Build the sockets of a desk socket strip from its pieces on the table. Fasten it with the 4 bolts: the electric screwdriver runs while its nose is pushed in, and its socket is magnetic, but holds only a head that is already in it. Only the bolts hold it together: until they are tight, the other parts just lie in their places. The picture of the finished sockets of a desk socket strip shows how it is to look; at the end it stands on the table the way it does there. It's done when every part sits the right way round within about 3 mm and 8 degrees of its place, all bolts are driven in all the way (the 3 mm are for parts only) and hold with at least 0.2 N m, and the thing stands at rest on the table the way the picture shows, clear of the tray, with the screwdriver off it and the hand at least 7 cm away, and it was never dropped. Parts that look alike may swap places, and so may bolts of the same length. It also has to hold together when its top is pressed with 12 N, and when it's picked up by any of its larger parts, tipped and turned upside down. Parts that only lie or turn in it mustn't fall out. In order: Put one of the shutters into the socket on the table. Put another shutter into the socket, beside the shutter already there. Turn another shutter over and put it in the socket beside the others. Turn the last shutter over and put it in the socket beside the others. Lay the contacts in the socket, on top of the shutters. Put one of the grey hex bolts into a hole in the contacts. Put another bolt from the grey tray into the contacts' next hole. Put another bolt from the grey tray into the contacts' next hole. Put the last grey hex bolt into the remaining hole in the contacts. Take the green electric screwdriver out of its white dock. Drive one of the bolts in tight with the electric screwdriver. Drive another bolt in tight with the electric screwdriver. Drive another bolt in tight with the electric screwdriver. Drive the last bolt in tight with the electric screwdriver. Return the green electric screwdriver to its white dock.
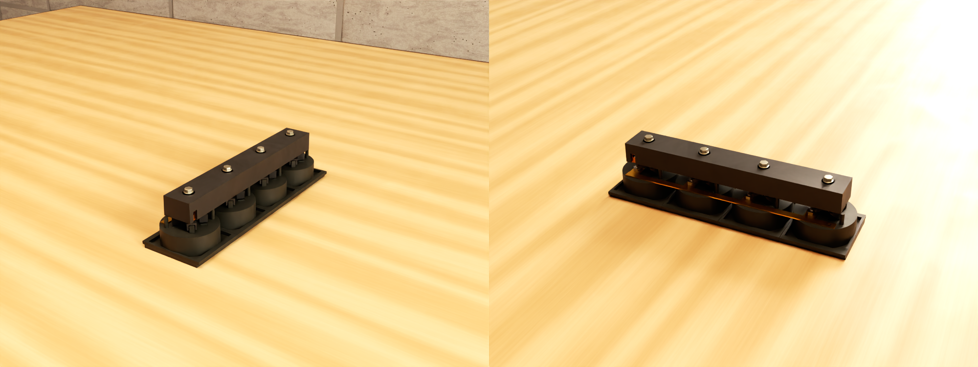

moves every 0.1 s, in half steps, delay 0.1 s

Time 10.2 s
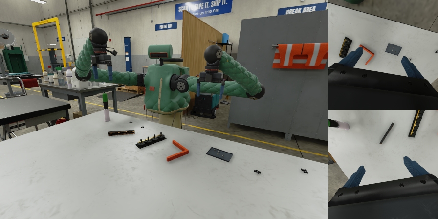C517 R412524473500600499586499448110e342524563 L559548457501600501585500447110e654548517

R500498503 L500496503
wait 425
L500498503
hold
hold
hold
Re501496494 Le501486502
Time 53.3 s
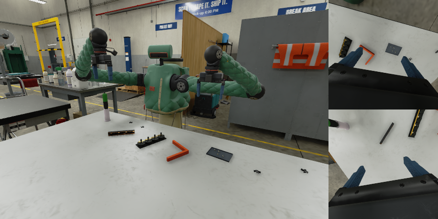C517 R412524473500600499586499448110e342524563 L559548457501600501585500447110e654548517

hold
Re499492496
hold
Re501492494 L500496503
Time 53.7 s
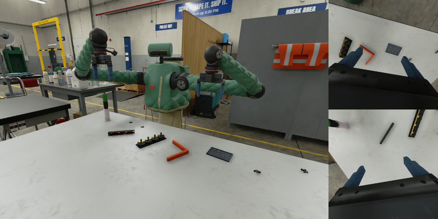C517 R412524473500600499586499448110e341523563 L559548457501600501585500447110e654547518

R498502504
Re499490496 Le501480502
hold
Re501486494 Le501476504
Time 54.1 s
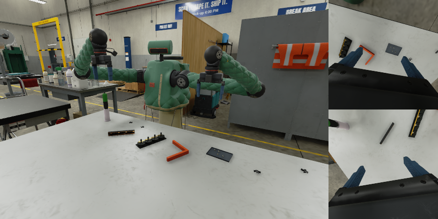C517 R412525473500600499585499448110e340521564 L559548457501600501585500447110e655545519

Re499488496
hold
Re501490494 Le502478506
Re499484496 Le500474507
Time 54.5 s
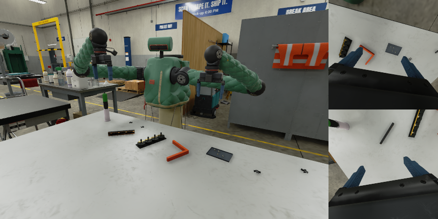C517 R412525474500600499585499448110e339517565 L559548457501600501585500447110e655542520

Le500468507
L499498506e500472507
Le500470507
Le500468507
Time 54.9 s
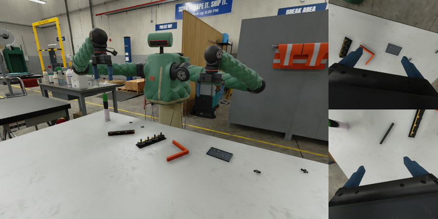C517 R412525473500600499586499448110e337513566 L559548457501600501585500447110e656539522

R500498503 Le500466507
Le500464507
Le500464507
Le500462507
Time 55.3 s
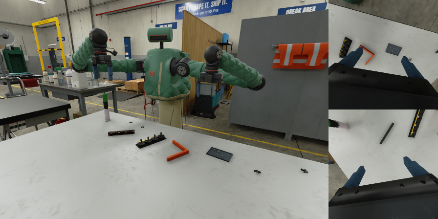C517 R412525473500600499586499448110e336508567 L559548457501600502585500448110e657534525

Le500460507
Re505484496 Le499458508
Re505484496 Le499456508
Re505482496 Le499456506
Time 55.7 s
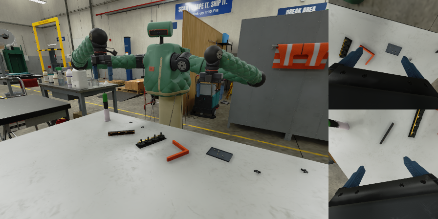C517 R412525473500600499586499448110e335504568 L559548457501600501585500447110e657528527

Re503480498 Le498454507
Re506482498 Le498454507
Re506482498 Le499454506
Re506480498 Le498452504
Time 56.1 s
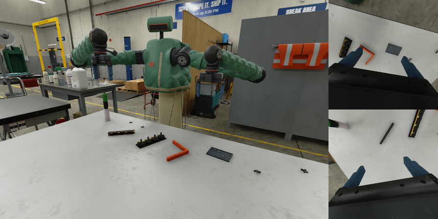C517 R412525473500600499586499448110e334499569 L559548457501600501585500448110e658522530

Re506480498 L500496503e497450502
Re508482497 Le497450502
Re508484497 Le497450502
Re508482497 Le496452501
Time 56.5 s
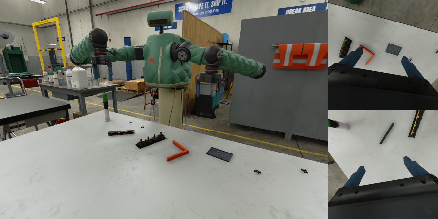C517 R412525473500600500586499448110e334495570 L559548457501600501585500447110e658514532

Re508484497 Le496454498
Re509484496 Le496452498
Le496452495
R500496503 Le498454494
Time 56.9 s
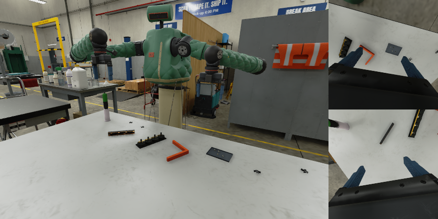C517 R412524473500600499586499448110e334490571 L559548457501600501585500448110e658507533

Le497456492
Le498460491
L500494503e497460490
Le497464490
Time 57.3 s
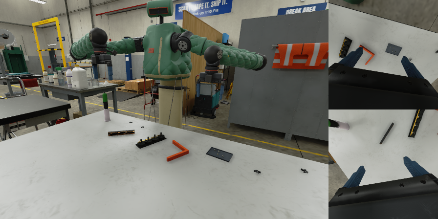C517 R412525473500600499585499448110e334486572 L559548457501600501585500448110e658501535

Le499464488
Le499468488
Le498468487
hold
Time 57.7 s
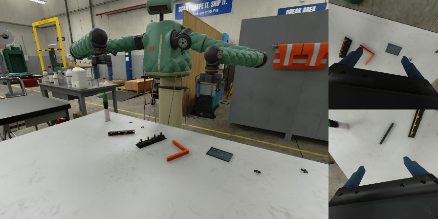C517 R412524473501600499585499448110e334483572 L559548457501600501585500448110e658496535

R499496506 Le498474487
hold
Le498472487
L499496506
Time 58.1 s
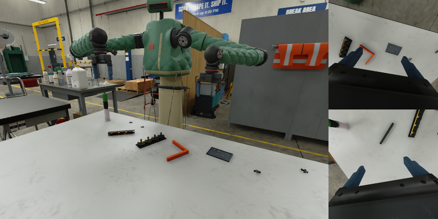C517 R412524474500600499585499448110e334482573 L559548457501600501585500448110e658493535

hold
hold
hold
hold
hold
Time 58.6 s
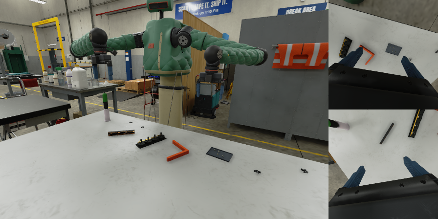C517 R412524474501600499585499448110e334481573 L558548457501600501585500448110e658492535

hold
R500496503
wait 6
B500502500
B500507500
B500512500
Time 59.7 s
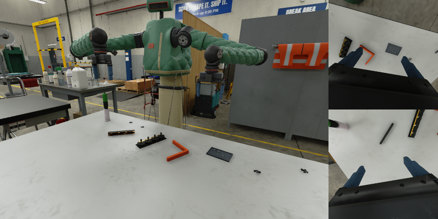C517 R412524473501600499585499448110e335481572 L559548457501600501585500448110e659492535

B500517500
B500522500
B500527499
B500531499
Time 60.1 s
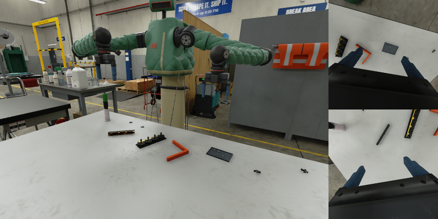C517 R420524469501600499585499448110e341481568 L566548452501600501585500448110e665493532

B500535500
B500539500
B500542500
B500546500
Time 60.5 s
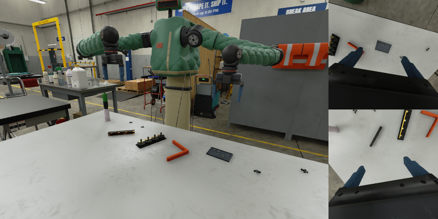C517 R432524461501600499585499448110e353481561 L579548444501600501585500447110e677492524

B500548499
B500548499
B500549500
B500551500
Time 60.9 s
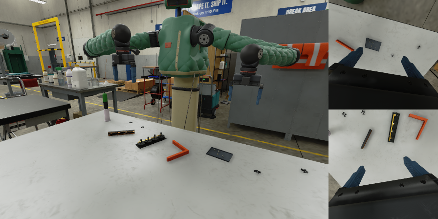C517 R450524451500600499585499448110e370481551 L596548434501600501585500447110e693492513

B500550499
B500550500
B500548500
B500546500
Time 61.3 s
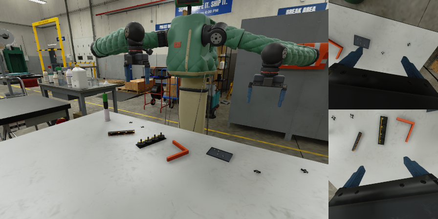C517 R467524440500600499585499448110e388481541 L614548423501600501585500447110e712492502

B500545499
B500541499
B500537500
B500535500
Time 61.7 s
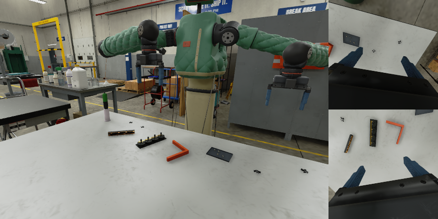C517 R483524430500600499585499448110e403481531 L629548413501600501585500447110e727492491

B500530500
B500525500
B500520500
B500515500
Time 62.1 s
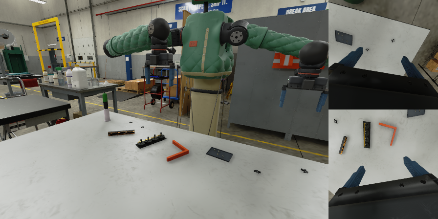C517 R493524424500600499585499448110e415481525 L639548407501600501585500447110e739492485

B500510500
hold
hold
hold
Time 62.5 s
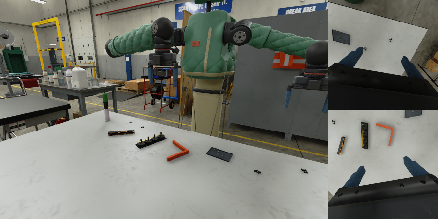C517 R496524422500600499585499448110e418481522 L642548405501600501585500447110e742492482

hold
hold
hold
hold
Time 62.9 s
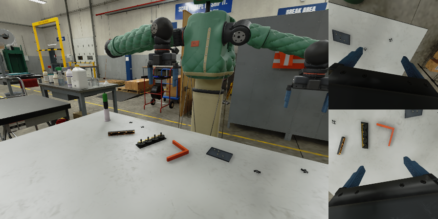C517 R496524422501600499585499448110e419481522 L642548405501600501585500447110e742492482

hold
hold
hold
hold
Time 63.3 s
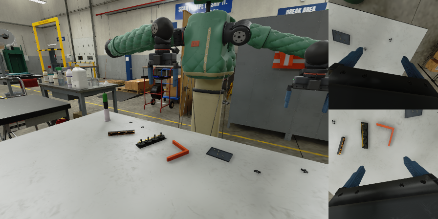C517 R496524422500600499585499448110e419481522 L642548405501600501585500447110e742492482

hold
L502496503
hold
hold
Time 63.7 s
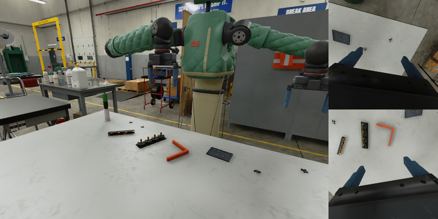C517 R496524422501600499585499448110e419481522 L642548405501600501585500447110e742492482

hold
hold
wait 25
R501498504499502498500
R505498506499504496500
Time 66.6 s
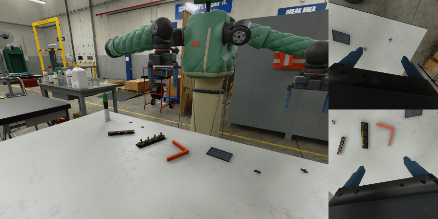C517 R496524422501600499585499447110e419481522 L642548405501600501585500447110e742492483

R509500508500506490500e503506498
R513500511499508486500
R517500513500512483500e498508507
R522500516501518477500e494510512
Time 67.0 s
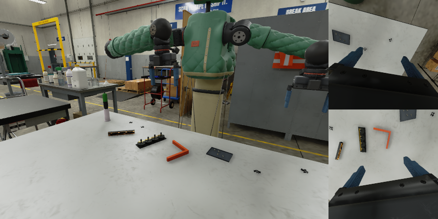C517 R498525424509600499582492443110e418482524 L642548405501600501585500447110e742492483

R526496518502520472500e492512516
R530496520504524468500e490518520
R533490521504528462500e488518524
R534484522506532458500e486520528
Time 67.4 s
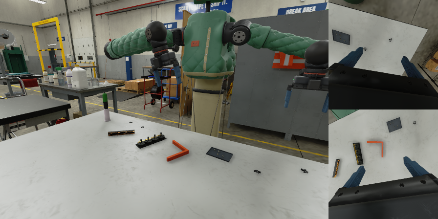C517 R504525427529596498568478430110e415484529 L642548405501600501585500447110e742492483

R537474523510536456500e485520533
R535468524515538452500e484520536
R534460522517542448500e482522540
R527450520520546443500e480524547
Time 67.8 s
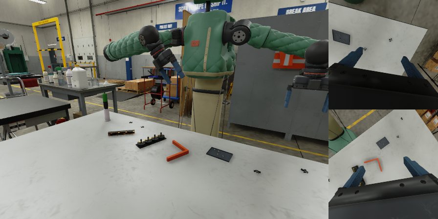C517 R511520432558581494537467413110e410487537 L642548405501600501585500447110e742492483

R522438516525548439500e479524550
R512432513533552436500e481524551
R503426510538554433500e481524556
R486420505541552430500e482522560
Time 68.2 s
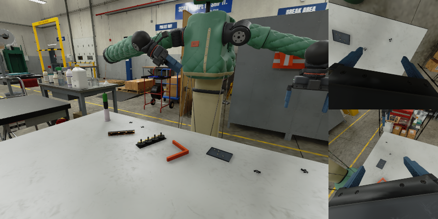C517 R516508435583553481489481402110e404491549 L642548405501600501585500447110e742493483

R471418501544552428500e482522563
R455420496550554426500e483522565
R438424493555554423500e484522569
R422430492555552420500e486518569
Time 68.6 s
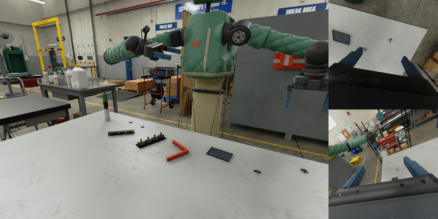C517 R509491434589517458455530416110e399494564 L642548405501600501585500447110e742493483

R407442491559552415500
R394458494560550416500
R382476498561550413500
R375492502561550413500
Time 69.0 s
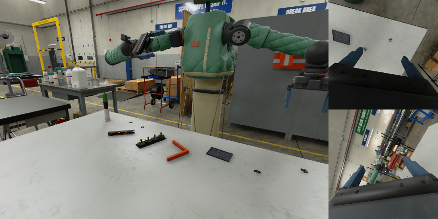C517 R489481432570493429466585459110e396495581 L642548405501600501585500447110e742492483

R371512510561550411500
R372530522559550412500
R373550533558550413500
R382562545557550416500
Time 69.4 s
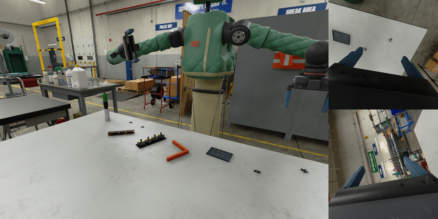C517 R462485435535497406522597505110e393494599 L642548405501600501585500447110e742492482

R391576560556552417500
R403582574555552423500
R418588588553552427500
R432588597551554431500
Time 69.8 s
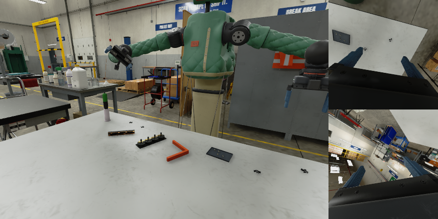C517 R440501448505526404578560520110e393491615 L642548405501600501585500447110e742492482

R446590606550552436500
R459586617551552441500
R471578623550552446500
R483568626549550452500
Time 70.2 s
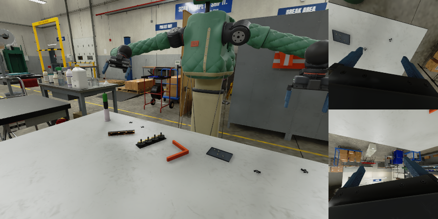C517 R430520470490560421599514498110e393486630 L642548405501600501585500447110e742492482

R493560626546548458500e507484540
R501550626546546464500
R506542622544542468500
R511530613540538473500
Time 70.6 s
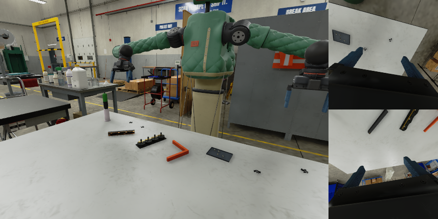C517 R429532496489586450593491464110e395481641 L642548405501600501585500447110e742492482

R513522609538536477500
R516514603537532480500
R515508591534526485500
R515504581531524488500
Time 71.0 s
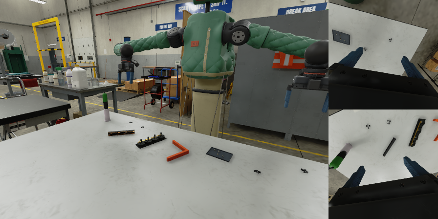C517 R432536518494597477579490439110e396475649 L642548405501600501585500447110e742492482

R514502569525520489500
R513500558521516492500
R510498547518512494500
R508496534512508496500
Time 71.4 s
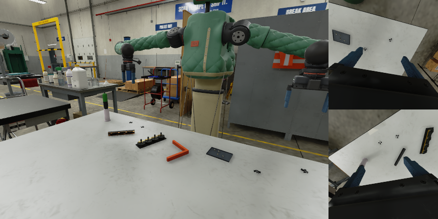C517 R435537532499600495569497427110e397471653 L642548405501600501585500447110e742492482

R504496522508506497500
R503498510
R501498504
hold
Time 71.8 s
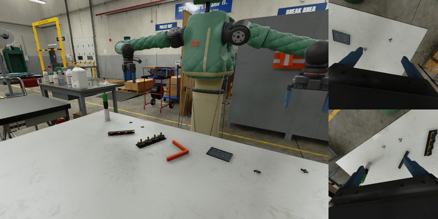C517 R436536535500600500566499425110e398470655 L642548405501600501585500447110e742492482

R500498503
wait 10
L500498503
L500500503500502500500
L497502502501506502500
L491506502502512503500
L490512500502518503500e493490480
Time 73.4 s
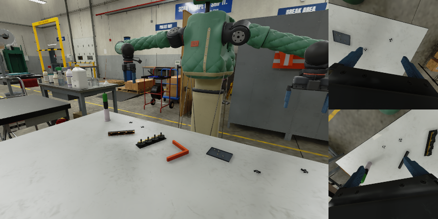C517 R436536535500600499566499425110e398470655 L642548405500600502584501445110e742492482

L487516499502524503500
L486522501504528505500e489490475
L484524502505532506500
L483528500506536508500e488490474
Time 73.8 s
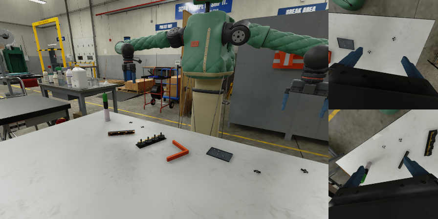C517 R436536535500600499566499425110e398470655 L639552404498600504573504432110e741490478

L483532500506542508500
L484534499505544511500e486486471
Re500514493 L487534499504544512500e487486472
L489536498504546512500e487488472
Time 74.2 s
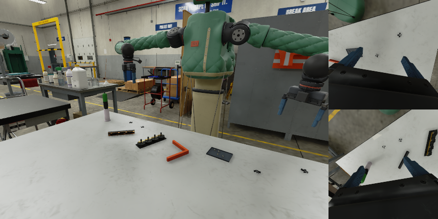C517 R436536535500600500566499425110e398470655 L635560404494599510550512414110e739488474

L493538498501548512500e485490473
L498536497501548512500e488490477
L503538498501548514500e487492479
L508536497501548514500e490494483
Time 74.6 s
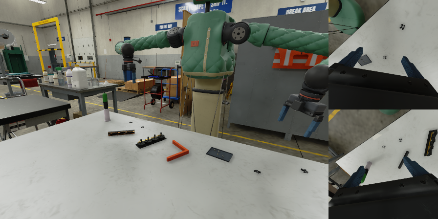C517 R436536535500600500566499425110e398471655 L634569403490598515515516403110e737483468

L512536496498546514500e490496483
L515536494497544512500e491494484
L520534493497542512500e492494486
L526528491494540512500e495492489
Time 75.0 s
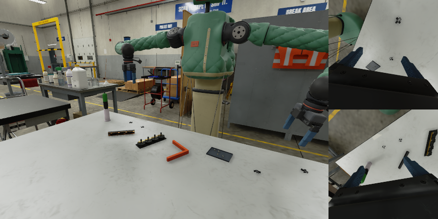C517 R436537535500600500566499425110e398471655 L636578401486597519480516403110e735478465

L528530494494538512500e496494491
L530526493495536511500e494492492
L530522493494532509500
L531520492493528508500e496494495
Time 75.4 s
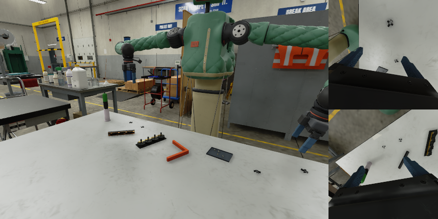C517 R436536535500600500566499425110e398471655 L642584399483597520452510413110e735474463

L531520495493524508500
L530512493495522506500
L524512499495518504500e498500497
L520508497495514504500
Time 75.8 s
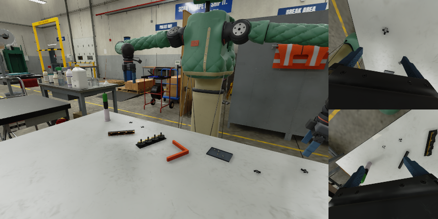C517 R436536535500600500566499425110e398470655 L648589396482596519436503423110e735471462

L515504497495510504500
L511502502498506501500
hold
L501496502
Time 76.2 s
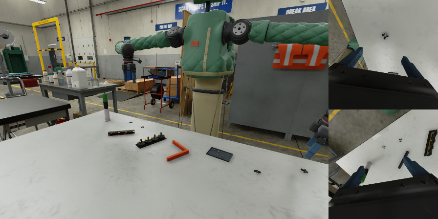C517 R436536535500600500566499425110e398470655 L652591396481596518430500429110e735469462

hold
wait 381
R500504503500500500488 L500502503500502500460
R498516504 L497514502500502500460
R497534502500500500476 L497530502500500500460
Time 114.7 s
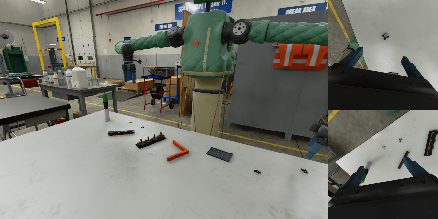C517 R436537535500600500566500425110e398470655 L652592396481596518429500429110e735470462

R497554500 L498544501498498501460
R497572500500500500488 L498552501498498501460e486544491
R497588500 L497552502499498498462
R496598498500500500489 L496542501
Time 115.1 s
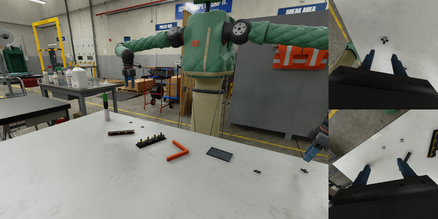C517 R435548535500600500566500425074e398475653 L652601396481596518430499429038e734476462

R496598498 L498524504
R498596501498500501488 L500510503
R501596502
R503594500498500501488
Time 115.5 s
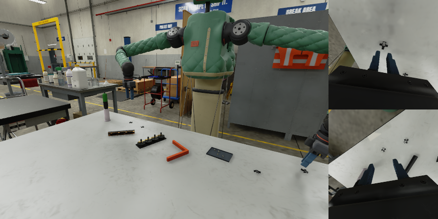C517 R434569534500600500566500425051e398484650 L651608395481597518430500428020e732481461

R500592500
R499592498500498500500
R498590497e505546474
R496578498
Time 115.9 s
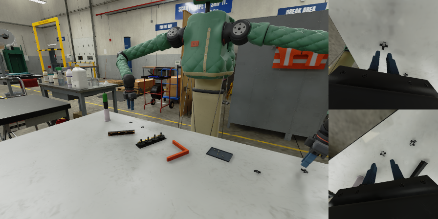C517 R435590533500600500567500425039e400494647 L651608395481597518430500428020e732482461

R497564500
R498546504
R498528504
R497512502
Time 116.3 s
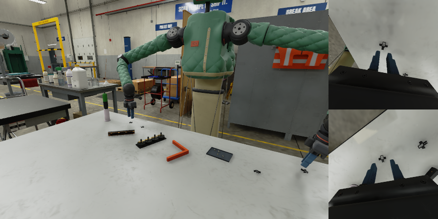C517 R434604533500600500567500426039e401501643 L651608395481597518430500428020e732481461

R497504502
hold
hold
hold
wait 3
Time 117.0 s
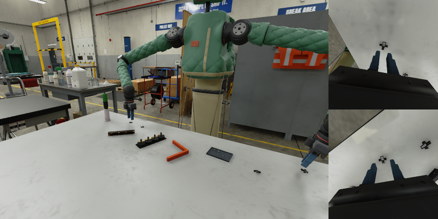C517 R434606533500600500567500426039e402502643 L651608395481597518430500428020e732481461

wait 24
L500498503
L500502503
L501506504
L499512506
L498518507498502501500
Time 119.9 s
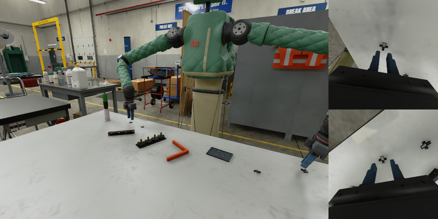C517 R434606533500600500567500426039e402502643 L651609396481597518430500428020e732482461

L498520507
L499518506
L499512506
L499506506
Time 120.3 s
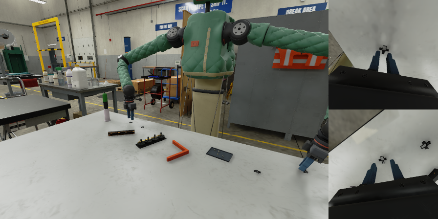C517 R434606533500600500567500426039e402502643 L651614396481597518429499429020e731485461

hold
L500498503
L501498502500500500480
hold
hold
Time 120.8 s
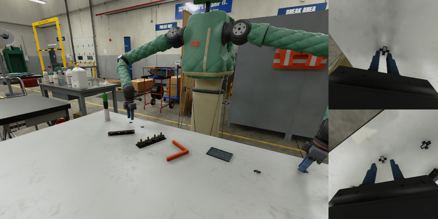C517 R434606533500600500567500426039e402502643 L651615397481597518429499429020e731486461

hold
hold
hold
hold
hold
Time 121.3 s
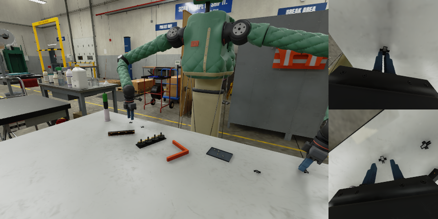C517 R434606533500600500567500426039e402502643 L651615397481597518429499429006e731486461

hold
hold
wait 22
L500492503
L498484504
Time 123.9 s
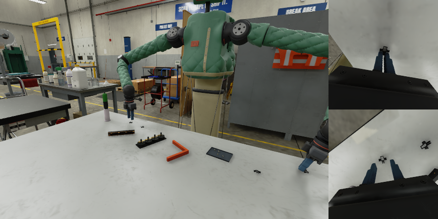C517 R434606533500600500567500426039e402502643 L651615397481597518429499429006e731486461

L492478506500496500500
L477474512502490499500
L458472521502486496500
L439474528502478493500
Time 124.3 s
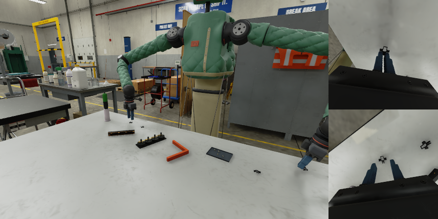C517 R434606533500600500567500426039e402502643 L649611398481597517432500427006e731484461

L420480534502470493500
L411486538504466492500
L405488543503462490500
L402490542503462490500
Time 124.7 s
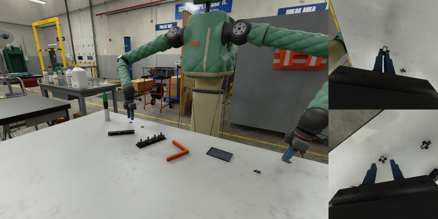C517 R434606533500600500567500426039e402502643 L633607404483597516448505414006e729488460

L399490545503460490500
L398490547503460490500
L399490549503462490500
L401490548504460492500
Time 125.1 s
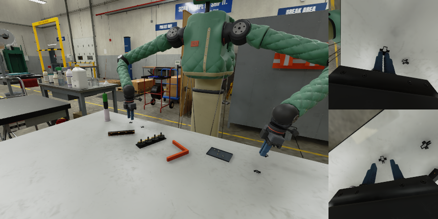C517 R434606533500600500567500426039e402502643 L612606413486598513475510404006e723499458

L403490547504460492500
L403492547501460492500
L402494545501462492500
L400494546501462492500
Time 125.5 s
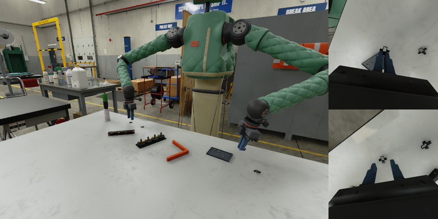C517 R433606533500600500567500426039e402502643 L591604423488599512505513401006e713514455

L398494547501460492500
L400494543501460492500e413576489
L404494541501460494500
L402492542501460494500
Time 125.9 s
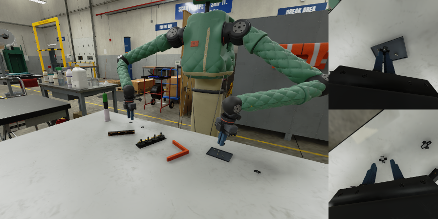C517 R433606533500600500567500426039e402502643 L569604433491599510534513407006e697531454

L402490545500460493500
L400490543500462493500
L403492544498462494500
L403492544499460496500
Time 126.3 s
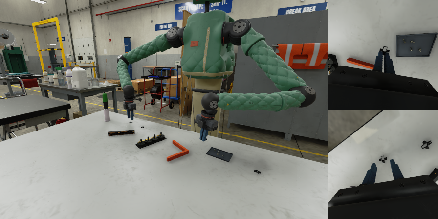C517 R433606533500600500567500426039e402502643 L548602442494599508560510421006e677545454

L403490544499460496500
L402490542499460496500
L405490540498460494500
L406490541499460496500e385542522
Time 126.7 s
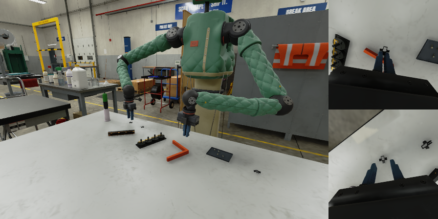C517 R433606533500600500567500426039e402502643 L526601451496600506581507442006e655558458

L408492543498462497500
L409492542498462497500
L415494540498464497500
L429502535498470497500
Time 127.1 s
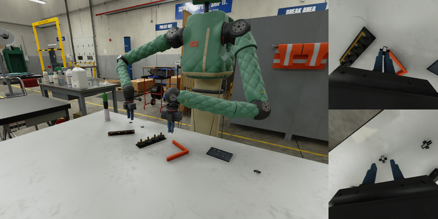C517 R433606533500600500567500426039e402502643 L505600459498600504595503468006e631567465

L449512525498478497500
L466520515499486498500
L485520506498492501500
L497516502
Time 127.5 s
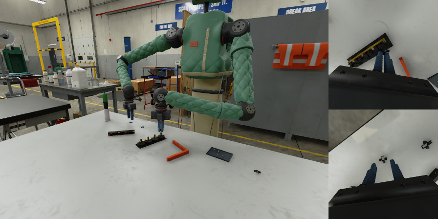C517 R433606533500600500567500426039e402502643 L493602465500600503599500485006e618571471

L503510500
hold
hold
hold
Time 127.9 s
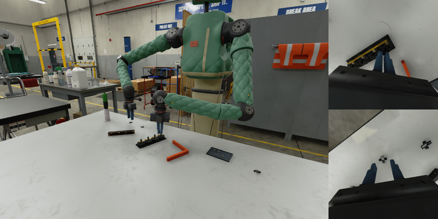C517 R433606533500600500567500426039e402502643 L492605465499600503599501487006e617571472

hold
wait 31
L506500498498500497500
L509502498495500496500
L507502500
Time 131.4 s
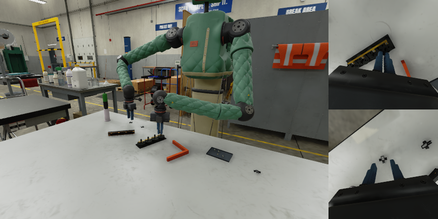C517 R433606533500600500567500426039e402502643 L492605465500600502599500486006e617571472

hold
L503500500
hold
hold
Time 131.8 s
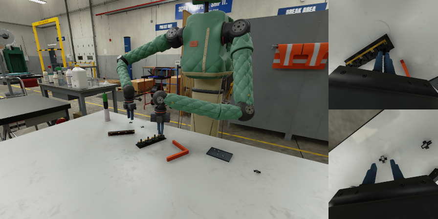C517 R433606533500600500567500426039e402502643 L493606465501600500599499486006e618571472

L501498502
L502500503
hold
hold
L502500503
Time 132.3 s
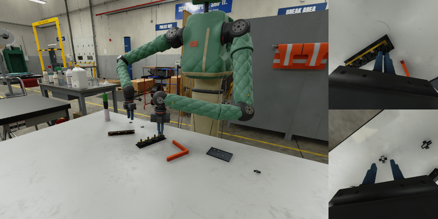C517 R433606533500600500567500426039e402502643 L493607465501600500599499487006e618571472

hold
hold
L502500503
L504500505
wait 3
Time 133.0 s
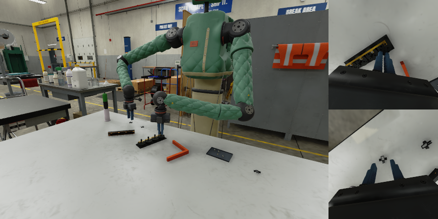C517 R433606533500600500567500426039e402502643 L493607466501600500599499486006e618572473

hold
hold
hold
Le474542586
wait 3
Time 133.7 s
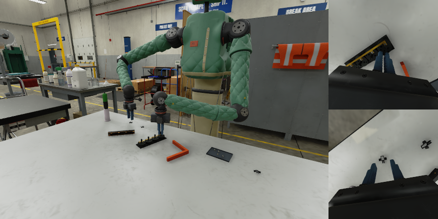C517 R433606533500600500567500426039e402502643 L493607466501600501599499487006e616577484

hold
hold
hold
hold
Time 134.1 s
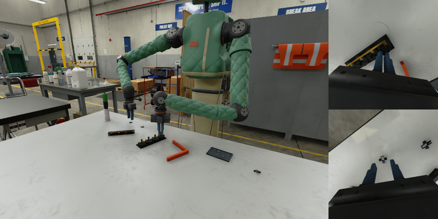C517 R433606533500600500567500426039e402502643 L493607466501600500599499486006e616577484

hold
hold
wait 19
L503500500498498501500
L503502500497496500500
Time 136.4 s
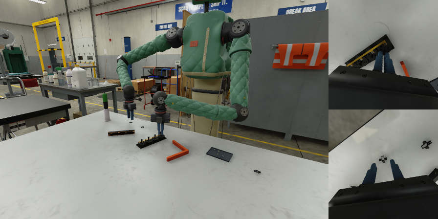C517 R433606533500600500567500426039e402502643 L493607466501600500599499486006e616577484

L503506500497494500500
L503506500
L503506500
L503506500
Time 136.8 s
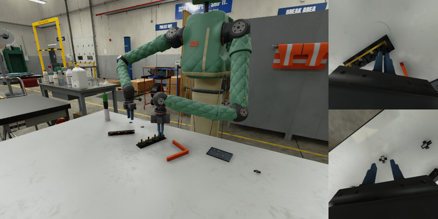C517 R433606533500600500567500426039e402502643 L493608466501600499599499490006e616578485

L503504500
L504502502
L502502503
L502504503
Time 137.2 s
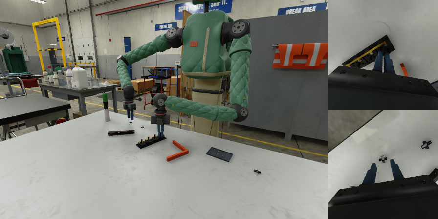C517 R433606533500600500567500426039e402502643 L493610466501600499599499490006e616578485

L503504500
L503504500
hold
L503498500
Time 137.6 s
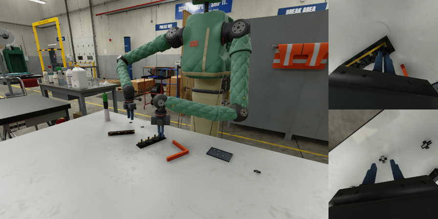C517 R433606533500600500567500426039e402502643 L493611466501600499599499490006e616578485

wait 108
L500496500
hold
L502498499500500500514
L503498500500500500505
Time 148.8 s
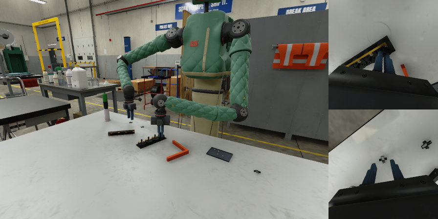C517 R433606533500600500567500426039e402502643 L493611466501600499599499490006e616578485

hold
hold
hold
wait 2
L503492500
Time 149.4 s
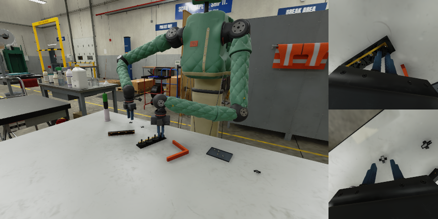C517 R433606533500600500567500426039e402502643 L493611466501600499599498490011e616578485

L503486500
L504476499
L506464498498500501504
L517456490498502501500
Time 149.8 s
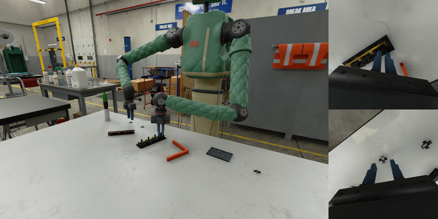C517 R433606533500600500567500426039e402502643 L493608466501600499599499490011e616578485

L532458479
L550468466498504501500
L564484455496506501500
L578494448494506502500e569484469
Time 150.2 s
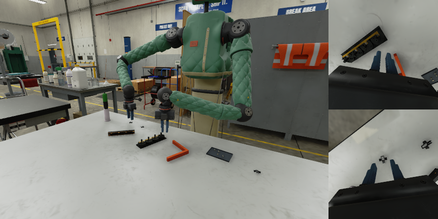C517 R433606533500600500567500426039e402502643 L501601460500600497599499487015e621576482

L583498447494506502500
L586498445496506501500
L585498443496506501500
L585496440494506502500e579472472
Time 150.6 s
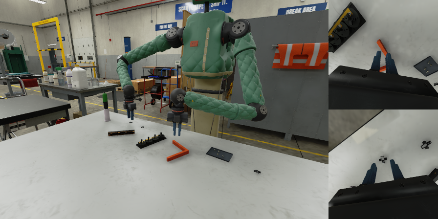C517 R433606533500600500567500426039e402502643 L518600448499600493598500483015e639573476

L585496437494506502504
L587498439494508502500
L588502441494508502500
L587502443496506501500
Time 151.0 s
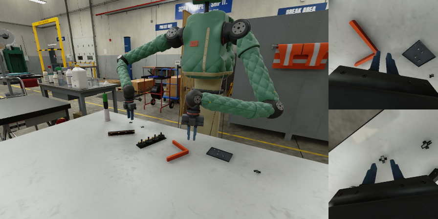C517 R433606533500600500567500426039e402502643 L536600435497599489597500477019e658567472

L591500441496506501500
L589498442494506502500e578456485
L588496441494506502500
L586498442494506502500
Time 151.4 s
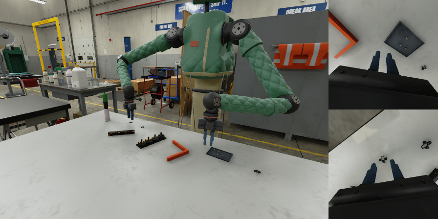C517 R433606533500600500567500426039e402502643 L555601423496599485596500473019e676558469

L585500443494506502500
L586498442494508502500
L585498443494508502504
L585498440494506502500
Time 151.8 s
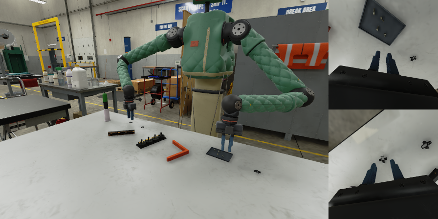C517 R433606533500600500567500426039e402502643 L573601410493598481595500468019e692548469

L588502441496506501500
L585504443496506501500
L579508449494506502504
L560512461494504502504
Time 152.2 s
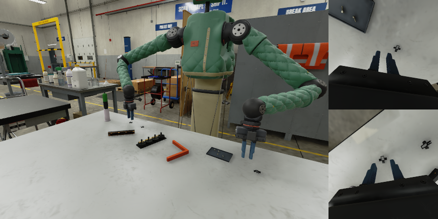C517 R433606533500600500567500426039e402502643 L591602397492597478593500463022e706537469

L541518475498502501497
L524518485498502501500
L511516495
L503510500
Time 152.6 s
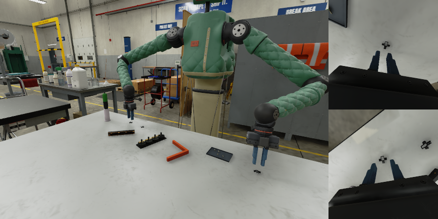C517 R433606533500600500567500426039e402502643 L598606392490597477592500461020e711532470

hold
hold
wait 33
L501502502
L502506499
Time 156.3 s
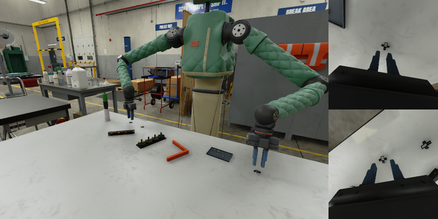C517 R433606533500600500567500426039e402502643 L598607392490597476592500461020e711533470

L500512497499500498500
L502518496
L502522496
L501522494
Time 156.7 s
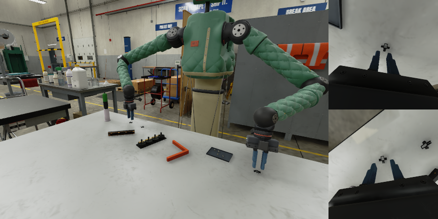C517 R433606533500600500567500426039e402502643 L598610391491597476592499461020e710534471

L501518494
L503512498499498498500e488506494
L501504502
L501500502500500500500
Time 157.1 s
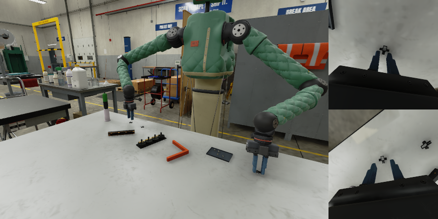C517 R433606533500600500567500426039e402502643 L599614390491597476592499462020e709536471

hold
L500496500500500500480
hold
hold
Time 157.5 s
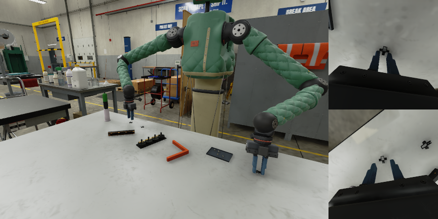C517 R433606533500600500567500426039e402502643 L598615390491597476592499462020e708536470

hold
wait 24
L501496502
L501490502
L498482504
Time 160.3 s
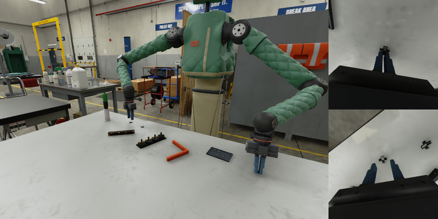C517 R433606533500600500567500426039e402502643 L598614390492597476592499462006e708536470

L485474511
L470472520502498499500
L449474532504496499500
L431476541504494499500
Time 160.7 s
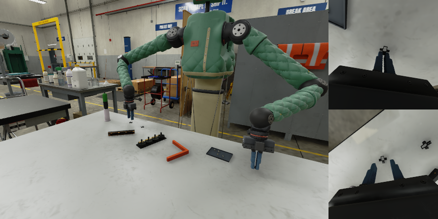C517 R433606533500600500567500426039e402502643 L594610393492597477593499463006e707536469

L419484549504494499500
L411490555507494500500
L414492555507494500500
L415490553506494498500
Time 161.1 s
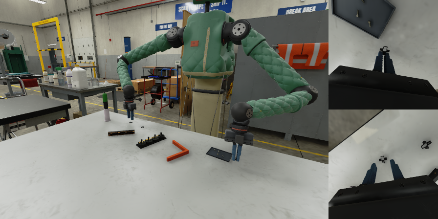C517 R433606533500600500567500426039e402502643 L576607403493598481594500467006e696545469

L413490554506494498500
L409488555507494500500
L413488554507494500500
L413486554506492498500e412538495
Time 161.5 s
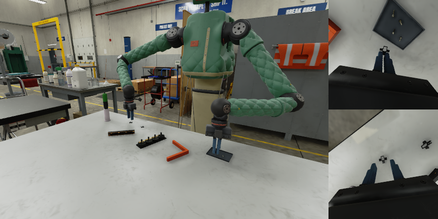C517 R433606533500600500567500426039e402502643 L557605414495599485596500471006e680555469

L414490555506492498500
L413492554506494501500
L411492558507494500500
L413488554506494498500
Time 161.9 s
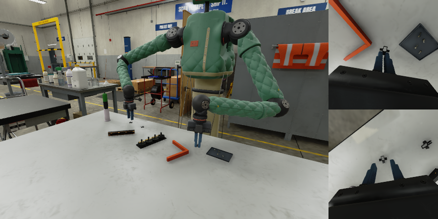C517 R433606533500600500567500426039e402502643 L538603426497599489597500476006e662563469

L416488554506494498500
L414488558506494501500e406524507
L413488554506494501500
L412490552507494500500
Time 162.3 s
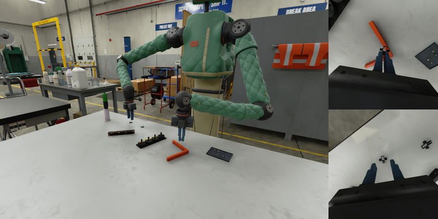C517 R433606533500600500567500426039e402502643 L519601438498600494598500481006e643569471

L409488552507492500500
L409490555507492500500
L415490553504494499500
L422492550504494499500e412500515
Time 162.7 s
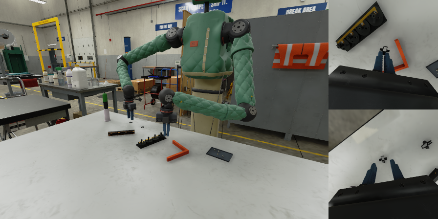C517 R433606533500600500567500426039e402502643 L499600449500600499599500486006e623573475

L435500543504496499500
L448508533504496499500
L467516519
L483518510
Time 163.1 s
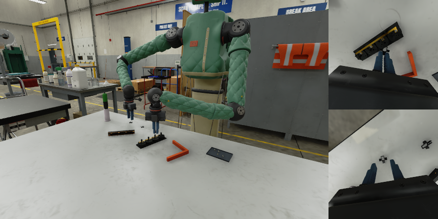C517 R433606533500600500567500426039e402502643 L485601457501600502599499490006e608574479

L495516504
L501510502501500502500
L503504500
hold
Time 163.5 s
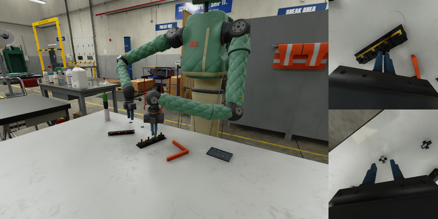C517 R433606533500600500567500426039e402502643 L484604458500600502599500490006e606574481

hold
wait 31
L503500500497500500500
L506504501
L506506501
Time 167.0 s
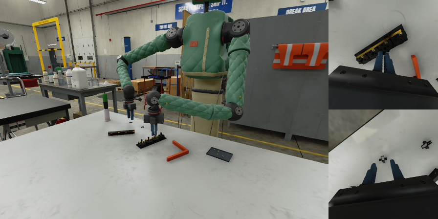C517 R433606533500600500567500426039e402502643 L484605458501600502599500490006e606574481

L503504500500498500500
hold
L503498500
L504498502
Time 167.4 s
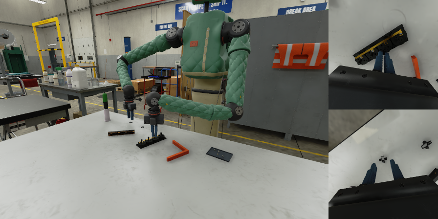C517 R433606533500600500567500426039e402502643 L484606458501600501600499491006e606575481

L504500502
L502500503
L502502503
hold
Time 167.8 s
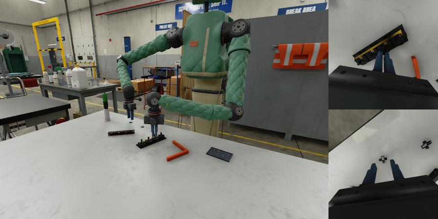C517 R433606533500600500567500426039e402502643 L484606458501600501600499491006e607575481

L502500503
L502498503
L502498503
hold
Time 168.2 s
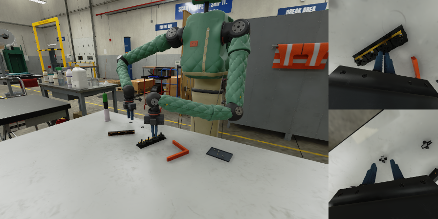C517 R433606533500600500567500426039e402502643 L484607458501600501600499491006e607575482

L502500503
L502500503
hold
L503500500
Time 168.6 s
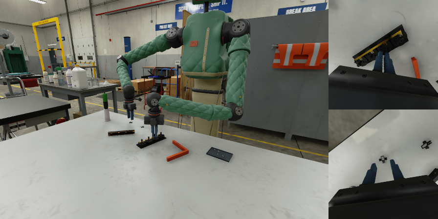C517 R433606533500600500567500426039e402502643 L484607459501600501600499491006e607575482

hold
hold
hold
Le464530579
hold
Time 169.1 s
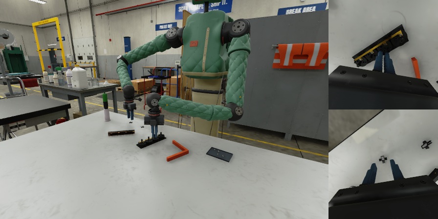C517 R433606533500600500567500426039e402502643 L484608459501600501600499491006e607575482

hold
hold
hold
hold
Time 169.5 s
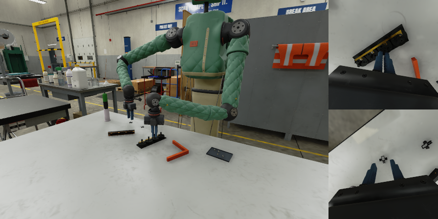C517 R433606533500600500567500426039e402502643 L484608459501600501600499491006e603579492

hold
hold
hold
hold
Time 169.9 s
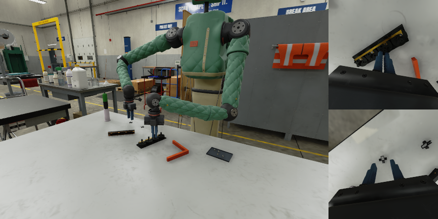C517 R433606533500600500567500426039e402502643 L484608459501600501600499491006e604579492

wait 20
L503498500497500500500
L503500500496498498500
L503502500
L501502502
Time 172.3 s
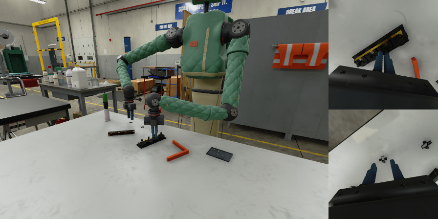C517 R433606533500600500567500426039e402502643 L484608459502600500600498491006e603579492

L501502502498500501500
L503502500
L503502500
L503502500
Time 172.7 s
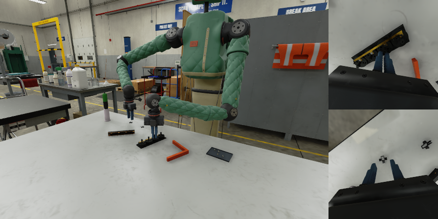C517 R433606533500600500567500426039e402502643 L484609459502600499600498491006e604579492

L503502500
L503502500
L501502502
L501504502
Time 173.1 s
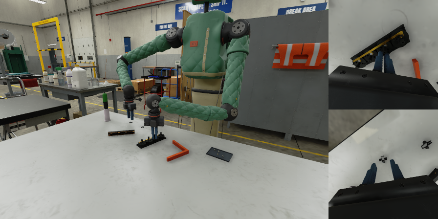C517 R433606533500600500567500426039e402502643 L484610459502600499600498492006e604579493

hold
hold
L503498500
hold
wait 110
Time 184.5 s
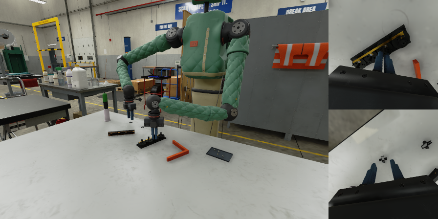C517 R433606533500600500567500426039e402502643 L484611459502600499600498492006e604580493

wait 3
R503500500 L503498500
R501504502
R501512502 L504498499
R504516502 L504498499500500500514
R504520502 L503498500500500500505
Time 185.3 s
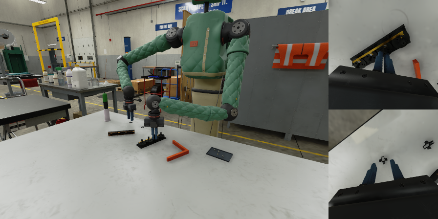C517 R433608533500600500567500426039e402503643 L484611459501600499600498492006e604580493

R504522502
R503518500497500500500
R503512500497500500483
L503492500
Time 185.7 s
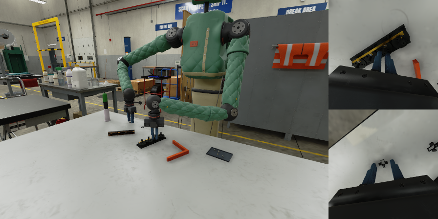C517 R433613533501600499567499426039e403505642 L484611459502600499600498492011e604580493

L503486500
L503474500
L501464502
R503498500500500500496 L500460500
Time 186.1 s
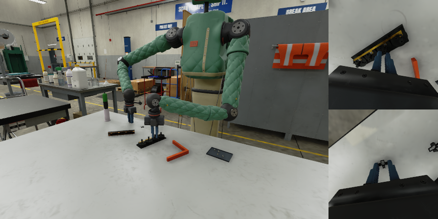C517 R433613533501600499567499426025e403505642 L484607459502600499600498492011e604579493

L501462502
L501468502
L501476502
L503486500
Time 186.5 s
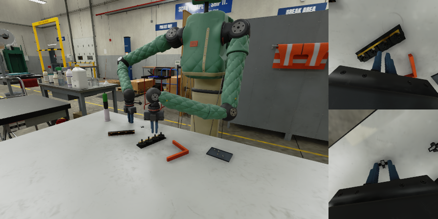C517 R433614533501600499567499426025e403505642 L484601459502600499600498492011e602579492

hold
hold
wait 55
R503494500 L501496502500502503505
R503486500 L502492503499504506500
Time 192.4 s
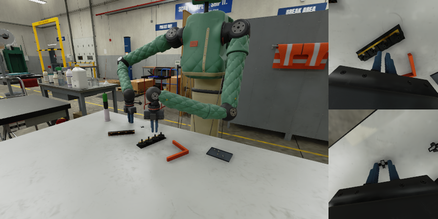C517 R433614533501600499567499426025e403505642 L484600459502600499600498492011e602579491

R505476496500500497500 L504486505499510513510
R515466489498500491500 L504478509498516521500
R523460478496498481500 L505472511496522528505
R532456469495498469500 L505468514496526532500
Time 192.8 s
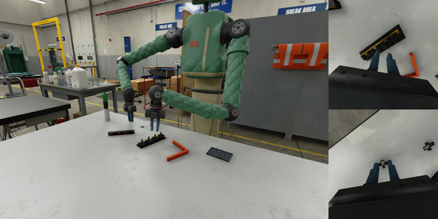C517 R434610532504600498567496426025e402504643 L484597460492600498599507484021e606579492

R540454460493498463500 L503466515497530537506
R547458453492496459500 L504466519496530538500
R551460448491496454500 L504464519497532540504
R549460449490496453500 L506464518497530537500e561498495
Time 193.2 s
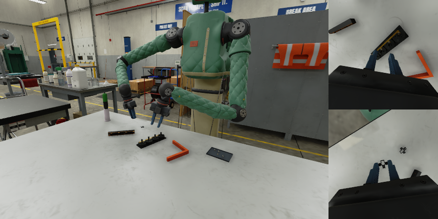C517 R442601524529596494565476428025e401503641 L485591463467594499588530464032e619581492

R546460451490496453500 L507464517496530538500
R547458448490496453500 L509460518492528540500
R548456450488496454500 L509460518490526540500
R547452448488498454500 L507458517487524539500
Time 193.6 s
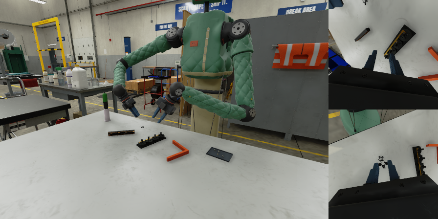C517 R451593513559580489554451432025e402508636 L486583467443582506567550445036e634581493

R545452450490498453500e513546461 L506460518484522539500
R546454451490498453500 L506458518481518541500
R543454451488498454500 L507460517479518543500
R542456452490498455500 L510460517481518541500
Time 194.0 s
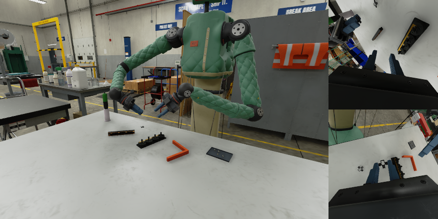C517 R460584502583554485534430438025e405517629 L487575471423563508541558430036e647580494

R541454450488498454500 L510462517481518541500
R539452449488498454500 L509460518481516541500
R541454450488500454500 L506464518483516537500
R541452450488500454500 L499472518485514533500
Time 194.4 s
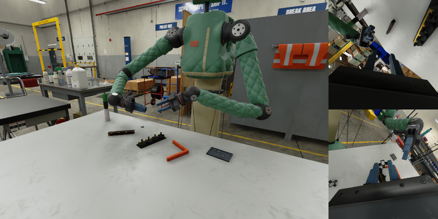C517 R468575491596523484510418444025e411530622 L488566474409539511514555418036e659577493

R538454454488500457500e542562452 L491480514489510525500
R533460461490500463500 L483488510493506515500
R529468469492500469500 L482494509498504507500
R520478480495500479500e537542473 L483498507
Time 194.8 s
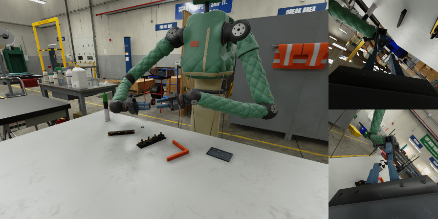C517 R476567481598490483483414451025e420543613 L486562477404523515498549413036e662574488

R513486491496500488500 L491500504
R508492497
hold
hold
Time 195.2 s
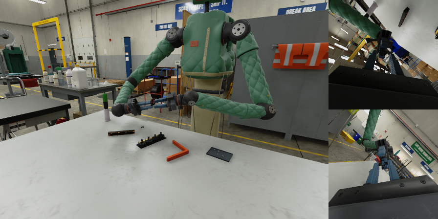C517 R478564478596479484474415454025e425548610 L483563478404522516497549413036e659575488

L501498502
L501498502498500501500
hold
hold
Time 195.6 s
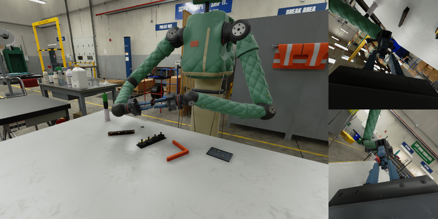C517 R478564478596479484474415454025e425548610 L483563478404522516496548412036e659575488

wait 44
L501498502
L498498501
L494498502
L490498503501498502500
L487498502
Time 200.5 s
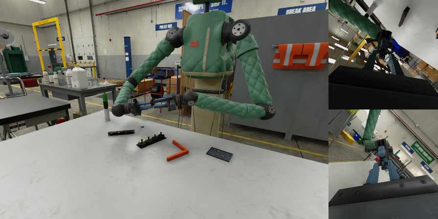C517 R478564478596479484474415454025e425548610 L482563478404522516496548412036e658575488

L490500503
L494500502
L496498501500500503500
hold
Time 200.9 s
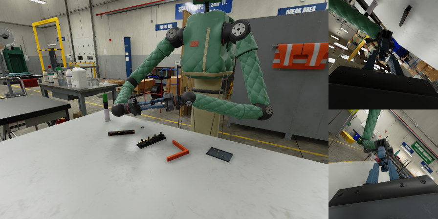C517 R478564478596479484474415454025e425548610 L480563479404522515497549413036e656576489

hold
L504498502500500500480
hold
hold
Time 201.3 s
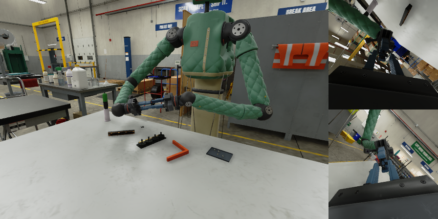C517 R478564478596479484474415454025e425548610 L479563478403521515496548413031e655576489

L503496500
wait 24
R501498502500500500514
R501498502500500500509
hold
hold
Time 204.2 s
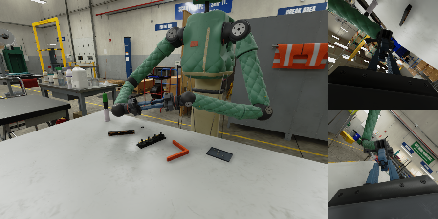C517 R478564478596479484474415454026e425548610 L479563479403521515496548413024e655576489

hold
hold
Re507508492
R494498502e511512495
R484502505
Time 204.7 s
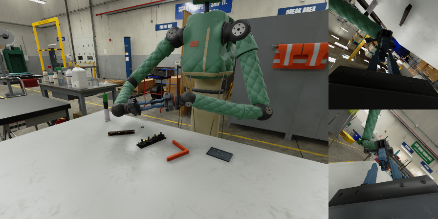C517 R478564478596479484474415453034e425549610 L479563478403521515496548413024e655576489

R473504507498500504500 L507496500
R468510511495500506504 L513498498498500497500
R468514514488498514500 L515504494496502491500
R476518518482498523500 L512512489493504483500
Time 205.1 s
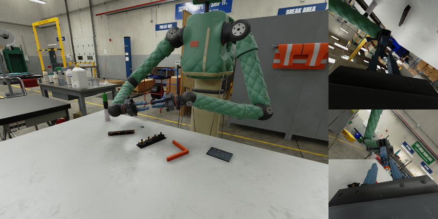C517 R471566480597482485477413456038e425548611 L481563478404523515497548412024e656576489

R485520521475498531500 L505522484488504474500
R495524524470496537500 L500532480485506466500
R496526525466496542500 L495538476483508460500e450486452
R498526524466496542500 L491540474481508457500
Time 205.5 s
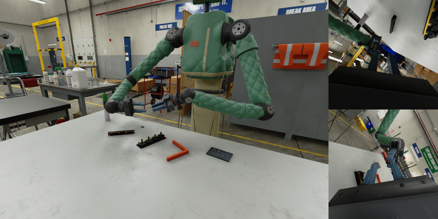C517 R468571484599503488499403474038e422545614 L481569474411543516502539408024e654574483

R497528522468496544503 L491540474480508455500
R498528521468494544500 L493540473480508455500
R498526524468490541497 L494538475482510456500
R497526527469486542500 L495538474481510454500
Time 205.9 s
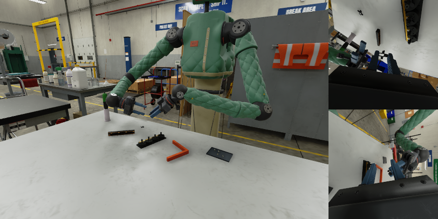C517 R467578489595530488530405499041e418540619 L479579468430571513507524403024e642570472

R496526525471482541500 L498536474484512455500
R495526526472478543500 L498534474486514453500
R493524525475476541500 L499534471487514455500
R493524525475474541500 L499534471487514455500
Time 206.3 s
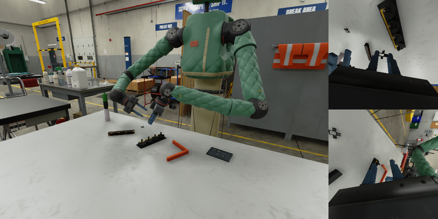C517 R465583494583555491555420524037e415535624 L478588462459591509503511401024e627563459

R493524525475474541500 L498534474488514457500
R493522525475474541500 L499532476489512458500
R492522526476472542500e485476503 L499532478490510463500
R493522525481470541500 L500532483492510472500
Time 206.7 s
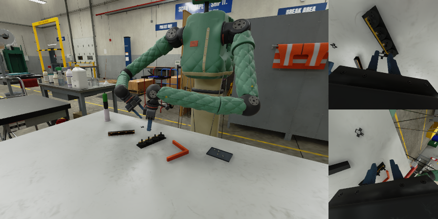C517 R464589499565576493568446549037e412530627 L477596457490599503496503400024e611555451

R492522523486468538500 L500532490495506484500
R493522525488464538500 L502528496498502491500
R492520526491462539500 L502520499
R492520526496462538500 L502510499
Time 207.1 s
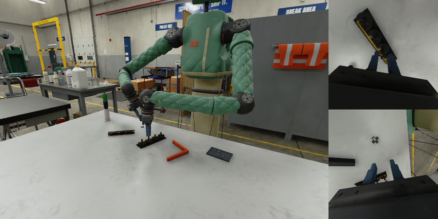C517 R462594504542591498564472571037e410526627 L477603455502600500492501400024e603553450

R491520524496462538500 L503504500
R489522523494462539500
R490524520495466534500
R492526516496470528500
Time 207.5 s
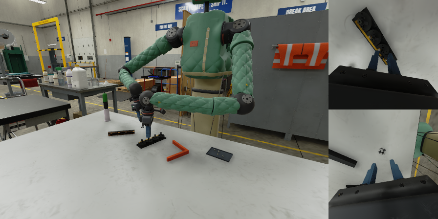C517 R460599509516599502547491588037e408524625 L477604454502600500492500400024e603553451

R495524514497478522500
R500524510498486514500
R502520506500494507500
R503514500
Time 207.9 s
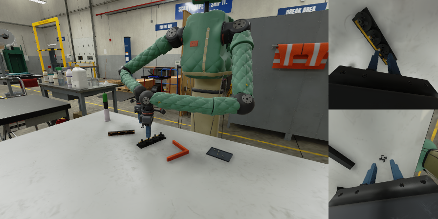C517 R459605511502600501535498594037e409525625 L477604454501600500493500400024e603553451

hold
hold
hold
hold
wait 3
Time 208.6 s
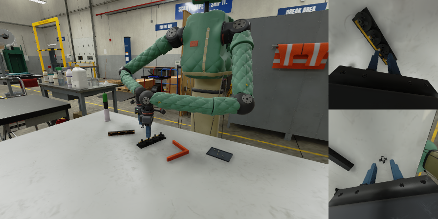C517 R459606511502600501535498594037e409526624 L477604454501600500493500400024e603553451

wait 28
L503500500498502501500
L501504502
L501506502
L503506500
L503504500
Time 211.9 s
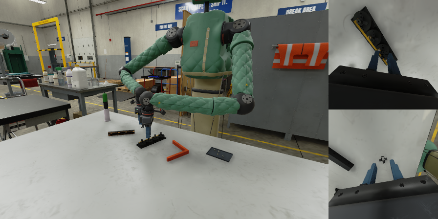C517 R459606511502600501535498594037e409526624 L476605455501600500492500400024e603553451

L503502500
hold
L502502503
hold
L504500505
hold
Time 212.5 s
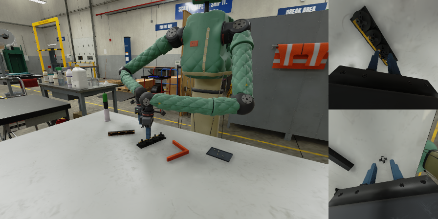C517 R459606511502600501535498594037e409526624 L476606455501600500492500400024e603553451

hold
L504500505
hold
hold
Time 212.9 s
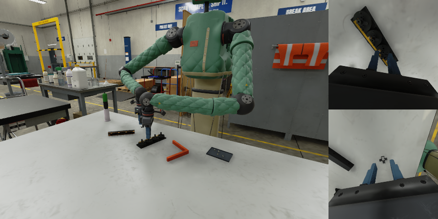C517 R459606511502600501535498594037e409526624 L477606455501600500492500400024e603554451

L502498503
hold
L502500503
L503500500
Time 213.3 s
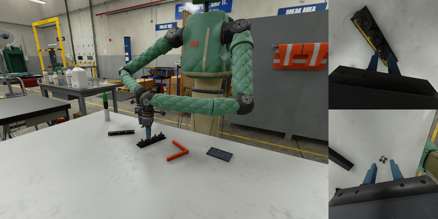C517 R459606511502600501535498594037e409526624 L477606455501600500492500400024e603554452

hold
hold
hold
Le491526532
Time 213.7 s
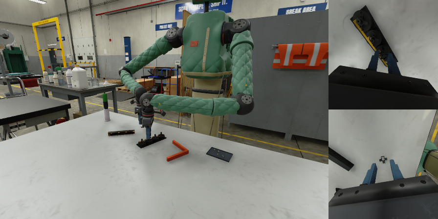C517 R459606511502600501535498594037e409526624 L477607455501600500492500400024e603554452

hold
L502498503
hold
R503498500
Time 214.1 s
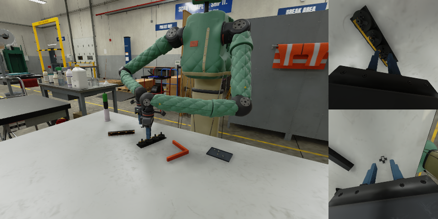C517 R459606511502600501535498594037e409526624 L477607456501600500492500400024e603557456

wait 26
L503500500
L503502500501502502500
L503504500
L503504500
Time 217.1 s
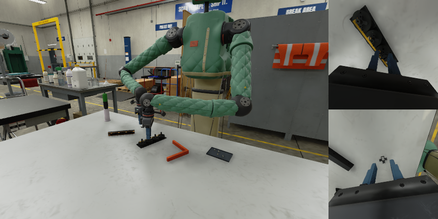C517 R459606511502600501535498594037e409526624 L477607455501600500491500400024e603557456

L501504502
L501502502
L504502502
hold
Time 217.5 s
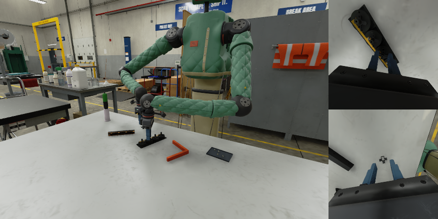C517 R459606511502600501535498594037e409526624 L477609456501600500491500400024e603558456

L504500502
L501500502
L501502502
L501502502
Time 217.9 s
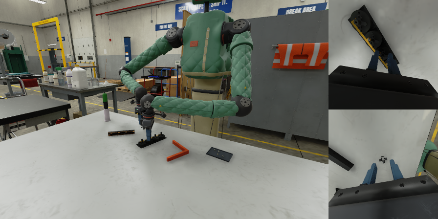C517 R459606511502600501535498594037e409526624 L477610456500600500491500400024e604558456

hold
hold
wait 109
R503500500 L503498500
R501502502498500501500 L502498499
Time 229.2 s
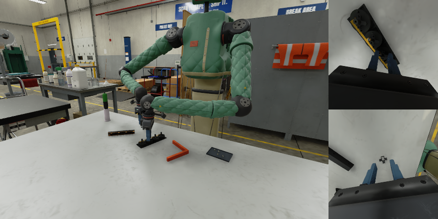C517 R459606511502600501535498594037e409526624 L477610456500600500491500400024e603558457

R500508500
R500516500 L502498499
R503522500 L502498499500500500514
R502524503 L502498499500500500506
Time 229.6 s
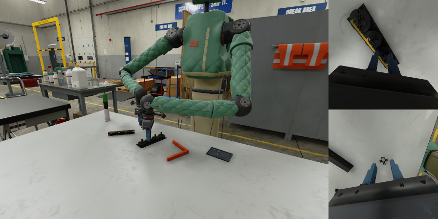C517 R459609511501600500535499594037e410527624 L477610456501600500491500400024e603558457

R502520503 L503498500
R501514502
R503506500498500501484 L503494500
L503488500
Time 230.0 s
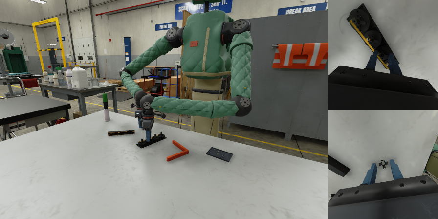C517 R459613511501600501535499594037e411529624 L477610455501600500491500400030e603558456

L501478502
R500496500 L502468503
L501460502
L501460502
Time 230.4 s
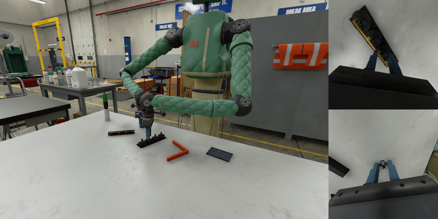C517 R459614511501600500535500594025e411529624 L477606456501600500491500400030e603557456

L501466502
L502474503
L503484500
L503490500
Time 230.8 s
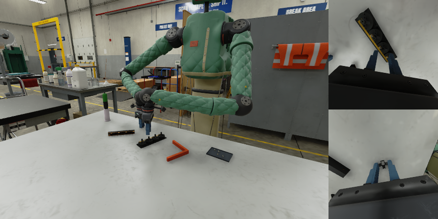C517 R458614511501600500535500594025e411529624 L477600456501600500491500400030e603556454

hold
hold
L503498500
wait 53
R503494500 L503496500500502503504
R503486500 L504494502502504506500
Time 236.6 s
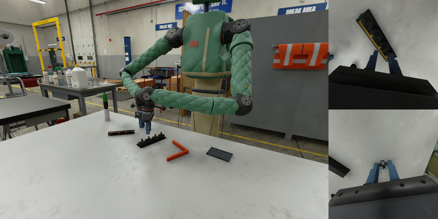C517 R458614511501600500535500594025e411529624 L477599456501600500491500400030e603556454

R503476498499504496500 L505490506505508514500
R508466494497508490500 L507484510509514523500
R513460488495512484500 L509482513511520529500
R517458480491520477500 L509476516513524535500
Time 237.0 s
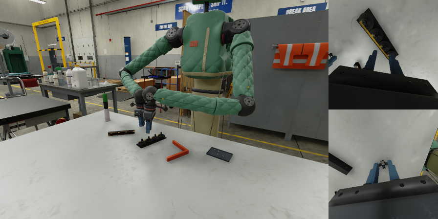C517 R459610510504600499537499593025e410527625 L477597457491600504485503401034e608557454

R522462476488526469500 L509474518516524538500
R524462472487530462500 L513474521516526543504
R522464469486530461500 L513472521515524544500
R522464469488530459500 L511472519512522543500
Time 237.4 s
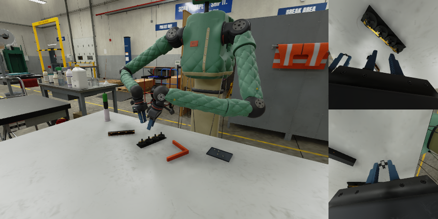C517 R463602505525596489553496585025e410526629 L479593461466592518466506406034e623560455

R522464469489530458500 L511472519509522543497
R522464469491528457500 L513472518506522545500
R525462469492526456500 L513470518507520547500
R525460469496526454500 L516470518507518547500
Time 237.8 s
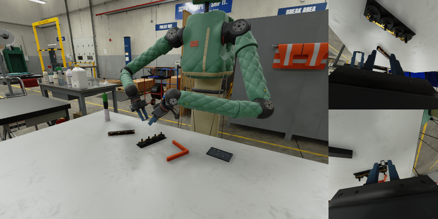C517 R466595499548584475567484573025e411526634 L481587464444576531450498414036e636562459

R526460471498524454500 L517468517505516548500
R523458471498522454500 L516468518504516549500
R522460469499522451500 L516466515502514550500
R521460467501520450500 L516466515501512549500
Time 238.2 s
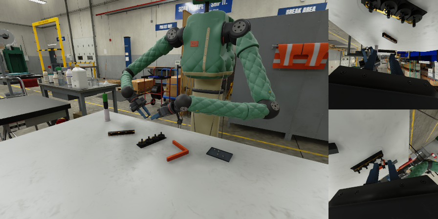C517 R471587493568564463570461560025e415530636 L483581468426552542442482420036e648566466

R521460467502516449500 L517468517501508552500
R522458469503514450500 L516468515501506552500
R523458471505512449500 L512472516500506547500
R520456470505510449500e538552477 L506472518501506542500
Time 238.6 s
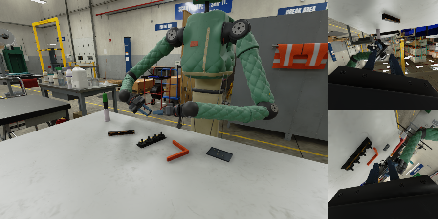C517 R474579486581537454558436551025e421539635 L486574471415523547447462424036e654572478

R517460473505508449500 L498478521501506532500
R514464475504506455500 L491486519500504520500
R511472482504506465500 L487492517501502512500
R511480487502504476500 L487492512
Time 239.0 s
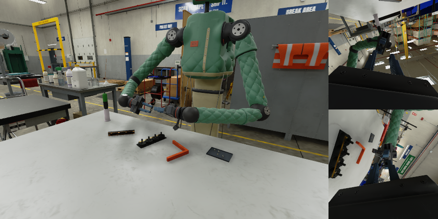C517 R477571480586509450534418545025e429549633 L486570474414503551455450426036e651578490

R508486494501502487500 L492494509
L498496504
hold
R503498500500500500500
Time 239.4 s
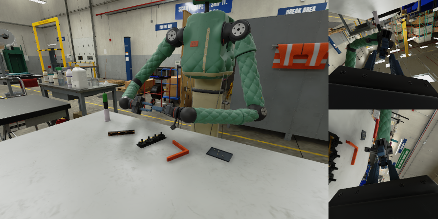C517 R479569478586499449525413543025e433553632 L483569476414501551456450426036e649579492

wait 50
L501498502
L498498501498500501500
L494496505
L490496507
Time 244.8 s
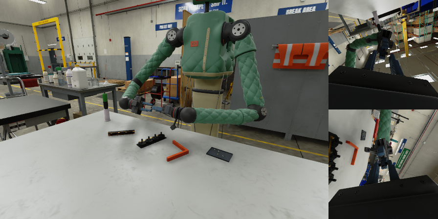C517 R479569478586499449525413543025e433553632 L483570476414501551456449426036e648579492

L490496507
L492496506498498501500
L494496505
L496498505
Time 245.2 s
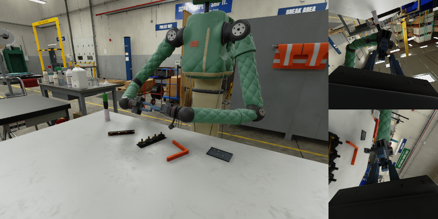C517 R479569478586499449525413543025e433553632 L480569477414501550456449426036e646580492

hold
hold
L503496500500500500480
hold
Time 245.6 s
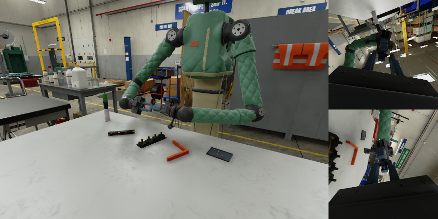C517 R479569478586499449525413543025e433553632 L480569478413501550457448426036e645580492

hold
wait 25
R503496500500500500514
R503496500500500500509
hold
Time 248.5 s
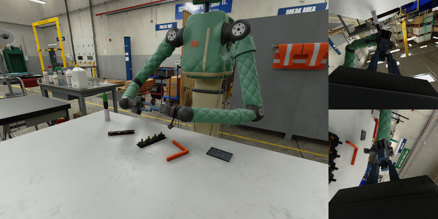C517 R479569478586499449525413543025e433553632 L480569478413501550457448426024e646580492

hold
hold
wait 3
R501498502
R496498505
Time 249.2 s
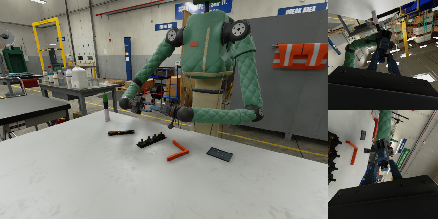C517 R479569478586499449525413543034e433553632 L480569478413501550457449426024e646580492

R492498509
R479498515503500500500 L506498498
R469500518504502502500e482478509 L510498497499500498500
R460504517512502506500 L511502492500500493500
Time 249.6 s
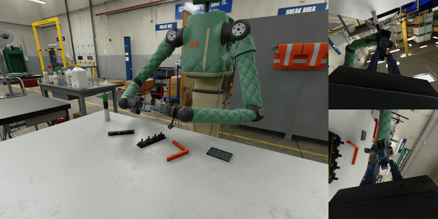C517 R476569480586499449525413543034e432551633 L480569478413501550457449426024e646580492

R455510513522504509504 L509506486499498486500
R456518508533506511500 L503514480499496476500
R456524500541508512500 L496520478501496464500
R456526498546508516500 L489522475501496457500
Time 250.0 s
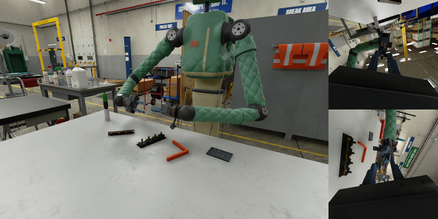C517 R467572483584512447531409529038e424542636 L481571475413510549452453426024e648577486

R458526496547508517500 L485526476500494453500
R455526496547510517500 L485528476501492450500
R456526498547512517500 L488528477499490448500
R454524499547516520503 L488526474498488450500
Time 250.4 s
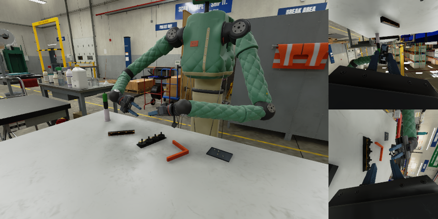C517 R457578482578538450541409495038e413529632 L478578470419538546443472423024e645568470

R457526499544518520500 L489524471497486452500
R457524499543520521497 L489524471496484454500
R457524499543524521500 L489524471495482452500
R454520499541526522500 L488524474493480453500
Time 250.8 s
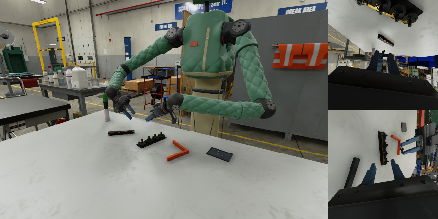C517 R447584481565564458550423460041e405519626 L475584464434565537444491417024e636562458

R454522499541524522500 L488522474493480453500
R454522499539526523500 L490522473492478456500
R456524498536528526500e489490448 L489520475491478457500
R454522499535530527500 L491522474486476458500
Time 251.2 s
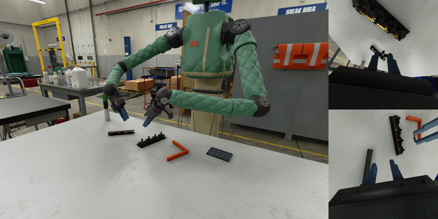C517 R437589481546583470550447431036e402514619 L472589458455585526457504410024e623557452

R454520499530532528500 L491520474485476459500
R454520499530534530500 L491520474485474459500
R456520500528532529500 L492518476484474462500
R457522499526530528500 L493522478485478466500
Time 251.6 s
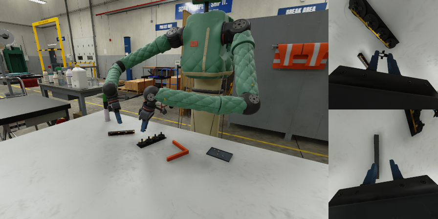C517 R427594481523596483539475411036e400513611 L470595452480597511475505403024e607552449

R464526502523526525500 L495524479487482472500
R473526500520522520500 L499526486493488480500
R483526500513514515500 L500522493495494489500
R491522502507508510500 L503520498496496495500
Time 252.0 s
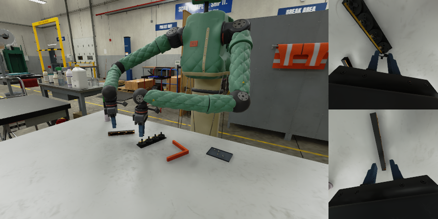C517 R419600480504600497523497403036e401515602 L468600448500600501490501401024e595549449

R501514502 L503514500
R504506502 L504506502
hold
L503498500
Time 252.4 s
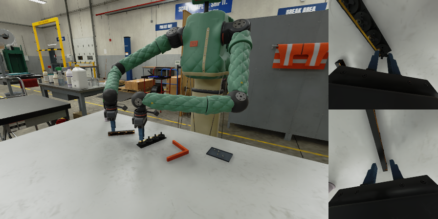C517 R418604480500600501520501402036e402517600 L468604448502600499491500400024e594550450

hold
hold
hold
hold
hold
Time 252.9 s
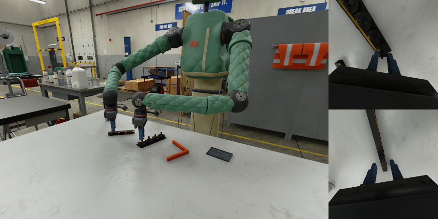C517 R418604480500600500520501402036e402517600 L468604447502600499491500400024e594550450

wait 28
L501498502
L501502502500502503500
L501504502
L503504500
L501502502
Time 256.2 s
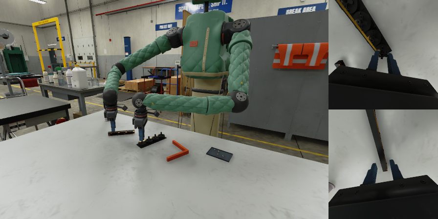C517 R418604480500600501520501402036e402517600 L468605448501600499491499400024e595550450

L503502500
hold
L504500502
hold
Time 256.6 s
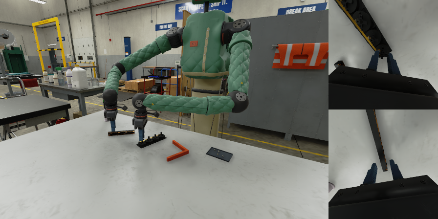C517 R418604480500600500520501402036e402517600 L468606448501600499490499400024e595550450

L502500503
L502500503
hold
L502500503
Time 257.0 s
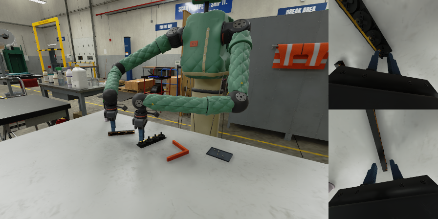C517 R418604480500600501520501402036e402517600 L468606448501600499490499400024e595550450

L504500505
hold
hold
hold
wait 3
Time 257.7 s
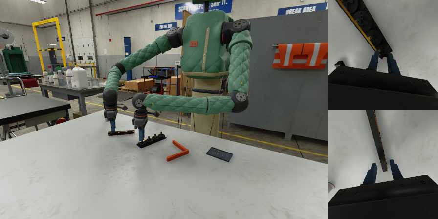C517 R418604480500600501520501402036e402517600 L468606448501600499490499400024e595550450

hold
hold
hold
Le487530537
hold
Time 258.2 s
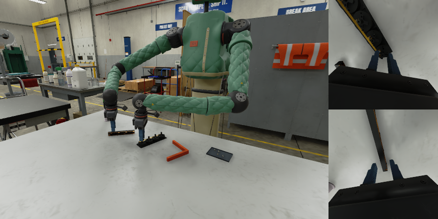C517 R418604480500600501520501402036e402517600 L468606448501600499490499400024e595551451

L504500505
hold
hold
hold
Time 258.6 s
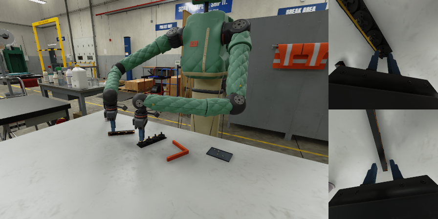C517 R418604480500600500520501402036e402517600 L468606449501600499490499400024e594555455

hold
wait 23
L503498500501500504500
L503502500500502510500
L503504500
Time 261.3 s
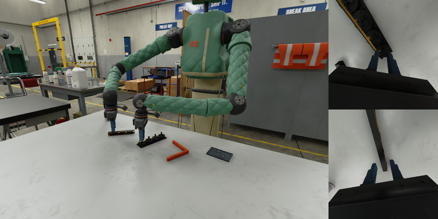C517 R418604480500600500520501402036e402517600 L468607449499600500490499400024e595555455

L503504500
L501504502
L501506502
L503504500
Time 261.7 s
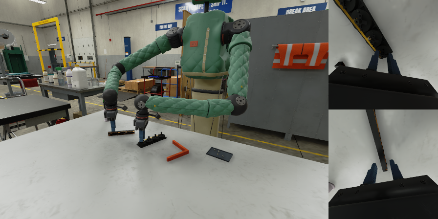C517 R418604480500600501520501402036e402517600 L468608449497600499490499401024e597556456

L503502500
L503502500
L504502502
L503502500
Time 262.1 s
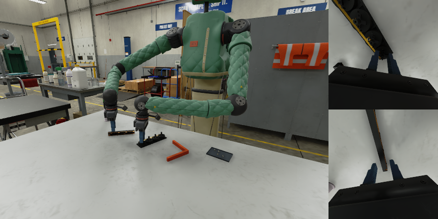C517 R418604480500600501520501402036e402517600 L468610449497600499490499401024e597556456

L501500502
L501500502
hold
hold
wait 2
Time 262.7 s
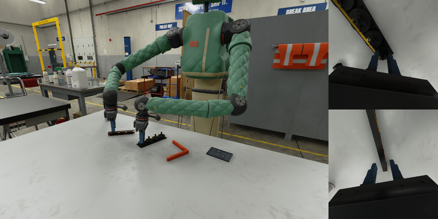C517 R418604480500600501520501402036e402517600 L468610449497600499490499401024e597556456

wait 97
R501500502 L502498499
R501504502
R503510500499500498500 L502496499
R503516500497500500500 L502496499500500500515
R503520500e506508491 L503498500500500500506
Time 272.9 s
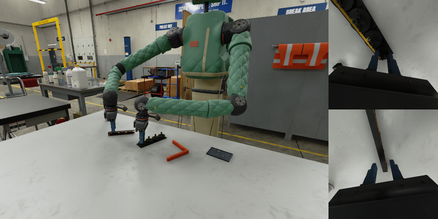C517 R418606480500600500520500402036e403518600 L468610449497600499490499401024e597556456

R504522502497502500500
R503516500 L503496500
R502512503497500500472
L503492500
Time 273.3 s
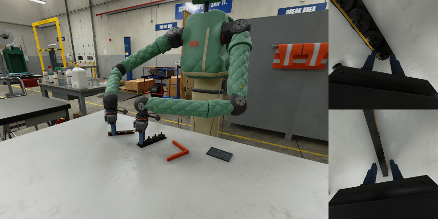C517 R418611480501600499519498402036e403519600 L468610449497600499490499401039e597556456

L503488500
R503498500 L502478499
L502468499
L503460500
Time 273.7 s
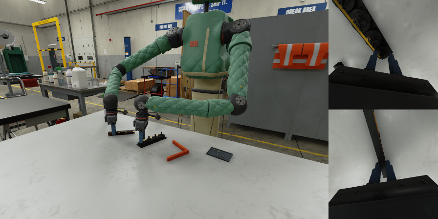C517 R418612480501600497519497402015e404519601 L468608449497600499490499401030e597556456

L504458499
L503464500
L503474500
L502486503
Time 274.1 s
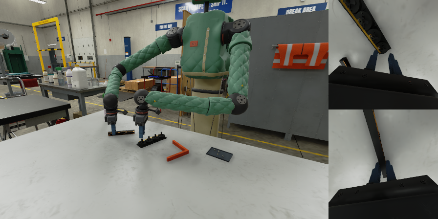C517 R418612480501600498519497402015e404519601 L468600448497600499490499401030e596554454

hold
hold
hold
hold
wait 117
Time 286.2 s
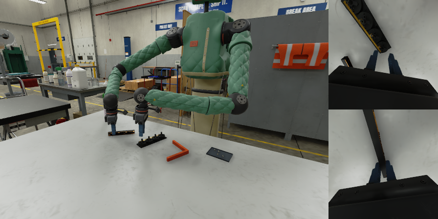C517 R418612480501600498519497402015e404519601 L468599448497600499490499401030e596554454

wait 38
R503496500 L503496500500500503504
R503490500 L504492502496506505500
R503482500 L505486506492512506509
R506470501500504500500 L508476511487522509500
R513460501499508496500 L511466515481530514500
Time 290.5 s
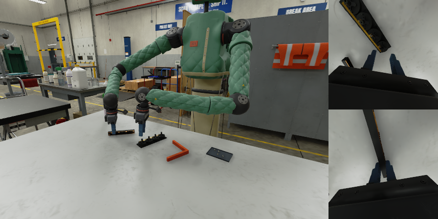C517 R418610480501600498519497402015e403519601 L468598449494600497485496401039e598554453

R525452497500516490500 L513458515474538519500
R537450493501524484500 L511452519470542520500
R550450491502532479500 L513452518465546520500
R557452490501538477500e502506493 L514454519464544519506
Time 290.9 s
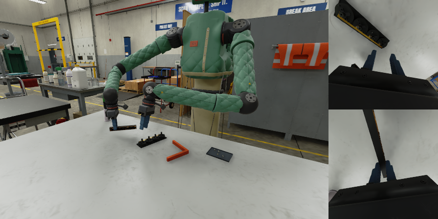C517 R422602480507600497508497400015e403517602 L470590452479596482462475411039e607551447

R562452489501542474500 L515452521462544516500
R561452488501542474500 L511450522461542514500
R562454489503540473500 L511450522459540512500
R563452488503542473500 L514448522457538512497
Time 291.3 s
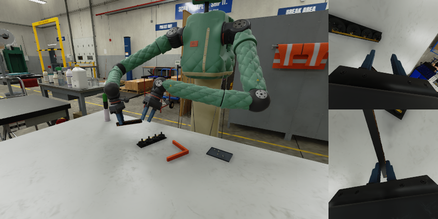C517 R434592478523597494478499403015e403518604 L472580456459585467441448438045e616545441

R561454488504540472500 L514448519455534510500
R561452488509540471500 L517448523452534508500
R558452487513538471500 L515448524450532507500e509462471
R561452488513536471500 L514450522449530505500
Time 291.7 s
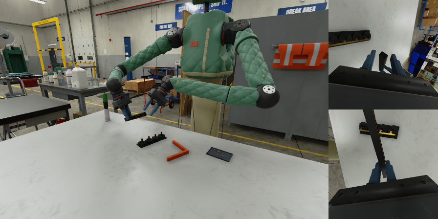C517 R447582475539591488450510414015e405521605 L475569460443568454434429476042e621539435

R561452488512536469500 L509458516454524504500
R559452489512536469500e508514494 L503470510464518504500
R556456491513534471500 L494480502475514503500
R547462493511528477500 L489492495484508502500
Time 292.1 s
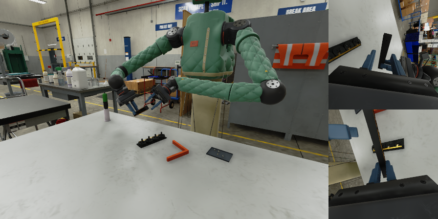C517 R459573472555582484434531432015e406524605 L476561463432549446436425513042e623533430

R535472494508520484500 L490500493493504500500
R524480495505512489500 L492502493
R513488498 L496500495
hold
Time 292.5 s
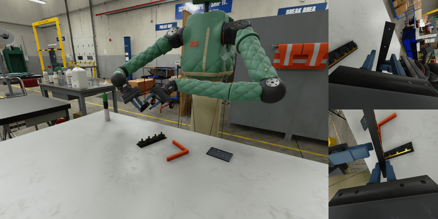C517 R466567471563575480429545446015e407525605 L474561462429545445437426521042e621531429

R503496500500500500500
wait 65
L500498500
L499500498498500501500
L495502496
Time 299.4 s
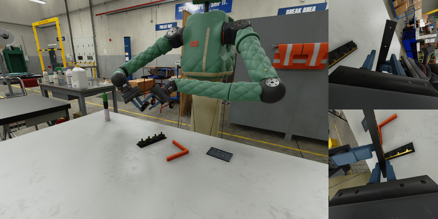C517 R467567471563575480429545446015e407526605 L473561462429545445437426521042e621531429

L495504496
L492504496
L493504498498498501500
L496502498
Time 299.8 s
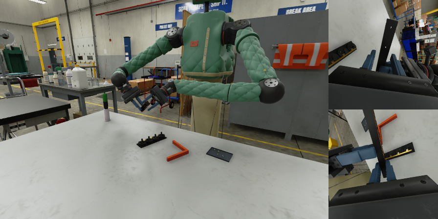C517 R467567471563575480429545446015e407526605 L471562461429544445437426522042e620532430

L499500498
hold
hold
L503498500500500500472
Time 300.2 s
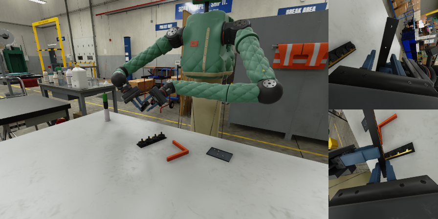C517 R467567471563575480429545446015e407526605 L470563460429543444437425522042e619532430

hold
hold
hold
L503496500
hold
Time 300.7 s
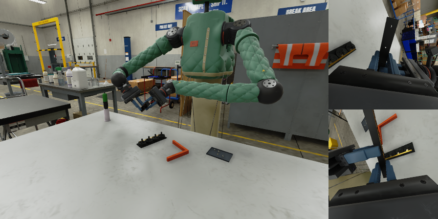C517 R467567471563575480429545446015e407526605 L470563460429544444437425522023e619533430

hold
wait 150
R504498502500500500514
R504498502500500500513
hold
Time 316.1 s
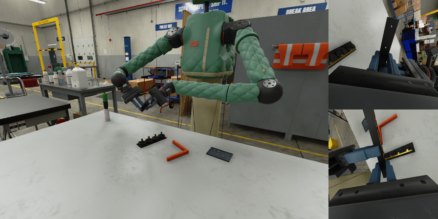C517 R467567471563575480429546446023e407526605 L470563460429544444437426522022e619532430

hold
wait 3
R498494501
R494488502
R486478505 L505496504
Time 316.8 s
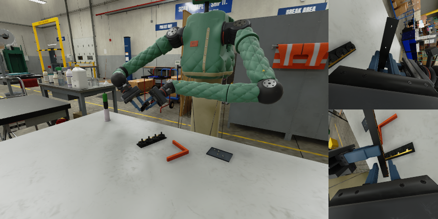C517 R466566471563575480429545446028e407526606 L470563460429544444437426522022e619532430

R479468508500500500505 L508492507
R471460514498500501500 L513492511
R460454520498498504515 L517492513500502497500
R452458530496492508500 L518498514502506489500
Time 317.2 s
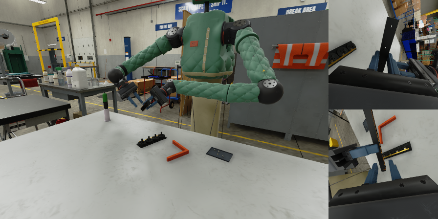C517 R461560473563575479429545446042e405522608 L472562461430544444437426522022e620533430

R446466542494484512510 L518506514503510480500
R440478554489474518500 L513520511502516472500
R430486566483466525500 L508534507502520462500e472448469
R424492573483462527500 L505540504504522455500
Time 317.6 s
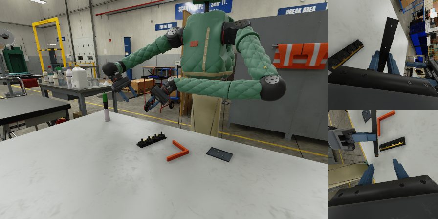C517 R448554483557580482433533433053e401514616 L474565464433556451427437527022e620528427

R424492573483462527500 L505542504505522452500
R427492573484460529500 L505542504504524455500
R428492578486458528506 L506542501505524456500
R428492578489456528500 L507542502508528457500
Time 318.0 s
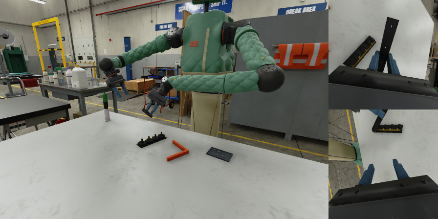C517 R431553498544589486452510413053e398502629 L475575464448577463416463540022e611517422

R430492574490456527500 L506540505511530457500
R427492573490454527496 L506540505512530459500
R428492570492454526500 L505540506514532462500
R429494572495454526500 L505540504516532464500
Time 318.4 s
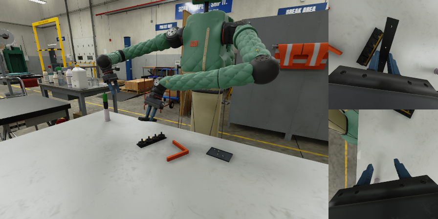C517 R415552514530595491483496402059e398490643 L475585465468592479419485556022e602508419

R428494575496454525500 L505538504517532465500
R427492576498454524500 L508538504516530468500
R422490577501452524500 L508538501513526471500
R426494572502454523500 L510536497509520478500
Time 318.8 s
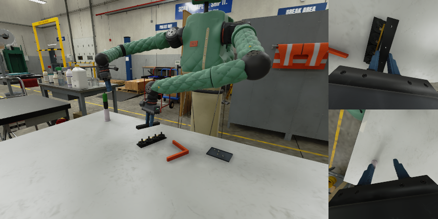C517 R399551530514599496519493402055e399477655 L476594466490599495432496573022e593503419

R437500563501460519500 L512532493505512486500
R452506553502468516500 L511526492502506493500
R467512539501478512500 L508518494
R482514523500488507500 L506508495
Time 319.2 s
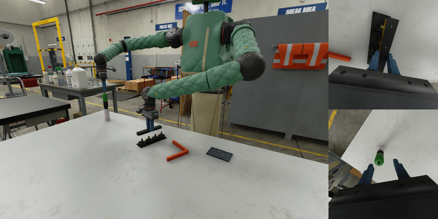C517 R386552542502600499545498411055e401466663 L478601465498600499437500578022e589505421

R492512509501494504500
R500508503
hold
hold
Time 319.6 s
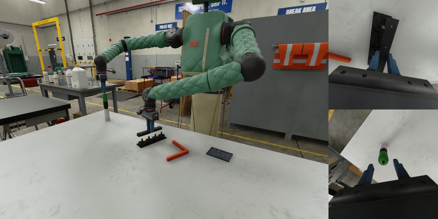C517 R384555544500600499549499413055e401465664 L478602464498600499437500578022e590505421

hold
hold
L503498500
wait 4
R503496500
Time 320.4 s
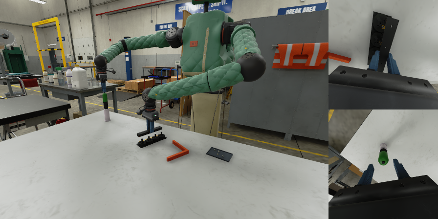C517 R384555544500600499548499413055e401465664 L478602464498600499437500578022e590506421

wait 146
L503496498
L506496495
L510498490
L512500486
L515500484
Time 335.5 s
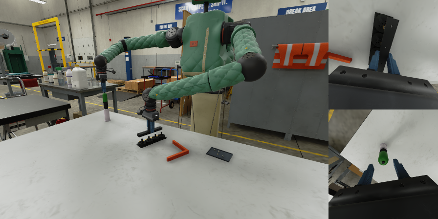C517 R384555544500600499548499413055e401465664 L479602463498600499437500578022e591505420

L517502485
L513502488
L507502492
hold
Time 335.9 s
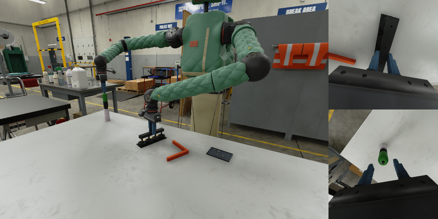C517 R384555544500600499548499413055e401465664 L481603460498600499437500578022e594505420

L503498500
hold
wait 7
L503498500
L503500500503502500500
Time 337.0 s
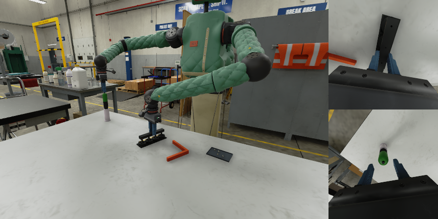C517 R384555544500600499548499413055e401465664 L481604459498600499437500578022e594505419

L503502500
L501500502
L501500502
L502500503
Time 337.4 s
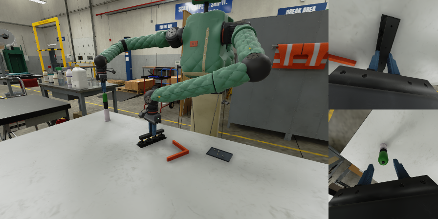C517 R384555544500600499548499413055e401465664 L481604459498600500438499578022e594506420

hold
hold
L504500502
hold
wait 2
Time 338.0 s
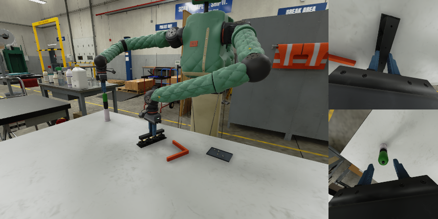C517 R384555544500600499548499413055e401465664 L481605460498600500438499578022e594506420

L503498500
hold
L504500499
L503500500
hold
L501500502
L500500500
hold
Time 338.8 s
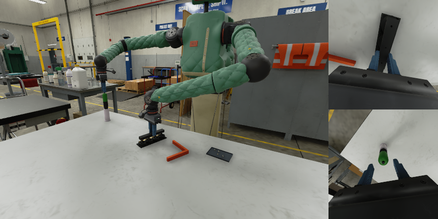C517 R384555544500600499548499413055e401465664 L481605460499600500438499578022e594506420

hold
hold
L504498502
L504500502
L504502502
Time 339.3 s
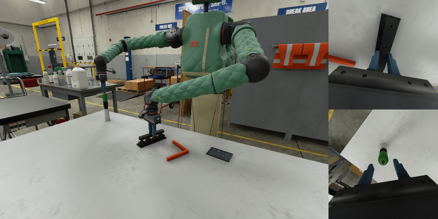C517 R384555544500600499548499413055e401465664 L481605460498600500438499578022e594506420

L503502500
L502502499
L502504499
L502504499
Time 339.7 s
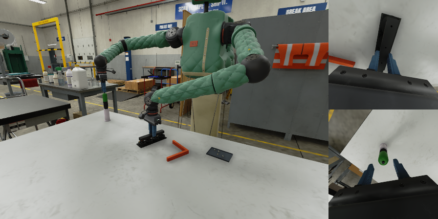C517 R384555544500600499548499413055e401465664 L481606459498600500438499578022e594507420

L503504500
L506502501
L506502501
L504504502
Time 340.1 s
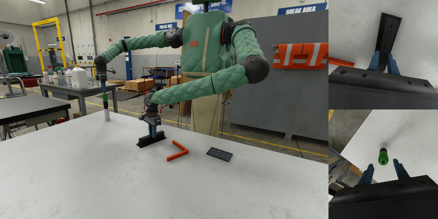C517 R384555544500600499548499413055e401465664 L481608459498600500438499578022e594508421

hold
L501502502
hold
L501502502
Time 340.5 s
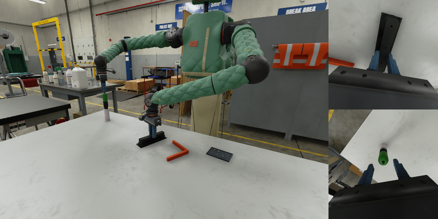C517 R384555544500600499548499413055e401465664 L481608459498600500438499578022e594508421

hold
L502502503
L504502502
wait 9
Le539618550
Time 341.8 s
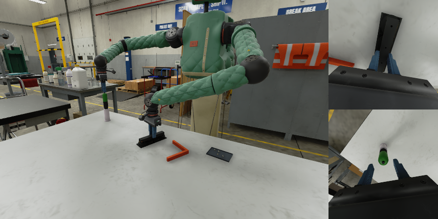C517 R384555544500600499548499413055e401465664 L481608459498600500438499578022e594508421

hold
L507504500
hold
hold
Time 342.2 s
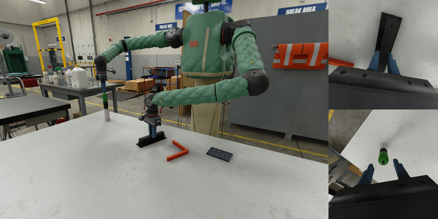C517 R384555544500600499548499412055e401465664 L481608460498600500438498578023e600522426

hold
hold
hold
hold
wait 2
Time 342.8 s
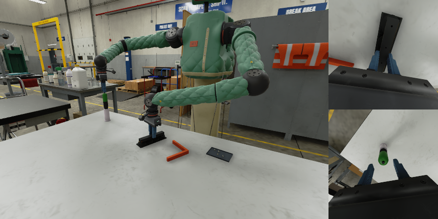C517 R384555544500600499548499413055e401465664 L481608460498600500438499578022e600522426

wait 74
L503502500500500500515
L503502500500500500511
hold
hold
hold
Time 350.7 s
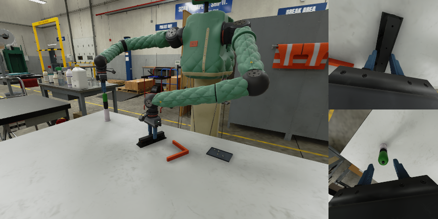C517 R384555544500600499548499413055e401465664 L481609459498600500438499578033e600523427

hold
hold
L503490500
L502482499500500500492
L506470498497498500500
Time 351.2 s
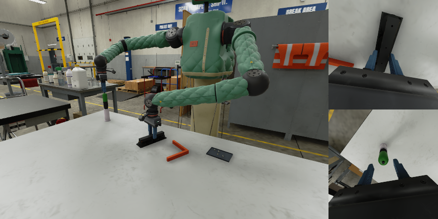C517 R384555544500600499548499413055e401465664 L481608460498600500438499578033e600522426

L515458497496494498484
L528446492492486496500
L545440487488478494500
L567442483481468491500
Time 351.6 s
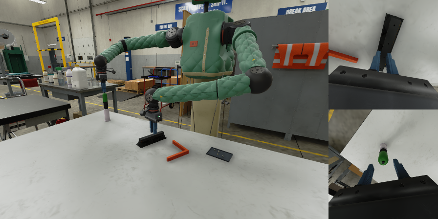C517 R384555544500600499548499413055e401465664 L484601458500600497434502575017e602519424

L586448479475460489500
L598460475472454489500
L605468470468452491500
L608478468465452493500
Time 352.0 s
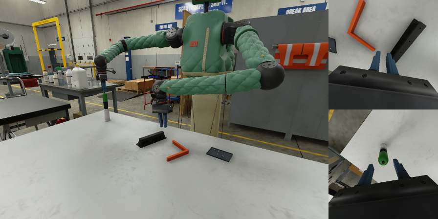C517 R384555544500600499548499413055e401465664 L501590454509598482417518553017e612514420

L608486468464454494500
L608494468463454497500
L605500470462456498500e542492496
L609508470460456500500e528462484
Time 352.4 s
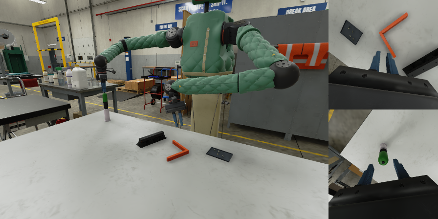C517 R384555544500600499548499413055e401465664 L523586447522590463406529516017e625513419

L608512468458458501500e513440473
L607522466456460505500e503438473
L605530468456460508500e501456482
L599536469457464509500
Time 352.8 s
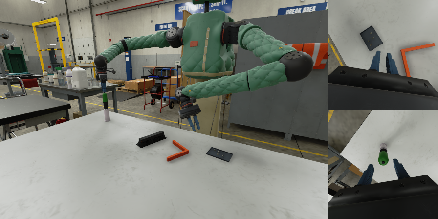C517 R384555544500600499548499412055e401465664 L546589440534577446406526477017e631503414

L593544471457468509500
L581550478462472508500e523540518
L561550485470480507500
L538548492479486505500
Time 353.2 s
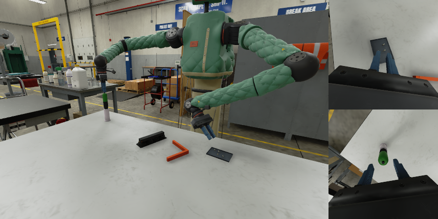C517 R384555544500600499548499413055e401465664 L565598435544561434414508450017e637506416

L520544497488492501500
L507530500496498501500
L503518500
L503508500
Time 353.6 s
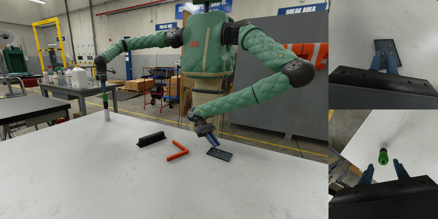C517 R384555544500600499548499413055e401465664 L570608433548555431418501443017e638512419

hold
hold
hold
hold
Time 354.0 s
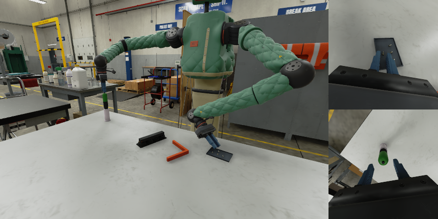C517 R384555544500600499548499413055e401465664 L570609433547555431417501444017e638512419

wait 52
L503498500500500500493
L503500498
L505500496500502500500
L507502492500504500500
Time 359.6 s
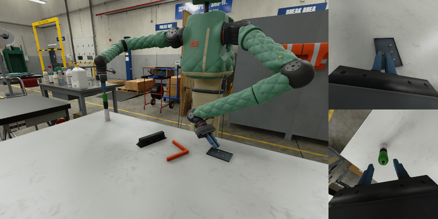C517 R384555544500600499548499413055e401465664 L570609433547555431417501444010e638512419

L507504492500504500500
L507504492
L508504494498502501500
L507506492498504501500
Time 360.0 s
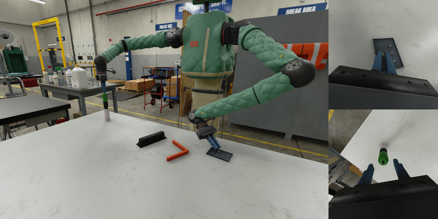C517 R384555544500600499548499413055e401465664 L571610432546555430416501446010e639512419

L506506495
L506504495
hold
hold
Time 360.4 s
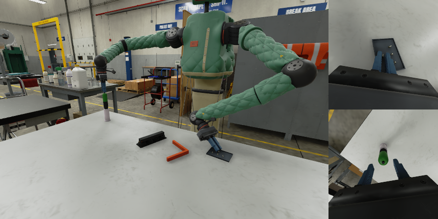C517 R384555544500600499548499413055e401465664 L572612430544555429415500447010e639512419

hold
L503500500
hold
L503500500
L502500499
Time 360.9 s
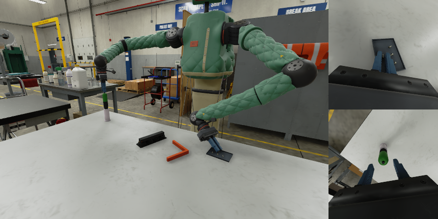C517 R384555544500600499548499413055e401465664 L572612430544555429415500447010e640512419

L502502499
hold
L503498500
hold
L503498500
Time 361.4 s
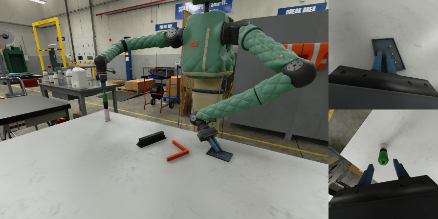C517 R384555544500600499548499413055e401465664 L572613430544555429415500447010e639512419

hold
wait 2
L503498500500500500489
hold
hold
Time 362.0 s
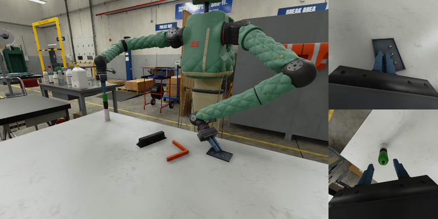C517 R384555544500600499548499413055e401465664 L572613430544555429415500447006e639512419

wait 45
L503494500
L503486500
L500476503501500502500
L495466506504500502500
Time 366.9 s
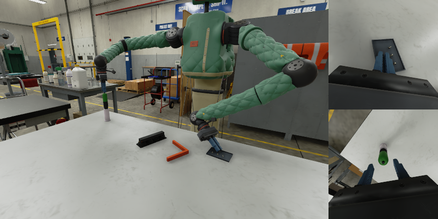C517 R384555544500600499548499413055e401465664 L572611430544555429415500447006e640511419

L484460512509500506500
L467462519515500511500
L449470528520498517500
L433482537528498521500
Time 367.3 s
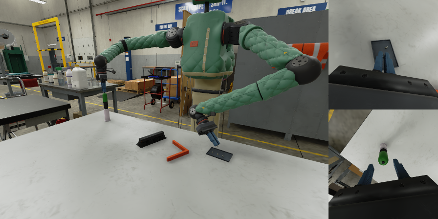C517 R384555544500600499548499413055e401465664 L568604432542561433415500447006e642508417

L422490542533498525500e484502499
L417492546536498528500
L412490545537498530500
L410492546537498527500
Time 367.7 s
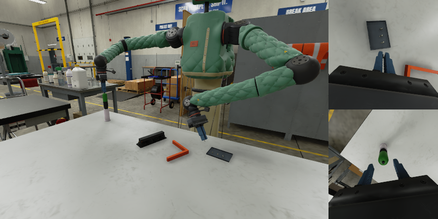C517 R384555544500600499548499413055e401465664 L552602441530581450416497445006e640508417

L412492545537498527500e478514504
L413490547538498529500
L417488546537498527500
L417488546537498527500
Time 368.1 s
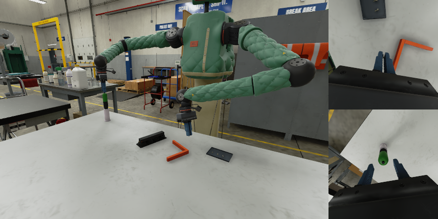C517 R384555544500600499548499413055e401465664 L532600450514596475418496443006e637511418

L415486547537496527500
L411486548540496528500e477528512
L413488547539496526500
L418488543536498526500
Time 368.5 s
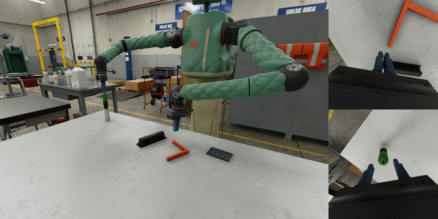C517 R384555544500600499548499413055e401465664 L514598460495600502420497440006e634516421

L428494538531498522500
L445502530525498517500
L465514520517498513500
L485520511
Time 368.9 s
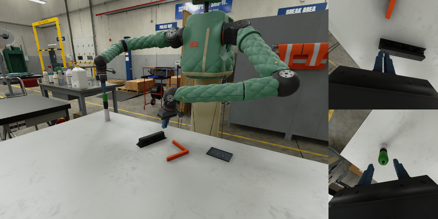C517 R384555544500600499548499413055e401465664 L498597469480595525421500438006e630523424

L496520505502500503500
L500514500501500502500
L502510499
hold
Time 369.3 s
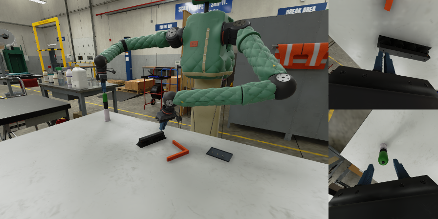C517 R384555544500600499548499413055e401465664 L495601470477593528421499438006e629527426

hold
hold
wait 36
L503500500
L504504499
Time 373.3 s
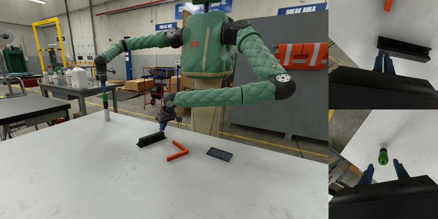C517 R384555544500600499548499413055e401465664 L495602470477593528421499438006e629527426

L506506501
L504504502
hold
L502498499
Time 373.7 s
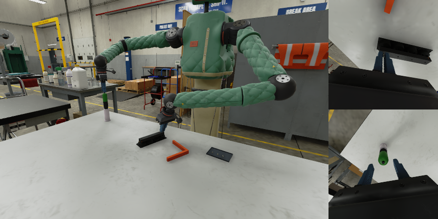C517 R384555544500600499548499413055e401465664 L496603470477593528421499438006e630528427

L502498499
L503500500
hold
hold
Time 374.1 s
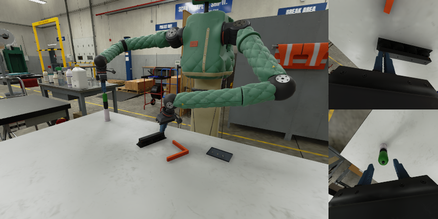C517 R384555544500600499548499413055e401465664 L496604470477593528421499438006e629528427

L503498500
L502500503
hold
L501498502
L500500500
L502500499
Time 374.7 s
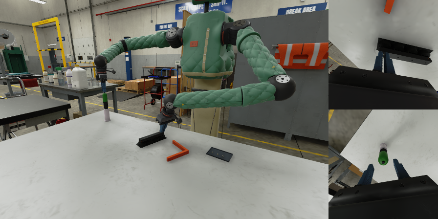C517 R384555544500600499548499413055e401465664 L496604470477593528422499438006e629528427

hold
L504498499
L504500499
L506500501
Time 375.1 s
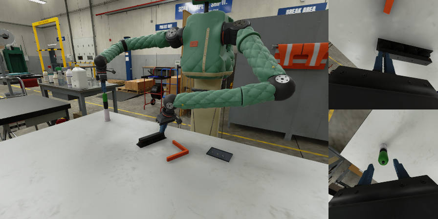C517 R384555544500600499548499413055e401465664 L496604470477593528421499438006e629528427

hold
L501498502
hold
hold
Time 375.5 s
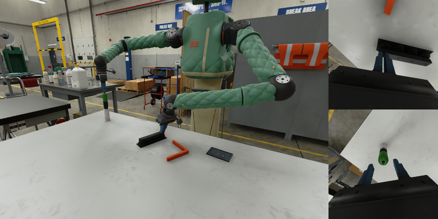C517 R384555544500600499548499413055e401465664 L496605470477593528421499438006e630528427

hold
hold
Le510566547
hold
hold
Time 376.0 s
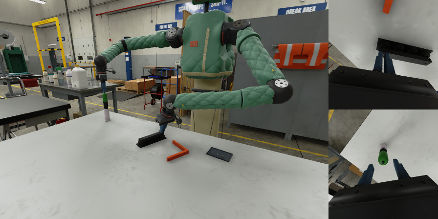C517 R384555544500600499548499413055e401465664 L496605470477593529421500438006e631533430

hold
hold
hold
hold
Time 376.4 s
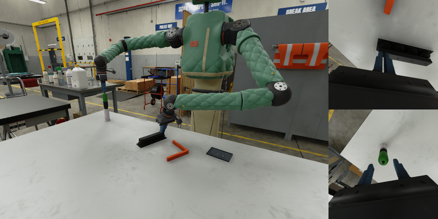C517 R384555544500600499548499413055e401465664 L496605470477593528421499438006e632536433

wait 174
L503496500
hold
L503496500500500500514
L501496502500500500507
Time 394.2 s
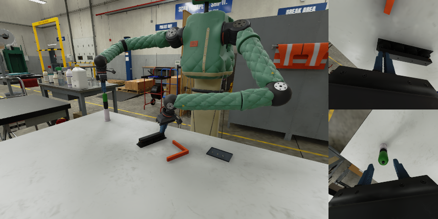C517 R384555544500600499548499413055e401465664 L496605470477593528421499438006e632536433

hold
hold
L503498500
hold
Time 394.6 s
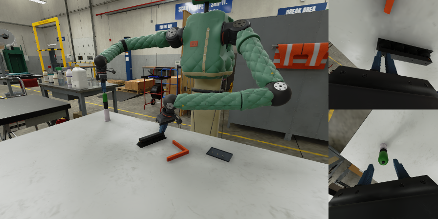C517 R384555544500600499548499413055e401465664 L496605470477593528421499438013e632536433

L503496500
L503490500
L503480500
L508472497496502501500
L517466490493504500505
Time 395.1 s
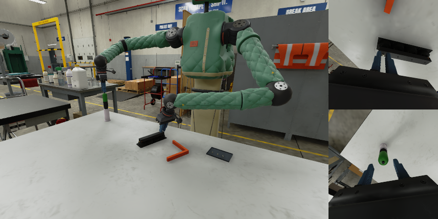C517 R384555544500600499548499413055e401465664 L496603470477593528422500438013e632536432

L533470481484508499500
L550478471474512499500
L568492460464516499500
L583502451459518498500
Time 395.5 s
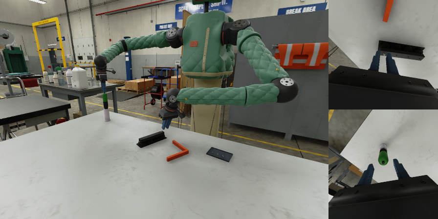C517 R384555544500600499548499413055e401465664 L502597466479596518418493443018e637530429

L589506449456520498500
L586508452454520499500
L588508451453522497503
L585504450454520494500
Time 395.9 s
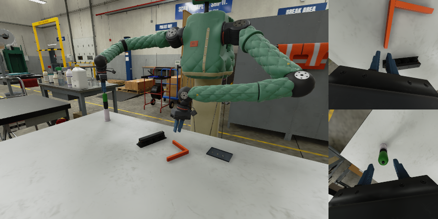C517 R384555544500600499548499413055e401465664 L520599455480598490411478460018e650523427

L588502448454520492500e548468495
L588504448455518489495
L591502448457516485500
L593500451457516482500
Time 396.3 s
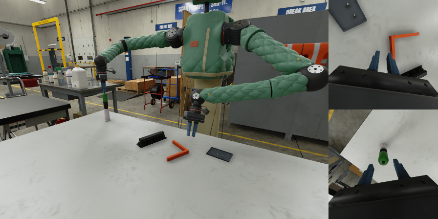C517 R384555544500600499548499413055e401465664 L538600443482590461405473483018e663517426

L592500453456516480500
L586502455456514480500e532482504
L585500453456514480500
L582500452459514481500
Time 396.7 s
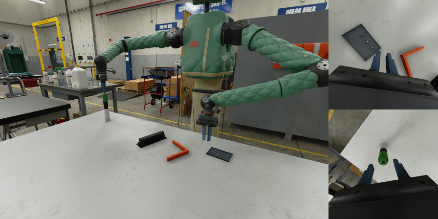C517 R384555544500600499548499413055e401465664 L557600433487576436401484501016e673512427

L569510462465510483500
L552520469473508487500
L531528482482506493500e497506502
L518532491492502496500
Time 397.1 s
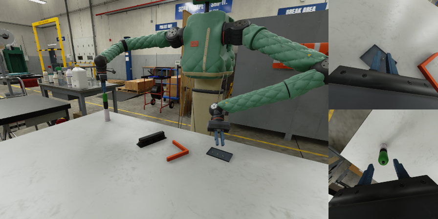C517 R384555544500600499548499412055e401465664 L571602424489558419401498512016e680510430

L508526497497500500500
L506518501
L504508502500500500500
hold
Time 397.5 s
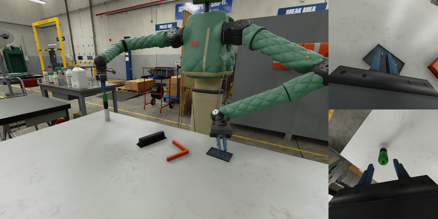C517 R384555544500600499548499413055e401465664 L573608423489555417401500513016e679512430

hold
hold
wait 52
L502498499500500500496
hold
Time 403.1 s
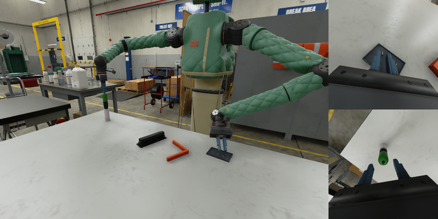C517 R384555544500600499548499413055e401465664 L573609423489555417401501513016e679512430

L500500497500502500500
L502502496
L504504492498502501500
L503506490498504501500
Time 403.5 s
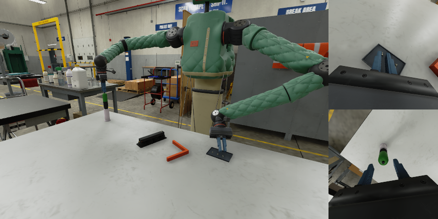C517 R384555544500600499548499413055e401465664 L573609422489555417401501514012e679512430

L501506492500504500500
L500504493
L502504493500502500500
L501506494
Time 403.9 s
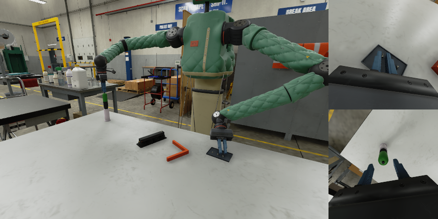C517 R384555544500600499548499413055e401465664 L573611420487555417401501516012e679511430

L502506496
L500504497
hold
L502500499
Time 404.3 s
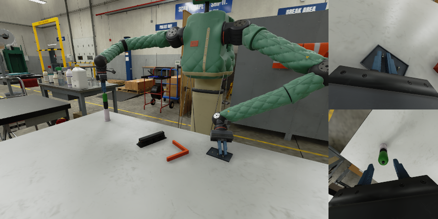C517 R384555544500600499548499413055e401465664 L573612419486555417401501517012e679512430

hold
L502500499
L502500499
hold
L503500500
L503502500
hold
L503498500
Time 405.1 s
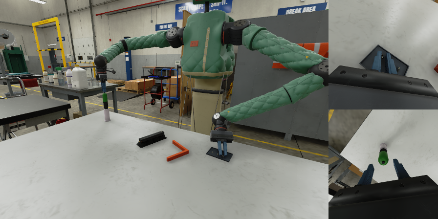C517 R384555544500600499548499413055e401465664 L573613419486555417401501517012e679512430

hold
hold
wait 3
L504498502500502500488
hold
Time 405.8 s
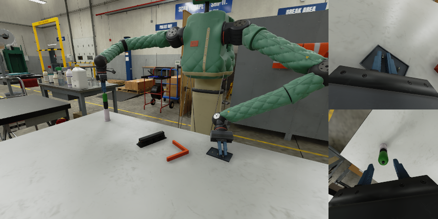C517 R384555544500600499548499413055e401465664 L573613419486555417401501517012e679512430

hold
hold
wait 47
L501490502
L500478503501498502500
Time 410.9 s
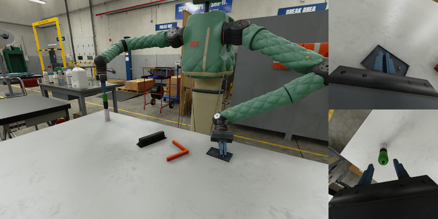C517 R384555544500600499548499413055e401465664 L573613419486555418402501518006e679512430

L495468504502498503500
L488462507506496505500
L472462516514492509500
L453468524523488515500
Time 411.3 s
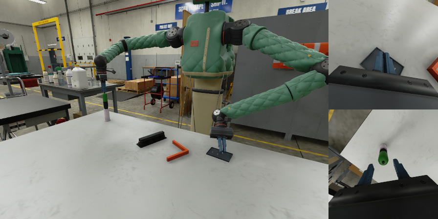C517 R384555544500600499548499413055e401465664 L571607419486557419401498516006e680510430

L433478534531484522500e463508487
L421486538536482526500
L414488541539480526500
L410490543540478528500
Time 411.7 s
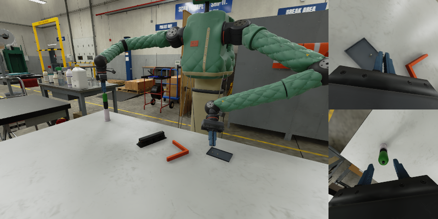C517 R384555544500600499548499412055e401465664 L558602426485571431402482503006e675511428

L409490545541478529500
L412490545543478528500e449524495
L413490547543478525500
L414492545543476521500
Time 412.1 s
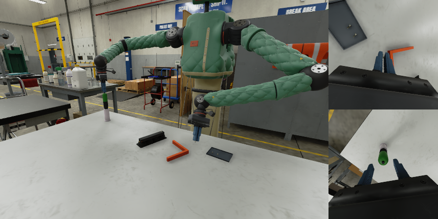C517 R384555544500600499548499413055e401465664 L538601435479585452409466479006e665517427

L413494547542474516500
L415492547543472511500
L415488547546470508500e425532503
L417486546545470507500
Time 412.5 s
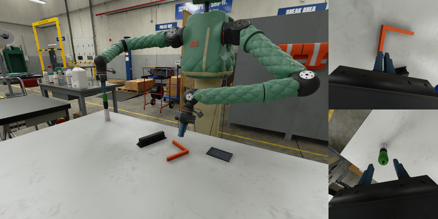C517 R384555544500600499548499412055e401465664 L519600446476594476420467450006e653524428

L414484548544472505500
L412486549544472505500
L417490546542472506500
L427494539538474507500
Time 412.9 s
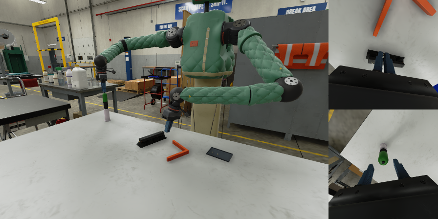C517 R384555544500600499548499413055e401465664 L501597456475597502434484426006e638531430

L445502530529480506500
L465512520520486503500
L483518510511494502500
L498520504
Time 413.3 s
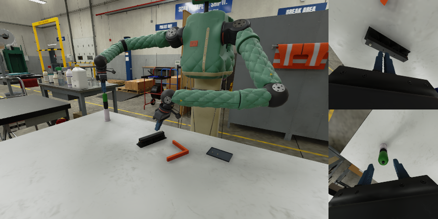C517 R384555544500600499548499413055e401465664 L488598463470594519447500415006e630539435

L501516502
L501510502
hold
L503500500500498500500
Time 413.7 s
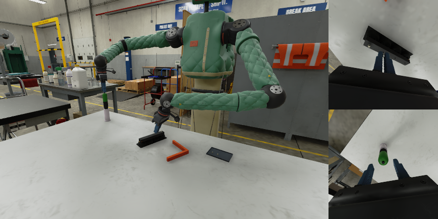C517 R384555544500600499548499413055e401465664 L487602463470593520447502415006e629540436

hold
hold
L503496500
hold
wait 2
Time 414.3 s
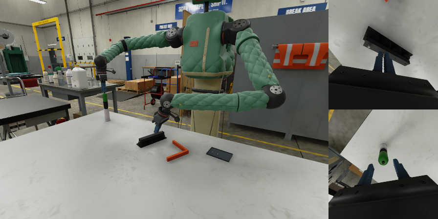C517 R384555544500600499548499413055e401465664 L487602463470593520448502415006e629541437

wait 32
L503498500
L503502500
L504502499
L503502500
L503502500
hold
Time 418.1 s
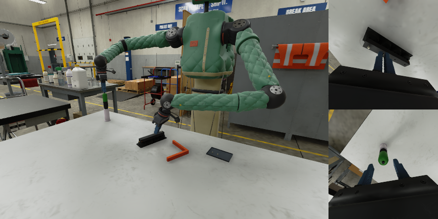C517 R384555544500600499548499413055e401465664 L487603463470593520448502415006e629541437

hold
hold
L504498499
L504500499
hold
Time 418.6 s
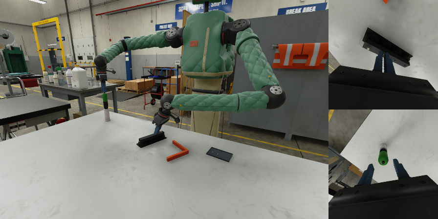C517 R384555544500600499548499413055e401465664 L487604463470593520448502415006e629541437

L502500503
hold
L500500503
hold
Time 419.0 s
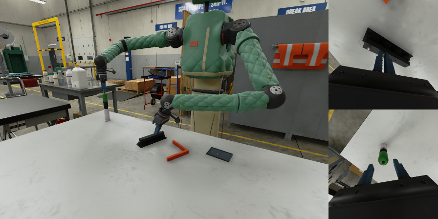C517 R384555544500600499548499413055e401465664 L487604463470593520448502415006e629541437

hold
L502498499
L503498498
L506498498
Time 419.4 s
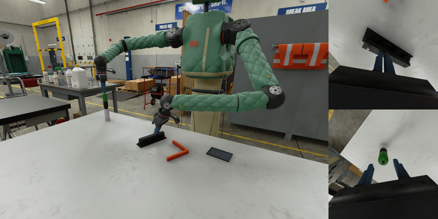C517 R384555544500600499548499413055e401465664 L487604463470593520448502415006e629541437

L506500501
hold
hold
L501498502
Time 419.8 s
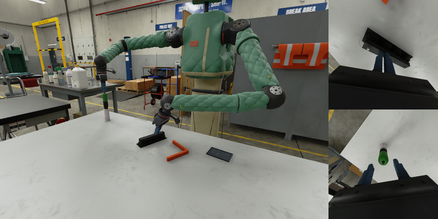C517 R384555544500600499548499413055e401465664 L487605463470593520448502415006e629541437

hold
hold
hold
hold
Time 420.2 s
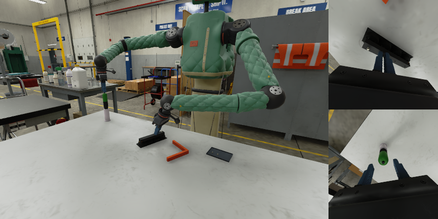C517 R384555544500600499548499413055e401465664 L487605463470593520448502415006e629541437

Le495540534
hold
hold
hold
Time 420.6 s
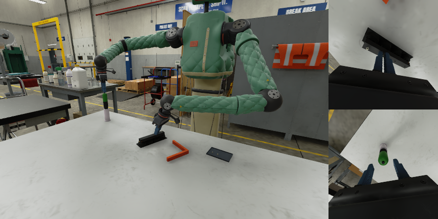C517 R384555544500600499548499413055e401465664 L487605463470593520448502415006e630546441

hold
hold
hold
hold
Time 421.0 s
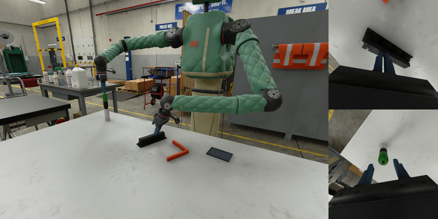C517 R384555544500600499548499413055e401465664 L487605463470593520448502415006e630546441

hold
hold
hold
hold
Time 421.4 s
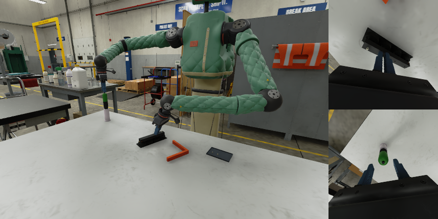C517 R384555544500600499548499413055e401465664 L487605463470593520448502415006e630546441

hold
hold
hold
hold
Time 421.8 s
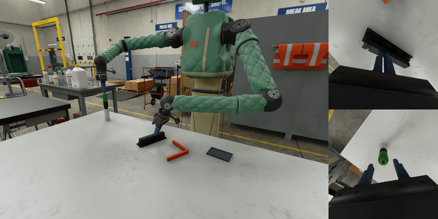C517 R384555544500600499548499413055e401465664 L487605463470593520448502415006e630546441

hold
hold
hold
hold
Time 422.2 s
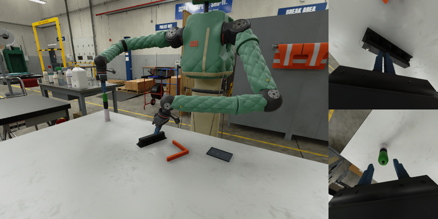C517 R384555544500600499548499413055e401465664 L487605463470593520448502415006e630546441

hold
hold
hold
hold
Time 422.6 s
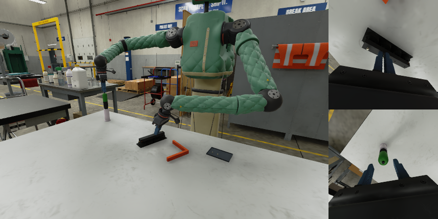C517 R384555544500600499548499413055e401465664 L487605463470593520448502415006e630546441

hold
hold
hold
hold
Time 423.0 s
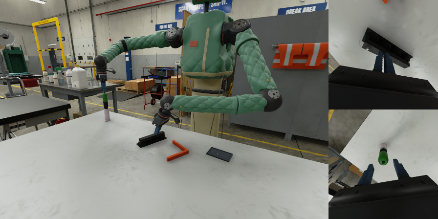C517 R384555544500600499548499413055e401465664 L487605463470593520448502415006e630546441

hold
hold
hold
hold
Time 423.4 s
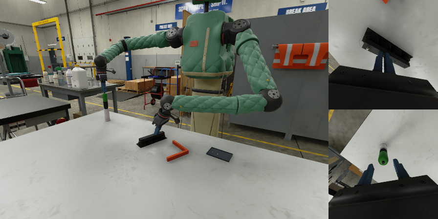C517 R384555544500600499548499413055e401465664 L487605463470593520448502415006e630546441

hold
hold
hold
hold
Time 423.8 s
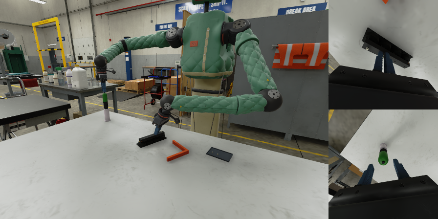C517 R384555544500600499548499413055e401465664 L487605463470593520448502415006e630546441

hold
hold
hold
hold
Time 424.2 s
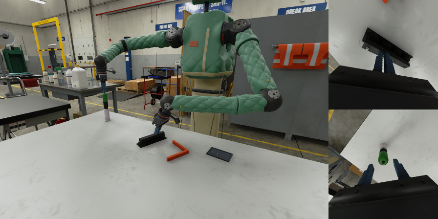C517 R384555544500600499548499413055e401465664 L487605463470593520448502415006e630546441

hold
hold
hold
hold
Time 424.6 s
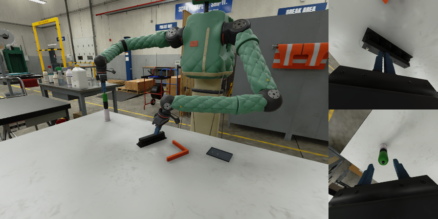C517 R384555544500600499548499413055e401465664 L487605463470593520448502415006e630546441

hold
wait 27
L503496500
L501494502
hold
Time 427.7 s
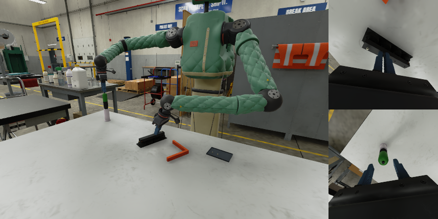C517 R384555544500600499548499413055e401465664 L487605463470593520448502415006e630546441

L503496500500500500514
L503498500500500500507
hold
hold
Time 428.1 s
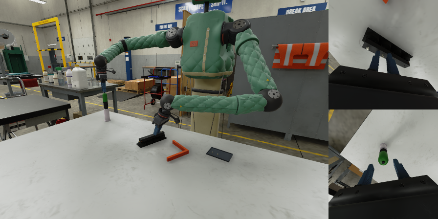C517 R384555544500600499548499413055e401465664 L487604463470593520448502415014e630546441

hold
hold
L503496500
L503490500
L503482500500500500505
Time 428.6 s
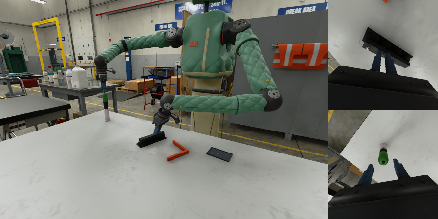C517 R384555544500600499548499413055e401465664 L487604463470593520448502415013e630546441

L506470498502498499500
L514458495505494496504
L527452490513486491500
L541450482518478484500
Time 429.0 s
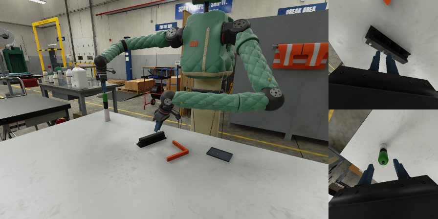C517 R384555544500600499548499413055e401465664 L489597462471593522451505413017e631544440

L560454473525470477500
L574458466530462473500
L582468462531458468500
L583474461531460465500
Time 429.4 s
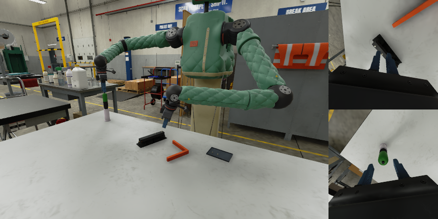C517 R384555544500600499548499413055e401465664 L502588456481592534476529407017e638541437

L584480458529460462500
L584486458528460460500
L585494457525460457500
L584498458522462456500e525478489
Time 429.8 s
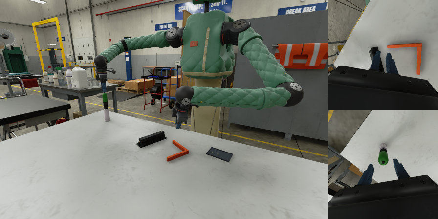C517 R384555544500600499548499413055e401465664 L519585447494587549515549414017e648537436

L586502459521464455500
L588506461520464453500
L589516459519464451500
L584520458516468451500
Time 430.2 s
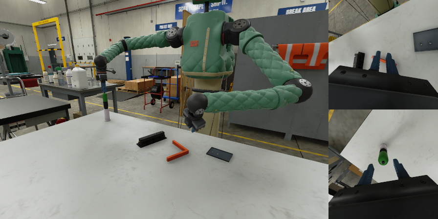C517 R384555544500600499548499413055e401465664 L537586438507578562554549432017e656533435

L582526457514470448500e504476485
L578530458513470446500e497460472
L573534461509472448500e491454467
L573540464507474448500e485456466
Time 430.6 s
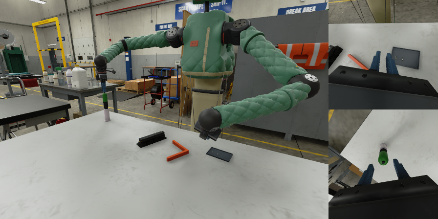C517 R384555544500600499548499412055e401465664 L553592429519566573583529452017e660528432

L560544471505480456500e475468473
L546546478505486466500
L529544489502492479500
L518542497501496487500
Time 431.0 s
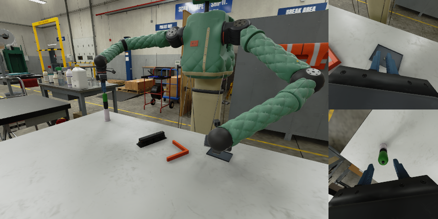C517 R384555544500600499548499413055e401465664 L565602423527556579594504465017e658521427

L506528498499498496500
L503520498
L502508499
hold
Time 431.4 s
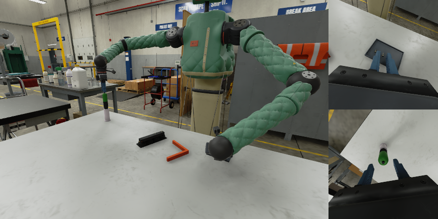C517 R384555544500600499548499413055e401464664 L566608423528555579594500467017e655524428

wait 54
L503498500500500500495
L504498502
L504500505500502500500
L505502506
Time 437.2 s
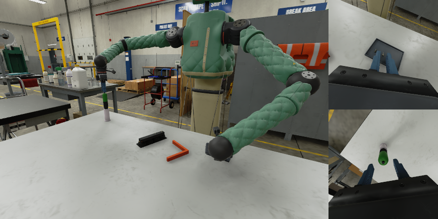C517 R384555544500600499548499413055e401465664 L566608423528555579594500467012e655524429

L505504506500504500500
L506506508
L504506509501502502500
L506506508501502502500
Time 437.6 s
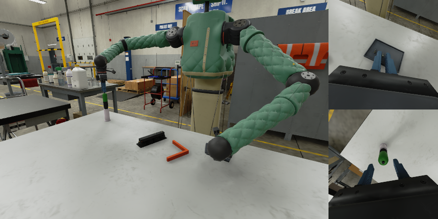C517 R384555544500600499548499413055e401465664 L566610424530555578593500465012e655525429

L508504507498504501500e486500495
L506504505
L505504504
hold
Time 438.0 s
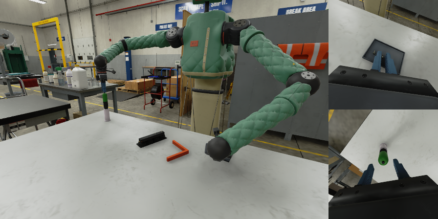C517 R384555544500600499548499413055e401465664 L567611425531555577593501463012e655524429

L502500503
L502500503
L502502503
hold
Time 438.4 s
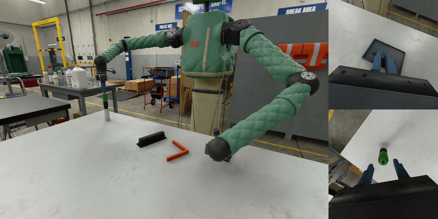C517 R384555544500600499548499413055e401465664 L567612426531555578593501463012e655525429

L501502502
hold
L504502502
L503498500
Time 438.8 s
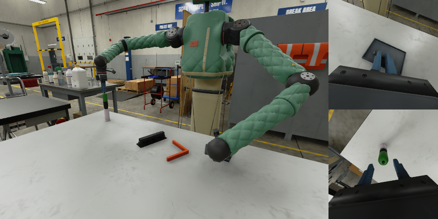C517 R384555544500600499548499413055e401465664 L567613426531555578593501463012e655525429

hold
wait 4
L503498500500500500488
hold
hold
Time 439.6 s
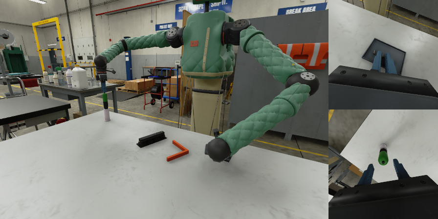C517 R384555544500600499548499413055e401465664 L567613426531555578593501463012e655525429

hold
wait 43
L501490502
L501480502
L497468502500502503500
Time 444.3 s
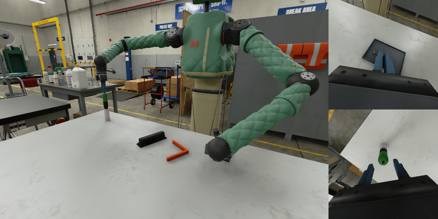C517 R384555544500600499548499413055e401465664 L567611426531555578593500463006e655525429

L491462504499504508500
L475460511499508518500
L459464518497514530500
L437474526495520541500
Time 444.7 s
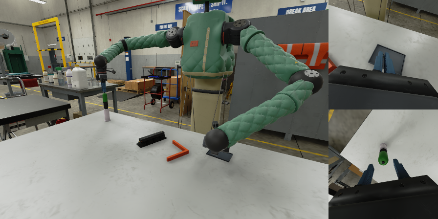C517 R384555544500600499548499413055e401465664 L563604428529559575590509458006e657522428

L422484530494526549500
L416492532492528553500e467512499
L411492531491530556500
L409490532489532555500
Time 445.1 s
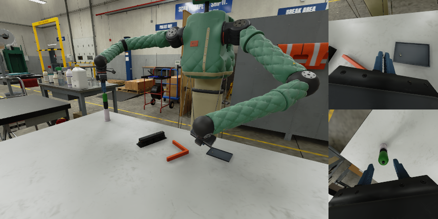C517 R384555544500600499548499412055e401465664 L546601434519571567572536441006e654524428

L410492533486532552500
L411488531484534549500
L409488532483536547500
L409488532478538548500e450510499
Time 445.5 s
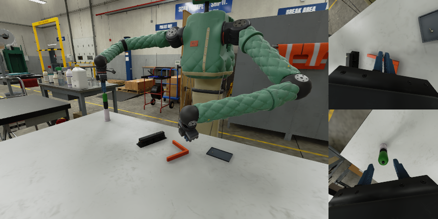C517 R384555544500600499548499413055e401465664 L527600440506583556538550422006e648527429

L411490531477538547500
L410488529476540545500
L408488533476542542500
L410488529473540537500
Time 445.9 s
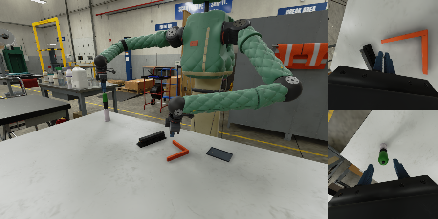C517 R384555544500600499548499413055e401465664 L507598447492590542497542409006e639530429

L410488529470540537500e434504499
L412488529469540535500
L420492529471538531500
L435500526476532525500
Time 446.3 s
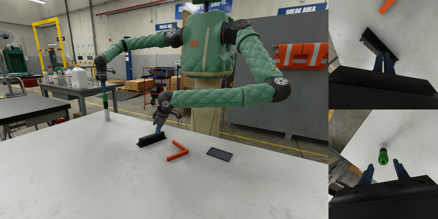C517 R384555544500600499548499413055e401465664 L487596453478594527461517409006e627531429

L454510519483524520500
L474516509489512513500
L489520505495506506500
L498518501
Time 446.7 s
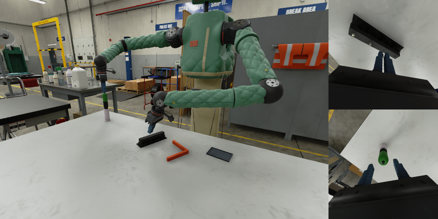C517 R384555544500600499548499413055e401465664 L478599456470593520447501415006e620533431

L503512500
hold
hold
hold
hold
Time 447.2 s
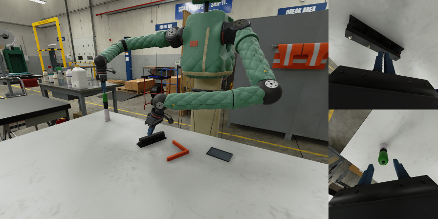C517 R384555544500600499548499413055e401465664 L478602456470593520446501416006e620534431

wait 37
L503498500
L503502500
L503506500
L503506500
L503506500
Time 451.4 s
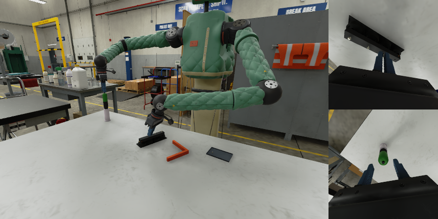C517 R384555544500600499548499413055e401465664 L478603456470593520446501416006e620534432

L500504500
L500502500
L503502500
hold
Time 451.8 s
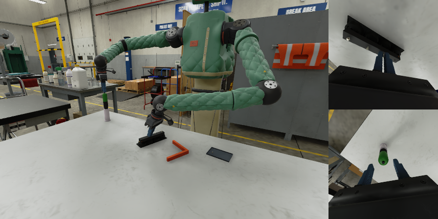C517 R384555544500600499548499413055e401465664 L478604456470593520446501416006e620534432

hold
L504500502
hold
hold
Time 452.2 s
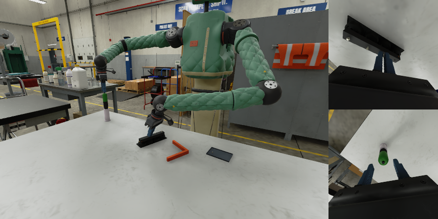C517 R384555544500600499548499413055e401465664 L478604456470593520446501416006e620535432

L502500503
hold
L501500502
L502498499
L503498498
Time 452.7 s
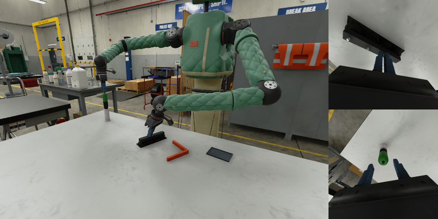C517 R384555544500600499548499413055e401465664 L478604456470593520446501416006e619535432

L506500498
hold
L504500502
L502500503
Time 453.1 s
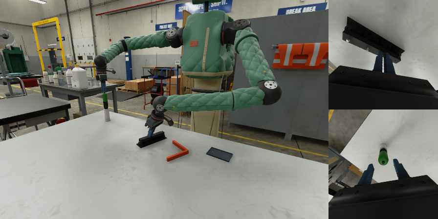C517 R384555544500600499548499413055e401465664 L478605455470593520446501416006e620535432

L501502502
hold
L501500502
hold
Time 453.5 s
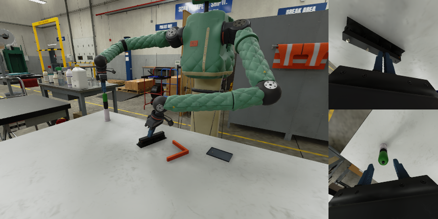C517 R384555544500600499548499413055e401465664 L478605455470593520446501416006e620535432

hold
Le499562550
hold
hold
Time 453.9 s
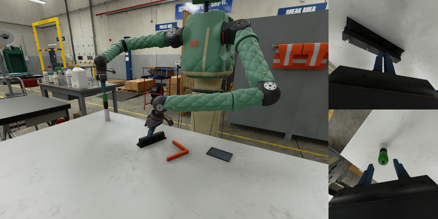C517 R384555544500600499548499413055e401465664 L478605455470593520446501416006e620539436

hold
hold
hold
hold
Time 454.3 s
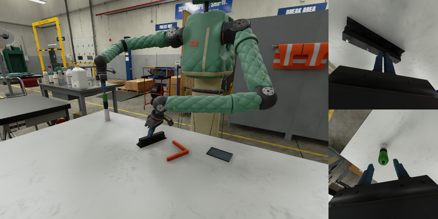C517 R384555544500600499548499413055e401465664 L478605455470593520447501416006e621542438

hold
hold
hold
hold
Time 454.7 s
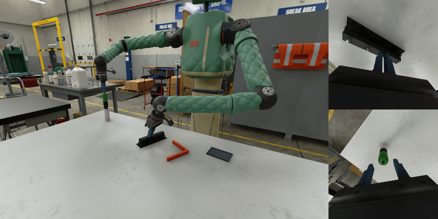C517 R384555544500600499548499413055e401465664 L478605455470593520447501416006e621542438

hold
hold
hold
hold
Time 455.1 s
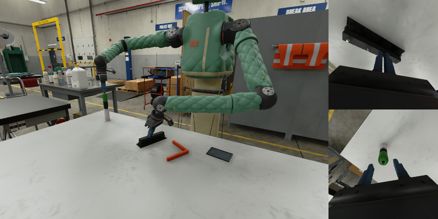C517 R384555544500600499548499413055e401465664 L478605455470593520447501416006e621542438

hold
hold
hold
hold
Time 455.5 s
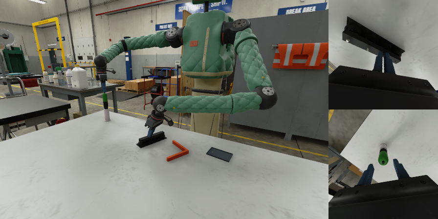C517 R384555544500600499548499413055e401465664 L478605455470593520447501416006e621542438

hold
hold
hold
hold
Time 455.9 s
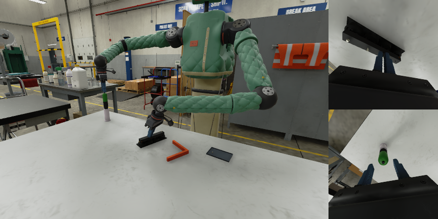C517 R384555544500600499548499413055e401465664 L478605455470593520447501416006e621542438

hold
hold
hold
hold
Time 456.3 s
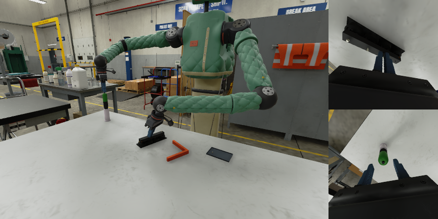C517 R384555544500600499548499413055e401465664 L478605455470593520447501416006e621542438

hold
hold
hold
hold
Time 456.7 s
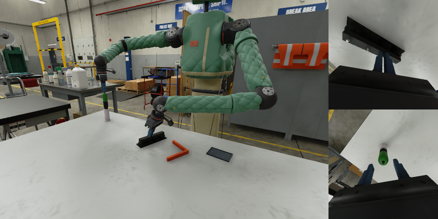C517 R384555544500600499548499413055e401465664 L478605455470593520447501416006e621542438

hold
hold
hold
hold
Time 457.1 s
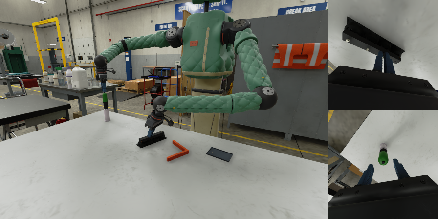C517 R384555544500600499548499413055e401465664 L478605455470593520447501416006e621542438

hold
hold
hold
hold
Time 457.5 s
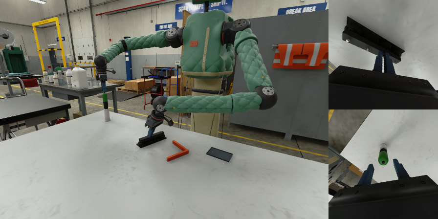C517 R384555544500600499548499413055e401465664 L478605455470593520447501416006e621542438

hold
hold
hold
hold
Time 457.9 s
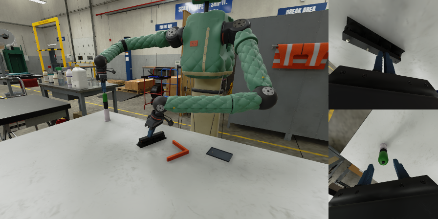C517 R384555544500600499548499413055e401465664 L478605455470593520447501416006e621542438

hold
hold
hold
hold
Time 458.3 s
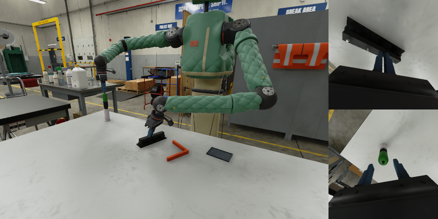C517 R384555544500600499548499413055e401465664 L478605455470593520447501416006e621542438

hold
hold
hold
hold
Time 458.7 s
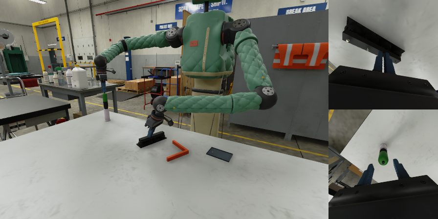C517 R384555544500600499548499413055e401465664 L478605455470593520447501416006e621542438

hold
hold
hold
hold
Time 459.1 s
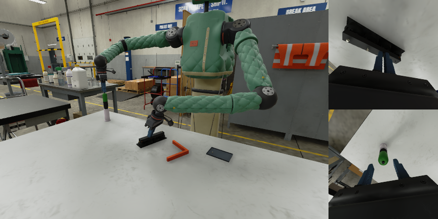C517 R384555544500600499548499413055e401465664 L478605455470593520447501416006e621542438

hold
hold
hold
hold
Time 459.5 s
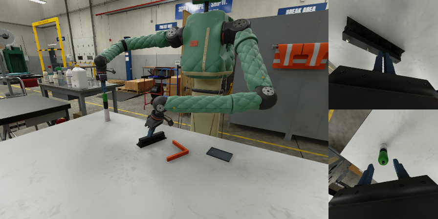C517 R384555544500600499548499413055e401465664 L478605455470593520447501416006e621542438

hold
hold
hold
hold
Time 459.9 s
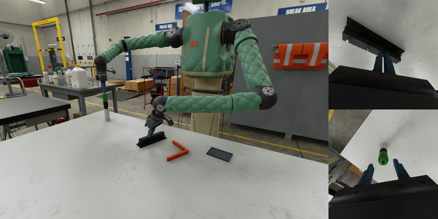C517 R384555544500600499548499413055e401465664 L478605455470593520447501416006e621542438

hold
hold
hold
hold
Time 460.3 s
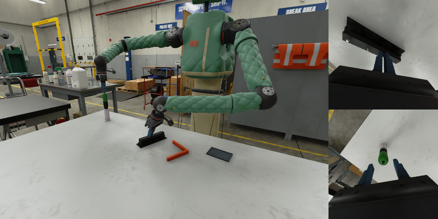C517 R384555544500600499548499413055e401465664 L478605455470593520447501416006e621542438

hold
hold
hold
hold
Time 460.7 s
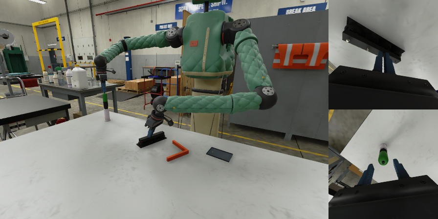C517 R384555544500600499548499413055e401465664 L478605455470593520447501416006e621542438

hold
L501496502
hold
L501496502500500500514
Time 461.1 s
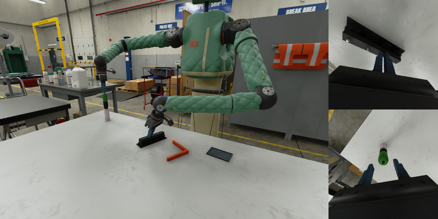C517 R384555544500600499548499413055e401465664 L478605456470593520447501416006e621542438

L503496500500500500507
hold
hold
hold
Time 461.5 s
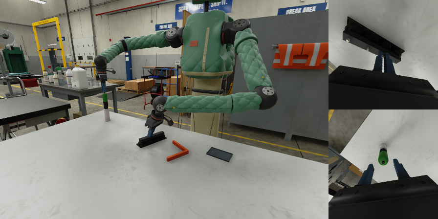C517 R384555544500600499548499413055e401465664 L478605456470593520446501416006e621542438

hold
L501498502
hold
hold
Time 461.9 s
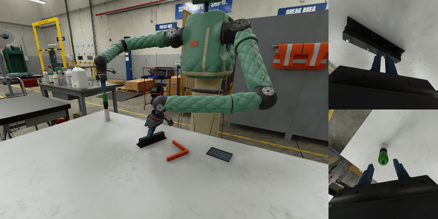C517 R384555544500600499548499413055e401465664 L478605456470593520446501416013e621542438

L503490500
L506482501
L509474498502498499500
L515468497504494495505
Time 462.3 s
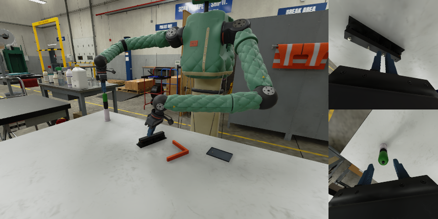C517 R384555544500600499548499413055e401465664 L478603456470593520447501415013e621542438

L528468492509486488500
L547474486517478483503
L565484480524470475500
L577496476528464470500
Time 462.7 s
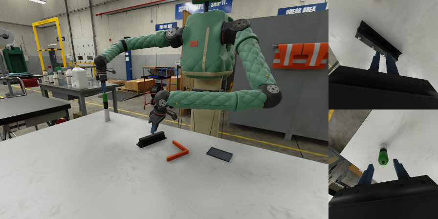C517 R384555544500600499548499413055e401465664 L485597453477594525458514410018e624540436

L583502474528462467500
L584502473528462464500
L583502474527462463500
L583504471523462461500
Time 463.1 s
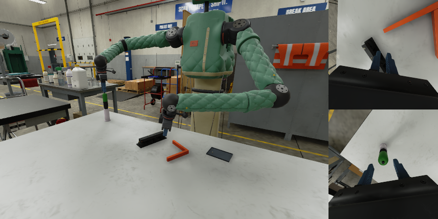C517 R384555544500600499548499413055e401465664 L502597448491591540491539408016e633539436

L583504471521462457500e520488490
L583502471518464454500
L586502469517464453500
L586504469517466453500
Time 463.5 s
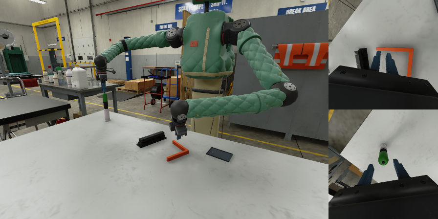C517 R384555544500600499548499412055e401465664 L519598442506585553530549418016e640537434

L586504469515466452500
L581500472512468452500
L584500473509470448500e507472482
L586504472508472447500e502444462
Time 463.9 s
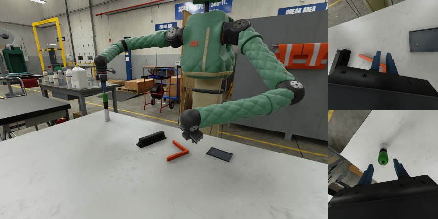C517 R384555544500600499548499413055e401465664 L537599435520574565566539435016e646535434

L582504470507474448500e498436457
L578506470505476449500e492442462
L567512476504480458500e488464477
L554520483504484468500e484480485
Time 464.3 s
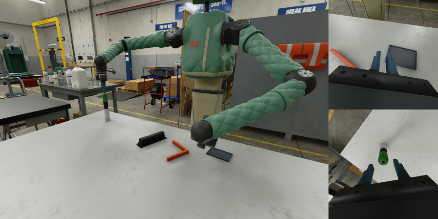C517 R384555544500600499548499412055e401465664 L554601429533561573586512451016e649522426

L534528492502490479500e476488488
L518530494502496489500
L508522497500500497500
L504516499
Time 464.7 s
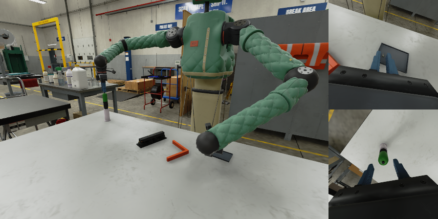C517 R384555544500600499548499413055e401465664 L560607427536554576590501457016e647519424

L501506502
L501502502
hold
hold
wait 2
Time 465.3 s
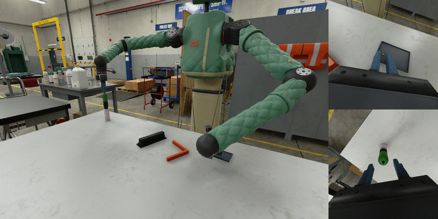C517 R384555544500600499548499413055e401465664 L560609427536555576590501457016e647520424

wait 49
L504498502500500500496
L505500504500498500500
L505502506
L506504508500496500500
L507504510
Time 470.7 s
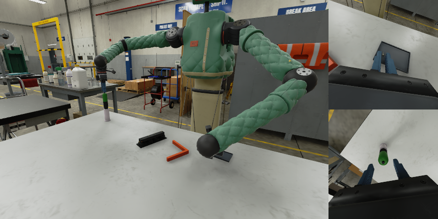C517 R384555544500600499548499413055e401465664 L560609427535555576591501458012e647520425

L509504508500496500500
L509504508
L509506508498496501500
L505504506
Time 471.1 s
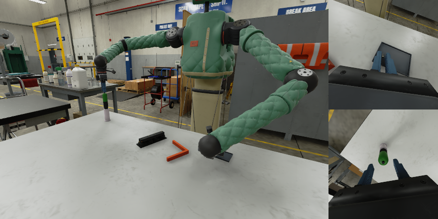C517 R384555544500600499548499413055e401465664 L561610429533555577592500460012e649521425

L505504504
L502504503
hold
L504500502
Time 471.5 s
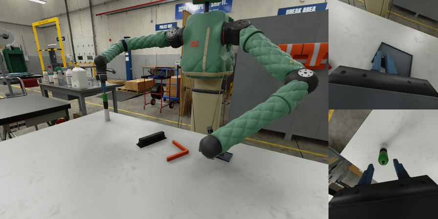C517 R384555544500600499548499413055e401465664 L562612430532555577592501461012e650522426

L504500502
L504500502
L503500500
L503500500
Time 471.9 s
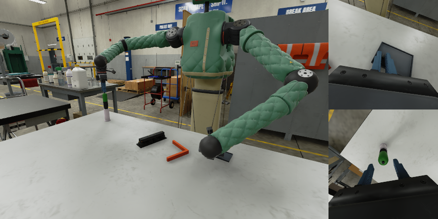C517 R384555544500600499548499413055e401465664 L562612430532555577592501461012e650522426

L504500502
L504502502
L503498500
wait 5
L503498500500500500488
hold
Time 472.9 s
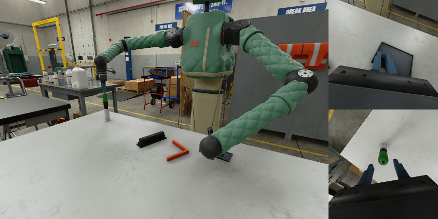C517 R384555544500600499548499413055e401465664 L562613430532555577592501461012e650522426

hold
hold
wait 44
L501494502
L501486502
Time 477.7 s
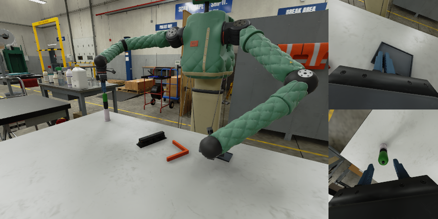C517 R384555544500600499548499413055e401465664 L562613430532555577592500461006e650522426

L498474501
L493464500499502506500
L478458504498508514500
L462460508498512524500
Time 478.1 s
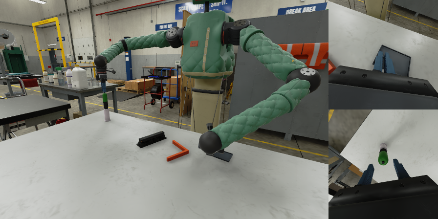C517 R384555544500600499548499413055e401465664 L560607430532557576592503460006e652520425

L440470517496518535500
L423482520494524546500
L409486522495528554500e459510498
L405488523493528555500
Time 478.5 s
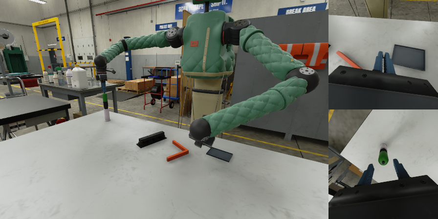C517 R384555544500600499548499412055e401465664 L546602434525567570580526446006e649520425

L404490521491530556500
L409492522487532554500
L409492522486534552500e454512502
L409492522484536549500
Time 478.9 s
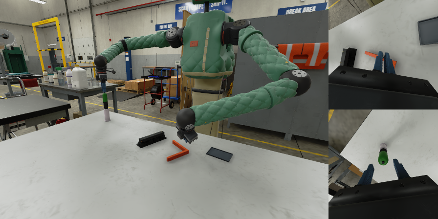C517 R384555544500600499548499413055e401465664 L526600438511579560550548428006e642522425

L409492522480536547500
L406490524480538547500
L408488523479540545500
L410488519476540542500e441506501
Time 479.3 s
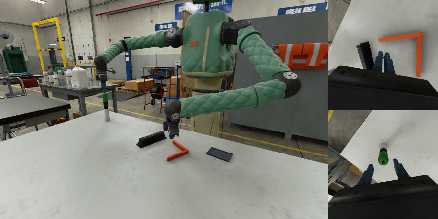C517 R384555544500600499548499413055e401465664 L506599443497588548510548413006e633525425

L407486519474540542500
L406486517470542540500
L410488519469542535500
L413490517470540534500e434498504
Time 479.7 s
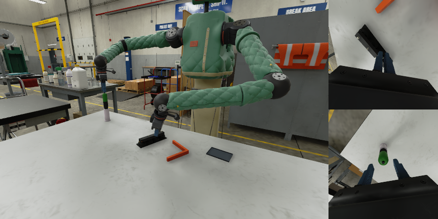C517 R384555544500600499548499413055e401465664 L486597446483593532471526408006e622526426

L425496513474534529500
L444504509481524521500
L465512506488516514500
L484520505494508509500
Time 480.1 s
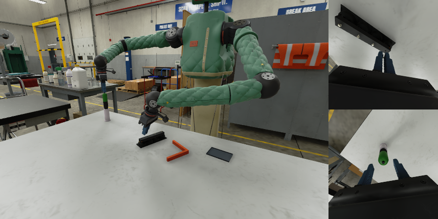C517 R384555544500600499548499413055e401465664 L471598449472594522448504415006e612525426

L497520502496502505500
L500516503
L501508502
hold
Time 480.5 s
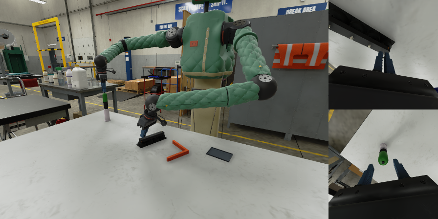C517 R384555544500600499548499413055e401465664 L469602449470593520446500416006e610528428

hold
hold
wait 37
L502500499
L502504496
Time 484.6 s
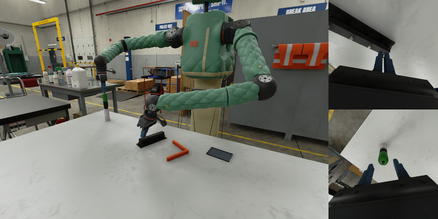C517 R384555544500600499548499413055e401465664 L469602449470593520446500416006e610528428

L502506496
L503506498
L503506500
hold
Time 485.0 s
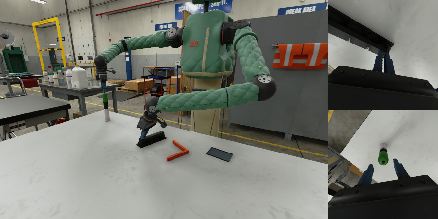C517 R384555544500600499548499413055e401465664 L469604448470593520446501416006e610528429

L503502500
hold
L503500500
hold
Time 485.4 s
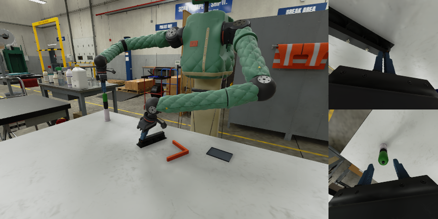C517 R384555544500600499548499413055e401465664 L469605448470593520446501416006e610529429

hold
hold
L504500502
L502500503
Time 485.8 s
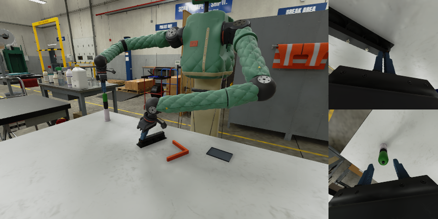C517 R384555544500600499548499413055e401465664 L469605448470593520446501416006e610529429

hold
L501500502
hold
hold
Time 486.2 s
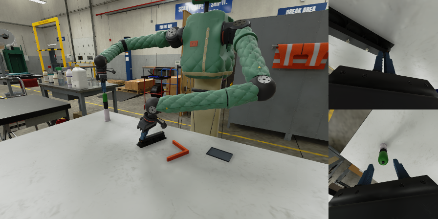C517 R384555544500600499548499413055e401465664 L469605448470593520446501416006e610529429

L502500499
hold
L504500499
L506500501
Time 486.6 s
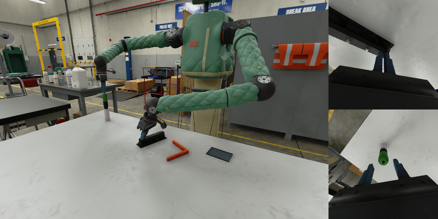C517 R384555544500600499548499413055e401465664 L469605448470593520446501416006e610529429

L504500502
hold
L501500502
hold
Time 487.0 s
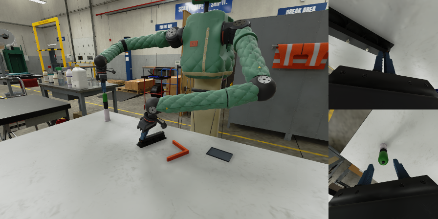C517 R384555544500600499548499413055e401465664 L469605448469593520446500416006e610529429

hold
hold
Le501590566
hold
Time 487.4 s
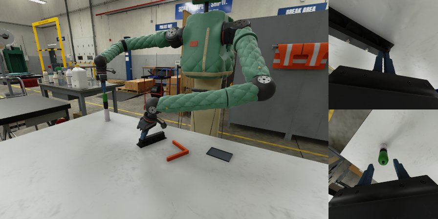C517 R384555544500600499548499413055e401465664 L469605448470593520445500416006e610529429

hold
hold
L504500502
hold
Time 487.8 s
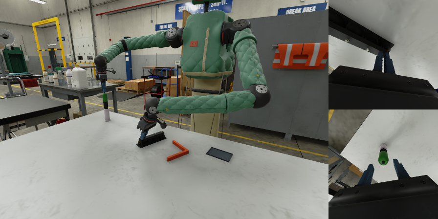C517 R384555544500600499548499412055e401465664 L469605448469593520446500416006e612540437

hold
hold
hold
hold
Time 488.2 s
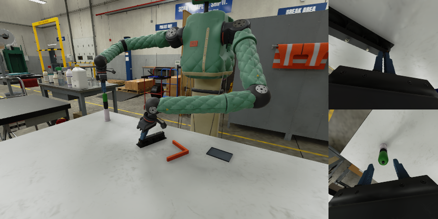C517 R384555544500600499548499413055e401465664 L469605448469593520446500416006e612540437

hold
hold
hold
hold
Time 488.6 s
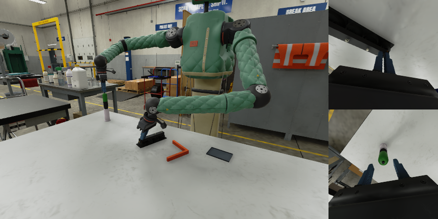C517 R384555544500600499548499413055e401465664 L469605448469593520446500416006e612540437

hold
hold
hold
hold
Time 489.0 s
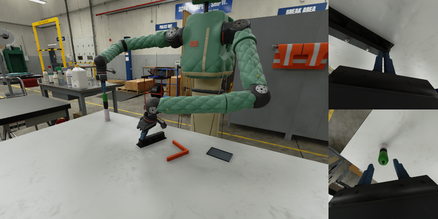C517 R384555544500600499548499413055e401465664 L469605448469593520446500416006e612540437

hold
hold
hold
hold
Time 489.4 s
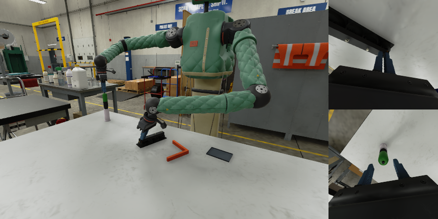C517 R384555544500600499548499413055e401465664 L469605448469593520446500416006e612540437

hold
hold
hold
hold
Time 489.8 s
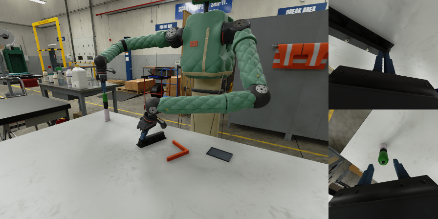C517 R384555544500600499548499413055e401465664 L469605448469593520446500416006e612540437

hold
hold
hold
hold
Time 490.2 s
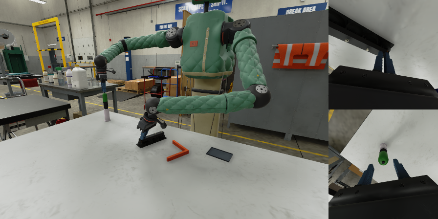C517 R384555544500600499548499413055e401465664 L469605448469593520446500416006e612540437

hold
hold
hold
hold
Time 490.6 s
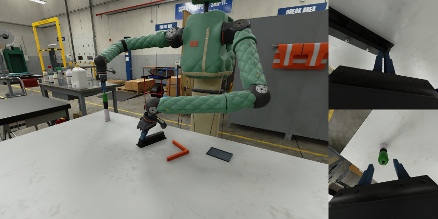C517 R384555544500600499548499413055e401465664 L469605448469593520446500416006e612540437

hold
hold
hold
hold
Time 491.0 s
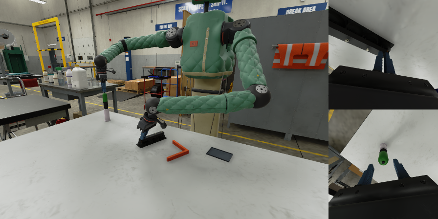C517 R384555544500600499548499413055e401465664 L469605448469593520446500416006e612540437

hold
hold
hold
hold
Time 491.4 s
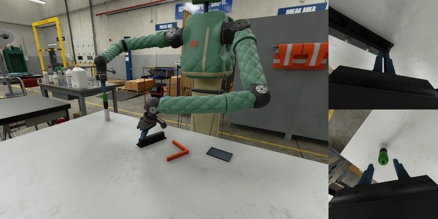C517 R384555544500600499548499413055e401465664 L469605448469593520446500416006e612540437

hold
hold
hold
hold
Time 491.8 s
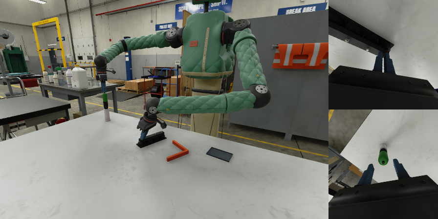C517 R384555544500600499548499413055e401465664 L469605448469593520446500416006e612540437

hold
hold
hold
hold
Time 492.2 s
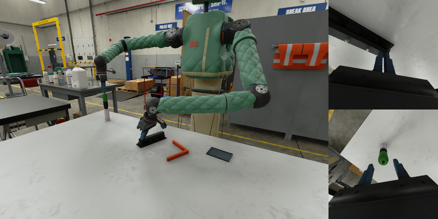C517 R384555544500600499548499413055e401465664 L469605448469593520446500416006e612540437

hold
hold
hold
hold
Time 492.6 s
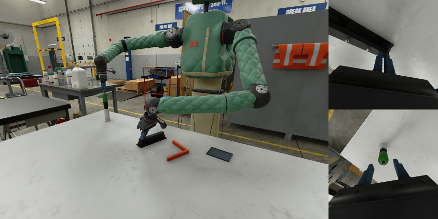C517 R384555544500600499548499413055e401465664 L469605448469593520446500416006e612540437

hold
hold
hold
hold
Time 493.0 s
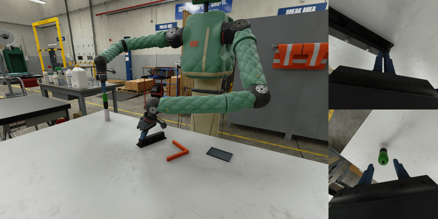C517 R384555544500600499548499413055e401465664 L469605448469593520446500416006e612540437

hold
hold
hold
hold
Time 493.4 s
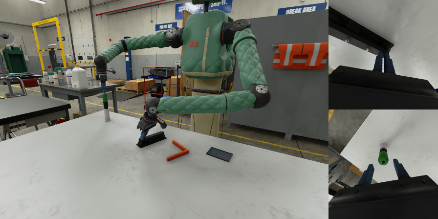C517 R384555544500600499548499413055e401465664 L469605448469593520446500416006e612540437

hold
hold
hold
hold
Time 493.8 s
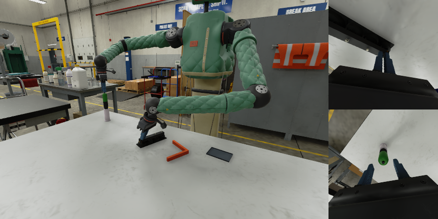C517 R384555544500600499548499413055e401465664 L469605448469593520446500416006e612540437

hold
hold
hold
hold
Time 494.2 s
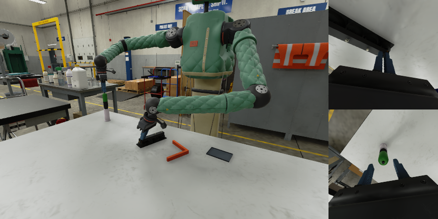C517 R384555544500600499548499413055e401465664 L469605448469593520446500416006e612540437

hold
hold
hold
hold
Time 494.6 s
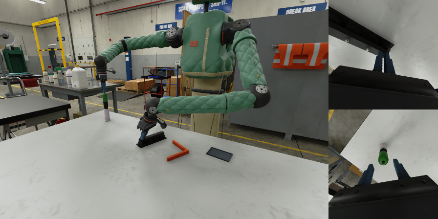C517 R384555544500600499548499413055e401465664 L469605448469593520446500416006e612540437

hold
hold
hold
hold
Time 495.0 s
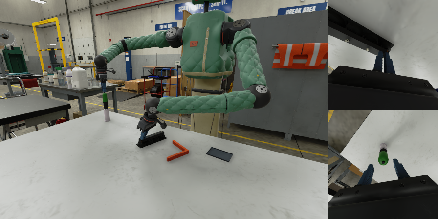C517 R384555544500600499548499413055e401465664 L469605448469593520446500416006e612540437

hold
hold
hold
hold
hold
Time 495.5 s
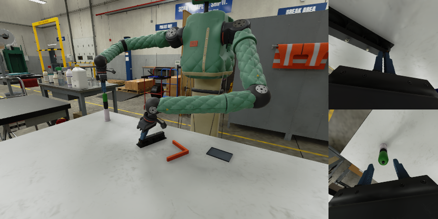C517 R384555544500600499548499413055e401465664 L469605448469593520446500416006e612540437

hold
hold
hold
hold
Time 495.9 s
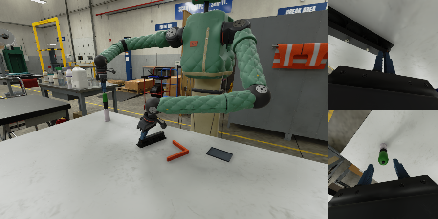C517 R384555544500600499548499413055e401465664 L469605448469593520446500416006e612540437

hold
hold
hold
hold
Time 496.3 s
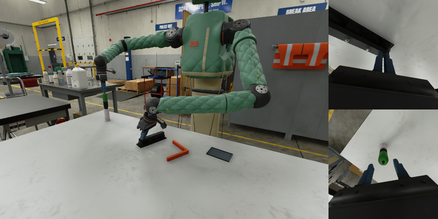C517 R384555544500600499548499413055e401465664 L469605448469593520446500416006e612540437

hold
R503502500
R503510500 L504498502
R504522502
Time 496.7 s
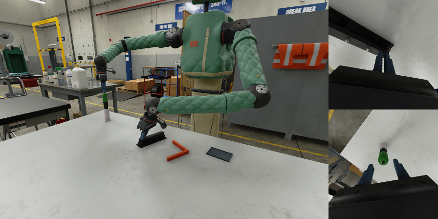C517 R384556544500600499548499413055e401465664 L469605448469593520446500416006e612540437

R504534502 L504498502500500500515
R503544500 L504498502500500500507
R503552500
R503550500498500501500
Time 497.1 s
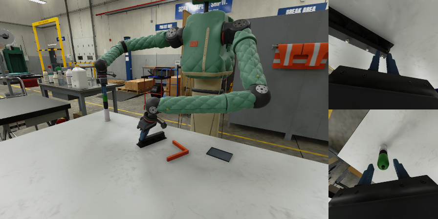C517 R384563544500600499548499412055e401468662 L469605448469593520446500416020e612540437

R503544500
R503532500 L502494499
R503518500498500501460 L502490499
R504508502500500500460 L500480500
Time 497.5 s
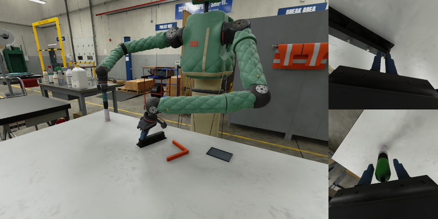C517 R384573544500600499548499412055e401473661 L469605448470593520446500416013e612540437

R504500502500500500460 L501472502
R503496500500500500466 L503466500
L503468500
L503472500
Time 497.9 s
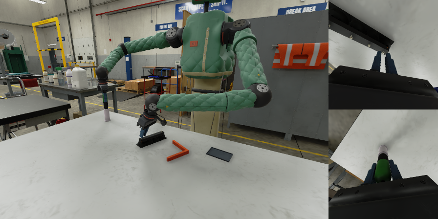C517 R384575544500600499548499413034e401474661 L469600448470593520446500416013e612539436

L503482500
L503490500
L503494500
hold
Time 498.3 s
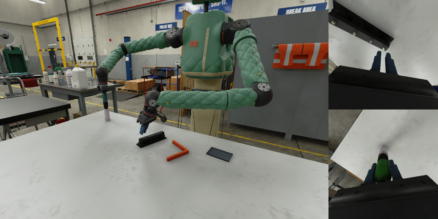C517 R384575544500600499548499413034e401474661 L469596448470593520446500416013e613537435

hold
hold
hold
hold
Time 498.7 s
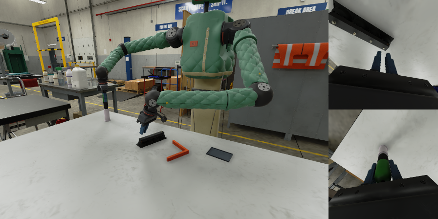C517 R384575544500600499548499413034e401474660 L469596448470593520446500416013e613537435

hold
hold
hold
hold
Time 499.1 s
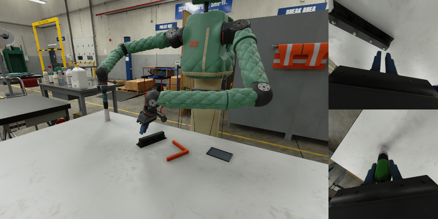C517 R384575544500600499548499413034e401474660 L469596448470593520446500416013e613537435

hold
hold
hold
hold
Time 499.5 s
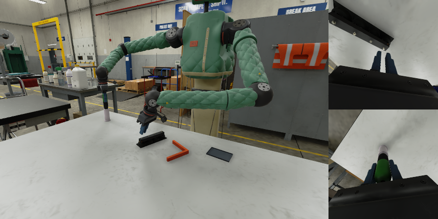C517 R384575544500600499548499413034e401474660 L469596448470593520446500416013e613537435

hold
hold
hold
hold
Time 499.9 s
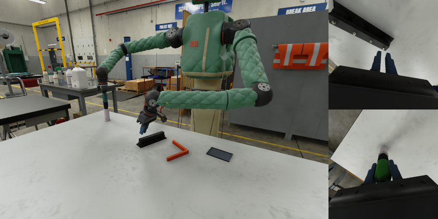C517 R384575544500600499548499413034e401474660 L469596448470593520446500416013e613537435

hold
hold
hold
hold
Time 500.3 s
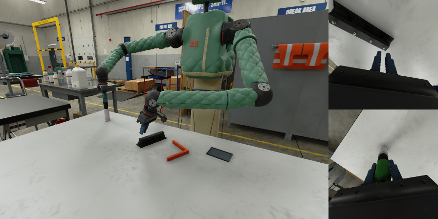C517 R384575544500600499548499413034e401474660 L469596448470593520446500416013e613537435

hold
hold
hold
hold
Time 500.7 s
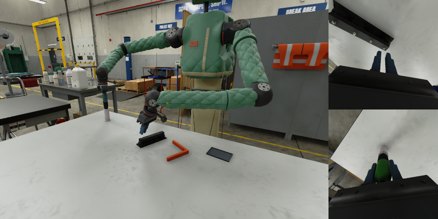C517 R384575544500600499548499413034e401474660 L469596448470593520446500416013e613537435

L503496500502500499496
R506488501 L504496502504494499500
R506476501 L505496504509484498497
R504458502 L509496506516472495500
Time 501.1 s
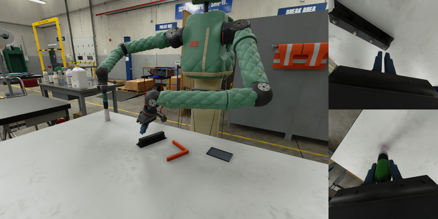C517 R384574544500600499548499413034e401474661 L469596448470593521447502415008e613538435

R504440502 L511494505524460492495
R504428502 L515496507530450490500
R503424500 L516496508535444490500
R504428499 L514496509536442488500
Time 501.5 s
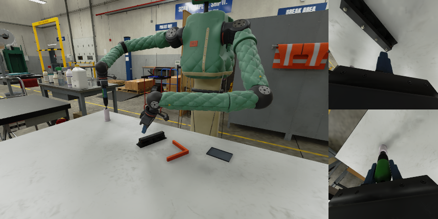C517 R385564544500600499548499413034e401468663 L471596449468591528473519406000e616542438

R506432495500498500500 L512494509539442486500
R519442486500492500500 L514494509540444483500
R538456474500486500500 L514494509540444483500e507524522
R559474462501478502500 L513494508539446482500
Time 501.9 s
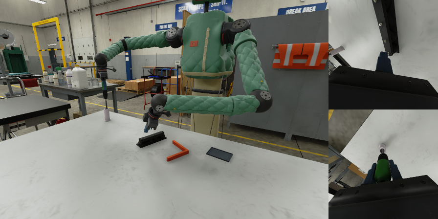C517 R386551543500600499551499414034e401464664 L473595451463585538517546413000e620549444

R572486452501472502500 L516496508540446480500
R581496445500468500500 L515494507542448479500
R589500442499466498500 L516494508543448478500
R589500442500466500500e488570437 L513492508542452476500
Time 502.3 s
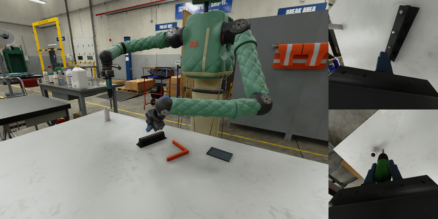C517 R400548533500600499566500425034e399473658 L475594453459578547555562444000e624554449

R592500443500464500500 L514492509543452474500
R592498443500464500500 L514492509544454472500
R590500444500466500500 L517496510546454471500
R587500443500466500500 L516494508546456471500
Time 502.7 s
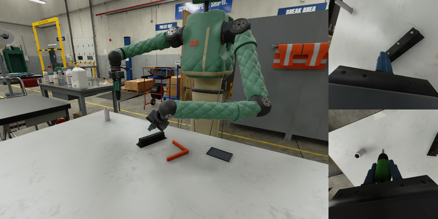C517 R419549520500600499584500445034e398487645 L478593454455570555579560489000e627558454

R589502442500464500500 L516492508546458468500e502516513
R589502442500466500500e501564407 L516492508546460468500
R589504442500466500500 L515494507545460467500
R592502440500466500500 L512496509544464468500
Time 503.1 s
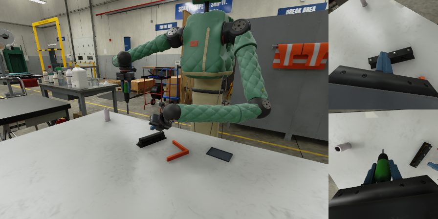C517 R437550508500600499595500468034e398501628 L480592456451561563587537532000e630561458

R589502442500466500500 L508502511537470473500
R589504442500464500500 L503514515529478479500
R589504442500464500500 L497522517521484485500
R591504441500466500500 L493526518
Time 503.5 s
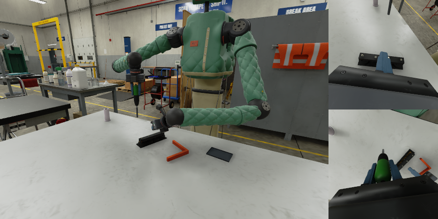C517 R455552495500600499600500494034e400513607 L482593457448553567581506558000e631564462

R591504441500466500500 L493528515503498498500
R592504440499466498500 L494522512
R591502441500466500500e532524395 L497512510
R589500442500466500500 L499504506
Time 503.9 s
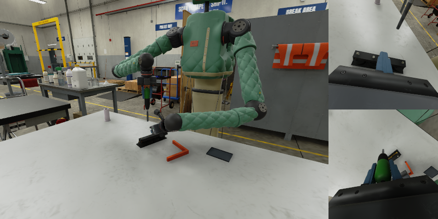C517 R474554482501600500598499519034e406521586 L480599460448551568579500561000e629566465

R584502446500466500500
R571508455500472500500
R555514467500480500500
R535520480499486498500
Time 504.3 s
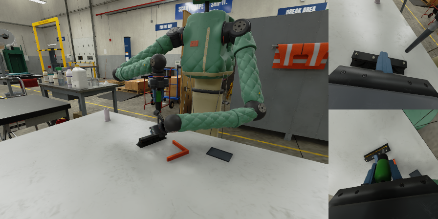C517 R491556470500600500591500542034e414525566 L479600461448552568579500561000e629567465

R520522490497492500500
R509518498
R504510502
R501502502
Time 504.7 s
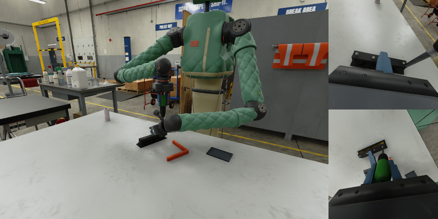C517 R496561467501600499588500548034e417528562 L479600461448552568579500561000e629567465

hold
hold
hold
hold
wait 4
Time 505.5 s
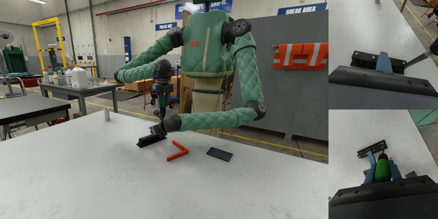C517 R496562467501600499588500548034e417528563 L479600461448552568579500561000e629567465

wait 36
L501502502500498503500
L500508500
L501514502
L501514502
L501514502
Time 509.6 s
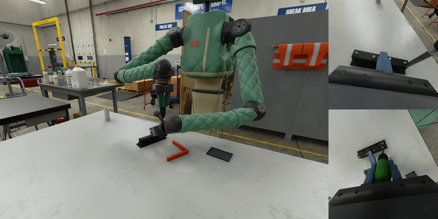C517 R496562467501600499588500548034e417528563 L479602461447551567579501562000e629567466

L501510502
hold
hold
hold
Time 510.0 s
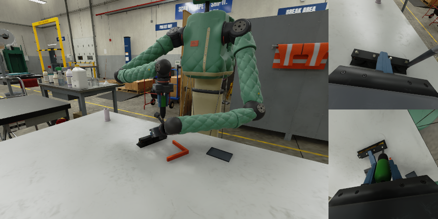C517 R496562467501600499588500548034e417528563 L479603461446550568579501562000e628568467

hold
hold
hold
Le487510512
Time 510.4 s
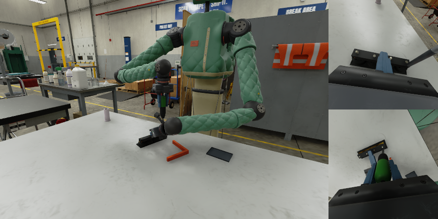C517 R496562467501600499588500548034e417528563 L479603460446550568579501562000e628568467

hold
hold
L502508503
hold
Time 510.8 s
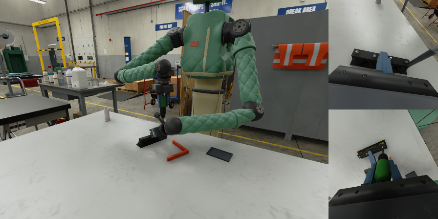C517 R496562467501600499588500548034e417528563 L479603460446550568579501562000e628569468

hold
hold
hold
hold
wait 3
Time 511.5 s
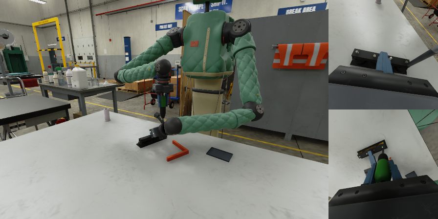C517 R496562467501600499588500548034e417528563 L479603460446550568579501562000e628569468

hold
hold
hold
hold
hold
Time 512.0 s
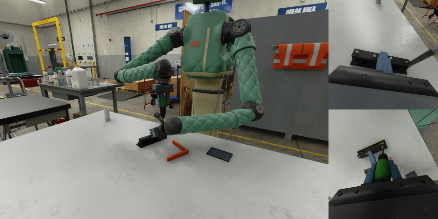C517 R496562467501600499588500548034e417528563 L479603460446550568579501562000e628569468

hold
hold
hold
hold
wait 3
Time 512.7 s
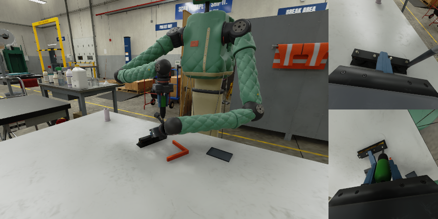C517 R496562467501600499588500548034e417528563 L479603460446550568579501562000e628569468

hold
hold
hold
hold
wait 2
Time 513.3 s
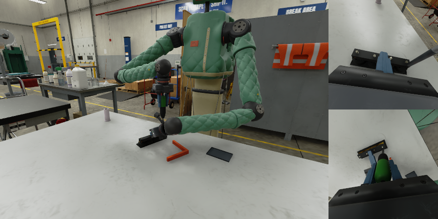C517 R496562467501600499588500548034e417528563 L479603460446550568579501562000e628569468

hold
hold
hold
hold
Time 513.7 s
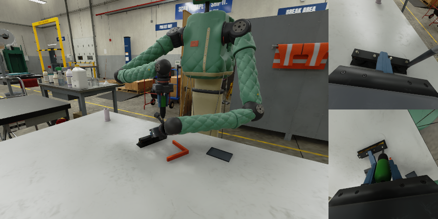C517 R496562467501600499588500548034e417528563 L479603460446550568579501562000e628569468

hold
hold
hold
hold
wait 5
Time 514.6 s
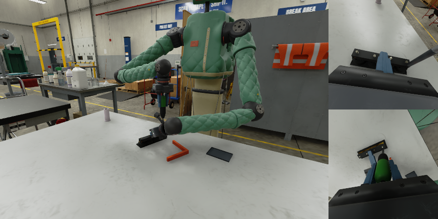C517 R496562467501600499588500548034e417528563 L479603460446550568579501562000e628569468

hold
hold
hold
hold
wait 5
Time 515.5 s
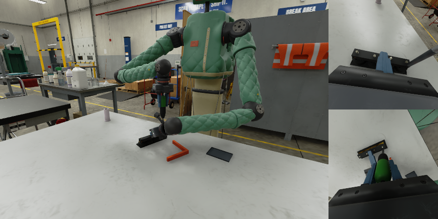C517 R496562467501600499588500548034e417528563 L479603460446550568579501562000e628569468

hold
hold
hold
hold
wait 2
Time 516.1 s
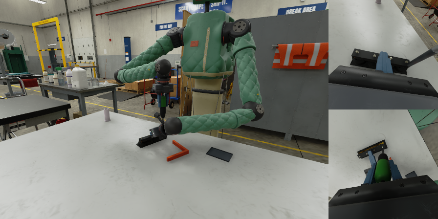C517 R496562467501600499588500548034e417528563 L479603460446550568579501562000e628569468

hold
hold
hold
hold
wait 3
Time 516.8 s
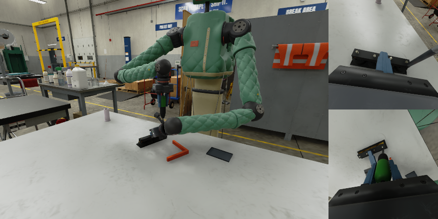C517 R496562467501600499588500548034e417528563 L479603460446550568579501562000e628569468

hold
hold
hold
hold
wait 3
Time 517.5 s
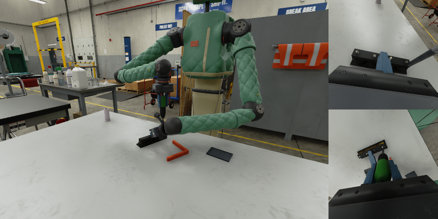C517 R496562467501600499588500548034e417528563 L479603460446550568579501562000e628569468

hold
hold
hold
hold
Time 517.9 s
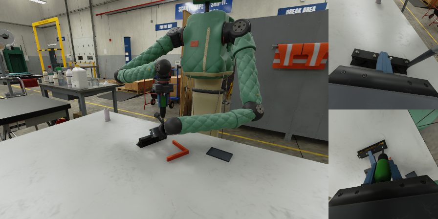C517 R496562467501600499588500548034e417528563 L479603460446550568579501562000e628569468

hold
hold
hold
hold
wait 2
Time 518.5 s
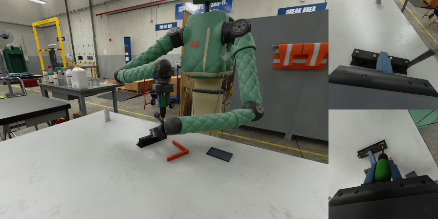C517 R496562467501600499588500548034e417528563 L479603460446550568579501562000e628569468

hold
hold
hold
hold
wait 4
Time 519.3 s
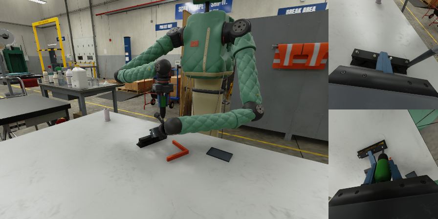C517 R496562467501600499588500548034e417528563 L479603460446550568579501562000e628569468

hold
hold
hold
hold
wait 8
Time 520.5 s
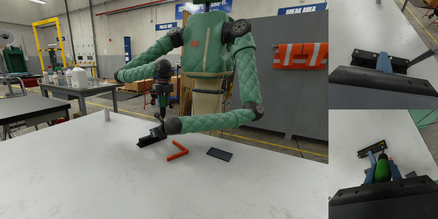C517 R496562467501600499588500548034e417528563 L479603460446550568579501562000e628569468

hold
hold
hold
hold
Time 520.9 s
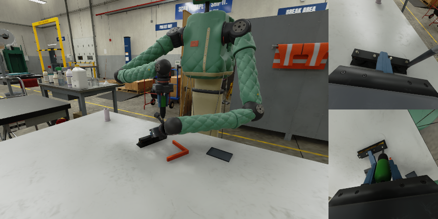C517 R496562467501600499588500548034e417528563 L479603460446550568579501562000e628569468

hold
hold
hold
hold
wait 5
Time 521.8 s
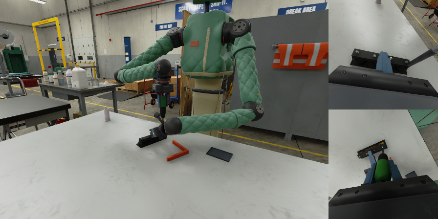C517 R496562467501600499588500548034e417528563 L479603460446550568579501562000e628569468

hold
hold
hold
hold
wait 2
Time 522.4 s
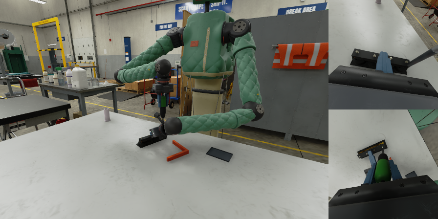C517 R496562467501600499588500548034e417528563 L479603460446550568579501562000e628569468

hold
hold
hold
hold
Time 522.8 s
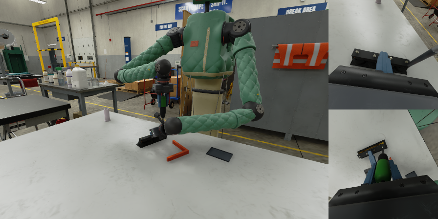C517 R496562467501600499588500548034e417528563 L479603460446550568579501562000e628569468

hold
hold
hold
hold
hold
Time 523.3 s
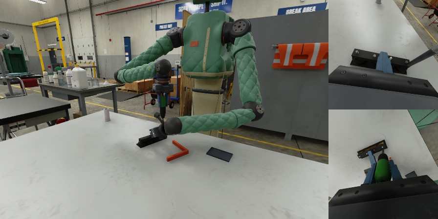C517 R496562467501600499588500548034e417528563 L479603460446550568579501562000e628569468

hold
hold
hold
hold
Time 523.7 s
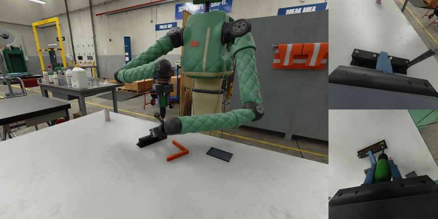C517 R496562467501600499588500548034e417528563 L479603460446550568579501562000e628569468

hold
hold
hold
hold
hold
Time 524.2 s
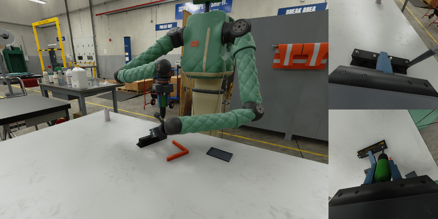C517 R496562467501600499588500548034e417528563 L479603460446550568579501562000e628569468

hold
hold
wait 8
R500496503
R496498505
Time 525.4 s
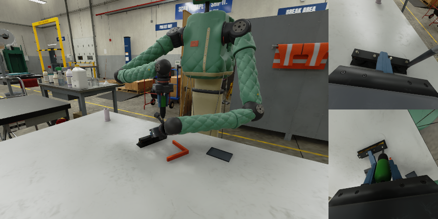C517 R496562467501600499588500548034e417528563 L479603460446550568579501562000e628569468

R494500509502500499500
R495502511
R495504511
R496506508
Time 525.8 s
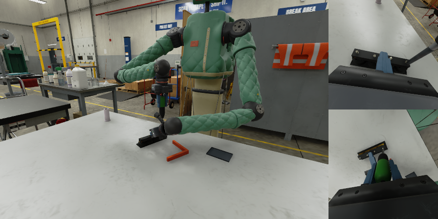C517 R495563468501600500588499548034e416528564 L479603460446550568579501562000e628569468

R499506506
R501504502
R503504500
R503500500
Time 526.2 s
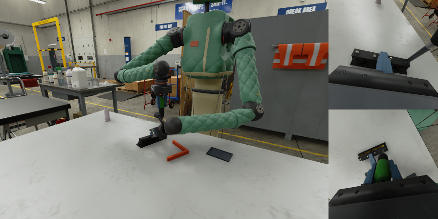C517 R494564469501600500588499548034e416528566 L479603460446550568579501562000e628569468

hold
R502500503
R500500503
R498498501
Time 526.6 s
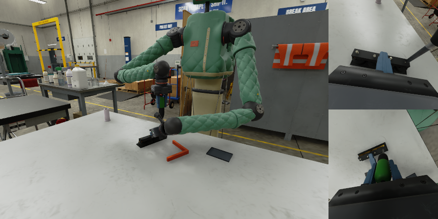C517 R494564469501600500588499548034e416528566 L479603460446550568579501562000e628569468

R500498500
hold
R503498500
hold
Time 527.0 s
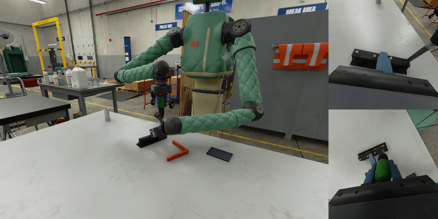C517 R494564469502600500588499548034e416528566 L479603460446550568579501562000e628569468

hold
hold
hold
hold
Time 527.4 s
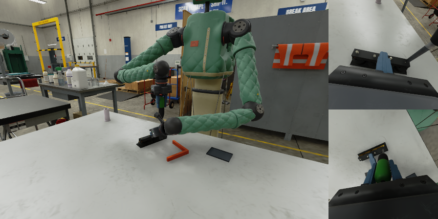C517 R494564469501600500588499548034e416528566 L479603460446550568579501562000e628569468

hold
Re519528506
hold
hold
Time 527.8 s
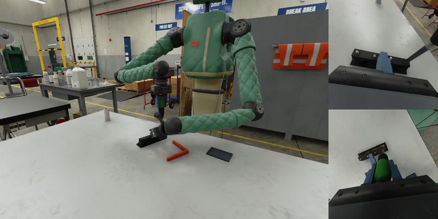C517 R494564469501600500588499548034e417530566 L479603460446550568579501562000e628569468

hold
hold
hold
R502504503
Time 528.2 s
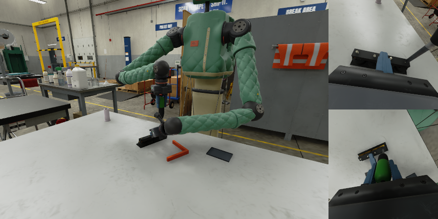C517 R494564469501600500588499548033e418532567 L479603460446550568579501562000e628569468

R502510503
R503510500
R503508500
R503508500
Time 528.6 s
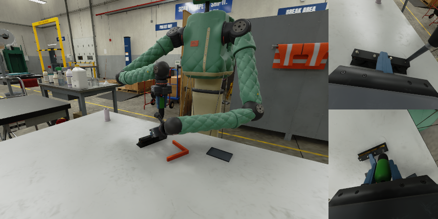C517 R494565469501600500588499548033e418532567 L479603460446550568579501562000e628569468

R501508502
hold
R501508502
hold
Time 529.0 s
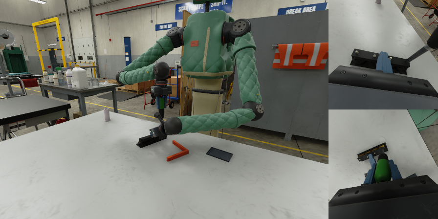C517 R494565469501600500588499548033e418532567 L479603460446550568579501562000e627569468

hold
hold
hold
R501508502
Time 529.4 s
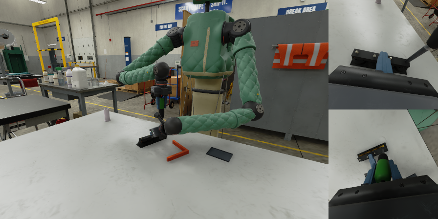C517 R494566469501600500588499548033e418532567 L479603460446550568579501562000e627569468

hold
hold
hold
R503508500
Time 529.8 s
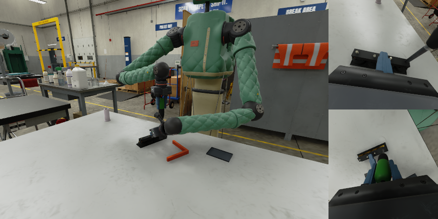C517 R494566469501600500588499548033e418532567 L479603460446550568579501562000e627569468

hold
hold
R501508502
hold
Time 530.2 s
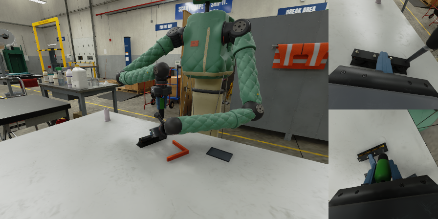C517 R494566469501600500588499548033e418532567 L479603460446550568579501562000e627569468

hold
hold
R502508503
hold
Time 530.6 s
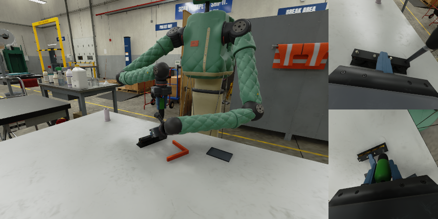C517 R494566469501600500588499548033e418532567 L479603460446550568579501562000e627569468

R501508502
hold
hold
hold
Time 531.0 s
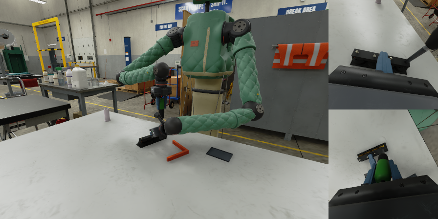C517 R494566469501600500588499548033e418532568 L479603460446550568579501562000e627569468

R503508500
hold
R501508502
hold
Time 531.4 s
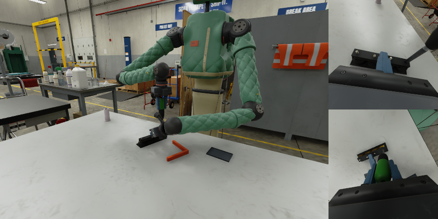C517 R494566469501600500588499548033e418533567 L479603460446550568579501562000e627569468

R502508503
hold
hold
R501508502
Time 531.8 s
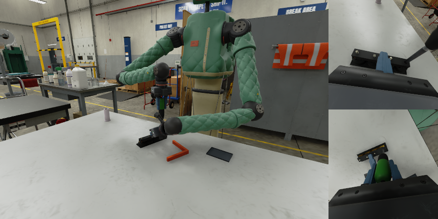C517 R494566469501600500588499548033e418533568 L479603460446550568579501562000e627569468

hold
hold
hold
hold
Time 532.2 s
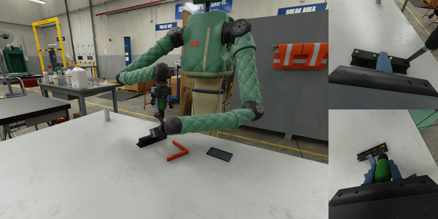C517 R494566469501600500588499548034e418533568 L479603460446550568579501562000e627569468

hold
Re534550512
hold
hold
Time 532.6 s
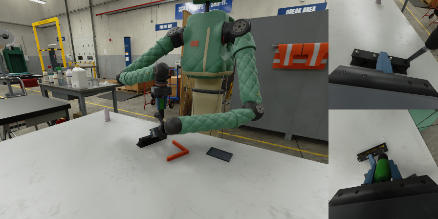C517 R494566469502600500588498548033e421536569 L479603460446550568579501562000e627569468

hold
hold
hold
hold
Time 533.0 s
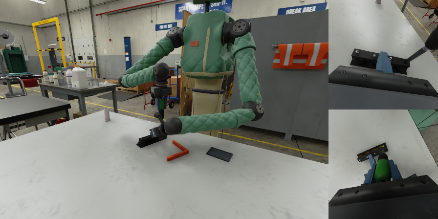C517 R494566469501600500588499548033e422538569 L479603460446550568579501562000e627569468

R503504500e494488495
R503498500e486478491
R499488498e482472489
R495484494
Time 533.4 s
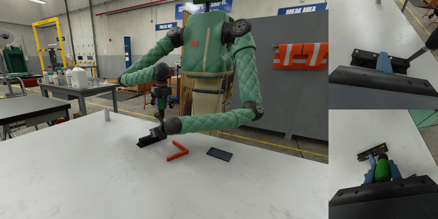C517 R494566469501600501588499548033e421536568 L479603460446550568579501562000e627569468

R487480482497498502500e489478485 L504510505
R479476471 L504508505
R474482465
R479492471
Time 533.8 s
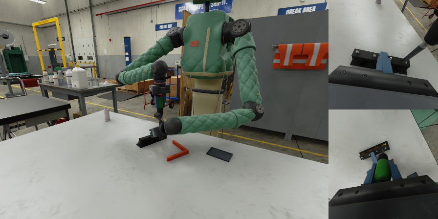C517 R491563466501600500587499549033e418531566 L479603460446550568579501562000e628569468

R485494479
R489494485
hold
hold
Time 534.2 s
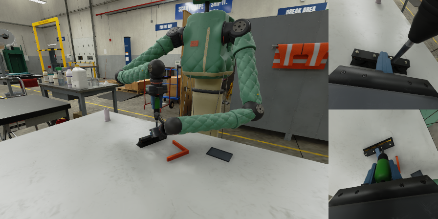C517 R487563460501600499587500549033e418530564 L479603460446550568579501562000e628569468

hold
hold
R501496502
hold
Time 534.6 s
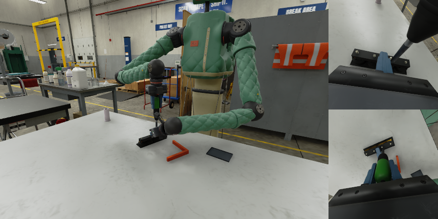C517 R487562460501600499587500549033e418530563 L479603460446550568579501562000e628569468

hold
hold
hold
hold
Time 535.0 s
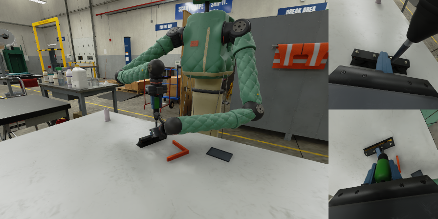C517 R487562460501600499587500549033e418530564 L479603460446550568579501562000e628569468

hold
hold
hold
hold
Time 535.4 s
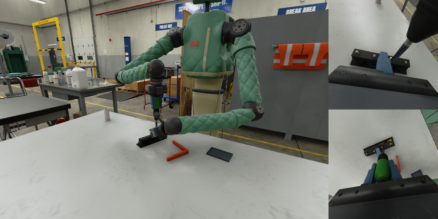C517 R487562460501600499587500549033e418530564 L479603460446550568579501562000e628569468

hold
hold
hold
hold
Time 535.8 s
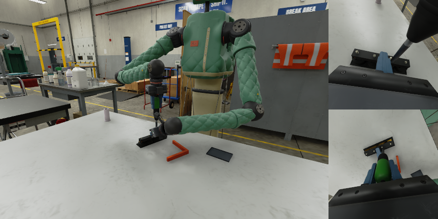C517 R487562460501600499587500549033e418530564 L479603460446550568579501562000e628569468

hold
hold
hold
hold
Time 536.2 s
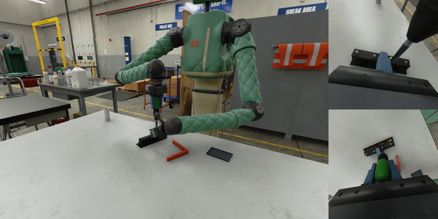C517 R487562460501600499587500549033e418530564 L479603460446550568579501562000e628569468

hold
hold
R501496502
hold
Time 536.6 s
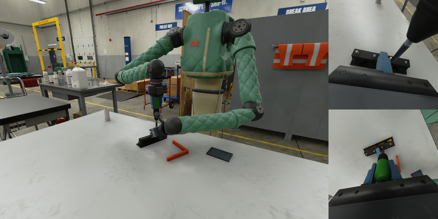C517 R487562460501600499587500549033e418530564 L479603460446550568579501562000e628569468

hold
hold
hold
hold
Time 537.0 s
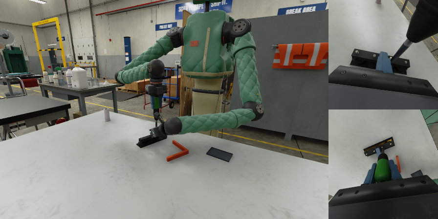C517 R487562460501600499587500549033e418530564 L479603460446550568579501562000e628569468

hold
hold
hold
hold
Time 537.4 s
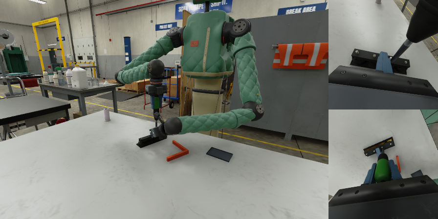C517 R487562460501600499587500549033e418530564 L479603460446550568579501562000e628569468

hold
hold
hold
hold
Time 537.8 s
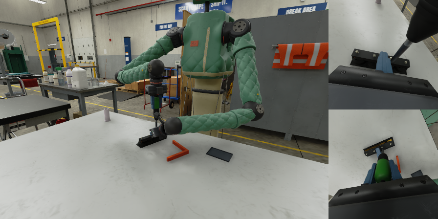C517 R487562460501600499587500549033e418530564 L479603460446550568579501562000e628569468

hold
hold
hold
hold
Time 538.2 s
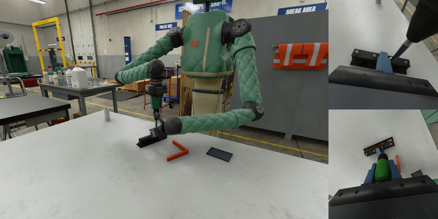C517 R487562460501600499587500549033e418530564 L479603460446550568579501562000e628569468

hold
hold
hold
hold
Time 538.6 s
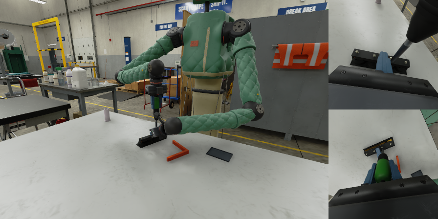C517 R487562460501600499587500549033e418530564 L479603460446550568579501562000e628569468

hold
hold
hold
hold
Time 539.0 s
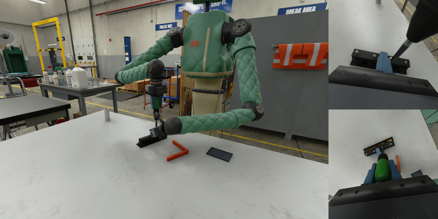C517 R487562460501600499587500549033e418530564 L479603460446550568579501562000e628569468

hold
hold
hold
hold
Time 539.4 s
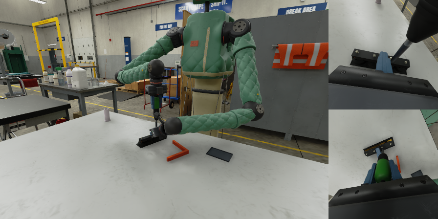C517 R487562460501600499587500549033e418530564 L479603460446550568579501562000e628569468

hold
hold
hold
hold
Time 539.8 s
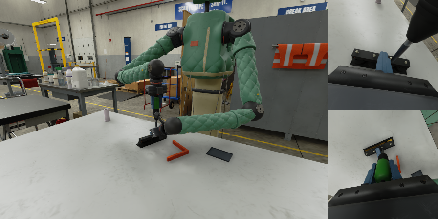C517 R487562460501600499587500549033e418530564 L479603460446550568579501562000e628569468

hold
hold
hold
hold
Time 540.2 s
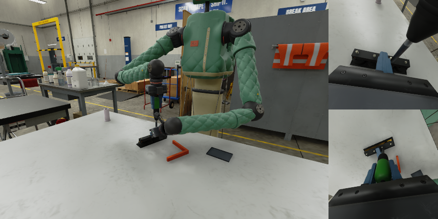C517 R487562460501600499587500549033e418530564 L479603460446550568579501562000e628569468

hold
hold
hold
hold
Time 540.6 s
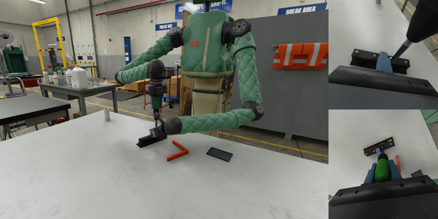C517 R487562460501600499587500549033e418530564 L479603460446550568579501562000e628569468

hold
hold
hold
hold
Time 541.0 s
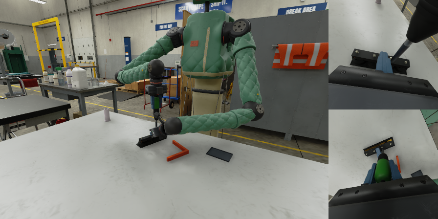C517 R487562460501600499587500549033e418530564 L479603460446550568579501562000e628569468

hold
hold
hold
hold
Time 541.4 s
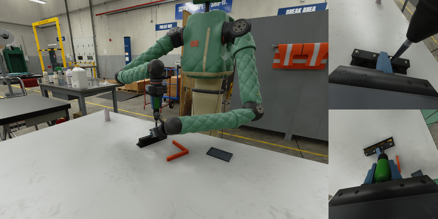C517 R487562460501600499587500549033e418530564 L479603460446550568579501562000e628569468

hold
hold
hold
hold
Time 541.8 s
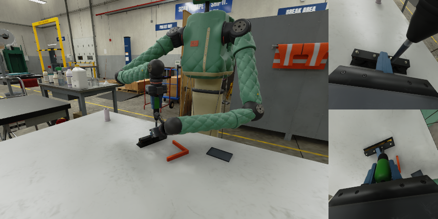C517 R487562460501600499587500549033e418530564 L479603460446550568579501562000e628569468

hold
hold
hold
hold
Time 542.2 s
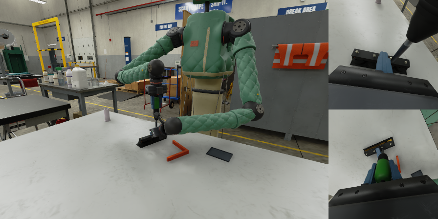C517 R487562460501600499587500549033e418530564 L479603460446550568579501562000e628569468

hold
hold
hold
hold
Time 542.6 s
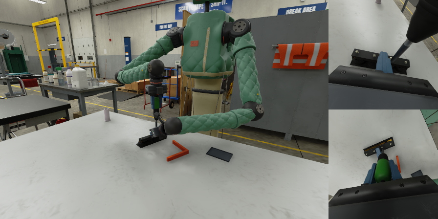C517 R487562460501600499587500549033e418530564 L479603460446550568579501562000e628569468

hold
hold
hold
hold
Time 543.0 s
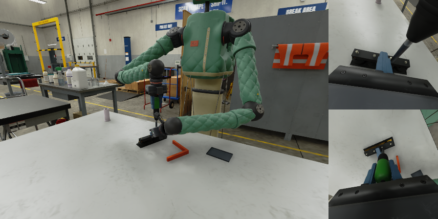C517 R487562460501600499587500549033e418530564 L479603460446550568579501562000e628569468

hold
hold
hold
hold
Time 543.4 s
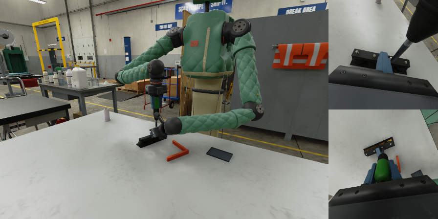C517 R487562460501600499587500549033e418530564 L479603460446550568579501562000e628569468

hold
hold
hold
hold
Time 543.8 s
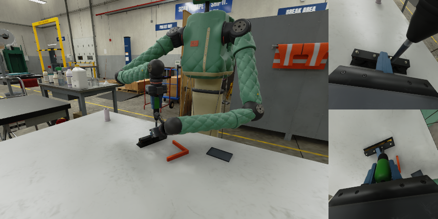C517 R487562460501600499587500549033e418530564 L479603460446550568579501562000e628569468

hold
hold
hold
hold
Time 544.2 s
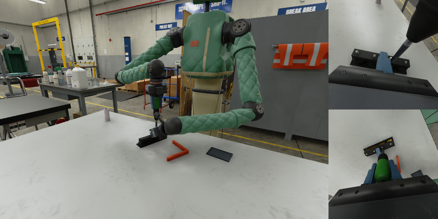C517 R487562460501600499587500549033e418530564 L479603460446550568579501562000e628569468

hold
hold
hold
hold
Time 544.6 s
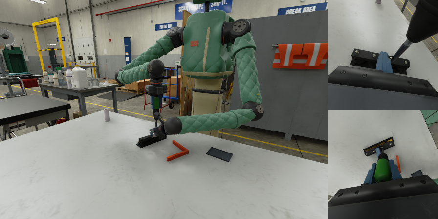C517 R487562460501600499587500549033e418530564 L479603460446550568579501562000e628569468

hold
hold
hold
hold
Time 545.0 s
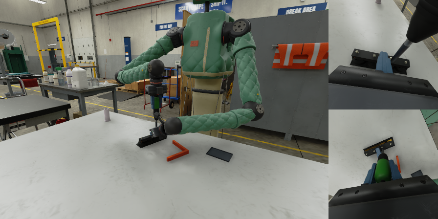C517 R487562460501600499587500549033e418530564 L479603460446550568579501562000e628569468

hold
hold
hold
hold
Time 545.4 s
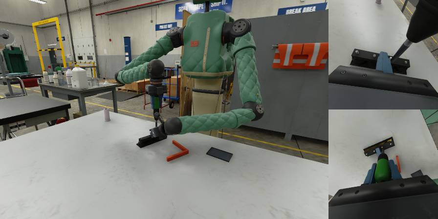C517 R487562460501600499587500549033e418530564 L479603460446550568579501562000e628569468

hold
hold
hold
hold
hold
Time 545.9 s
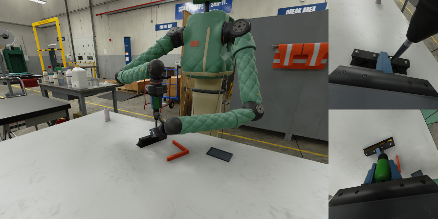C517 R487562460501600499587500549033e418530564 L479603460446550568579501562000e628569468

hold
hold
hold
hold
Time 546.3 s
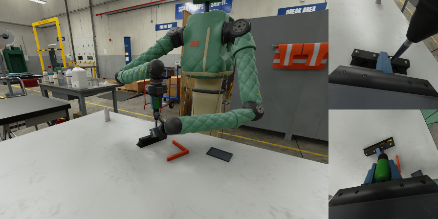C517 R487562460501600499587500549033e418530564 L479603460446550568579501562000e628569468

hold
hold
hold
hold
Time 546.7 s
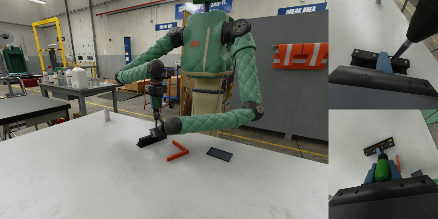C517 R487562460501600499587500549033e418530564 L479603460446550568579501562000e628569468

hold
hold
hold
hold
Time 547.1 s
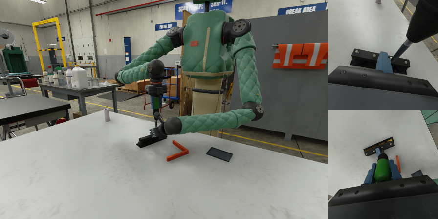C517 R487562460501600499587500549033e418530564 L479603460446550568579501562000e628569468

hold
hold
hold
hold
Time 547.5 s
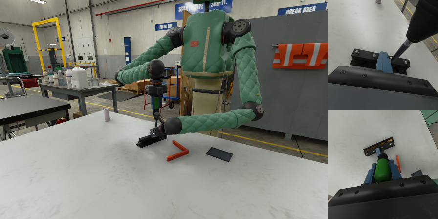C517 R487562460501600499587500549033e418530564 L479603460446550568579501562000e628569468

hold
hold
hold
hold
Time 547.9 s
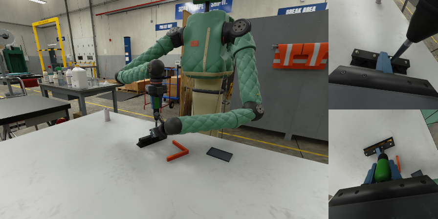C517 R487562460501600499587500549033e418530564 L479603460446550568579501562000e628569468

hold
hold
hold
hold
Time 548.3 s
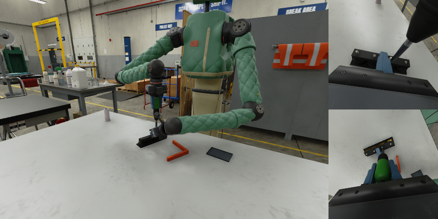C517 R487562460501600499587500549033e418530564 L479603460446550568579501562000e628569468

hold
hold
hold
hold
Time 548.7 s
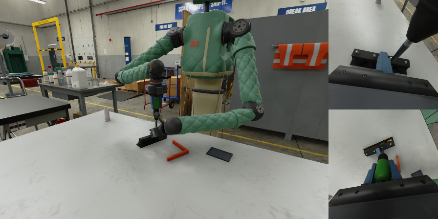C517 R487562460501600499587500549033e418530564 L479603460446550568579501562000e628569468

hold
hold
hold
hold
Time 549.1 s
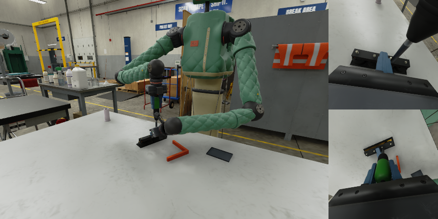C517 R487562460501600499587500549033e418530564 L479603460446550568579501562000e628569468

hold
hold
hold
hold
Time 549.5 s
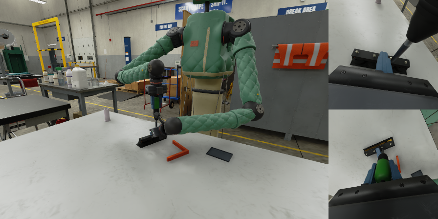C517 R487562460501600499587500549033e418530564 L479603460446550568579501562000e628569468

hold
hold
hold
hold
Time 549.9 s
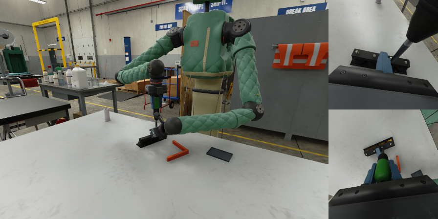C517 R487562460501600499587500549033e418530564 L479603460446550568579501562000e628569468

hold
hold
hold
hold
hold
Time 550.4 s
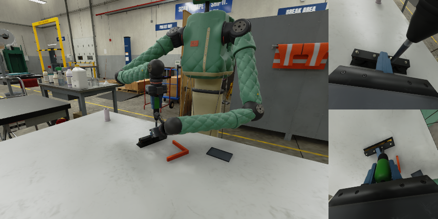C517 R487562460501600499587500549033e418530564 L479603460446550568579501562000e628569468

hold
hold
hold
hold
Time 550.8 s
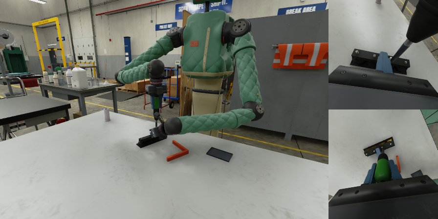C517 R487562460501600499587500549033e418530564 L479603460446550568579501562000e628569468

hold
hold
hold
hold
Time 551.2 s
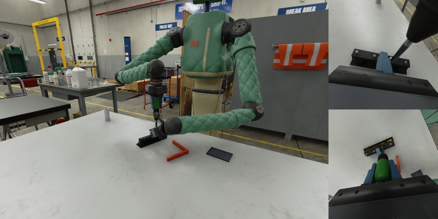C517 R487562460501600499587500549033e418530564 L479603460446550568579501562000e628569468

hold
hold
hold
hold
hold
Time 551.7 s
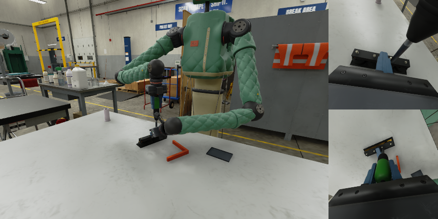C517 R487562460501600499587500549033e418530564 L479603460446550568579501562000e628569468

hold
hold
hold
hold
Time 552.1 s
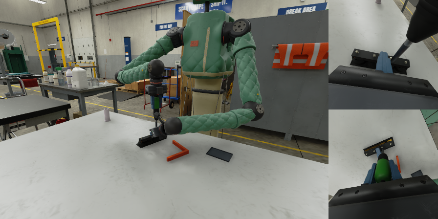C517 R487562460501600499587500549033e418530564 L479603460446550568579501562000e628569468

hold
hold
hold
hold
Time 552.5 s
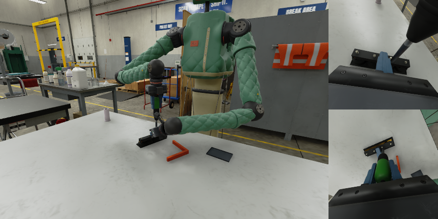C517 R487562460501600499587500549033e418530564 L479603460446550568579501562000e628569468

hold
hold
hold
hold
hold
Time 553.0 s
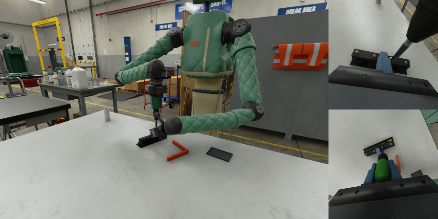C517 R487562460501600499587500549033e418530564 L479603460446550568579501562000e628569468

hold
hold
hold
hold
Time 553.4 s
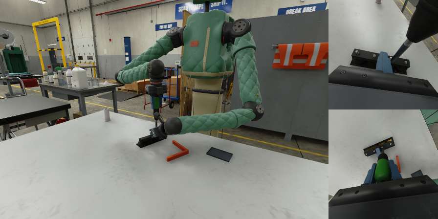C517 R487562460501600499587500549033e418530564 L479603460446550568579501562000e628569468

hold
hold
hold
hold
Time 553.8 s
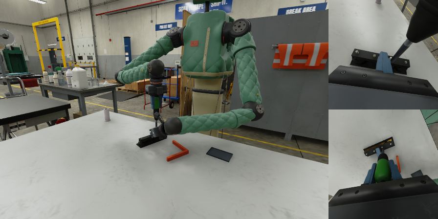C517 R487562460501600499587500549033e418530564 L479603460446550568579501562000e628569468

hold
hold
hold
hold
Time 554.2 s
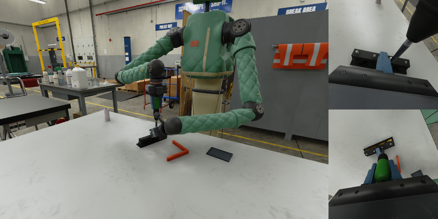C517 R487562460501600499587500549033e418530564 L479603460446550568579501562000e628569468

hold
hold
hold
hold
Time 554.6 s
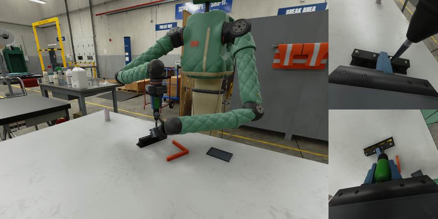C517 R487562460501600499587500549033e418530564 L479603460446550568579501562000e628569468

hold
hold
hold
hold
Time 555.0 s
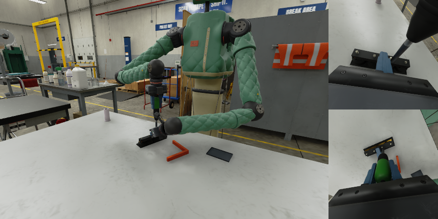C517 R487562460501600499587500549033e418530564 L479603460446550568579501562000e628569468

hold
hold
hold
hold
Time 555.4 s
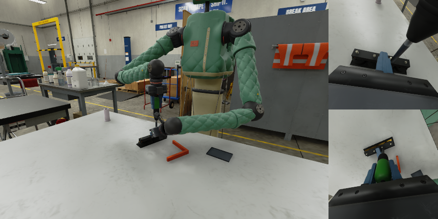C517 R487562460501600499587500549033e418530564 L479603460446550568579501562000e628569468

hold
hold
hold
hold
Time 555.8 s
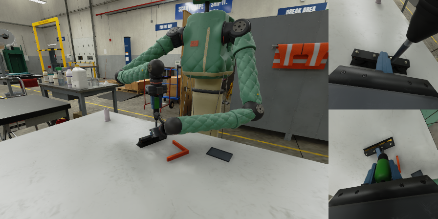C517 R487562460501600499587500549033e418530564 L479603460446550568579501562000e628569468

hold
hold
hold
hold
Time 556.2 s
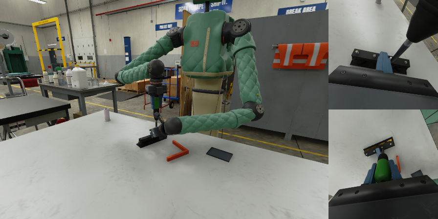C517 R487562460501600499587500549033e418530564 L479603460446550568579501562000e628569468

hold
hold
hold
hold
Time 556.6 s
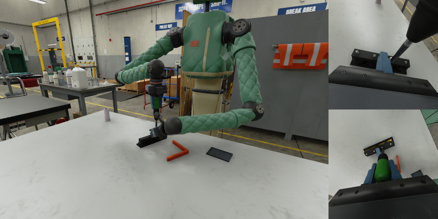C517 R487562460501600499587500549033e418530564 L479603460446550568579501562000e628569468

hold
hold
hold
hold
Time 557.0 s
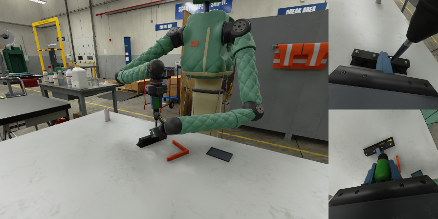C517 R487562460501600499587500549033e418530564 L479603460446550568579501562000e628569468

hold
hold
hold
hold
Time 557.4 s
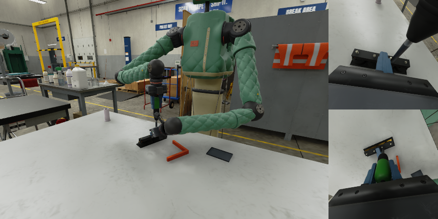C517 R487562460501600499587500549033e418530564 L479603460446550568579501562000e628569468

hold
hold
hold
hold
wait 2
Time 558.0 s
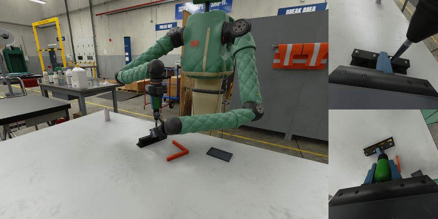C517 R487562460501600499587500549033e418530564 L479603460446550568579501562000e628569468

hold
hold
hold
hold
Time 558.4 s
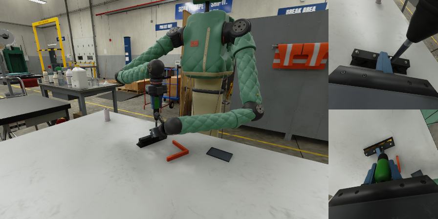C517 R487562460501600499587500549033e418530564 L479603460446550568579501562000e628569468

hold
hold
hold
hold
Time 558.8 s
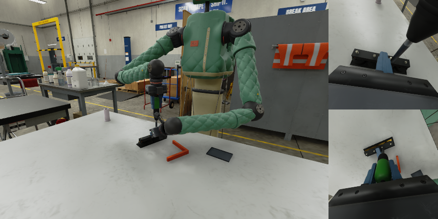C517 R487562460501600499587500549033e418530564 L479603460446550568579501562000e628569468

hold
hold
hold
R501496502
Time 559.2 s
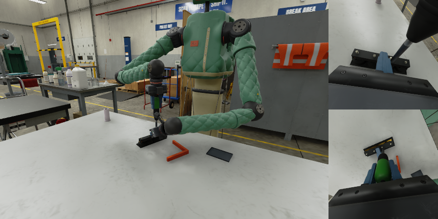C517 R487562460501600499587500549033e418530564 L479603460446550568579501562000e628569468

R496498505499502498500
R494500509
R493502510
R494502509
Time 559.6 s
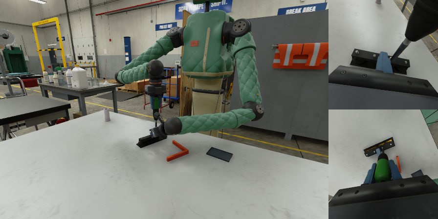C517 R486563461501600499588499548033e417530565 L479603460446550568579501562000e628569468

R495504506
R498506504
hold
R501502502
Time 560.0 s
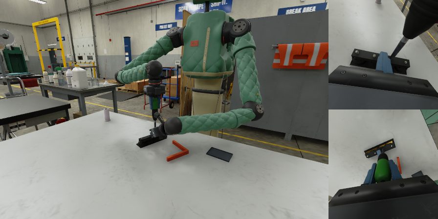C517 R485564462502600499588499548033e417530567 L479603460446550568579501562000e628569468

R500496500
R502496499
R503498500
R506498501
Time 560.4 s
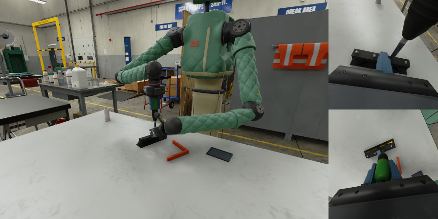C517 R485564462502600499588499548033e417530567 L479603460446550568579501562000e628569468

hold
R504498502
R501498502
hold
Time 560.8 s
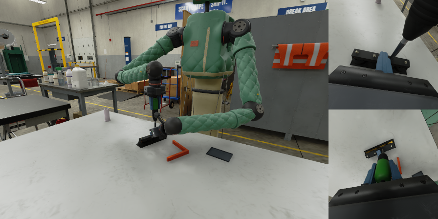C517 R485564462501600499588500548033e417530567 L479603460446550568579501562000e628569468

hold
R503496500
hold
hold
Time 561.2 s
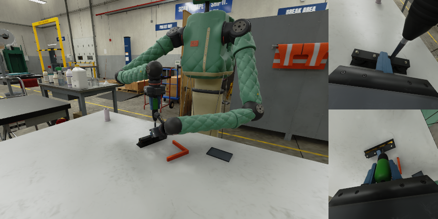C517 R485564462501600499588499548033e417530567 L479603460446550568579501562000e628569468

hold
hold
Re517524500
hold
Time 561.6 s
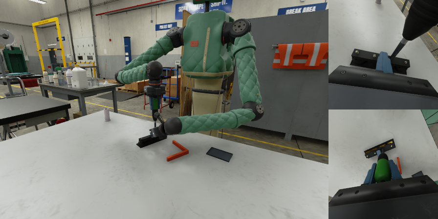C517 R485564462501600499588499548033e417530567 L479603460446550568579501562000e628569468

hold
hold
hold
hold
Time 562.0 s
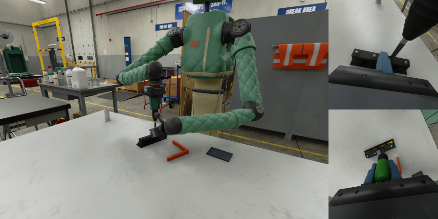C517 R485564462501600499588499548033e419533568 L479603460446550568579501562000e628569468

R503498500
R503506500
R503510500
R503512500
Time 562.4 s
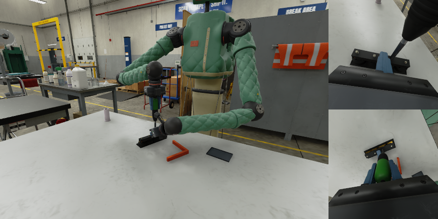C517 R485565462501600499588499548033e419533567 L479603460446550568579501562000e628569468

hold
R501510502
hold
hold
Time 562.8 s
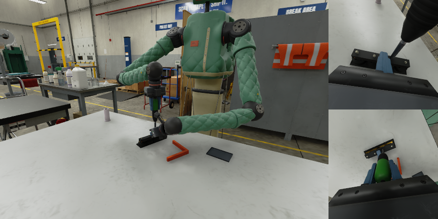C517 R485565462501600499588499548033e419534567 L479603461446550568579501562000e628569468

R503510500
hold
hold
hold
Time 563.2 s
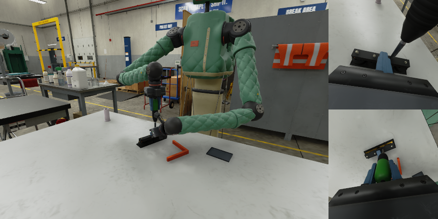C517 R485566462501600500588499548033e419534567 L479603461446550568579501562000e628569468

R501510502
hold
hold
hold
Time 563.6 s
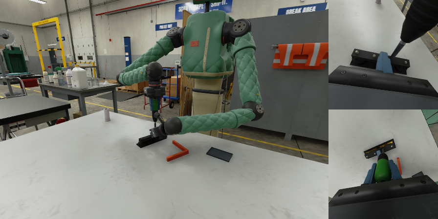C517 R485566462501600499588499548033e419534568 L479603460446550568579501562000e627569468

hold
hold
R503510500
hold
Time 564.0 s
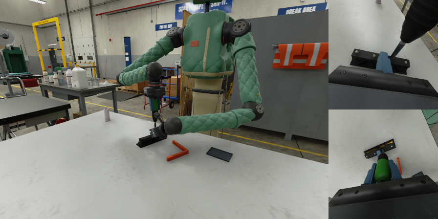C517 R485566462501600500588499548033e419534568 L479603460446550568579501562000e627569468

hold
R501510502
hold
hold
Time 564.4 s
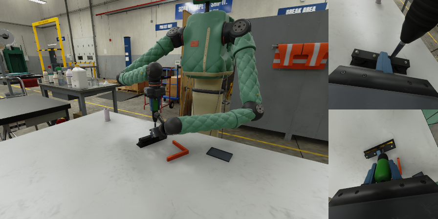C517 R485566462501600500588499548033e419534567 L479603460446550568579501562000e627569468

hold
hold
R501510502
hold
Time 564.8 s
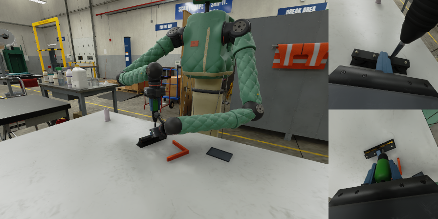C517 R485566462501600500588499548033e419534568 L479603460446550568579501562000e627569468

hold
R503510500
hold
hold
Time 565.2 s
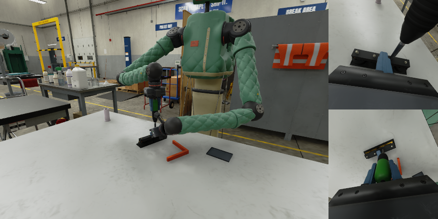C517 R485566462501600500588499548033e419534568 L479603460446550568579501562000e627569468

R501510502
hold
hold
hold
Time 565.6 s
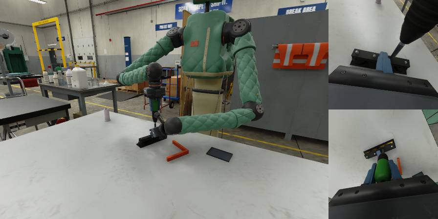C517 R485566462501600500588499548033e419534568 L479603460446550568579501562000e627569468

R501510502
hold
hold
hold
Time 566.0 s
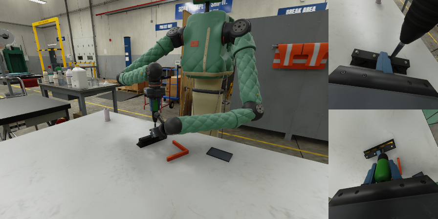C517 R485566462501600499588499548033e419534568 L479603460446550568579501562000e627569468

hold
hold
hold
Re532542509
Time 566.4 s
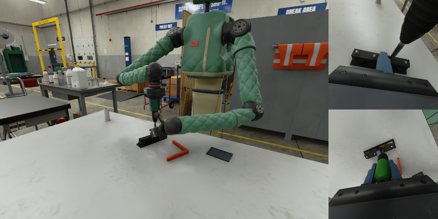C517 R485566462501600499588499548033e419534568 L479603460446550568579501562000e627569468

hold
hold
hold
hold
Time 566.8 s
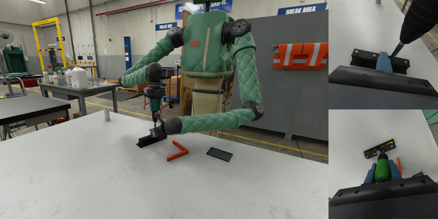C517 R485566462501600499588499548033e423539569 L479603460446550568579501562000e627569468

R503510500 L502510503
R503508500e496496498
R501504502e489486495
R501496502e485478493
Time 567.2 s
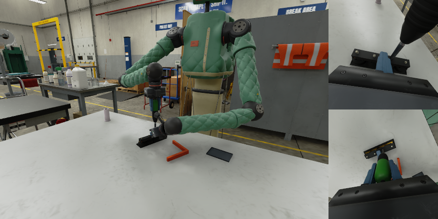C517 R485566462501600499588499548033e422538569 L479603460446550568579501562000e627569468

R503488500e486476491
R504484499498500501500 L504508505
R508480497
R511480495
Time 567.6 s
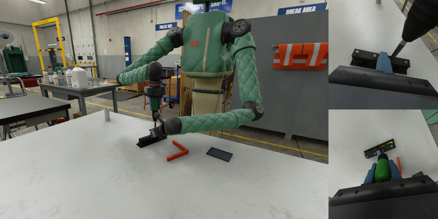C517 R485565462501600500588499548033e419534567 L479603460446550568579501562000e628569468

R511486495
R508492497
R506494498
R504496499
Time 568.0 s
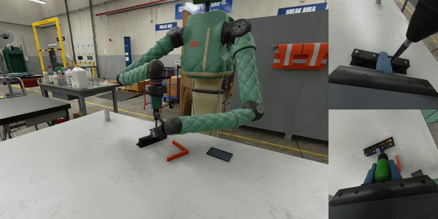C517 R487563461501600499588500548033e420534565 L479603461446550568579501562000e628569468

hold
hold
hold
hold
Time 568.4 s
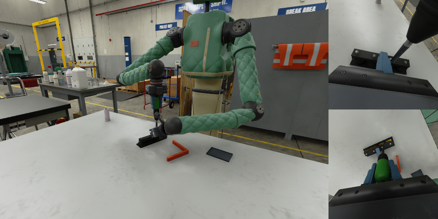C517 R487563461501600499588500548033e420534565 L479603461446550568579501562000e628569468

hold
hold
hold
hold
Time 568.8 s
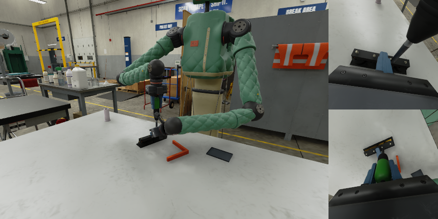C517 R487563461501600499588500548033e420534565 L479603461446550568579501562000e628569468

hold
hold
hold
hold
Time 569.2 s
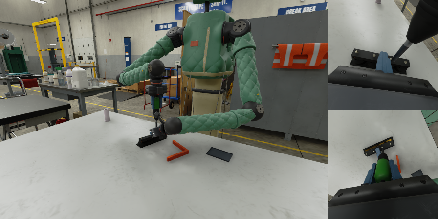C517 R487563461501600499588500548033e420534565 L479603461446550568579501562000e628569468

hold
hold
hold
hold
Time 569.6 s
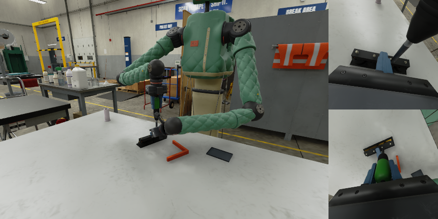C517 R487563461501600499588500548033e420534565 L479603461446550568579501562000e628569468

hold
hold
hold
hold
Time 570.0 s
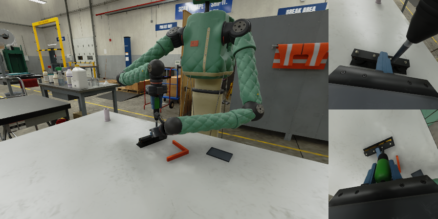C517 R487563461501600499588500548033e420534565 L479603461446550568579501562000e628569468

hold
hold
hold
hold
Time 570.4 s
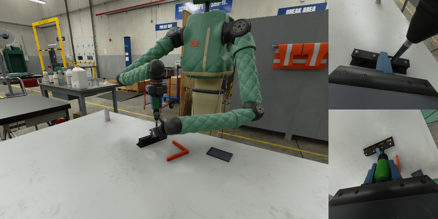C517 R487563461501600499588500548033e420534565 L479603461446550568579501562000e628569468

hold
hold
hold
hold
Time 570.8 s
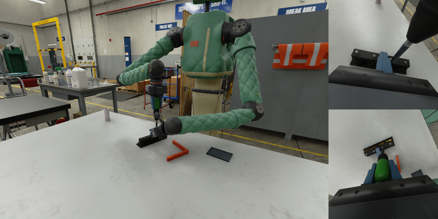C517 R487563461501600499588500548033e420534565 L479603461446550568579501562000e628569468

hold
hold
hold
hold
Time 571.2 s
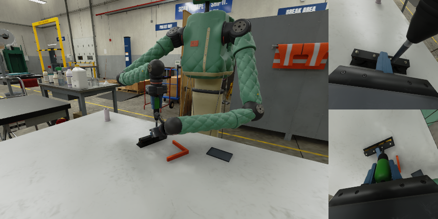C517 R487563461501600499588500548033e420534565 L479603461446550568579501562000e628569468

hold
hold
hold
hold
hold
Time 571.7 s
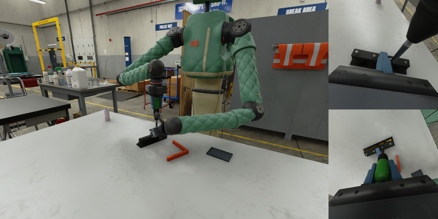C517 R487563461501600499588500548033e420534565 L479603461446550568579501562000e628569468

hold
hold
hold
hold
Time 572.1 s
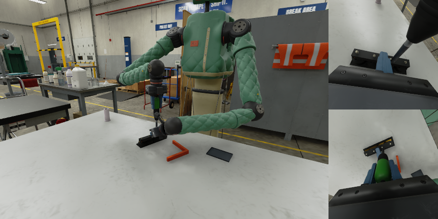C517 R487563461501600499588500548033e420534565 L479603461446550568579501562000e628569468

hold
hold
hold
hold
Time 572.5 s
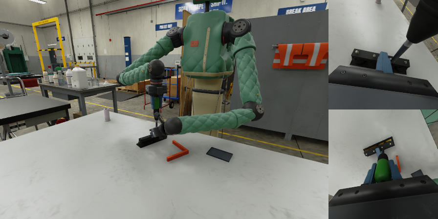C517 R487563461501600499588500548033e420534565 L479603461446550568579501562000e628569468

hold
hold
hold
hold
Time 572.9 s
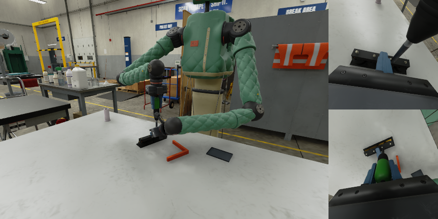C517 R487563461501600499588500548033e420534565 L479603461446550568579501562000e628569468

hold
hold
hold
hold
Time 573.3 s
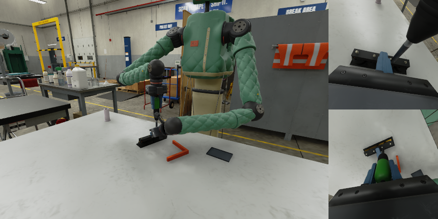C517 R487563461501600499588500548033e420534565 L479603461446550568579501562000e628569468

hold
hold
hold
hold
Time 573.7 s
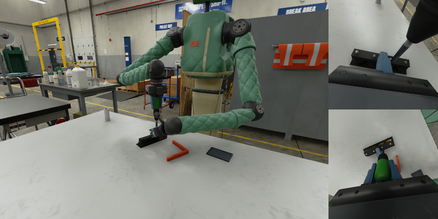C517 R487563461501600499588500548033e420534565 L479603461446550568579501562000e628569468

hold
hold
hold
hold
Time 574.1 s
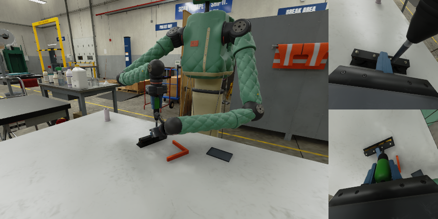C517 R487563461501600499588500548033e420534565 L479603461446550568579501562000e628569468

hold
hold
hold
hold
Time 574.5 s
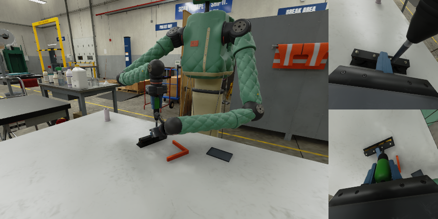C517 R487563461501600499588500548033e420534565 L479603461446550568579501562000e628569468

hold
hold
hold
hold
R498498504
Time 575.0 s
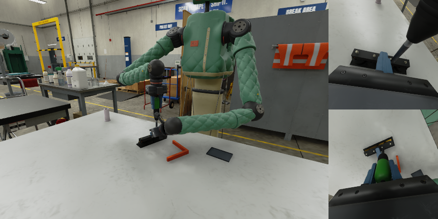C517 R487563461501600499588500548033e420534565 L479603461446550568579501562000e628569468

R495500506500502500500
R492500509
R493500510
R496504508
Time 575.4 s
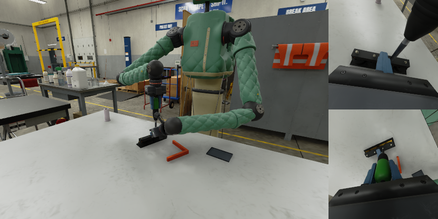C517 R486563462501600499588500547033e420534566 L479603461446550568579501562000e628569468

R499506506
R500504503
R501502502
hold
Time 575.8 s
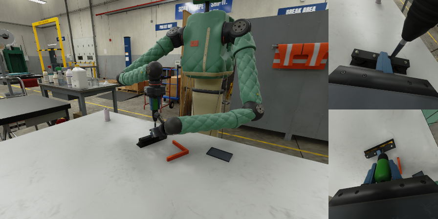C517 R485565463501600499588500547033e419534568 L479603461446550568579501562000e628569468

R501498502
R500496500
R502496499
hold
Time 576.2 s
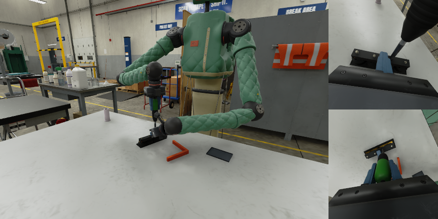C517 R485565462501600499588499547033e419534568 L479603461446550568579501562000e628569468

R504498499
R504498502
hold
R501498502
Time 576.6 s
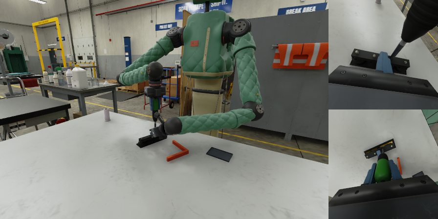C517 R485565462501600499588500547033e420534568 L479603461446550568579501562000e628569468

hold
hold
hold
hold
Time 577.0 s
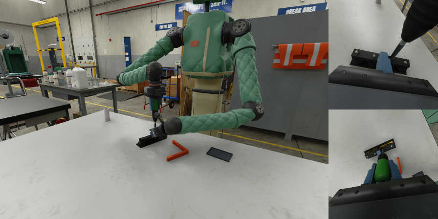C517 R485565462501600499588500547033e419534568 L479603461446550568579501562000e628569468

hold
Re512516499
hold
hold
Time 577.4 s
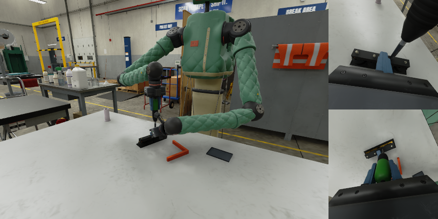C517 R485565462501600499588500547033e420535568 L479603461446550568579501562000e628569468

hold
hold
hold
hold
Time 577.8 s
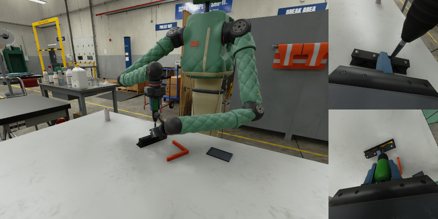C517 R485565462501600499588500547033e421536568 L479603461446550568579501562000e628569468

R501504502
R501510502
R501510502
R502508499
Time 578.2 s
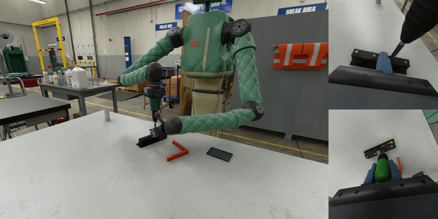C517 R485566462501600499588500548033e421536569 L479603461446550568579501562000e628569468

R502508499
R503510500
R501510502
hold
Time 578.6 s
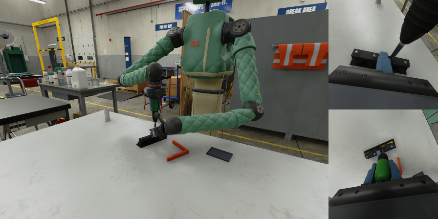C517 R485566462501600499588500547033e421536568 L479603461446550568579501562000e628569468

hold
hold
hold
hold
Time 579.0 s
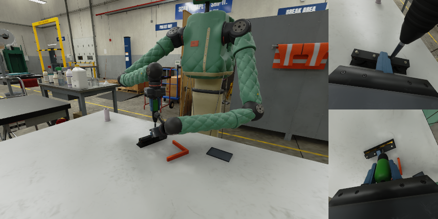C517 R485566462501600499588500547033e421536568 L479603461446550568579501562000e628569468

R501508502
hold
R501510502
hold
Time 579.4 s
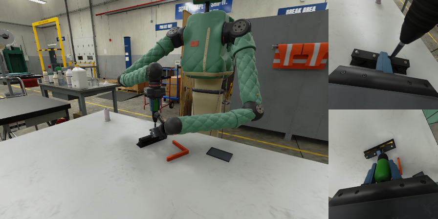C517 R485566462501600499588499547033e421536568 L479603461446550568579501562000e628569468

hold
hold
hold
hold
R501508502
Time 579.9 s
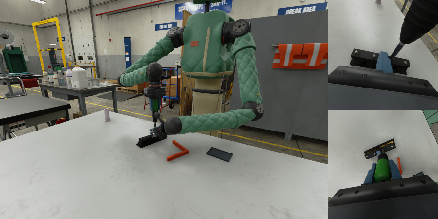C517 R485566462501600499588499547033e421536568 L479603461446550568579501562000e628569468

hold
R501510502
hold
hold
hold
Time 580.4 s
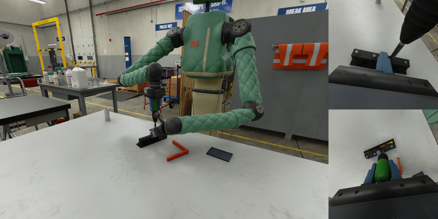C517 R485566462501600499588499547033e421536568 L479603461446550568579501562000e628569468

hold
hold
hold
hold
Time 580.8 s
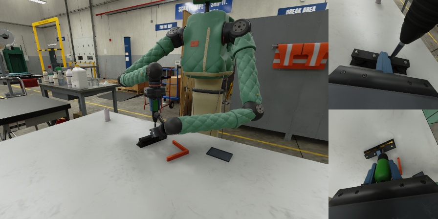C517 R485566462501600499588499547033e421536568 L479603461446550568579501562000e628569468

hold
hold
hold
hold
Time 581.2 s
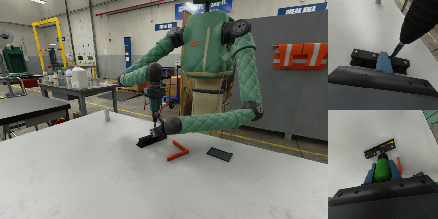C517 R485566462501600499588499547033e421536568 L479603461446550568579501562000e628569468

hold
hold
hold
hold
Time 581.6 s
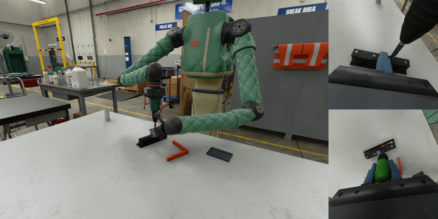C517 R485566462501600499588499547033e421536568 L479603461446550568579501562000e628569468

hold
hold
hold
hold
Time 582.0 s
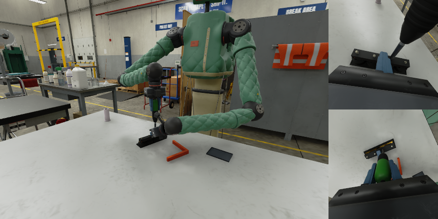C517 R485566462501600499588499547033e421536568 L479603461446550568579501562000e628569468

Re525532507
hold
R501508502
hold
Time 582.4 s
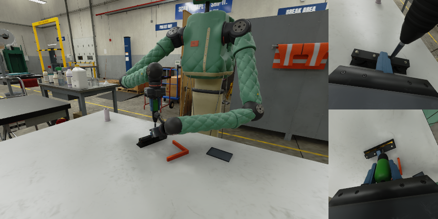C517 R485566462501600499588500547033e424540569 L479603461446550568579501562000e628569468

L502510503
hold
R503506500
R503502500e491488494
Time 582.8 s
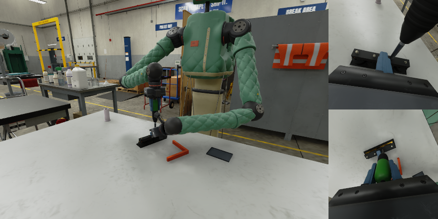C517 R485566462501600499588499547033e424540569 L479603461446550568579501562000e628569468

R503496500e483476490
R500488500e482472489
R503484498e485474486 L502508503
R505480496e485474483
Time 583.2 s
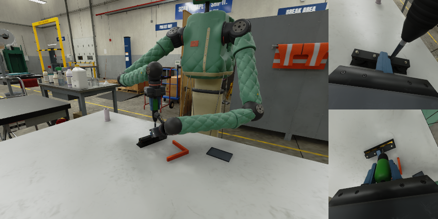C517 R485565462501600499588499547033e421536568 L479603460446550568579501562000e628569468

R508478494e487474479
R511484495e490476483
R511490495
R508494497
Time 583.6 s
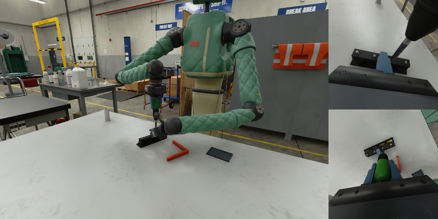C517 R486563461501600499588500547033e418531565 L479603460446550568579501562000e628569468

hold
hold
hold
hold
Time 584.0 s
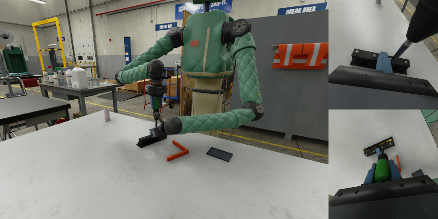C517 R487563461501600499588500547033e418530564 L479603460446550568579501562000e628569468

hold
hold
hold
hold
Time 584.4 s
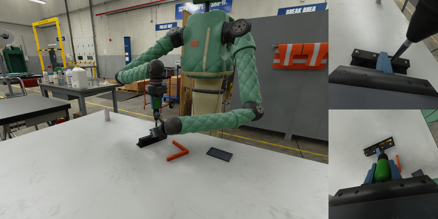C517 R487563461501600499588500547033e418530564 L479603460446550568579501562000e628569468

hold
hold
hold
hold
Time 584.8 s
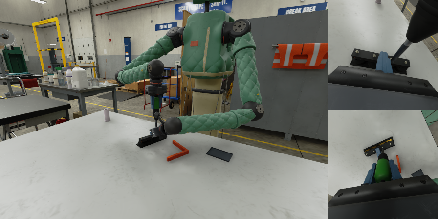C517 R487563461501600499588500547033e418530564 L479603460446550568579501562000e628569468

hold
hold
hold
hold
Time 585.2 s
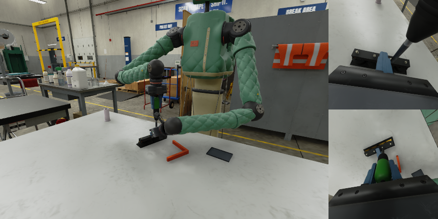C517 R487563461501600499588500547033e418530564 L479603460446550568579501562000e628569468

hold
hold
hold
hold
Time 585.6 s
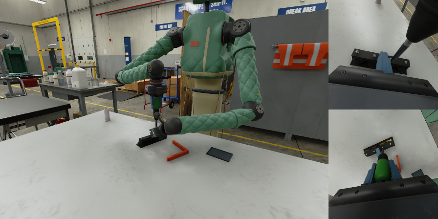C517 R487563461501600499588500547033e418530564 L479603460446550568579501562000e628569468

hold
hold
hold
hold
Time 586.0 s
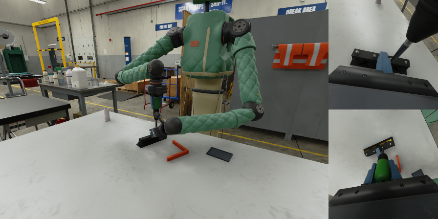C517 R487563461501600499588500547033e418530564 L479603460446550568579501562000e628569468

hold
hold
hold
hold
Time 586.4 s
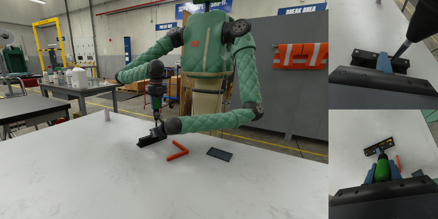C517 R487563461501600499588500547033e418530564 L479603460446550568579501562000e628569468

hold
hold
hold
hold
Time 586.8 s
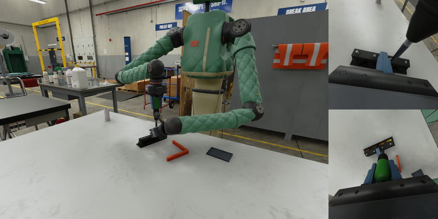C517 R487563461501600499588500547033e418530564 L479603460446550568579501562000e628569468

hold
hold
hold
hold
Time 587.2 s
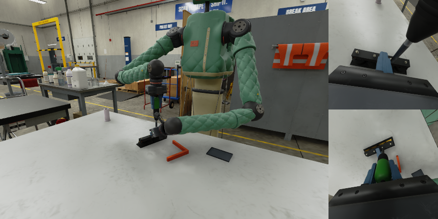C517 R487563461501600499588500547033e418530564 L479603460446550568579501562000e628569468

hold
hold
hold
hold
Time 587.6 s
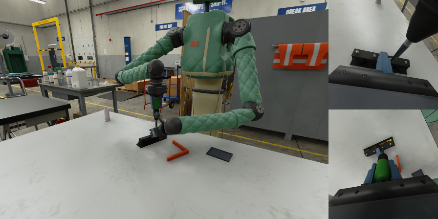C517 R487563461501600499588500547033e418530564 L479603460446550568579501562000e628569468

hold
hold
hold
hold
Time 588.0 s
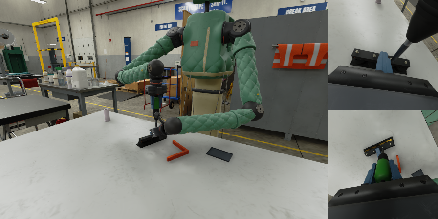C517 R487563461501600499588500547033e418530564 L479603460446550568579501562000e628569468

hold
hold
hold
hold
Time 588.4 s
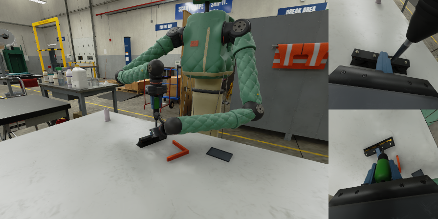C517 R487563461501600499588500547033e418530564 L479603460446550568579501562000e628569468

hold
hold
hold
hold
hold
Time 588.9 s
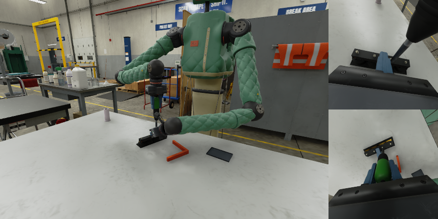C517 R487563461501600499588500547033e418530564 L479603460446550568579501562000e628569468

hold
hold
hold
hold
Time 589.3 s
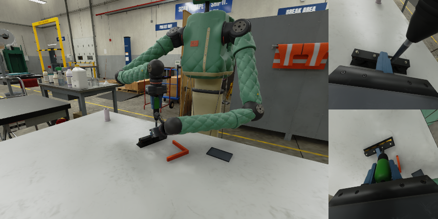C517 R487563461501600499588500547033e418530564 L479603460446550568579501562000e628569468

hold
hold
hold
hold
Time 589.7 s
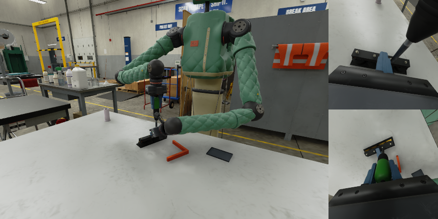C517 R487563461501600499588500547033e418530564 L479603460446550568579501562000e628569468

hold
hold
hold
hold
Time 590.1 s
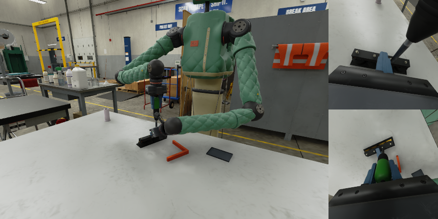C517 R487563461501600499588500547033e418530564 L479603460446550568579501562000e628569468

hold
hold
hold
R500496503
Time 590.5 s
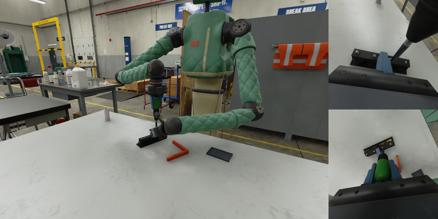C517 R487563461501600499588500547033e418530564 L479603460446550568579501562000e628569468

R498498507
R494500509
R494502509
R496504508
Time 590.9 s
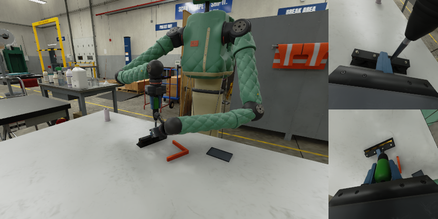C517 R486563462501600499588500547033e417530566 L479603460446550568579501562000e628569468

R499504506
R500504503
R501502502
R501500502
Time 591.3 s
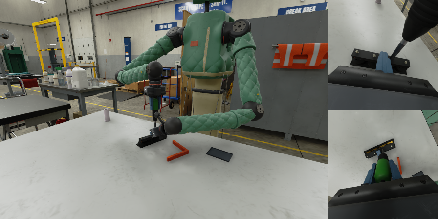C517 R485565462501600499588500547033e417531567 L479603460446550568579501562000e628569468

R501500502
hold
R502500499
R503498498
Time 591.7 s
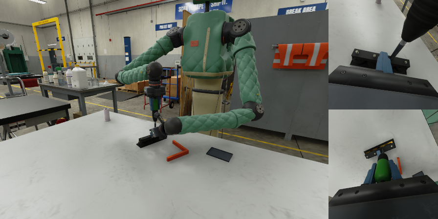C517 R485565463501600499588500547033e417531567 L479603460446550568579501562000e628569468

R504498499
hold
R502498503
R501498502
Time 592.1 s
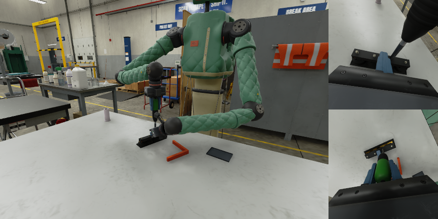C517 R485565462501600499588500547033e417531567 L479603460446550568579501562000e628569468

hold
hold
hold
hold
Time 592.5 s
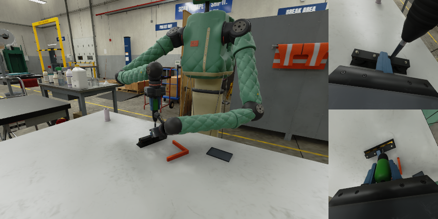C517 R485565462501600499588500547033e417531567 L479603460446550568579501562000e628569468

hold
Re516524501
hold
hold
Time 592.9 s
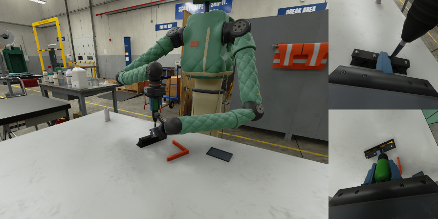C517 R485565462501600499588500547033e418532567 L479603460446550568579501562000e628569468

hold
hold
hold
R503502500
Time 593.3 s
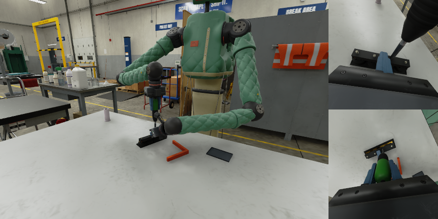C517 R485565462501600499588500547033e419534568 L479603460446550568579501562000e628569468

R503508500
R503510500
R501510502
hold
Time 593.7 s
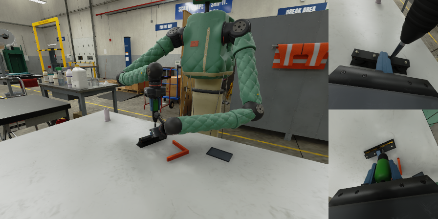C517 R485566462501600499588500548033e419534568 L479603460446550568579501562000e628569468

R501510502
hold
hold
hold
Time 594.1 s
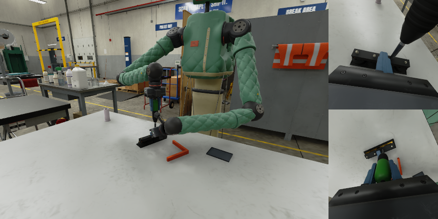C517 R485566462501600499588500547033e419534568 L479603460446550568579501562000e628569468

hold
R503508500
hold
hold
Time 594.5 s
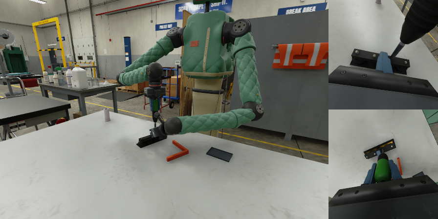C517 R485566462501600499588500547033e419534568 L479603460446550568579501562000e627569468

R501510502
hold
hold
hold
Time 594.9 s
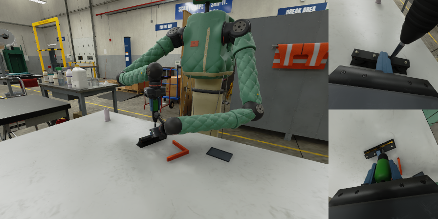C517 R485566462501600499588500547033e419534568 L479603460446550568579501562000e627569468

hold
R503508500
hold
hold
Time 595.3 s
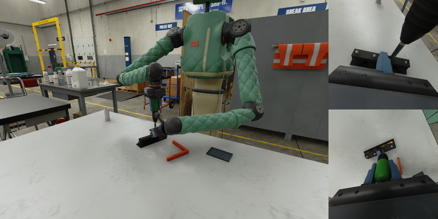C517 R485566462501600499588500547033e419534567 L479603460446550568579501562000e627569468

R501510502
hold
hold
hold
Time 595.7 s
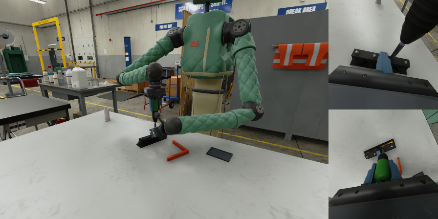C517 R485566462501600499588500547033e419534568 L479603460446550568579501562000e627569468

hold
R501508502
hold
hold
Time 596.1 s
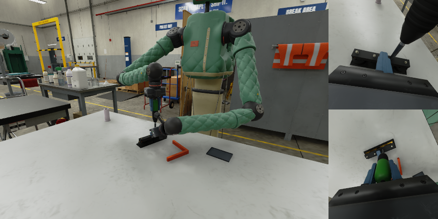C517 R485566462501600499588500547033e419534568 L479603460446550568579501562000e627569468

R503510500
hold
hold
L502510503
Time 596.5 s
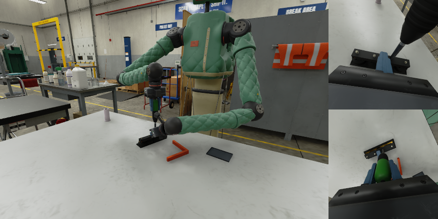C517 R485566462501600499588500547033e419534567 L479603460446550568579501562000e627569468

hold
hold
hold
hold
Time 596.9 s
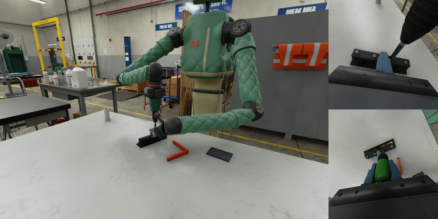C517 R485566462501600499588500547033e419534567 L479603460446550568579501562000e627569468

R501508502
hold
hold
L504508505
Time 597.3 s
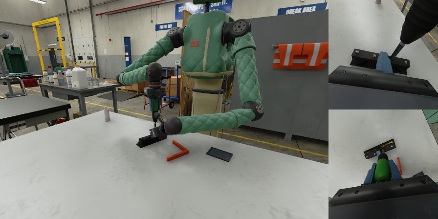C517 R485566462501600499588500547033e419534568 L479603460446550568579501562000e627569468

hold
Re532542509
hold
hold
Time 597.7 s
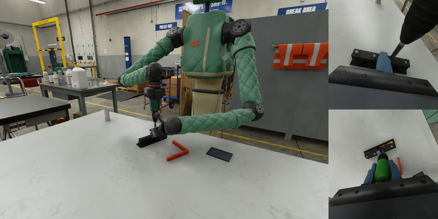C517 R485566462501600499588500547033e421537568 L479603461446550568579501562000e628569468

L502508503
hold
hold
L502510503
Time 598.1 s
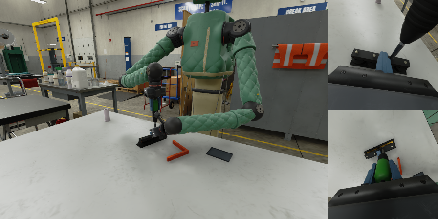C517 R485566462501600499588500547033e423539569 L479603461446550568579501562000e628569468

R503506500e496494498
R502500499e488482494
R500492500e484476492
R500486500e484476492
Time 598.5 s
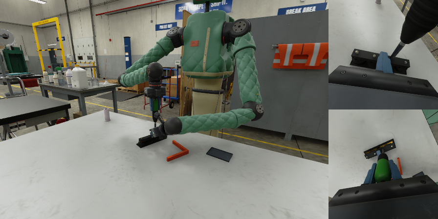C517 R485566462501600500588499547033e422537568 L479603461446550568579501562000e627569468

R503484498
R506478495 L504508505
R508480494
R509488496
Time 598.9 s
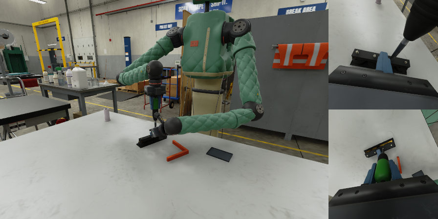C517 R486563461501600499588500547033e419534566 L479603460446550568579501562000e628569468

R509492496e498490484
R508494497e493482483
hold
hold
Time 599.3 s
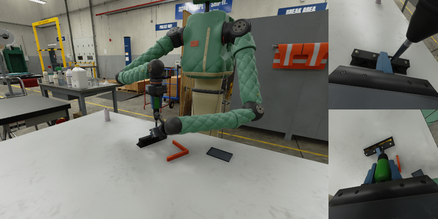C517 R487563460501600499588500547033e419532564 L479603461446550568579501562000e628569468

hold
hold
hold
hold
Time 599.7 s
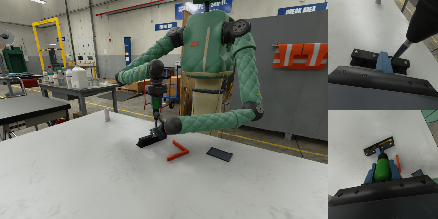C517 R487563460501600499588500547033e419531564 L479603461446550568579501562000e628569468

hold
hold
hold
hold
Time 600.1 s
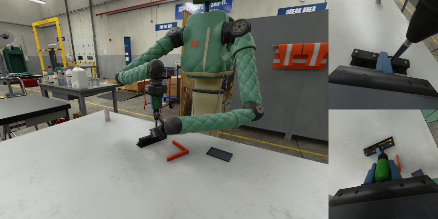C517 R487563460501600499588500547033e419531564 L479603461446550568579501562000e628569468

hold
hold
hold
hold
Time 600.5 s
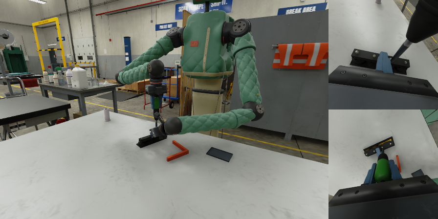C517 R487563460501600499588500547033e419531564 L479603461446550568579501562000e628569468

hold
hold
hold
hold
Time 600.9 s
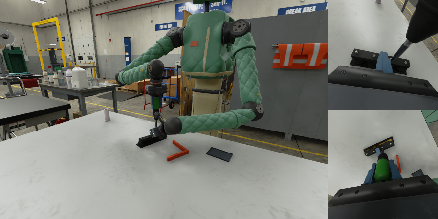C517 R487563460501600499588500547033e419531564 L479603461446550568579501562000e628569468

hold
hold
hold
hold
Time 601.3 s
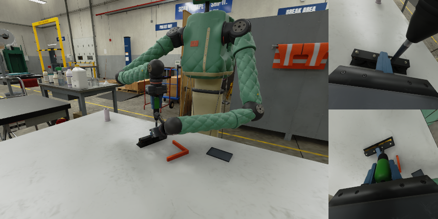C517 R487563460501600499588500547033e419531564 L479603461446550568579501562000e628569468

hold
hold
hold
hold
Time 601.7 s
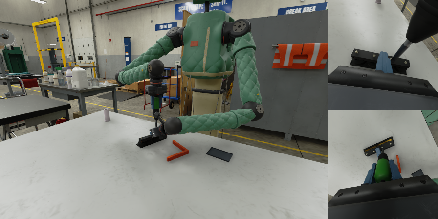C517 R487563460501600499588500547033e419531564 L479603461446550568579501562000e628569468

hold
hold
hold
hold
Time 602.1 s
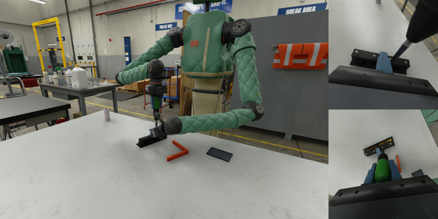C517 R487563460501600499588500547033e419531564 L479603461446550568579501562000e628569468

hold
hold
hold
hold
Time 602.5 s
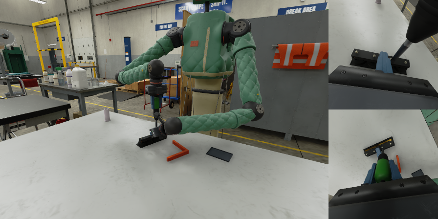C517 R487563460501600499588500547033e419531564 L479603461446550568579501562000e628569468

hold
hold
hold
hold
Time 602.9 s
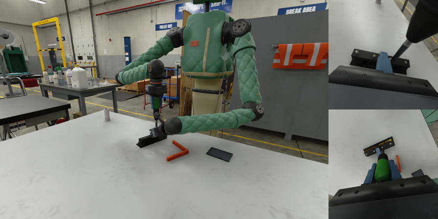C517 R487563460501600499588500547033e419531564 L479603461446550568579501562000e628569468

hold
hold
hold
hold
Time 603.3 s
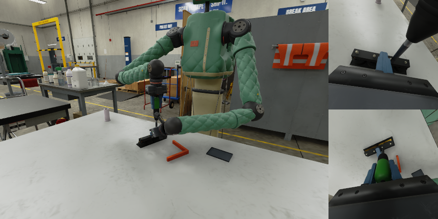C517 R487563460501600499588500547033e419531564 L479603461446550568579501562000e628569468

hold
hold
hold
hold
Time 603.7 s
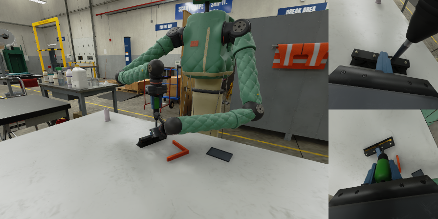C517 R487563460501600499588500547033e419531564 L479603461446550568579501562000e628569468

hold
hold
hold
hold
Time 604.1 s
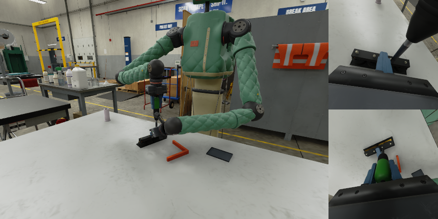C517 R487563460501600499588500547033e419531564 L479603461446550568579501562000e628569468

hold
hold
hold
hold
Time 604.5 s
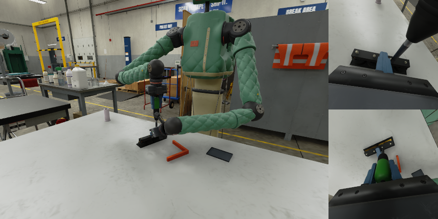C517 R487563460501600499588500547033e419531564 L479603461446550568579501562000e628569468

hold
hold
hold
hold
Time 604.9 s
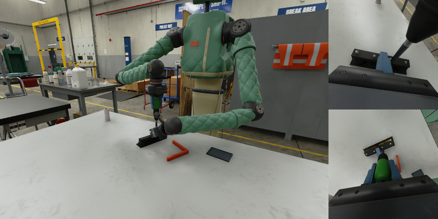C517 R487563460501600499588500547033e419531564 L479603461446550568579501562000e628569468

hold
hold
hold
hold
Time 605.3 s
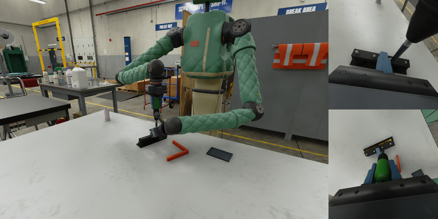C517 R487563460501600499588500547033e419531564 L479603461446550568579501562000e628569468

hold
hold
hold
hold
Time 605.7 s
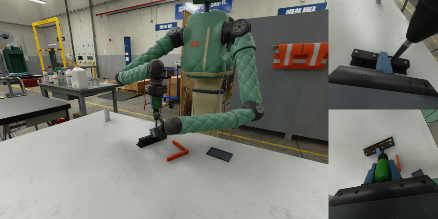C517 R487563460501600499588500547033e419531564 L479603461446550568579501562000e628569468

hold
hold
hold
hold
hold
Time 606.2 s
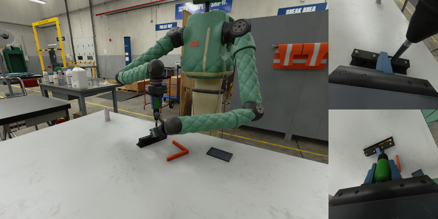C517 R487563460501600499588500547033e419531564 L479603461446550568579501562000e628569468

hold
hold
hold
R498498504
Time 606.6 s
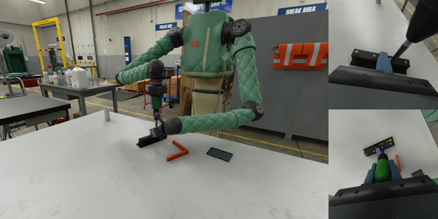C517 R487563460501600499588500547033e419531564 L479603461446550568579501562000e628569468

R495500506500502500500
R493500508
R494502509
R496504508
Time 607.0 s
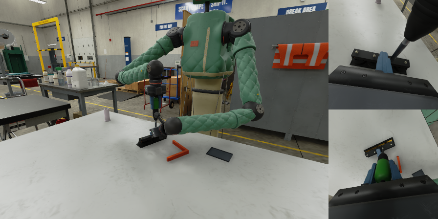C517 R486563461501600499589500546033e418531566 L479603461446550568579501562000e628569468

R499506506
R500504503
R501502502
R501500502
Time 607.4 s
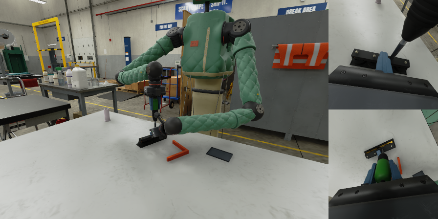C517 R485565462501600499589499546033e418532567 L479603461446550568579501562000e628569468

R501498502
R500498500
R500498497
R503498498
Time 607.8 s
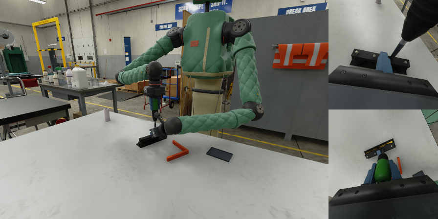C517 R485565462501600499589499546033e418532568 L479603461446550568579501562000e628569468

hold
R504496502
hold
R501498502
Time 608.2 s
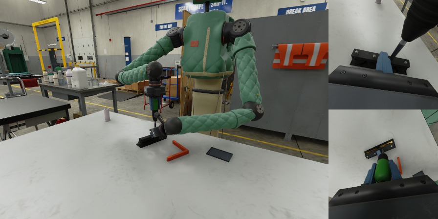C517 R485565462501600500589499546033e418532567 L479603461446550568579501562000e628569468

hold
hold
hold
hold
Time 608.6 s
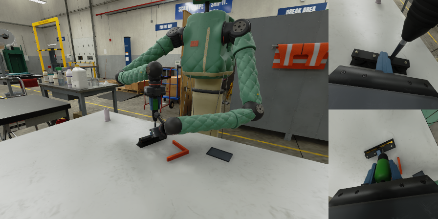C517 R485565462501600499589499546033e418532567 L479603461446550568579501562000e628569468

hold
Re516522501
hold
hold
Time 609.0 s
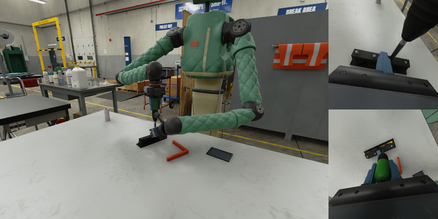C517 R485565462501600499589499546033e419533568 L479603461446550568579501562000e628569468

hold
hold
hold
hold
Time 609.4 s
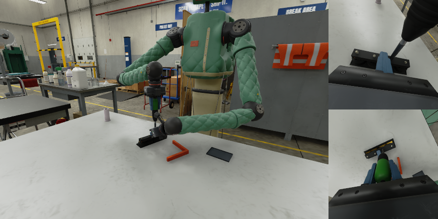C517 R485565462501600499589499546033e420534568 L479603461446550568579501562000e628569468

R502504499
R502510499
R501510502
R501508502
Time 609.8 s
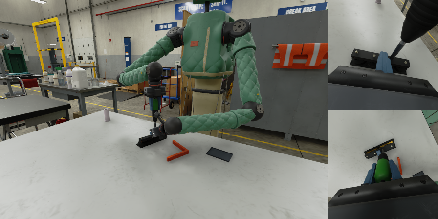C517 R485566462501600500589499546033e420535568 L479603461446550568579501562000e628569468

R500510500
hold
hold
R503508500
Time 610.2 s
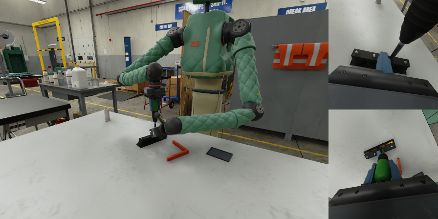C517 R485566462501600500588499547033e420535568 L479603461446550568579501562000e628569468

hold
R503510500
hold
hold
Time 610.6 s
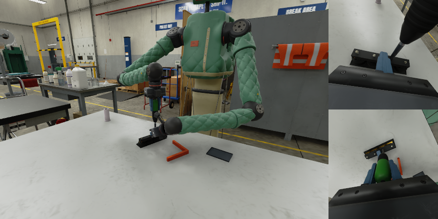C517 R485566462501600500589500547033e420535568 L479603461446550568579501562000e628569468

R500508500
hold
hold
R503510500
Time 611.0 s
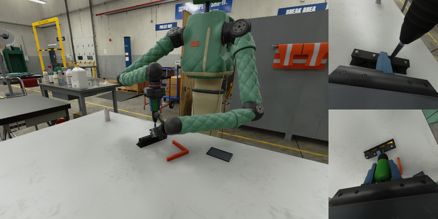C517 R485566462501600500588499547033e420535568 L479603461446550568579501562000e627569468

hold
hold
hold
R500508500
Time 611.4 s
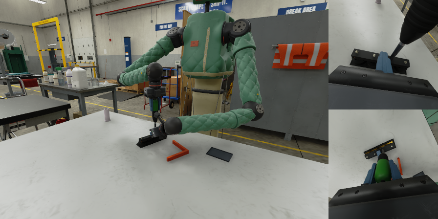C517 R485566462501600500589499547033e420535568 L479603461446550568579501562000e627569468

hold
hold
R503510500
hold
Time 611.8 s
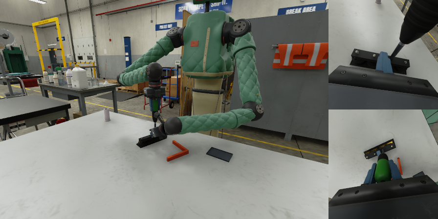C517 R485566462501600500588499547033e420535568 L479603461446550568579501562000e627569468

hold
hold
hold
R501508502
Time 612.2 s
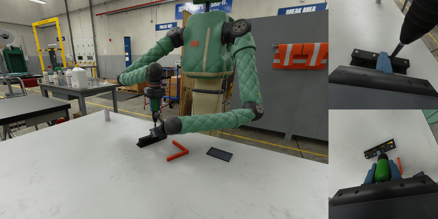C517 R485566462501600500589499547033e420535567 L479603461446550568579501562000e627569468

hold
hold
R502510499
hold
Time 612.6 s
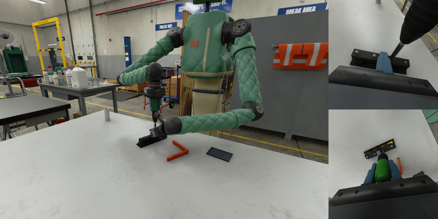C517 R485566462501600500589499546033e420535568 L479603461446550568579501562000e627569468

hold
hold
L502510503
hold
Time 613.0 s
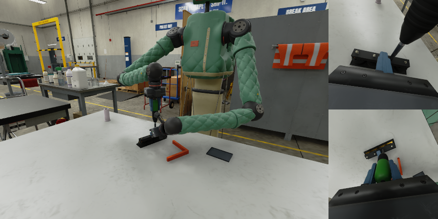C517 R485566462501600500589499547033e420535567 L479603461446550568579501562000e627569468

R501510502
hold
hold
hold
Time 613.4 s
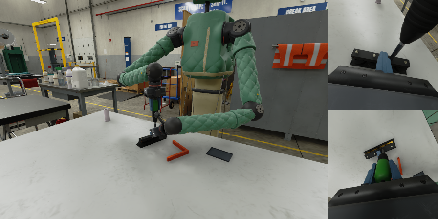C517 R485566462501600500589499547033e420535568 L479603461446550568579501562000e627569468

hold
hold
Re529540509
hold
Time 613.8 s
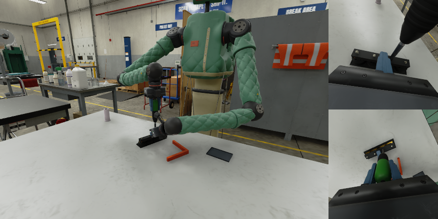C517 R485566462501600500589499547033e420535568 L479603461446550568579501562000e627569468

L504508502
hold
hold
hold
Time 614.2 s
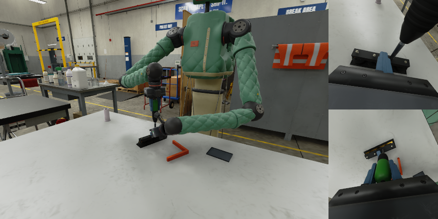C517 R485566462501600500589499546033e423539569 L479603460446550568579501562000e628569468

R503508500
R501504502e493490498
R500498500e486478495
R500490500e484474492
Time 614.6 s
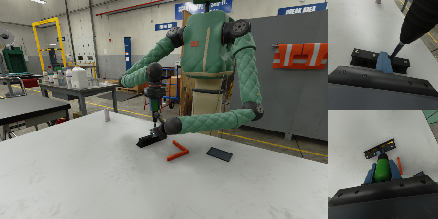C517 R485566462501600500589499546033e422538569 L479603460446550568579501562000e628569468

R503486500e486478488
R504482499 L504510505
R508476497 L504508505
R511480495e497484482
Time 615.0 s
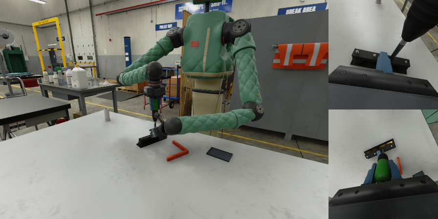C517 R485565462501600500589499546033e419534567 L479603460446550568579501562000e628569468

R511490495e492476479
R506492495e489476481
R505496496e492482486
hold
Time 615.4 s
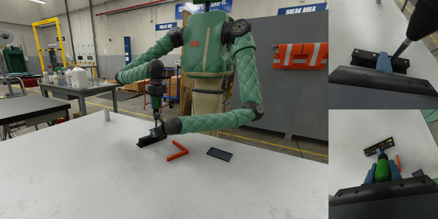C517 R487562461501600499589500546033e418530564 L479603460446550568579501562000e628569468

hold
hold
L502510503
hold
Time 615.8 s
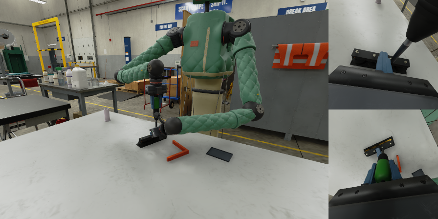C517 R487562460501600499589500546033e417529564 L479603460446550568579501562000e628569468

hold
hold
hold
L504508505
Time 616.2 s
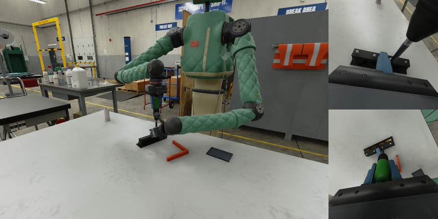C517 R487562460501600499589500546033e417529564 L479603460446550568579501562000e628569468

hold
hold
hold
hold
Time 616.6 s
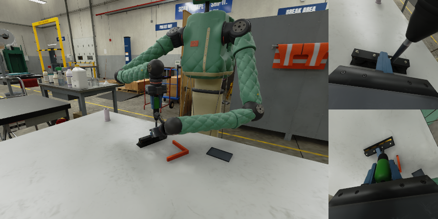C517 R487562460501600499589500546033e417529564 L479603460446550568579501562000e628569468

hold
hold
hold
hold
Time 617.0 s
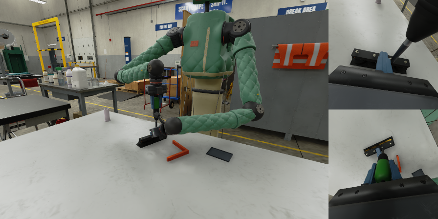C517 R487562460501600499589500546033e417529564 L479603460446550568579501562000e628569468

hold
hold
hold
hold
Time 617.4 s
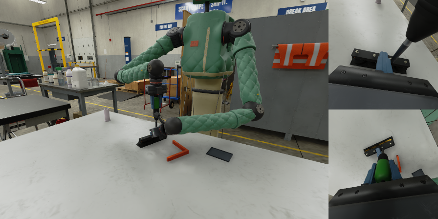C517 R487562460501600499589500546033e417529564 L479603460446550568579501562000e628569468

hold
hold
hold
hold
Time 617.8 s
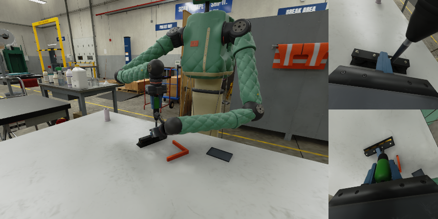C517 R487562460501600499589500546033e417529564 L479603460446550568579501562000e628569468

hold
hold
hold
hold
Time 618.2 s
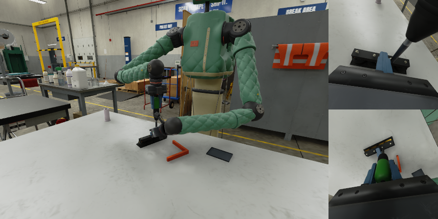C517 R487562460501600499589500546033e417529564 L479603460446550568579501562000e628569468

hold
hold
hold
hold
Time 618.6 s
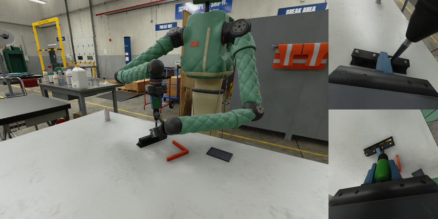C517 R487562460501600499589500546033e417529564 L479603460446550568579501562000e628569468

hold
hold
hold
hold
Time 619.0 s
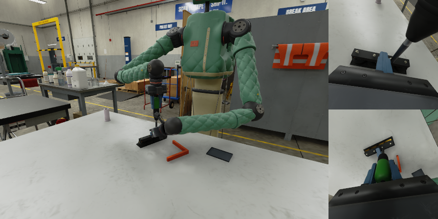C517 R487562460501600499589500546033e417529564 L479603460446550568579501562000e628569468

hold
hold
hold
hold
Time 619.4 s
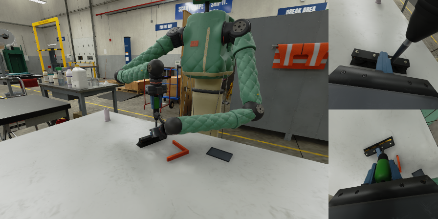C517 R487562460501600499589500546033e417529564 L479603460446550568579501562000e628569468

hold
hold
hold
hold
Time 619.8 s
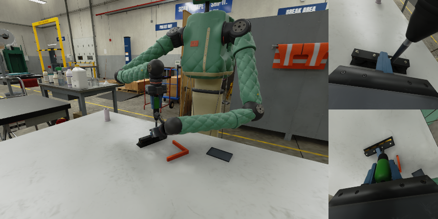C517 R487562460501600499589500546033e417529564 L479603460446550568579501562000e628569468

hold
hold
hold
hold
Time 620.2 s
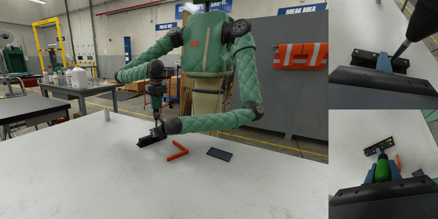C517 R487562460501600499589500546033e417529564 L479603460446550568579501562000e628569468

hold
hold
hold
hold
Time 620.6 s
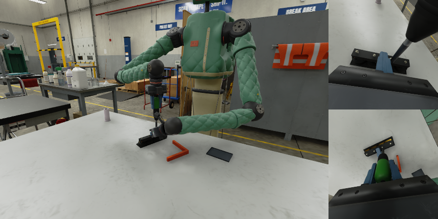C517 R487562460501600499589500546033e417529564 L479603460446550568579501562000e628569468

hold
hold
hold
hold
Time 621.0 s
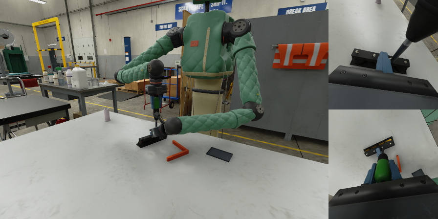C517 R487562460501600499589500546033e417529564 L479603460446550568579501562000e628569468

hold
hold
hold
hold
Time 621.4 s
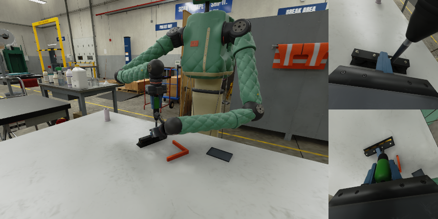C517 R487562460501600499589500546033e417529564 L479603460446550568579501562000e628569468

hold
hold
hold
hold
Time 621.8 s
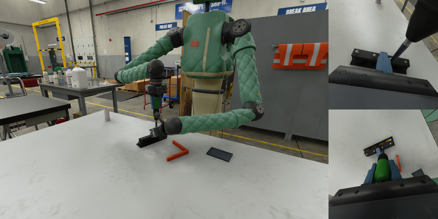C517 R487562460501600499589500546033e417529564 L479603460446550568579501562000e628569468

hold
hold
hold
hold
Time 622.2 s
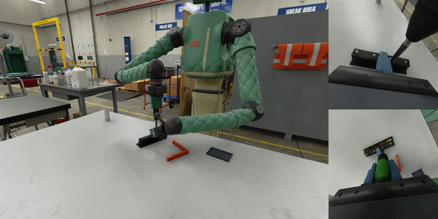C517 R487562460501600499589500546033e417529564 L479603460446550568579501562000e628569468

hold
hold
hold
hold
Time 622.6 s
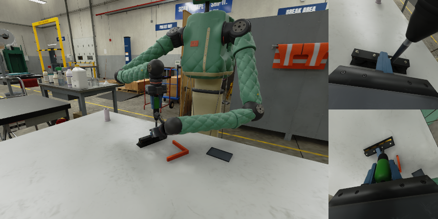C517 R487562460501600499589500546033e417529564 L479603460446550568579501562000e628569468

hold
hold
hold
hold
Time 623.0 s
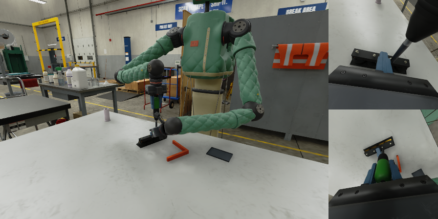C517 R487562460501600499589500546033e417529564 L479603460446550568579501562000e628569468

hold
hold
hold
hold
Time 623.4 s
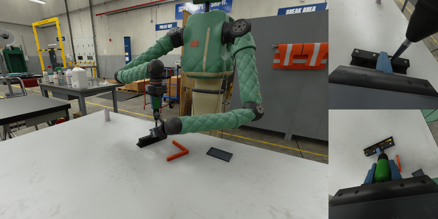C517 R487562460501600499589500546033e417529564 L479603460446550568579501562000e628569468

hold
hold
hold
hold
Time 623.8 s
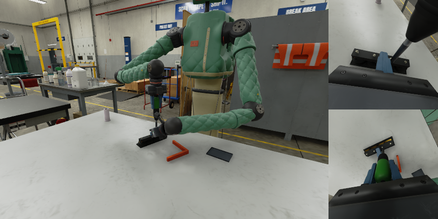C517 R487562460501600499589500546033e417529564 L479603460446550568579501562000e628569468

hold
hold
hold
hold
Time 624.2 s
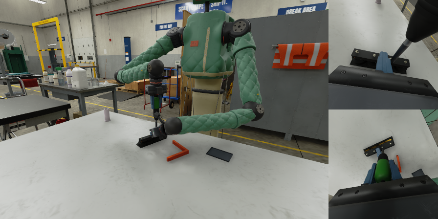C517 R487562460501600499589500546033e417529564 L479603460446550568579501562000e628569468

hold
hold
hold
hold
hold
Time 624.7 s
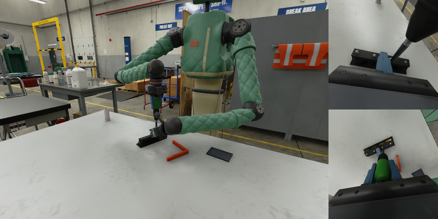C517 R487562460501600499589500546033e417529564 L479603460446550568579501562000e628569468

hold
hold
hold
hold
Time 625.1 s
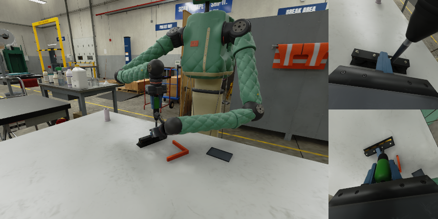C517 R487562460501600499589500546033e417529564 L479603460446550568579501562000e628569468

hold
hold
hold
hold
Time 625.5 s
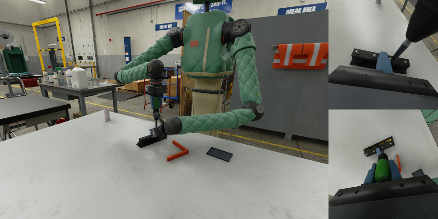C517 R487562460501600499589500546033e417529564 L479603460446550568579501562000e628569468

hold
hold
hold
hold
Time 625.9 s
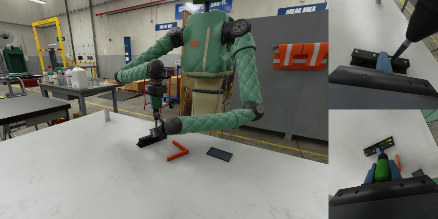C517 R487562460501600499589500546033e417529564 L479603460446550568579501562000e628569468

hold
hold
hold
hold
hold
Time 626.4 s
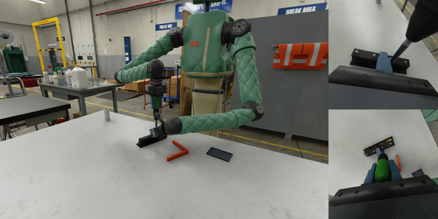C517 R487562460501600499589500546033e417529564 L479603460446550568579501562000e628569468

hold
hold
hold
hold
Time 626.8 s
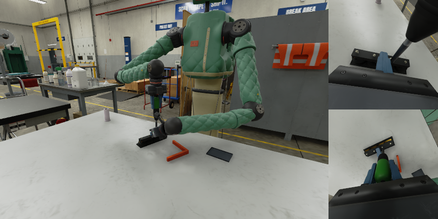C517 R487562460501600499589500546033e417529564 L479603460446550568579501562000e628569468

hold
hold
hold
hold
hold
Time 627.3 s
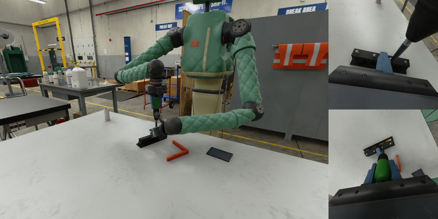C517 R487562460501600499589500546033e417529564 L479603460446550568579501562000e628569468

hold
hold
hold
hold
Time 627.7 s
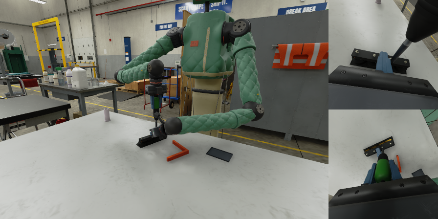C517 R487562460501600499589500546033e417529564 L479603460446550568579501562000e628569468

hold
hold
hold
hold
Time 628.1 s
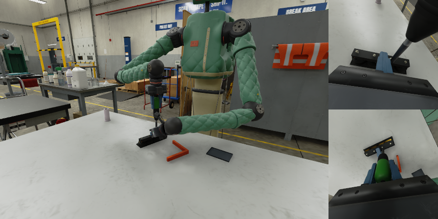C517 R487562460501600499589500546033e417529564 L479603460446550568579501562000e628569468

hold
hold
hold
hold
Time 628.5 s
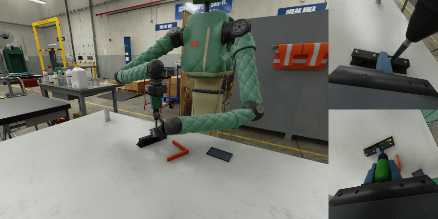C517 R487562460501600499589500546033e417529564 L479603460446550568579501562000e628569468

hold
hold
hold
hold
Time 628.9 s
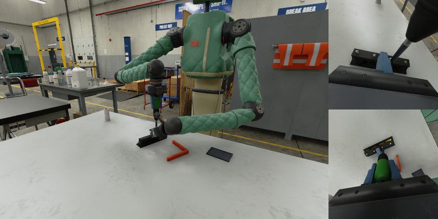C517 R487562460501600499589500546033e417529564 L479603460446550568579501562000e628569468

hold
hold
hold
hold
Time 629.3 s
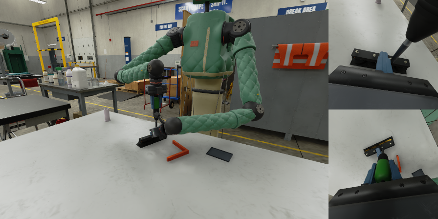C517 R487562460501600499589500546033e417529564 L479603460446550568579501562000e628569468

hold
hold
hold
hold
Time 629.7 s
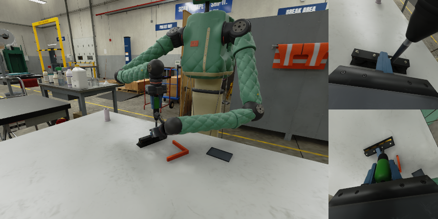C517 R487562460501600499589500546033e417529564 L479603460446550568579501562000e628569468

hold
hold
hold
hold
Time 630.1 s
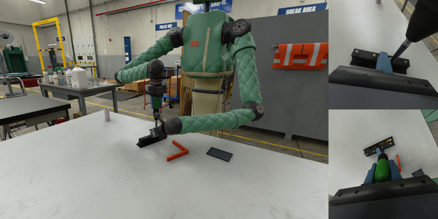C517 R487562460501600499589500546033e417529564 L479603460446550568579501562000e628569468

hold
hold
hold
hold
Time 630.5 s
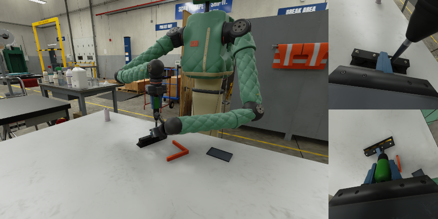C517 R487562460501600499589500546033e417529564 L479603460446550568579501562000e628569468

hold
hold
hold
hold
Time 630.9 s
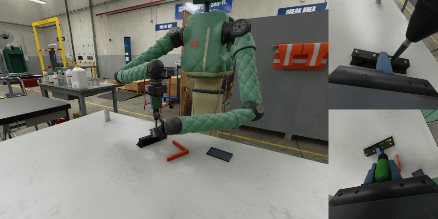C517 R487562460501600499589500546033e417529564 L479603460446550568579501562000e628569468

hold
hold
hold
hold
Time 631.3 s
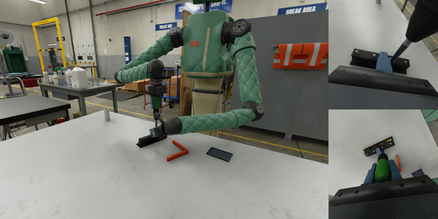C517 R487562460501600499589500546033e417529564 L479603460446550568579501562000e628569468

hold
hold
hold
hold
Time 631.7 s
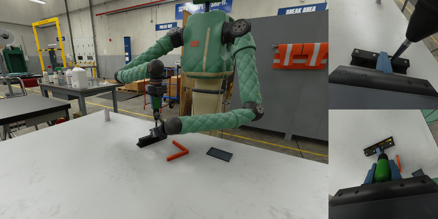C517 R487562460501600499589500546033e417529564 L479603460446550568579501562000e628569468

hold
hold
hold
hold
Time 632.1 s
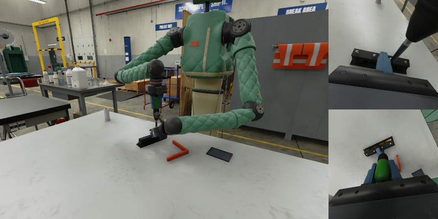C517 R487562460501600499589500546033e417529564 L479603460446550568579501562000e628569468

hold
hold
hold
hold
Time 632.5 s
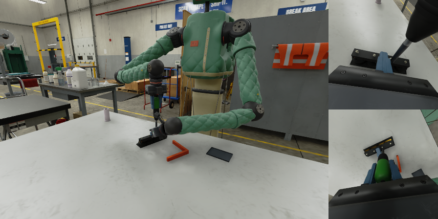C517 R487562460501600499589500546033e417529564 L479603460446550568579501562000e628569468

hold
hold
hold
hold
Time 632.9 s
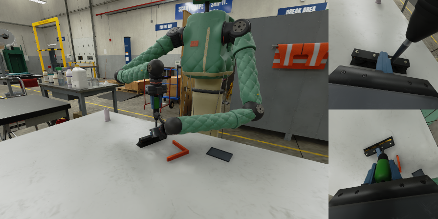C517 R487562460501600499589500546033e417529564 L479603460446550568579501562000e628569468

hold
hold
hold
hold
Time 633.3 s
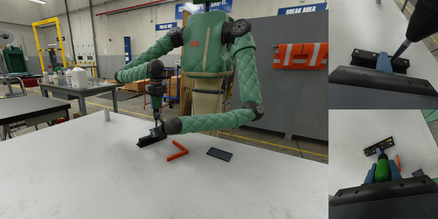C517 R487562460501600499589500546033e417529564 L479603460446550568579501562000e628569468

hold
hold
hold
hold
hold
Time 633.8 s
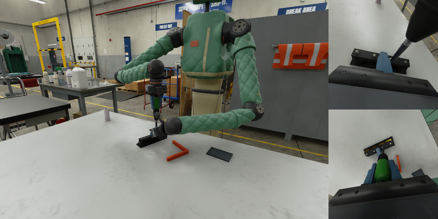C517 R487562460501600499589500546033e417529564 L479603460446550568579501562000e628569468

hold
hold
hold
hold
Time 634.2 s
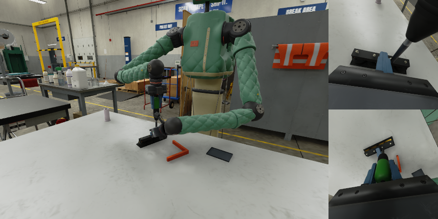C517 R487562460501600499589500546033e417529564 L479603460446550568579501562000e628569468

hold
hold
hold
hold
hold
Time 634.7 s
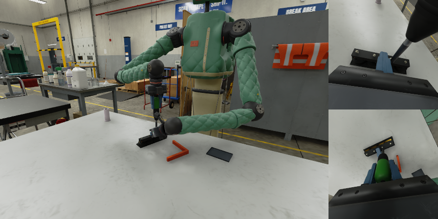C517 R487562460501600499589500546033e417529564 L479603460446550568579501562000e628569468

hold
hold
hold
hold
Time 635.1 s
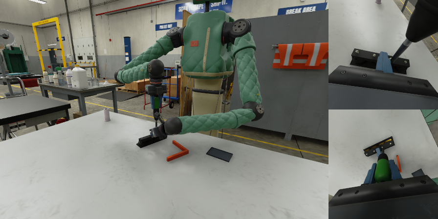C517 R487562460501600499589500546033e417529564 L479603460446550568579501562000e628569468

hold
hold
hold
hold
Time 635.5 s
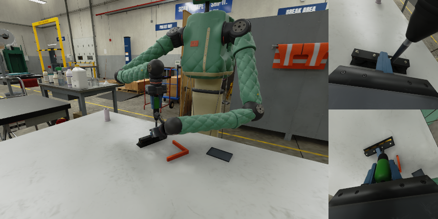C517 R487562460501600499589500546033e417529564 L479603460446550568579501562000e628569468

hold
hold
hold
hold
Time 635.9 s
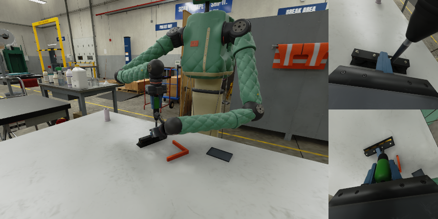C517 R487562460501600499589500546033e417529564 L479603460446550568579501562000e628569468

hold
hold
hold
hold
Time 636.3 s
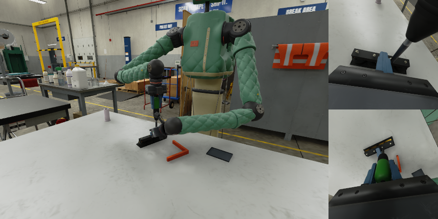C517 R487562460501600499589500546033e417529564 L479603460446550568579501562000e628569468

hold
hold
hold
hold
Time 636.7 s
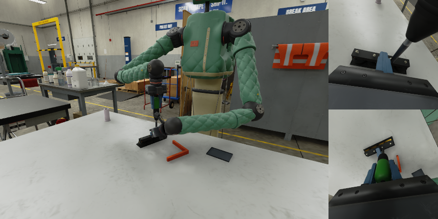C517 R487562460501600499589500546033e417529564 L479603460446550568579501562000e628569468

hold
hold
hold
hold
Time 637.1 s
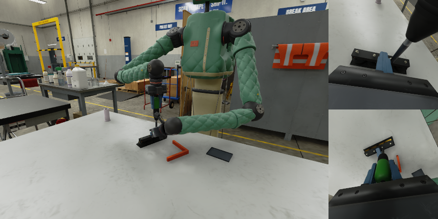C517 R487562460501600499589500546033e417529564 L479603460446550568579501562000e628569468

hold
hold
hold
hold
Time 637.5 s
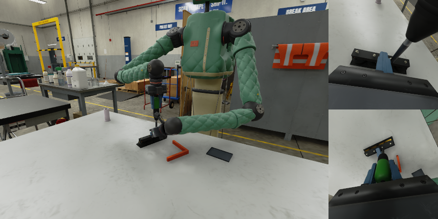C517 R487562460501600499589500546033e417529564 L479603460446550568579501562000e628569468

hold
hold
hold
hold
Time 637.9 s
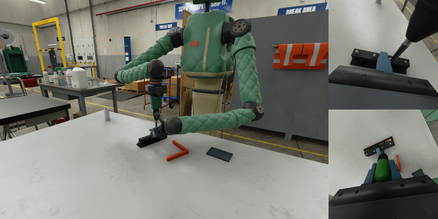C517 R487562460501600499589500546033e417529564 L479603460446550568579501562000e628569468

hold
hold
hold
hold
hold
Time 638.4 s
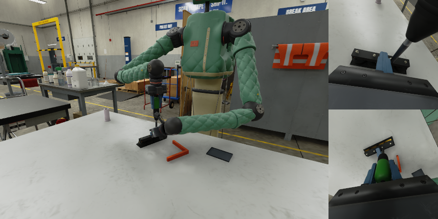C517 R487562460501600499589500546033e417529564 L479603460446550568579501562000e628569468

hold
hold
hold
hold
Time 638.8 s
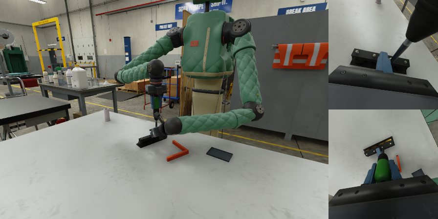C517 R487562460501600499589500546033e417529564 L479603460446550568579501562000e628569468

hold
hold
hold
hold
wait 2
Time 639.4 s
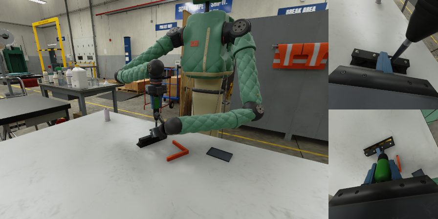C517 R487562460501600499589500546033e417529564 L479603460446550568579501562000e628569468

hold
hold
hold
hold
hold
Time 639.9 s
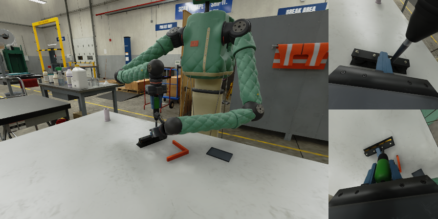C517 R487562460501600499589500546033e417529564 L479603460446550568579501562000e628569468

hold
hold
hold
hold
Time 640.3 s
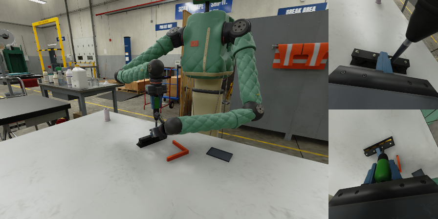C517 R487562460501600499589500546033e417529564 L479603460446550568579501562000e628569468

hold
hold
hold
hold
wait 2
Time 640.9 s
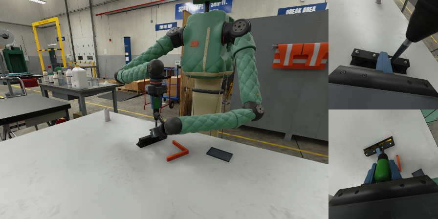C517 R487562460501600499589500546033e417529564 L479603460446550568579501562000e628569468

hold
hold
hold
hold
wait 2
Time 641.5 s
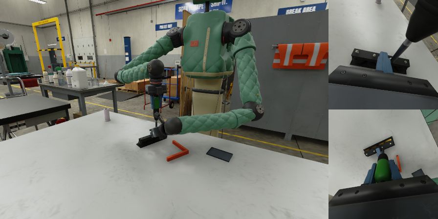C517 R487562460501600499589500546033e417529564 L479603460446550568579501562000e628569468

hold
hold
hold
hold
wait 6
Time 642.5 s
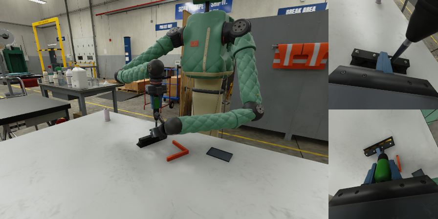C517 R487562460501600499589500546033e417529564 L479603460446550568579501562000e628569468

hold
hold
hold
hold
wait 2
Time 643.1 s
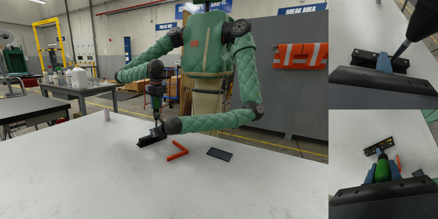C517 R487562460501600499589500546033e417529564 L479603460446550568579501562000e628569468

hold
hold
hold
hold
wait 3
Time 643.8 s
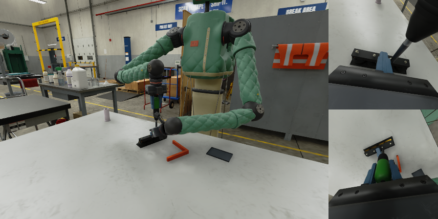C517 R487562460501600499589500546033e417529564 L479603460446550568579501562000e628569468

hold
hold
hold
hold
hold
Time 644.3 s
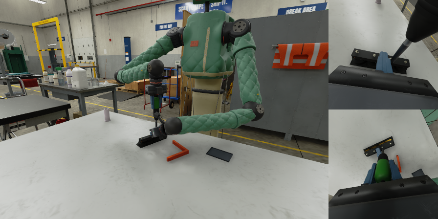C517 R487562460501600499589500546033e417529564 L479603460446550568579501562000e628569468

hold
hold
hold
hold
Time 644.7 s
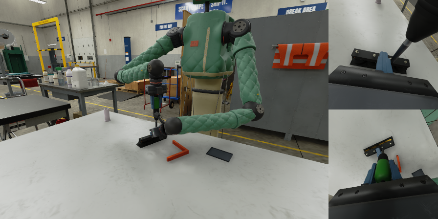C517 R487562460501600499589500546033e417529564 L479603460446550568579501562000e628569468

hold
hold
hold
hold
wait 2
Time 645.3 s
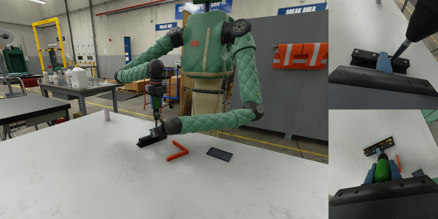C517 R487562460501600499589500546033e417529564 L479603460446550568579501562000e628569468

hold
hold
hold
hold
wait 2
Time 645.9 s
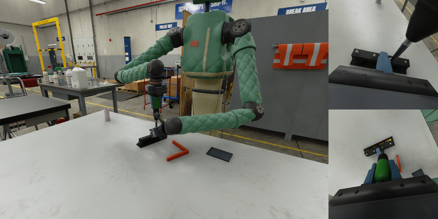C517 R487562460501600499589500546033e417529564 L479603460446550568579501562000e628569468

hold
hold
hold
hold
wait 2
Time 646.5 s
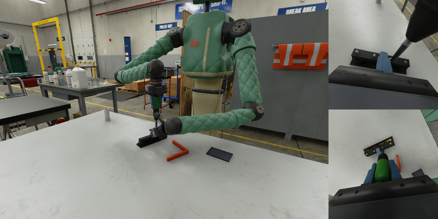C517 R487562460501600499589500546033e417529564 L479603460446550568579501562000e628569468

hold
hold
hold
hold
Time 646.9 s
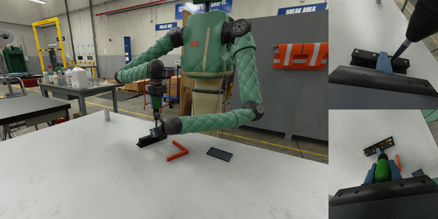C517 R487562460501600499589500546033e417529564 L479603460446550568579501562000e628569468

hold
hold
hold
hold
hold
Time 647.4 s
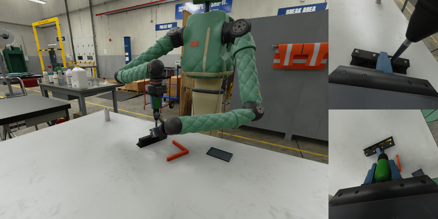C517 R487562460501600499589500546033e417529564 L479603460446550568579501562000e628569468

hold
hold
hold
hold
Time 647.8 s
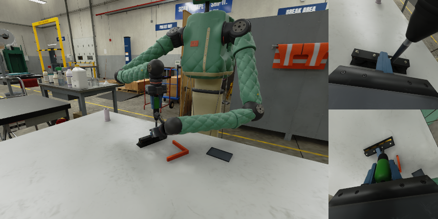C517 R487562460501600499589500546033e417529564 L479603460446550568579501562000e628569468

hold
hold
hold
hold
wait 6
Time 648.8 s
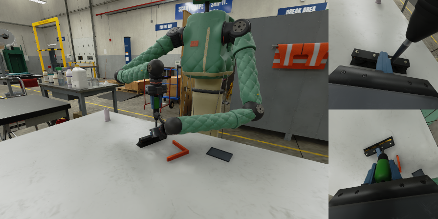C517 R487562460501600499589500546033e417529564 L479603460446550568579501562000e628569468

hold
hold
hold
hold
hold
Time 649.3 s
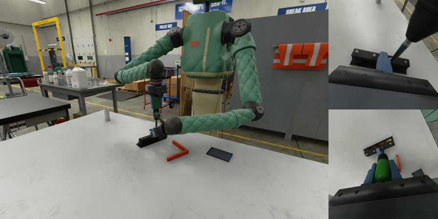C517 R487562460501600499589500546033e417529564 L479603460446550568579501562000e628569468

hold
hold
hold
hold
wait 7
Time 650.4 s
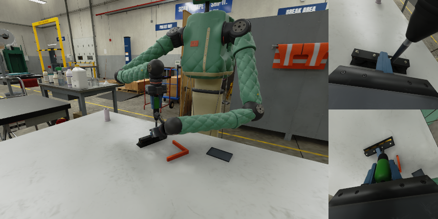C517 R487562460501600499589500546033e417529564 L479603460446550568579501562000e628569468

R503488500
R502480499
R496472495
R490468493
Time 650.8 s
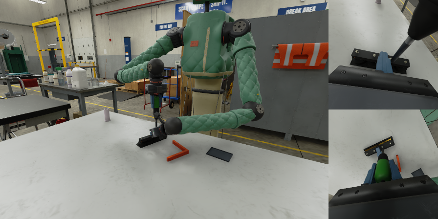C517 R487561460501600499589500546033e417529563 L479603460446550568579501562000e628569468

R479468485
R468474476
R464488472
R467506475
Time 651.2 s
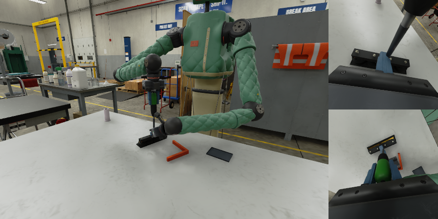C517 R482555457501600499589499547033e416525561 L479603460446550568579501562000e628569468

R478518484498500501500
R487522492
R496518498
R501514502
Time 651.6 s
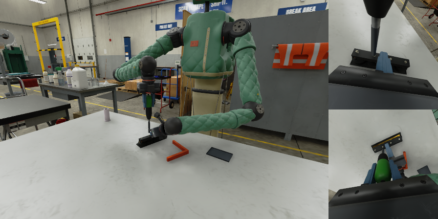C517 R477559453501600498589500546033e415525562 L479603460446550568579501562000e628569468

R502506503
hold
hold
hold
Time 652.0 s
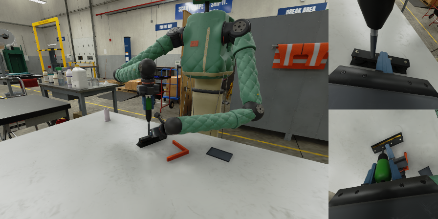C517 R477562453501600498589500546033e416526563 L479603460446550568579501562000e628569468

hold
hold
hold
hold
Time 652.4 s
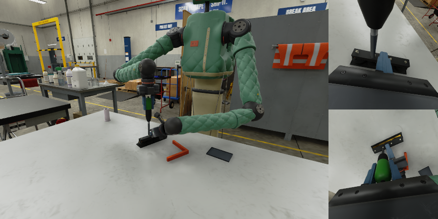C517 R477562453501600498589500546033e416526563 L479603460446550568579501562000e628569468

hold
hold
hold
hold
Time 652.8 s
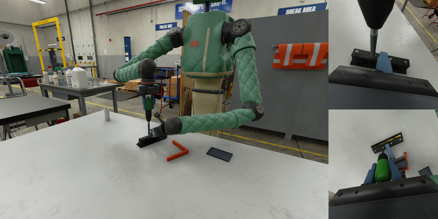C517 R477562453501600498589500546033e416526563 L479603460446550568579501562000e628569468

hold
hold
hold
hold
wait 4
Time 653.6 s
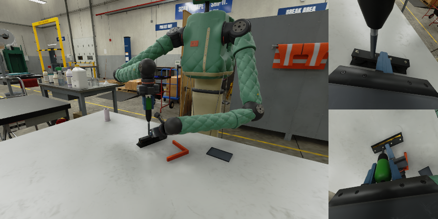C517 R477562453501600498589500546033e416526563 L479603460446550568579501562000e628569468

hold
hold
hold
hold
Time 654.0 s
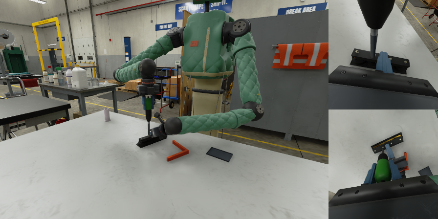C517 R477562453501600498589500546033e416526563 L479603460446550568579501562000e628569468

hold
hold
hold
hold
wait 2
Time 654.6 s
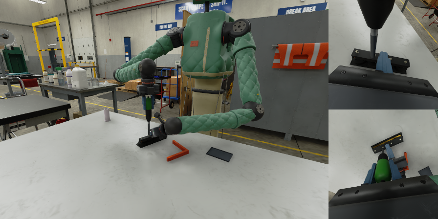C517 R477562453501600498589500546033e416526563 L479603460446550568579501562000e628569468

hold
hold
hold
hold
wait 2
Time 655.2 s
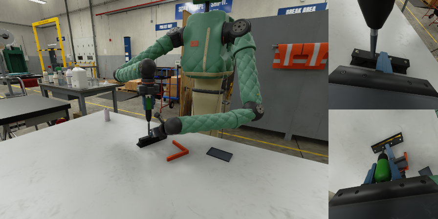C517 R477562453501600498589500546033e416526563 L479603460446550568579501562000e628569468

hold
hold
hold
hold
hold
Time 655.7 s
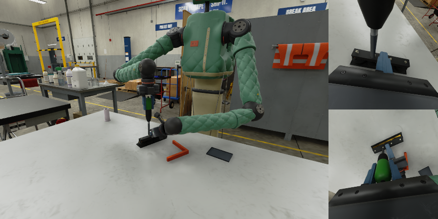C517 R477562453501600498589500546033e416526563 L479603460446550568579501562000e628569468

hold
hold
hold
hold
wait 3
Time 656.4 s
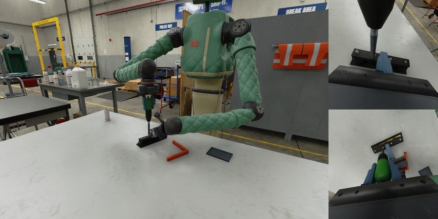C517 R477562453501600498589500546033e416526563 L479603460446550568579501562000e628569468

hold
hold
hold
hold
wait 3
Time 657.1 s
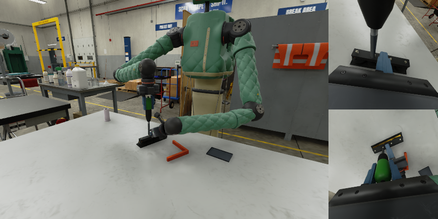C517 R477562453501600498589500546033e416526563 L479603460446550568579501562000e628569468

hold
hold
hold
hold
hold
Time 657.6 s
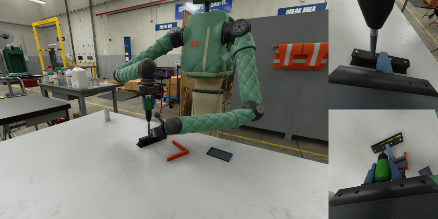C517 R477562453501600498589500546033e416526563 L479603460446550568579501562000e628569468

hold
hold
hold
hold
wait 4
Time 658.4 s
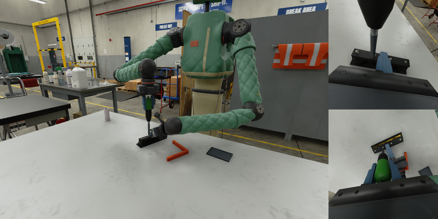C517 R477562453501600498589500546033e416526563 L479603460446550568579501562000e628569468

hold
R501496502
R498498504502500499500
R495500506
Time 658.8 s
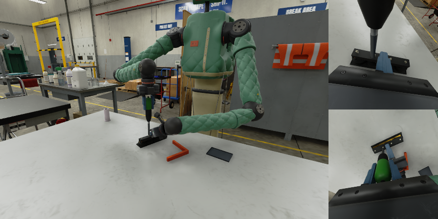C517 R477562453501600498589500546033e416526563 L479603460446550568579501562000e628569468

R496502508502500499500
R499504508
R500506507
R501506504
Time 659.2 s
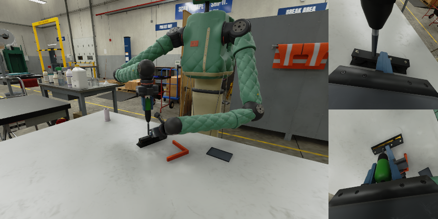C517 R476563454502600500589499546033e415526564 L479603460446550568579501562000e628569468

R501504502
R503504500
R503502500
R503498500
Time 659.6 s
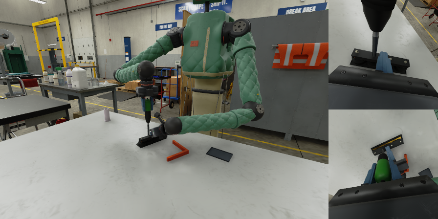C517 R475564455502600500589499546033e415527565 L479603461446550568579501562000e628569468

R502498503
hold
R501498504
hold
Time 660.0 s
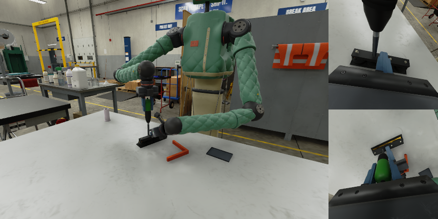C517 R476564455502600499589499546033e415527565 L479603460446550568579501562000e628569468

R500498500
hold
R503496500
hold
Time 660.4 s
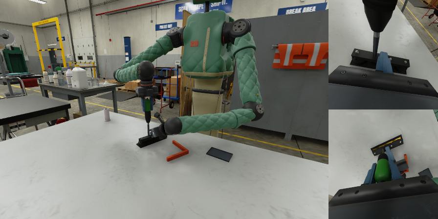C517 R475564455502600500589498546033e415527565 L479603460446550568579501562000e628569468

hold
hold
hold
hold
Re520530500
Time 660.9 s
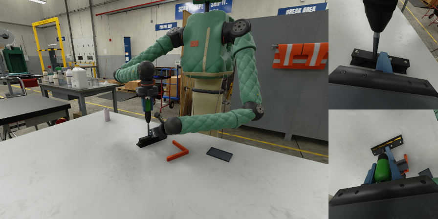C517 R476564455502600500589498546033e415527565 L479603460446550568579501562000e628569468

hold
hold
hold
hold
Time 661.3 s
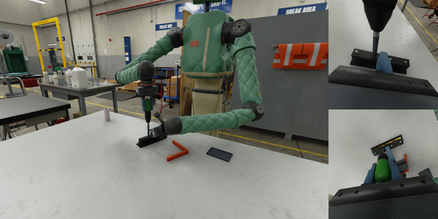C517 R475564455502600500589498546033e417530566 L479603460446550568579501562000e628569468

R503498500
R503506500
R501512502
R501512502
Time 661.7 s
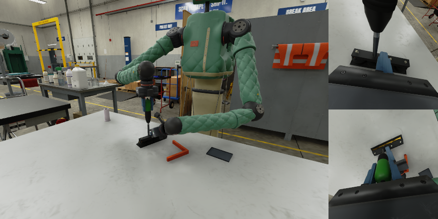C517 R476565455502600500589498546033e418531565 L479603461446550568579501562000e628569468

R501510502
R503510500
hold
hold
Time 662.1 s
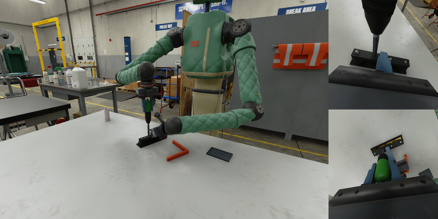C517 R476565455502600500589498546033e418531566 L479603461446550568579501562000e628569468

R501512502
R501510502
L502510503
hold
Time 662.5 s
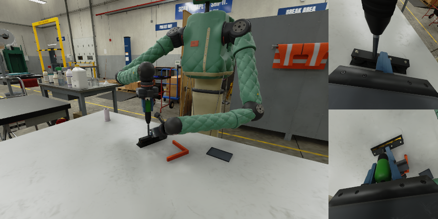C517 R476566455502600500589498546033e418531565 L479603461446550568579501562000e628569468

L502508503
hold
R501510502
hold
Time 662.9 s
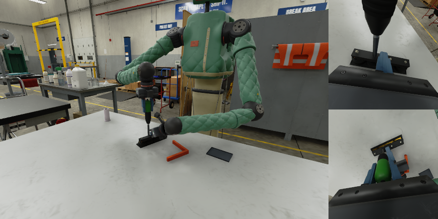C517 R476566455502600500589498546033e418531565 L479603461446550568579501562000e628569468

hold
hold
hold
R501510502
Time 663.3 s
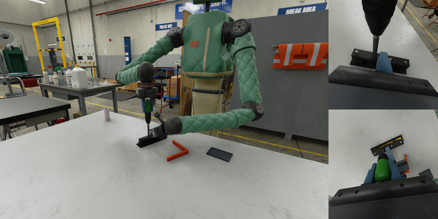C517 R475566455502600500589498546033e418531566 L479603461446550568579501562000e628569468

hold
hold
hold
R501510502
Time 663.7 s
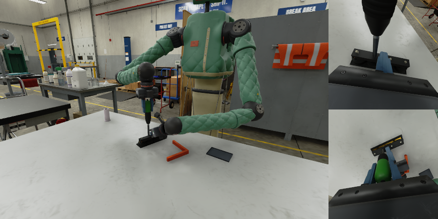C517 R475566455502600500589498546033e418531566 L479603461446550568579501562000e628569468

hold
hold
R503510500
hold
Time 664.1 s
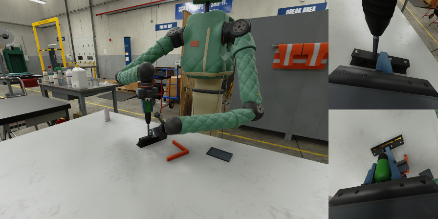C517 R475566455502600500589498546033e418531566 L479603461446550568579501562000e628569468

R501510502
R501510502
hold
hold
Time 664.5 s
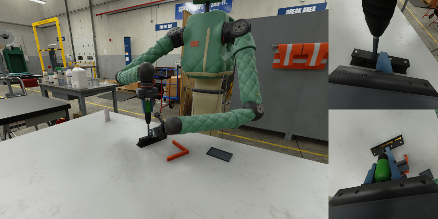C517 R475566455502600500589498546033e418531566 L479603461446550568579501562000e628569468

R501510502
hold
hold
R501510502
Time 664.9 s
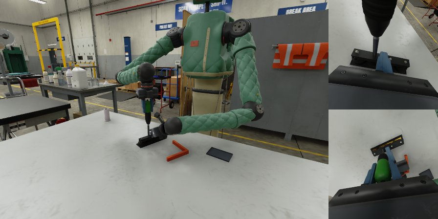C517 R476566455502600500589498546033e418531566 L479603461446550568579501562000e628569468

hold
hold
hold
hold
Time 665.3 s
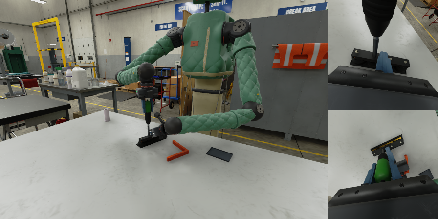C517 R476566455502600500589498546033e418531566 L479603461446550568579501562000e628569468

hold
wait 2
Re536548508
hold
L502508503
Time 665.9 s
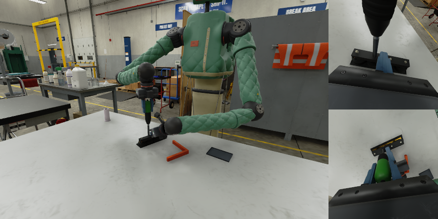C517 R476566455502600500588498547033e420534566 L479603461446550568579501562000e628569468

R501510502
hold
R501510502
R501506502 L502510503
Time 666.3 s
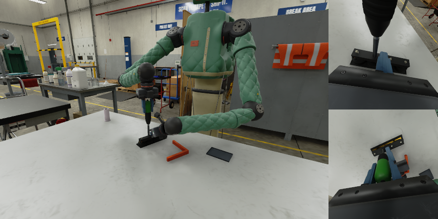C517 R476566455502600500589498546033e422537567 L479603461446550568579501562000e628569468

R501500502
R499492498 L502508503
R494484492498500501500
R485480483
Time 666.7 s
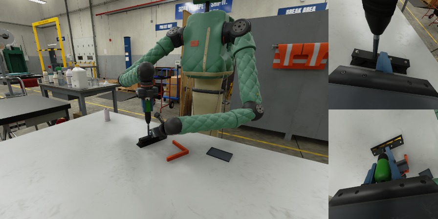C517 R475565455503600501589498546033e422536566 L479603460446550568579501562000e627569468

R477474472e482466476
R471478464e473450470
R474488467
R479496475
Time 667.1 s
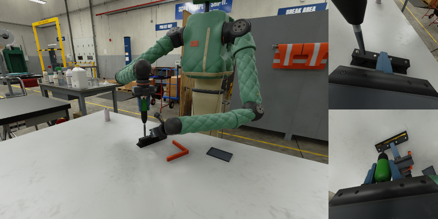C517 R470562448501600499589499546033e419530563 L479603460446550568579501562000e628569468

R485496483
hold
hold
hold
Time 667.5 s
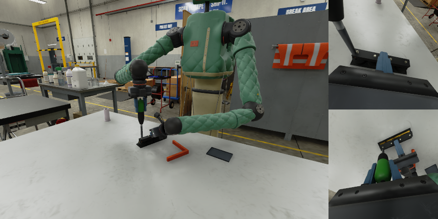C517 R467562445501600499589499546033e418529561 L479603460446550568579501562000e628569468

hold
hold
hold
hold
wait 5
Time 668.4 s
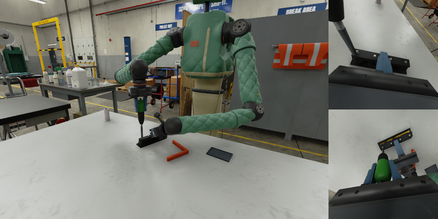C517 R468562445501600499589499546033e418529561 L479603460446550568579501562000e628569468

hold
hold
hold
hold
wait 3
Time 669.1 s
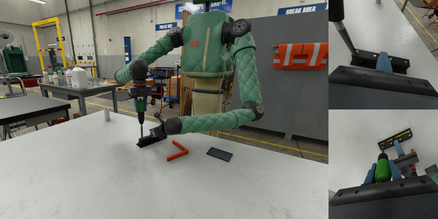C517 R468562445501600499589499546033e418529561 L479603460446550568579501562000e628569468

hold
hold
hold
hold
hold
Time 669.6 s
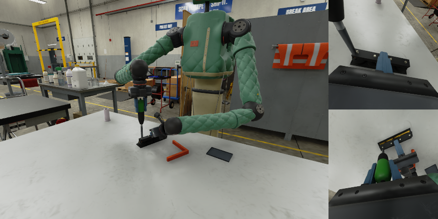C517 R468562445501600499589499546033e418529561 L479603460446550568579501562000e628569468

hold
hold
hold
hold
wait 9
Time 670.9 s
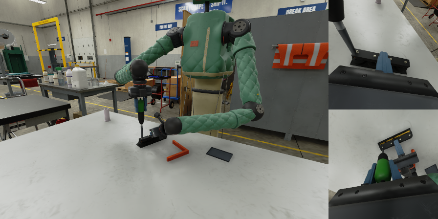C517 R468562445501600499589499546033e418529561 L479603460446550568579501562000e628569468

hold
hold
hold
hold
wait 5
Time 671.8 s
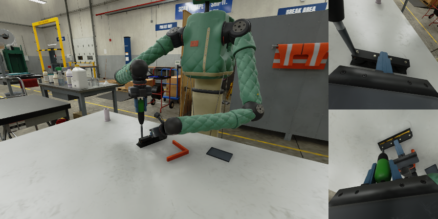C517 R468562445501600499589499546033e418529561 L479603460446550568579501562000e628569468

hold
hold
hold
hold
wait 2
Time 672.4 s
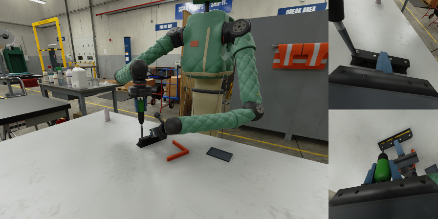C517 R468562445501600499589499546033e418529561 L479603460446550568579501562000e628569468

hold
hold
hold
hold
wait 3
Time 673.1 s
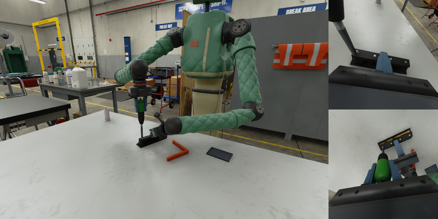C517 R468562445501600499589499546033e418529561 L479603460446550568579501562000e628569468

hold
hold
hold
hold
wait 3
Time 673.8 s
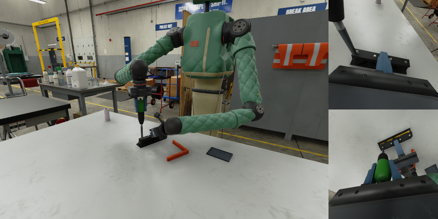C517 R468562445501600499589499546033e418529561 L479603460446550568579501562000e628569468

hold
hold
hold
hold
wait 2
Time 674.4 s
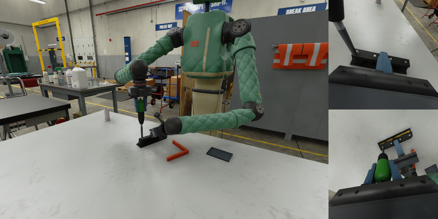C517 R468562445501600499589499546033e418529561 L479603460446550568579501562000e628569468

hold
hold
hold
hold
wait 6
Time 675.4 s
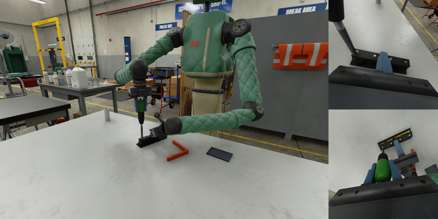C517 R468562445501600499589499546033e418529561 L479603460446550568579501562000e628569468

hold
hold
hold
hold
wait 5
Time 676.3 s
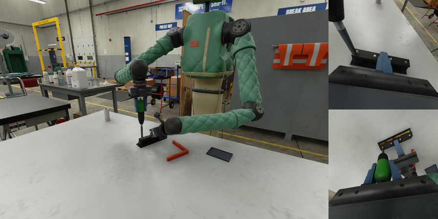C517 R468562445501600499589499546033e418529561 L479603460446550568579501562000e628569468

hold
hold
hold
hold
hold
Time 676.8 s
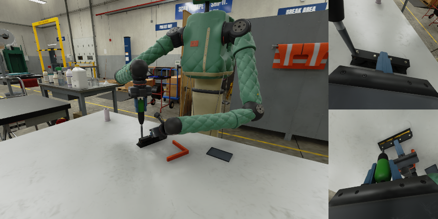C517 R468562445501600499589499546033e418529561 L479603460446550568579501562000e628569468

hold
hold
hold
hold
hold
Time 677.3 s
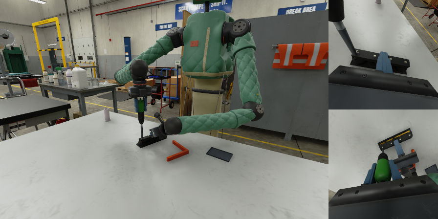C517 R468562445501600499589499546033e418529561 L479603460446550568579501562000e628569468

hold
hold
hold
hold
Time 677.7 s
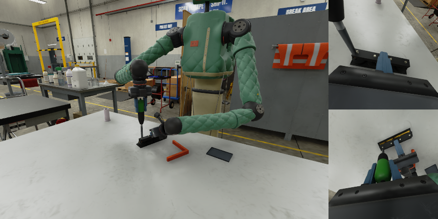C517 R468562445501600499589499546033e418529561 L479603460446550568579501562000e628569468

hold
hold
hold
hold
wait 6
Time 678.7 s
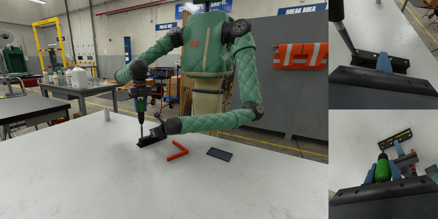C517 R468562445501600499589499546033e418529561 L479603460446550568579501562000e628569468

hold
hold
hold
hold
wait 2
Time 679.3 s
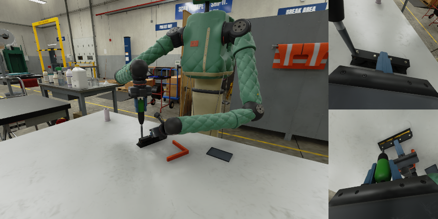C517 R468562445501600499589499546033e418529561 L479603460446550568579501562000e628569468

hold
hold
hold
hold
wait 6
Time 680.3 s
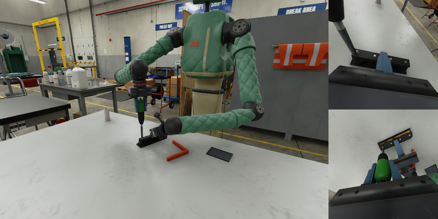C517 R468562445501600499589499546033e418529561 L479603460446550568579501562000e628569468

hold
hold
hold
hold
hold
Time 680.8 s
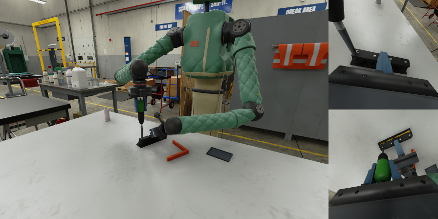C517 R468562445501600499589499546033e418529561 L479603460446550568579501562000e628569468

hold
hold
hold
hold
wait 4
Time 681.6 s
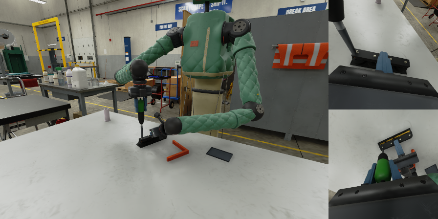C517 R468562445501600499589499546033e418529561 L479603460446550568579501562000e628569468

hold
hold
hold
hold
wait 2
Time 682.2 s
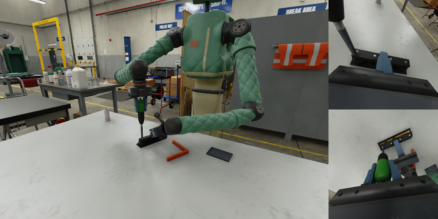C517 R468562445501600499589499546033e418529561 L479603460446550568579501562000e628569468

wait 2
R500498503
R498498507
R497500510497502500500
R497500510
R497502510500500500500
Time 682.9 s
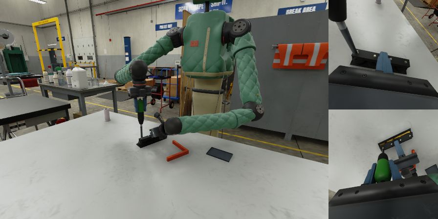C517 R467563447502600498589499546033e418529562 L479603460446550568579501562000e628569468

R498502507
R500504503
hold
hold
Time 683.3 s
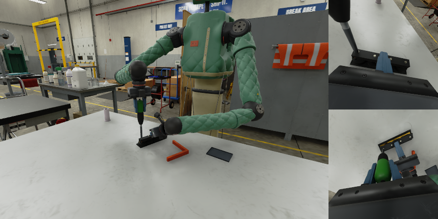C517 R466564447502600498589499546033e417529564 L479603460446550568579501562000e628569468

R503498500
hold
R504498502
R504498505
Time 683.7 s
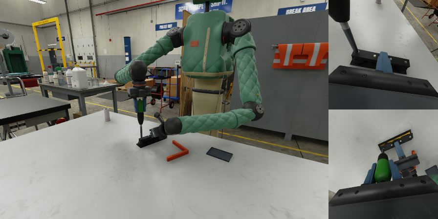C517 R466564447502600499589499546033e418529563 L479603460446550568579501562000e628569468

R502498506
R500498503
hold
hold
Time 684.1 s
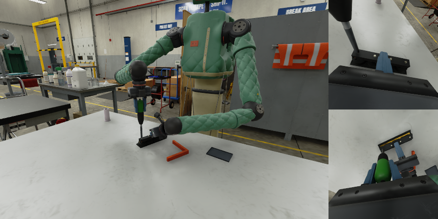C517 R466564448502600498589499546033e417529564 L479603460446550568579501562000e628569468

hold
R503496500
hold
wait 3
Re518522494
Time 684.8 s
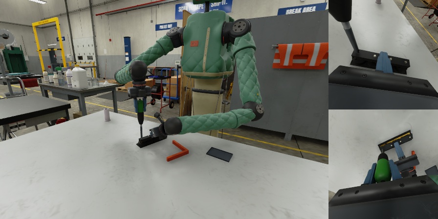C517 R466564448502600499589499546033e417529564 L479603460446550568579501562000e628569468

hold
hold
hold
hold
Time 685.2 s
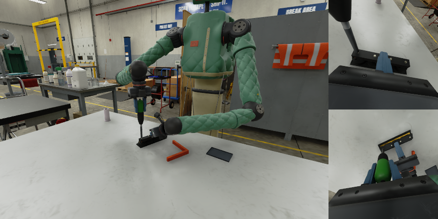C517 R466564448502600499589499546033e419532564 L479603460446550568579501562000e628569468

hold
R501500502
R501508502
R503512500
R503512500
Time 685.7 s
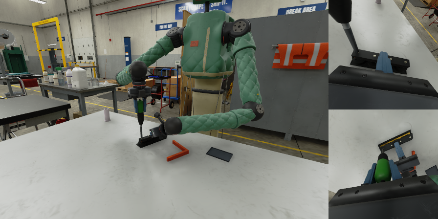C517 R466564448502600498589499546033e419532564 L479603460446550568579501562000e628569468

R503510500
hold
R503510500 L502510503
hold
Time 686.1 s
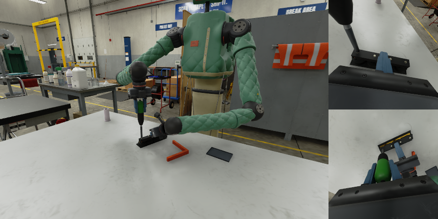C517 R467565448502600499589499546033e420532563 L479603461446550568579501562000e628569468

R501510502
hold
R501508502 L502508503
hold
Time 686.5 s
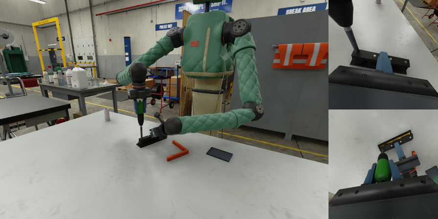C517 R466565448502600499589498546033e420533564 L479603460446550568579501562000e628569468

hold
R503510500
hold
hold
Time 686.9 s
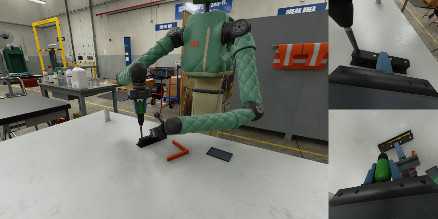C517 R466566448502600499589499546033e420533564 L479603460446550568579501562000e628569468

hold
hold
hold
hold
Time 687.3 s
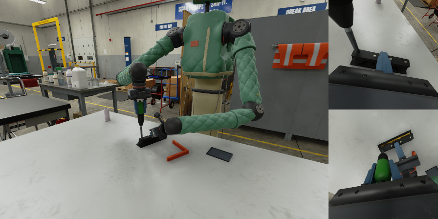C517 R466566448502600499589499546033e420533564 L479603460446550568579501562000e628569468

R501510502
hold
hold
hold
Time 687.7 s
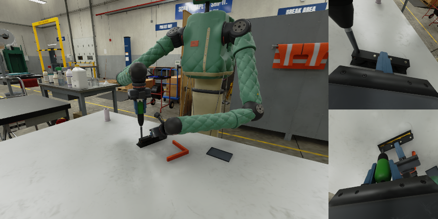C517 R466566448502600499589498546033e420533564 L479603460446550568579501562000e627569468

hold
hold
hold
hold
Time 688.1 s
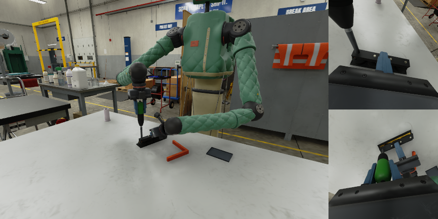C517 R466566448502600499589498546033e420533564 L479603460446550568579501562000e627569468

R501510502
hold
hold
hold
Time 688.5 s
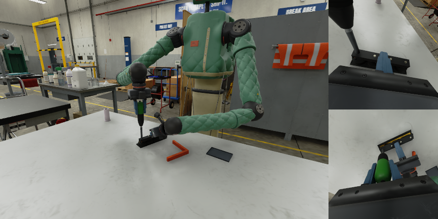C517 R466566448502600499589498546033e420533564 L479603460446550568579501562000e627569468

hold
hold
R503510500
hold
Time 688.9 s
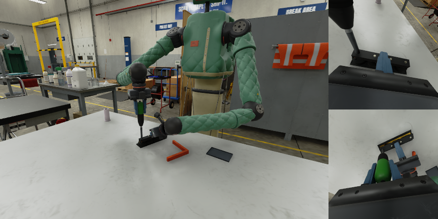C517 R466566448502600499589498546033e420533564 L479603460446550568579501562000e628569468

hold
hold
L502510503
hold
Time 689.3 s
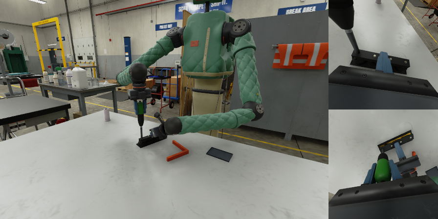C517 R466566448502600499589499546033e420533564 L479603460446550568579501562000e627569468

hold
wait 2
Re531540502
hold
hold
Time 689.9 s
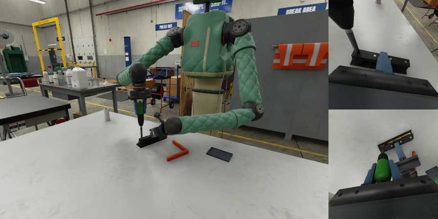C517 R466566448502600499589498546033e422536564 L479603460446550568579501562000e627569468

L504508505
hold
hold
hold
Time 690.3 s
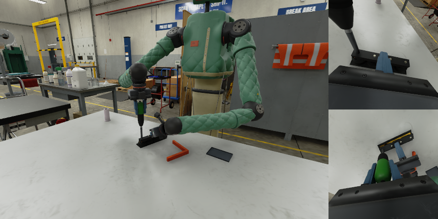C517 R466566448502600499589498546033e423537564 L479603461446550568579501562000e628569468

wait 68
R501508502
R501502502
R501492502
R501476502e493486490
R498462504e473462490
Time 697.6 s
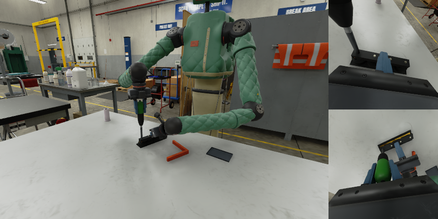C517 R466565448502600499589498546033e423537564 L479603461446550568579501562000e628569468

R492446513e462446493
R482444526e450434507 L504506505
R468452544e451442528 L504500505
R451460558 L507488500
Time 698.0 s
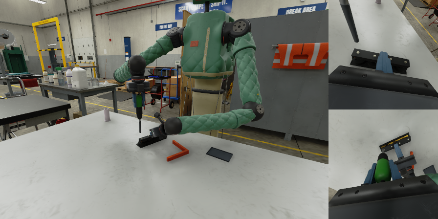C517 R464556451501600498589499546033e415527565 L479603460446550568579501562000e628569468

R442472573 L511472492
R436482582 L522454479
R430488584 L540446466
R429490582 L555450457
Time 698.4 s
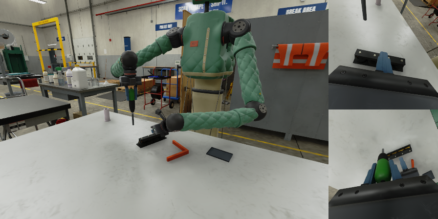C517 R450552467502600498589499546033e406520581 L482597457447551567579501562000e630568466

R428488585 L570460446
R429488586 L580472444
R433488581 L587480443
R434488579e483452585 L589484445
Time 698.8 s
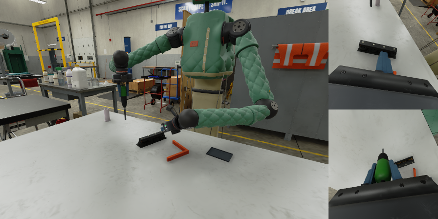C517 R435550484502600498589499546033e400512604 L497589446446551567579501562000e642563462

R429490579 L592482443
R431490578 L587482449
R432490580 L579484452
R435486577 L563486464
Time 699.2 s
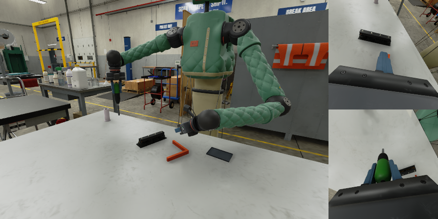C517 R420549501502600498589499546033e397500625 L516586434446551567579501562000e656558459

R435488580 L545490474
R435486580e506450572 L528494487
R433486584501500502500
R436486582 L504498499
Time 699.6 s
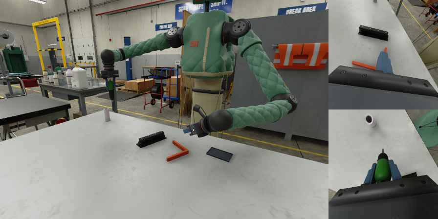C517 R405547518502600498589499546033e397487644 L524584430447551567579501562000e663555458

R433484581
R438486575
R442494567
R453502554
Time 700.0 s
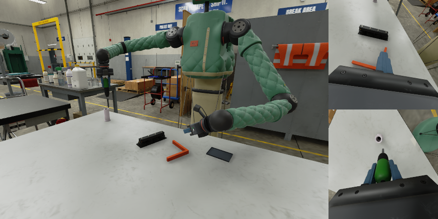C517 R391545535502600499589499546033e400471659 L524584430447551567579501562000e663555458

R468510538
R481512524
R493514515
R500508507
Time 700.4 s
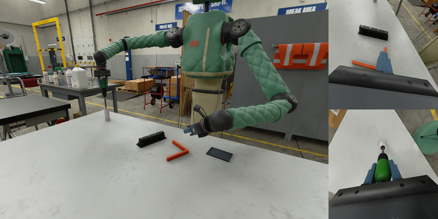C517 R384548542502600499589499546033e402463665 L524584429447551567579501562000e663555458

R504500502
hold
hold
hold
hold
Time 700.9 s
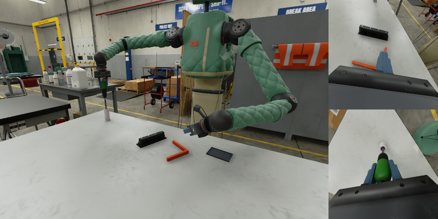C517 R384550542502600499589499546033e402463665 L524584429447551567579501562000e663555458

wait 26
R501496502
R502502503
R502510503
R501520502500502500500
R501532502
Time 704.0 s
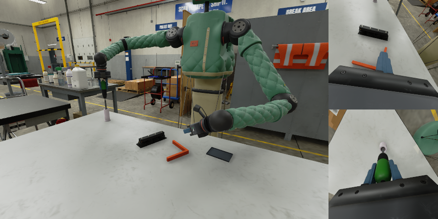C517 R384551542502600499589499546033e402463665 L524584429447551567579501562000e663555458

R502542503
R504550502
R503554500
R503548500
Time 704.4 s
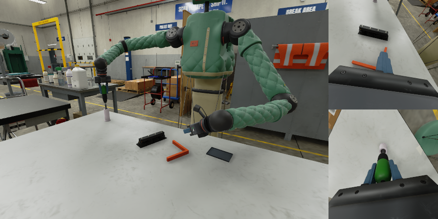C517 R384561543502600499589499545033e401467663 L524584429447551567579501562000e663555458

R501544502
R500534500
R501520502
R504510502
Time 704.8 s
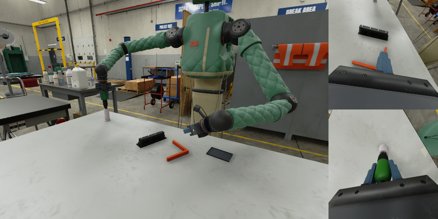C517 R384571542502600499589499545033e401473661 L524584429447551567579501562000e663555458

hold
hold
hold
hold
hold
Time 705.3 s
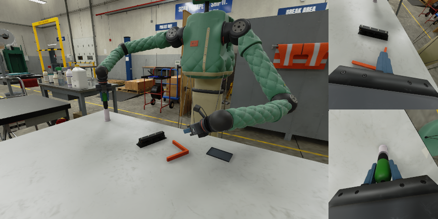C517 R384573543502600499589498545033e401474661 L524584429447551567579501562000e663555458

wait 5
R501498502
R501500502
R501502502
hold
hold
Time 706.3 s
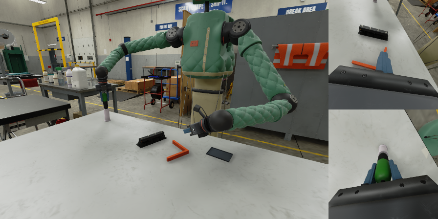C517 R384574543503600499589498545033e401474661 L524584429447551567579501562000e663555458

hold
hold
hold
hold
hold
R500496500500500503500
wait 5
R500498500500500503523
hold
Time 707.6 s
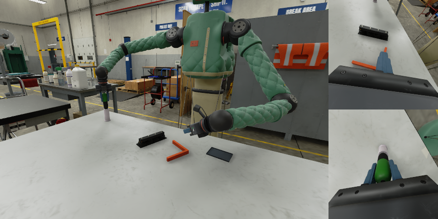C517 R384574543503600499589498545033e401474661 L524584429447551567579501562000e663555458

hold
hold
R504496502
hold
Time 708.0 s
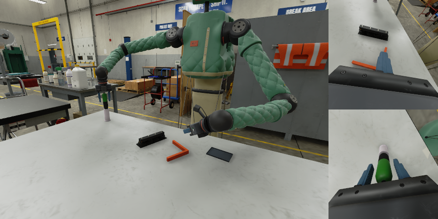C517 R384575542502600499589499545056e401475661 L524584429447551567579501562000e663555458

hold
R501490502
R501482502
R501470502
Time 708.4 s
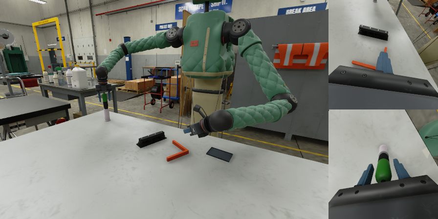C517 R384574543502600499589499545056e401474661 L524584429447551567579501562000e663555458

R504460502
R504448502
R503444500
R503442500
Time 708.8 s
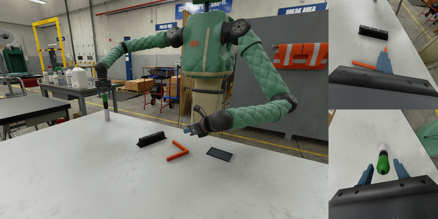C517 R384565543502600499589499545056e401470662 L524584429447551567579501562000e663555458

R503444500
R501448502
R503454500
R503468500
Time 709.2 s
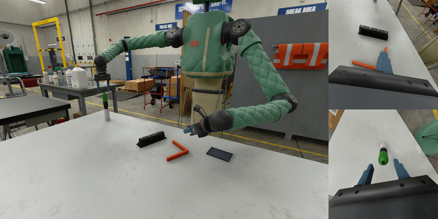C517 R384554543502600499589499545056e402465664 L524584429447551567579501562000e663555458

R503478500
R503486500
hold
hold
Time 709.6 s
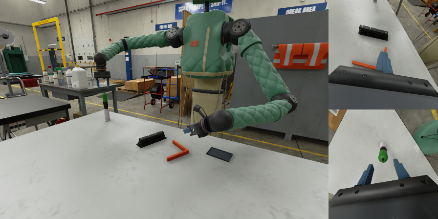C517 R384551543502600499589499545056e402463665 L524584429447551567579501562000e663555458

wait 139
L503498500500500500540
L503498500500500500540
L503498500500500500540
L503496500500500500540
L503496500500500500527
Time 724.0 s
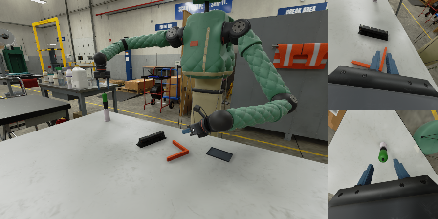C517 R384551543502600499589499545056e402463665 L524584429447551567579501562029e663555458

hold
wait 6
L502498503
hold
L503498500
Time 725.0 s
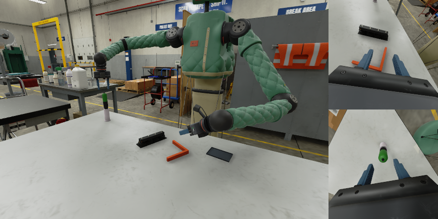C517 R384551543502600499589499545056e402463665 L524584430447551567579501562056e663555458

hold
hold
hold
hold
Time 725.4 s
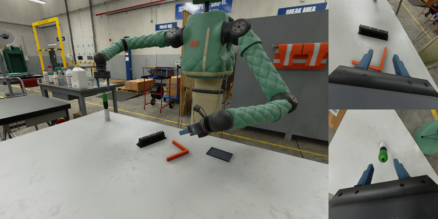C517 R384551543502600499589499545056e402463665 L524584429447551567579501562056e663555458

hold
hold
hold
hold
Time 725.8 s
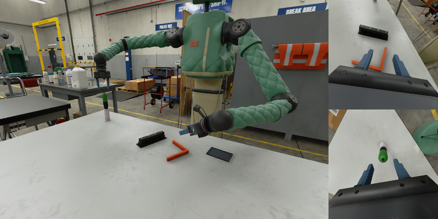C517 R384551543502600499589499545056e402463665 L524584429447551567579501562056e663555458

done
